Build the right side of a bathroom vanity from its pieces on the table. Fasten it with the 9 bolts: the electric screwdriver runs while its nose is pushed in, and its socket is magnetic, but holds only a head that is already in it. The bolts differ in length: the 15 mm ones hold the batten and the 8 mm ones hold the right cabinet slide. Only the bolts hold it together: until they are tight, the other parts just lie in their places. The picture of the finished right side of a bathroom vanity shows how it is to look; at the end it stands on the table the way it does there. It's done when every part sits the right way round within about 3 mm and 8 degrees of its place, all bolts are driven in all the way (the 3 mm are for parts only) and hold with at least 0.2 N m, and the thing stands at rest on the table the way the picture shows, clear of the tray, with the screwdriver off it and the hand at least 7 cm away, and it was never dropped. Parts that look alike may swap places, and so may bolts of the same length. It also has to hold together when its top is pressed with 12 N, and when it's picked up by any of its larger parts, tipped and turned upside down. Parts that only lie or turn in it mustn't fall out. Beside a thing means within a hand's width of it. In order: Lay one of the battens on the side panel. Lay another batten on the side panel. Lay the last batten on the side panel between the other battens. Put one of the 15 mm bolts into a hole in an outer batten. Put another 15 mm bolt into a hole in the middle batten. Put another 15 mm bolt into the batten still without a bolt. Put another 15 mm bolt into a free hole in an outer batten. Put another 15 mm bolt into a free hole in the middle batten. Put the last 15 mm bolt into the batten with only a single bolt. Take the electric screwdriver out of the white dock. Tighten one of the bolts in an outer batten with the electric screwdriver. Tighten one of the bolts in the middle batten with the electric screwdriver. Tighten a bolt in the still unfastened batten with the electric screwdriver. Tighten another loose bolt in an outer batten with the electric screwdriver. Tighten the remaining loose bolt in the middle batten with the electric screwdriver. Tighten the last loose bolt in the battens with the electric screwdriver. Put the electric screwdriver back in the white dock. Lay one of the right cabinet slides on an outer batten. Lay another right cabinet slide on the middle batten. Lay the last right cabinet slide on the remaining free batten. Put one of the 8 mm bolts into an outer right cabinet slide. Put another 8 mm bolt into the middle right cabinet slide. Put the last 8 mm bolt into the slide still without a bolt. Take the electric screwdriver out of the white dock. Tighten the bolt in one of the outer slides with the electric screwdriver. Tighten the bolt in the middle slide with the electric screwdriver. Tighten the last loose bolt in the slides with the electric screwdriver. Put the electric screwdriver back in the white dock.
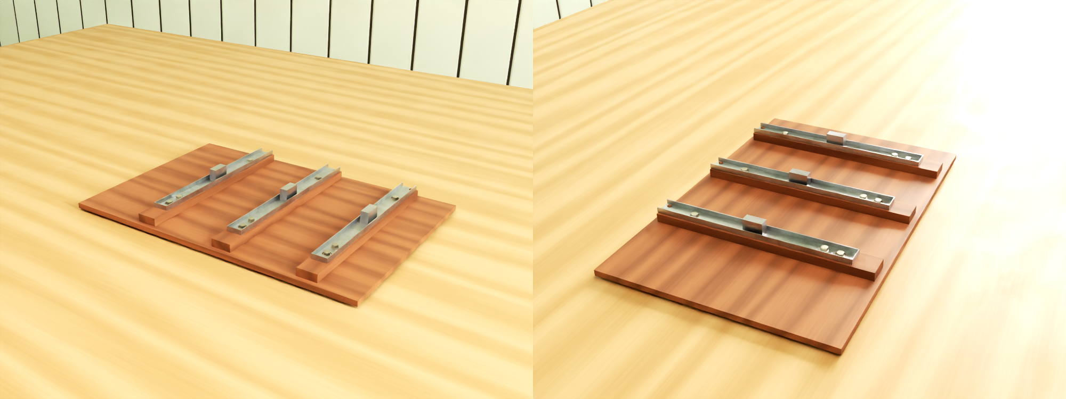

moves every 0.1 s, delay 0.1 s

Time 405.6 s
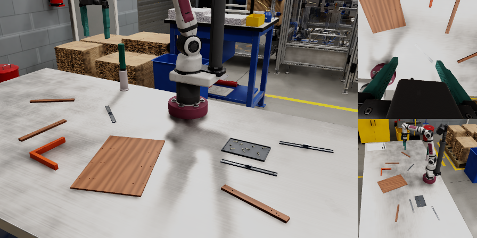C526 R430561534499600499412500547080

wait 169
R500503496
R501510487499499500500
R503517478499498501500
R504523471498497501500
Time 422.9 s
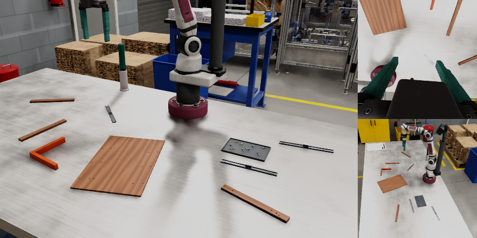C526 R431565529499600498411500545080

R504527465498497501500
R504530461497497501500
R505531460497497501500
R505532460497497501500
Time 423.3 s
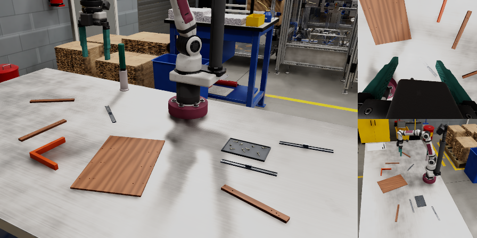C526 R433578512498600496409500541080

R505532459496496501500
R505532459496496501500
R505532459496497502500
R505531459496497502500
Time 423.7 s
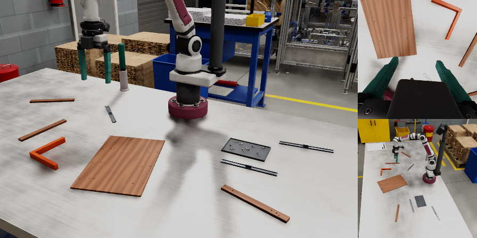C526 R435594492496600492407500536080

R505531458496496501500
R505531458496496501500
R505531458497497501500
R505531458497497501500
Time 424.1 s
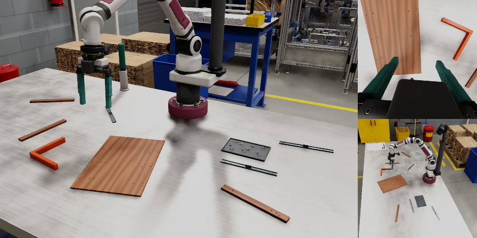C526 R437606476496599489405500531080

R505530458496497501500
R505530458496497501500
R506530458496497501500
R506530457496496501500
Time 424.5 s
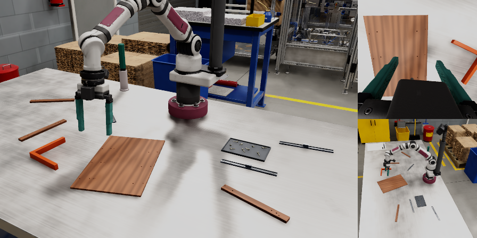C526 R440620458496599485404500527080

R506531456496496501500
R507530456496497501500
R507529458496497501500
R506529461496497501500
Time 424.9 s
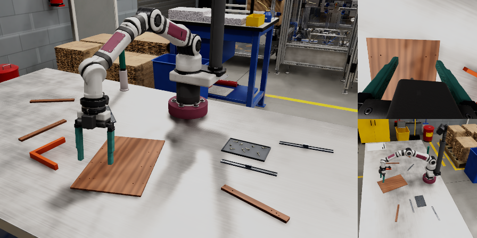C526 R443633439496598482402500522080

R505527466496497501500
R504524474
R503520483
R502515491
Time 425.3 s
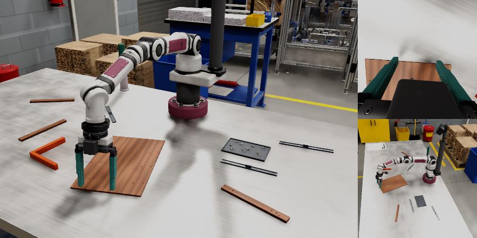C526 R445643429496598480402500519080

R500510496
hold
R499500499499499500500
hold
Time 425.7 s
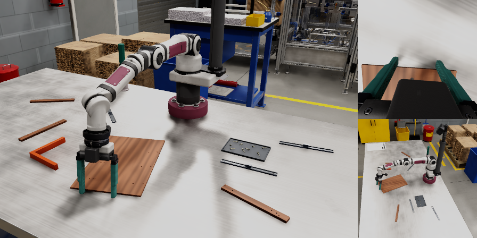C526 R446646428496598479402500519080

hold
hold
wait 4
R500500502
R501500505
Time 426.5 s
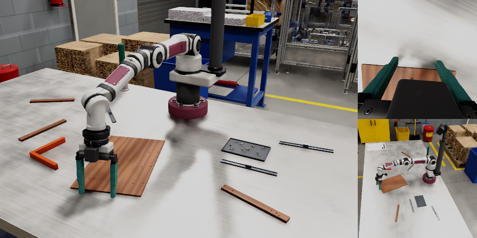C526 R446646428496598478402500518080

R502500507
R502500508
R503501511
R503501513
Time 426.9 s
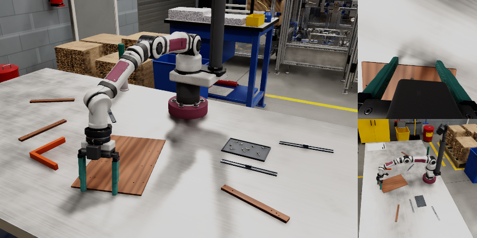C526 R446646431496597478402500518080

R504501514
R504500513
R503500510
R501500507
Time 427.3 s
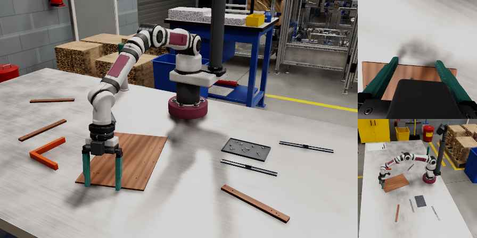C526 R448646436496597478402500519080

hold
hold
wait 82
R500499499
R500496497
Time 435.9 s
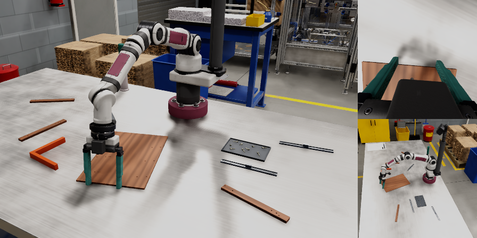C526 R448646437496598478402500519080

R500491497
R499486498
R499485499
R500486500500500500460
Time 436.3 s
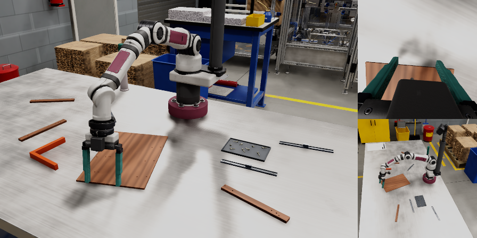C526 R447641436496598478402500519080

R509489500500498500500
R520492498501495500500
R530495496501492501500
R538495495501489501500
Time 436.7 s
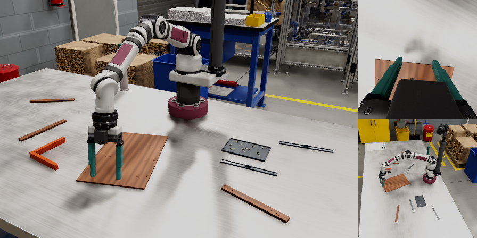C526 R453637435497598478401499513049

R545495495501487501500
R549495495501485501500
R550496495501485501500
R551497495501485500500
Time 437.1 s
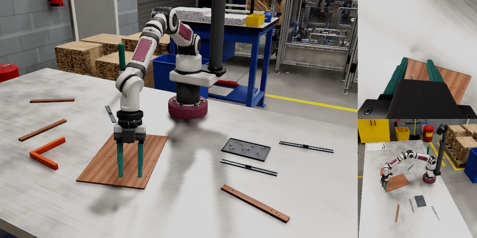C526 R473635433498598479400497493040

R551498494501485500500
R551499494501485501500
R551499494501485501500
R551499494500485501500
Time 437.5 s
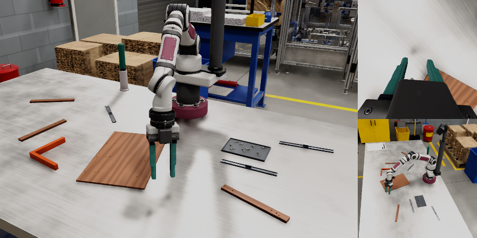C526 R495634431501598480405495470040

R550500494500485501500
R550501494500485501500
R550501494500485501500
R550501494500485500500
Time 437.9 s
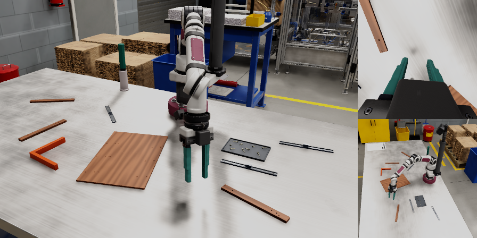C526 R520634428502598481416492447040

R548502494500486500500
R546503494500487501500
R539503495499489501500
R531504496499491500500
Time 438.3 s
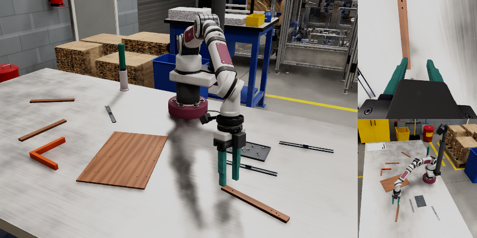C526 R538635426504598483427491433040

R519503497500494499500
hold
hold
hold
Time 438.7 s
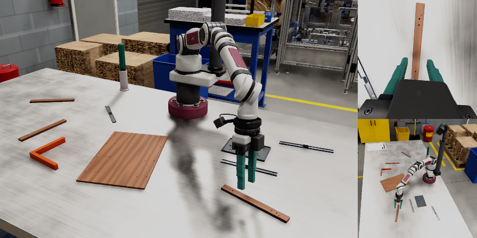C526 R545636425505598483431491428040

hold
R500500500
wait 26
R501502498500500500494
R504506496
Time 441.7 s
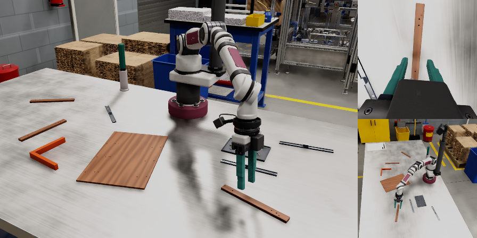C526 R545636425506598482431491428040

R507510494
R509514491
R509516491
R506515493499500500500
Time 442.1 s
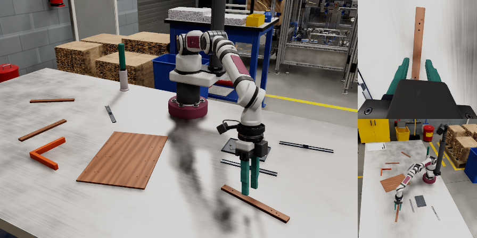C526 R548641422505598483431491428034

R504512496
R502509498
R500506499
hold
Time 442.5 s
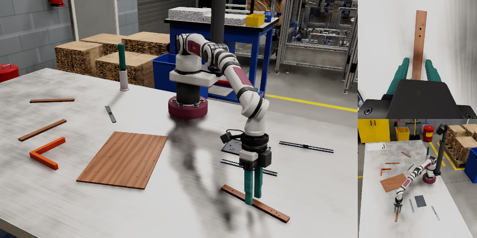C526 R549646421505598482432491428034

hold
hold
R500500499500500500466
hold
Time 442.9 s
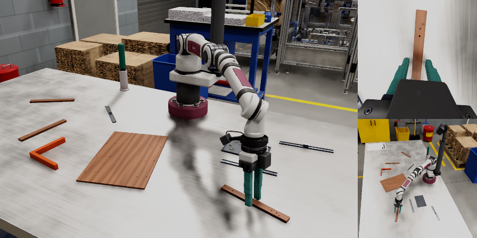C526 R549646420506598482432491428034

R500500500
hold
hold
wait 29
R499497500
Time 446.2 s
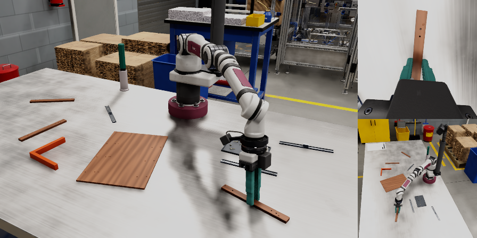C526 R549646420505598482432491428019

R498491501500502500500
R493486502500506500500
R485483505500511500500
R476483508501517500500
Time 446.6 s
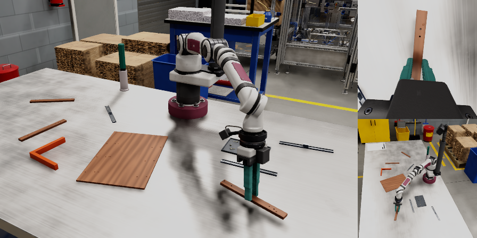C526 R546640421504598481425490435019

R468485510501523500500
R462488511501528500500
R459492513501530501500
R458494513501531501500
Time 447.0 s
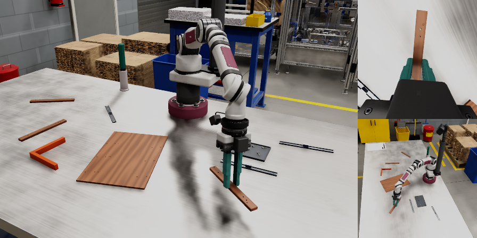C526 R528635427496598481404492474019

R458495513501531500500
R458496513501531500500
R458496513501531501500
R459497514501531501500
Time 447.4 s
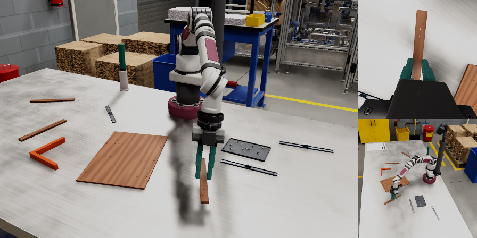C526 R513633432490598485401493515019

R460498514501531500500
R460499513500531500500
R460499512500531501500
R460500512501531501500
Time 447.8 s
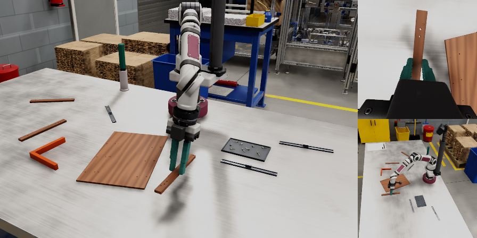C526 R496632437485598491419493558019

R460501513501531500500
R461501513500531500500
R462501513500531501500
R461502513500530501500
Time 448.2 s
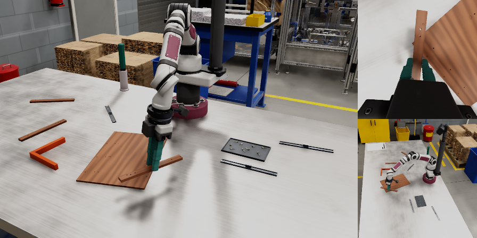C526 R479633442484599499455493589019

R461503512500530501500
R463506512500530500500
R465508511500528500500
R470511509500524501500
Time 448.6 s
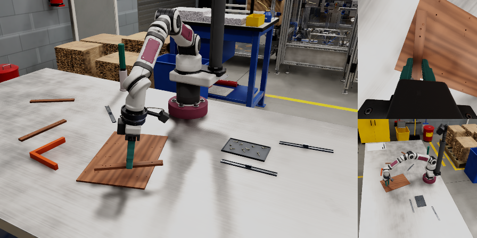C526 R461636447486599508503493600019

R477514507500518501500
R485514504500511501500
R493511502499506501500
R498507501
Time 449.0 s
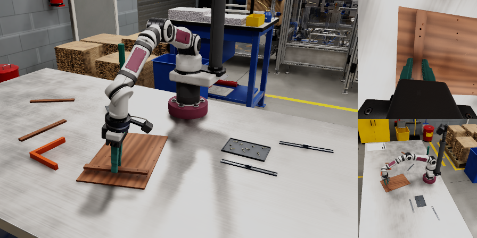C526 R455641449486599510519493598019

R499503500500500500500
hold
hold
hold
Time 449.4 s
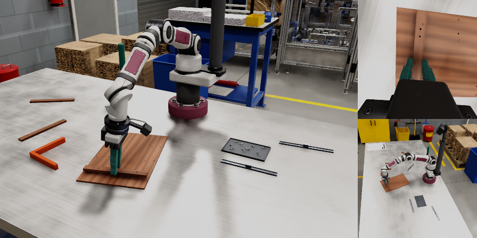C526 R455642449486599510519493598019

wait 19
R500502500
R500504501
R500504501
R500503500
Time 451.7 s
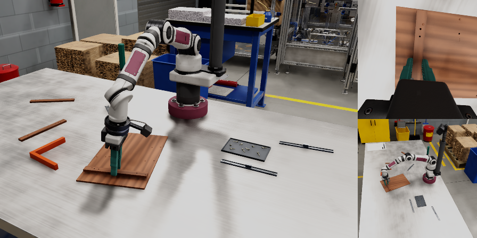C526 R455643449486599510519493598019

R500503500
R500503500
hold
hold
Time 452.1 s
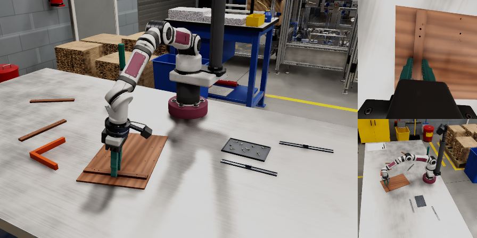C526 R455644449486599510519493598019

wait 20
R500501500500500500515
R500501500500500500514
hold
hold
hold
hold
hold
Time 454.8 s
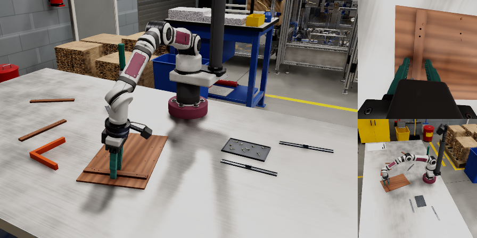C526 R455644449486599510519493598033

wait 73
R499497501500501500500
R498491502500502500507
R493487506499505499500
R486486513499509499500
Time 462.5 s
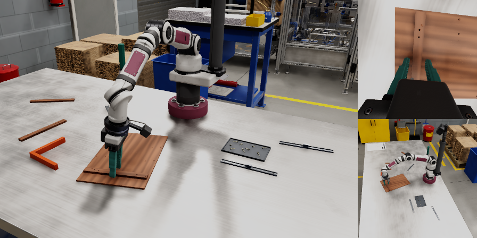C526 R454642449487599510521493597037

R479488520499515499500
R472490526499521499500
R467493530499524498500
R465495532499525498500
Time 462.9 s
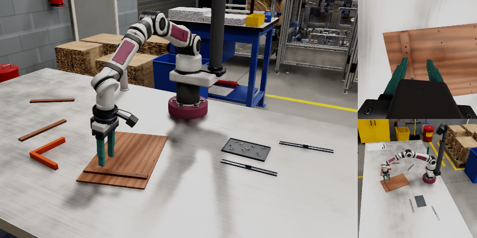C526 R443637459491599510546495589040

R464496533498526499500
R463497533498527500500
R462498533498527500500
R464498532498527500500
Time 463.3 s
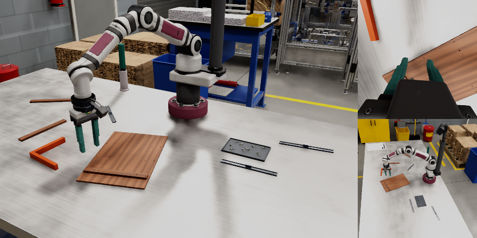C526 R427635473498600509577496564040

R464498531498526501500
R463497531498526501500
R462498531498526501500
R462500531498526501500
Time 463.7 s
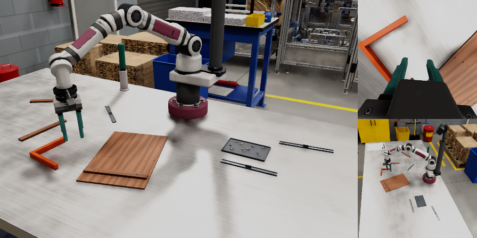C526 R407634488501600504597498523040

R463501532498526502500
R462500532498526502500
R462501532499526502500
R462502531499525502500
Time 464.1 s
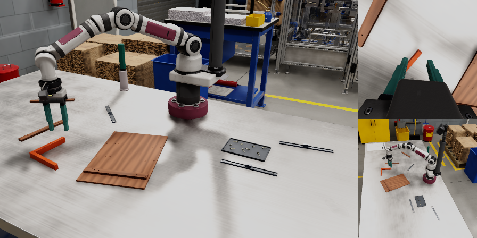C526 R390634502501600501598499483040

R463503530499524503500
R465503529499522503500
R470504525499519503500
R476504520499515503500
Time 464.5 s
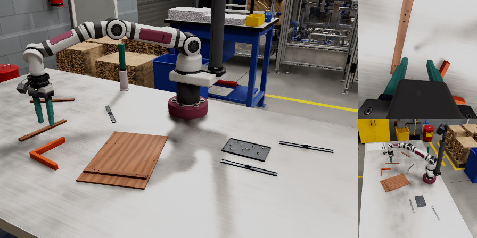C526 R376635514499600499588500453040

R484503512500510502500
R493502504
hold
hold
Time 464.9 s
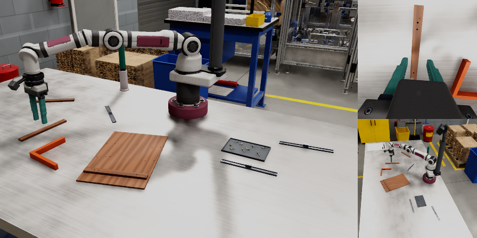C526 R371636518497600499582502443040

hold
hold
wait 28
R500501501500500500494
R500505503
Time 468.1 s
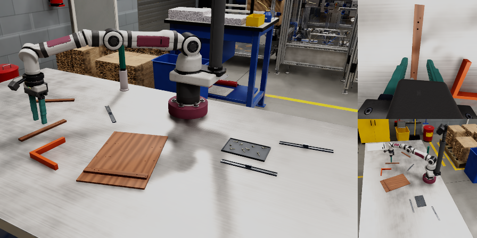C526 R371636518497600499582502443040

R501510505
R501514507
R501516506
R500514504
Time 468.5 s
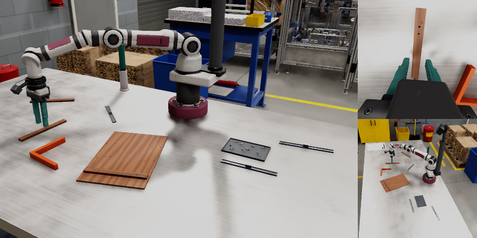C526 R371642521497600499582502443034

R500511502
R500508501
R500506500
hold
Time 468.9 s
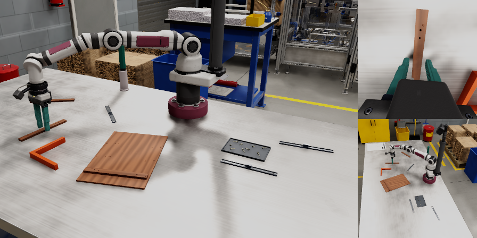C526 R371646522497600499582502443034

hold
R499500500500500500466
hold
R500500500
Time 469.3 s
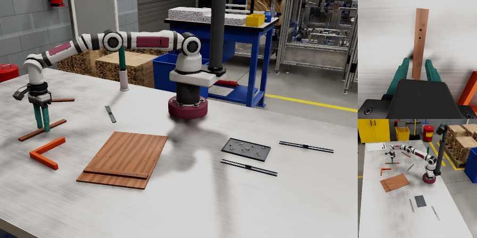C526 R371646522497600499582502443019

hold
hold
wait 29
R501496499500499500500
R503490499500498500500
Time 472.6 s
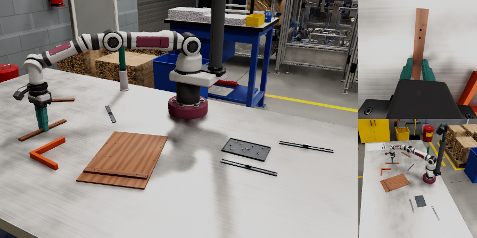C526 R371645521497600499583502444019

R509485497500495500500
R517482493500490500500
R527482489500484499500
R537484487500478499500
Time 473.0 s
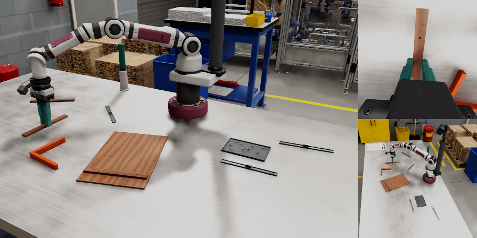C526 R380637518496600498592503461019

R543488485500474499500
R546491484501472498500
R547493483501471498500
R548495483500470498500
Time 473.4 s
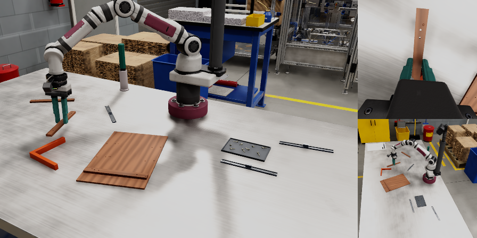C526 R399634511496600497600504497019

R548496483500470498500
R548497483500470499500
R548498484500470499500
R547499484501470498500
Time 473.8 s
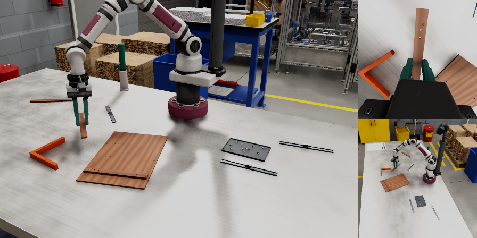C526 R420633504497600496591504541019

R546500484501470498500
R546501484500470498500
R546503484500470498500
R546504485500470499500
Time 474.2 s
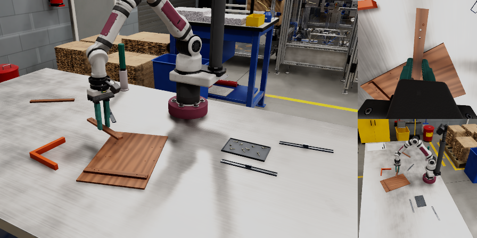C526 R444633497500600497559503581019

R544506486500471499500
R540510487500473499500
R533513488500478498500
R524514491499483498500
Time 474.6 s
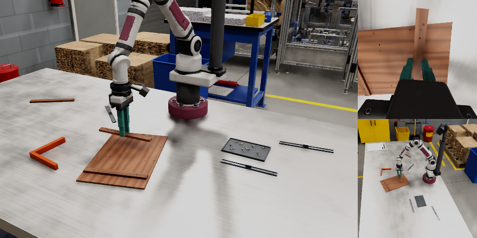C526 R459637493501600498529502596019

R514514495499490499500
R507511497500496500500
R502507499500498500500
hold
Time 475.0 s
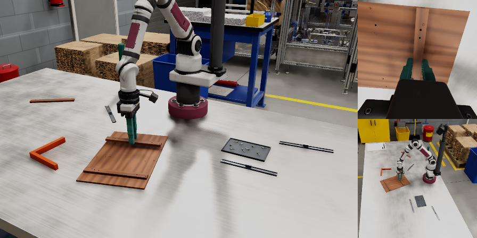C526 R463642492501600498519502598019

R500500500
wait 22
R500501499
R499503499
R499504500
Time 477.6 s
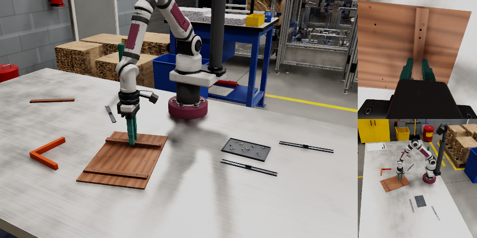C526 R463642491502600497519502598019

R500504500
R500503500
R500503500
R500503500
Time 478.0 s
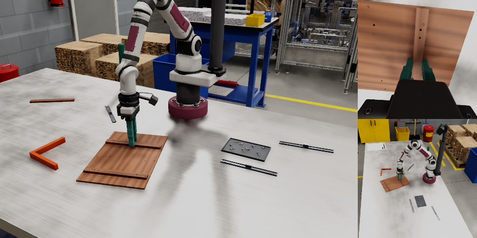C526 R463644491502600497519502598019

hold
hold
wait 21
R500502500500500500514
hold
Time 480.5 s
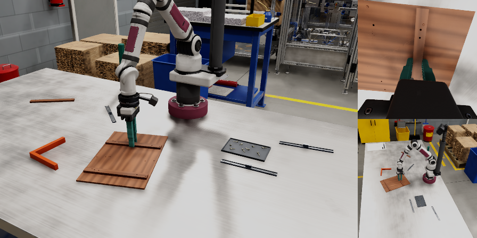C526 R463644491502600497519502598019

R500501500
hold
hold
hold
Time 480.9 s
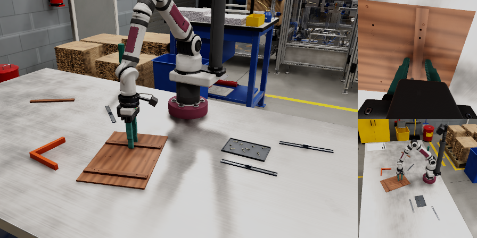C526 R463644491502600497519502598033

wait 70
R500499500
R499494502
R497489505500500500507
R492487512500499501500
R486486520501498501500
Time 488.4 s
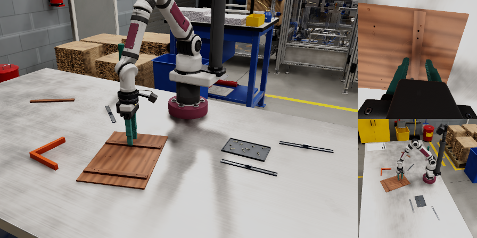C526 R461640494501600497519503598040

R480489530502498502500
R475492537502497503500
R473494539502496503500
R471496541502496503500
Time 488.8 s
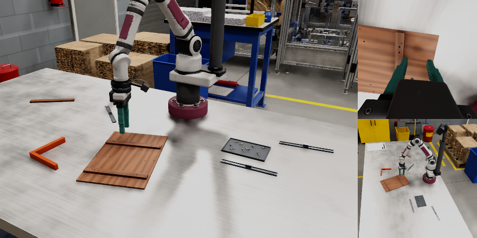C526 R451636509498600498514502599040

R470497541503497503500
R469497540503497503500
R467498539503496504500
R465499538503496504500
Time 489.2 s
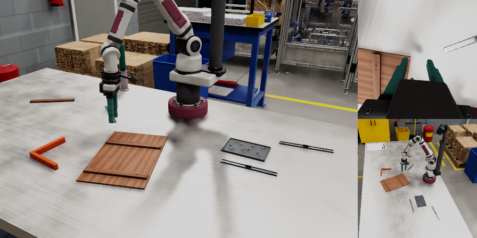C526 R437635526494600500509501600040

R463499537502497504500
R461499536502497504500
R459499534502497504500
R459499533502497503500
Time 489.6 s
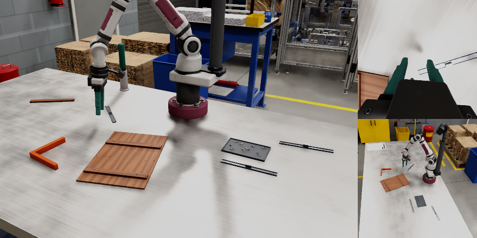C526 R420635542490599501504500600040

R458499533502497503500
R459500533502497503500
R460500533502497503500
R460500534502498504500
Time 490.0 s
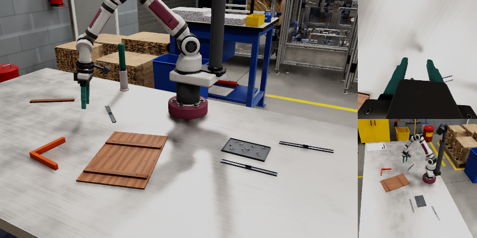C526 R402634556487599502499498600040

R461500534502498504500
R462499535502498503500
R462500536502498503500
R462501537501498503500
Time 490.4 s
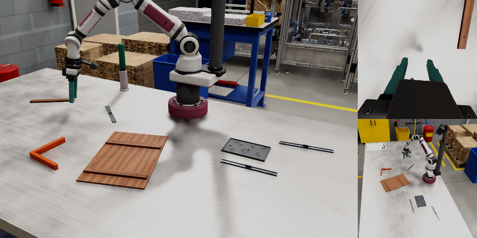C526 R386634571483599503496496600040

R463502538501498503500
R465503538501498503500
R468503537501498503500
R472502535501498503500
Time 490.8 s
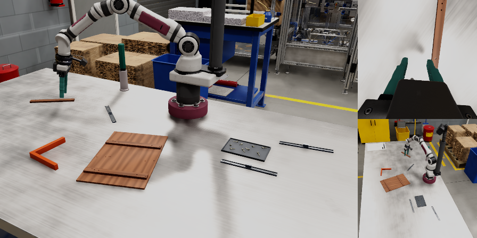C526 R370635587481598503493496600040

R477502529
R483502522501499502500
R491502512
hold
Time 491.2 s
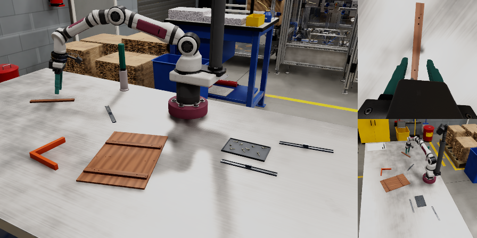C526 R363636597479598503491495600040

hold
hold
hold
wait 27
R498502500500500500494
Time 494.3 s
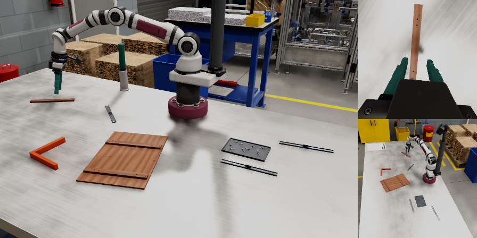C526 R363636597478598503491495599040

R494506498
R489511497
R486515496
R486516496
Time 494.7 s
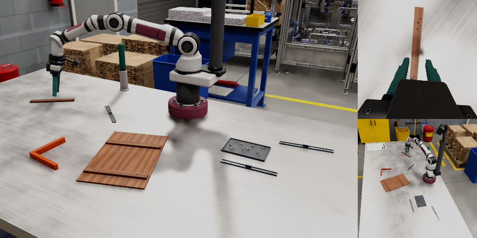C526 R359640596479598503491495600034

R490515497
R494512499
R497509499
R499506500
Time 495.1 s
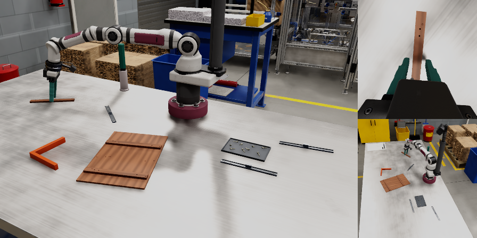C526 R356646595479598503491495599034

hold
hold
R499500500
R499500500500500500466
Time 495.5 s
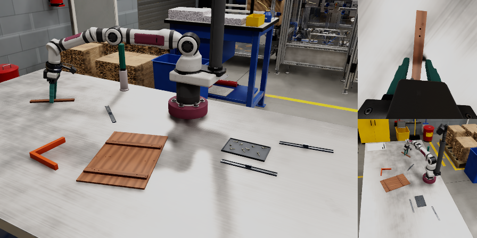C526 R356646595478598503491495599034

R500500500
hold
hold
hold
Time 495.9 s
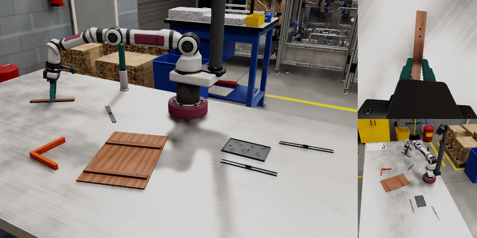C526 R356646595478598503491495599019

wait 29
R501497499
R502491497
R505487491
R510485484500501500500
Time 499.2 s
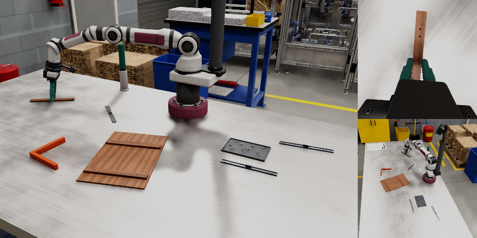C526 R357644594478597503491495599019

R516485475
R523487466500501499500
R528490461500502499500
R531492459499502499500
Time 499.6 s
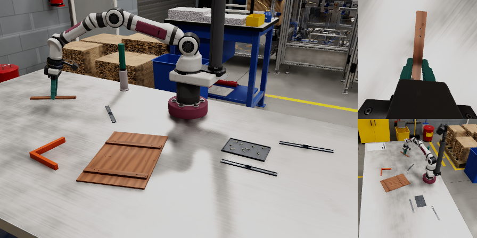C526 R365638582477597504494494600019

R532494459499502498500
R533495459499502498500
R534496460499502499500
R536497460499502499500
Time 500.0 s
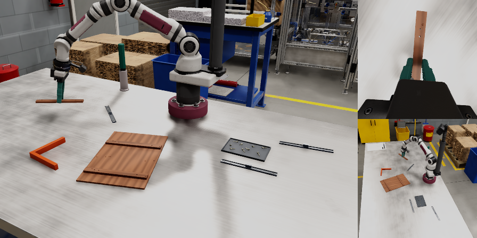C526 R381635561477597504497495600019

R537497461500502498500
R537497462500502498500
R537498463499502499500
R538499464499502499500
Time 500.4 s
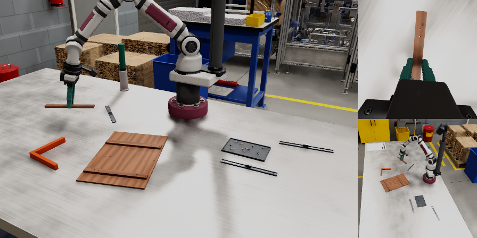C526 R396634547478597505500495600019

R538499464499503499500
R539500463499503498500
R538500462500502498500
R537499462500502499500
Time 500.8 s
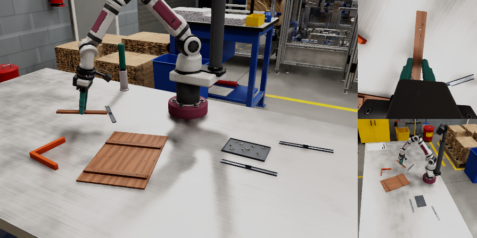C526 R413633531478598505504495600019

R536500461499503499500
R535500460499503499500
R533501459499503499500
R532501457499503499500
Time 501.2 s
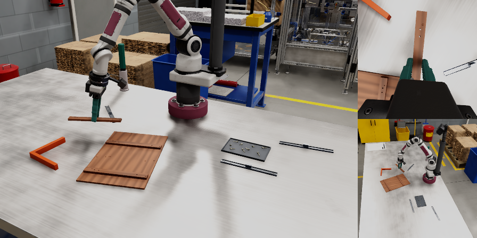C526 R428633514479597507509495600019

R531501455499503499500
R530501455499503499500
R529503455499503499500
R530505455498503499500
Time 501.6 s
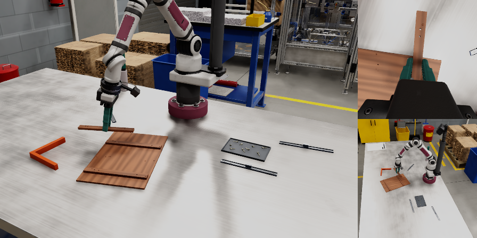C526 R442633495479598508513495599019

R529507456498503499500
R527509459499503499500
R524512466
R519514474499501500500
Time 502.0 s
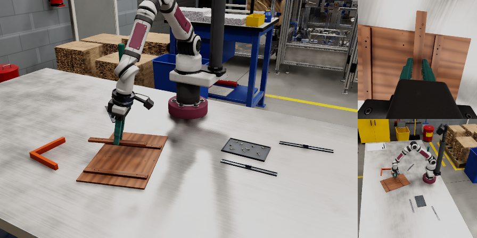C526 R456638475480598508518495598019

R512513482
R506511490
R502508496499500499500
R500504499
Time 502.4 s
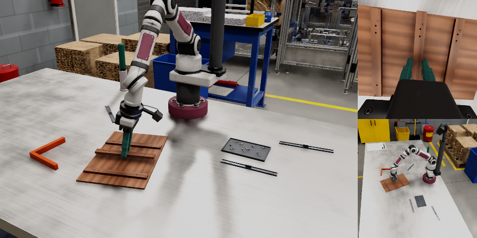C526 R459642471480598508518496598019

hold
hold
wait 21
R500501500
R499501500500501500500
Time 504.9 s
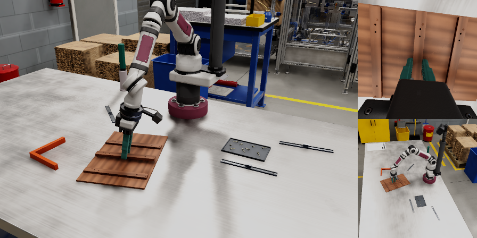C526 R459643470481598508519496598019

R499501500
R500502500
R500503499
R500503499
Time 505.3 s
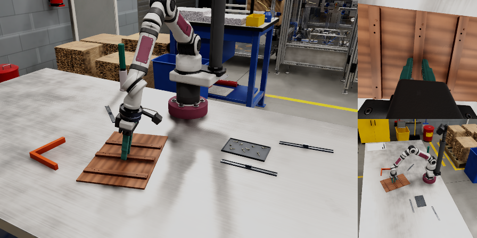C526 R459644470481598508519496598019

R500503500
hold
R500502500
hold
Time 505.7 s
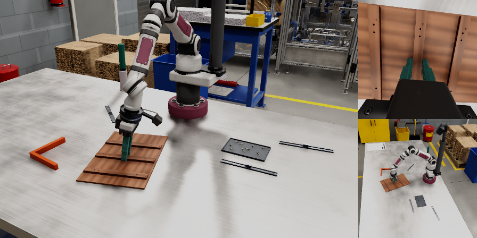C526 R459644470481598508519496598019

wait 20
R500501500500500500514
hold
hold
hold
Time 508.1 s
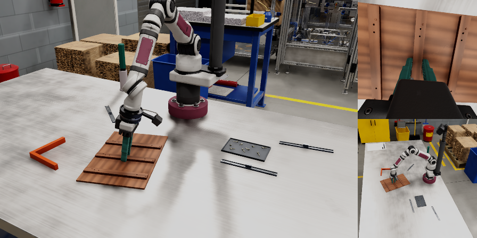C526 R459645470481598508519496598033

hold
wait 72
R501497501
R503492501500499500500
R508489500500497500540
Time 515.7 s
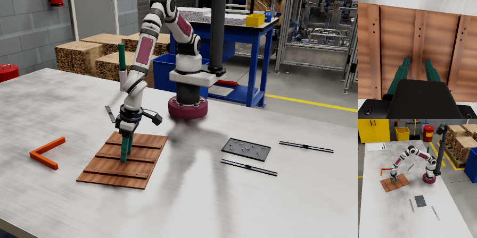C526 R459643470481598507519496598033

R518488500500494500540
R529489500500491499540
R539492501499487498540
R546495502499484498532
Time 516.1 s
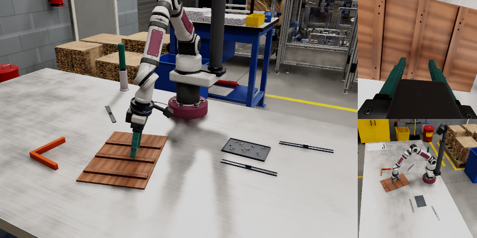C526 R474638471481598503502498600070

R550496504500483498500
R552496505500483498500
R553496507500482497500
R553497508501482497500
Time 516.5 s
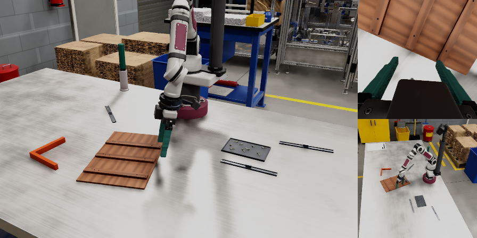C526 R494636473482598498479498598080

R553497509501482497500
R552496510501481497500
R551497511501481497500
R552497511501481497500
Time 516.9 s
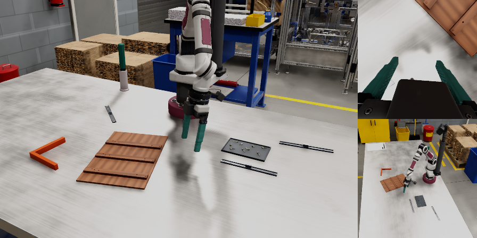C526 R517635478485599494452498588080

R553497511501480497500
R552497512501481496500
R552497514501481496500
R551496515502481497500
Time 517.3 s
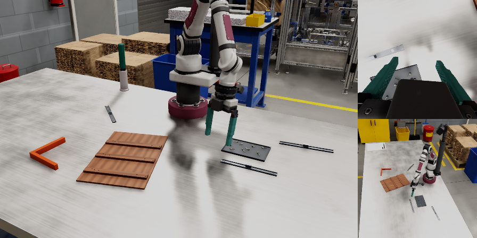C526 R539633484490599491429500570080

R548496515502481497500
R542498514502483497500
R534498511501487498500
R524499508501491498500
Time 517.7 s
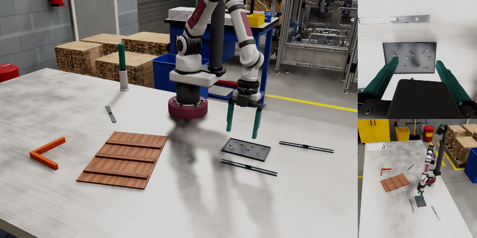C526 R557632490494599491414500551080

R512500504
hold
hold
hold
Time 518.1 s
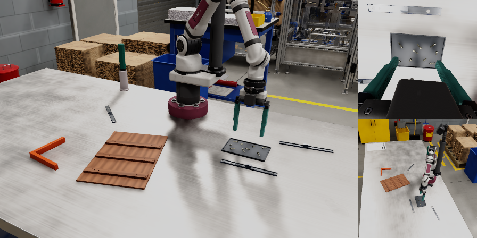C526 R560632491496600491412501547080

hold
hold
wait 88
R501500499500498500460
R503503497499493500460
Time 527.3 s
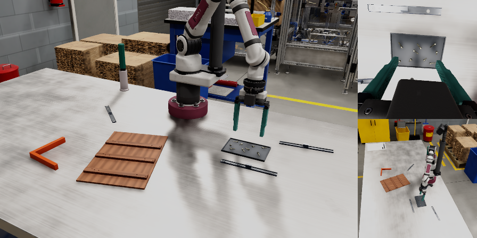C526 R560632491496600491411501545076

R505507494499487500460
R507509492499482501460
R508510491499478501460
R509512490498476500470
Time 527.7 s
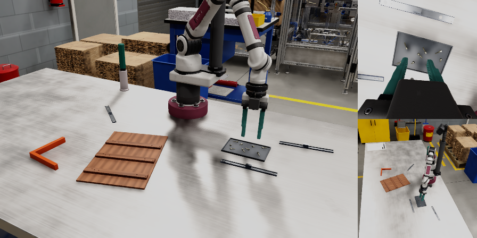C526 R562635488498599489402500522026

R510513489498476499500
R509512491498478499500
R507511493498483500500
R504509495499489500500
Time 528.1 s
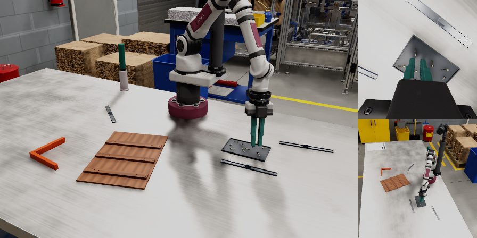C526 R566641484502599487401500490010

R503507497499493500500
hold
hold
hold
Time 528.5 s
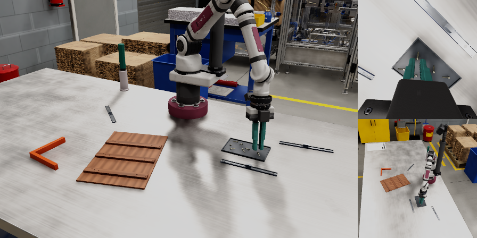C526 R566643483503599486401500484010

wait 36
R500501500
R500504500500501500500
R500507500
R500507500
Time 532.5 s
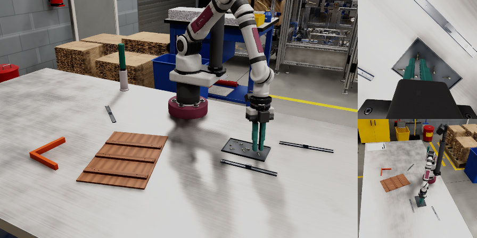C526 R566644483502599486401500484010

R500506500
R500505500
R500504500
R500503500500500499490
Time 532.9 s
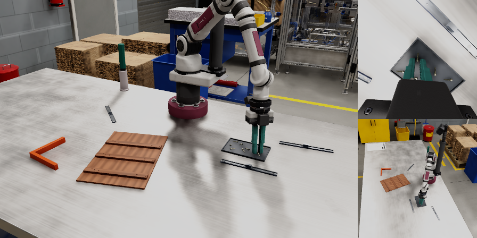C526 R566646483502599486401500484010

hold
hold
hold
hold
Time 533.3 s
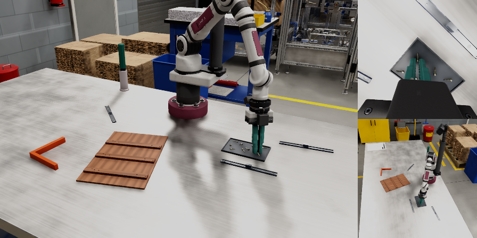C526 R566646483503599486401501485006

hold
hold
hold
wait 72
R498498501502499500500
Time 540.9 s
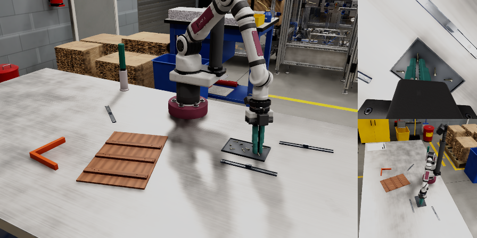C526 R566646483503599486401501484006

R495490501503498501500
R487482500506494502500
R478477500510490503500
R469476501514486504500
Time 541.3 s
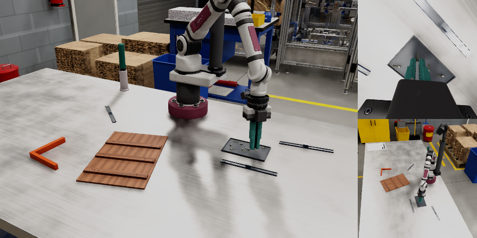C526 R559638483501600497404501473006

R460477501517482507500
R453481503519479509500
R450485504520478511500
R447489505520478514500
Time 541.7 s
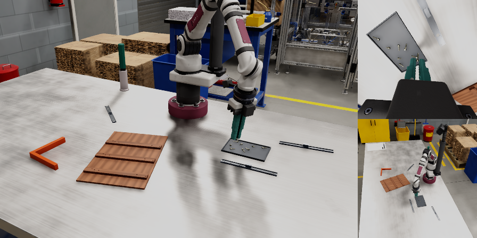C526 R541630484489597520415501447006

R446491505518478516500
R446493505517477517500
R447494505515477519500
R448495505513477520500
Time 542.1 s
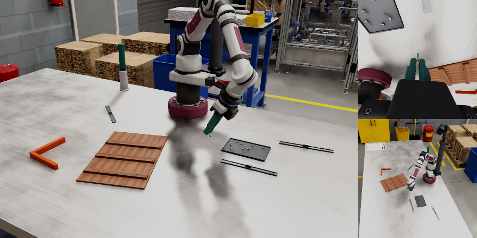C526 R517626486457584534437500422006

R448497505512477521500
R449499505511477522500
R450501505509477522500
R453505504507477522500
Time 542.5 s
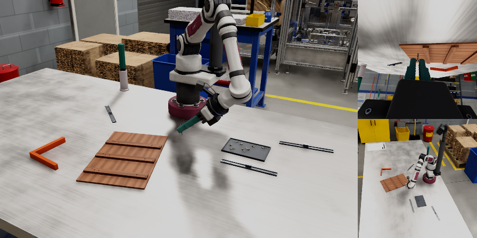C526 R492626488421557524471499404006

R457510504505478521500
R464514503503481518500
R473517502501485514500
R482517502500490509500
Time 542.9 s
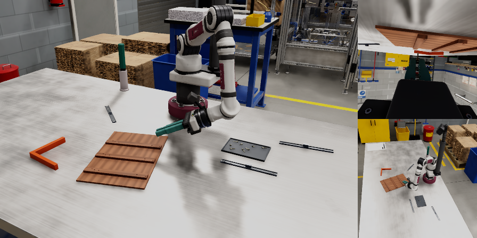C526 R478631489407536506494500400006

R491514501500495505500
R496508500500497502500
R499503500
R500501501500500500500
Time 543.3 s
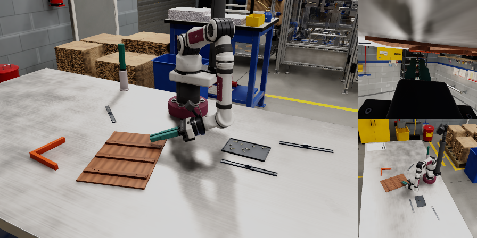C526 R476635490405532501499499400006

R500500500
hold
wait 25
R500500499
R501501498
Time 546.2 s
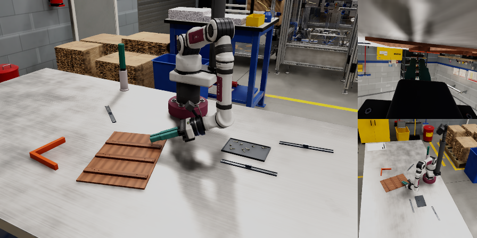C526 R476635489405531501499499400006

R500502498
hold
R500502500
R500503500
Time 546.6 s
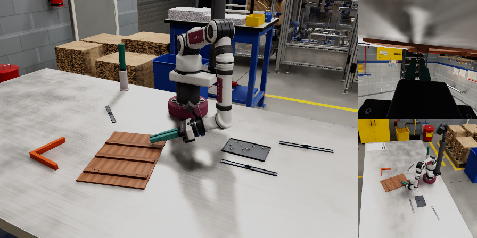C526 R476636489405531501498499400006

R500503500
hold
hold
hold
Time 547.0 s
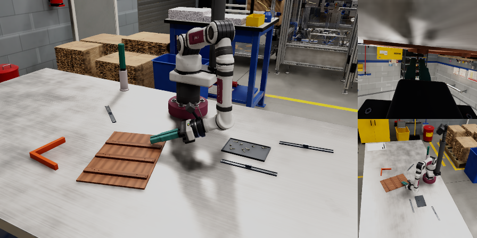C526 R476636489405531501498499400006

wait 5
R500501499
hold
R501500500
hold
R500501501
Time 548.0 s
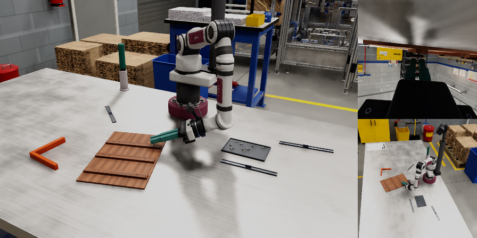C526 R476636489405531501499499400006

hold
R499501501
R499501500
hold
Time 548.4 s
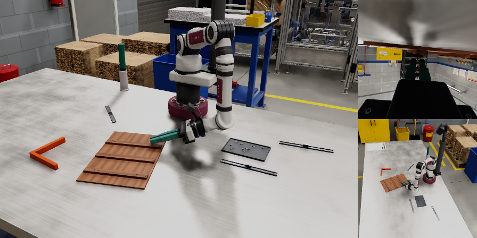C526 R476637489405531501499499400006

R500500499
R501500499
R501501499
R500501500
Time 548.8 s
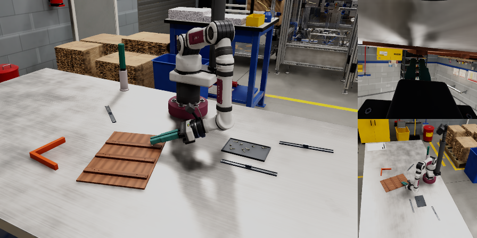C526 R476637489405531501498499400006

hold
R500500501
hold
hold
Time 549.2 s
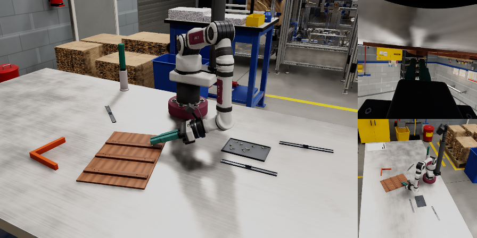C526 R476637489405531501499499400006

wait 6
R500501500
hold
R500501500
R500502500500500500515
R500502500500500500505
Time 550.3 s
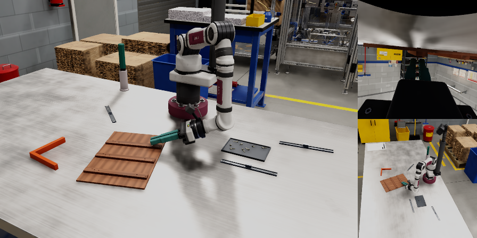C526 R476638489405531501498499400006

hold
hold
hold
hold
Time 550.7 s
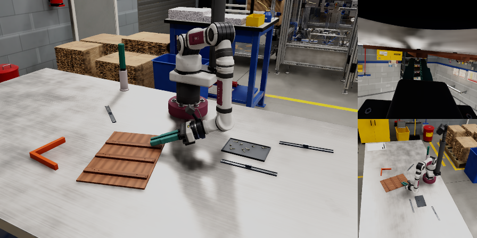C526 R476638489405531501499499400011

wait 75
R502497499500500499500
R506492499500499497503
R515488497500499493500
R525487495500498488496
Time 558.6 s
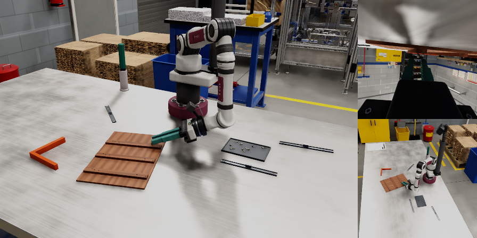C526 R479635488407537500500499400014

R536490493500497483500
R546493491501497479500
R552496491501497477505
R554499492501497476500
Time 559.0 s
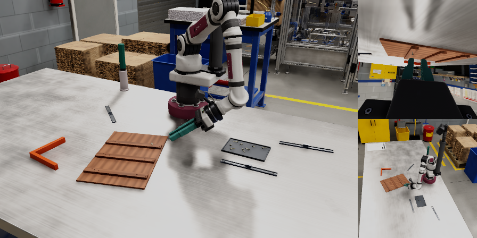C526 R498632485422562496505499400009

R555502494502496475500
R557503496502496474500
R557503499503497475500
R557504501503497475500
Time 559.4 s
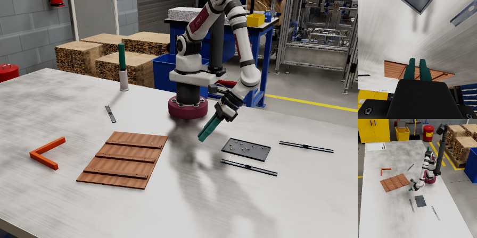C526 R523633483449586494510499401009

R557505502503496475500
R558504503504496475500
R557505505504496476500
R557507507504496476500
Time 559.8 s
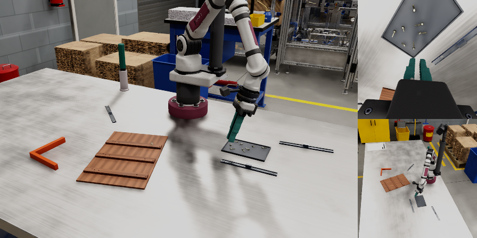C526 R548636485482598496516499401009

R552510508504497477500
R544511508504497480500
R532511506503498485500
R521511504502499490500
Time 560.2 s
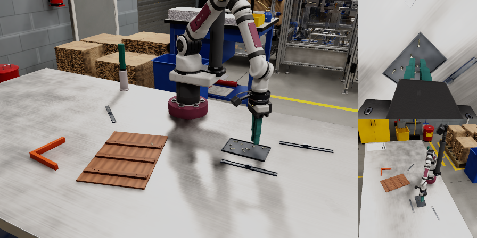C526 R567640488508600501520500402009

R512508502501499494500
hold
hold
R500500500
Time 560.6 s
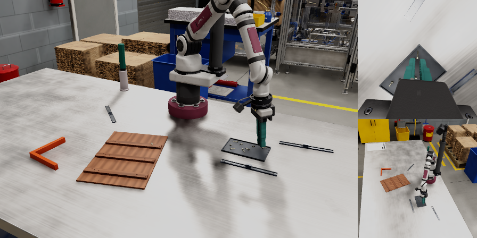C526 R570643489513599502521499402009

hold
hold
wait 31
R501503501500501500500
R501506501
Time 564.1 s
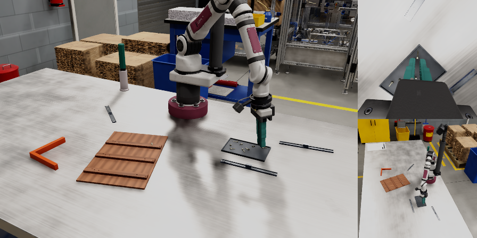C526 R570643489513599502520499402009

R501507501500501499500
R501506500
R500505500
R500504500
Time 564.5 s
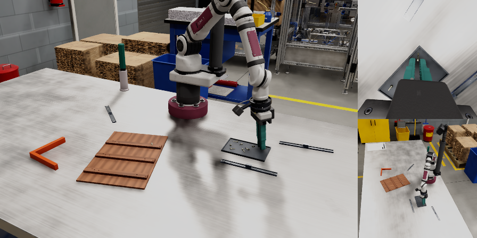C526 R570646489514599502519499402009

hold
R500501500500500500491
hold
hold
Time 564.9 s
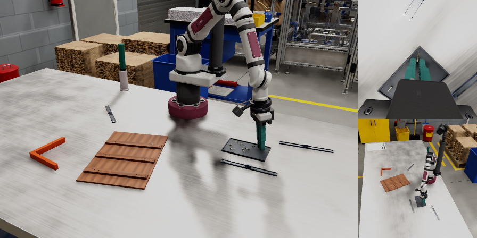C526 R570646489514599502519500402006

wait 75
R499500499500500501500
R496494498500500502500
R492486498499500503500
R483480496499500507500
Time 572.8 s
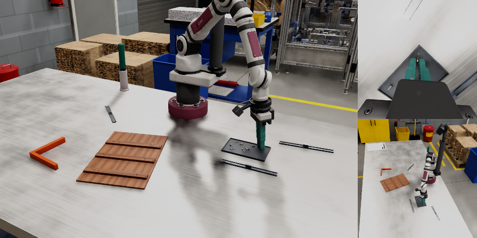C526 R568643488512599502519499402006

R474477493498500511500
R462476490498500516500
R452478488497501520500
R447483487496501522500
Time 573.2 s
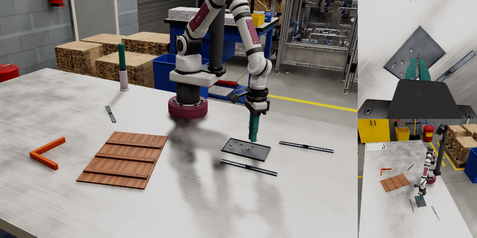C526 R555634485495600499519500402006

R444487486496500524500
R442490486496500525500
R443492486496501525500
R444493487496501525500
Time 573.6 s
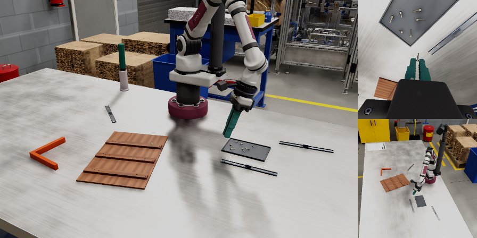C526 R531628479463593494518501402006

R444494488496500525500
R443496488496500525500
R443497487496500525500
R444499487496499525500
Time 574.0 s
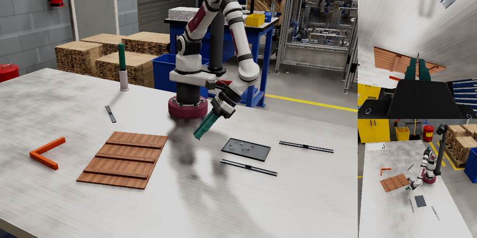C526 R506626474433574490517502401006

R446502488496499524500
R449507490496499522500
R452511492496499520500
R462515494497499516500
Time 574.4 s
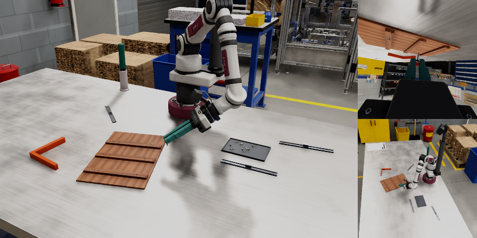C526 R483627469413547487516503401006

R472518496498499512500
R483516497499499508500
R492512499499499504500
R497507500
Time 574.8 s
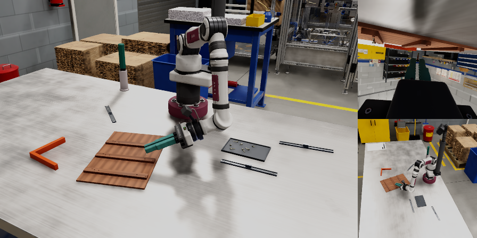C526 R472634467406532485516503401006

R499502500500500500500
hold
hold
hold
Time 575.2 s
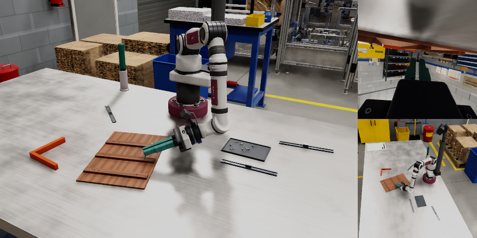C526 R472635467406532485516503401006

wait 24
R500501500
R500503501
R499504501
R499504500
R500503500
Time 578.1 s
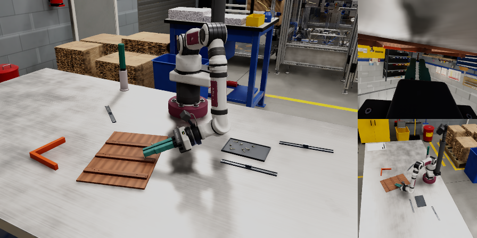C526 R472636467406532485516503401006

R500502500
hold
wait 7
R500501500
R500502500
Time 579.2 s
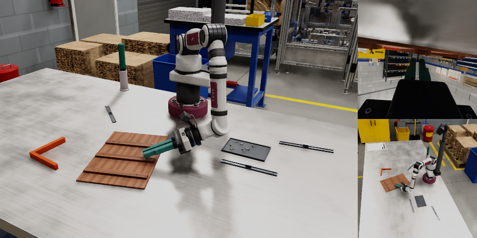C526 R472637467406532485516503401006

R500502500
R500502500
R500502500
R500502500500500500514
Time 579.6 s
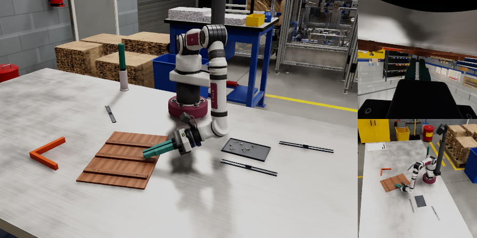C526 R472638467406532485516503401006

R500501500500500500505
hold
hold
hold
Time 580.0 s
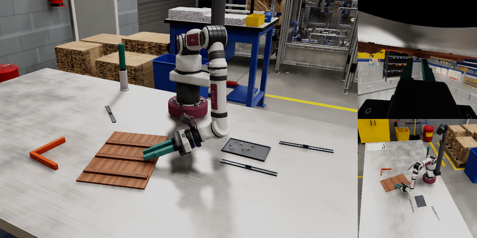C526 R472638467406532485516503401011

hold
hold
hold
hold
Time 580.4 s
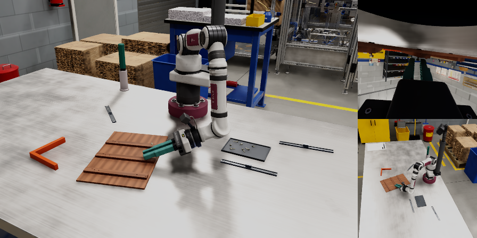C526 R472638467406532485516503401011

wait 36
R501497501500502500500
R503493502500504499500
R506490503500508497503
R509488504500514496500
R513489507500521494500
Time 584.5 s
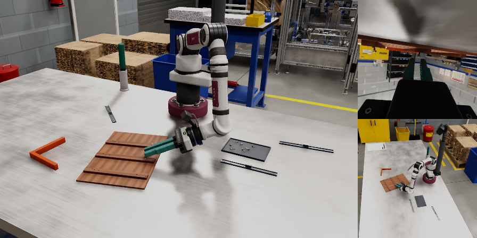C526 R474634469406535497504502400014

R517493509500526492496
R520496509499528491500
R522498510497529491500
R523499510496529492500
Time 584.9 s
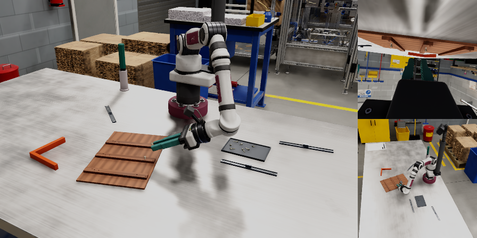C526 R482632472416546529469502405010

R523500509496529492500
R523500508495530493500
R523500508494530493500
R523501507493530494500
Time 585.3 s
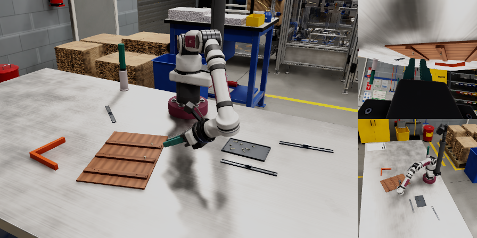C526 R493631476441557557432502427010

R523501506493530495500
R523501506492530496500
R524501505491530496500
R524500504491530497500
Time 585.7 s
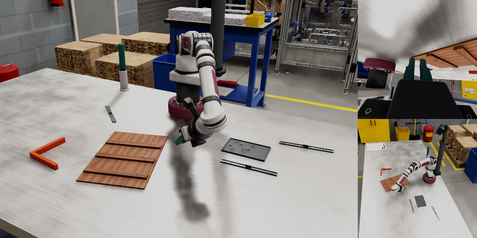C526 R503632479475569568407502464010

R523500503492530498500
R523501503491530499500
R523501502491530501500
R522501501491531502500
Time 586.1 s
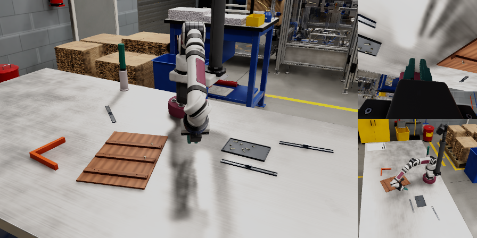C526 R515632481506578562400502507010

R521501501491531502500
R521501500491530503500
R521501500492530504500
R520501500493530505500
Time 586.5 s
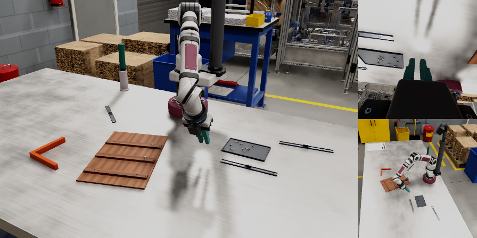C526 R525633480527586543413502550010

R518501500493530506500
R518501500494529507500
R518501500495529507500
R517501500496529508500
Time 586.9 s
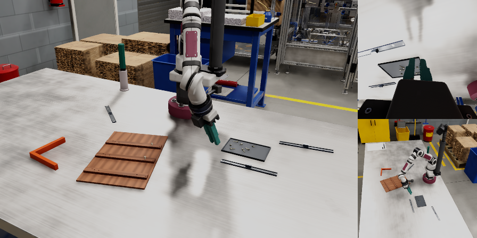C526 R535634480532593518449501586010

R517501501496529508500
R517501501497529508500
R516501501499529509500
R516502502500529509500
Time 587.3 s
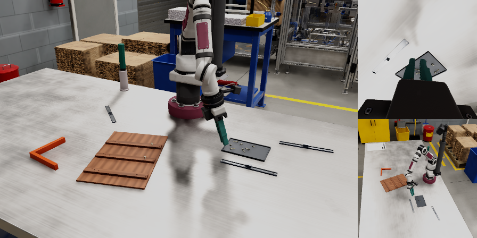C526 R543635479523597501491501600010

R516502502500529509500
R516502503501529509500
R515502503502530508500
R515502504504530508500
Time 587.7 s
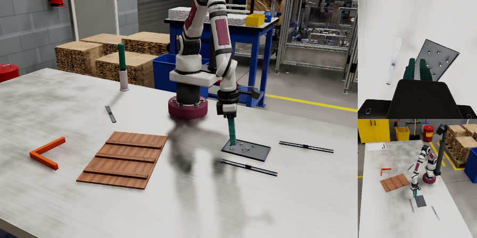C526 R549636480509599495534501594010

R516503504505530507500
R516504505505530507500
R516505505506529507500
R516507505506527506500
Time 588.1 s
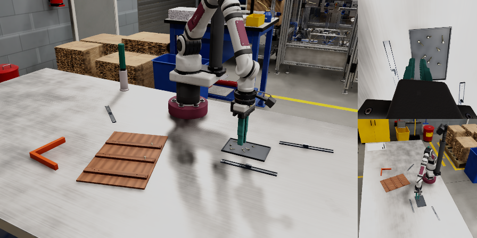C526 R555637482498600501568500573010

R514508506505524504500
R511509505504518502500
R508509503503512501500
R504507501502507501500
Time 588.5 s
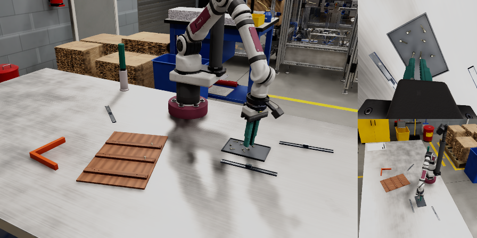C526 R561641483494599510588500548010

R501503500501502500500
hold
hold
hold
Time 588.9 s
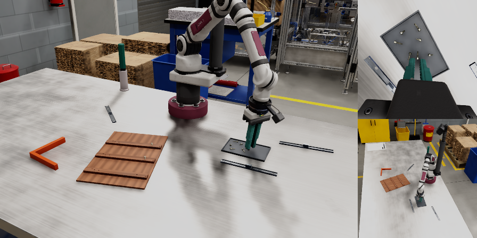C526 R561643484494599512589500545010

hold
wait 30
R500502501
R500505501500499500500
R500507500
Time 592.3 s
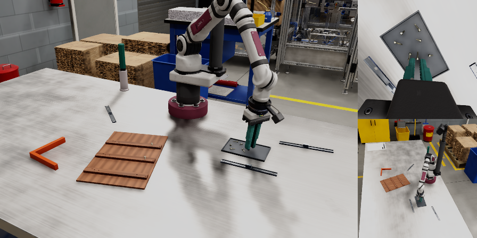C526 R561644484494599512589500545010

R500507500500499500500
R500506500
R500504500
R500502500
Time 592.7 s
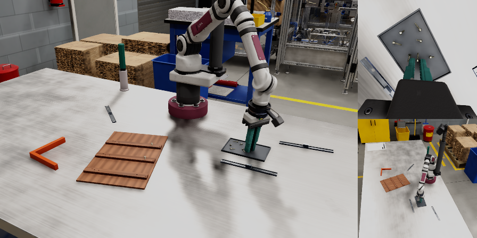C526 R561646484494599512589500546010

R500501500500500500490
hold
hold
hold
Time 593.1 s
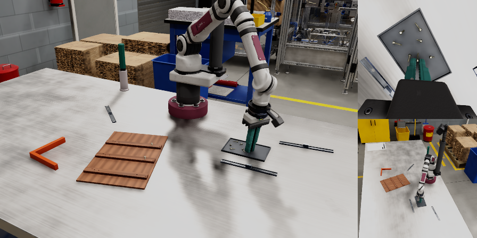C526 R561646484494599512589500546006

hold
hold
hold
hold
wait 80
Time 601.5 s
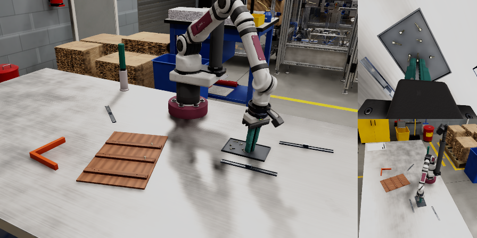C526 R561646484494599512589500546006

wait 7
R498497500499499499500
R495490498498497499500
R489483494495494497500
R481479491492490495500
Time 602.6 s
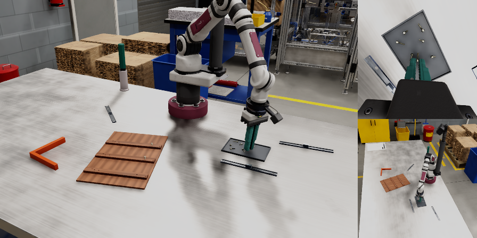C526 R558641482498600505585499552006

R472479487489486493500
R466480484487483490500
R464483483486484488500
R464487484487488488500
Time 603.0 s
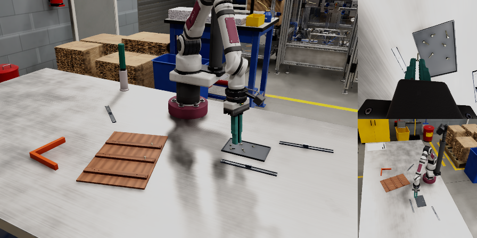C526 R543632475515598487571499571006

R463490484487491488500
R463492483487495487500
R462492482487499487500
R461492481486504487500
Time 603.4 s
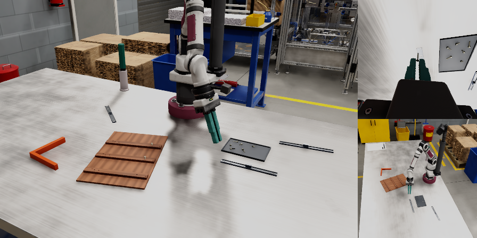C526 R526628468535589470567499574006

R459492479485510486500
R458492478484516487500
R459493477484520489500
R460494478484523491500
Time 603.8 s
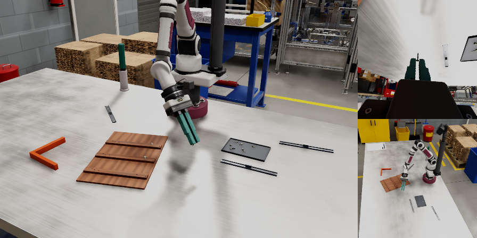C526 R510625460540573445581499559006

R460495479485526492500
R461497480486527494500
R463499482486527496500
R464502485486528498500
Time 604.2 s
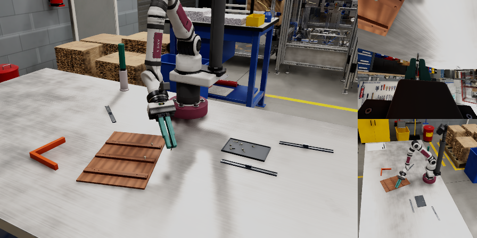C526 R490623451516553417598499519006

R464506486487528499500
R465511487487528500500
R468515489488527501500
R473518492490523502500
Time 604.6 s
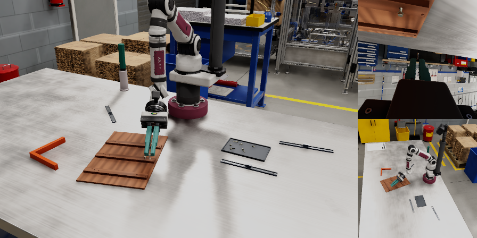C526 R474628446481537409598500479006

R480519494493518502500
R489516497496511502500
R496511498497506501500
R500506499
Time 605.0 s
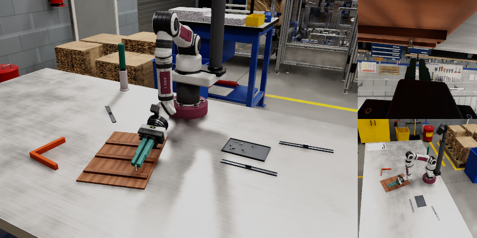C526 R469634445466531411594500465006

hold
hold
R501500499
R501500499
hold
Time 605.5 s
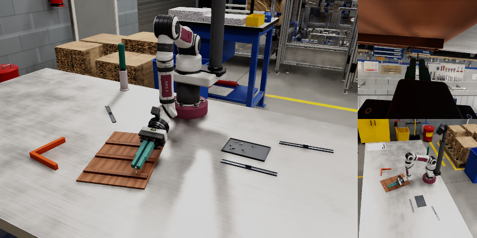C526 R469634445466531411593500464006

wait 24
R501501500
R501502499
R501502499
R501503500
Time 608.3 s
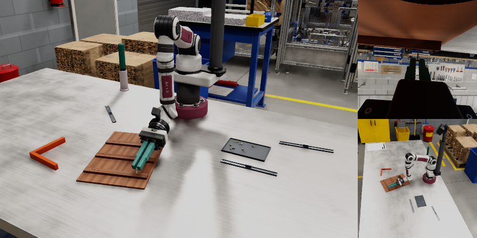C526 R469635444466531411593500464006

R500504500
R500503500
hold
hold
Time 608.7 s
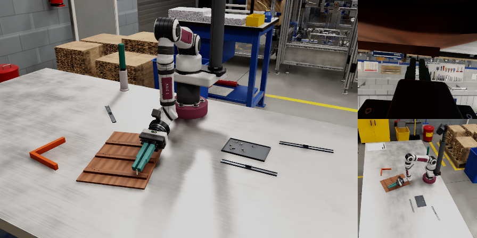C526 R469636444466531411593500465006

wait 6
R500501500
hold
R500502500
R500503500
R500504500
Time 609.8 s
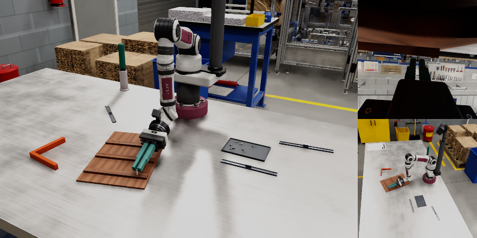C526 R469637445466531411593500464006

R500502500
R500501500500500500514
R500501500500500500505
hold
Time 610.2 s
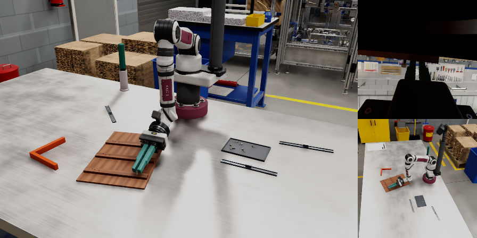C526 R469638445466531411593500464011

hold
hold
hold
hold
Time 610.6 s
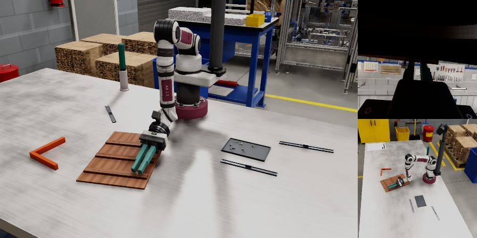C526 R469638445466531411593500464011

hold
hold
hold
hold
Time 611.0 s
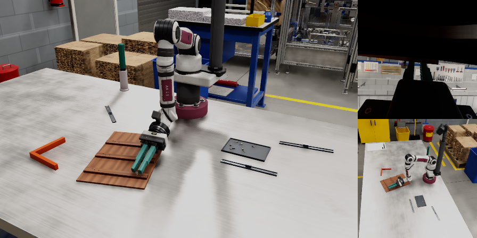C526 R469638445466531411593500464011

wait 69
R502498501501499500500
R504493501502496499500
R508489502503492499503
R515488504505486499500
R522490506507480498500
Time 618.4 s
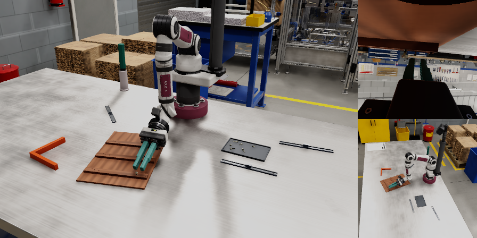C526 R472635445475535410596500473014

R527492508509475498496
R530495510510472500500
R531498512510470501500
R530499514511469501506
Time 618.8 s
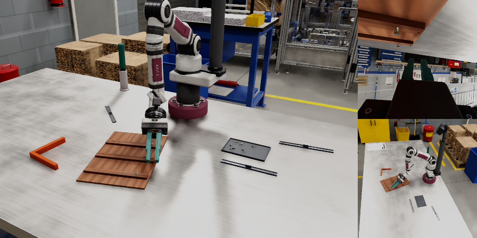C526 R485632449509547412599501510010

R529499515511470502500
R528500515511470504500
R528501515510469505500
R527501516509469506500
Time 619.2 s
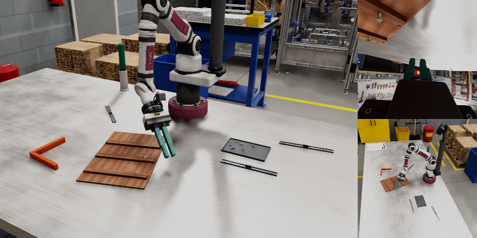C526 R498631455541561432585500552009

R525500517508470508500
R524500517508470509500
R523502517507470509500
R523502516506470509500
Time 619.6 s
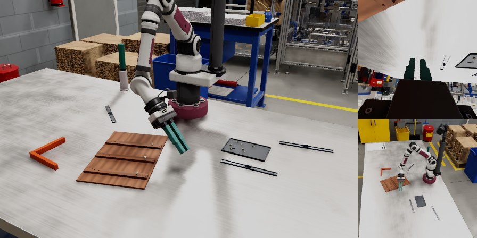C526 R511632463557575467549501587009

R522501515505470510500
R521501515503470510500
R520501515502471510500
R520501515501471510500
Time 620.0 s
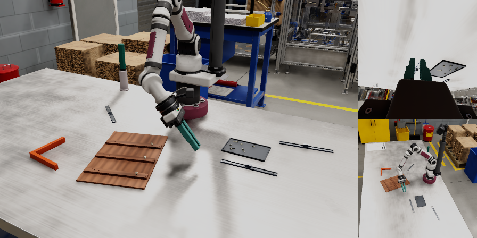C526 R519632470554584493511501599009

R519501514500471510500
R518502513498471510500
R517502511497470510500
R517502510496471510500
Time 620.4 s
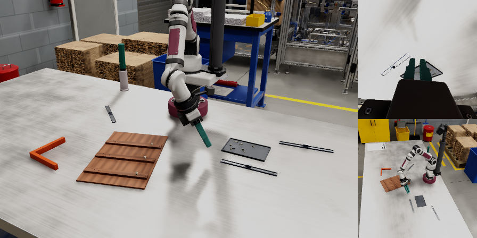C526 R529634477535592514461501592009

R517502510495471509500
R518502510494471508500
R518502509493472507500
R518502508492472507500
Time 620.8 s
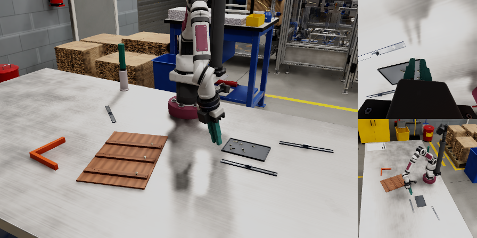C526 R535635482517597517429501570009

R518502508491471506500
R519503507491471504500
R519503506491471503500
R519504506490471502500
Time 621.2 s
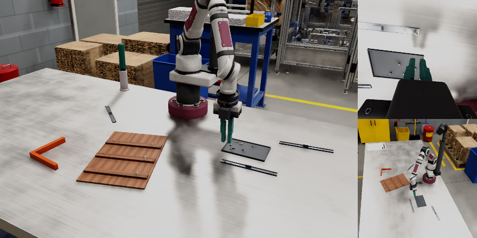C526 R543636485503600507405501532009

R520505507489471501500
R519507506490474500500
R517509505492477499500
R514510505494481499500
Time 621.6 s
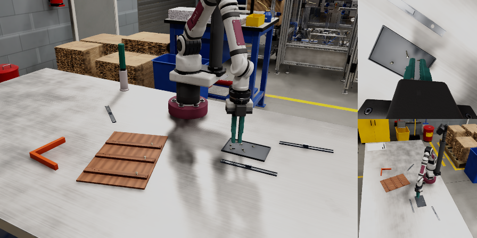C526 R551639488501600492400500491009

R510509504495488499500
R505507502497493499500
hold
hold
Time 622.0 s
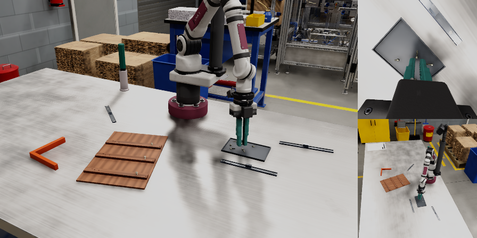C526 R554643489504599486404500474009

hold
R501500500
hold
R500500500
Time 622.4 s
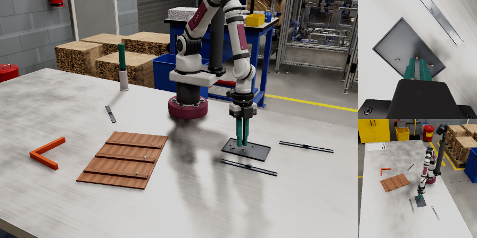C526 R554643489504599486404500474009

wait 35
R500501500
R500504500
R501506500500499500500
R501507500
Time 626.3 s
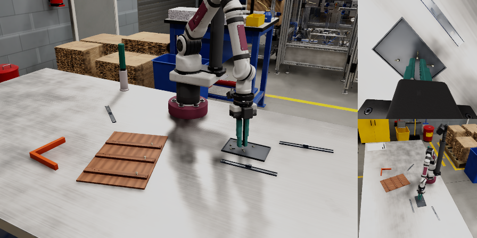C526 R554644489504599486404500474009

R500506500
R500504500
R500503500
hold
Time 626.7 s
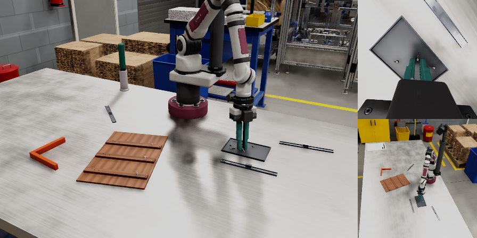C526 R554646489504599486404500473010

R500501500500500500491
hold
hold
hold
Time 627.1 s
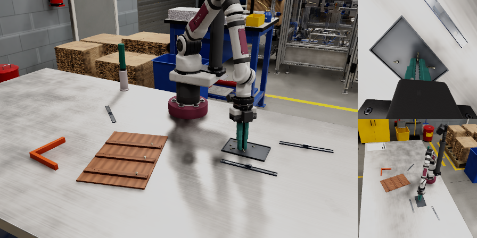C526 R554646489504599486404500473006

hold
hold
hold
hold
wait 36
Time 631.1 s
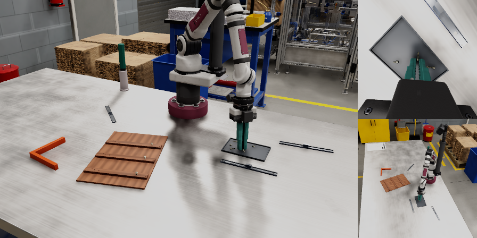C526 R554646489504599486404500473006

hold
hold
hold
hold
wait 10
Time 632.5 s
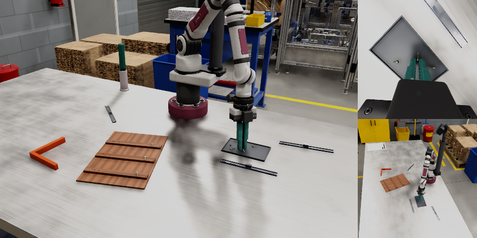C526 R554646489504599486404500473006

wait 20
R499500500
R495494500501498500500
R489488500501496500500
R479485501502492501500
R469485503504488502500
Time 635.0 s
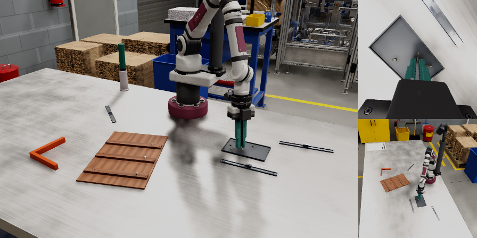C526 R551643489505599487405501468006

R459487504506485503500
R451489505508482505500
R448491508510480507500
R446493509512478510500
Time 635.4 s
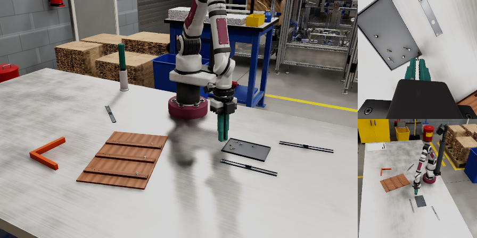C526 R529636492502600500418501443006

R444495508513478513500
R443495508513478515500
R443495507513477517500
R444497505512477520500
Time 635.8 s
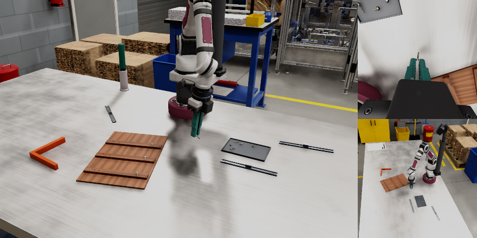C526 R507634495484598515438502421006

R444497503511478522500
R445496501510479523500
R446496500508479525500
R446496499507479526500
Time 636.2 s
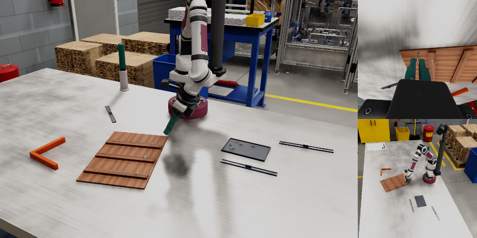C526 R483632496450585519466502406006

R446496498505479526500
R448497498503480527500
R450500498501481527500
R455502498499482525500
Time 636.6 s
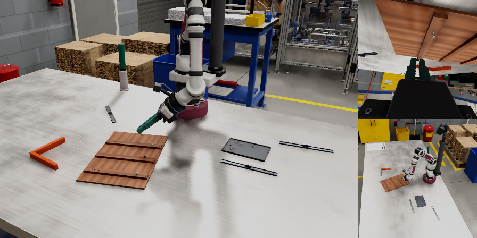C526 R459631495419558506495502400006

R463505498498484520500
R473509499498488515500
R484509499499493510500
R493508499499496505500
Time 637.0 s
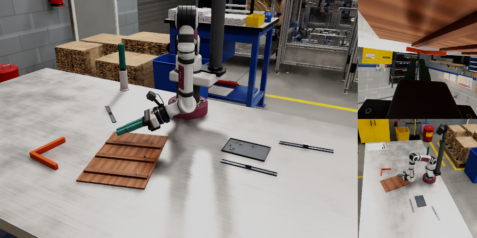C526 R444633495407534488514502401006

R498505499
hold
hold
hold
hold
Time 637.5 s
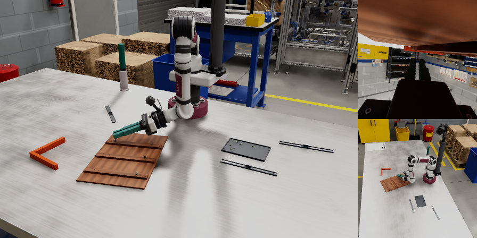C526 R443635495406532486516502401006

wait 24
R499500500
hold
R499501500
R499502500
R500503500
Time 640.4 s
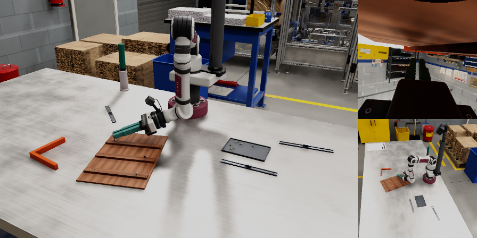C526 R443635495406532486516502401006

R500504500
R500503500
hold
hold
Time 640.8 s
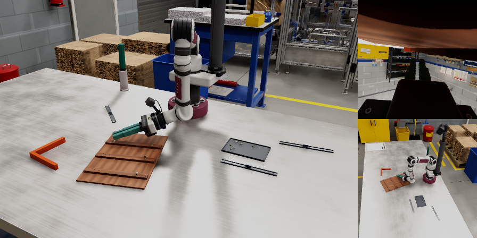C526 R443636495406531486516502401006

hold
hold
hold
hold
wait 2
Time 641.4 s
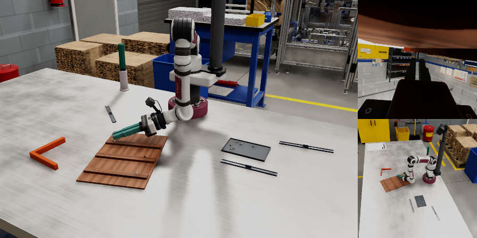C526 R443636495406531486516502401006

hold
R500501500
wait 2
R500501501
hold
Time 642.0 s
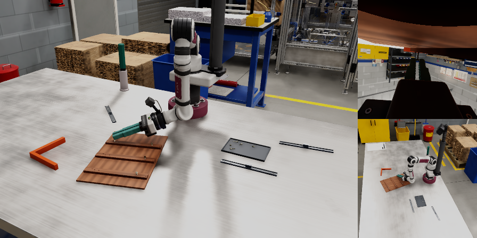C526 R443636495406531486516502401006

R499501500
R499501499
R500501499
hold
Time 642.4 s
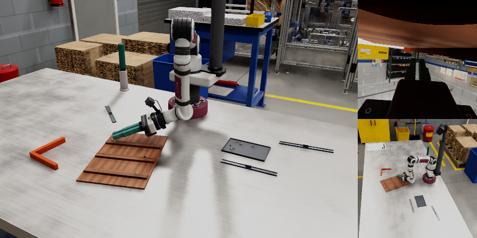C526 R443636495406531486516502401006

R501501500
hold
R501501501
R500501501
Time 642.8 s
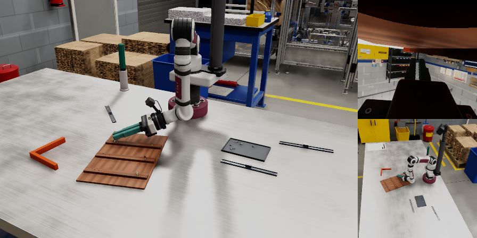C526 R443636495406532486516502401006

hold
R499500500
hold
hold
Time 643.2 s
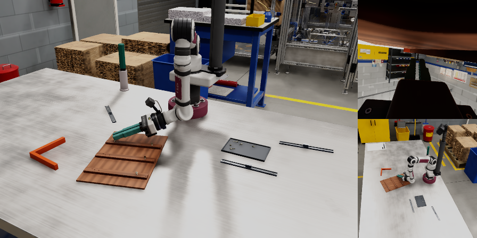C526 R443636495406532486516502401006

hold
hold
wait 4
R500501500
R500502500
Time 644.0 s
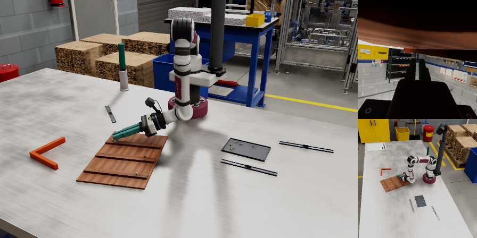C526 R443636495406532486516502401006

R500502500
R500502500
R500502500500500500514
R500502500500500500505
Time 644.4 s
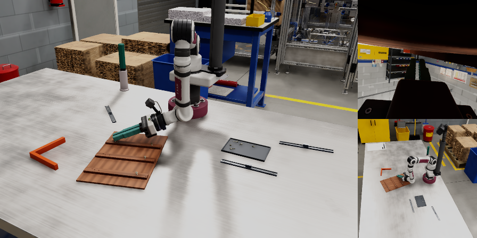C526 R443637495406532486516502401006

hold
hold
hold
hold
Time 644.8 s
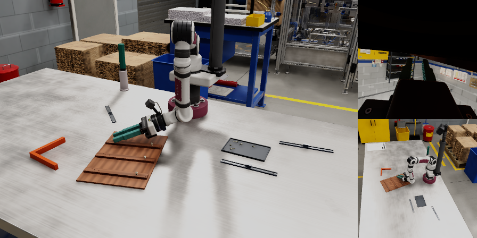C526 R443638495406532486516502401016

hold
hold
hold
hold
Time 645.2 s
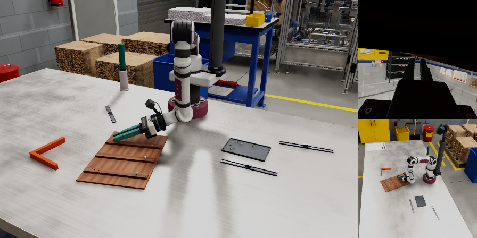C526 R443638495406532486516502401011

hold
hold
hold
hold
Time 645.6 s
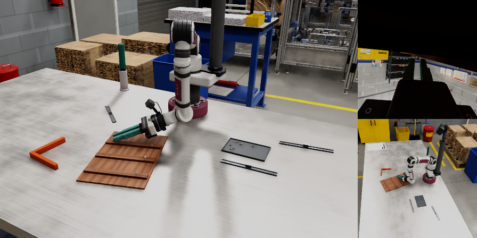C526 R443638495406532486516502401011

hold
hold
hold
hold
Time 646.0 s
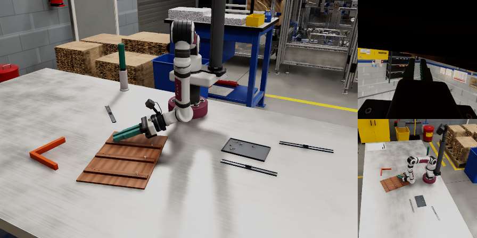C526 R443638495406532486516502401011

hold
hold
hold
hold
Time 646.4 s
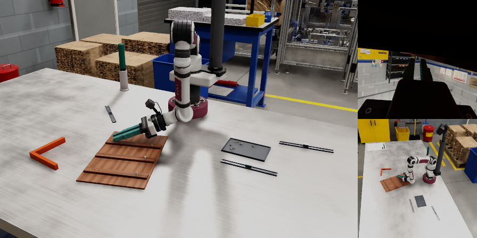C526 R443638495406532486516502401011

hold
hold
hold
hold
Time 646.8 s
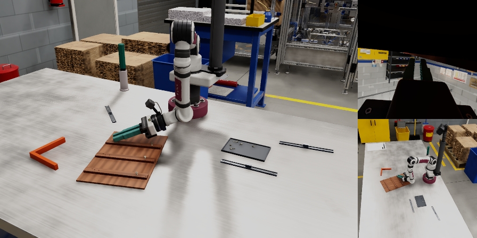C526 R443638495406532486516502401011

hold
hold
hold
hold
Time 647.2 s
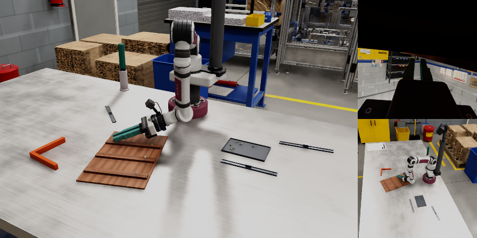C526 R443638495406532486516502401011

hold
hold
hold
hold
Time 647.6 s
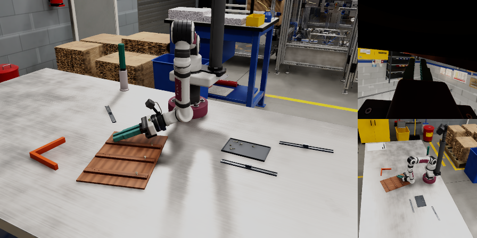C526 R443638495406532486516502401011

hold
hold
hold
hold
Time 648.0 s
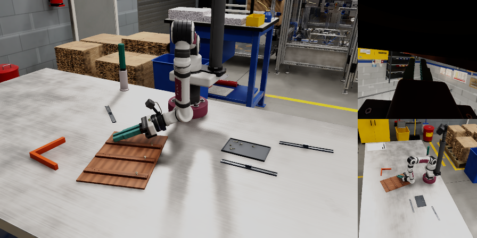C526 R443638495406532486516502401011

hold
hold
hold
hold
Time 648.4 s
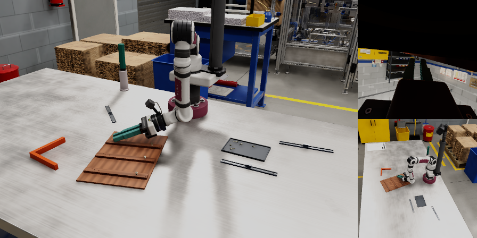C526 R443638495406532486516502401011

hold
hold
hold
hold
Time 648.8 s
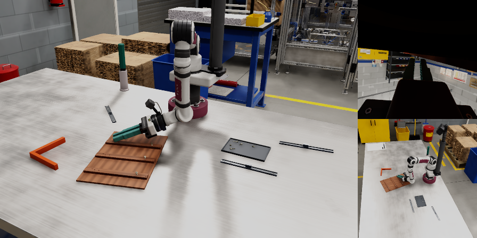C526 R443638495406532486516502401011

hold
hold
hold
hold
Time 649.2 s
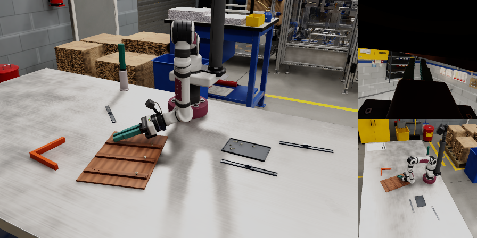C526 R443638495406532486516502401011

hold
hold
hold
hold
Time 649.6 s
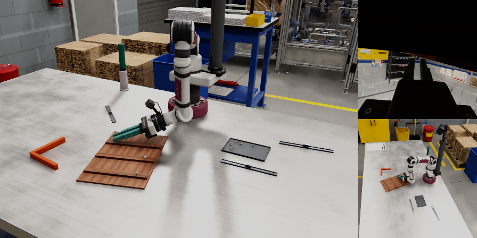C526 R443638495406532486516502401011

hold
hold
hold
hold
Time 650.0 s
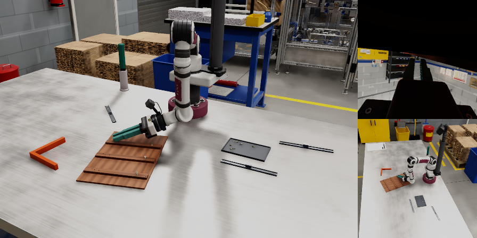C526 R443638495406532486516502401011

hold
hold
hold
hold
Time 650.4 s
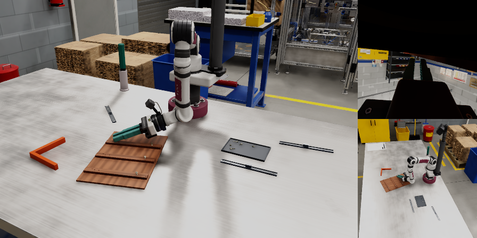C526 R443638495406532486516502401011

hold
hold
hold
hold
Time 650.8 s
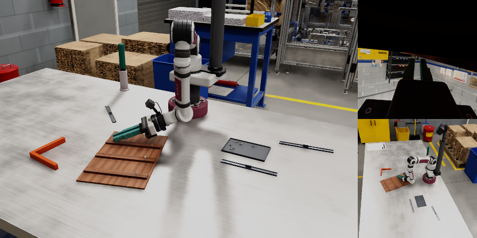C526 R443638495406532486516502401011

hold
hold
hold
hold
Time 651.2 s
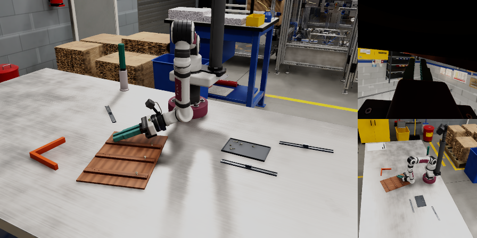C526 R443638495406532486516502401011

hold
hold
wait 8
R500499500
R503495500500500499500
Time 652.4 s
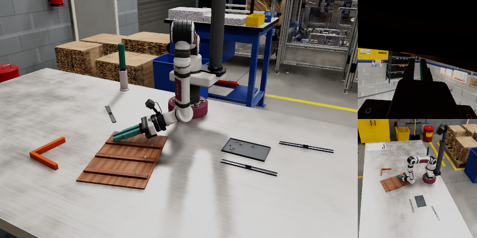C526 R443637495406532486516502401011

R508491499500500497503
R518489499501499494500
R528489499502499491497
R537491500502500487500
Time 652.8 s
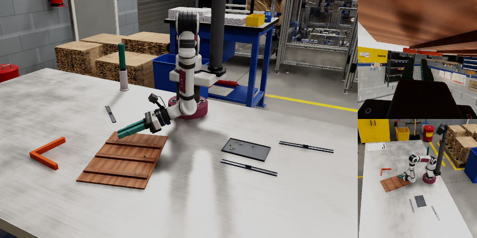C526 R451633494410540485517502402014

R545493500503500483500
R550496501504499481500
R551499502504499480500
R552502501504499478500
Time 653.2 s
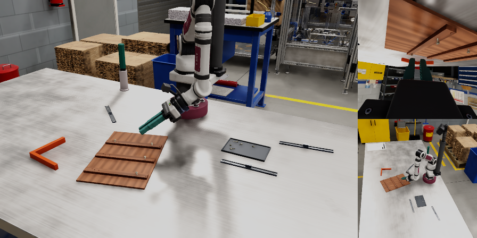C526 R472631495423563486519501402010

R554503500504499477500
R553503500505499477500
R554503498506499476500
R554504496505499475500
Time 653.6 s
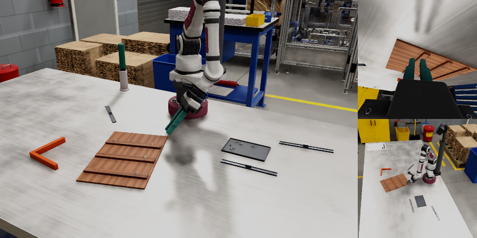C526 R495633495449585490521501402010

R555504494505499475500
R554505492505498476500
R554505490505498476500
R553507489505499477500
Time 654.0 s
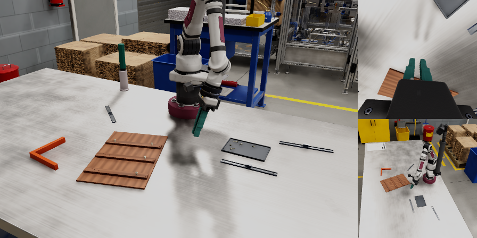C526 R519635492480598495524500403010

R552509489505498478500
R546510491504498481500
R540511493503499484500
R528511496502499488500
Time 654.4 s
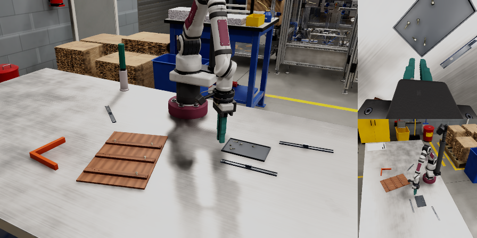C526 R540640487508600502526500403010

R517510498502500492500
R508506499501500495500
R503502499
hold
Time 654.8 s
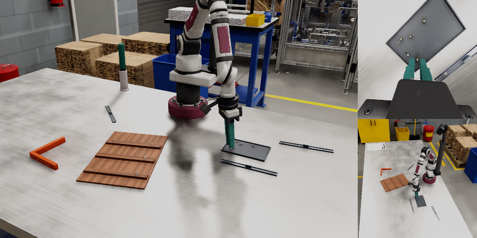C526 R543643487513599503526499403010

hold
hold
hold
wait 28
R500502501
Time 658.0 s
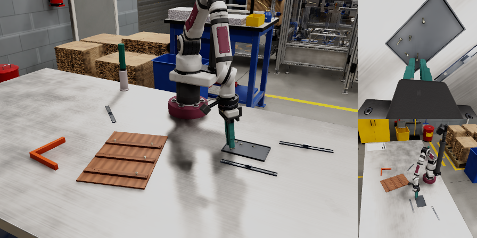C526 R543643487514599503526499403010

R500505501
R501507501500501500500
R501507500
R500506500
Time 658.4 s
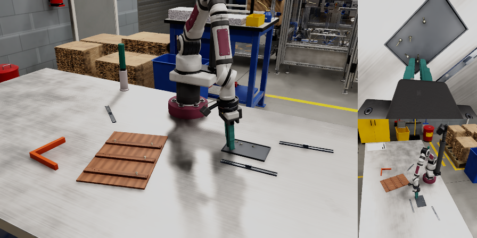C526 R544645487514599503525499403010

R500504500
R500502499
R500502499500500500490
hold
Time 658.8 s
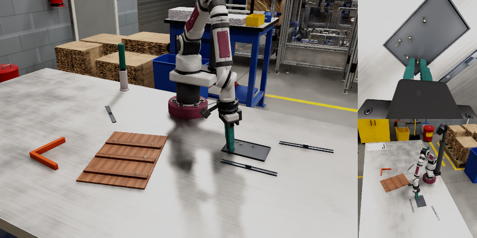C526 R543646487514599503525500403008

hold
hold
hold
hold
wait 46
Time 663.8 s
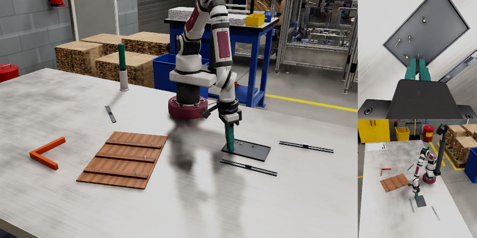C526 R543646487514599503525500403006

hold
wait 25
R498498500499500501500
R495492499499500502500
R489484497499500504500
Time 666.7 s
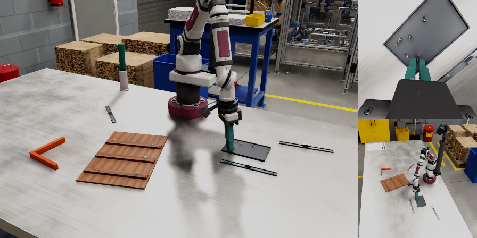C526 R542645487512599502525499403006

R481478495499500508500
R471477492498501513500
R460478489496501517500
R452482489496501519500
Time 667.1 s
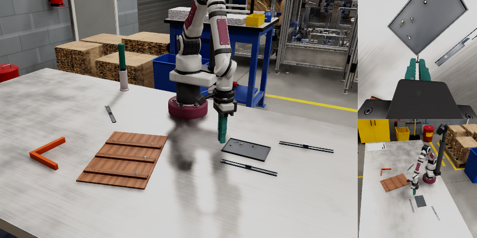C526 R530635484496600498525499403006

R448485489495502521500
R447488489495502522500
R446490489495501523500
R446492489495501523500
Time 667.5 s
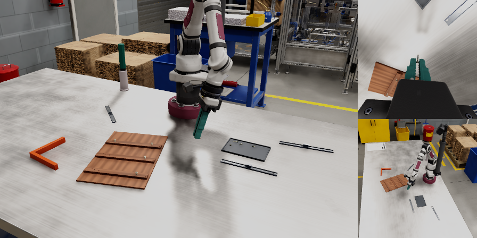C526 R507629479467594492523500403006

R446493490495501523500
R445495491495502523500
R446496492495501522500
R446497493496501522500
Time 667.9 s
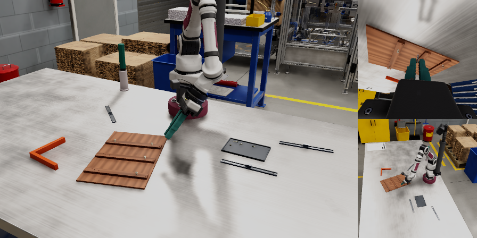C526 R483627476439579488520501402006

R446499495496501522500
R447500496496501521500
R448502496496500520500
R450505497496500520500
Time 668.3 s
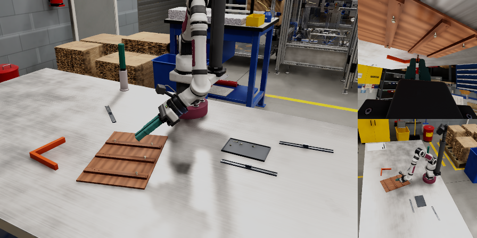C526 R457627474417553486518502402006

R453510498496500519500
R461514499497500516500
R470516500498500512500
R479516501498500508500
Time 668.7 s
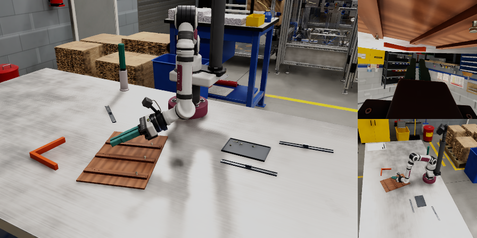C526 R443632473408536485516502401006

R489513500499500505500
R495508500
R498504500
hold
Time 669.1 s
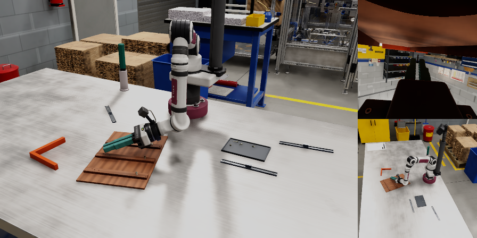C526 R439636473406531485516502401006

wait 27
R500501500
R500503501
R500504501
R500505500
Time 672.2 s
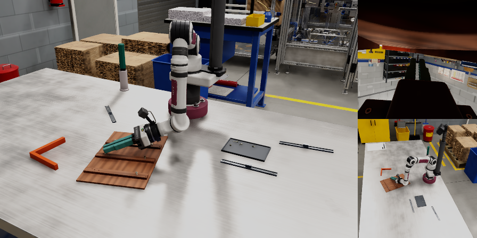C526 R439637473406531485516502401006

R500504500
hold
hold
hold
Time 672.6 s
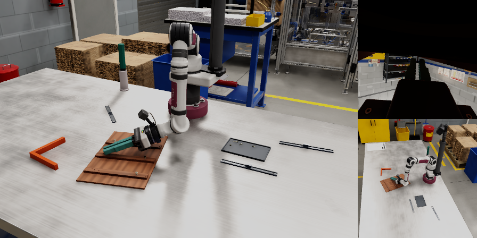C526 R439638473406531485516502401006

hold
hold
hold
hold
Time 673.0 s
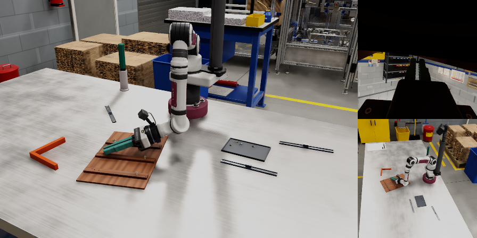C526 R439638473406531485516502401006

hold
hold
R500501500
R500502500
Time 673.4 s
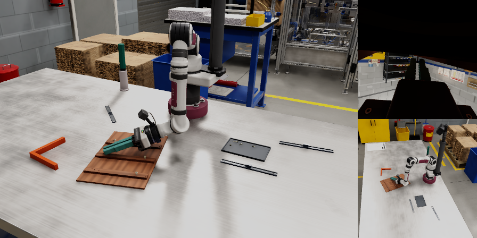C526 R439638473406531485516502401006

R500503500500500500514
R500502500500500500505
hold
hold
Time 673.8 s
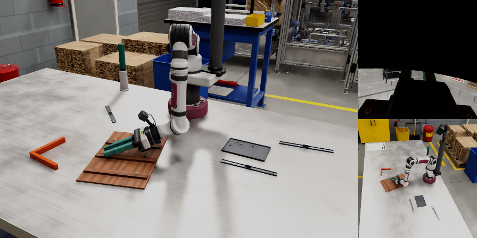C526 R439639473406531485516502401011

hold
hold
hold
hold
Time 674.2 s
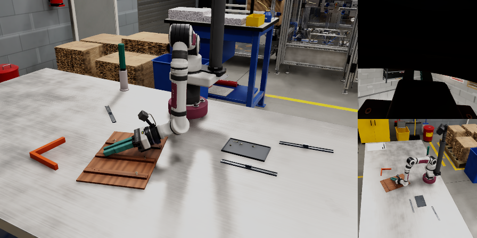C526 R439639473406531485516502401011

hold
hold
hold
hold
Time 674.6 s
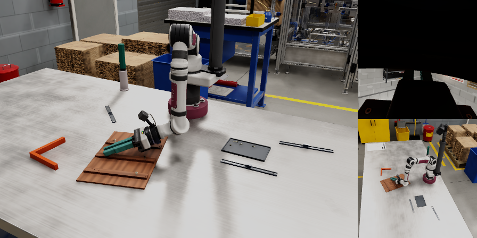C526 R439639473406531485516502401011

hold
hold
hold
hold
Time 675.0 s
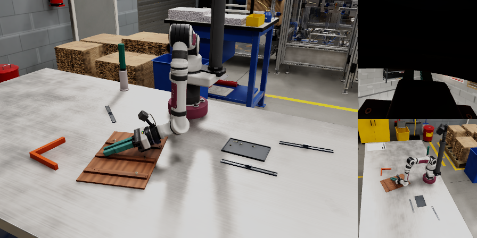C526 R439639473406531485516502401011

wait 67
R503497500500501499500
R507492500500503498509
R515489500500507496500
R524488500501512493500
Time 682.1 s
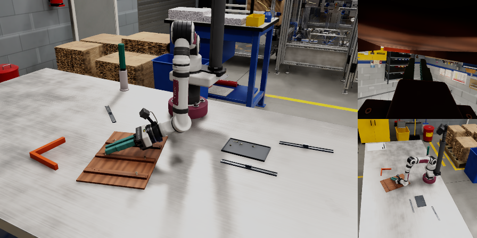C526 R444635474407536493509502400020

R534489501500518490500
R544492502499522487500
R550495504498524485500
R552497506497525485500
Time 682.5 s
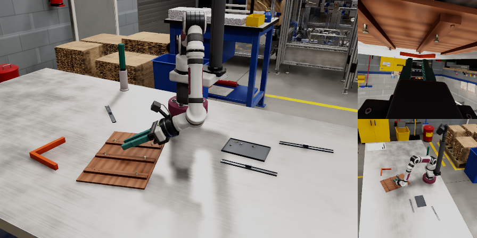C526 R461632475416551517481501402020

R553499508495526485500
R553501509494527485500
R553501510493527485500
R554501511491527486500
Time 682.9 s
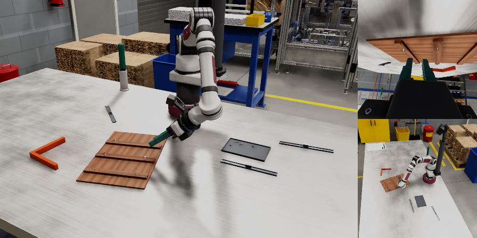C526 R484632479440569540445500416020

R553501512490527487500
R551502512489527488500
R550502512488527489500
R549503513487527491500
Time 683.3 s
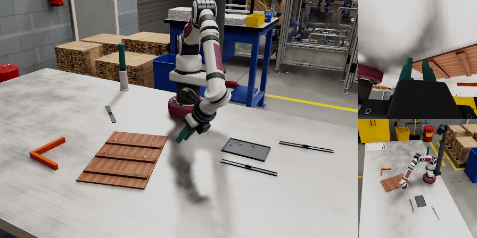C526 R508633485470585544417500444020

R548503514486527492500
R546503514486526493500
R545503514485526495500
R543503515484527496500
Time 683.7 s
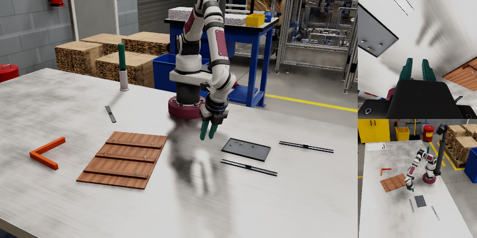C526 R528635491492595531402499479020

R540504517485527497500
R538506518485527499500
R534509517486524500500
R528511515488521501500
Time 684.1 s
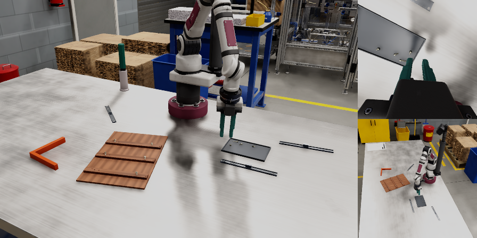C526 R545638499501600509402499518020

R520511511491516501500
R513510507494510500500
R507506504497506500500
R503502502
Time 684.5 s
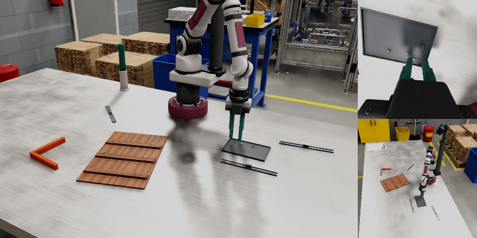C526 R552643502500600499406500535020

hold
hold
hold
hold
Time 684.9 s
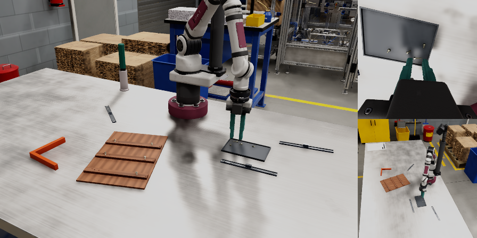C526 R552643502500600499406500535020

hold
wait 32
R500503500500499500500
R500506500500498500500
R500507500500498500500
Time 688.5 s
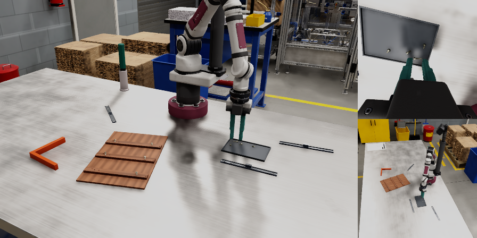C526 R552644502500600499406500533020

R500507500
R500506500
R500504500
hold
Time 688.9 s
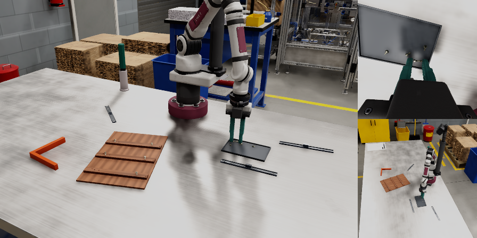C526 R552646502500600499406500533020

R500502500500500500480
hold
hold
hold
hold
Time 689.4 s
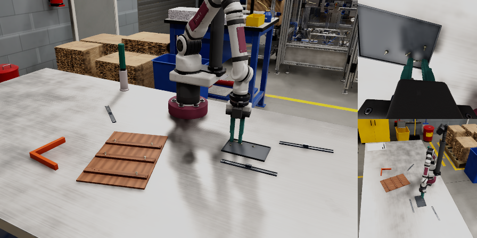C526 R552646502500600499406500533017

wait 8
R500501499
R500498499
R500495497
R500494493
R500496488
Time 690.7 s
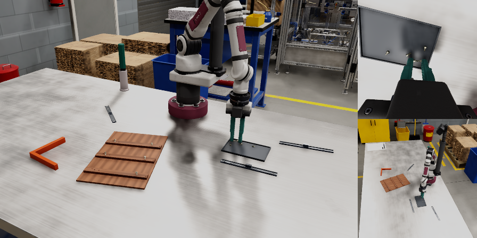C526 R552644500500600499406500533017

R500498484
R500500483
R500503486
R500505490
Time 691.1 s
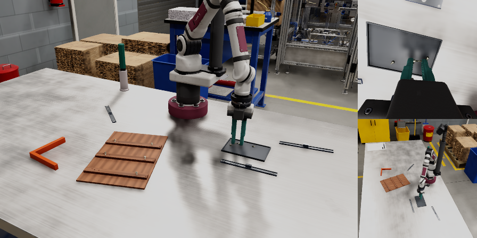C526 R552645494500600499406500533017

R500504494
R500504498
hold
hold
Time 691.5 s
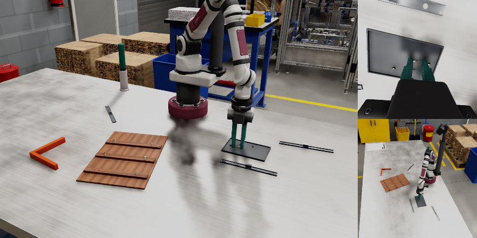C526 R552646492500600499406500533017

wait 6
R500500500500500500514
R500500500500500500504
hold
hold
hold
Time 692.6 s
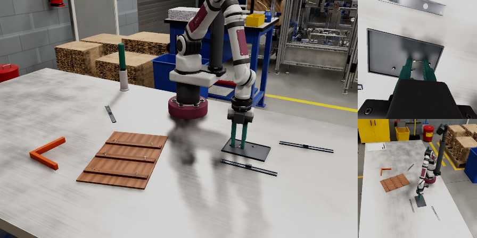C526 R552646492500600499406500533021

hold
hold
hold
hold
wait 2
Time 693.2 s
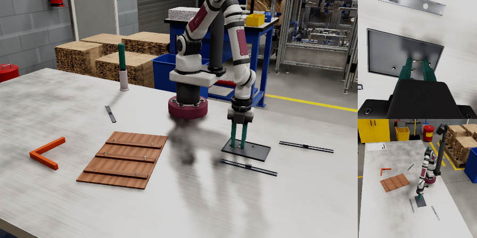C526 R552646493500600499406500533021

hold
hold
hold
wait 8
R500495500500501500500
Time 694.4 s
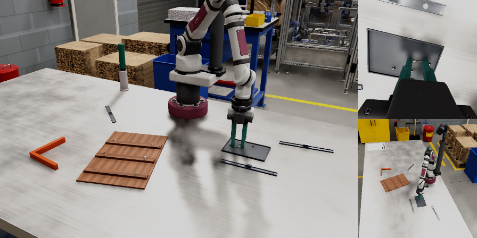C526 R552646493500600499406500533021

R500487500500503500489
R500481500499508500500
R501477499499514500500
R502477499499520501500
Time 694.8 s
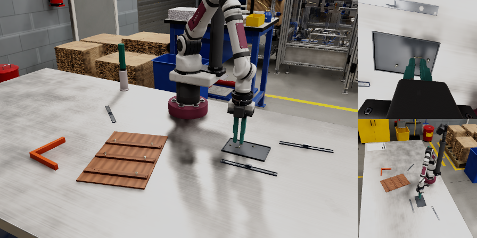C526 R553638492500600498410501544010

R502480498499525501500
R501485498499528501500
R502490499499529502500
R502494499498529502500
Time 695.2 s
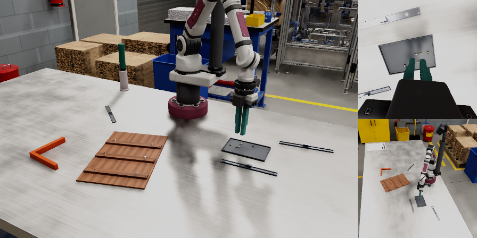C526 R554631491497600497436500577010

R502497498498528502500
R502500499499529502500
R502503499500529502500
R502505499500529502500
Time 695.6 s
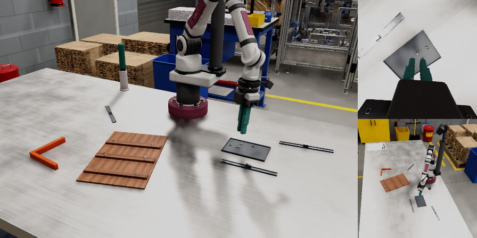C526 R555631490492600498475500597010

R502508499499529503500
R502513499499527503500
R501518500500525502500
R501520500500521501500
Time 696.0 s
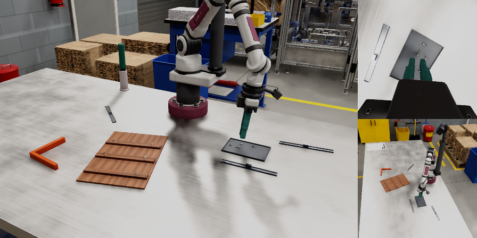C526 R556637489488599502517500599010

R501519501500516501500
R500513501500510500500
R500505500
hold
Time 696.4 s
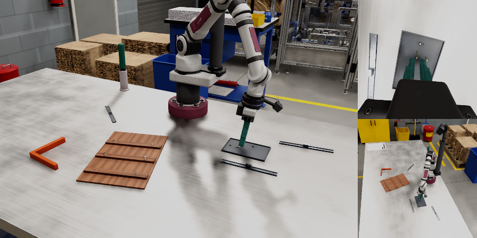C526 R556643489488599504533500594010

hold
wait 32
R499503499
R498506499
R499507499
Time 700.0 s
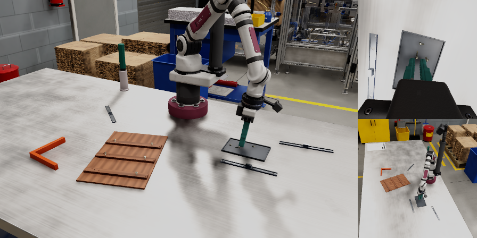C526 R555644489488599504532500595010

R500507500
R500505500
R500504500
hold
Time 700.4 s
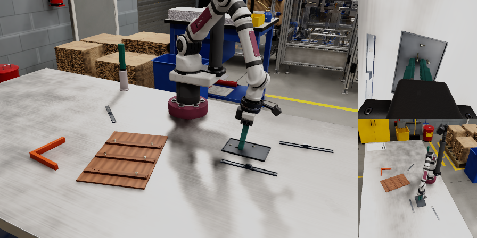C526 R555646489488599504532500595010

R500502500500500500490
hold
hold
hold
hold
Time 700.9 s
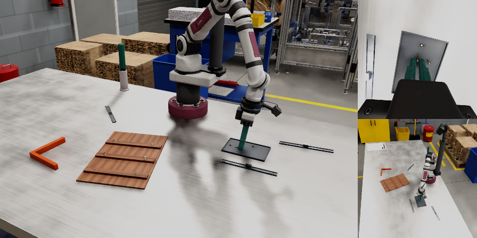C526 R555646489488599504533500595006

hold
hold
hold
hold
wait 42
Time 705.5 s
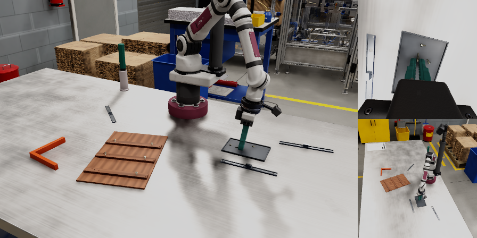C526 R555646489488599504533500595006

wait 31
R499499500500501500500
R495494498500502500500
R488487496499505499500
R479484493499509498500
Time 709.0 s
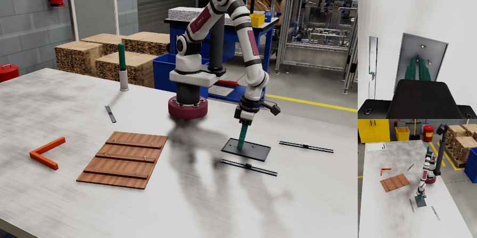C526 R553643488489599504536500593006

R470484490498513496500
R461487487497516494500
R455490484495518493500
R452492483493520492500
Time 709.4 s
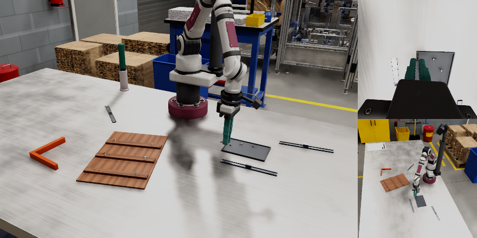C526 R536637482500600501557500582006

R451494482491520491500
R452495481490520491500
R452495481488520491500
R451496481485519491500
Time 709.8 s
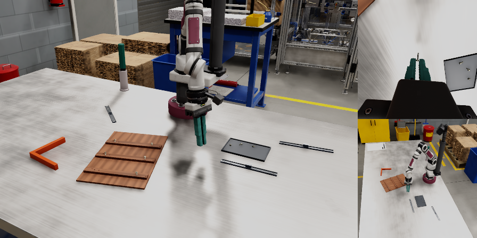C526 R515634473513598484579499561006

R451497481484519491500
R452497481484518492500
R452497481483517494500
R450497480481518495500
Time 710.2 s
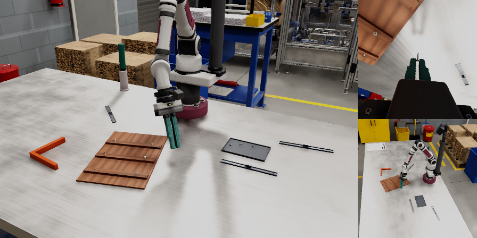C526 R494633465519589458592499538006

R447496479480518495500
R445495480479517496500
R444496481478517498500
R443496483477517499500
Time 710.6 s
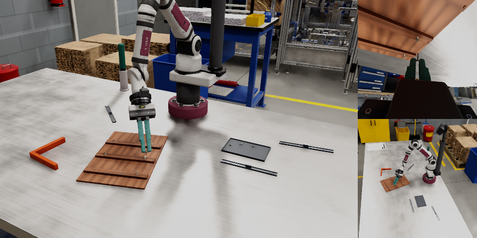C526 R470631457511570429599499514006

R444497485478517500500
R445500487478516501500
R449504490479515502500
R457507494483513502500
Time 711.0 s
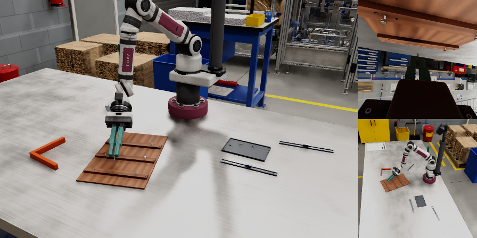C526 R444631451490541409599500489006

R468508496487509502500
R480509498492506502500
R491508499496504501500
R497505500
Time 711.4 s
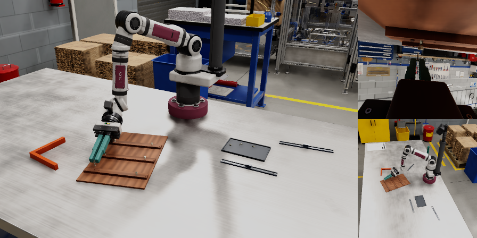C526 R437634451483532407598500482006

hold
hold
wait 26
R500501500
R500502500
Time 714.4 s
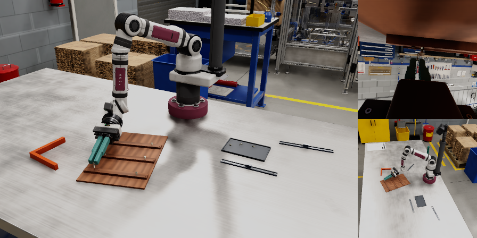C526 R437635451482532407598500481006

R501504500
R501504500
R500503500
hold
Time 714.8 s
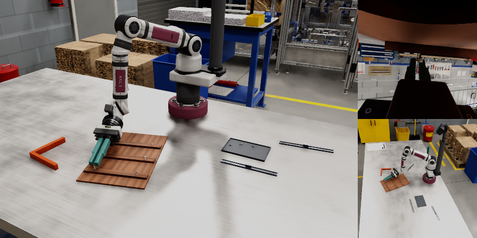C526 R437636451482532407598500481006

hold
hold
hold
hold
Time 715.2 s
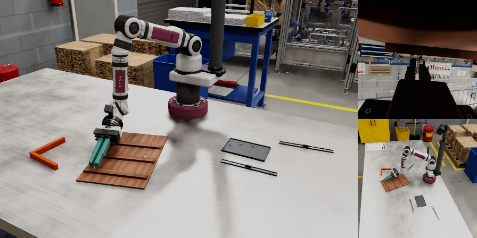C526 R437636451482532407598500481006

hold
hold
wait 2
R500501500
R500502500
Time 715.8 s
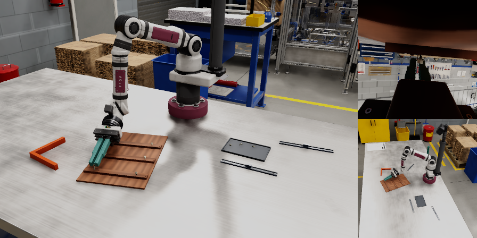C526 R437636451482532407598500481006

R500503500
R500504500
R500500500500500500500
hold
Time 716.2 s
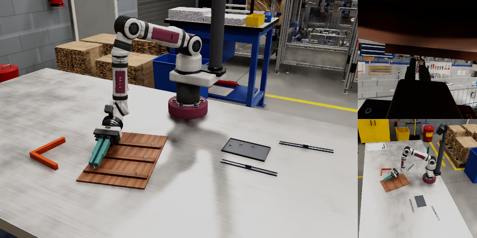C526 R437636451482530406598500481006

hold
hold
hold
hold
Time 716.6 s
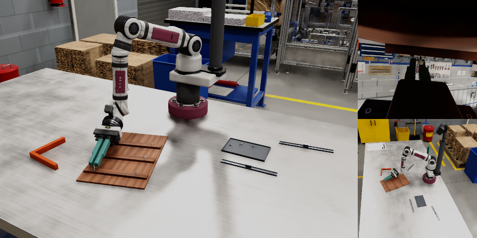C526 R437636451482531407598500481006

hold
hold
hold
hold
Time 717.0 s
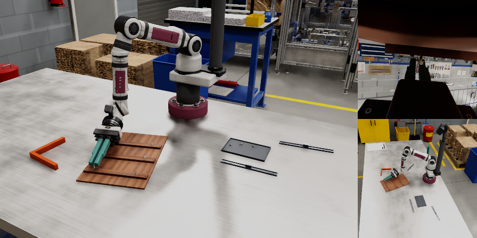C526 R437636451482531407598500481006

hold
R500501500501500500500
R501502500
R501503501501499500500
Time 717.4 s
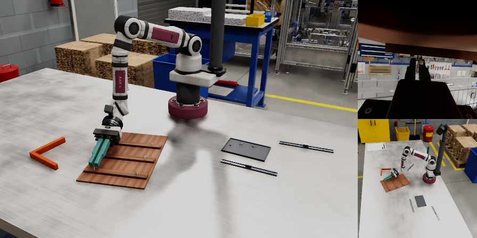C526 R437637450482531407598500481006

R500502501
hold
R499500500
R499501499
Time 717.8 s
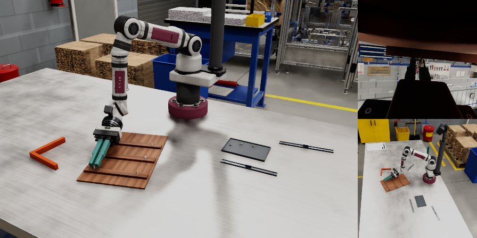C526 R437637451483532407598500482006

R500502499
hold
R501501500
R501501501
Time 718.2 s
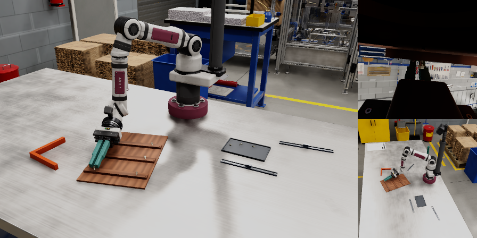C526 R437638450483532407598500482006

R501501501
R500501500
hold
hold
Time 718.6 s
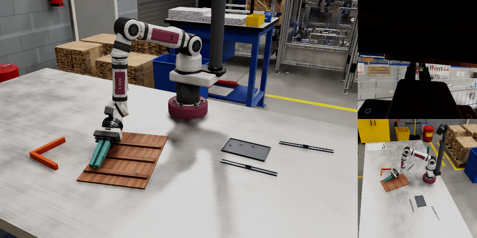C526 R437638451483532407598500482006

hold
hold
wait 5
R500500500500500500514
R500500500500500500505
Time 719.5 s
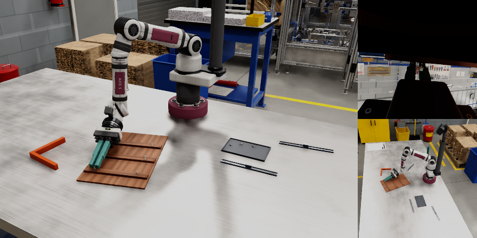C526 R437638451483532407598500482006

R499499500
hold
R500500500
hold
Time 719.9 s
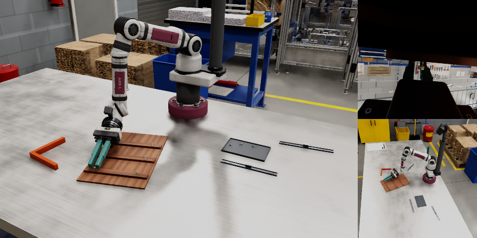C526 R437638451483532407598500482011

hold
hold
hold
hold
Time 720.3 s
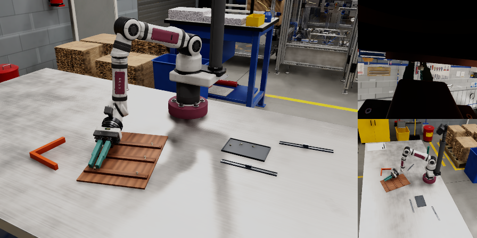C526 R437638451483532407598500482011

hold
hold
hold
hold
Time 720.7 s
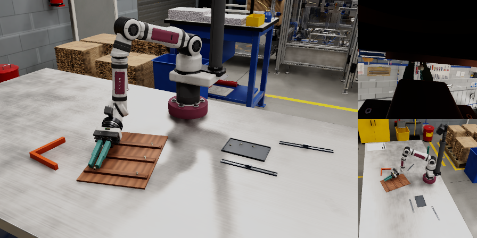C526 R437638451483532407598500482011

hold
hold
hold
hold
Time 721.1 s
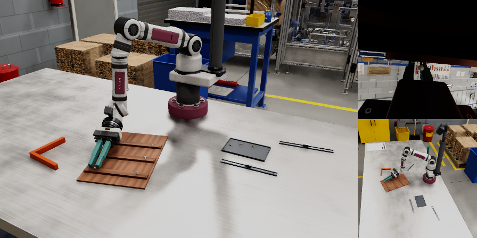C526 R437638451483532407598500482011

hold
hold
hold
hold
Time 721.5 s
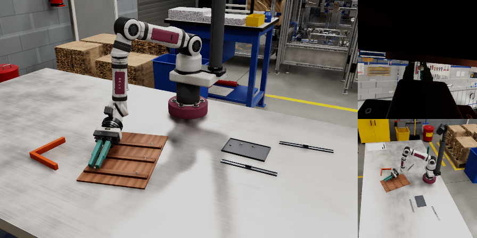C526 R437638451483532407598500482011

hold
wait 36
R500495503
R499489506501500500540
R498484514502499500540
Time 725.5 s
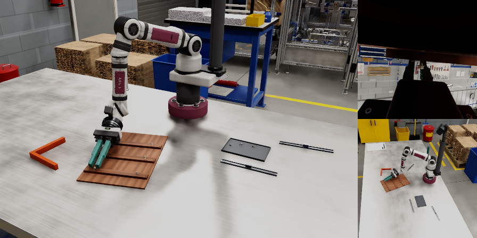C526 R437636452483532407598500482011

R498480523502498500540
R497478532503497499539
R496478540505495499500
R498480544506495499500
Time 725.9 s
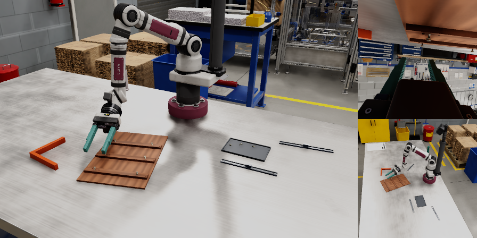C526 R436628463486537408599500485061

R499481547506495499500
R501482548506494499500
R502483549506494499500
R503485550507494499500
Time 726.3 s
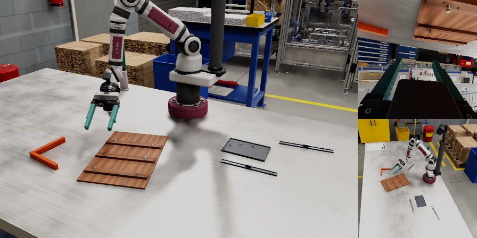C526 R436619484493545411600501493064

R505487550508494499500
R506487550508493500500
R506486550509492500500
R505486551510492500500
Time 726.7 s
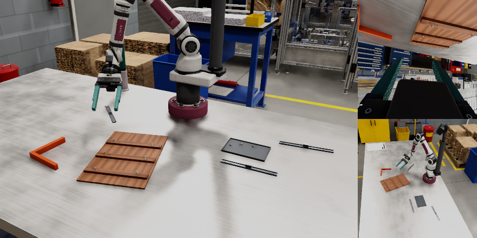C526 R438613506501554416600501502064

R505487551510492500500
R504486551511491500500
R503486551513490501500
R501485551514489502500
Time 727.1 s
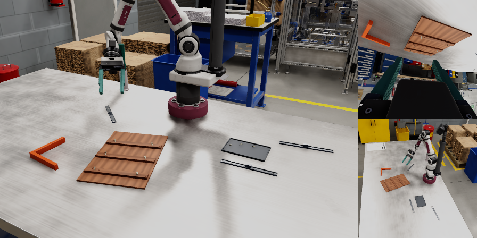C526 R440605531510568428599501515064

R500485551514489502500
R500484552514489502500
R499484552514488503500
R496484552514488504500
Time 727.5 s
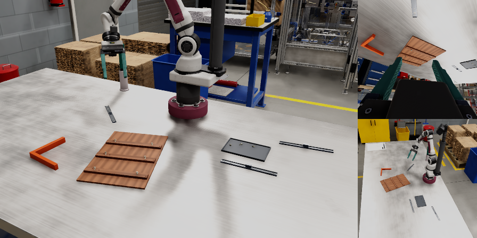C526 R440599551516580442596502529064

R494485553514488504500
R492485553514488505500
R491485553514489506500
R491486554513489506500
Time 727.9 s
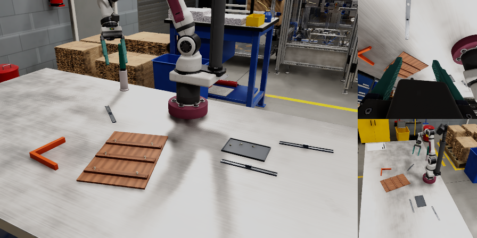C526 R437592577517592465588502547064

R492487553512489506500
R494488554512490506500
R495489554511491506500
R496491555510491507500
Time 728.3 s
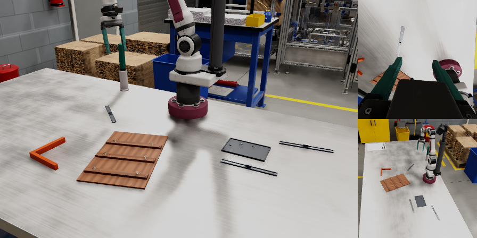C526 R434587597513597480581501558064

R497493555510491507500
R499495553510491507500
R501498550509492506500
R503500542507493505500
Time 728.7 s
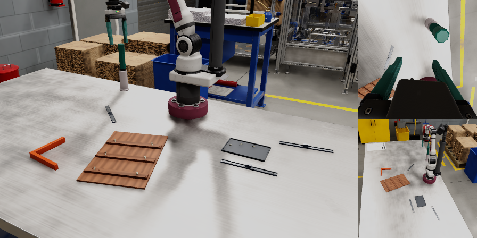C526 R434585623503600495572501570064

R503502533506495505500
R502502521505497503500
R501501509
hold
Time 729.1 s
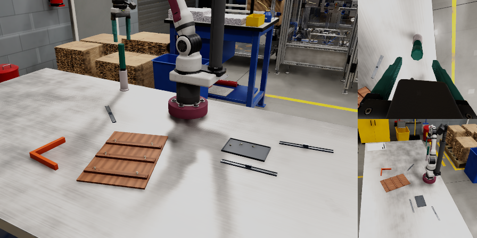C526 R435585633499600501568500573064

hold
hold
hold
hold
hold
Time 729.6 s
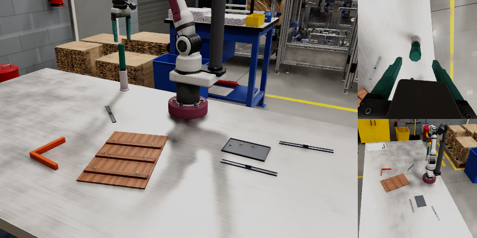C526 R435585633499600501568500573064

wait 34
R498504500500502500500
R495509500500505500480
R494515501500505500500
R496521501500505500500
R498527500
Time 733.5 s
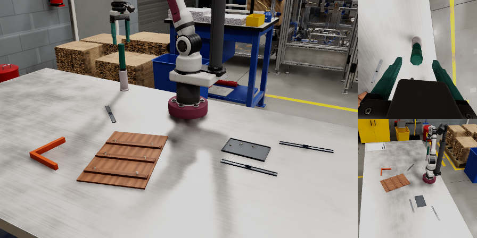C526 R433590633499600501572500569057

R499529500500501501500
R500529500
R501529500
R500526500
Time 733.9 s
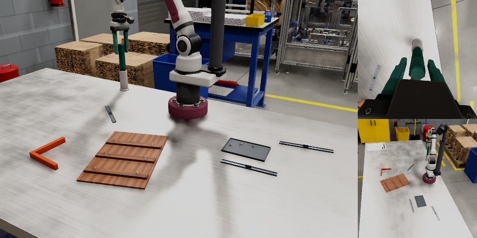C526 R433605633499600501574500567044

R500522500
R500517500
R500511500
R500505500
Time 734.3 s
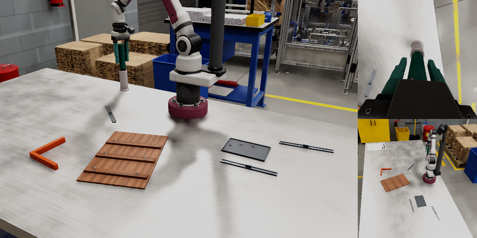C526 R433613633499600501574500567044

R500501500
hold
R500500500500500500460
R500500500500500500460
R500500500500500500460
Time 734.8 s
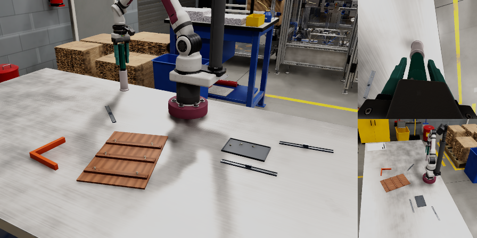C526 R433613633499600501574500567039

R500500500500500500461
R500500500
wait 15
R500495500
R500485500
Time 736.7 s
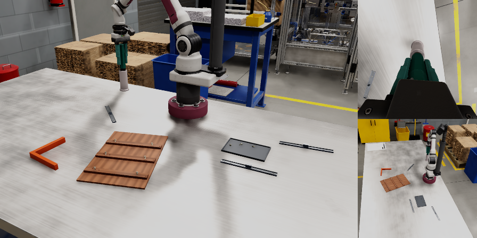C526 R433613633499600501574500567027

R500474501
R500465501
R500460501
R500458501
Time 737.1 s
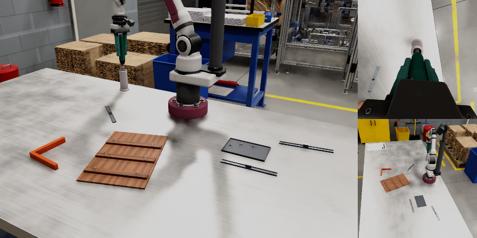C526 R433598633499600501574500567027

R500461500
R500469500
R499478500
hold
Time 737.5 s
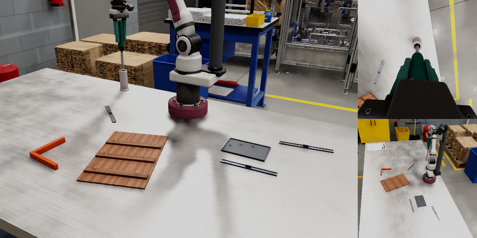C526 R433585633499600501574500567027

R500497500
hold
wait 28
R500500499500499500500
R498500490500496500500
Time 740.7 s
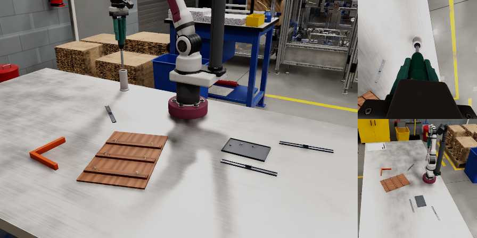C526 R433584633499600501574500568027

R496499478500493500500
R495499467500490500500
R495499459500487500500
R496500453499485500500
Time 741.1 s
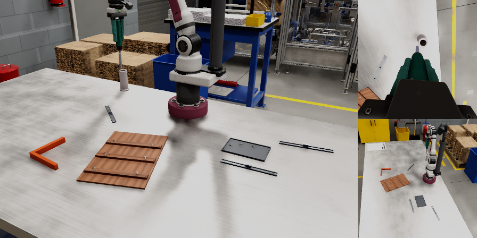C526 R431584620498600502563499578027

R498501450499484500500
R501502450499483500500
R503503450499483500500
R505503449499482500500
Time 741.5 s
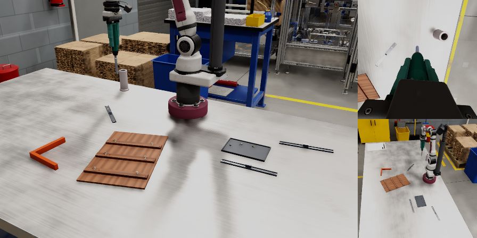C526 R431585601498600502544499590027

R508504449498481499500
R510504450498481499500
R512505451499480500500
R514505452499479500500
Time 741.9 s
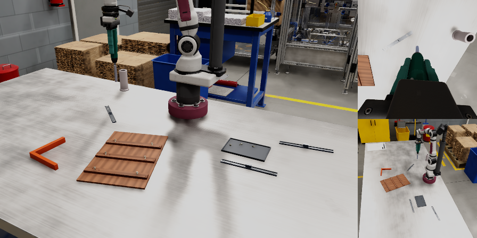C526 R435588579498600501517499599027

R515505453498478500500
R516506453498477499500
R517506452499476499500
R518506453499476500500
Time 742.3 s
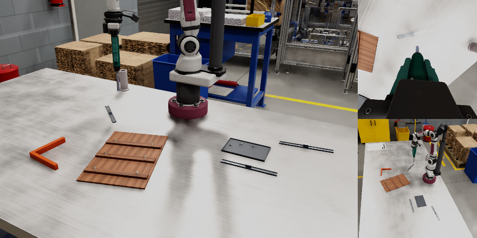C526 R442591559498600501483499599027

R518507453498476500500
R519507452498476499500
R519507453499476499500
R519508453499476499500
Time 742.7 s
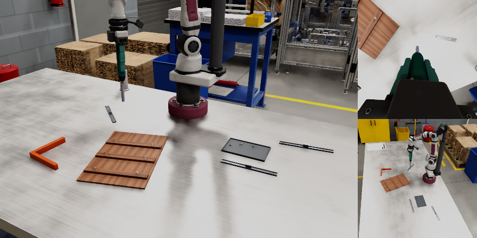C526 R451594536497600500445498584027

R519508453498476499500
R520507454498477499500
R521506455498478499500
R524507456498479499500
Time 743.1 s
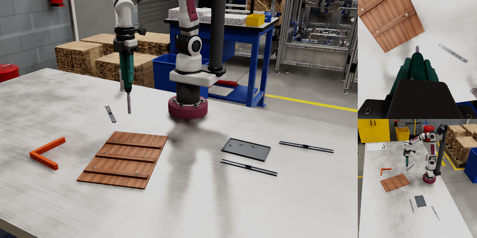C526 R458598519498600499422499563027

R526508456498479499500
R527508458499480499500
R528509461499481499500
R526510467498484499500
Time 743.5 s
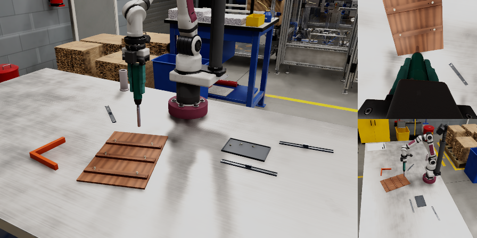C526 R470601501499600499407499536027

R522510473498487500500
R515510482499491500500
R508508490499495499500
R504504495
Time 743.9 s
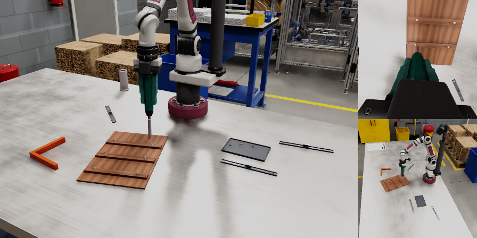C526 R478606491499600498402499520027

R501501498500499500500
hold
hold
hold
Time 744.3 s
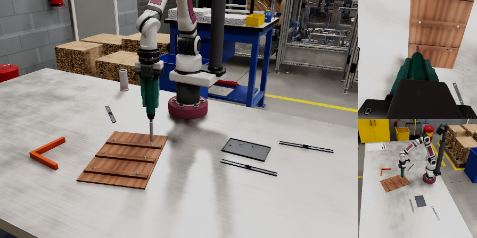C526 R478607490499600497402500518027

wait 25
R500499501
R501500502
R501502503
R500503502
R500503501
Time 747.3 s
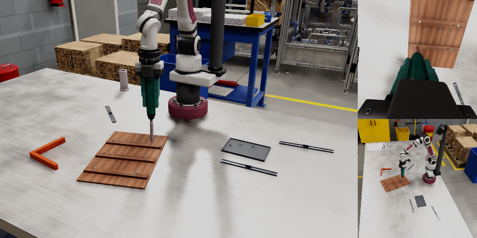C526 R478608491499600497402500518027

R500503500
R500503500
R500504500
R500505501
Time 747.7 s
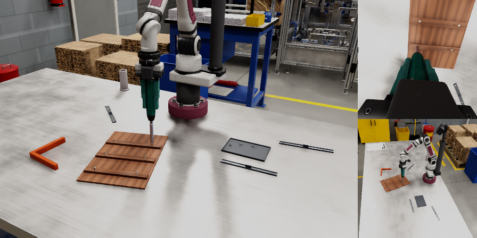C526 R478609491499600497402500518027

hold
R500503501
hold
hold
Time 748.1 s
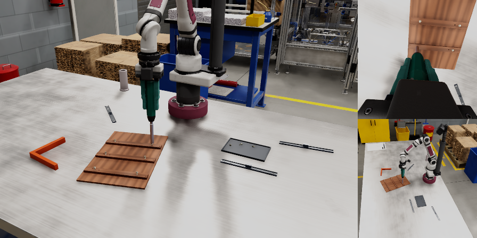C526 R478610491499600497402500519027

hold
hold
hold
hold
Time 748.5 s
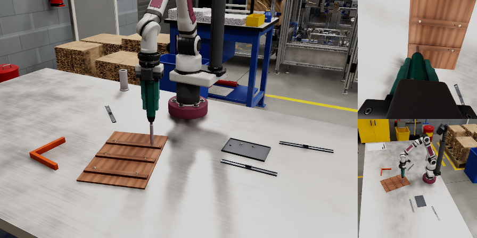C526 R478610491500600496402500519027

R500502500
R500504500
R500505501
R500505501
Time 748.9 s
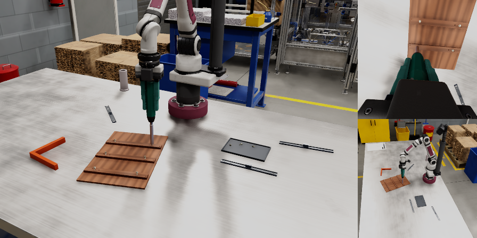C526 R478610491500600497402500519027

R500505501
hold
R500505501
R500506500
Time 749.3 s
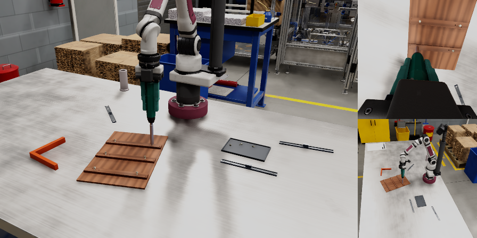C526 R478611491500600497402500519027

R499506500
hold
R499506500
R499506500
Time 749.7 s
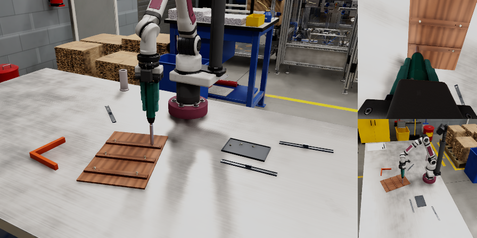C526 R478611491500600497402501519027

R498506500
hold
R498506499
hold
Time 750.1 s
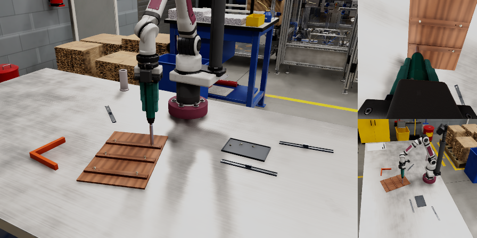C526 R478611491501600498402501519027

hold
R498506500
hold
hold
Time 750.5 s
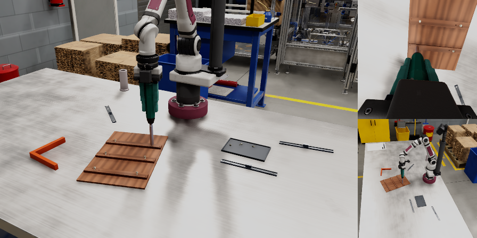C526 R478611491501600498402502519027

hold
hold
R498506500
hold
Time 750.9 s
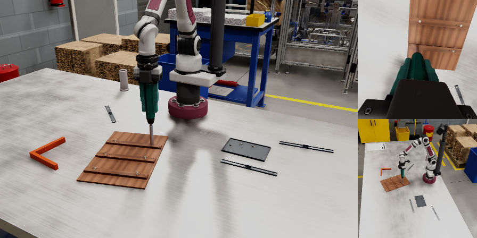C526 R478611491501600498402502519027

hold
hold
hold
hold
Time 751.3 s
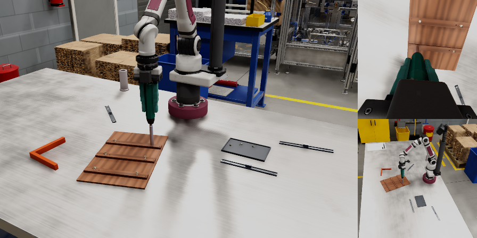C526 R478611491501600498402502519027

R498506499
hold
hold
hold
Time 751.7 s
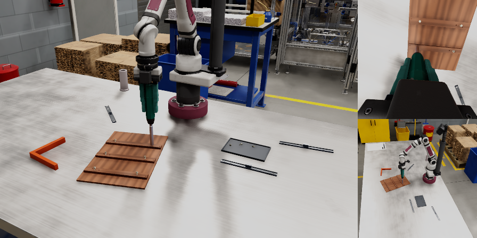C526 R478612490501600498402502519027

hold
hold
hold
R498505500
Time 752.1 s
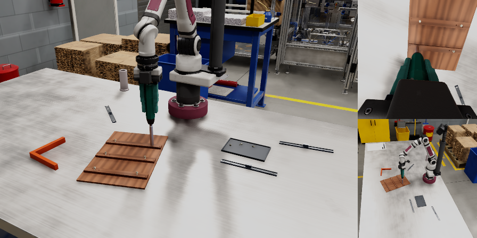C526 R478612490501600498402502519027

hold
R498505500
hold
R498506500
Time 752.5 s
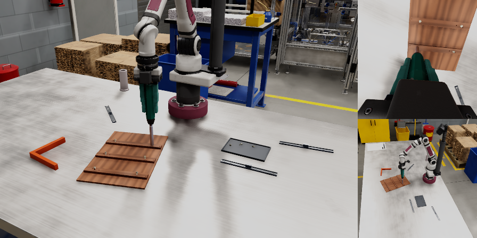C526 R478612491501600498402502518027

hold
hold
hold
hold
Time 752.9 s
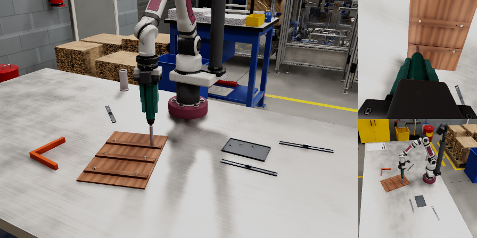C526 R478612491501600498402502519027

hold
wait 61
R498504500
R498500500
R495497500499500501500
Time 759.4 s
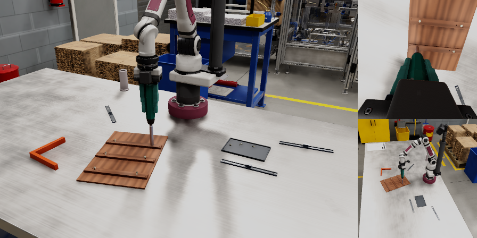C526 R478612491501600498402502519027

R491498501499500498500
R487501502499501496500
R483502503498501493500
R481502503498500491500
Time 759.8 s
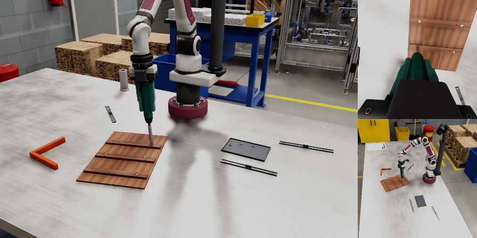C526 R474611491511599496402511519027

R480503503498500491500
R480504503497500489500
R482505503496501489500
R484505502497501490500
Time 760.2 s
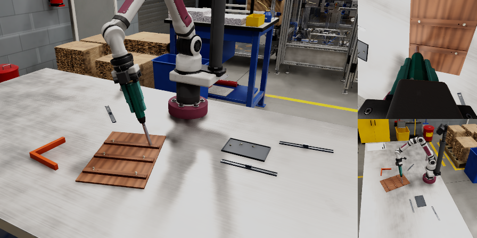C526 R466612492532595492407533517027

R487505501497501492500
R490504501497500494500
R494501501498500497500
R497496499500501501500
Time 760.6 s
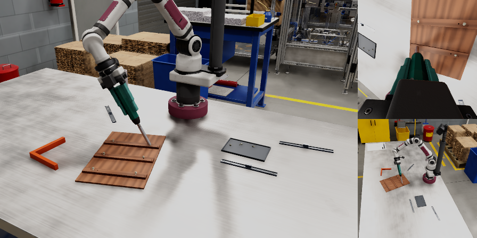C526 R461614493544589489413546516027

R501489497501500503500
R504484492501500504500
R507481485502500508500
R511481477502500512500
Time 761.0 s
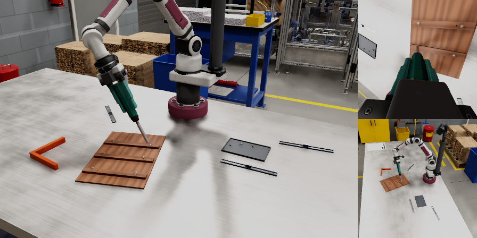C526 R463608490537593491409538517027

R515484470503500515500
R516490466503500517500
R516498466503500517500
R514504470502500515500
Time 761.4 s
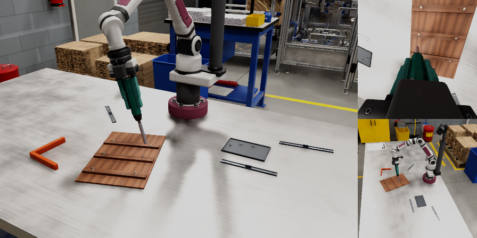C526 R469604477515599496403516519027

R511508476501500511500
R507508484501500507500
R503504493
R501501499500500501500
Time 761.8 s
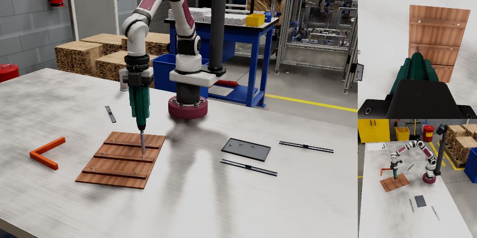C526 R473607468500600498402500519027

hold
hold
hold
hold
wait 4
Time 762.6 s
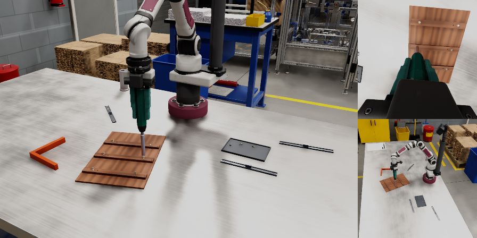C526 R473607468500600498402500519027

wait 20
R499500500
R497501501
R497502502
R499503501
R500503500
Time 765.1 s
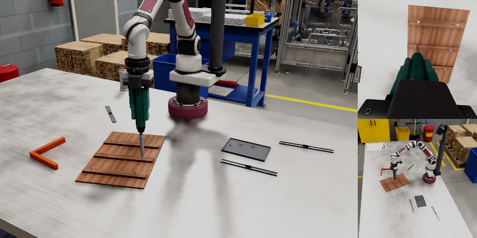C526 R472608469500600498402500519027

R501503500
R500504500
R500505500
R500505501
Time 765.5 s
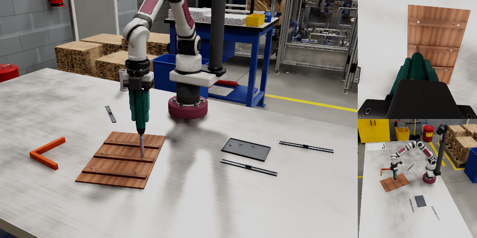C526 R472609469499600499402500519027

hold
hold
hold
hold
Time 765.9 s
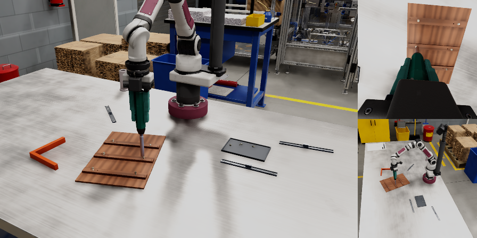C526 R472610469500600499402500519027

hold
hold
hold
hold
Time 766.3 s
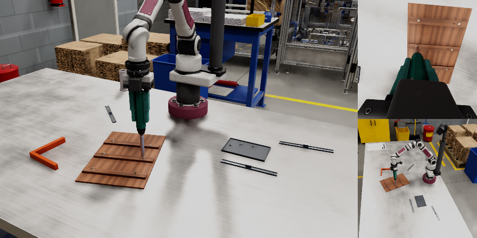C526 R472610469500600499402500519027

R500504499
R500505499
R500505499
R500506499
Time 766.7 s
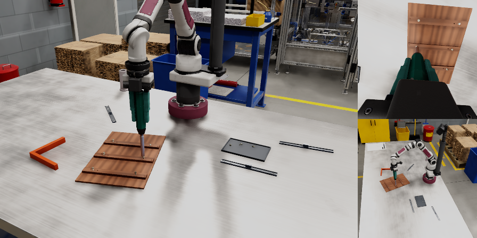C526 R473610469500600500402500519027

R499506499
hold
hold
R500506500
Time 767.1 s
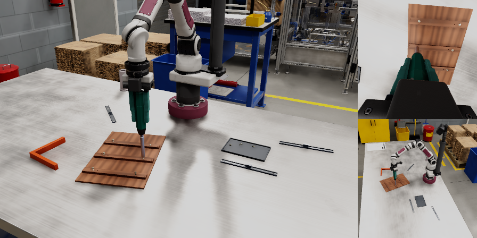C526 R473610469501600498402501519027

R499505500
R499506500
hold
R499506500
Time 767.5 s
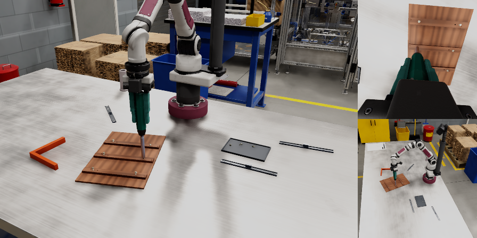C526 R473611469501600498402501519027

hold
R499506500
hold
R499507500
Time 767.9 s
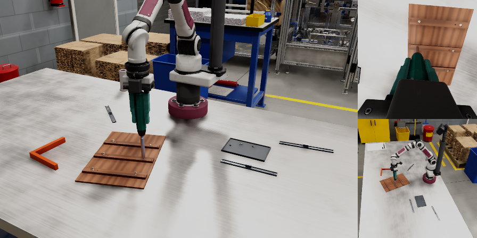C526 R473611469501600498402501519027

hold
hold
hold
hold
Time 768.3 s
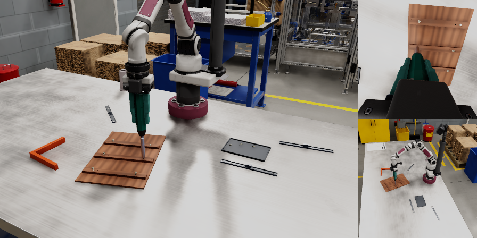C526 R473611469501600499402501519027

hold
hold
R499507500
hold
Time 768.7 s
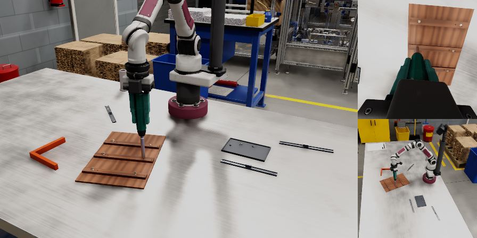C526 R473611469501600499402501519027

hold
hold
hold
hold
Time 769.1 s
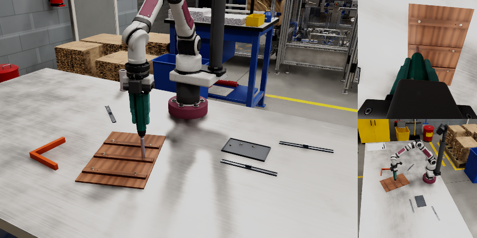C526 R473611469501600499402501519027

hold
hold
R499506500
hold
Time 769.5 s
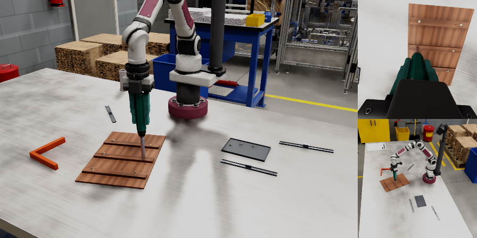C526 R473611469501600499402501519027

R499507500
hold
R499506501
hold
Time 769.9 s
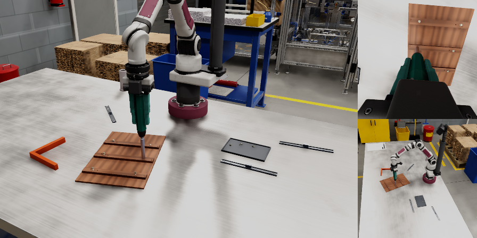C526 R473612469501600498402501519027

R499506500
hold
R499506500
hold
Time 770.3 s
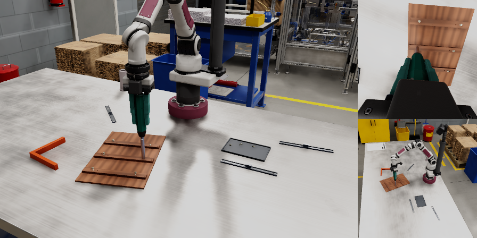C526 R473612469501600499402501519027

R499506500
R499507500
hold
hold
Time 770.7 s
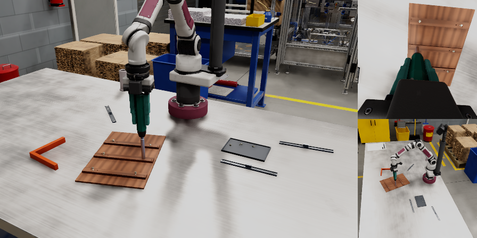C526 R473612469501600499402501519028

hold
hold
hold
hold
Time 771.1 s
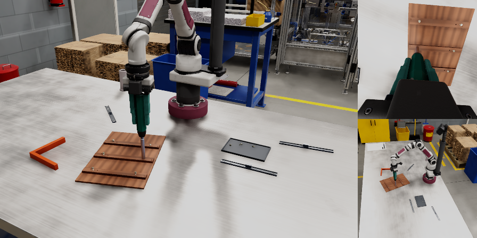C526 R473612469501600499402501519028

hold
hold
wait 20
R498505500
R497500500
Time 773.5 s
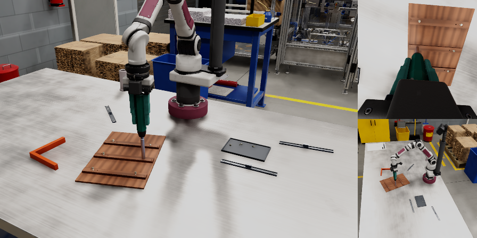C526 R473612469501600499402501519028

R495497500500500500500
R491499501499500498500
R487501502498500496500
R484502503498500493500
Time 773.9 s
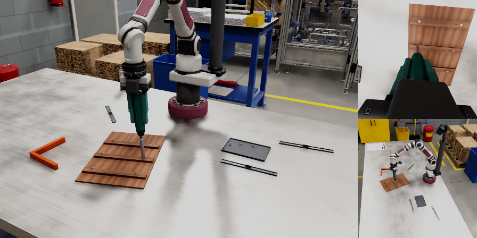C526 R471611469507600498402507518028

R481502503498500491500
R480503503498501490500
R480504503498500489500
R482505503498500489500
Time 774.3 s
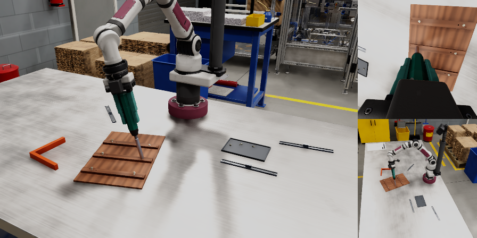C526 R463612470527596494405527518028

R484505503498501490500
R487505502498500492500
R490504501498500494500
R494500501499500497500
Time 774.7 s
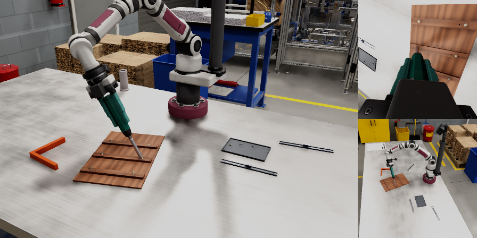C526 R457614471543590491412544516027

R497496499500500501500
R500489496501500503500
R504484492501501504500
R508482485501500508500
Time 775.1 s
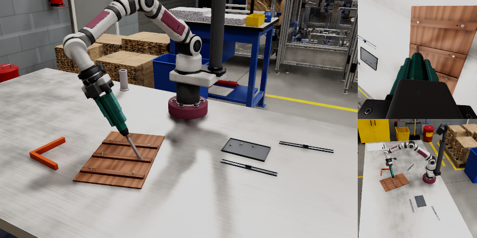C526 R456611470542590491411543517027

R511482478502500512500
R515485471502500515500
R517490467502500517500
R517497467502500517500
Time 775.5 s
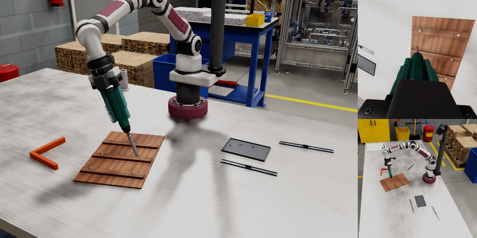C526 R462604460523597495404523518027

R515504470502500515500
R511508477501500512500
R508509485500500509500
hold
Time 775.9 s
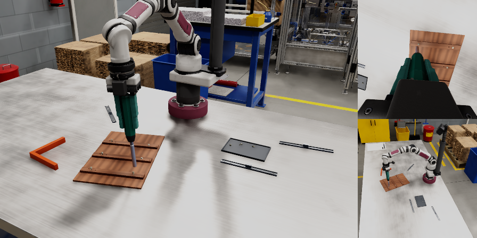C526 R468606448502600498402502518027

R501501499
hold
hold
hold
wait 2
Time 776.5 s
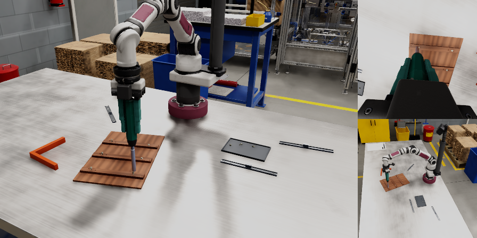C526 R468607447500600497402500518027

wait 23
R498499501
R495500502
R496501502
R499503501
R500503500
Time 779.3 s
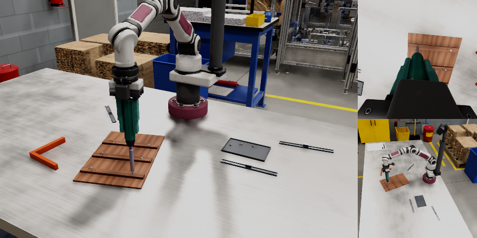C526 R467608448500600497402500518027

R500503500
R500503500
R499505500
R499505500
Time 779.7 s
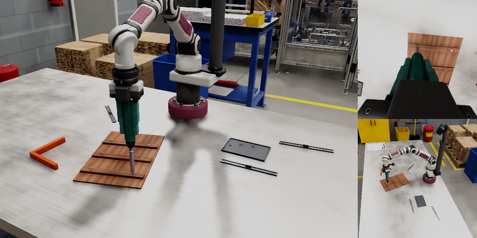C526 R467609448500600497402501518027

hold
hold
R501503499500500500500
hold
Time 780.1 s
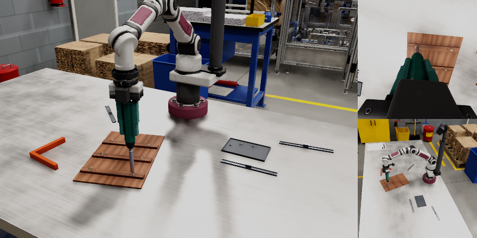C526 R467609448500600498402500518027

hold
hold
hold
hold
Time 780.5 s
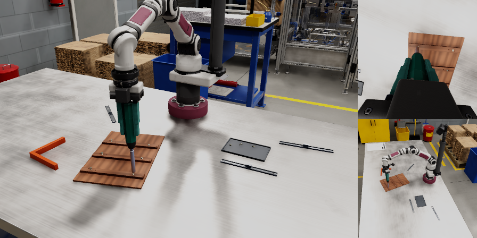C526 R467610448500600498402501518027

R499502500
hold
R499504500
R499505501
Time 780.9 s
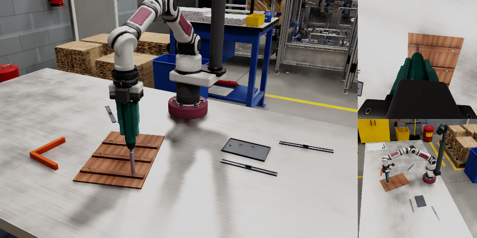C526 R467610448501600498402501518027

R499506501
hold
R499505500
R499506500
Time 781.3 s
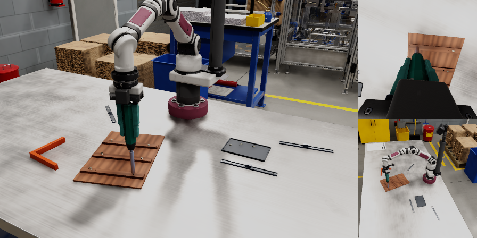C526 R467610448501600497402501518027

hold
R499506501
R498507502
hold
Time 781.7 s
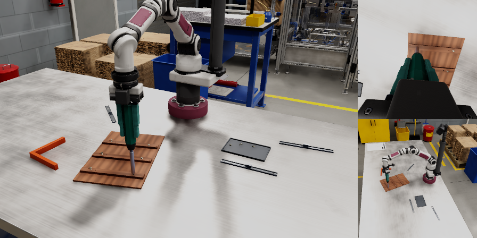C526 R467611448501600497402502518027

hold
R499507502
R498507503
hold
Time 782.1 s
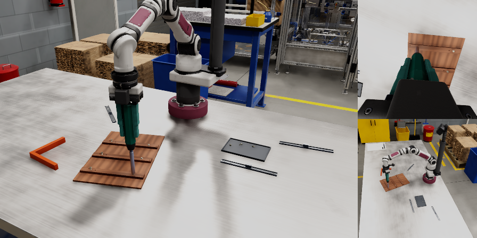C526 R467611448501600497402502518027

R498507503
hold
R498507503
hold
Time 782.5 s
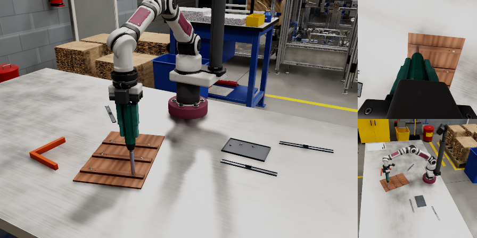C526 R467611448502600496402503518027

hold
R499508503
hold
hold
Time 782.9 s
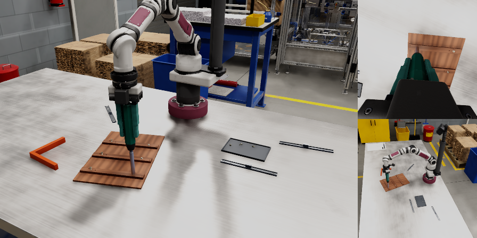C526 R467611448502600496402502518027

hold
R498508502
hold
R498508503
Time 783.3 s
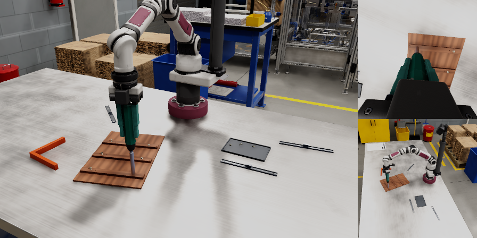C526 R467611448502600496402503518027

hold
hold
R498508503
R498509503
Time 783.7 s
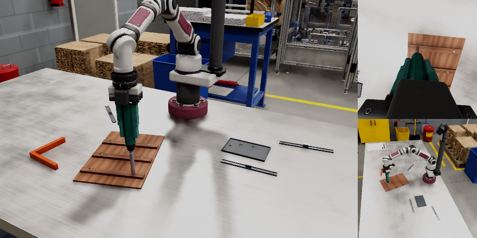C526 R467612448502600496402503518027

hold
hold
hold
hold
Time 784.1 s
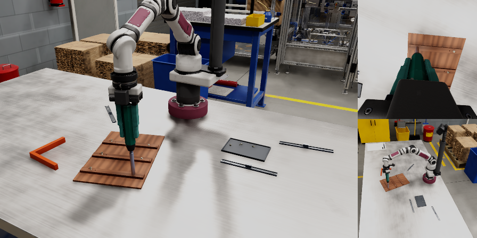C526 R467612448502600496402503518027

hold
hold
hold
hold
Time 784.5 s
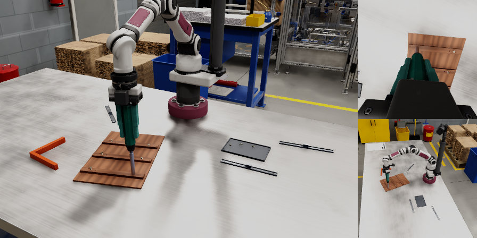C526 R467612448502600496402503517027

hold
hold
hold
R498508502
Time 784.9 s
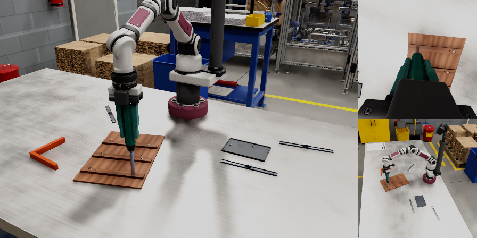C526 R467612448502600496402503518027

hold
hold
hold
hold
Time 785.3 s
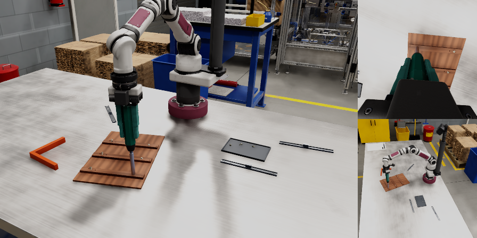C526 R467612448502600496402503518027

hold
hold
hold
hold
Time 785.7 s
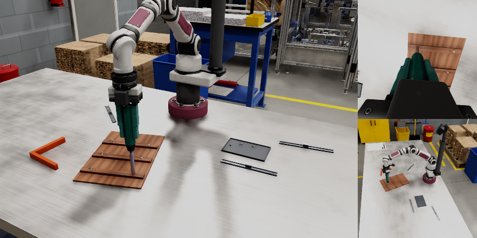C526 R467612448502600496402503518027

hold
hold
hold
hold
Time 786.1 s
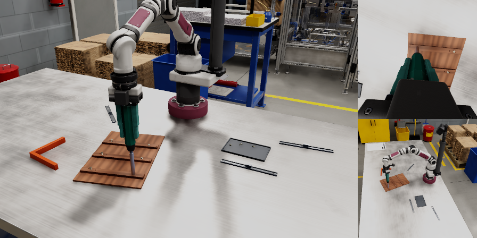C526 R467612448502600496402503518027

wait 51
R498507503
R497503503
R495500503
R492500503502500500500
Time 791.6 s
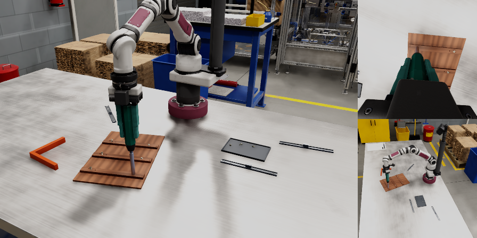C526 R467611448503600496402503518027

R487502504501500497500
R483503505500500494500
R481503505500500492500
R480505505500500490500
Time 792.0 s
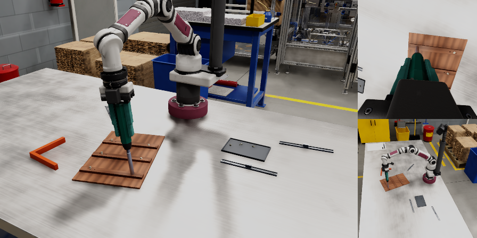C526 R461611450517598494403518518027

R480507505499501489500
R481506504498500489500
R483507504499500490500
R486508503499500491500
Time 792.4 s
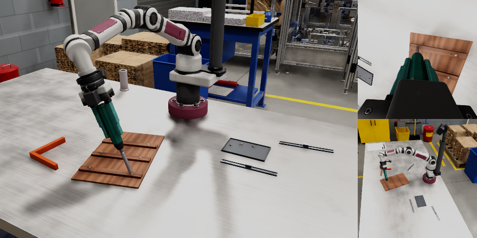C526 R454613451536593491408537517027

R489506502499500493500
R492502501
R495498501
R498492503501500503500
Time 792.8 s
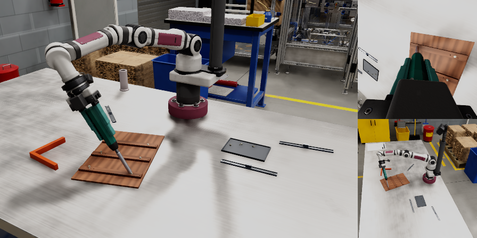C526 R450614452544589489413546516027

R500486508501500504500
R498482515501500507500
R495481519502500512500
R488484517504500516500
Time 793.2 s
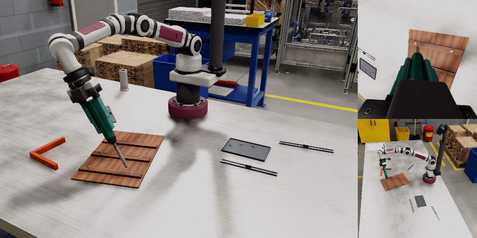C526 R449608457536593490409537517027

R481489511505500519500
R475496499504500519500
R471502490503500516500
R474507486502500512500
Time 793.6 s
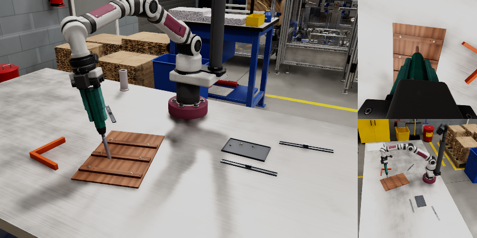C526 R440605459510599496402511519027

R481508487501500509500
R490504492
hold
R499500499
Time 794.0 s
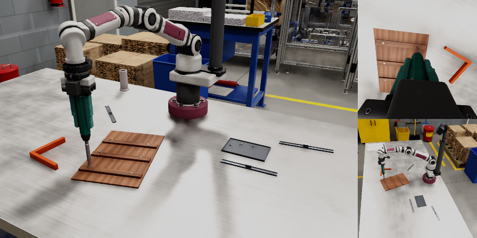C526 R434607455500600497402500519027

hold
hold
hold
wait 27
R500499503
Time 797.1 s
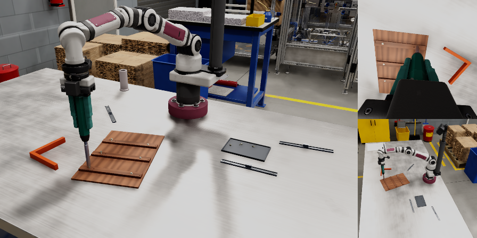C526 R433608455500600497402500519027

R499500505
R499501503
R500502501
R500503500
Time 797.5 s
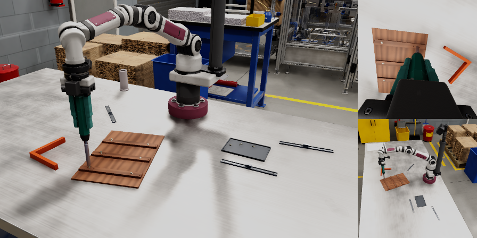C526 R433609456500600497402500519027

R500502500
R500504500
R500505500
R500504500
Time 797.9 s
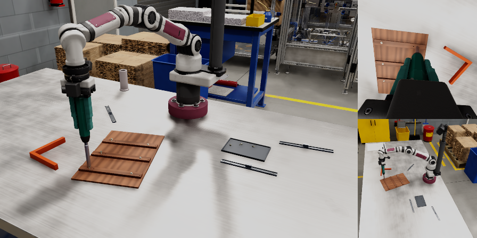C526 R433609456500600497402500519027

R500504500
hold
hold
hold
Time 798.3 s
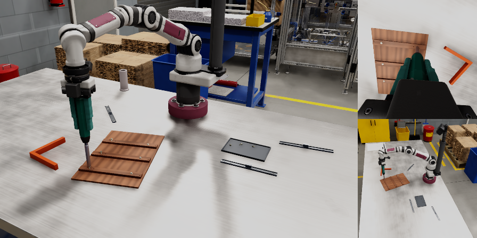C526 R433610456500600497402500519027

hold
hold
hold
hold
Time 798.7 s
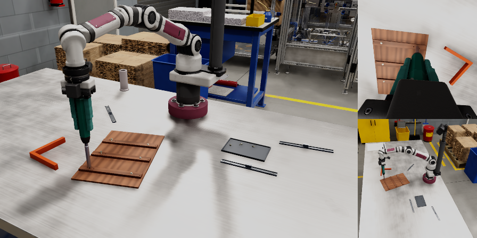C526 R433610456500600497402500519027

R500504501
R500506501
R500506501
R500506500
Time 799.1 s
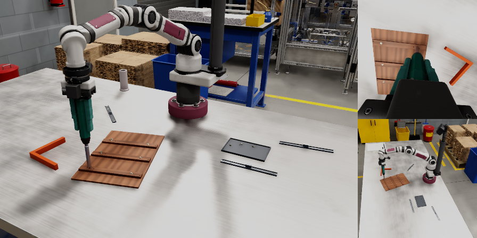C526 R433611456500600497402500519027

R500506500
R500507501
hold
R500507501
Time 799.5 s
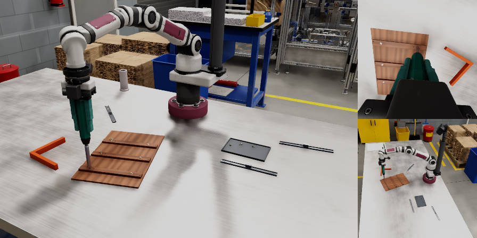C526 R433611456500600497402500519027

R501507501
R501507502
R501508502
R501508502
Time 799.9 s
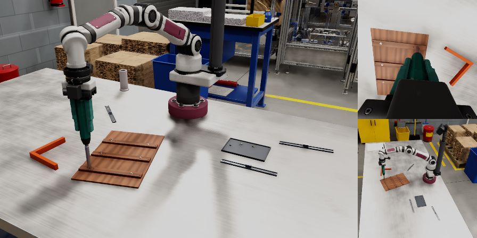C526 R434611456499600496402500519027

hold
R502508503
hold
hold
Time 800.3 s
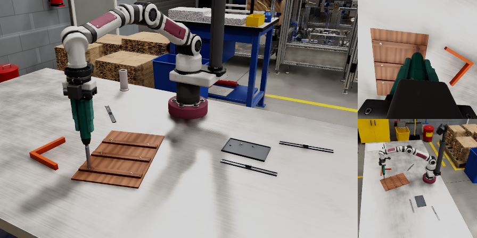C526 R434611456499600496402499519027

hold
R502508503
hold
hold
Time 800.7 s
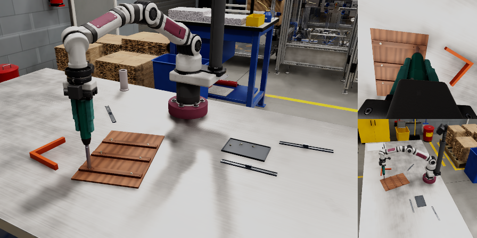C526 R434611456498600495402499519027

R502508502
R502509502
hold
hold
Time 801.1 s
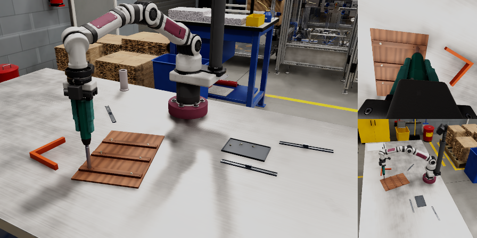C526 R434611456498600496402499519027

hold
hold
hold
hold
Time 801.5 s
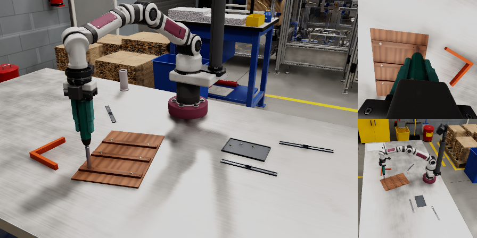C526 R434612456498600496402499519027

hold
hold
hold
hold
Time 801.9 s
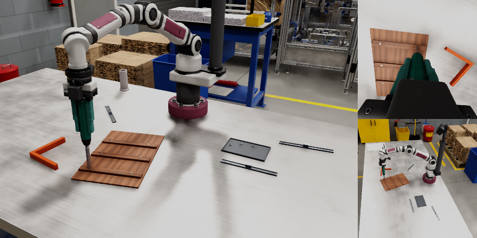C526 R434612456498600496402499519027

R502508503
hold
hold
hold
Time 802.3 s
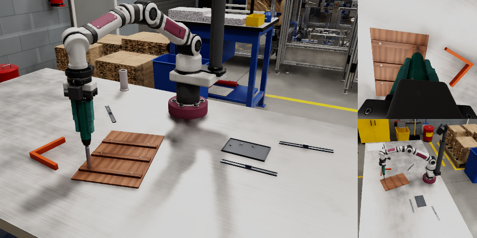C526 R434612456498600495402499518028

hold
hold
R502509503
hold
R502508503
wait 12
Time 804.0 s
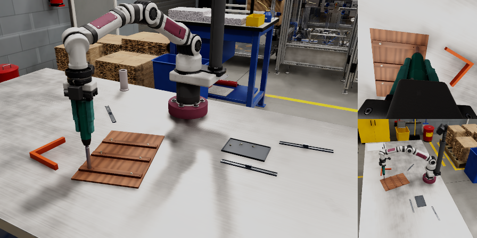C526 R434612456498600495402499519028

hold
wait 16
R502505502
R503501502
R506500502503500501500
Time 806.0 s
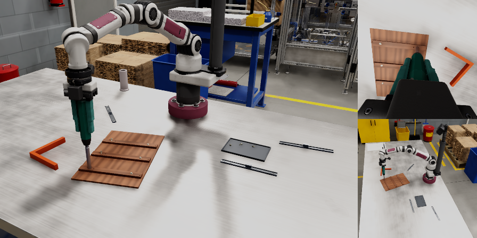C526 R434611456498600496402499519028

R510502501503500503500
R515503500504500506500
R519503500504500509500
R521505499504500510500
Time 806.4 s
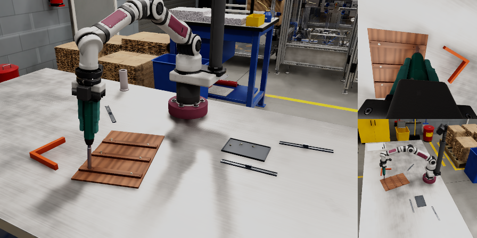C526 R439611455483599499403484519027

R520507499505500510500
R520506498504500509500
R519506498503500508500
R516507499503501508500
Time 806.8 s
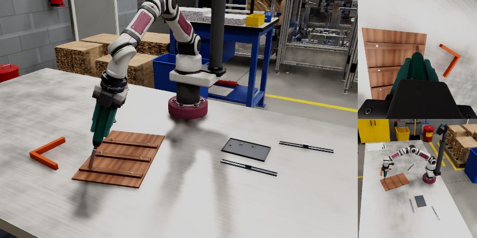C526 R447613454460592504410460517027

R514509499503501507500
R510505500502500503500
R506501500
R502495503
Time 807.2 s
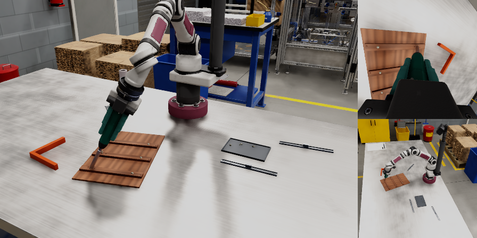C526 R450614454454589506413454516027

R498489505500501496500
R494483510499500494500
R492481517499500491500
R488482526498500486500
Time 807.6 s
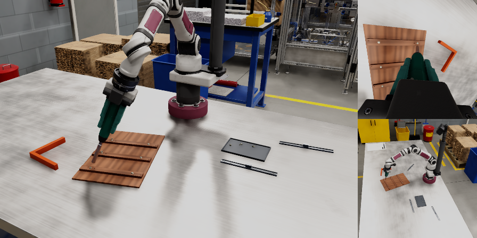C526 R448608458463593505409463517027

R485486532497500483500
R484493533497501482500
R485501532497501483500
R487505527498500486500
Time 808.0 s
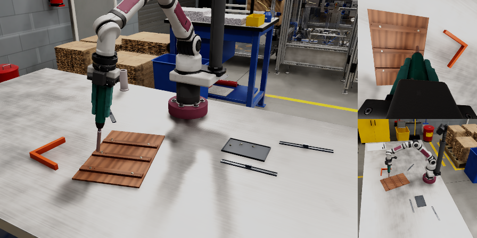C526 R440605474492600499402492519027

R490508520499500490500
R495506512499500494500
R498502505500500498500
hold
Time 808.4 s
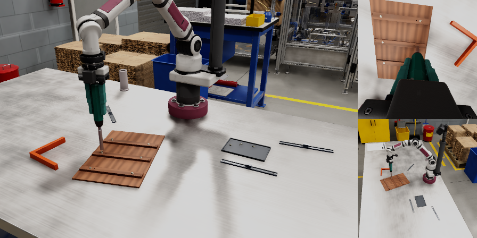C526 R438607478499600498402500519027

hold
hold
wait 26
R500500498
R501501496
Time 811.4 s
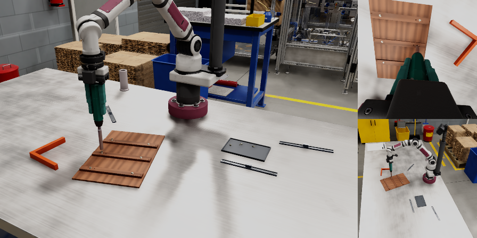C526 R438608478499600498402500519027

R501502496
R500502498
R500502499
R500503500
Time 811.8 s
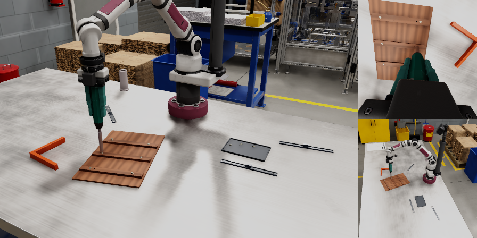C526 R438609477499600498402499519027

R500504500
R500506500
R500506500
R501505500
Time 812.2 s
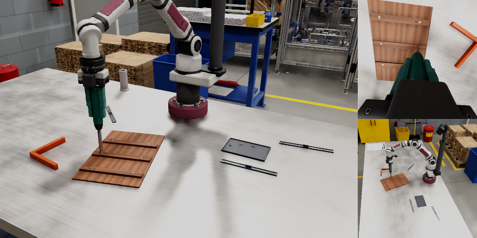C526 R438610476498600498402499519027

hold
hold
hold
hold
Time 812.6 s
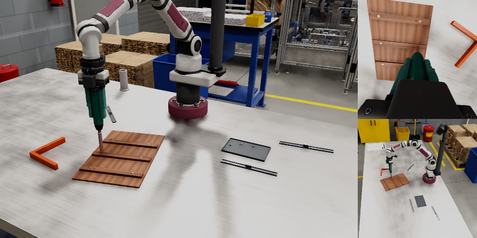C526 R438610477499600499402499519027

hold
hold
hold
hold
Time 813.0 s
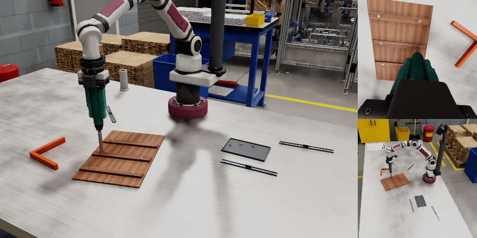C526 R438610477499600499402499519027

R501504499
R501506499
hold
R500505499
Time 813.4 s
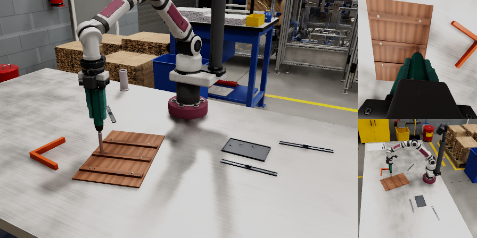C526 R439611477499600499402499519027

hold
R501506500
hold
R501507499
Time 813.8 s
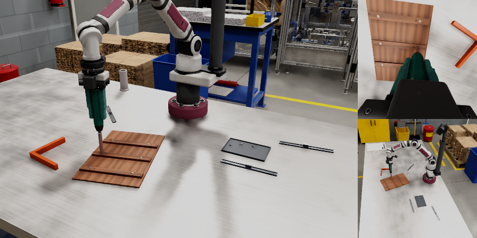C526 R439611477499600499402499519027

hold
hold
hold
hold
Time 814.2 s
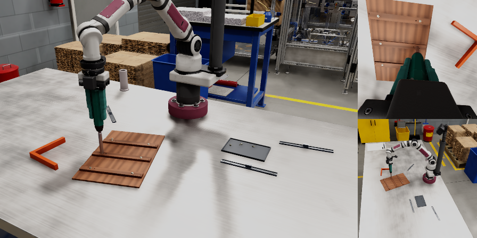C526 R439611477499600499402499519027

R500507499
hold
hold
hold
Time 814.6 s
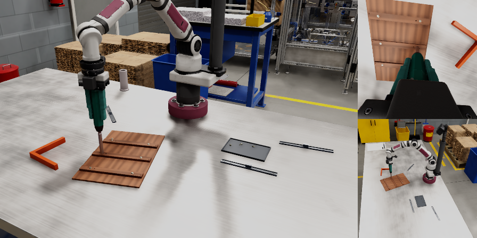C526 R438611477499600499402499519027

hold
hold
hold
hold
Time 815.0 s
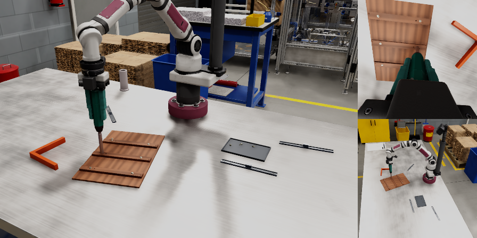C526 R438611477499600499402499519027

R501506499
hold
R501507499
hold
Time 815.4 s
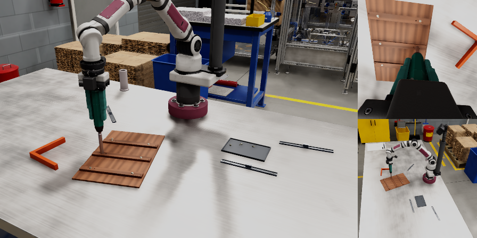C526 R438612477499600499402499519027

hold
hold
hold
hold
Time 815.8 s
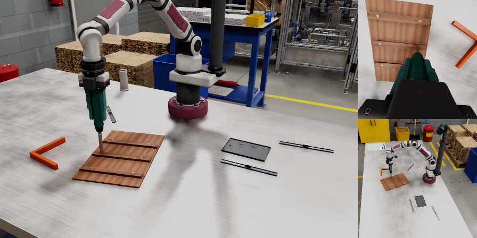C526 R438612477499600499402499518028

hold
hold
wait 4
R500507499
hold
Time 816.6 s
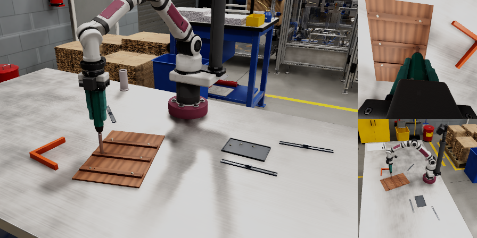C526 R438612477499600499402499519028

hold
R501506499
hold
R501507499
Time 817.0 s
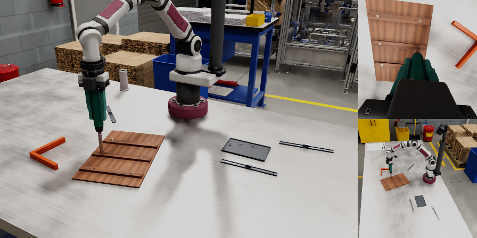C526 R438612477499600499402499519028

hold
hold
hold
hold
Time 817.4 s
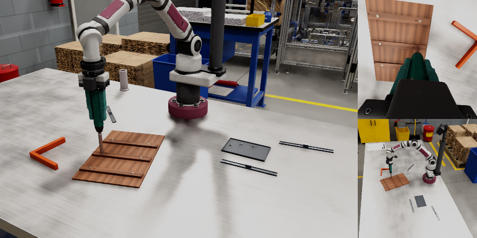C526 R438612477499600499402499519028

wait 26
R501505500
R502500500
R505498499499500501500
R509500498500500503500
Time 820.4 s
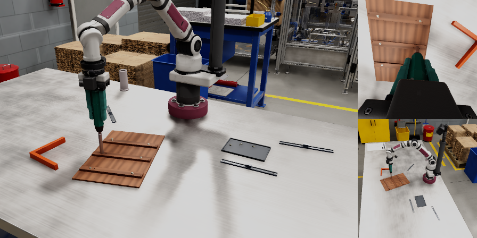C526 R439611477498600499402498519028

R513501497501500506500
R517502496501500508500
R519503496501500509500
R521504496502500510500
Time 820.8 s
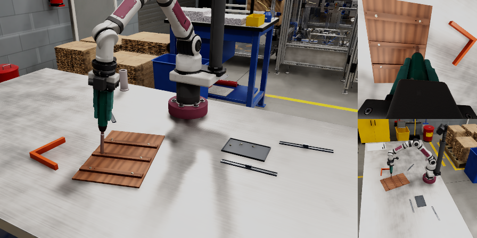C526 R444611476482598502403482519028

R520505496502500510500
R518505496502500509500
R516506497502499509500
R514506497502499508500
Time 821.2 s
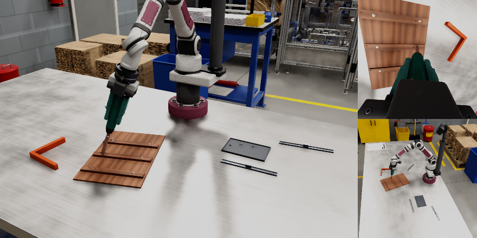C526 R452613474460592506410460517027

R510504498501500506500
R506501500
R502495502
R499489505500500497500
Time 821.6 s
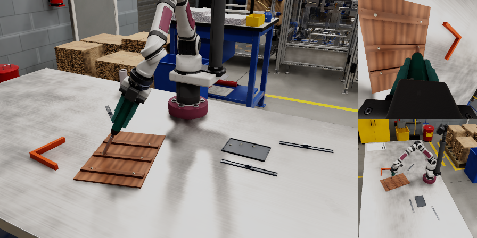C526 R455614474455589507412455517027

R495484510499500494500
R492481517497500491500
R488483526496500488500
R485486533496500485500
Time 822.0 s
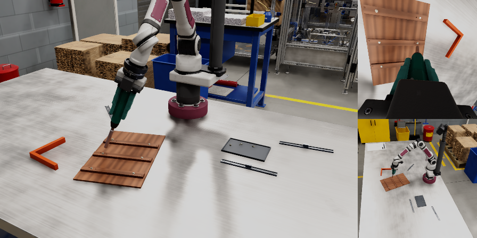C526 R452607479465594503408465518027

R484491535496500483500
R485498534495500483500
R487505530496500486500
R489508523497500490500
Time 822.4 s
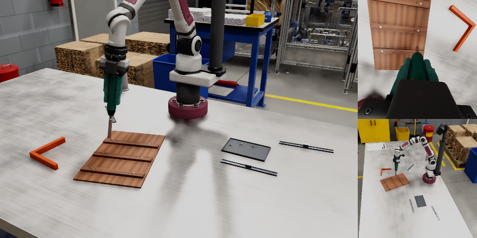C526 R445605496492600494402494519027

R493507515499500493500
R497503507
hold
hold
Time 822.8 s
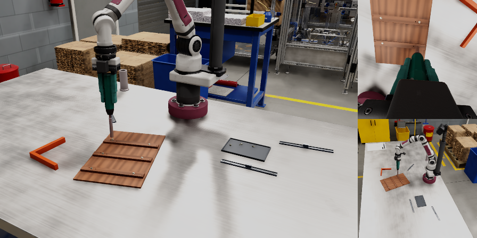C526 R443607499499600493402500519027

hold
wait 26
R501500500
R503501501
R503502501
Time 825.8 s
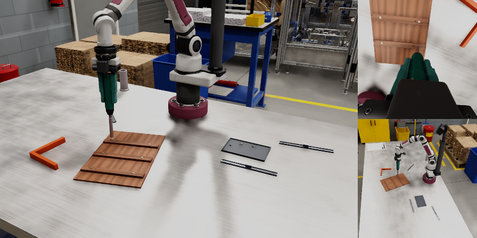C526 R443607500498600494402500519027

R501503500
R500503500
R500503500
R500504500
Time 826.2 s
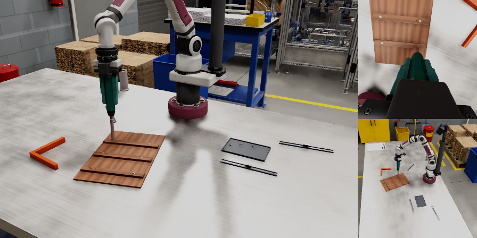C526 R444609500498600494402500519027

R500505500
R500504500
hold
hold
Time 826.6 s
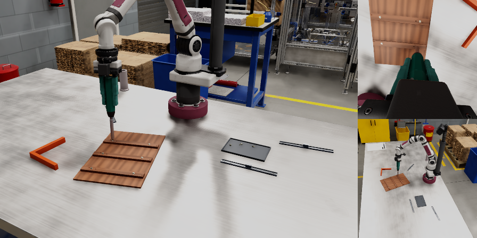C526 R444610500498600493402499519027

hold
hold
hold
hold
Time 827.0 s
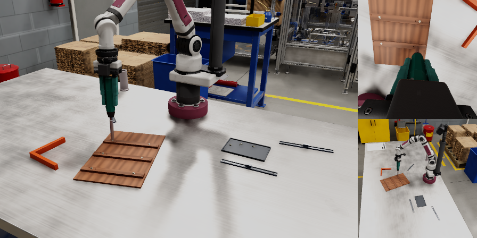C526 R444610500498600493402499519027

hold
R501503501
R501504501
R501505501
R501506501
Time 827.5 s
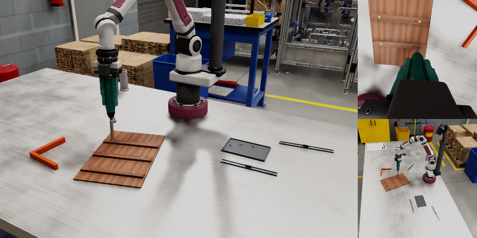C526 R444610500498600493402499519027

hold
R500505500
R501506501
R501506501
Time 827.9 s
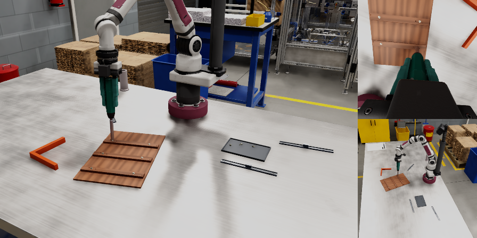C526 R443611499498600493402499519027

R501507500
hold
R502507500
R502506499
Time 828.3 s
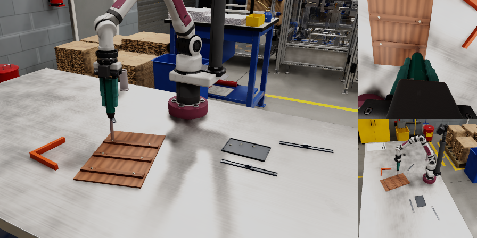C526 R444611499498600493402499519027

R502506499
R502507499
hold
R502507499
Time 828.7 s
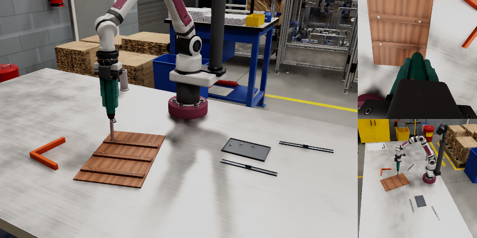C526 R444611499497600494402498519027

hold
R502507499
hold
hold
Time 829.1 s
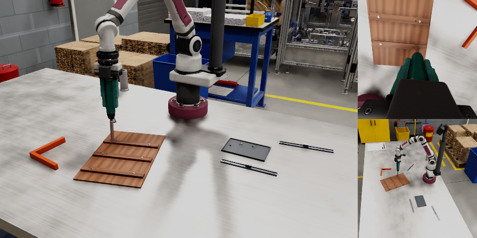C526 R444611499497600495402498519027

hold
R502507499
hold
hold
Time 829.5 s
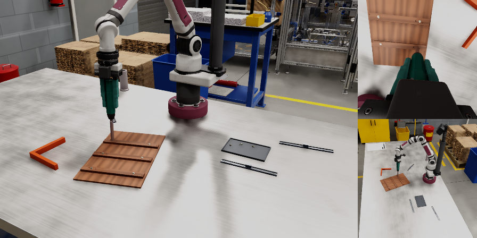C526 R444611499497600495402498519027

R502507500
hold
R502507499
R502507499
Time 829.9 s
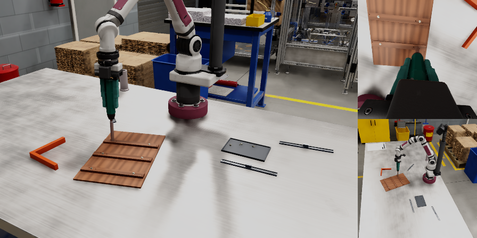C526 R444611499497600495402498519027

hold
hold
hold
R502507499
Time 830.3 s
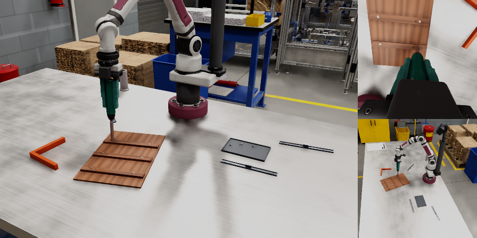C526 R444612499497600495402498519027

hold
hold
R502507500
hold
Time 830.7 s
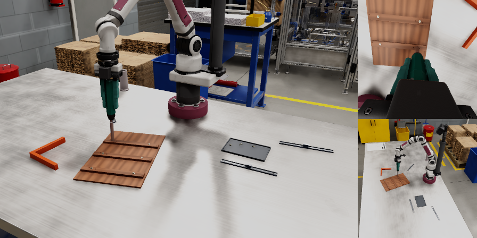C526 R444612499497600495402498519027

hold
hold
R502507499
hold
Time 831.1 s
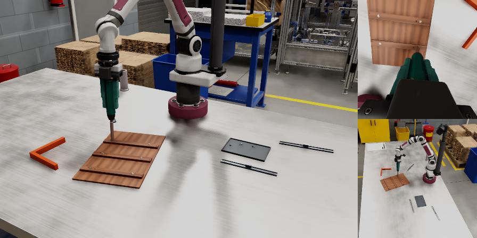C526 R444612499497600495402498518027

hold
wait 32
R502506500
R503503500
R504499500
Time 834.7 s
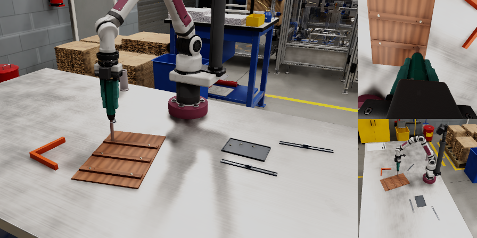C526 R444612499497600494402498519027

R507498499500500500500
R512500497500500503500
R516502496501500506500
R519502496502500509500
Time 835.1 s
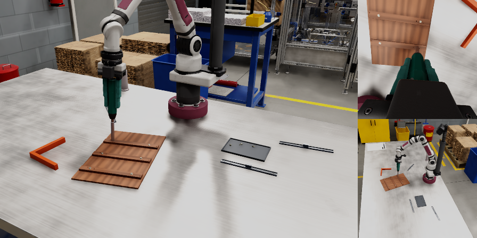C526 R448611498487599496403487519027

R520503496502499509500
R520504496502500510500
R519504496502500510500
R517505496502499509500
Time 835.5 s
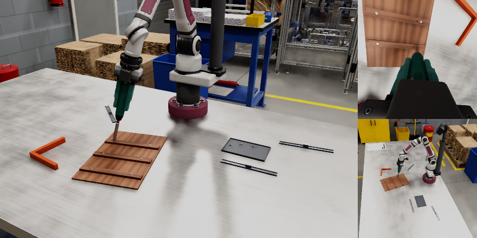C526 R454612497468595501407469518027

R515506497502500509500
R512506498502500508500
R508503499501499503500
R505499500500500499500
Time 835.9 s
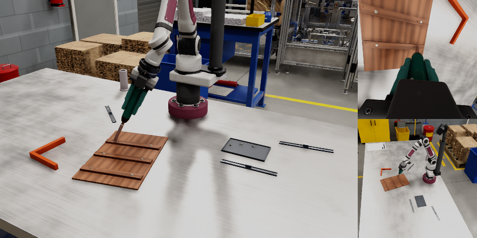C526 R460614496454589503413454516027

R501493502500501498500
R497488505500502499500
R493485512500504499500
R490483521500506499500
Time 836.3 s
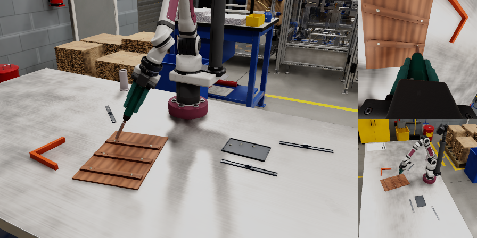C526 R459610498456590504412456519027

R486484531500509498500
R483486539499512497500
R483488545499513496500
R484489549500514496500
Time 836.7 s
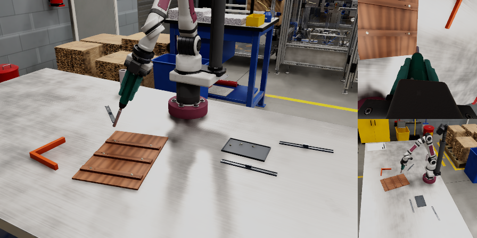C526 R453604512461592508414461532027

R486489550500515497500
R488488550499516497500
R489488550499517496500
R489488550499517496500
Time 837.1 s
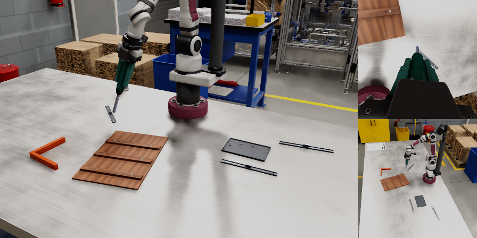C526 R448600533470595512421468552027

R490489550499517497500
R491489550498517497500
R490489550498517497500
R488489550498518496500
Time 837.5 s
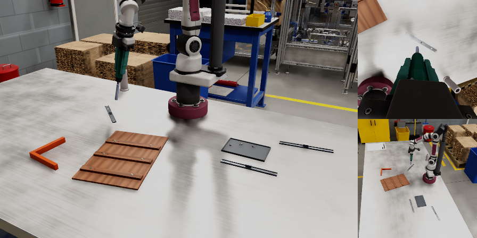C526 R444595555480597514434476572027

R488490549498518497500
R488490549498517497500
R487490550498516498500
R487491550498515498500
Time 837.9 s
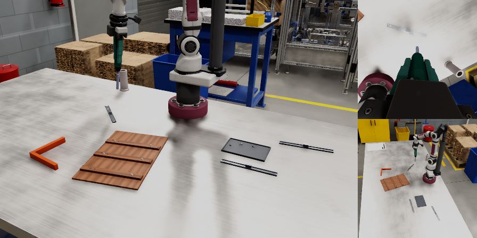C526 R438590578490599511457485589027

R489492550498515498500
R490492550498515498500
R492492550498514499500
R495493550497513499500
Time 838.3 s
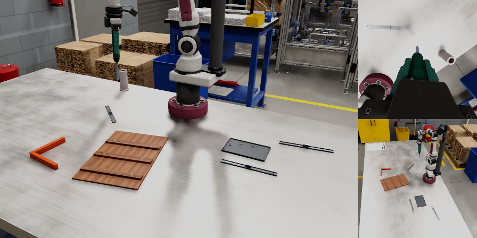C526 R434587597494600508474491596027

R497495551498513499500
R499496552498512499500
R502496549498511500500
R503497546498511500500
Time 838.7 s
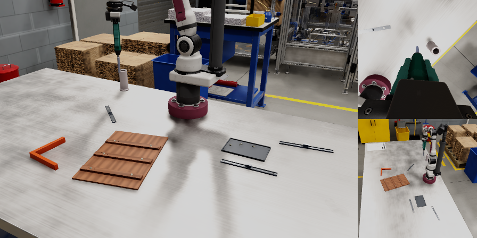C526 R433585619497600502492497600027

R504498539499509500500
R504499530499506500500
R502499517500504500500
hold
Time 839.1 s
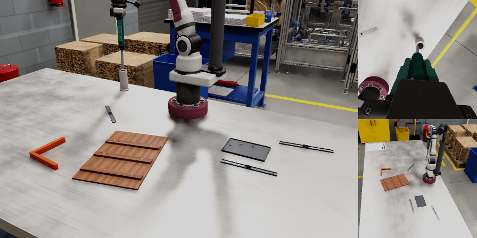C526 R434585633497600499504501600027

R500499501
hold
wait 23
R500500500
R500504500
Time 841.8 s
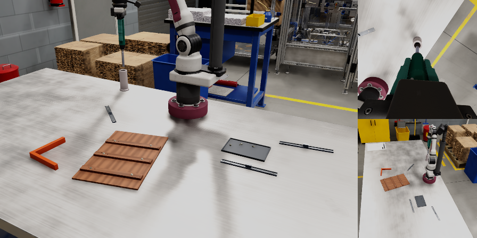C526 R434585634497600500505500600027

R500509500
R499515500
R499522500
R500528500
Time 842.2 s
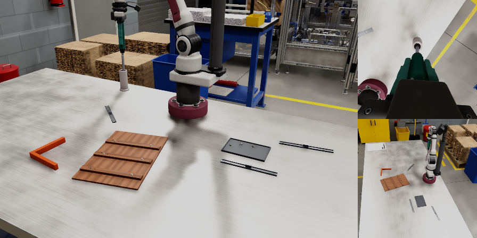C526 R434592634497600500505500600027

R500531500
R500531499
R500530499
R500526500
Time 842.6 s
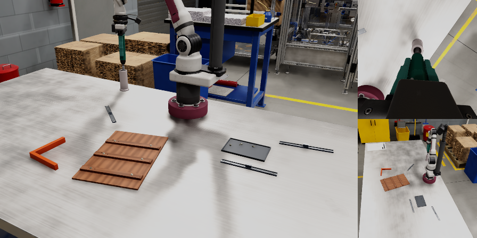C526 R434606634497600500505500600027

R500521500
R500514500
R500508500
hold
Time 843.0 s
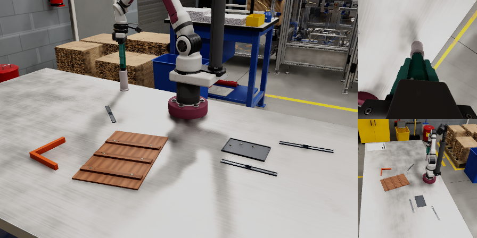C526 R433613634495600500505500600027

hold
hold
R503501500
hold
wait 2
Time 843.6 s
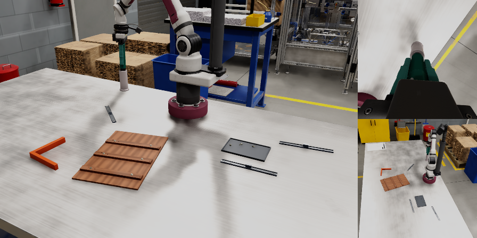C526 R433613634495600500505500600027

hold
hold
R502502500500500498519
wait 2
R501500500
hold
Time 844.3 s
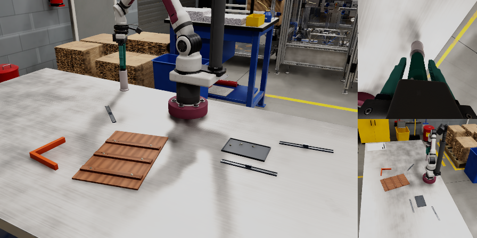C526 R434614634496600500505500600046

hold
hold
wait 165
R500493500
R500482500
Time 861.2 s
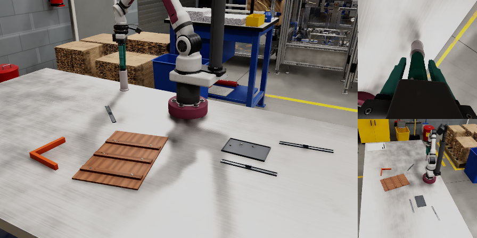C526 R434613634497600500505500600046

R500472499
R500466499
R500463500
R500462500
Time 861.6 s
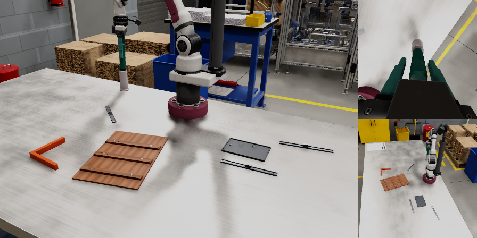C526 R434600634496600500505500600046

R500464500
R500469500
R499476496500499500494
R498485487500498500500
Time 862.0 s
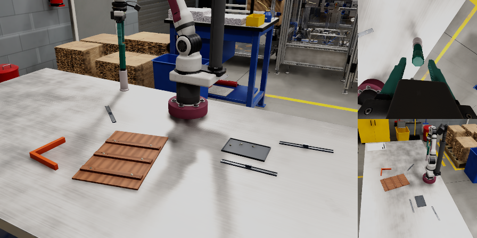C526 R434584633496600501504500600043

R496493477500496499500
R495499468500495499500
R495506463500494500500
R495514459499493500500
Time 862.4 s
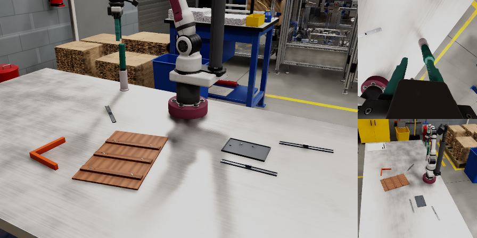C526 R432583622497600501498499600040

R495521458499493499500
R496526459499494500500
R497528460499494500500
R497530460499493500500
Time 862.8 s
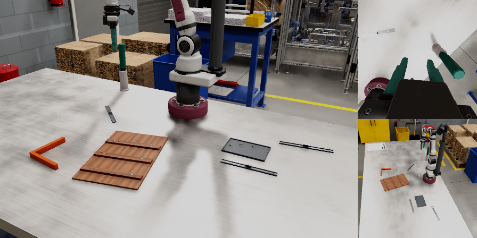C526 R430594602498600501487499599040

R498531461499494500500
R499532461499494500500
R500533462499494500500
R501534463499494500500
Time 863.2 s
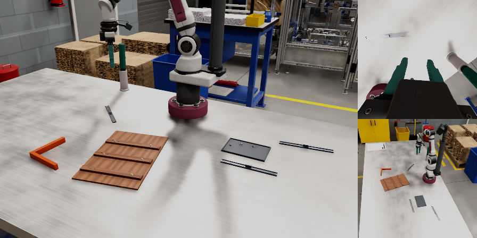C526 R430606587498600501479499598040

R501534464498494500500
R501535465498494500500
R501536468499495501500
R501536471499495501500
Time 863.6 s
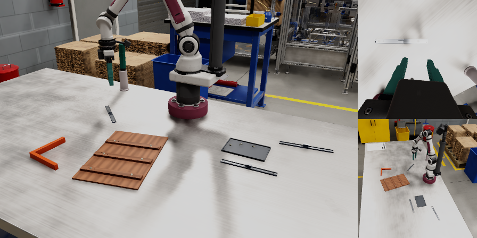C526 R430622572499600501470499596040

R501532476499496500500
R501526482499497500500
R501518489
R501508495
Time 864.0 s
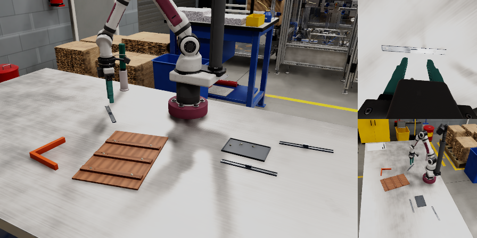C526 R431635563499600501465499594040

hold
hold
hold
hold
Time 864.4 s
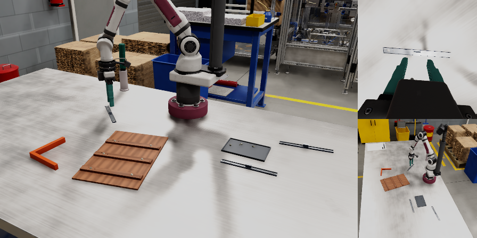C526 R431636562499600500465500594040

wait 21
R500500500500500500494
R499505499
R499512498500499500500
R499516498500499500504
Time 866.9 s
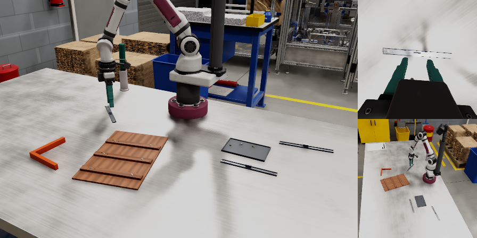C526 R431638562499600500465500594034

R499517498500499501514
R499515498
R500510499
R500506500500500500491
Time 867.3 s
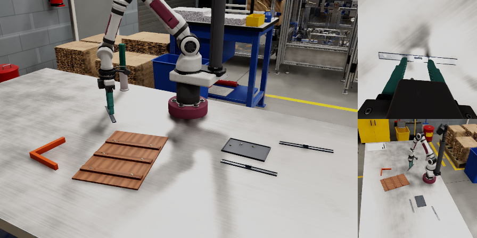C526 R430645561499600500464500593048

hold
hold
R500499500500500500460
R500500500500500500466
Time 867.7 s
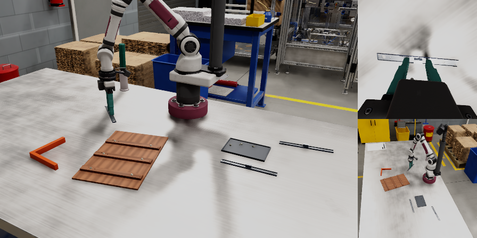C526 R430645561499600500464499593018

R500500500
hold
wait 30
R500497499500501500500
R500492498500502500500
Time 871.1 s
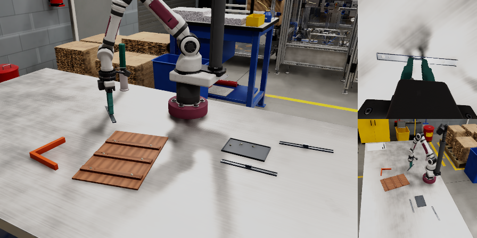C526 R430645561499600500464500593017

R501487494500505500500
R504485488500510500500
R506487481499517500500
R508490474499523500500
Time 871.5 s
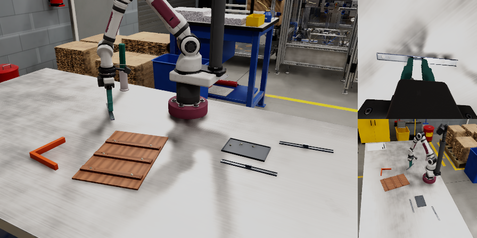C526 R431639557498600500476499597017

R509492470499526499500
R510494468499528499500
R512496466499529500500
R513497466499530500500
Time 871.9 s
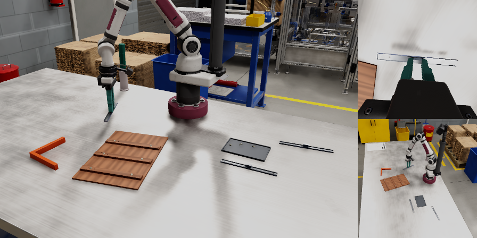C526 R436636541498600501521499598017

R514497467499530499500
R515497467499529499500
R515498467499529500500
R516498468498529500500
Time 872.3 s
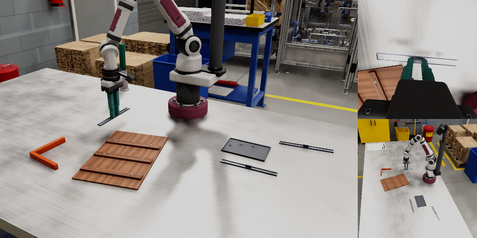C526 R442635526499600502562499578017

R517498467498529500500
R517498468499529499500
R518499468499530499500
R519499468499530500500
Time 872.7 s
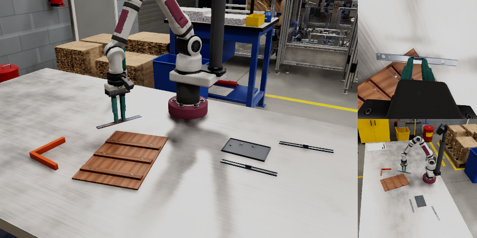C526 R449634513499600501587500549017

R519499468499529500500
R520500469498529499500
R520502471498528499500
R519504473499526499500
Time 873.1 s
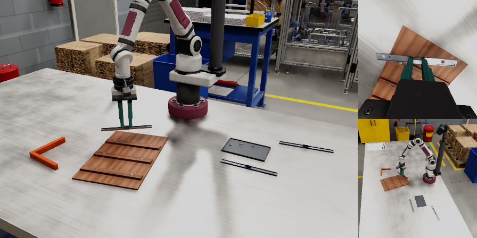C526 R457634499500600501600500506017

R516507477499522500500
R512510483499517500500
R507511489499510499500
R503510496499505499500
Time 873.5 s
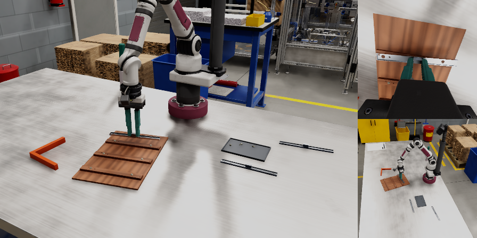C526 R462637491500600500597500476017

R501506499
hold
hold
R500500500
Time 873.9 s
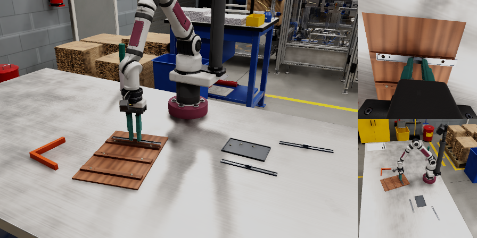C526 R463639490501600499597499474017

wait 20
R500500499
hold
R499500498500499500500
R499501498
R500501498
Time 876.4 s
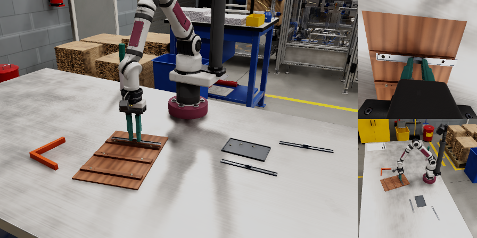C526 R463640489501600499597499475017

hold
hold
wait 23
R499501501
hold
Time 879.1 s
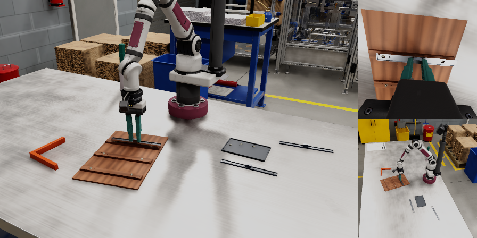C526 R463640489501600499597499475017

R500501500
R500502500
R500503500
R500503500
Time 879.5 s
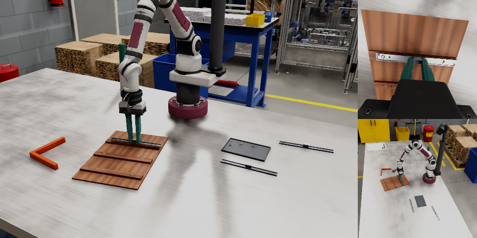C526 R462641489501600499597499475017

R500503500
hold
hold
hold
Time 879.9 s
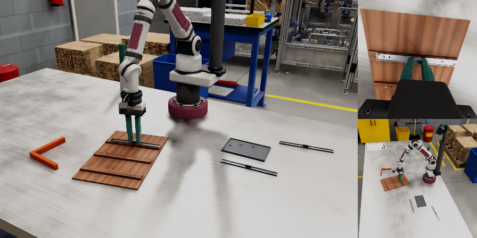C526 R462641489501600499597499475017

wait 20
R501501500500500500515
R501501500500500500514
hold
hold
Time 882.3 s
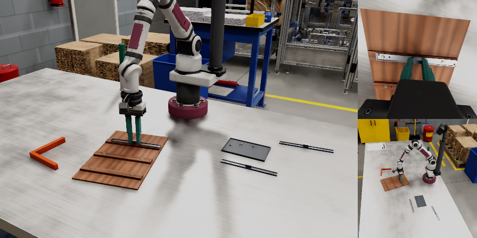C526 R462642489500600499597499475031

R500500500
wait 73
R500499500
R501495500500499500500
R503490499500497500509
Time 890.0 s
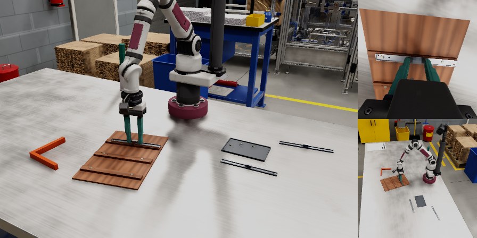C526 R463641489501600499597499475031

R508489497500492500500
R514490495501486500500
R520493492501480500500
R525496490500475500500
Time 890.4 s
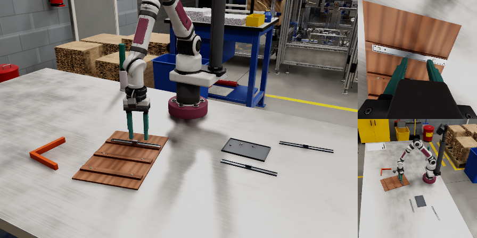C526 R470636486500600500600500501040

R528498489500473499500
R529499489500471499500
R530500489500470499500
R531501490500470499500
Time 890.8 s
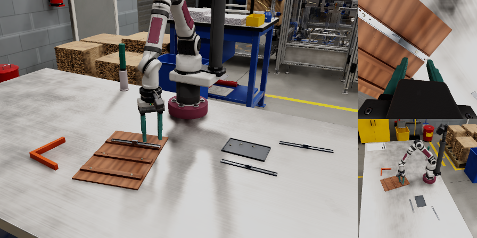C526 R482636482499600500592500538040

R531501490500470499500
R530501490500471499500
R530500489500471499500
R531500488499470499500
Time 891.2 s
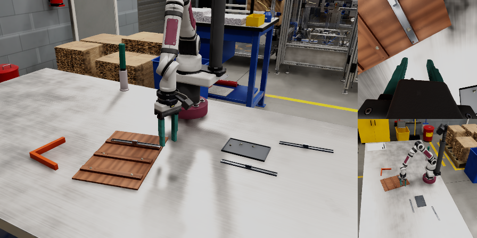C526 R496636478499600501566500575040

R531500489499470499500
R531500489500471499500
R532500489500470499500
R532500490500470499500
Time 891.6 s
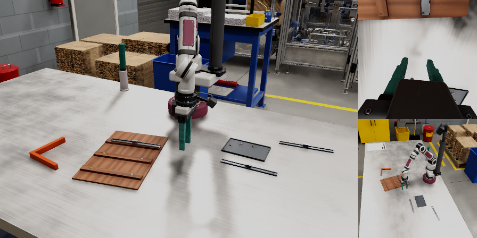C526 R512636473499600500521500598040

R533500489500470499500
R533500488500470499500
R533500489500470499500
R533500489500470499500
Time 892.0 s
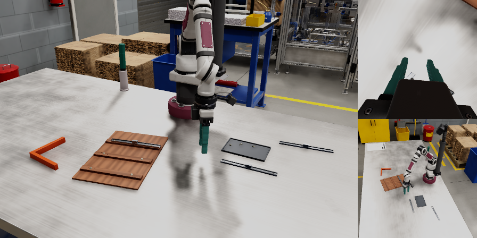C526 R525636470499600500481500598040

R534500489500471499500
R534500489500471499500
R535501490500470499500
R536501490500470499500
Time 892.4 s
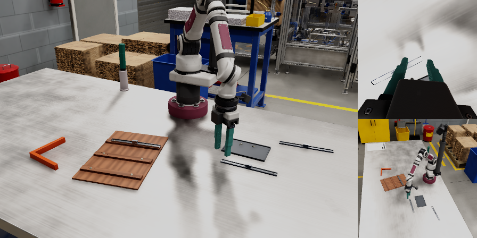C526 R540636466499600500440499580040

R534501491500472499500
R532501492499474498500
R528500494499478498500
R521500495500484499500
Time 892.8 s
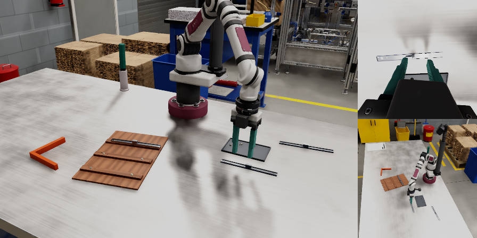C526 R553636463500600499414500551040

R511500497500491499500
hold
hold
hold
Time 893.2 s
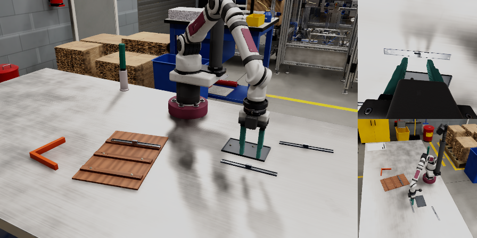C526 R556636463500600499410501544040

hold
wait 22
R501502500500500500494
R501508499
R500514499
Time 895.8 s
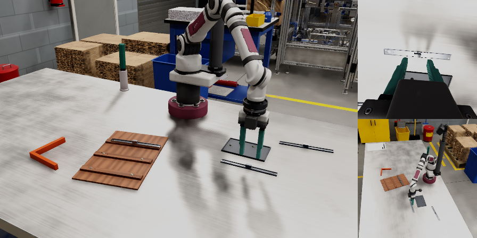C526 R556637463501600499410501544034

R500517499
R500517500500499500500
R500513500
R500509500
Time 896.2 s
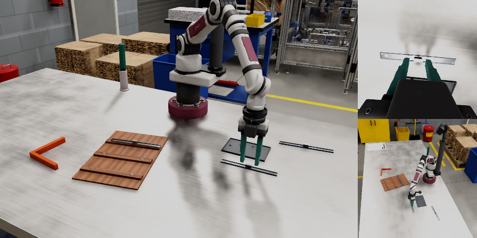C526 R556644462500600499410501543034

hold
hold
hold
R500500500500500500466
hold
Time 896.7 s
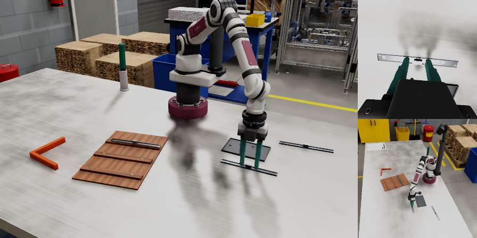C526 R556645462500600499410501543034

hold
hold
hold
hold
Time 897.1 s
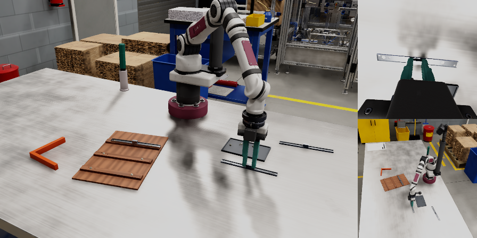C526 R556645462500600499410501543017

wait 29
R500499500
R499494500500501500500
R496489500500503500500
R490487501500508500500
R483486502500514501500
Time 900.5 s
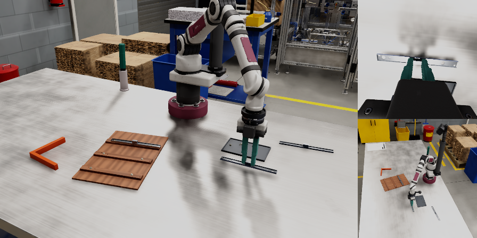C526 R554641462501600499413501549017

R476488502500520501500
R470492502500525500500
R466494504501528500500
R465495504501529501500
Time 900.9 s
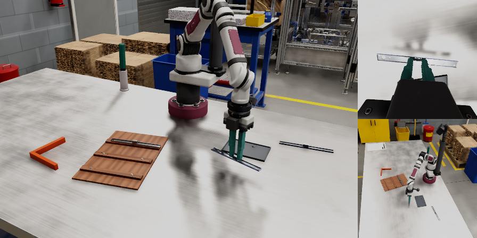C526 R542637463501600499436501576017

R464496504500530501500
R464497505500530501500
R465497504500530501500
R466498504501530501500
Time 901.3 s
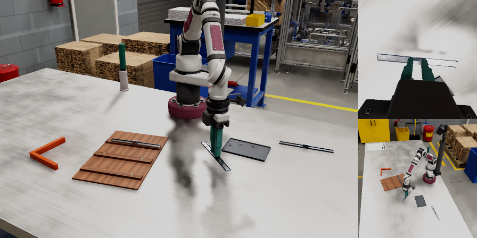C526 R527636464500600499476501597017

R467498504501529501500
R466498504500529501500
R466498504500530501500
R467498504500530501500
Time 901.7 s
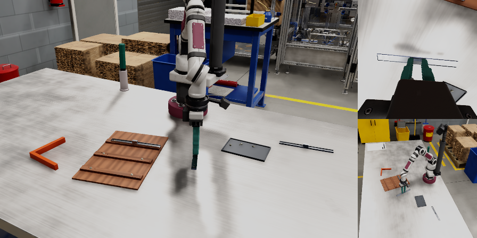C526 R512635465500600500521500598017

R467498504500530501500
R467498503500530501500
R466498502500530500500
R467498502500529501500
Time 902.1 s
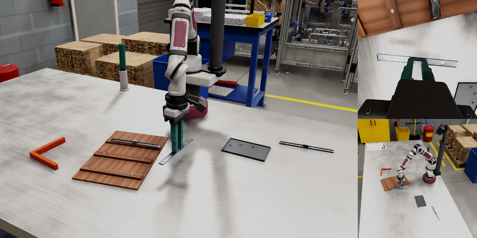C526 R497634466501600500563500578017

R467498502500530501500
R467499503500530501500
R466499503500529501500
R466499502500529501500
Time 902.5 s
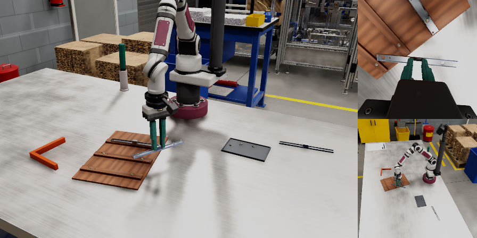C526 R481633467500600500591500542017

R465500502500530501500
R466502502500530501500
R468503503500528501500
R470505503500525501500
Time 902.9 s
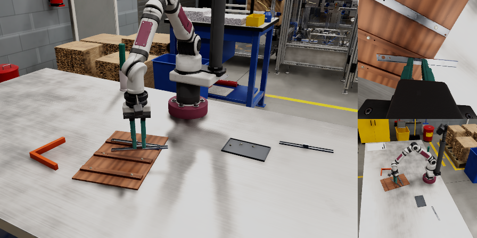C526 R464634468501600500600499493017

R476508503500520501500
R483510502500514501500
R490510501500508501500
R496509500500503500500
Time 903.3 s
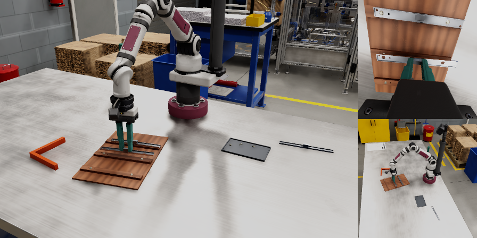C526 R458638469500600500597500475017

hold
hold
hold
R500500500
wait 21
R500501500
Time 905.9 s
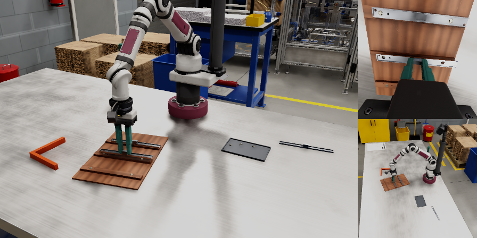C526 R457639469500600500597500475017

R499502499
R499502499
R500503500
R500503500
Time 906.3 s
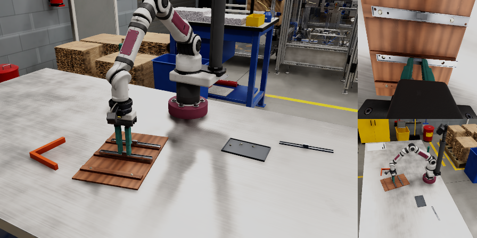C526 R457640469500600500597500475017

R500503500
R500503500
R500503500
hold
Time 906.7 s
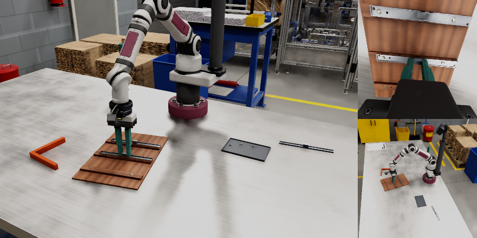C526 R457641469500600500597500475017

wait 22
R500501500500500500515
R500501500500500500514
hold
hold
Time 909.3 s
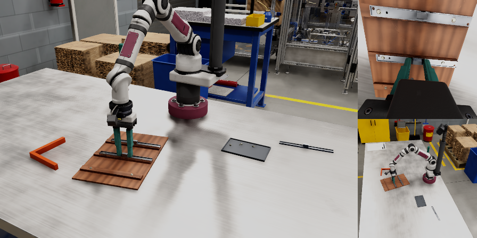C526 R457642469500600500597500475031

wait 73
R501499500
R502495500500499500500
R505490500500497500509
R514489498500493500500
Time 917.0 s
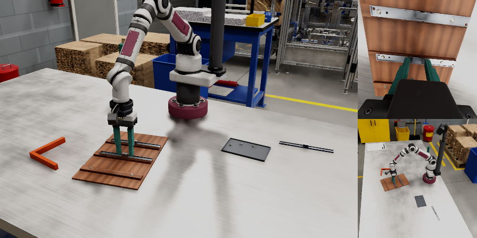C526 R458639469500600500597500477031

R524490497500488500500
R535493497500481500500
R543496498500476500500
R548499498500473499500
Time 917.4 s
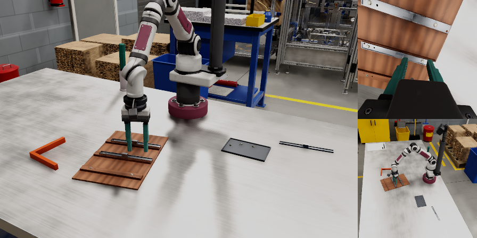C526 R473636467499600500600501504040

R550500499501472499500
R551500501501471499500
R552501502500470499500
R552500503500469498500
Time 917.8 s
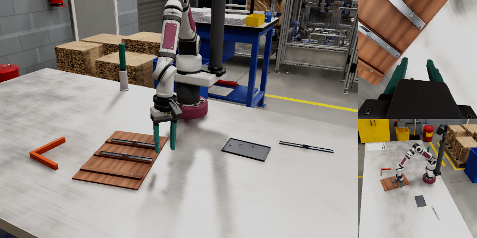C526 R496636468498600500589502546040

R551499504501469498500
R551499504500469499500
R550499504500470499500
R550500505501469498500
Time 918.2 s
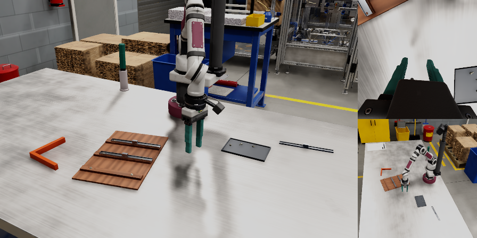C526 R519636470498600499558502581040

R550500505501469498500
R549500506500469499500
R549501506500469499500
R551501506501470499500
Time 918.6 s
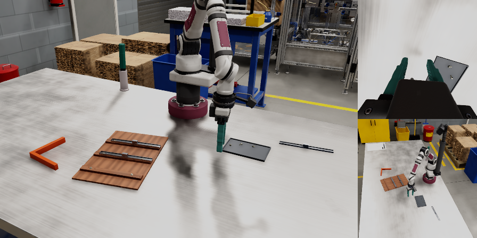C526 R541636474498600499514501599040

R551500506501470498500
R551500508500470498500
R551500509500471499500
R551500509501472499500
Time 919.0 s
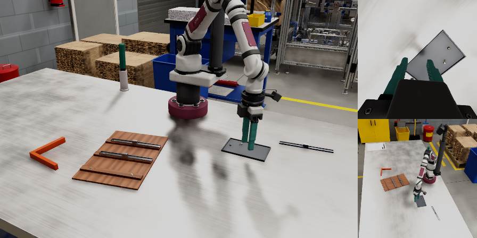C526 R563636478499600499469500595040

R551500509501472498500
R551500511500473498500
R551501513500474499500
R549501514500474499500
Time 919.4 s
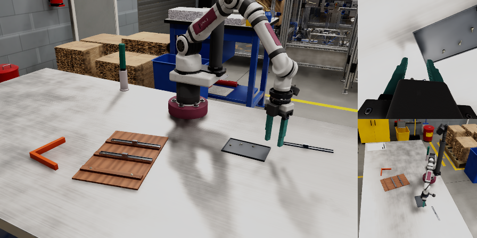C526 R588636484499600499430500572040

R548500516500475498500
R546500517500476499500
R542500517500478499500
R535500515501482499500
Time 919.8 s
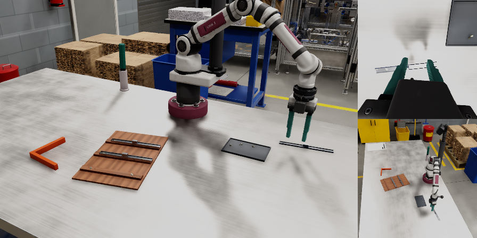C526 R605636491499600499412500547040

R526500512501487499500
R515500507500493498500
hold
R501500500
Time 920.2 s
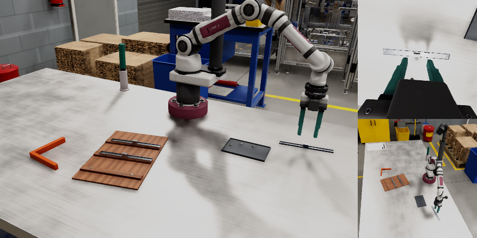C526 R612636495501600499407501536040

R501500499500500500500
hold
R500500500
hold
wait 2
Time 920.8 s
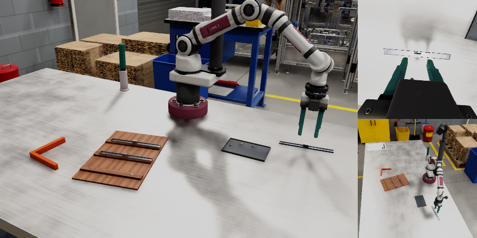C526 R612636495500600499407501536040

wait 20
R500504500500500500494
R500510500
R500516499
R500519499
R500516499
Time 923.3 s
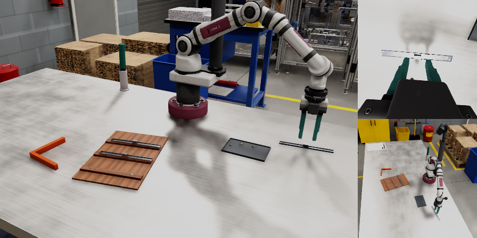C526 R612642494500600499407500535034

R500511499
R500506500
R500503500500499500500
hold
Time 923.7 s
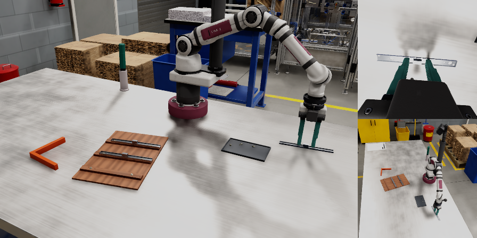C526 R612645494500600499406501535034

hold
R501499500500500500466
hold
R500500500
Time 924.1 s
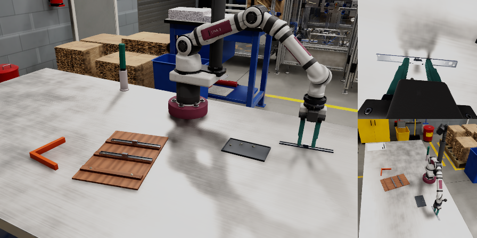C526 R612645494500600499406500535020

hold
hold
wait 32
R498496499
R496490498
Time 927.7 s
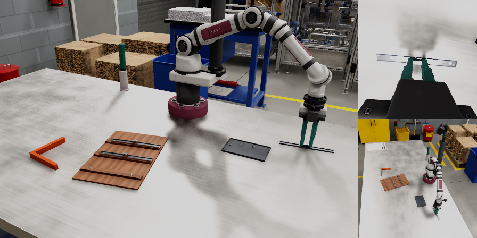C526 R611645494500600499406501535017

R489487496
R480486493
R469488490
R459491488
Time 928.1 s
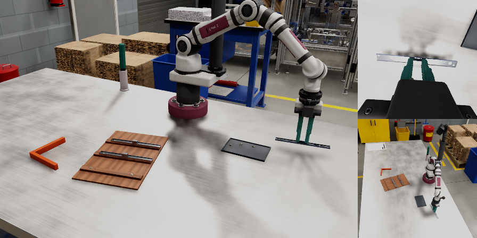C526 R603639491501600499406501535017

R455494487500499501500
R452496487
R450497488500499501500
R450497490
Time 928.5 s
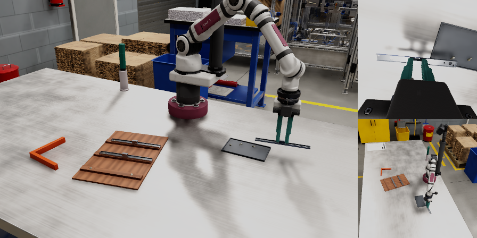C526 R582637485502600499406502534017

R450497491
R450497491500499502500
R450497491
R449497492500499501500
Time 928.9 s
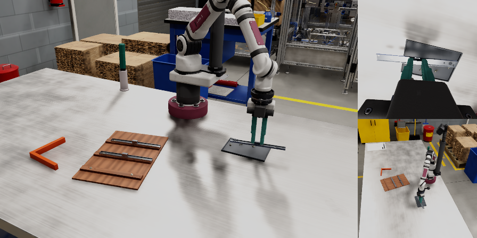C526 R560635481501600499405502533017

R450497492500499501500
R450497490
R451498489501499502500
R451499487500498502500
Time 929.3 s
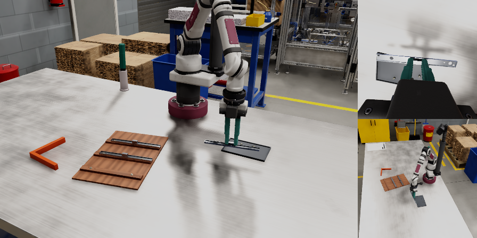C526 R539634477501600499405502531017

R451499485
R452498484500499501500
R453498483
R453499483500499502500
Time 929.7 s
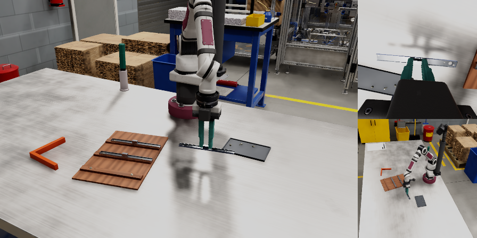C526 R515634469501600499404501529017

R452499482
R451499481499499501500
R451500481
R451500481
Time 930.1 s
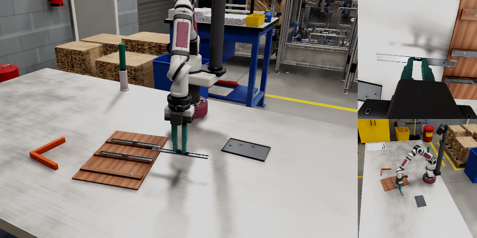C526 R497633462501600499404501528017

R451500482500499501500
R451501484
R451501486499499501500
R451502488
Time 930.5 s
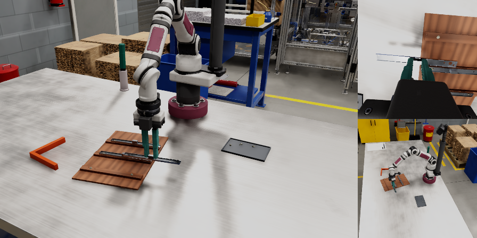C526 R473633455501600499404501526017

R452503489
R457505491
R465508494499499502500
R474509496
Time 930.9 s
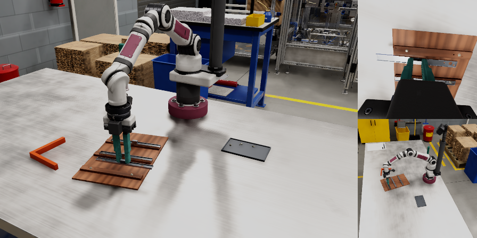C526 R457636452500600499403501526017

R485509497
R493509498500500500500
R497506499
R499502500
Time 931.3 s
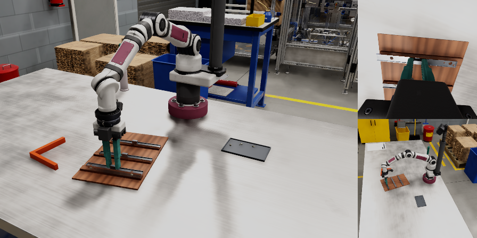C526 R453639451500600499403500526017

hold
hold
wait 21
R500501500
R500502500
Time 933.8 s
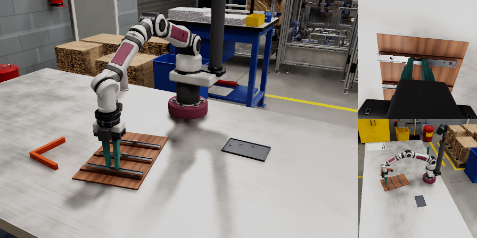C526 R453639451500600499403500526017

R500504501
R500504501
R500503500
R500503500
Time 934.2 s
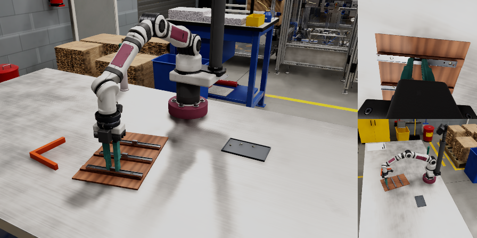C526 R453641451500600499403500526017

hold
hold
R501501500
R501501500500500500500
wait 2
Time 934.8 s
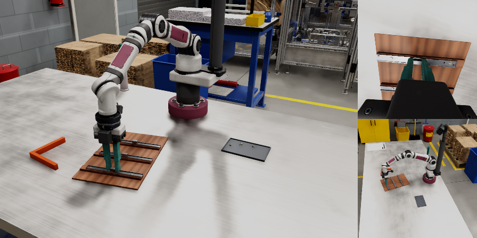C526 R453641451500600499403500525017

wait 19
R501501500500500500515
R501501500500500500514
hold
hold
hold
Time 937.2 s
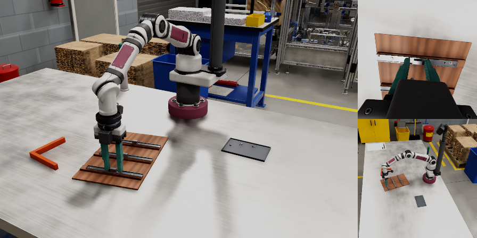C526 R453642451500600499403500525031

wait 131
R501498500500499500500
R505493501500497500500
R512490502500494500479
R522488505499489500500
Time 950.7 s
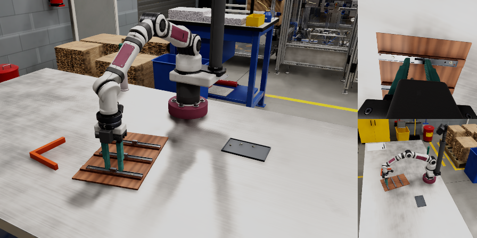C526 R455640451500600498402500522031

R532487508499484500500
R540489511500480500500
R546492513500476499500
R548495514499474499500
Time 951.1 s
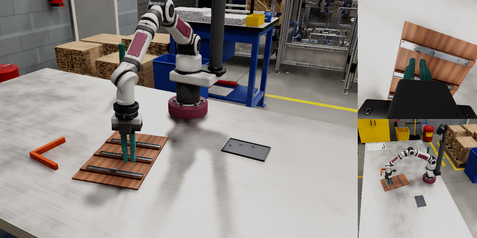C526 R469635455499600497400499496010

R549496515499474499500
R550497517500473499500
R550498518500472499500
R549500518499472498500
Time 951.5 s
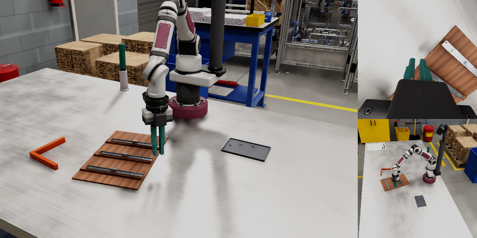C526 R490633462501600495410498457010

R549500518499471497500
R548500519500470498500
R548501519500469498500
R547501518500469497500
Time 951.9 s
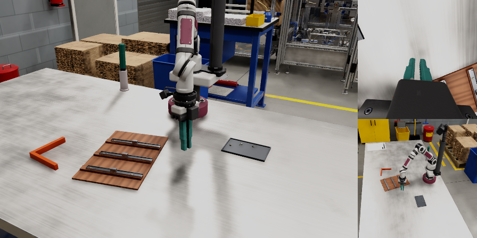C526 R513633471505600494442498418010

R546502518500469497500
R546503519500469498500
R546503519500469497500
R546503517501469497500
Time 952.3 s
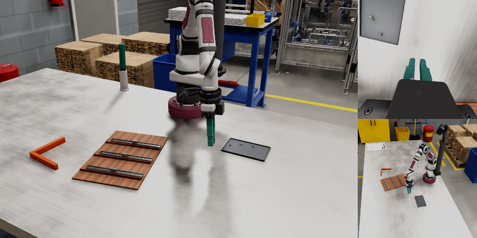C526 R530634478508600497479498402010

R545505518501470497500
R545507518501470497500
R543509518501471497500
R537512516501474497500
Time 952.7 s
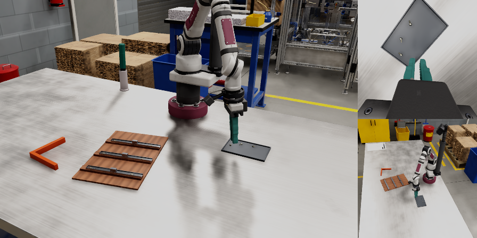C526 R552637486511599503530500405010

R529513512501479498500
R520512508501486498500
R512509505500492498500
R506505502
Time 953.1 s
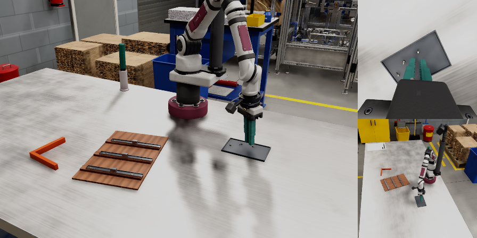C526 R562642489512599506551500414010

hold
hold
hold
hold
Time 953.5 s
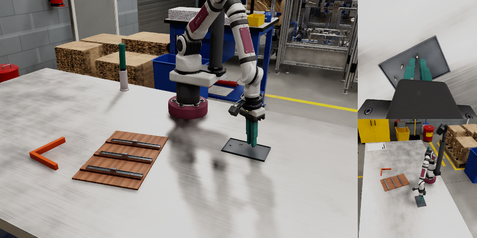C526 R562643489512599506551499414010

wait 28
R500501501
R501504501
R501506501
R501506501
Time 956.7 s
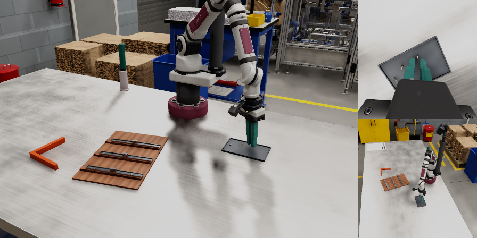C526 R562644490512599506551499414010

R500506501
R500505500
R500503500
hold
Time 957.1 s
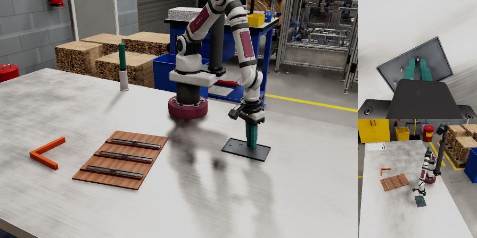C526 R562646490512599506551499414010

hold
R500502500500499500490
hold
R500502500500500500500
hold
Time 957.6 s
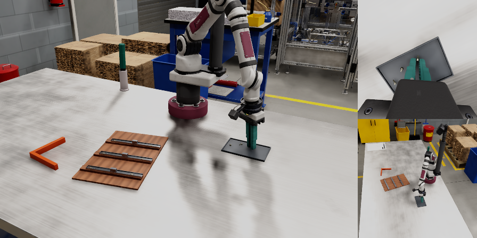C526 R562646490512599507552499415006

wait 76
R500501500
R497496500500501501500
R492489499499503502500
R483482497498507504500
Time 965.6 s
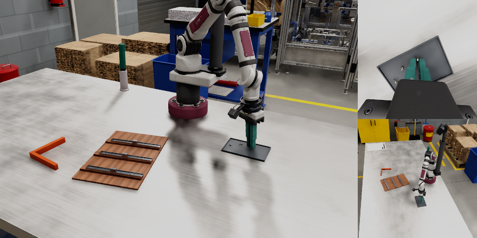C526 R561644490511599505550499413006

R473478496497511507500
R463479497496516511500
R455481497496519514500
R449483498496522516500
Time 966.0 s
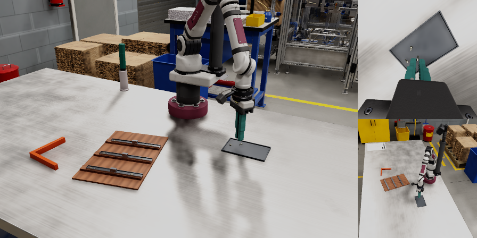C526 R545635489499600499529499404006

R445487500497524518500
R444489502499525519500
R445491503500525520500
R445492503502525520500
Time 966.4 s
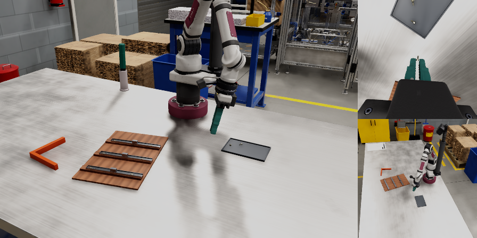C526 R521629490474596502493500400006

R446494504504525520500
R447495505505525520500
R448496504506526519500
R448497504508526518500
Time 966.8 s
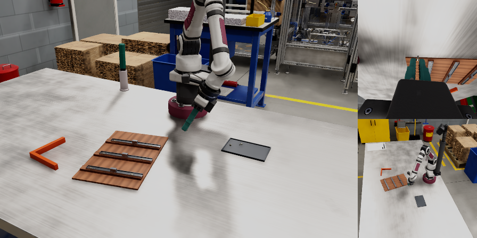C526 R498627492454585524455501411006

R448498503510525517500
R448500503511524515500
R449501504512523514500
R450503504513523512500
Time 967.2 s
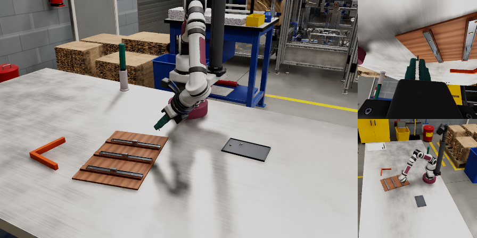C526 R476626494452568555425502434006

R451506504513522511500
R454510506513520509500
R457514507513518507500
R464516507511514506500
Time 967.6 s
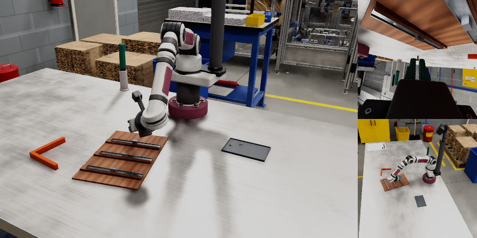C526 R456629496467549581408502461006

R473518506508511504500
R483516503505507502500
R491513501502503501500
R496508500501501501500
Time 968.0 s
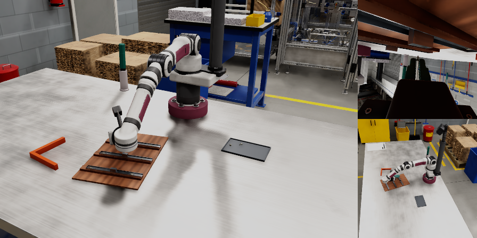C526 R448636498476541588404501473006

R498503500
hold
hold
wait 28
R500502500
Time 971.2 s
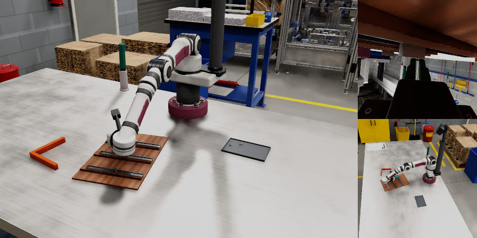C526 R448636497476540588404501473006

R500503499
R500504499
R500504500
R500503500
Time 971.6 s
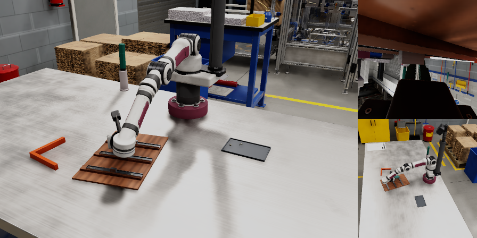C526 R448638497475540588404501473006

hold
hold
R500500500
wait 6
R500501500500500500514
R500501500500500500505
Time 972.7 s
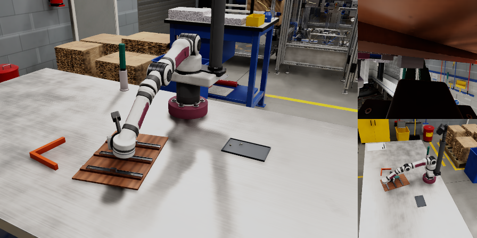C526 R448638497476540588404501473006

hold
hold
hold
hold
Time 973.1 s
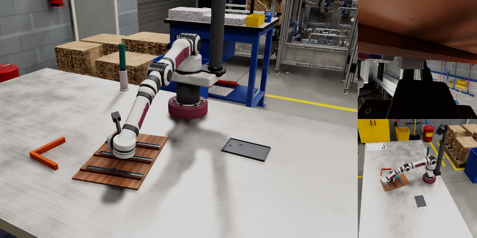C526 R448638497476540588404501473011

hold
hold
hold
hold
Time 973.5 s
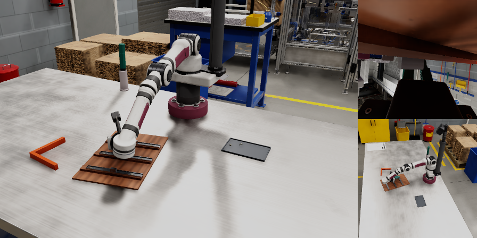C526 R448638497476540588404501473011

hold
hold
hold
hold
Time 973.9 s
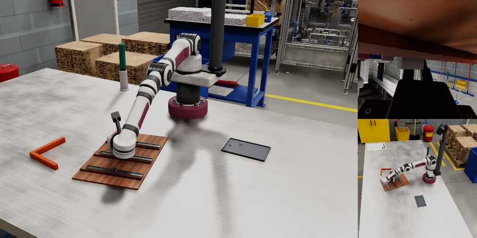C526 R448638497476540588404501473011

hold
hold
hold
hold
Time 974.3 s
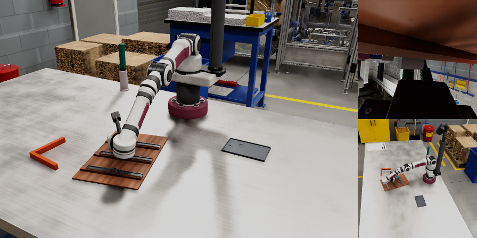C526 R448638497476540588404501473011

hold
hold
hold
hold
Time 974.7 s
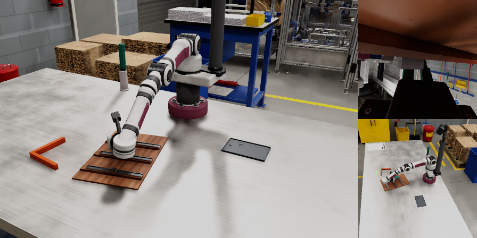C526 R448638497476540588404501473011

hold
hold
hold
hold
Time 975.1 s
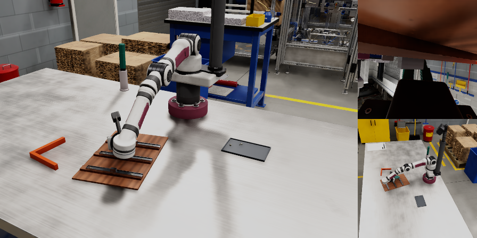C526 R448638497476540588404501473011

hold
hold
hold
hold
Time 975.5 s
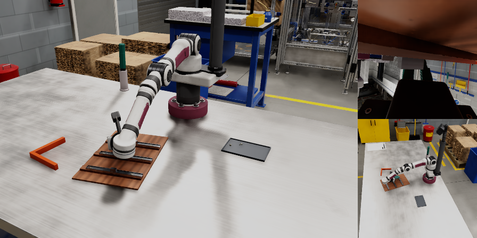C526 R448638497476540588404501473011

hold
hold
hold
hold
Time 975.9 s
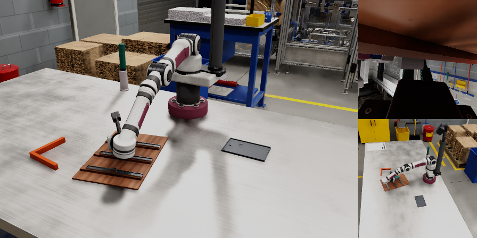C526 R448638497476540588404501473011

hold
hold
hold
hold
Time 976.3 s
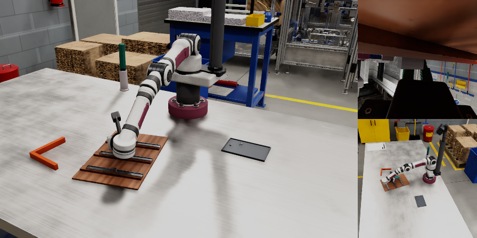C526 R448638497476540588404501473011

hold
hold
hold
hold
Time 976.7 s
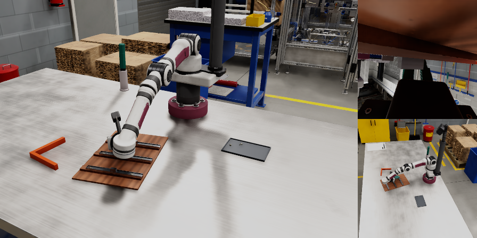C526 R448638497476540588404501473011

hold
hold
hold
hold
hold
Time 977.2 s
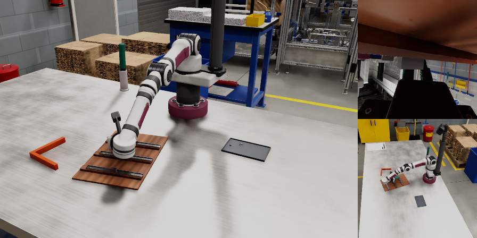C526 R448638497476540588404501473011

hold
hold
hold
hold
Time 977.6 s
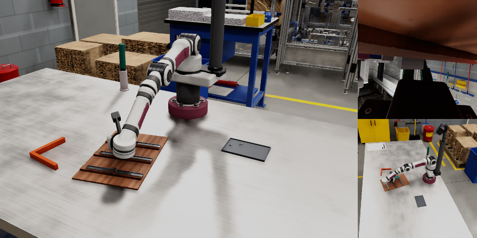C526 R448638497476540588404501473011

hold
hold
hold
hold
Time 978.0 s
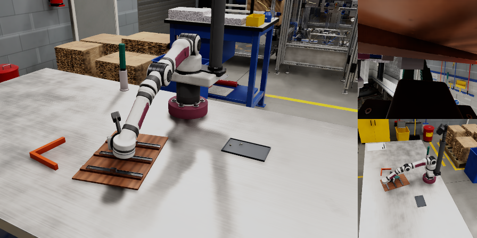C526 R448638497476540588404501473011

hold
hold
hold
hold
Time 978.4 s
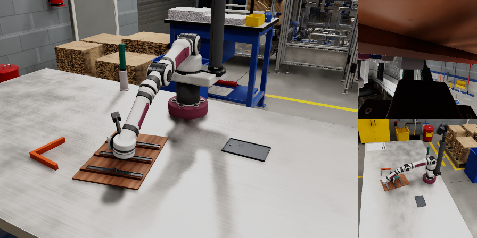C526 R448638497476540588404501473011

hold
hold
hold
hold
hold
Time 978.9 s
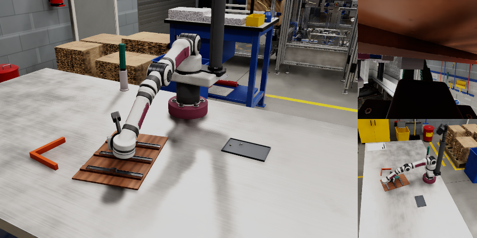C526 R448638497476540588404501473011

hold
hold
hold
hold
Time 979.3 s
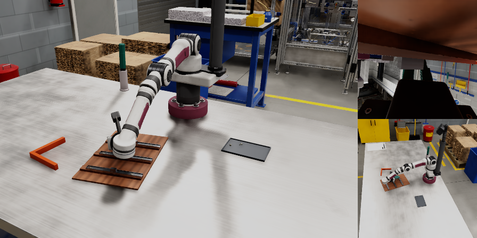C526 R448638497476540588404501473011

hold
hold
hold
hold
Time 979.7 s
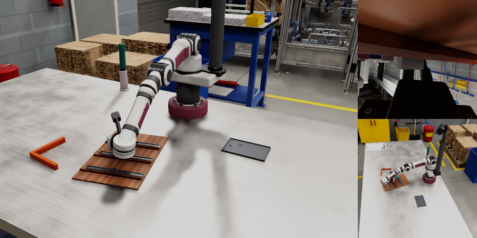C526 R448638497476540588404501473011

hold
hold
hold
hold
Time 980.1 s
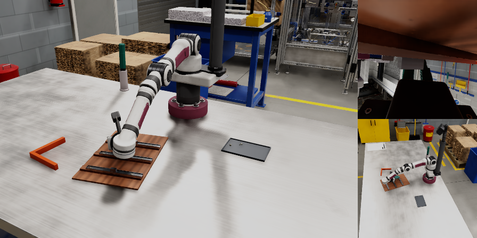C526 R448638497476540588404501473011

hold
hold
hold
hold
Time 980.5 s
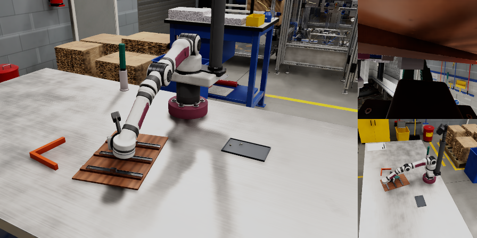C526 R448638497476540588404501473011

hold
R503497500499501500500
R508492499498503499503
R518489498495506499503
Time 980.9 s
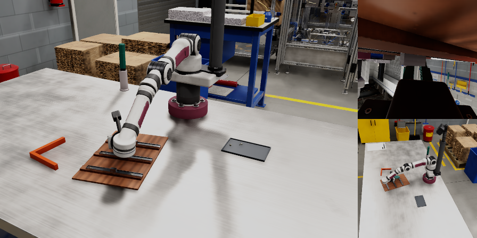C526 R449637497477542588403501475011

R529488498492509498503
R540488497490513498496
R549491497487517499500
R553494498485519499500
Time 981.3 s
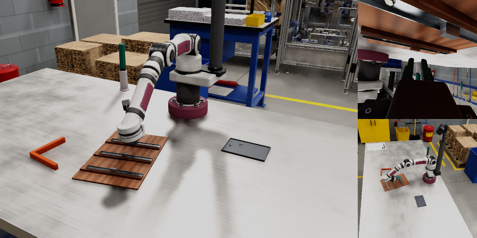C526 R466633496494555583400500492011

R555497499484521499500
R555498499483522501500
R555499498483522503500
R554500498483523504500
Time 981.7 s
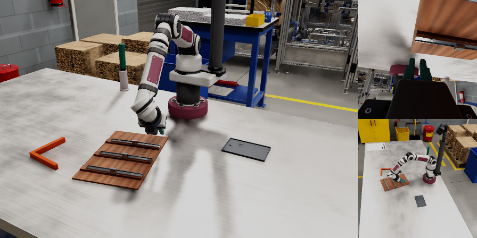C526 R490632496515574565403499523010

R554501499482524505500
R553501499482524506500
R552501498483524508500
R550501498484524510500
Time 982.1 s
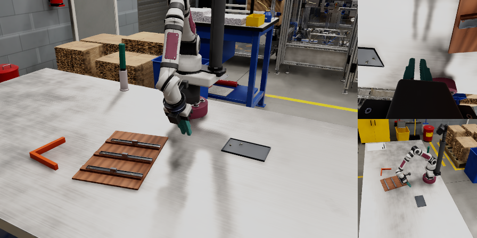C526 R514634496523590536417499555010

R549502498485524511500
R548504498486524512500
R548504499487524514500
R547505501489523514500
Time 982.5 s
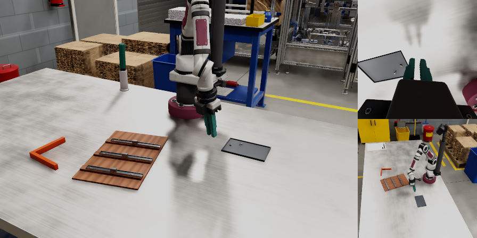C526 R536636495511599509442499581010

R547506502491521513500
R543508503492519512500
R536511503494516511500
R526511503496512507500
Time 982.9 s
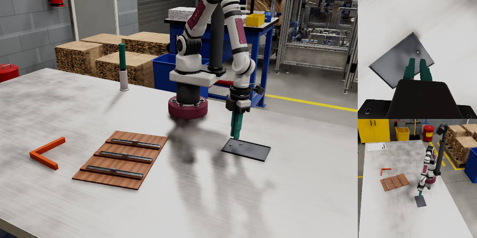C526 R554640496492600497468500595010

R517511502498508504500
R509507501499504502500
R504503500
hold
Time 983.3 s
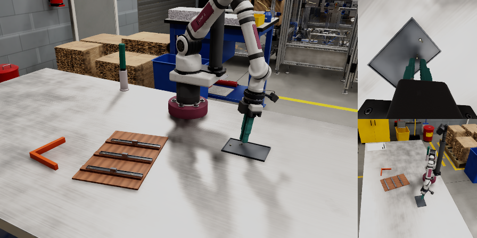C526 R559643496487599496475500597010

hold
hold
hold
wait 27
R499503500
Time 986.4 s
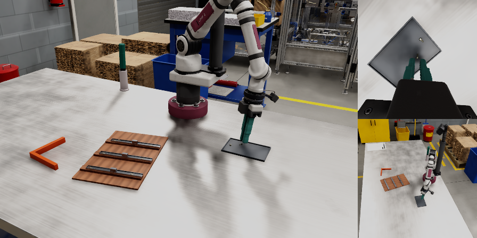C526 R559643496487599496475501597010

R499506499
R499507499
R500506500
R500504500
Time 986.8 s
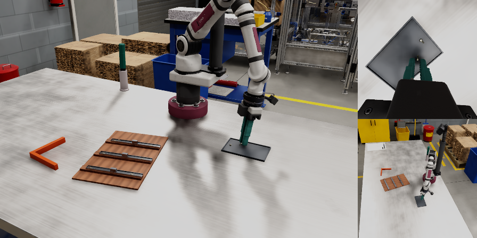C526 R558646496487599496475501597010

R500503500
hold
R500501500500500500490
hold
hold
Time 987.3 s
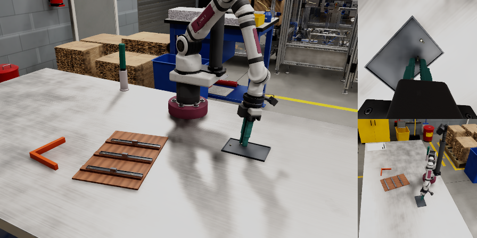C526 R558646496487599496475501597007

hold
hold
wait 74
R498498500500501500500
R494493500500503500500
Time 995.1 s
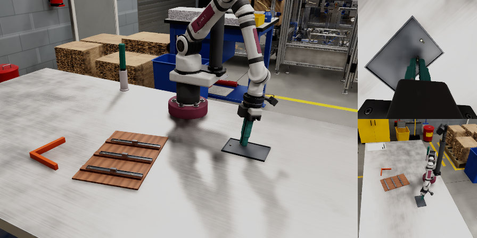C526 R558646496487599496476501597006

R486487499501506499500
R477484497501510497500
R467485496500516496500
R459488495500520495500
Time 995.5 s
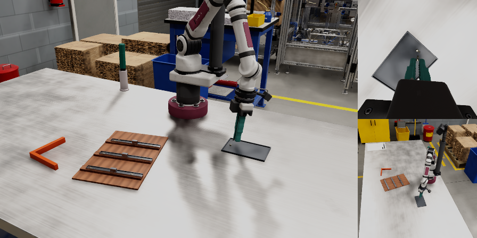C526 R546639494493600499495501600006

R454491495500523493500
R452493495499524490500
R452494494498525489500
R452495493496525488500
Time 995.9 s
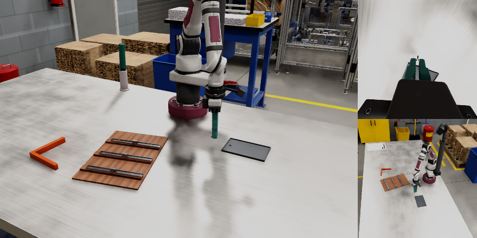C526 R525635491510599496532500595006

R453497493494525487500
R453497490492525486500
R452498487490524486500
R451499486489524486500
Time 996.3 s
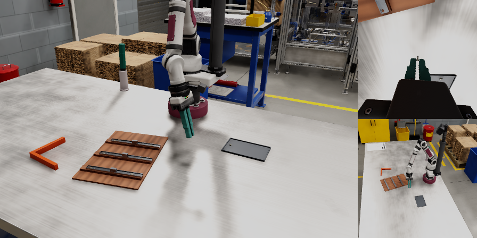C526 R504634486528593477564499577006

R451498484487524487500
R451497483485523488500
R450498484484522490500
R448498484483521491500
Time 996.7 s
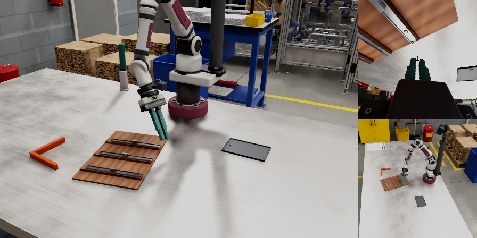C526 R485633480533581451584499554006

R447498486482520492500
R446499488481520493500
R446501490481519494500
R446504492481518496500
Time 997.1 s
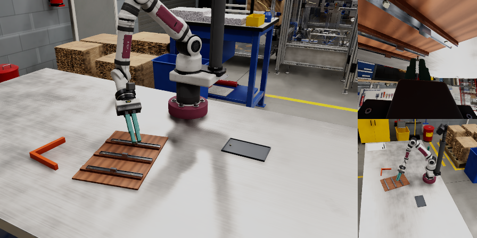C526 R458632474522557421597499526006

R453506494483516497500
R462508496487513498500
R474509498491509500500
R485509499495506500500
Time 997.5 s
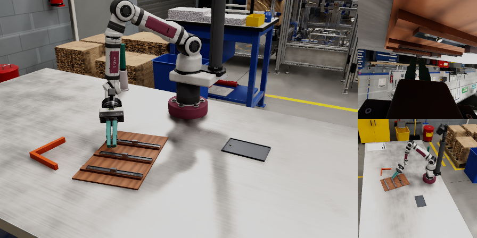C526 R444635473509542410599500510006

R493507499498503500500
R498503500499501500500
hold
hold
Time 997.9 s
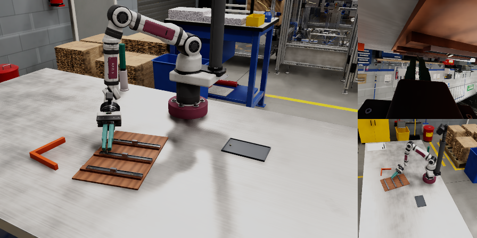C526 R443636473508540409600500508006

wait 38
R500500499
R500501499
R500502499
R500503499
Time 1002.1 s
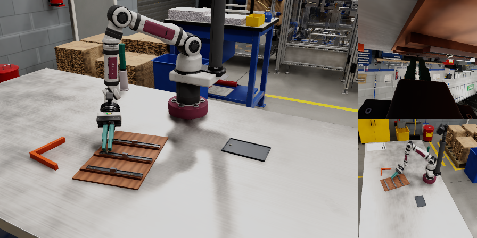C526 R443637472508540409600500508006

R501503500
R501503500
R500503500
hold
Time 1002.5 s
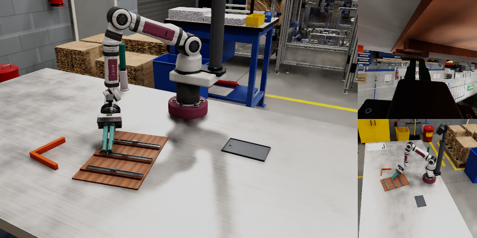C526 R443638472508540409600500508006

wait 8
R500501500500500500514
R500501500500500500505
hold
hold
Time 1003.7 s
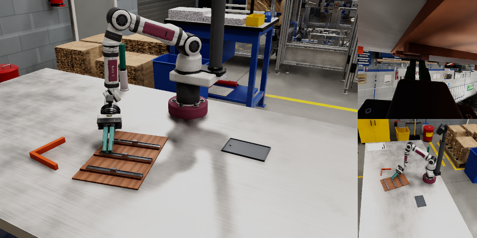C526 R443639472508540409600500508014

hold
hold
hold
hold
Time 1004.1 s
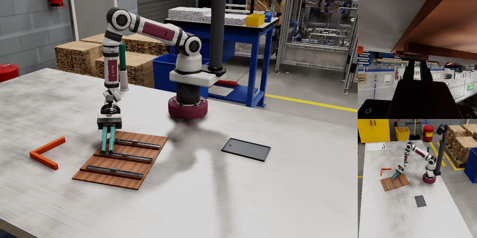C526 R443639472508540409600500508011

hold
hold
hold
hold
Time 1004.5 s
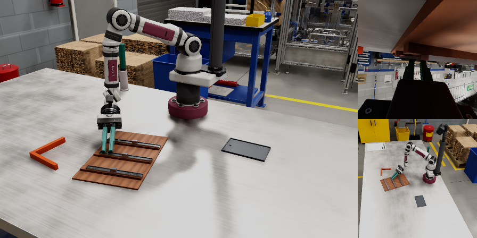C526 R443639472508540409600500508011

hold
hold
hold
hold
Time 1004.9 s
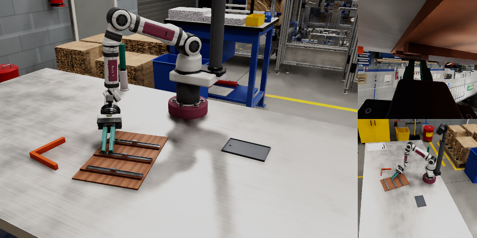C526 R443639472508540409600500508011

hold
hold
hold
hold
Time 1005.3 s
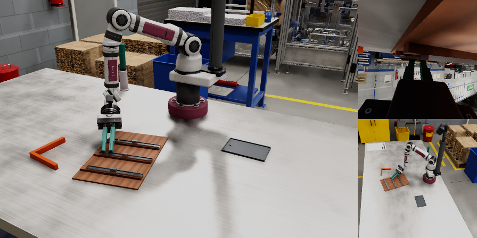C526 R443639472508540409600500508011

hold
hold
hold
hold
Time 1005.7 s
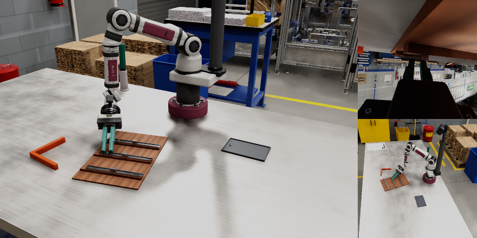C526 R443639472508540409600500508011

hold
hold
hold
hold
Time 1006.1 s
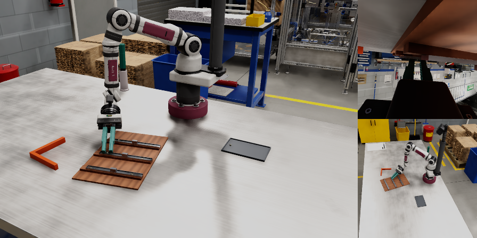C526 R443639472508540409600500508011

hold
hold
hold
hold
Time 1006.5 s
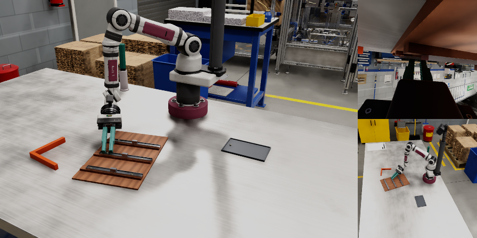C526 R443639472508540409600500508011

hold
hold
hold
hold
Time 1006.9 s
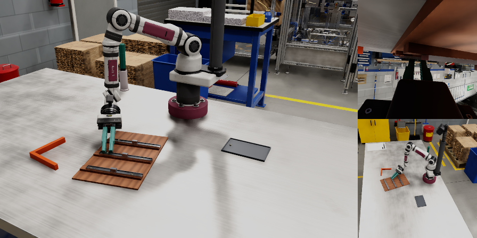C526 R443639472508540409600500508011

hold
hold
hold
hold
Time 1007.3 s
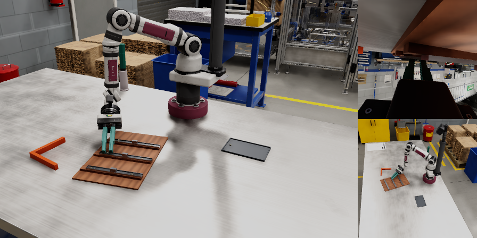C526 R443639472508540409600500508011

hold
hold
hold
hold
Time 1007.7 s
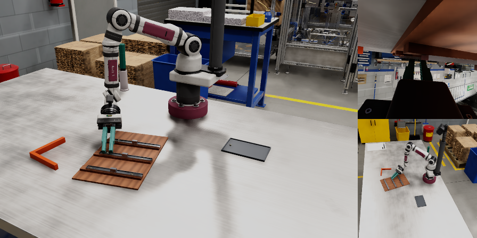C526 R443639472508540409600500508011

hold
hold
hold
hold
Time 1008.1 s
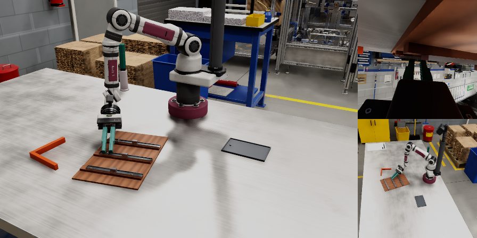C526 R443639472508540409600500508011

hold
hold
hold
hold
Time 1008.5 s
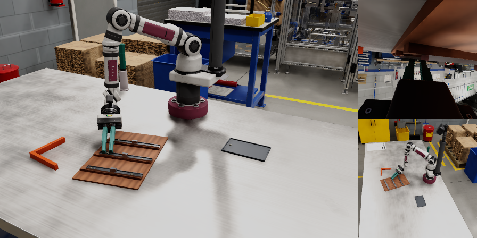C526 R443639472508540409600500508011

hold
hold
hold
hold
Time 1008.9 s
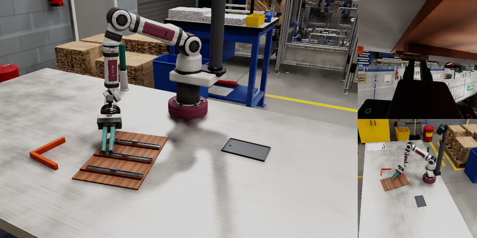C526 R443639472508540409600500508011

hold
hold
hold
hold
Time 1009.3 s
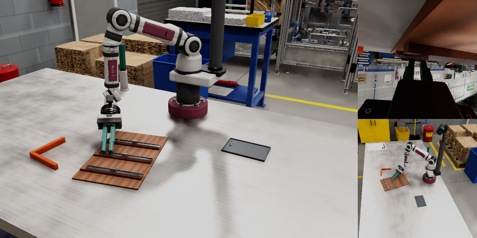C526 R443639472508540409600500508011

hold
hold
hold
hold
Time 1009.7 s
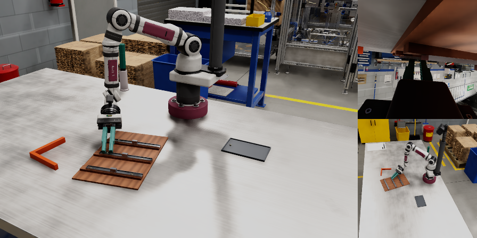C526 R443639472508540409600500508011

hold
hold
hold
hold
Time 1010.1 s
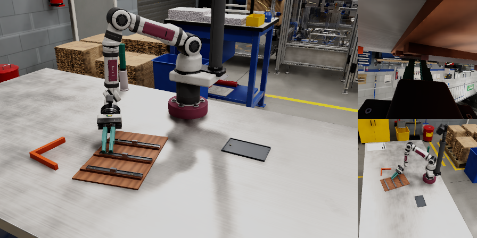C526 R443639472508540409600500508011

hold
hold
hold
hold
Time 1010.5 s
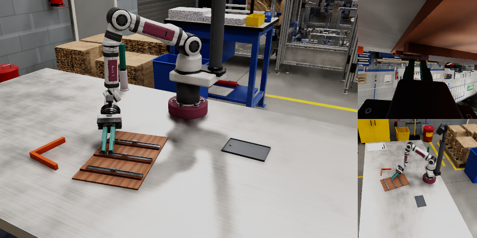C526 R443639472508540409600500508011

hold
hold
hold
hold
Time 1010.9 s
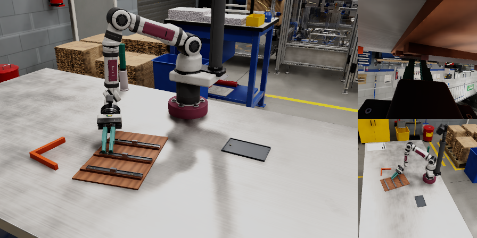C526 R443639472508540409600500508011

hold
hold
hold
hold
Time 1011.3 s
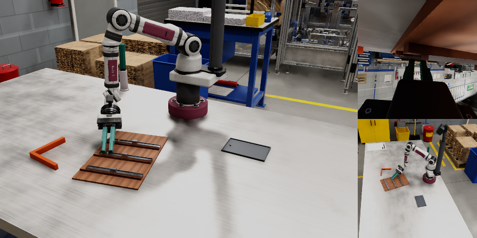C526 R443639472508540409600500508011

hold
hold
hold
R503495500501497500500
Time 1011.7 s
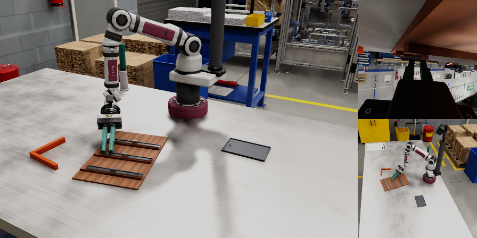C526 R443639472508540409600500508011

R507491500501493500503
R512489501502488501503
R518489503504482501497
R524491504505476501500
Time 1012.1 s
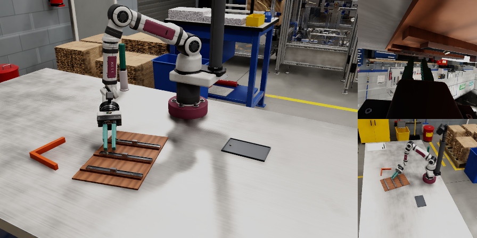C526 R448634473523544413597500526014

R528494506506472502500
R529496508506470503500
R528498510506469504500
R528499510505469504500
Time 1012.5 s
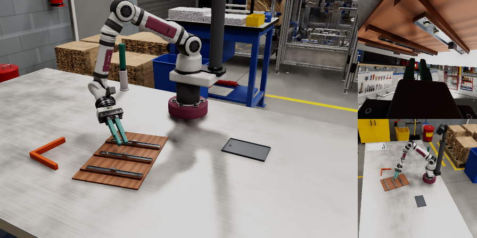C526 R461632476555553435576500565010

R526499510505469505500
R525499511504469505500
R524499511503469505500
R523500510503470506500
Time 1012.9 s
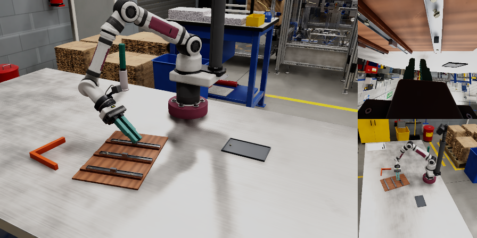C526 R471632480571560464544500590010

R522500510502470507500
R521499511501469506500
R520499511500470506500
R519500510500470506500
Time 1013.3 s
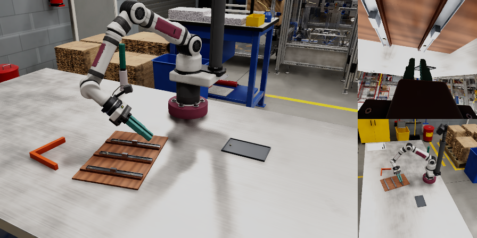C526 R481632486573568500499501600010

R517500510499470506500
R517500510498470506500
R516500509497470506500
R514500508497470506500
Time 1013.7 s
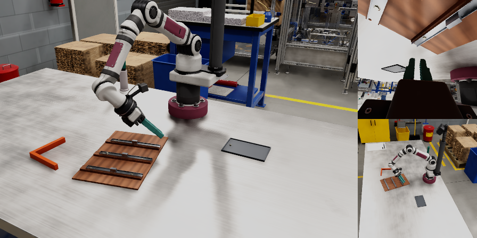C526 R489632491558576529454501589010

R514500507496470505500
R514500506495470504500
R513500505495470504500
R512500504495470504500
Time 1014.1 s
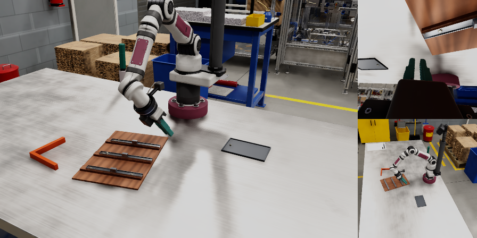C526 R496633495530583547416500554010

R512501504494470503500
R512501503494470502500
R512500502494471501500
R512500501494471500500
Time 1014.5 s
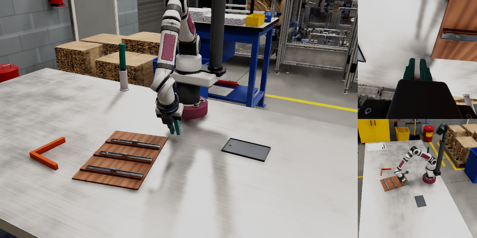C526 R500633496507588547401500516010

R512501500494470499500
R513501500493470499500
R513500499493470498500
R514500498494471497500
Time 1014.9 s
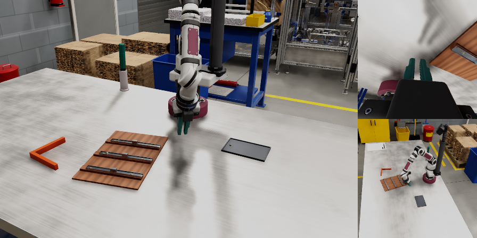C526 R505634497488592537405500470010

R514501498494471497500
R514501497495471496500
R515501497495470495500
R516501497496470494500
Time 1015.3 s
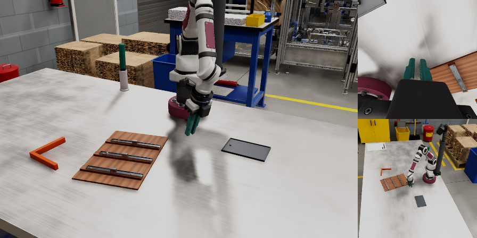C526 R510634495479596521428500431010

R516501497496470494500
R516502497497471494500
R517502497498471493500
R517502498498470493500
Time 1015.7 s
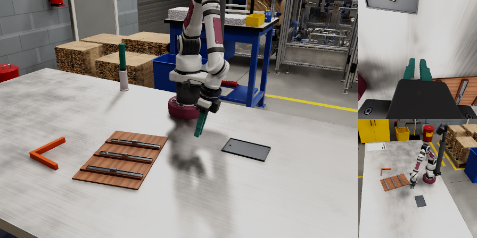C526 R517635493482598506467500406010

R517501497499470493500
R518501497500471492500
R519502498501471492500
R519502498501470493500
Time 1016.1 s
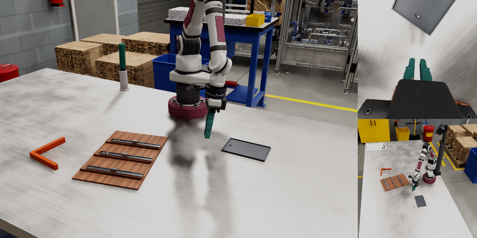C526 R525636491491600499512500401010

R519502498502470493500
R519503500503470493500
R518503500503470494500
R519503500504470494500
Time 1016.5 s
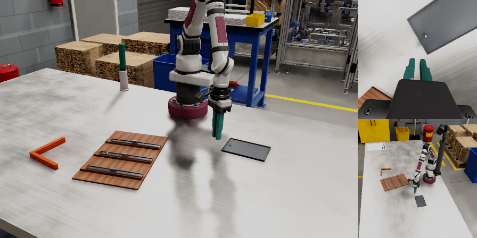C526 R533637490501600500555500417010

R519505501505470494500
R516507501505473495500
R513508500504478497500
R510509500502485498500
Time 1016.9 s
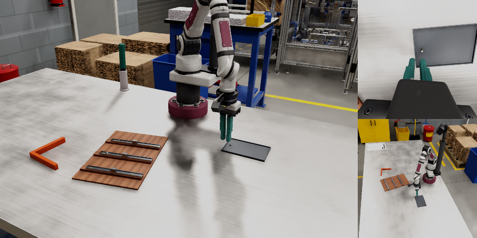C526 R542640490505599510587500450010

R506508501501491498500
R503505501501496499500
hold
hold
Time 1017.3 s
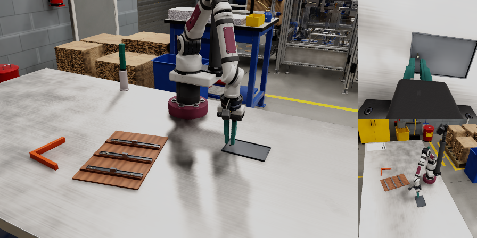C526 R544643490506599512591500458010

hold
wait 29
R500503501500499500500
R501506502
R501507502
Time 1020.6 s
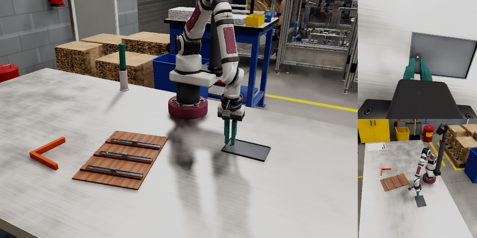C526 R544644490506599512591500458010

R501506501
R500505500
R500505500
hold
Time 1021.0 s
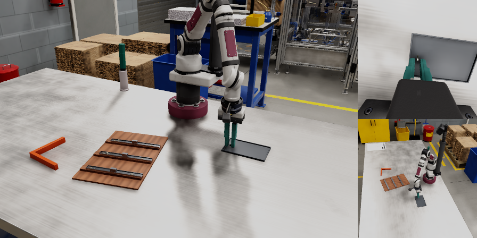C526 R544646491506599512591500458010

hold
R500502501500500500490
hold
hold
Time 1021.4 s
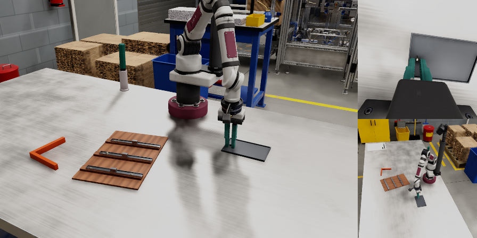C526 R544646491506599512591500458006

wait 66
R500501500
R499498500500502500500
R497493499500504500500
R494489498500510500500
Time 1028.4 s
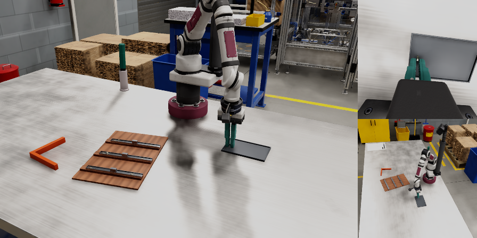C526 R544645491506599511589499455006

R491487496500517500500
R488489495499522501500
R485491493499527501500
R483493493499530502500
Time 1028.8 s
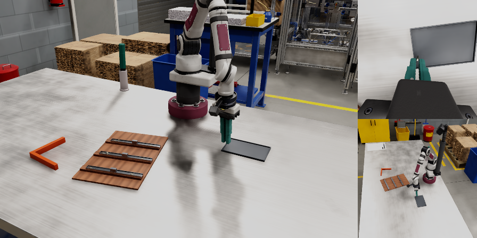C526 R538640489510599508570499429006

R483495493499531503500
R483496493498531503500
R482496493498531504500
R481497493499531504500
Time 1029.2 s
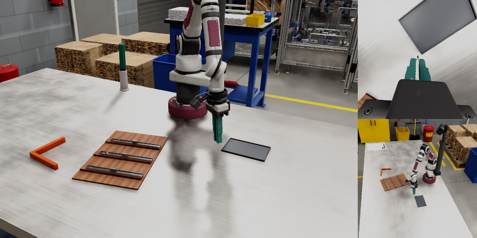C526 R530638486508600501529499404006

R482497494500531504500
R482497494500531505500
R481498494500531505500
R481498494501531505500
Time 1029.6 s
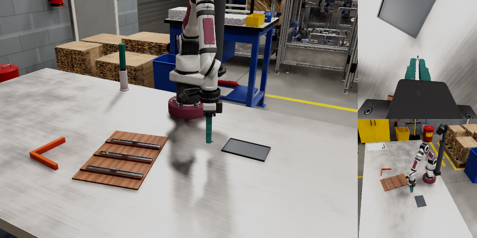C526 R521636484502600499476499403006

R481498495502531506500
R481499495502531506500
R481499495503531505500
R481498496504531505500
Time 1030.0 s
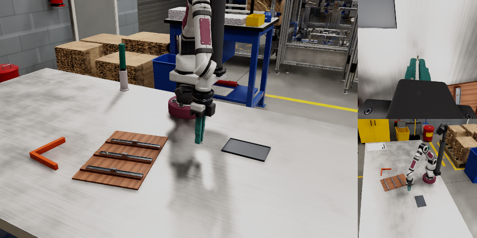C526 R514636483495600503438500421006

R481498496504531505500
R482499495504531504500
R482499495505530503500
R482499496506530503500
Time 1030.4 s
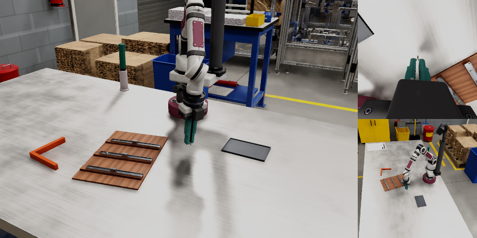C526 R506635481494599514409500458006

R483499496506530503500
R483499495506531502500
R484499495507530501500
R484499495507530500500
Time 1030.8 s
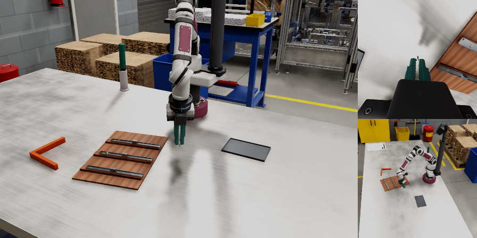C526 R499634479501597526400500504006

R484499495507530499500
R484500495507530498500
R484500494507530497500
R483499493506531496500
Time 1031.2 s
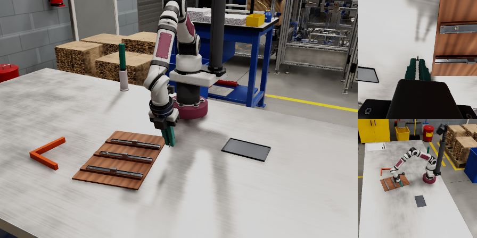C526 R493633476518593533413500549006

R483499493505530496500
R484499493505530495500
R484499492505530494500
R483500491504530493500
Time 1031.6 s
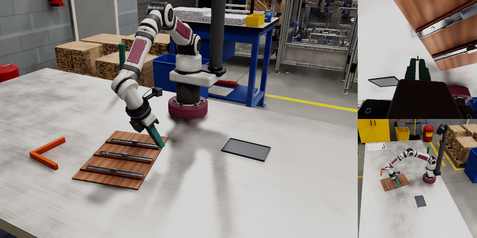C526 R486633472540588527444500583006

R482500490504530493500
R482499490503530492500
R482499490501530492500
R482500489500530492500
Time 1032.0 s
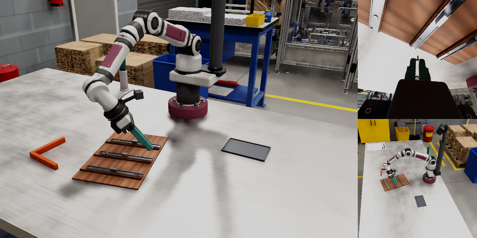C526 R478632467559581508488499599006

R481499488499530491500
R479499488498530491500
R478500489498530491500
R477500489497530491500
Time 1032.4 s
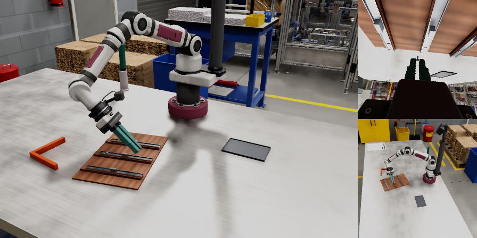C526 R469632461566571478533499594006

R476500489495530492500
R475500489494530493500
R474500489494530493500
R474500490493530494500
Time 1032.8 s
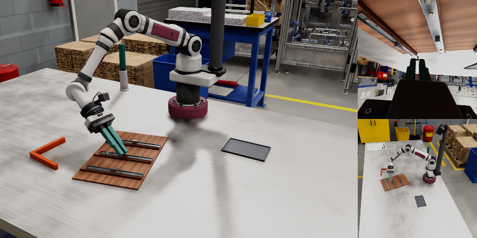C526 R457631456557560444571498570006

R473500490491530495500
R472502491491530496500
R472504492491529496500
R475506495492525498500
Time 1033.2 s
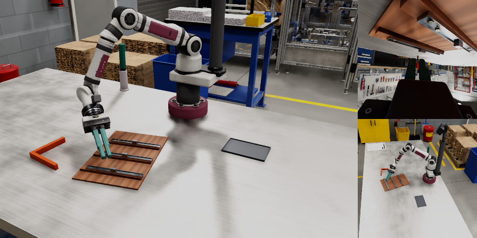C526 R443632452525546415596498527006

R480508496493520499500
R487509498496513500500
R494509499498508500500
R498506499
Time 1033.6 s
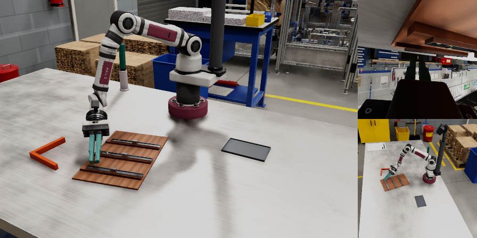C526 R437636451510541409600498510006

hold
R500500500500500501500
hold
hold
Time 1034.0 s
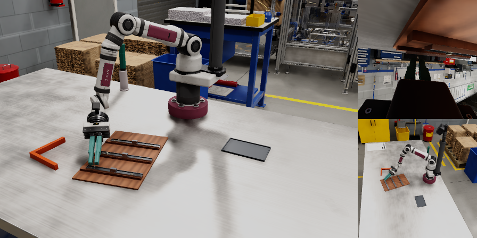C526 R437636451509541409600499509006

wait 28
R501501500
R501503499
R501504499
R500504500
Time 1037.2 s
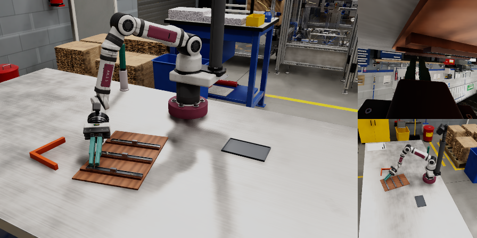C526 R437637451509541409600499510006

R500503500
hold
R500500500
hold
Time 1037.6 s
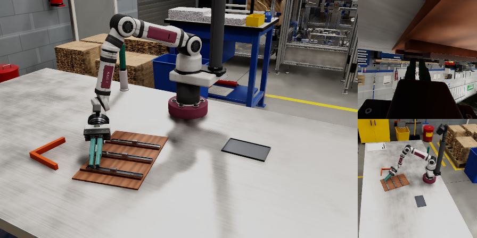C526 R437638451509541409600499509006

hold
hold
hold
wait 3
R500501500
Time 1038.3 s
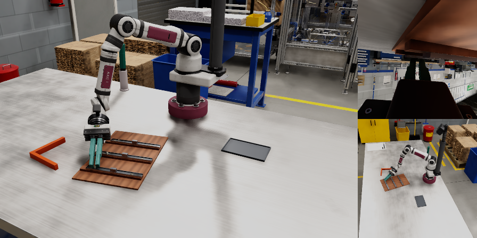C526 R437638451509541409600499510006

R500502500
hold
hold
hold
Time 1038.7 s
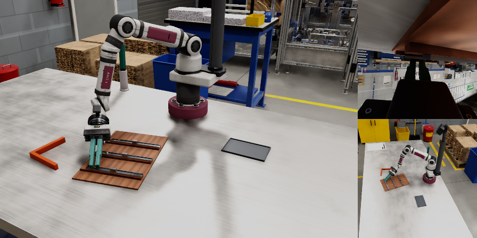C526 R437639451509541409600499510006

hold
hold
hold
hold
hold
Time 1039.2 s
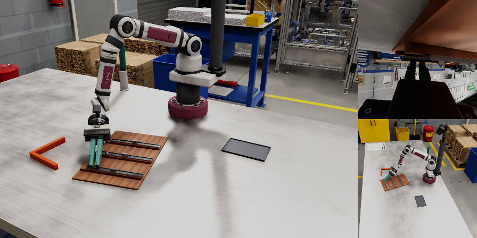C526 R437639451509541409600499510006

R500500500500500500514
R500500500500500500505
hold
hold
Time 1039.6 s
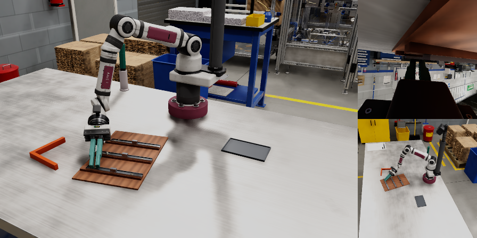C526 R438639451509541409600499510016

hold
R500500500
hold
hold
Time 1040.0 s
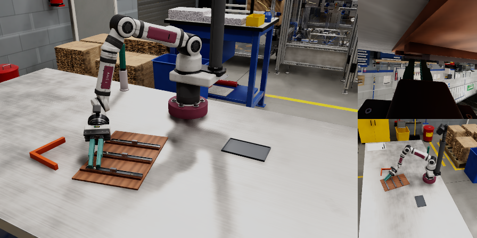C526 R437639451509541409600499510011

hold
hold
hold
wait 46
R500498501
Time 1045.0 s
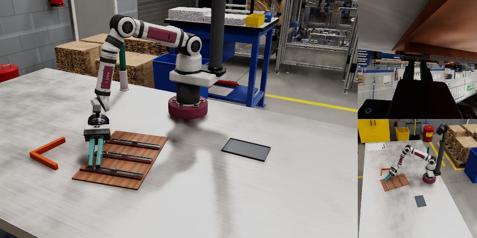C526 R437639451509541409600499510011

R499493504
R499487509501499500535
R499482518502499500500
R498479528503498500500
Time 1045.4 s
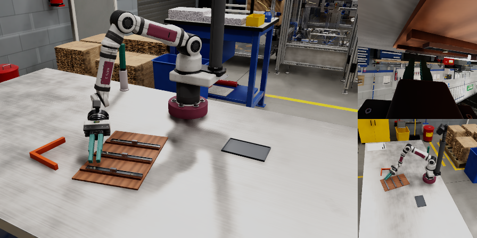C526 R437633456509542410599499510021

R497478537504497500500
R497478543505497500500
R499479547505496501500
R501481548506496501500
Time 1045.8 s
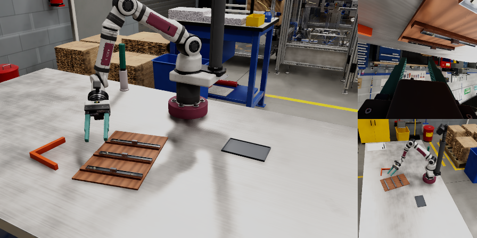C526 R436623477513549414599500514046

R502483549506496500500
R503485550506496500500
R504486550507495501500
R506487549507495501500
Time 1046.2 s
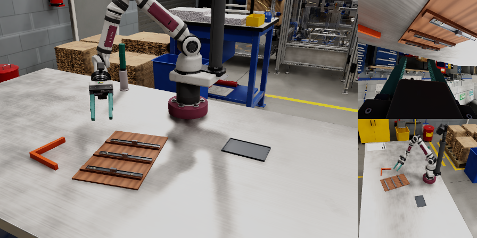C526 R437617496515556419598500519046

R507487550508495501500
R506486551509494501500
R505485551509494501500
R505485551510494502500
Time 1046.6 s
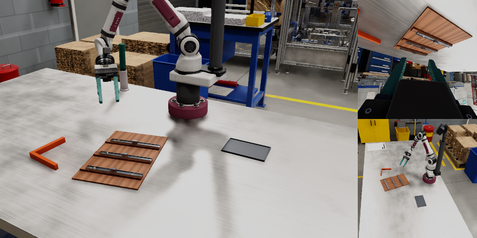C526 R440610518519565427597500525046

R504485551511493502500
R502485551511493503500
R501485550512493503500
R500484551513492503500
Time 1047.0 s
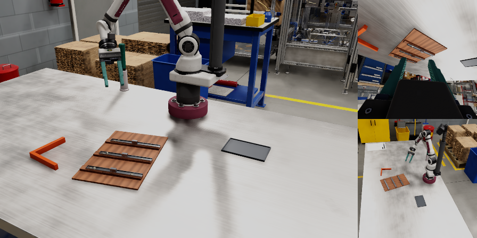C526 R441602543521578442594500535046

R498483551513492504500
R496484550513492505500
R494484551513492505500
R493484552513492505500
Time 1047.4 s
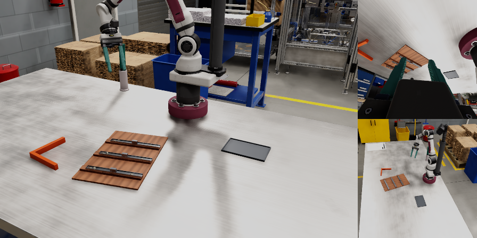C526 R440596562521588457590501544046

R492484552512492506500
R491485552512493506500
R491487553512493506500
R491488553511493506500
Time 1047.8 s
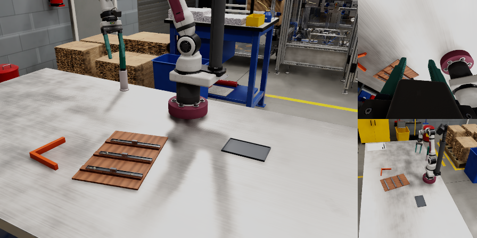C526 R436590585515595474585501553046

R492489554510493506500
R494490555510494506500
R495492554510494506500
R497494552510494506500
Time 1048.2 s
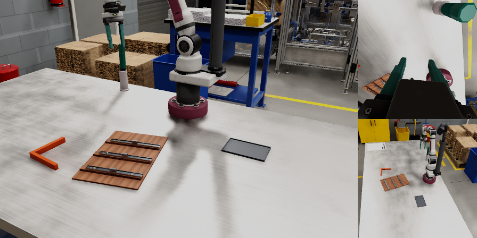C526 R433586609508599488579501561046

R499497551509495506500
R500500547508496505500
R501502539506496504500
R501502528505497503500
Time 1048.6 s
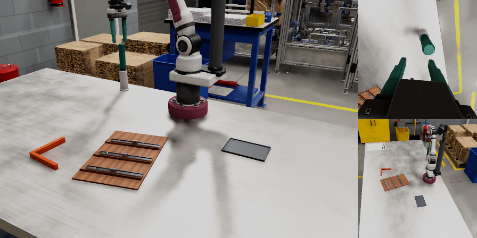C526 R433585628501600498575501566046

R501501515
hold
R500500501501500501500
hold
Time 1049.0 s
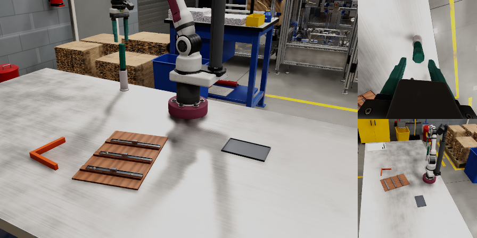C526 R433586632499600501574500567046

hold
hold
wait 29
R500502500500500500503
R499508501
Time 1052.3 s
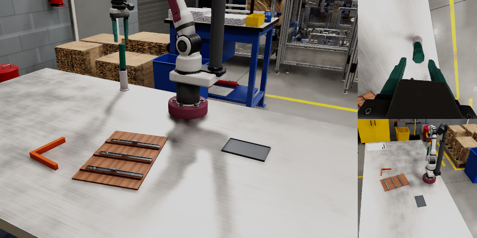C526 R433586632499600501574500567046

R499515503500501500500
R499524503
R500531502500501500495
R500534501
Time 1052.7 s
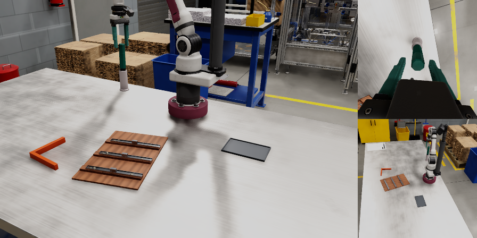C526 R433596633499600501575500566049

R500534500
R500531500
R500526500
R500518500
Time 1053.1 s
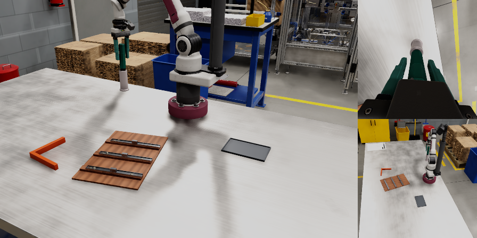C526 R433610633499600500575500566044

R500511500
R500506500
hold
hold
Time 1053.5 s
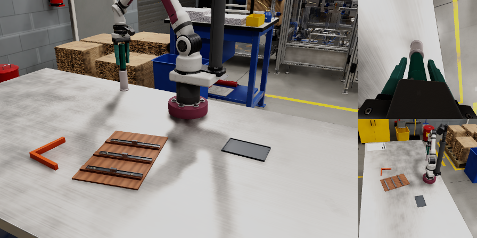C526 R433613633499600501575500566044

R500499500500500500460
R500500500500500500460
R500500500500500500460
hold
R500500500500500500470
R501500501
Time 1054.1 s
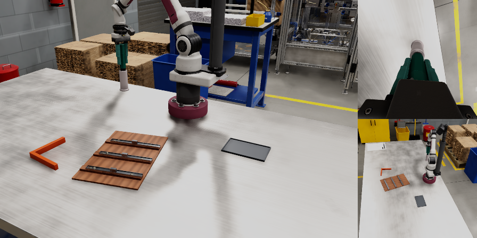C526 R433613633498600500575501566027

R501499501
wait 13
R501496501
R501487501
R501476500
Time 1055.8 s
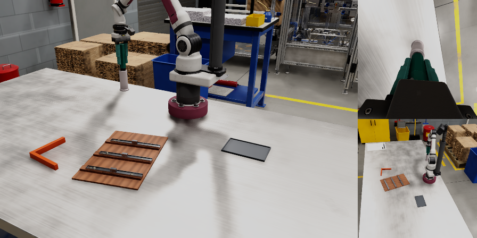C526 R433612633499600501575500566027

R500466500
R499460500
R499458500
R500461500
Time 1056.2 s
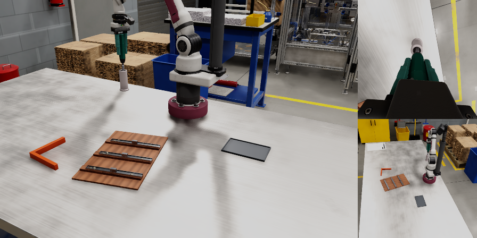C526 R433597633499600501575500566027

R500468500
R500476500
R500487500
hold
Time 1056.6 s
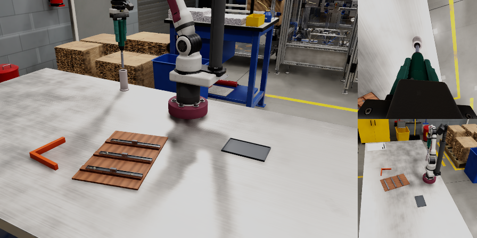C526 R433584633499600501575500566027

hold
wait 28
R500499499
R499499490500496500500
R498499478500492500500
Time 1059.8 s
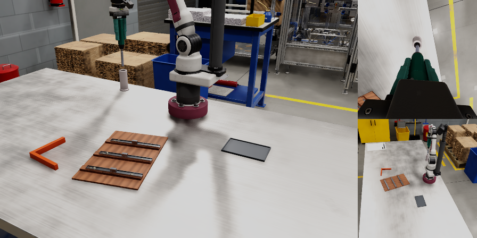C526 R433584631499600501573500568027

R498500466500488500500
R499501457499485500500
R500502452499483500500
R502502449499481499500
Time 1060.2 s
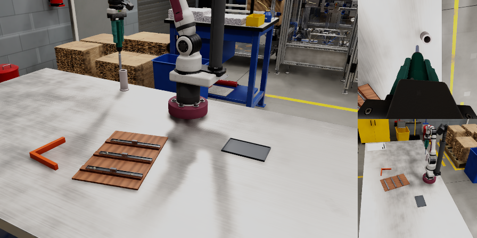C526 R433585616499600501560500580027

R504503448499479499500
R506504448499478500500
R509504448498478500500
R511504448498477499500
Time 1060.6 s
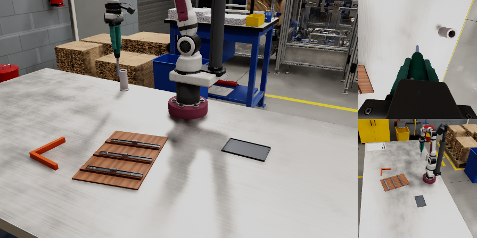C526 R435587594498600502532499595027

R511505448499475499500
R511507448499474499500
R510508449498473499500
R509509449498472499500
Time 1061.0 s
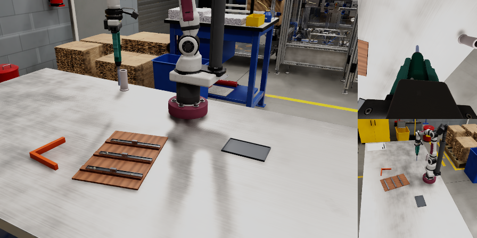C526 R440590569499600501489499599027

R507509448498471499500
R505509448498471499500
R503509449499472500500
R501508448499473500500
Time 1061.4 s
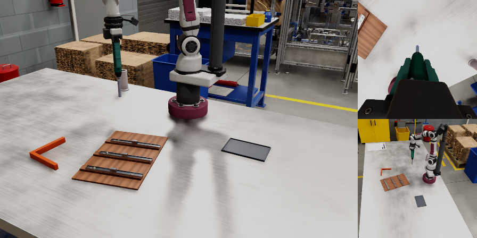C526 R443594550500600501453499588027

R501508448498475499500
R502509448498476499500
R503509448498477500500
R505508448498477500500
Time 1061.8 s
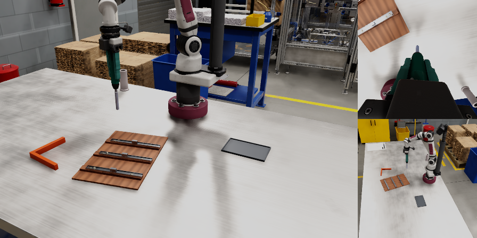C526 R443598528500600501424499565027

R507509449498479500500
R508510451499480500500
R508510457499483500500
R508510464498486500500
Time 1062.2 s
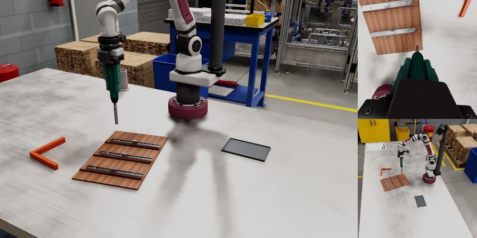C526 R447603505500600501406499535027

R506509475499490500500
R504508485499494500500
R502505492
hold
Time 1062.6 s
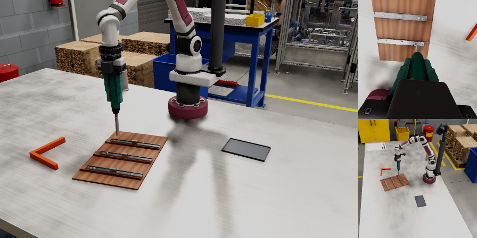C526 R449607497499600500403499526027

hold
hold
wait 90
R500500500
R500503500
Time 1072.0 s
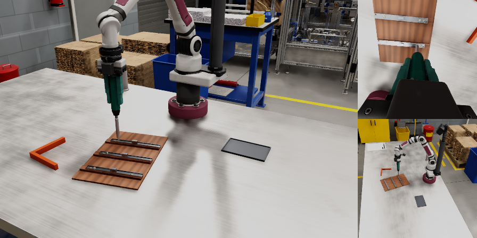C526 R449607497499600500403500526027

R499505500
R500504500
R500503500
R500503500
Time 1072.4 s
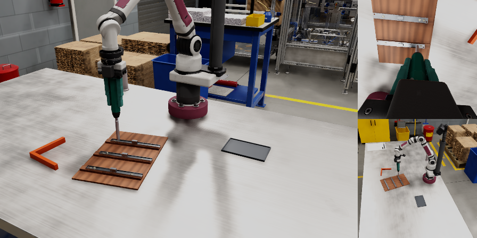C526 R449609497500600500403500526027

R500503500
R499503499500500500500
hold
R500501500
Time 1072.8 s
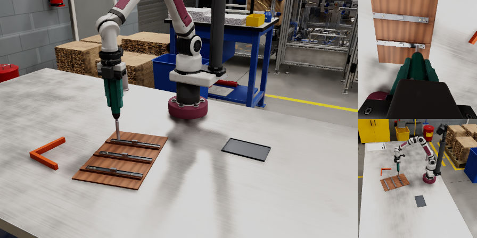C526 R448610497500600501403500526027

hold
R500502500
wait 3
R500503500
R500504500
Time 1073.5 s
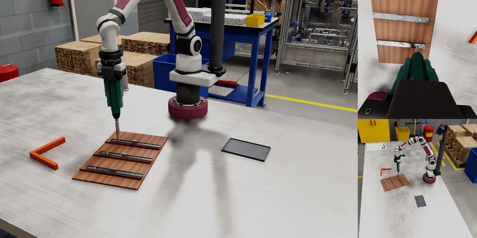C526 R449610497500600500403500526027

R500505500
R500506500
hold
R500506500
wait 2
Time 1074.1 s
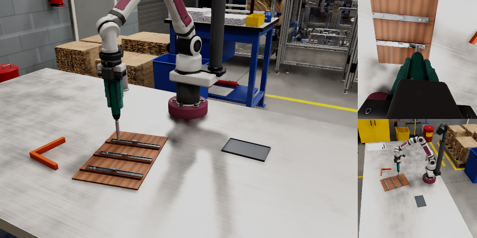C526 R449610497500600501403500526027

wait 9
R500505500
R500503500
R500501500
R500498500
R500497500
R500497500
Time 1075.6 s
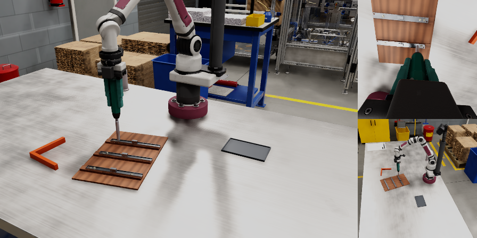C526 R449609497500600500403500526027

hold
R500498500
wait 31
R499499500
R499500499
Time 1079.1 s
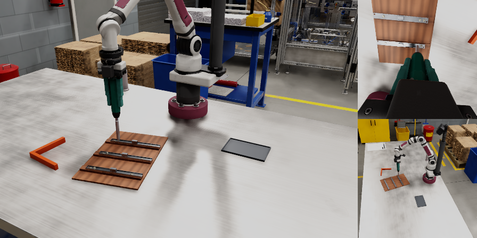C526 R449609497500600500403500526027

R499501499
R500503500
R500503500
hold
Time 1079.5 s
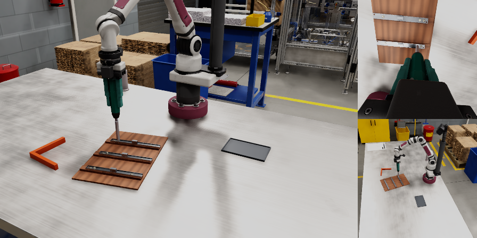C526 R448610497501600500403501526027

R499502500
hold
hold
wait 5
R499504500
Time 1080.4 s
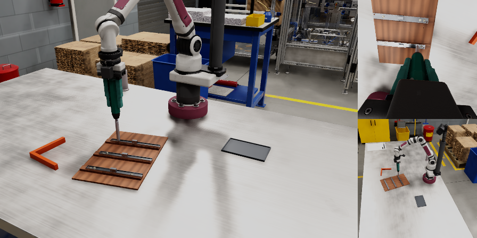C526 R448610497501600500403501526027

R499505500
R499504500
R500504500
R500505500
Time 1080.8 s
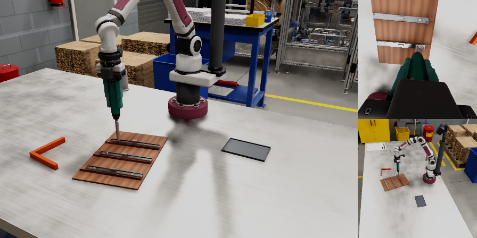C526 R448610497501600500403501526027

R499505500
hold
R499506501
hold
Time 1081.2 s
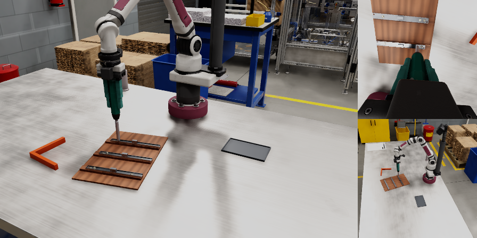C526 R448610497501600500403501526027

hold
R500506500
hold
hold
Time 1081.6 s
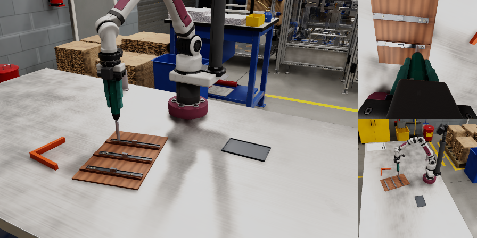C526 R448610497501600500403501526027

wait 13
R499507500
hold
hold
hold
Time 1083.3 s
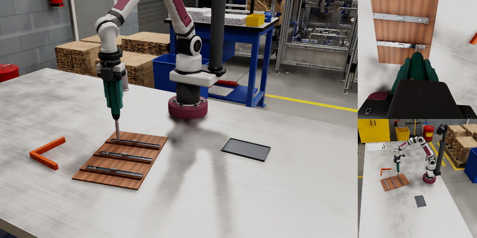C526 R448610497501600501403501526027

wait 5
R500506501
R499504501
R499501500
R500499500
R500498500
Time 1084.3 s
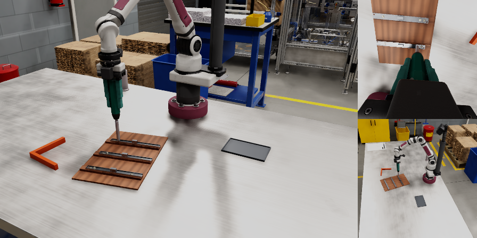C526 R448610497501600500403501526027

R500497500
R499497500
hold
R500499500
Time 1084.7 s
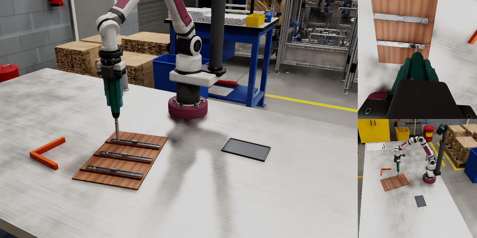C526 R448609497500600500403500526027

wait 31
R499500500
R499502500
R500503500
R500504500
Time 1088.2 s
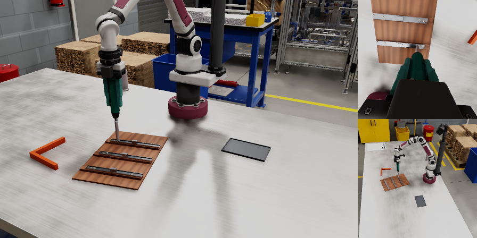C526 R448609497500600500403500526027

hold
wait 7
R500503500
R500505500
R500506500
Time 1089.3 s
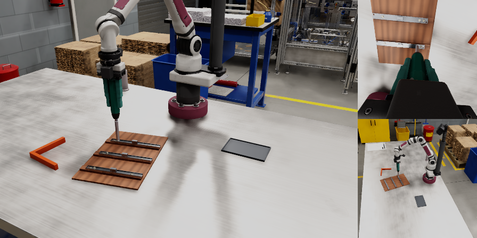C526 R448610497500600500403500526027

hold
R499505500
R499505500
hold
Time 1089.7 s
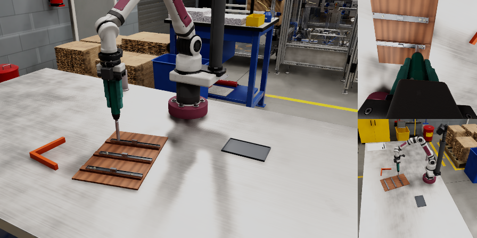C526 R448610497501600501403501526027

hold
hold
hold
hold
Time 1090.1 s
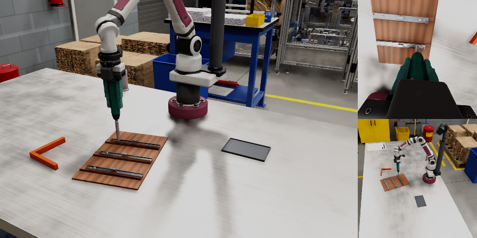C526 R448610497501600501403501526027

hold
hold
hold
hold
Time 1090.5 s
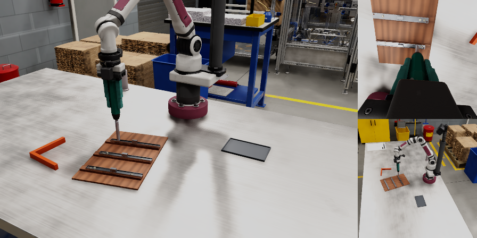C526 R448610497501600501403501526027

hold
hold
R499506500
hold
hold
hold
R499505500
hold
hold
hold
R499506500
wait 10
R499505501
R499503501
R499500500
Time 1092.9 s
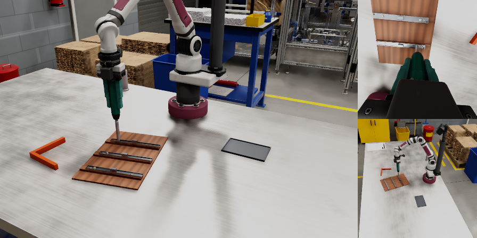C526 R448610497501600500403501526027

R499498500
R499497500
R499497500
R500497500
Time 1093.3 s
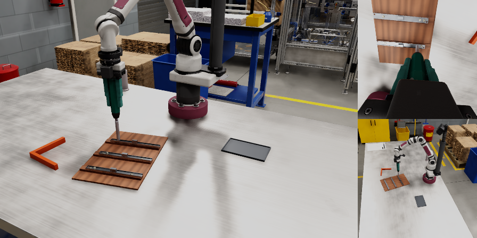C526 R448609497500600500403500526027

hold
hold
hold
hold
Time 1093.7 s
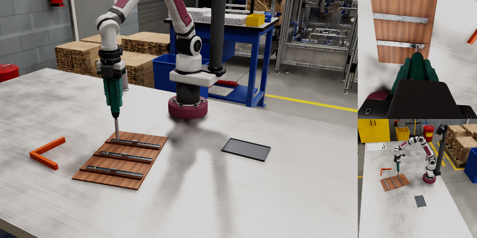C526 R448609497500600500403500526027

hold
hold
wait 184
R502498500
R503499500
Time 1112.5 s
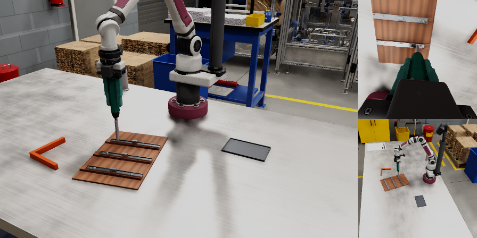C526 R449609497500600500403500526027

R502501500
R500502500
hold
hold
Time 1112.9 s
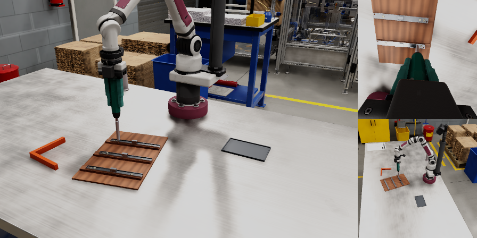C526 R449609497499600500403499526027

R500499500
R499498500
R499497499
R499498499
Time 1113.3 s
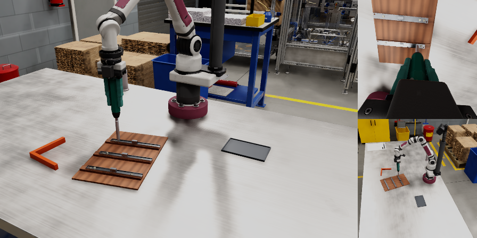C526 R448609497500600500403500526027

hold
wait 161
R500499501
R501499503
R501500503
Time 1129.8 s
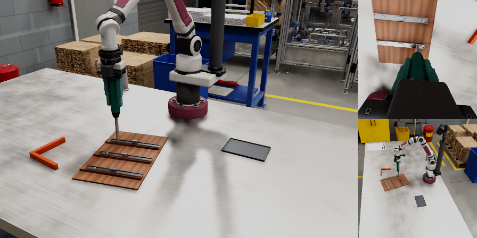C526 R448609497500600500403500526027

R501501502
R500501500
R500502500
hold
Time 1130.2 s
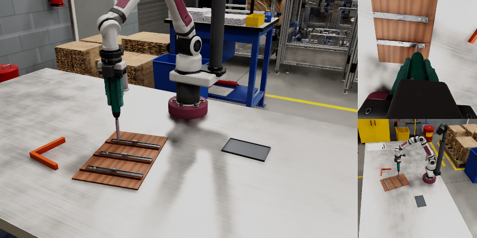C526 R448609498500600500403500526027

hold
hold
hold
hold
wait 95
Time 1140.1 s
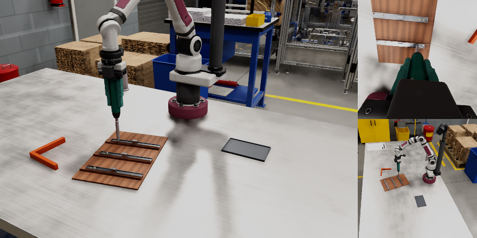C526 R449609498500600499403500526027

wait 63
R500501500
R500501499
hold
R500501499
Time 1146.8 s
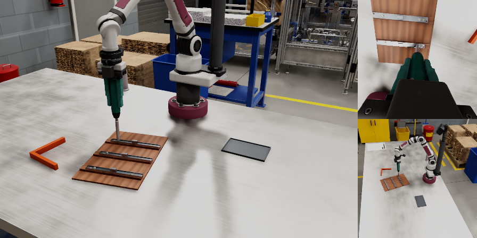C526 R448609497500600500403500526027

R500501498
R499500498
R499500498
hold
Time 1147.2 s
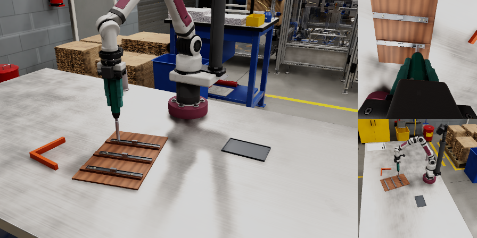C526 R448609497500600501403500526027

hold
R500499500
R500498500
R500497500
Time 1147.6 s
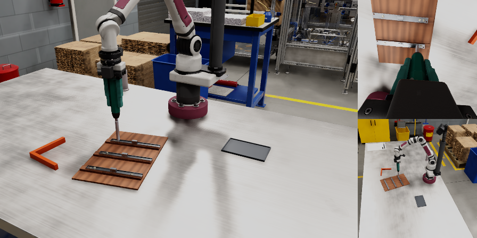C526 R448609497500600500403500526027

R499497500
hold
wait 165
R501498500
R501495501
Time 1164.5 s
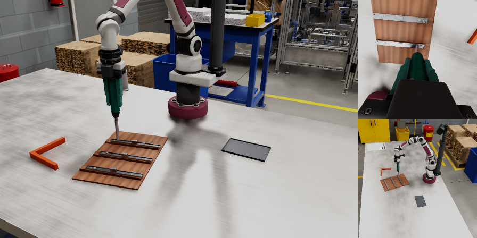C526 R448609497500600500403500526027

R501493502498500501500
R503492505496500502500
R505493509494500503500
R507493513492500504500
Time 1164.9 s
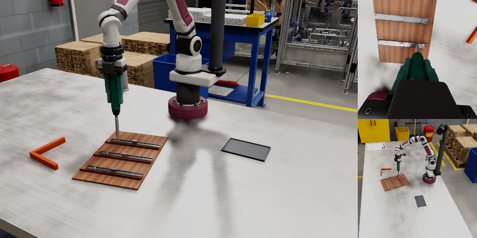C526 R449606499498600495403499526027

R508493515491500504500
R508493515491500504500
R507494514492500504500
R505496512494500504500
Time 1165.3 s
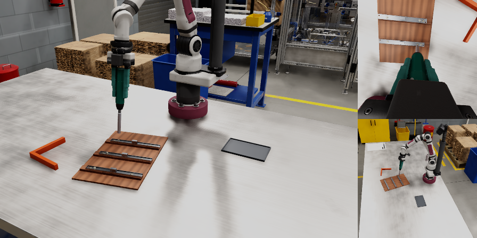C526 R453604506490597479404495526027

R503497508496500503500
R502498504498500501500
hold
R500499500
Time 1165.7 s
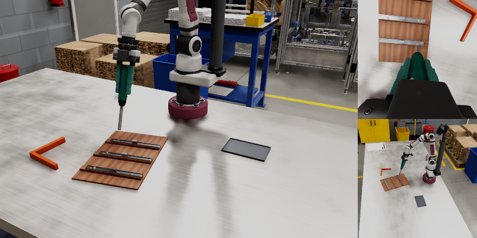C526 R454603508487596476404494527027

hold
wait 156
R500500500
R500504498
R500509496
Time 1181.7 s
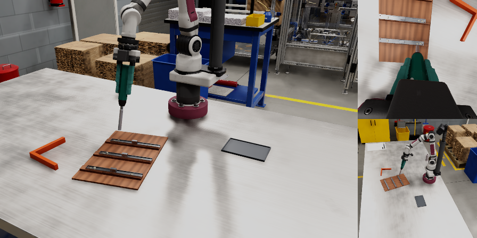C526 R454604507487596476404494527027

R499511496
R499511497
R499508498
R499506498
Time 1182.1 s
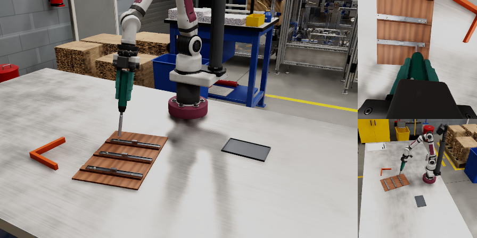C526 R453609506487596476404494527027

R500504499
R500503499
R499503499
R499503500
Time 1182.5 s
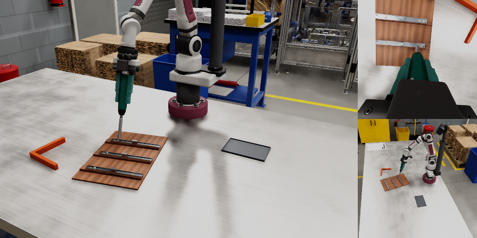C526 R453611505487596476404494527027

R500502500
R500502499
R500502500
hold
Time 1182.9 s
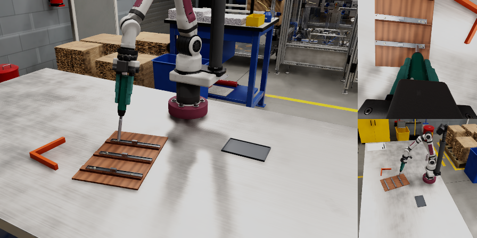C526 R453611505487596475404494527027

hold
hold
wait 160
R500500501
R501497503
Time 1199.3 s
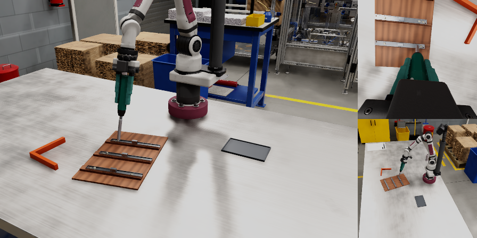C526 R453611505487596475404494527027

R501498502
R500501500
R499503499
R499503499
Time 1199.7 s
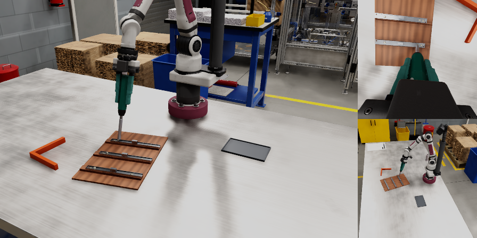C526 R453611506487596476404494527027

R500504499
R500504499
hold
hold
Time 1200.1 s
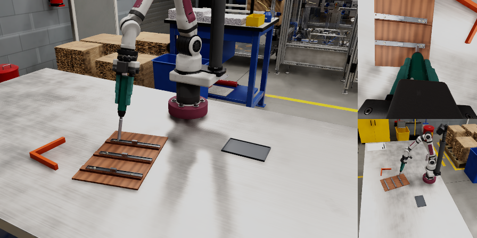C526 R453612505487596476404494527027

hold
hold
hold
hold
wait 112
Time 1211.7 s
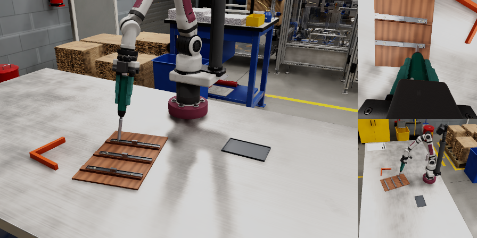C526 R453612505487596475404494527027

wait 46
R500501500
R500498501
R500498500501500499500
R499499498502500499500
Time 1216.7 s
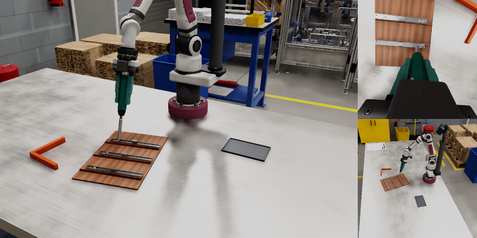C526 R453611505488596476404494527027

R498499496503500499500
R498499495504500498500
R497499494504500498500
R496499493504500498500
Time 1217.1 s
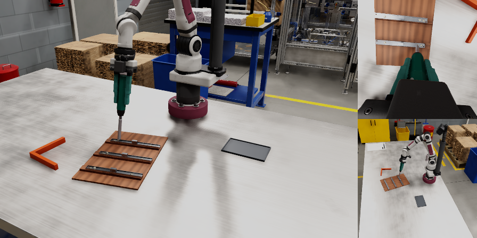C526 R452610503491598483404496526027

R496499494505500497500
R497499494505500497500
R497499494505500498500
R496499494504500498500
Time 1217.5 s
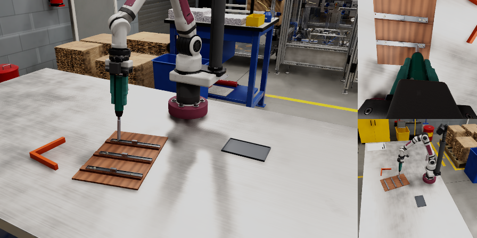C526 R450610501495599490403497526027

R496499493504500498500
R497499494504500498500
R498499495504500498500
R498499495504500498500
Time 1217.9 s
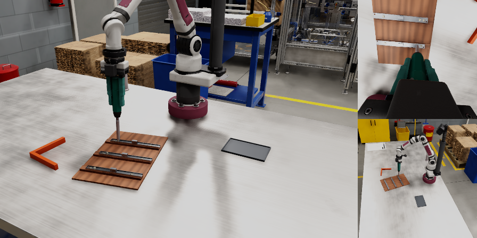C526 R449609498498600497403499526027

R498500496503500499500
R498500497501500499500
R499499498
R499498499500500500500
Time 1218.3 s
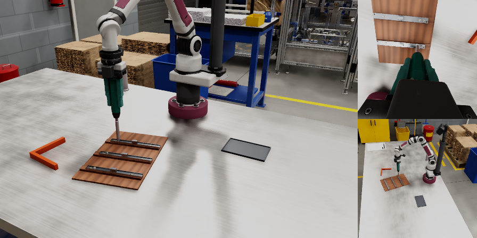C526 R448609497500600500403500526027

R500497500
hold
hold
hold
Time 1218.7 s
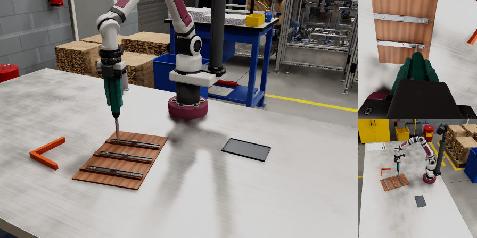C526 R448609497500600500403500526027

hold
hold
hold
hold
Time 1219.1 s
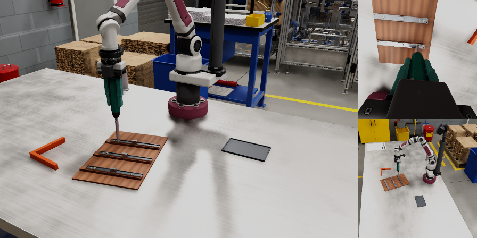C526 R448609497500600500403500526027

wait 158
R500500500
hold
R500501501
R499502501
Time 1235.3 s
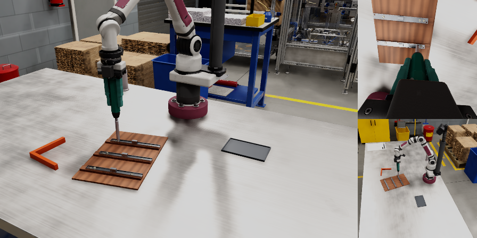C526 R448609497500600500403500526027

R499502500
R500501500
R500501500
hold
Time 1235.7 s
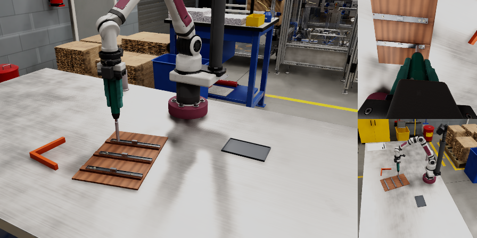C526 R448610497500600500403500526027

hold
hold
hold
hold
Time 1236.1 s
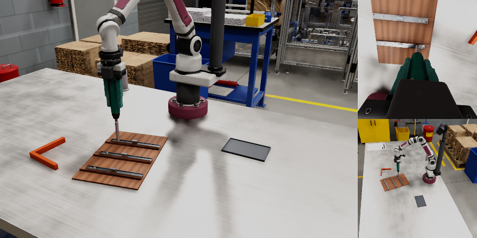C526 R448610497500600500403500526027

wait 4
R500503500
R500505500
R500505500
hold
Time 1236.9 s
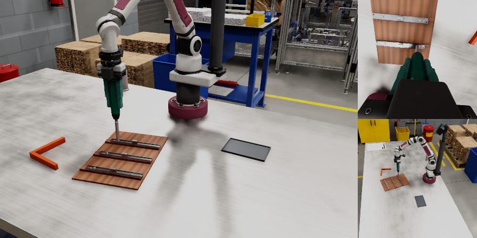C526 R448611497500600500403500526027

R500504500
R500505500
hold
R500505501
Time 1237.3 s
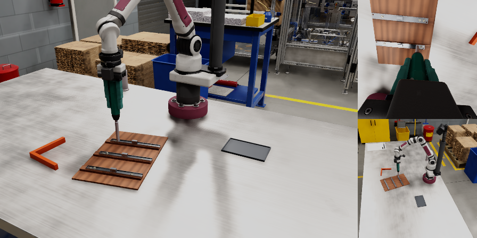C526 R448611497500600500403500526027

hold
R500505500
hold
hold
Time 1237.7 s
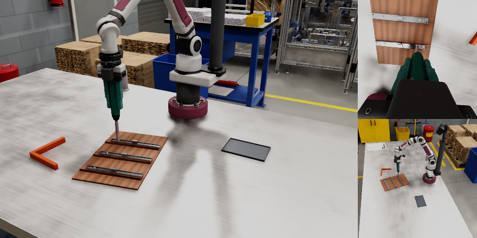C526 R448611497500600500403500526027

hold
hold
hold
hold
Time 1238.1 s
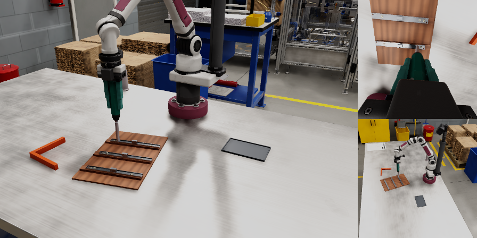C526 R448611497500600500403500526027

hold
hold
hold
R500505501
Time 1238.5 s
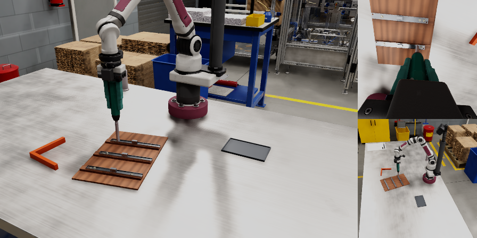C526 R448611497500600500403500526027

hold
R500505500
R500506500
hold
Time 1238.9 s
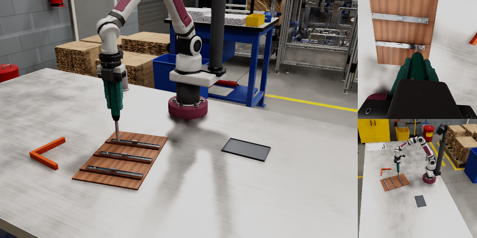C526 R448612497500600500403500526027

hold
hold
hold
hold
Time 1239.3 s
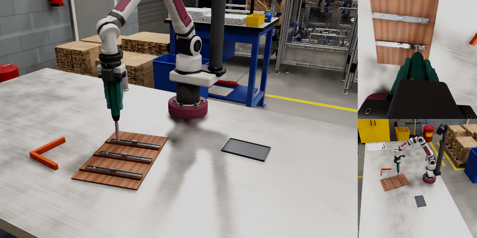C526 R448612497500600500403500526028

hold
hold
hold
hold
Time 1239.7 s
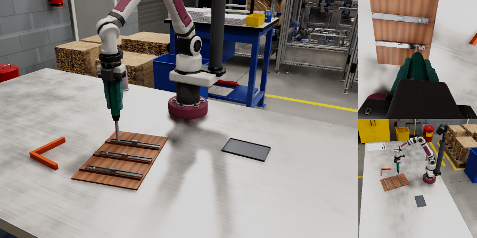C526 R448612497500600500403500526028

hold
hold
hold
hold
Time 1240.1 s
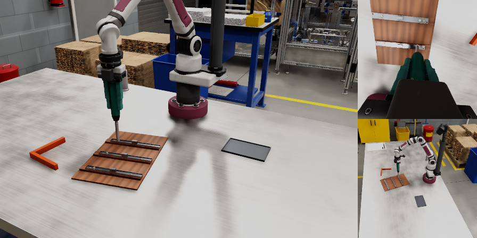C526 R448612497500600500403500526028

hold
hold
hold
hold
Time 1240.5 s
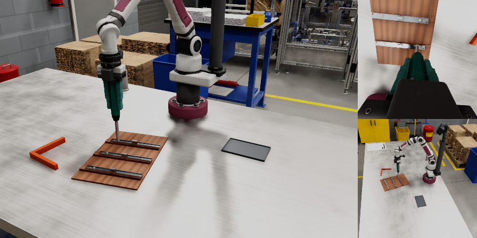C526 R448612497500600500403500526028

hold
hold
hold
hold
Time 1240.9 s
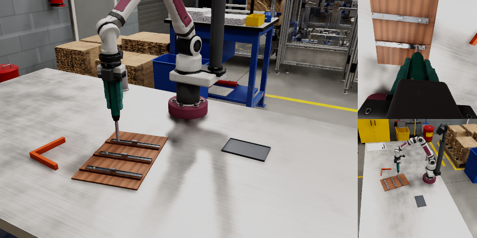C526 R448612497500600500403500526028

hold
hold
hold
hold
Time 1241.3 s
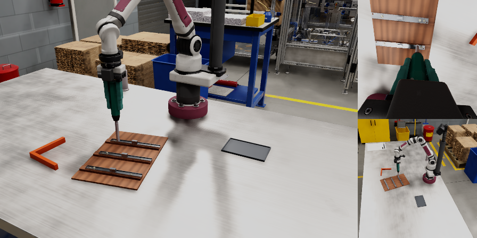C526 R448612497500600500403500526028

hold
hold
hold
hold
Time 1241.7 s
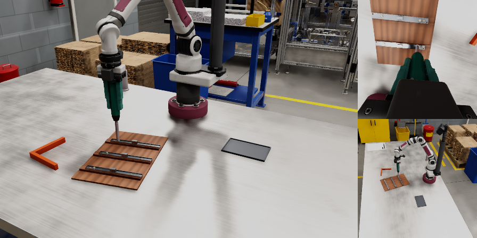C526 R448612497500600500403500526028

hold
hold
hold
hold
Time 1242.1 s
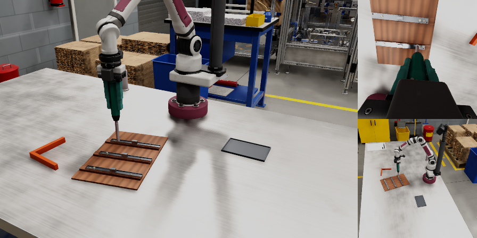C526 R448612497500600500403500526028

hold
hold
hold
hold
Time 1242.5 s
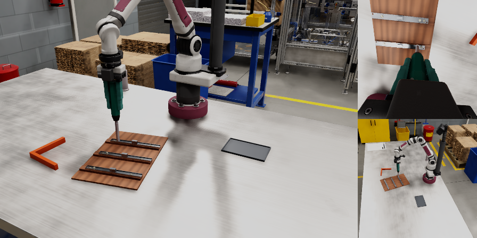C526 R448612497500600500403500526028

hold
hold
hold
hold
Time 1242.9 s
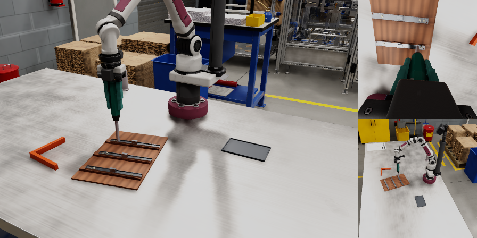C526 R448612497500600500403500526028

hold
hold
hold
hold
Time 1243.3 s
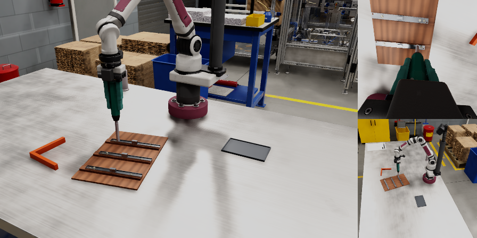C526 R448612497500600500403500526028

hold
hold
hold
hold
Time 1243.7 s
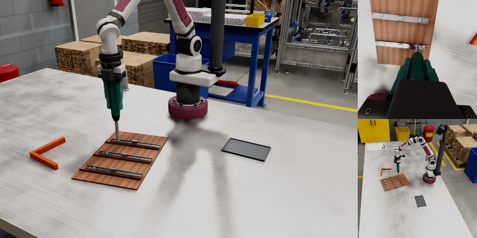C526 R448612497500600500403500526028

hold
hold
hold
hold
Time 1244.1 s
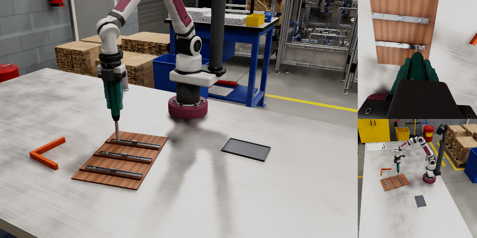C526 R448612497500600500403500526028

hold
hold
hold
hold
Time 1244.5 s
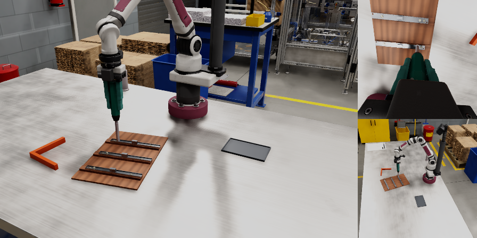C526 R448612497500600500403500526028

hold
hold
hold
hold
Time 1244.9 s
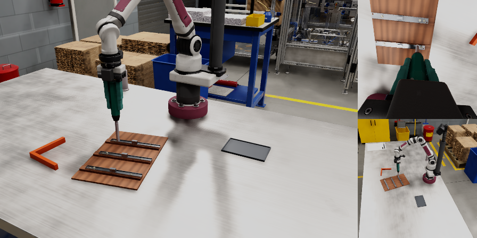C526 R448612497500600500403500526028

hold
hold
hold
hold
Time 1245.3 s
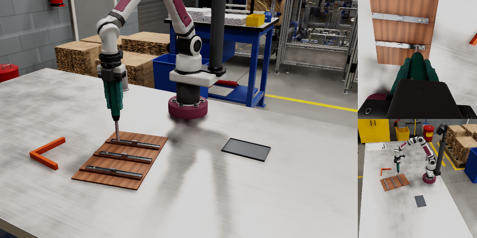C526 R448612497500600500403500526028

hold
hold
hold
hold
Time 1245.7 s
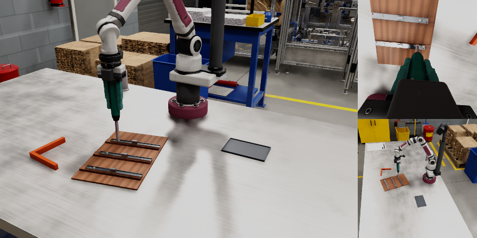C526 R448612497500600500403500526028

R501505501
R501502501
R502498500
R506498499502500502500
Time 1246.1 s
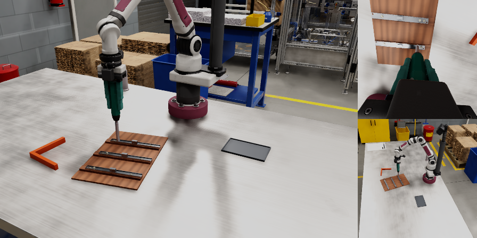C526 R448611497500600499403500526028

R510500498502500505500
R514501497503500508500
R517502496503500509500
R518503496503500510500
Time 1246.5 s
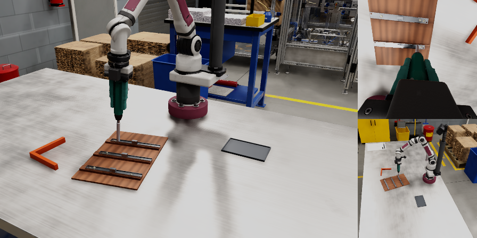C526 R454611495483598504405482525028

R519504496503500510500
R518504496503500510500
R516504497503500509500
R513505497502500508500
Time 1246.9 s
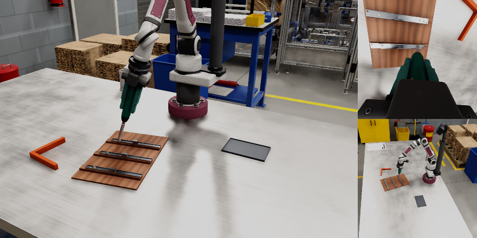C526 R461613494463593510410462523027

R511506497502501507500
R508502498501501505500
R505498499500500500500
R501494500
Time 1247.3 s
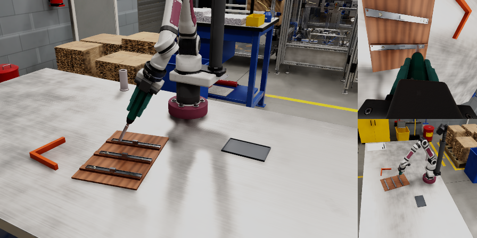C526 R464614493456589512414454523027

R500490500
R498490497500500498500
R494492495499500496500
R488492491498500493500
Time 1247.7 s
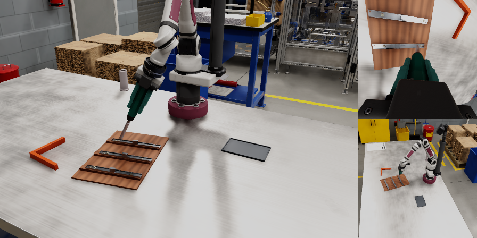C526 R463610492460591511412458523027

R482491486497500490500
R477492482496500487500
R472493479495500485500
R471493478495500484500
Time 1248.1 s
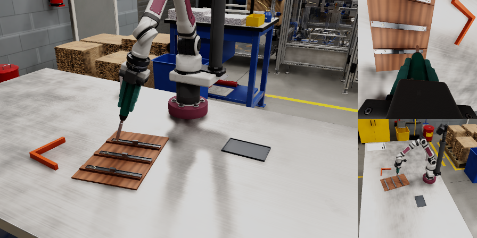C526 R455607486476597507406475525027

R473493479495500485500
R478494483495499488500
R483496487496499491500
R490498492498500495500
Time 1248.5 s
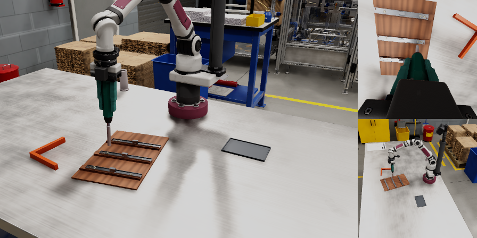C526 R444604477499600500403499525027

hold
hold
hold
hold
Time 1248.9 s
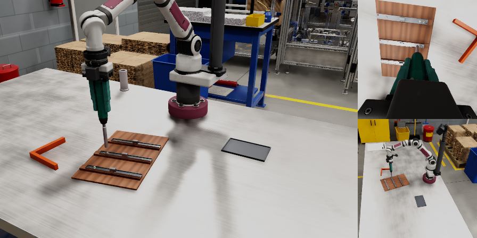C526 R443604476500600500403500525027

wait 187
R500500501
R500504502
R500508502
R500509501
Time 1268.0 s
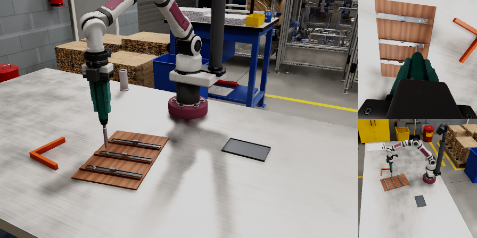C526 R443606476500600500403500525027

R501508500
R501505500
R500504500
R499504499
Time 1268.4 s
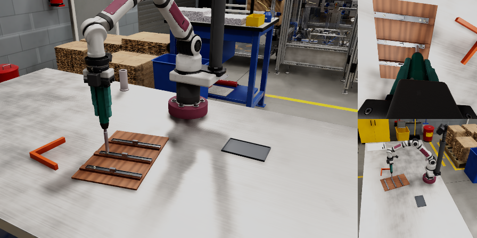C526 R443609476500600500403500525027

R500503499
R500503500
hold
hold
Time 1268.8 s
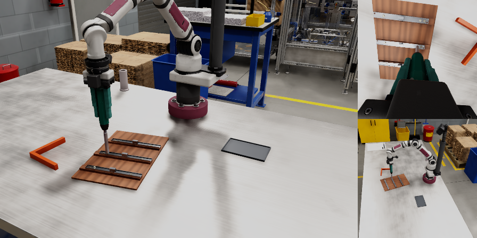C526 R443610476500600499403501525027

hold
hold
hold
hold
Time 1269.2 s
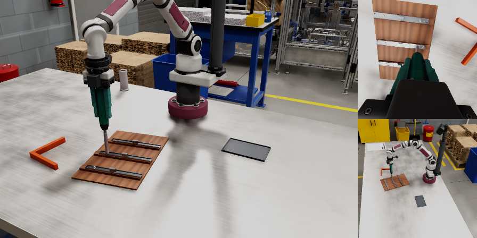C526 R443610476500600499403501525027

hold
hold
R500503500
R500505500
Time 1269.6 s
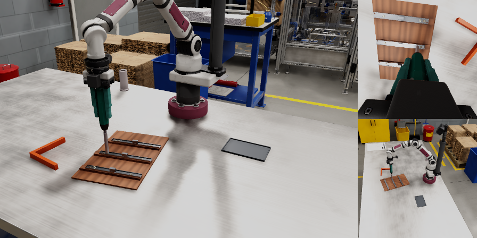C526 R443610476500600499403501525027

R500505500
R500505501
R500505501
R500505500
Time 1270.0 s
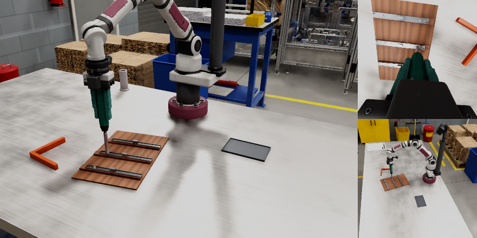C526 R443611476500600499403501525027

R500505500
hold
R500506501
hold
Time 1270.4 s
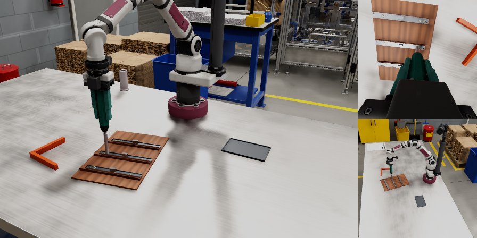C526 R443611476500600499403501525027

hold
R500506500
hold
hold
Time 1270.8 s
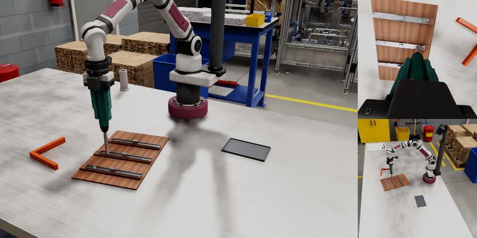C526 R443611476500600500403501525027

hold
hold
hold
hold
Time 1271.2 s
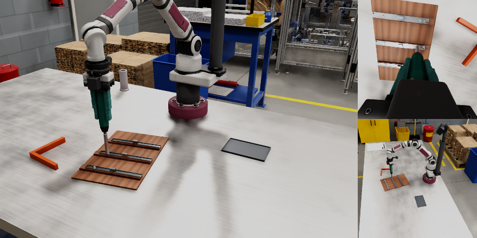C526 R443611476500600500403501525027

hold
R500506501
hold
hold
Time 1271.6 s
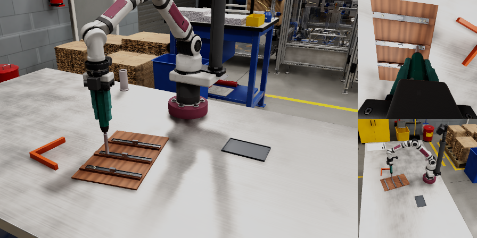C526 R443612476501600499403501525027

R500507500
hold
hold
hold
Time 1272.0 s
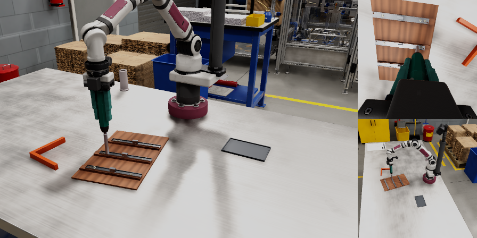C526 R443612476500600500403501525028

hold
hold
hold
hold
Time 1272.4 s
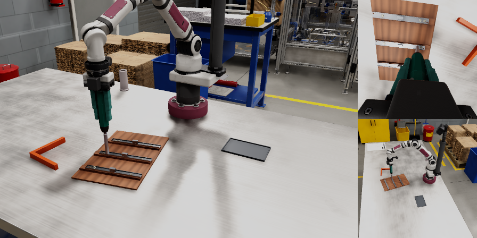C526 R443612476500600500403501525028

hold
hold
hold
hold
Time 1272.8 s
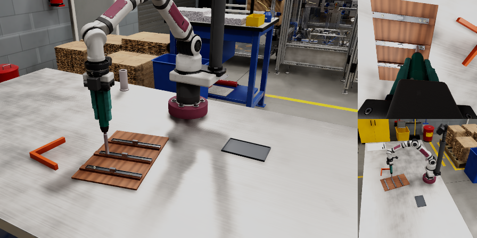C526 R443612476500600500403501525028

hold
hold
hold
hold
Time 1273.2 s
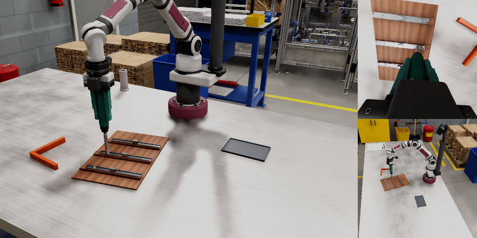C526 R443612476500600500403501525028

hold
hold
hold
hold
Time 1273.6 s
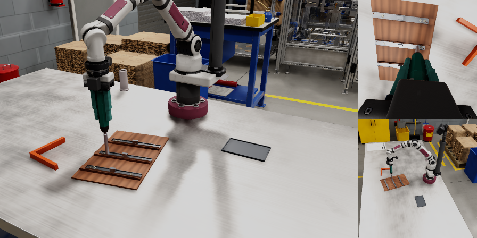C526 R443612476500600500403501525028

hold
hold
hold
hold
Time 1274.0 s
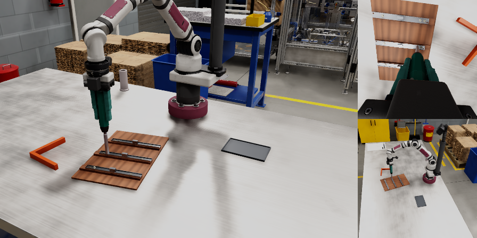C526 R443612476500600500403501525028

hold
hold
hold
hold
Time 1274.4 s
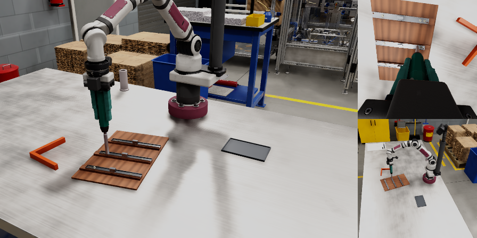C526 R443612476501600500403501525028

hold
hold
hold
hold
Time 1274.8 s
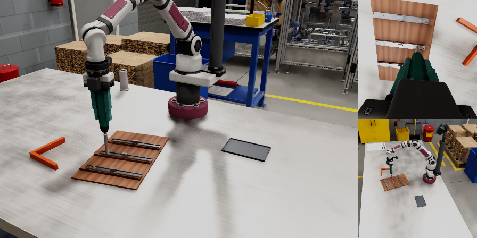C526 R443612476501600500403501525028

hold
hold
hold
hold
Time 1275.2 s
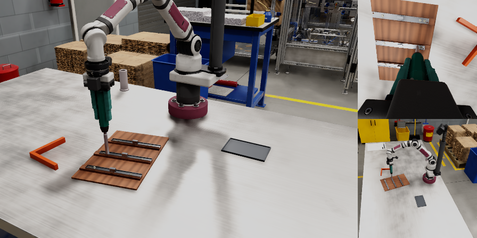C526 R443612476501600500403501525028

hold
R500506501
R501502501
R503499500500500501500
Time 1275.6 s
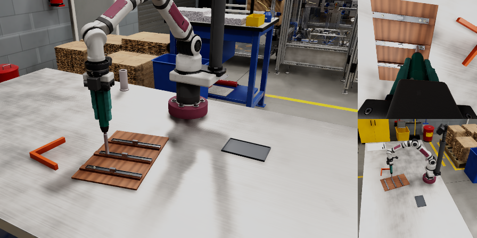C526 R443611476500600499403500525028

R507499498501500504500
R511501497502500506500
R514502496503500508500
R517502496503500510500
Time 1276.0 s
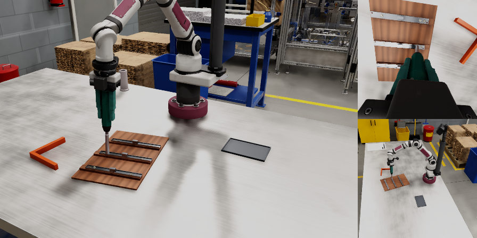C526 R448611475485599504404485525028

R519504496503500511500
R519505496503500511500
R518506496503500509500
R516506496503500508500
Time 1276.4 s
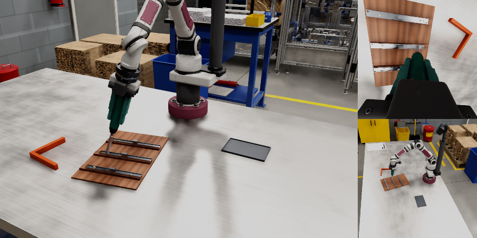C526 R454612473465593509410464524028

R514506497502500507500
R512504497502500505500
R508501498
R503497499
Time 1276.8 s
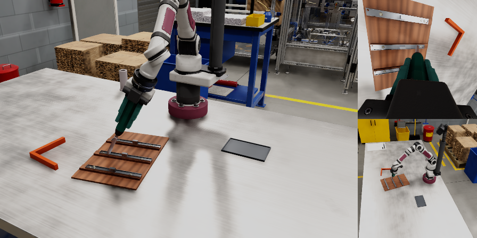C526 R458614472456589512414454522027

R501493500
R500490499
R497490497499500498500
R492491494499500496500
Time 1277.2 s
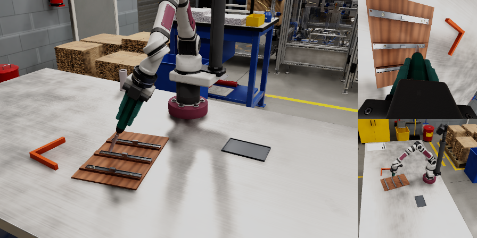C526 R458610472458590511413457523027

R486492489498500493500
R480492485497500489500
R475492481496500485500
R472493479495500484500
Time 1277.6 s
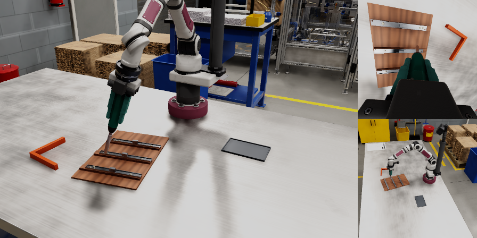C526 R450607465475596508407473524027

R471494479494500485500
R473494480495500486500
R478494483496500488500
R485496488497500492500
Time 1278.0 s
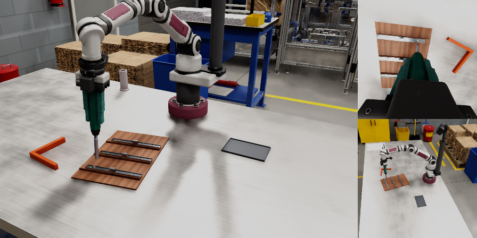C526 R439604457497600502403497525027

R493498494498500497500
hold
hold
R500499500
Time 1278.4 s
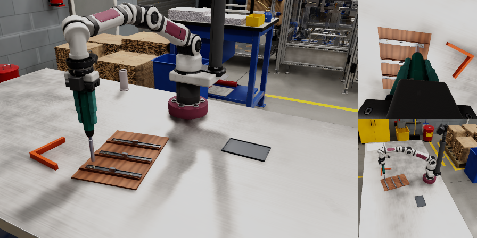C526 R437604455500600500403499525027

hold
hold
hold
R500500500500500499500
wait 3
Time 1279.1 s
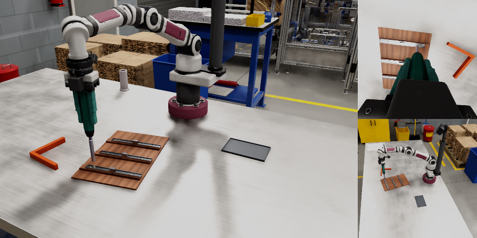C526 R437604455500600500403500525027

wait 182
R500501500
R499505501
R499509501
R500509501
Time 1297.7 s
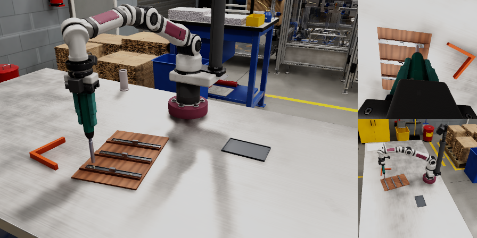C526 R437607455501600500403500525027

R500507500
R500505500
R500504500
R499504500
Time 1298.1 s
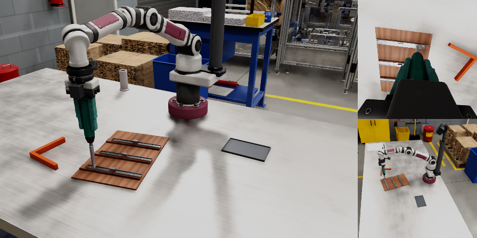C526 R437609455501600500403500525027

R500504500
hold
hold
hold
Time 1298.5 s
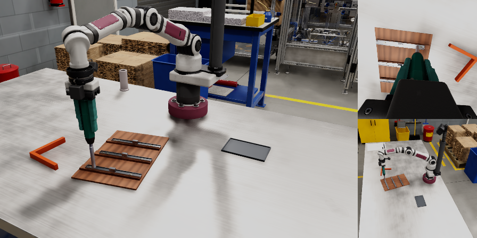C526 R437610455500600500403500525027

hold
hold
hold
hold
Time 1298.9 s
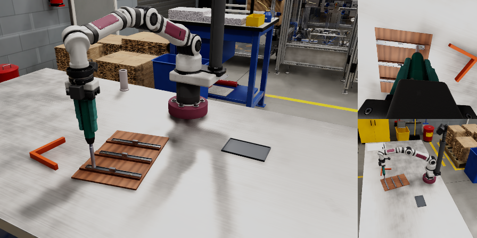C526 R437610455500600500403500525027

hold
hold
R500504500
R500506500
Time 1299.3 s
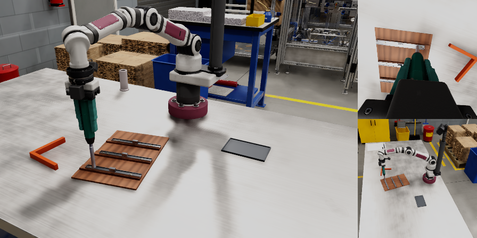C526 R437610455501600500403500525027

R500506500
R500506500
R500506501
R499507501
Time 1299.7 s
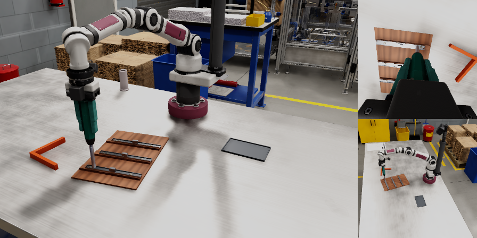C526 R437611455500600500403500525027

R499508500
R500508500
hold
hold
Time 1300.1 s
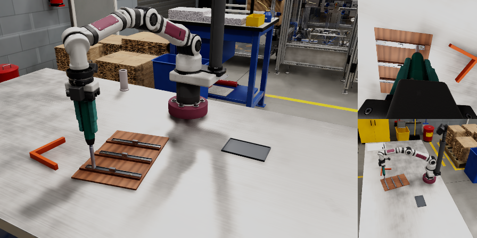C526 R437611455501600500403500525027

hold
R500508500
hold
hold
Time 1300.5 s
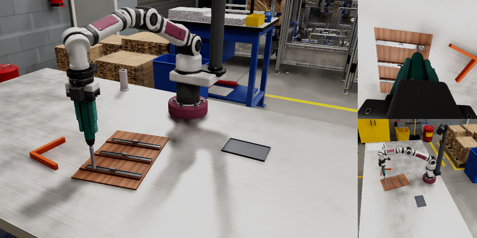C526 R437611455500600500403500525027

hold
hold
hold
hold
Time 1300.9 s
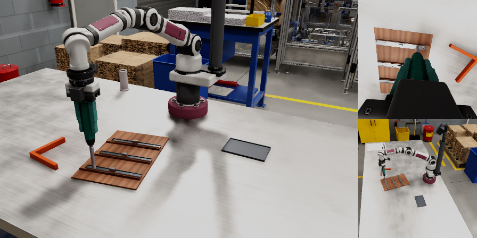C526 R437611455500600500403500525027

hold
R499508500
hold
R500509501
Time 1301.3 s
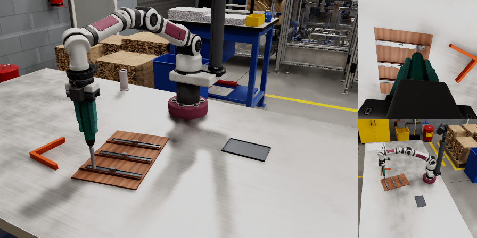C526 R437611455501600500403501525027

hold
R500509500
hold
hold
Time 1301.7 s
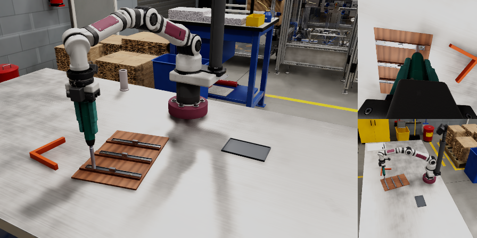C526 R437612455500600500403500524028

hold
R499509500
hold
hold
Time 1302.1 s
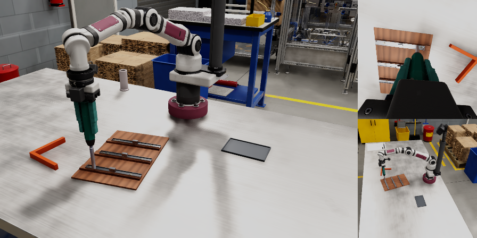C526 R437612455501600500403501525028

hold
hold
hold
hold
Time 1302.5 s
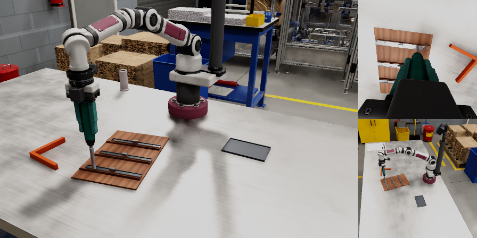C526 R437612455501600500403501525028

hold
hold
hold
hold
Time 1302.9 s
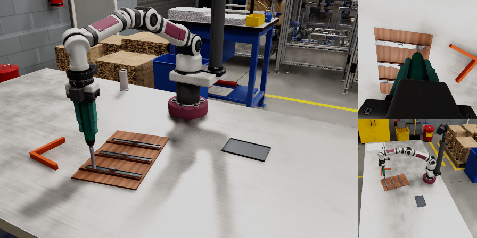C526 R437612455501600500403501525028

hold
hold
hold
hold
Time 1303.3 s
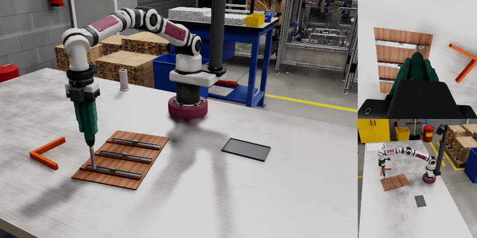C526 R437612455501600500403501525028

hold
hold
hold
hold
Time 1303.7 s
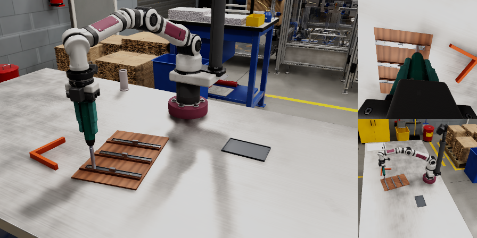C526 R437612455501600500403501525028

hold
hold
hold
hold
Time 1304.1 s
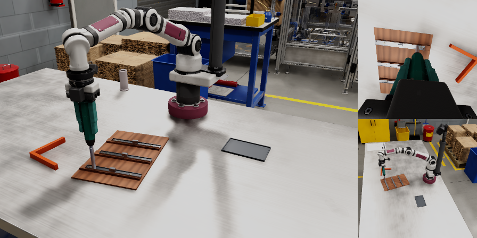C526 R437612455501600500403501525028

hold
hold
hold
hold
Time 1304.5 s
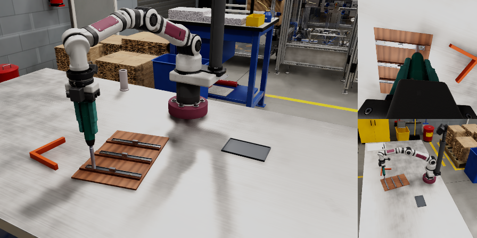C526 R437612455501600500403501525028

hold
hold
hold
hold
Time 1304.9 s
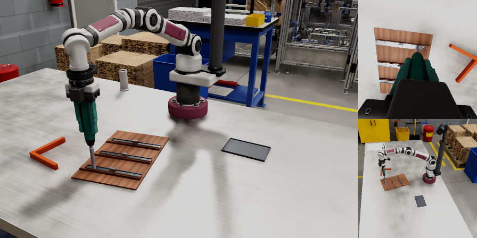C526 R437612455501600500403501525028

hold
hold
hold
hold
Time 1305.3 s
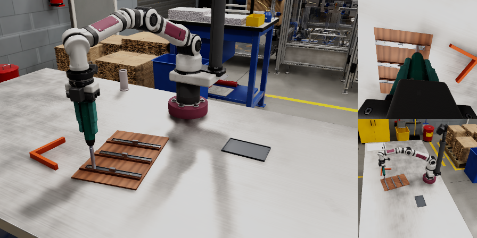C526 R437612455501600500403501525028

hold
hold
hold
hold
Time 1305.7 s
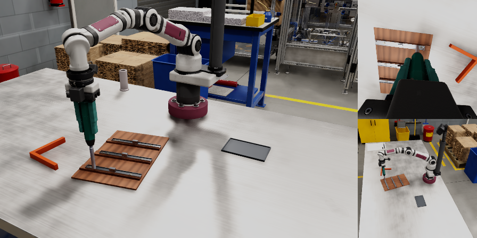C526 R437612455501600500403501525028

hold
hold
hold
hold
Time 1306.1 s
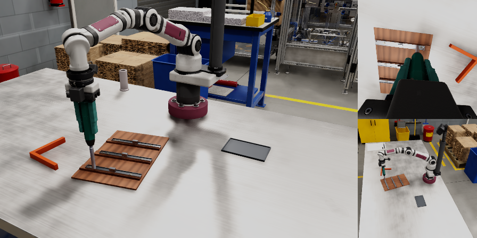C526 R437612455501600500403501525028

hold
hold
hold
hold
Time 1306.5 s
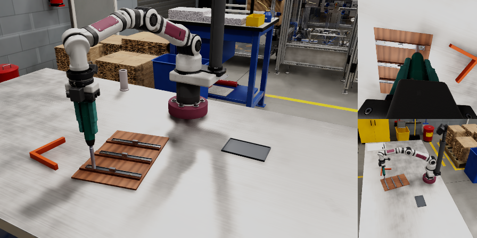C526 R437612455501600500403501525028

hold
hold
hold
hold
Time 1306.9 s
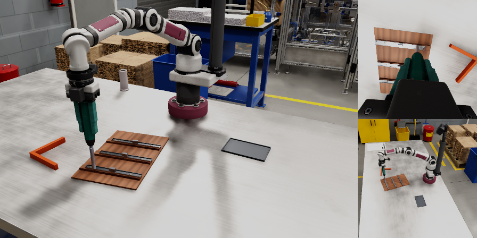C526 R437612455501600500403501525028

hold
hold
hold
hold
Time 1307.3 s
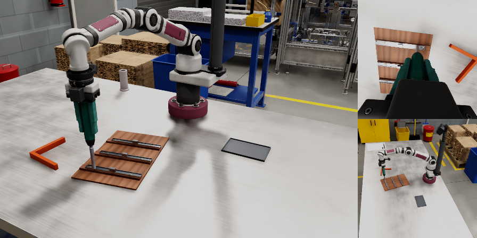C526 R437612455501600500403501525028

hold
hold
hold
hold
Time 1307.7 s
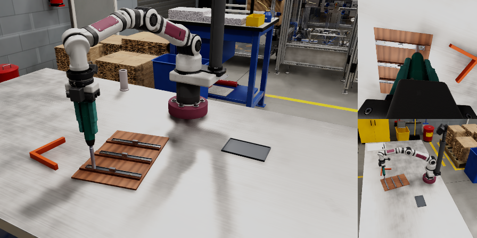C526 R437612455501600500403501525028

hold
hold
hold
hold
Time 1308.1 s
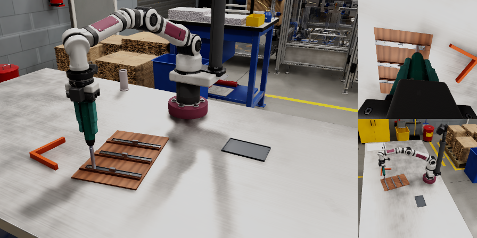C526 R437612455501600500403501525028

hold
hold
hold
R500506500
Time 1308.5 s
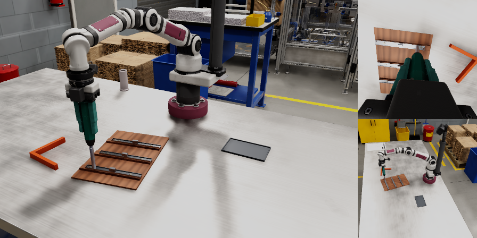C526 R437612455501600500403501525028

R501502500
R504500499501500503500
R509501498501500505500
R513502496502500508500
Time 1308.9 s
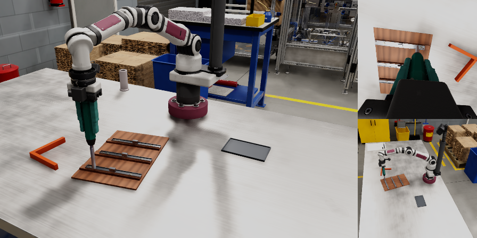C526 R438611455495600501403495525028

R516503495503500510500
R518504495503500511500
R519505495503500511500
R518506495503500510500
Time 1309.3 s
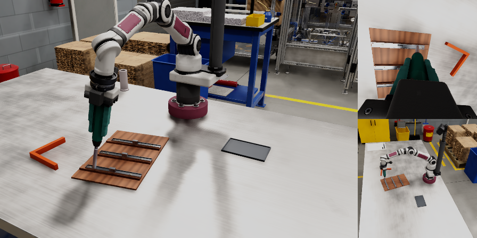C526 R445612453474596508407473525028

R517507495503500509500
R515507496502500508500
R513507497502500507500
R509504498501500503500
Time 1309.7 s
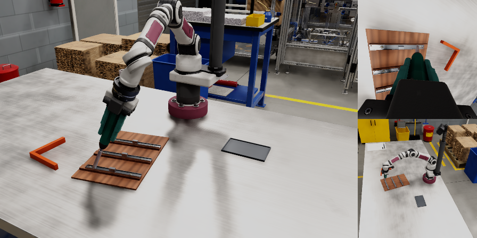C526 R451614451456589513414454523028

R506501499
R503497500
R501493500
R499489501
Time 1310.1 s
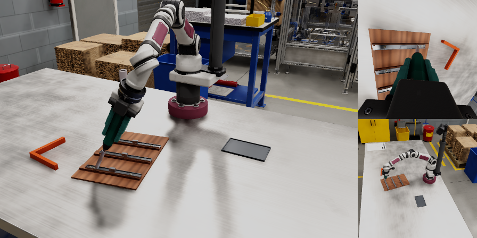C526 R452612451457590513413456523028

R499487504
R495486511500502500500
R491486520500504499500
R488488530500506499500
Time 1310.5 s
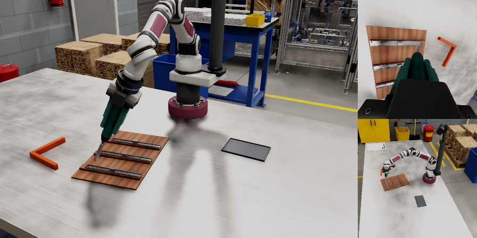C526 R450607456458590513414456525028

R485490539500507499500
R483491545500508498500
R484491548500509497500
R487492549500509498500
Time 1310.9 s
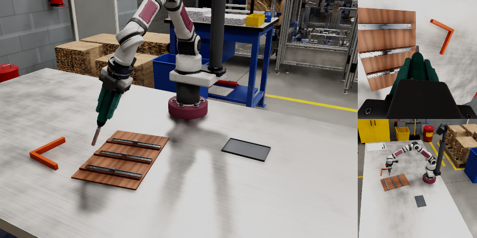C526 R443603475463591516416460536028

R489493550500509498500
R491494551501510498500
R493494552500511498500
R495493551500510498500
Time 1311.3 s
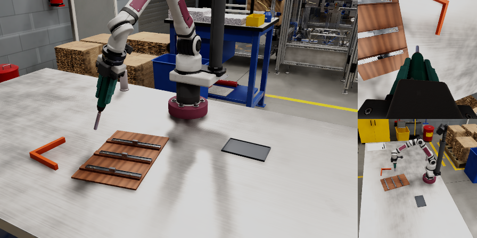C526 R439601497468593519421463548028

R498493551500510497500
R500494551499511497500
R501494550499512498500
R503493550499513498500
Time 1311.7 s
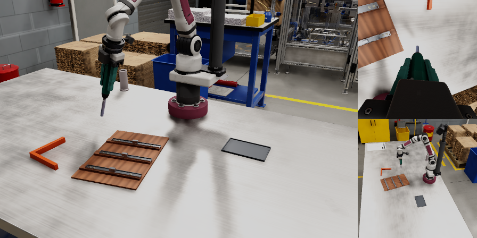C526 R439599519475595521428468561028

R505493551499513497500
R505493551499513497500
R504492551498515497500
R504492550498516498500
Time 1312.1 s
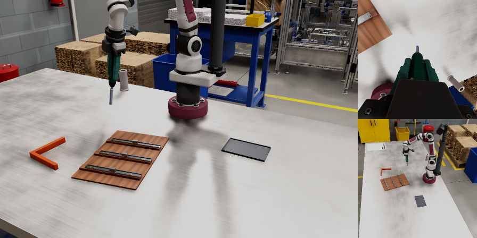C526 R441596541484597520441474576028

R504492551498516498500
R502491550498517497500
R499491549497518497500
R496491549497518498500
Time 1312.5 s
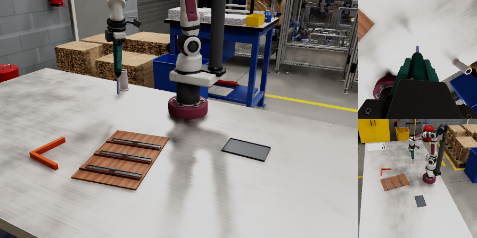C526 R442592562493598517461481590028

R494491549497518499500
R492492549497518499500
R490492549498517500500
R489493548498516500500
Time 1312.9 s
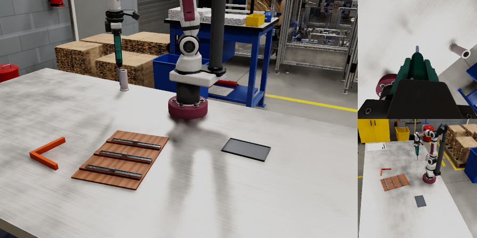C526 R439589583498599511486489598028

R489494548498515500500
R490494549498514500500
R490494549498513500500
R492495550498513501500
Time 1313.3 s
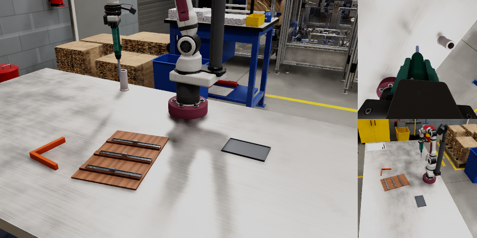C526 R434587604501600506507494600028

R494497550498513501500
R497497548498512501500
R499498546498511501500
R500498540499509501500
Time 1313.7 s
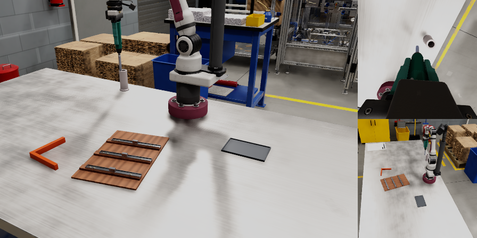C526 R432585625500600501525499597028

R501499532500507501500
R501500520500504500500
R500500508
R500499502
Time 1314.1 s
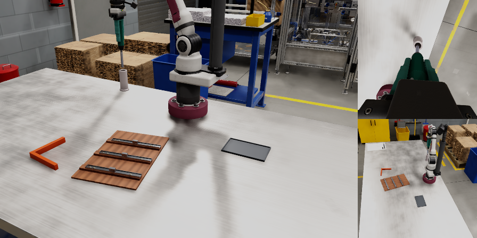C526 R433585634500600500532500595028

hold
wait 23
R500500500
R500504500
R500510500
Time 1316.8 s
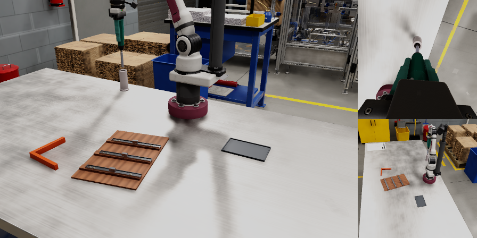C526 R433586634500600500532500595028

R500517500500500501500
R500524500
R500528500
R500530500
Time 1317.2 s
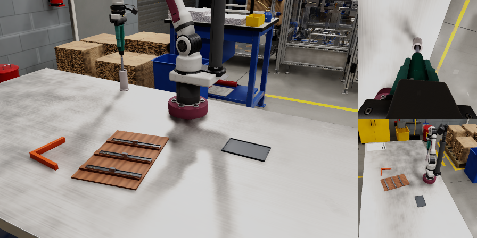C526 R433595634499600500532500595028

R500529500
R501528500
R501523500
R500518500
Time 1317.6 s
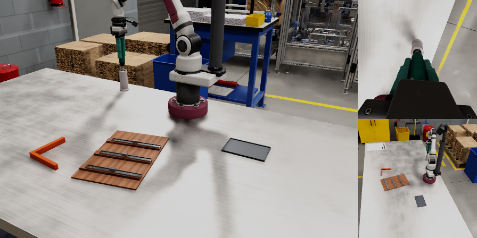C526 R433608634499600500532500595028

R500512500
R500507500
R499503500
hold
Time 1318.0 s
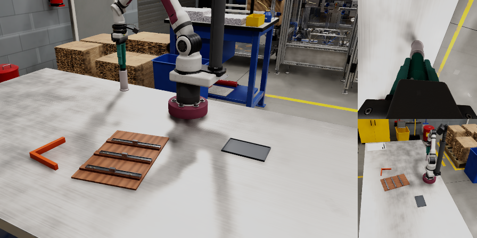C526 R433613634499600500532501595028

hold
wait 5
R499501500501500501518
hold
hold
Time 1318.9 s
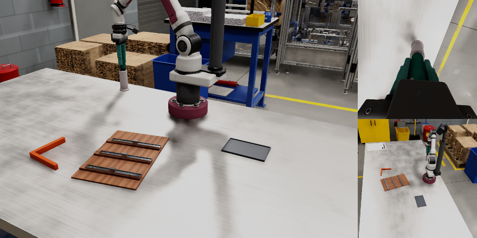C526 R433613634500600500532500595028

hold
hold
hold
R500500500
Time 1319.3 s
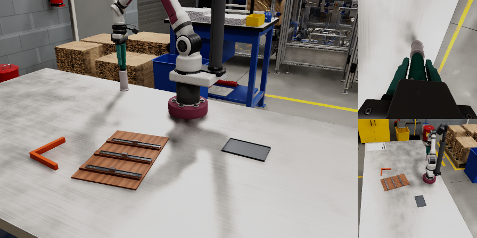C526 R433614634499600500532500595046

hold
hold
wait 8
R500498500
R500488500
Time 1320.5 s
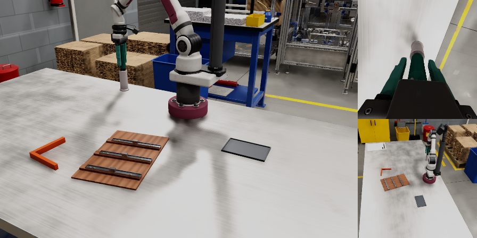C526 R433613634499600501532500595046

R500477500
R500469501
R500463500
R500462500
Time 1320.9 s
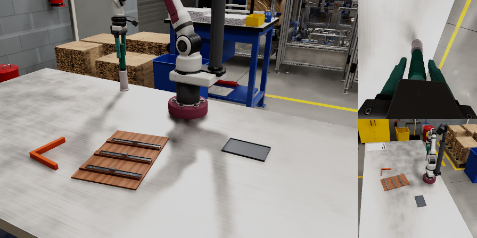C526 R433600634499600501532500595046

R500463500
R501467500
R501473500
R500485500
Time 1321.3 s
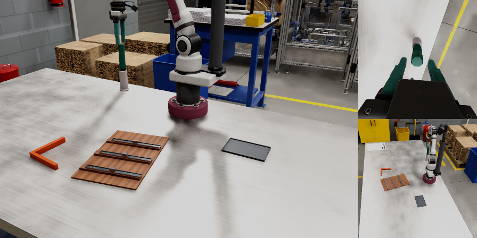C526 R433585634499600501532500595046

R500495500
hold
hold
hold
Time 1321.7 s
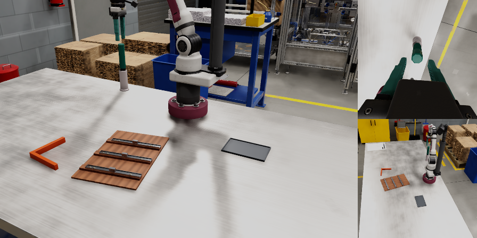C526 R433584634499600500532500595046

hold
hold
hold
hold
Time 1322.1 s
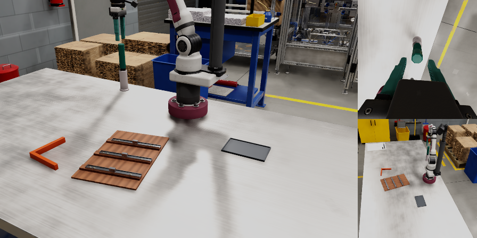C526 R433584634499600500532500595046

hold
hold
hold
hold
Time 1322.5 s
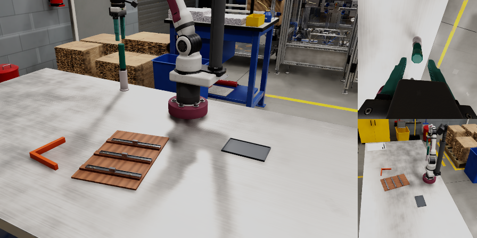C526 R433584634499600500532500595046

done
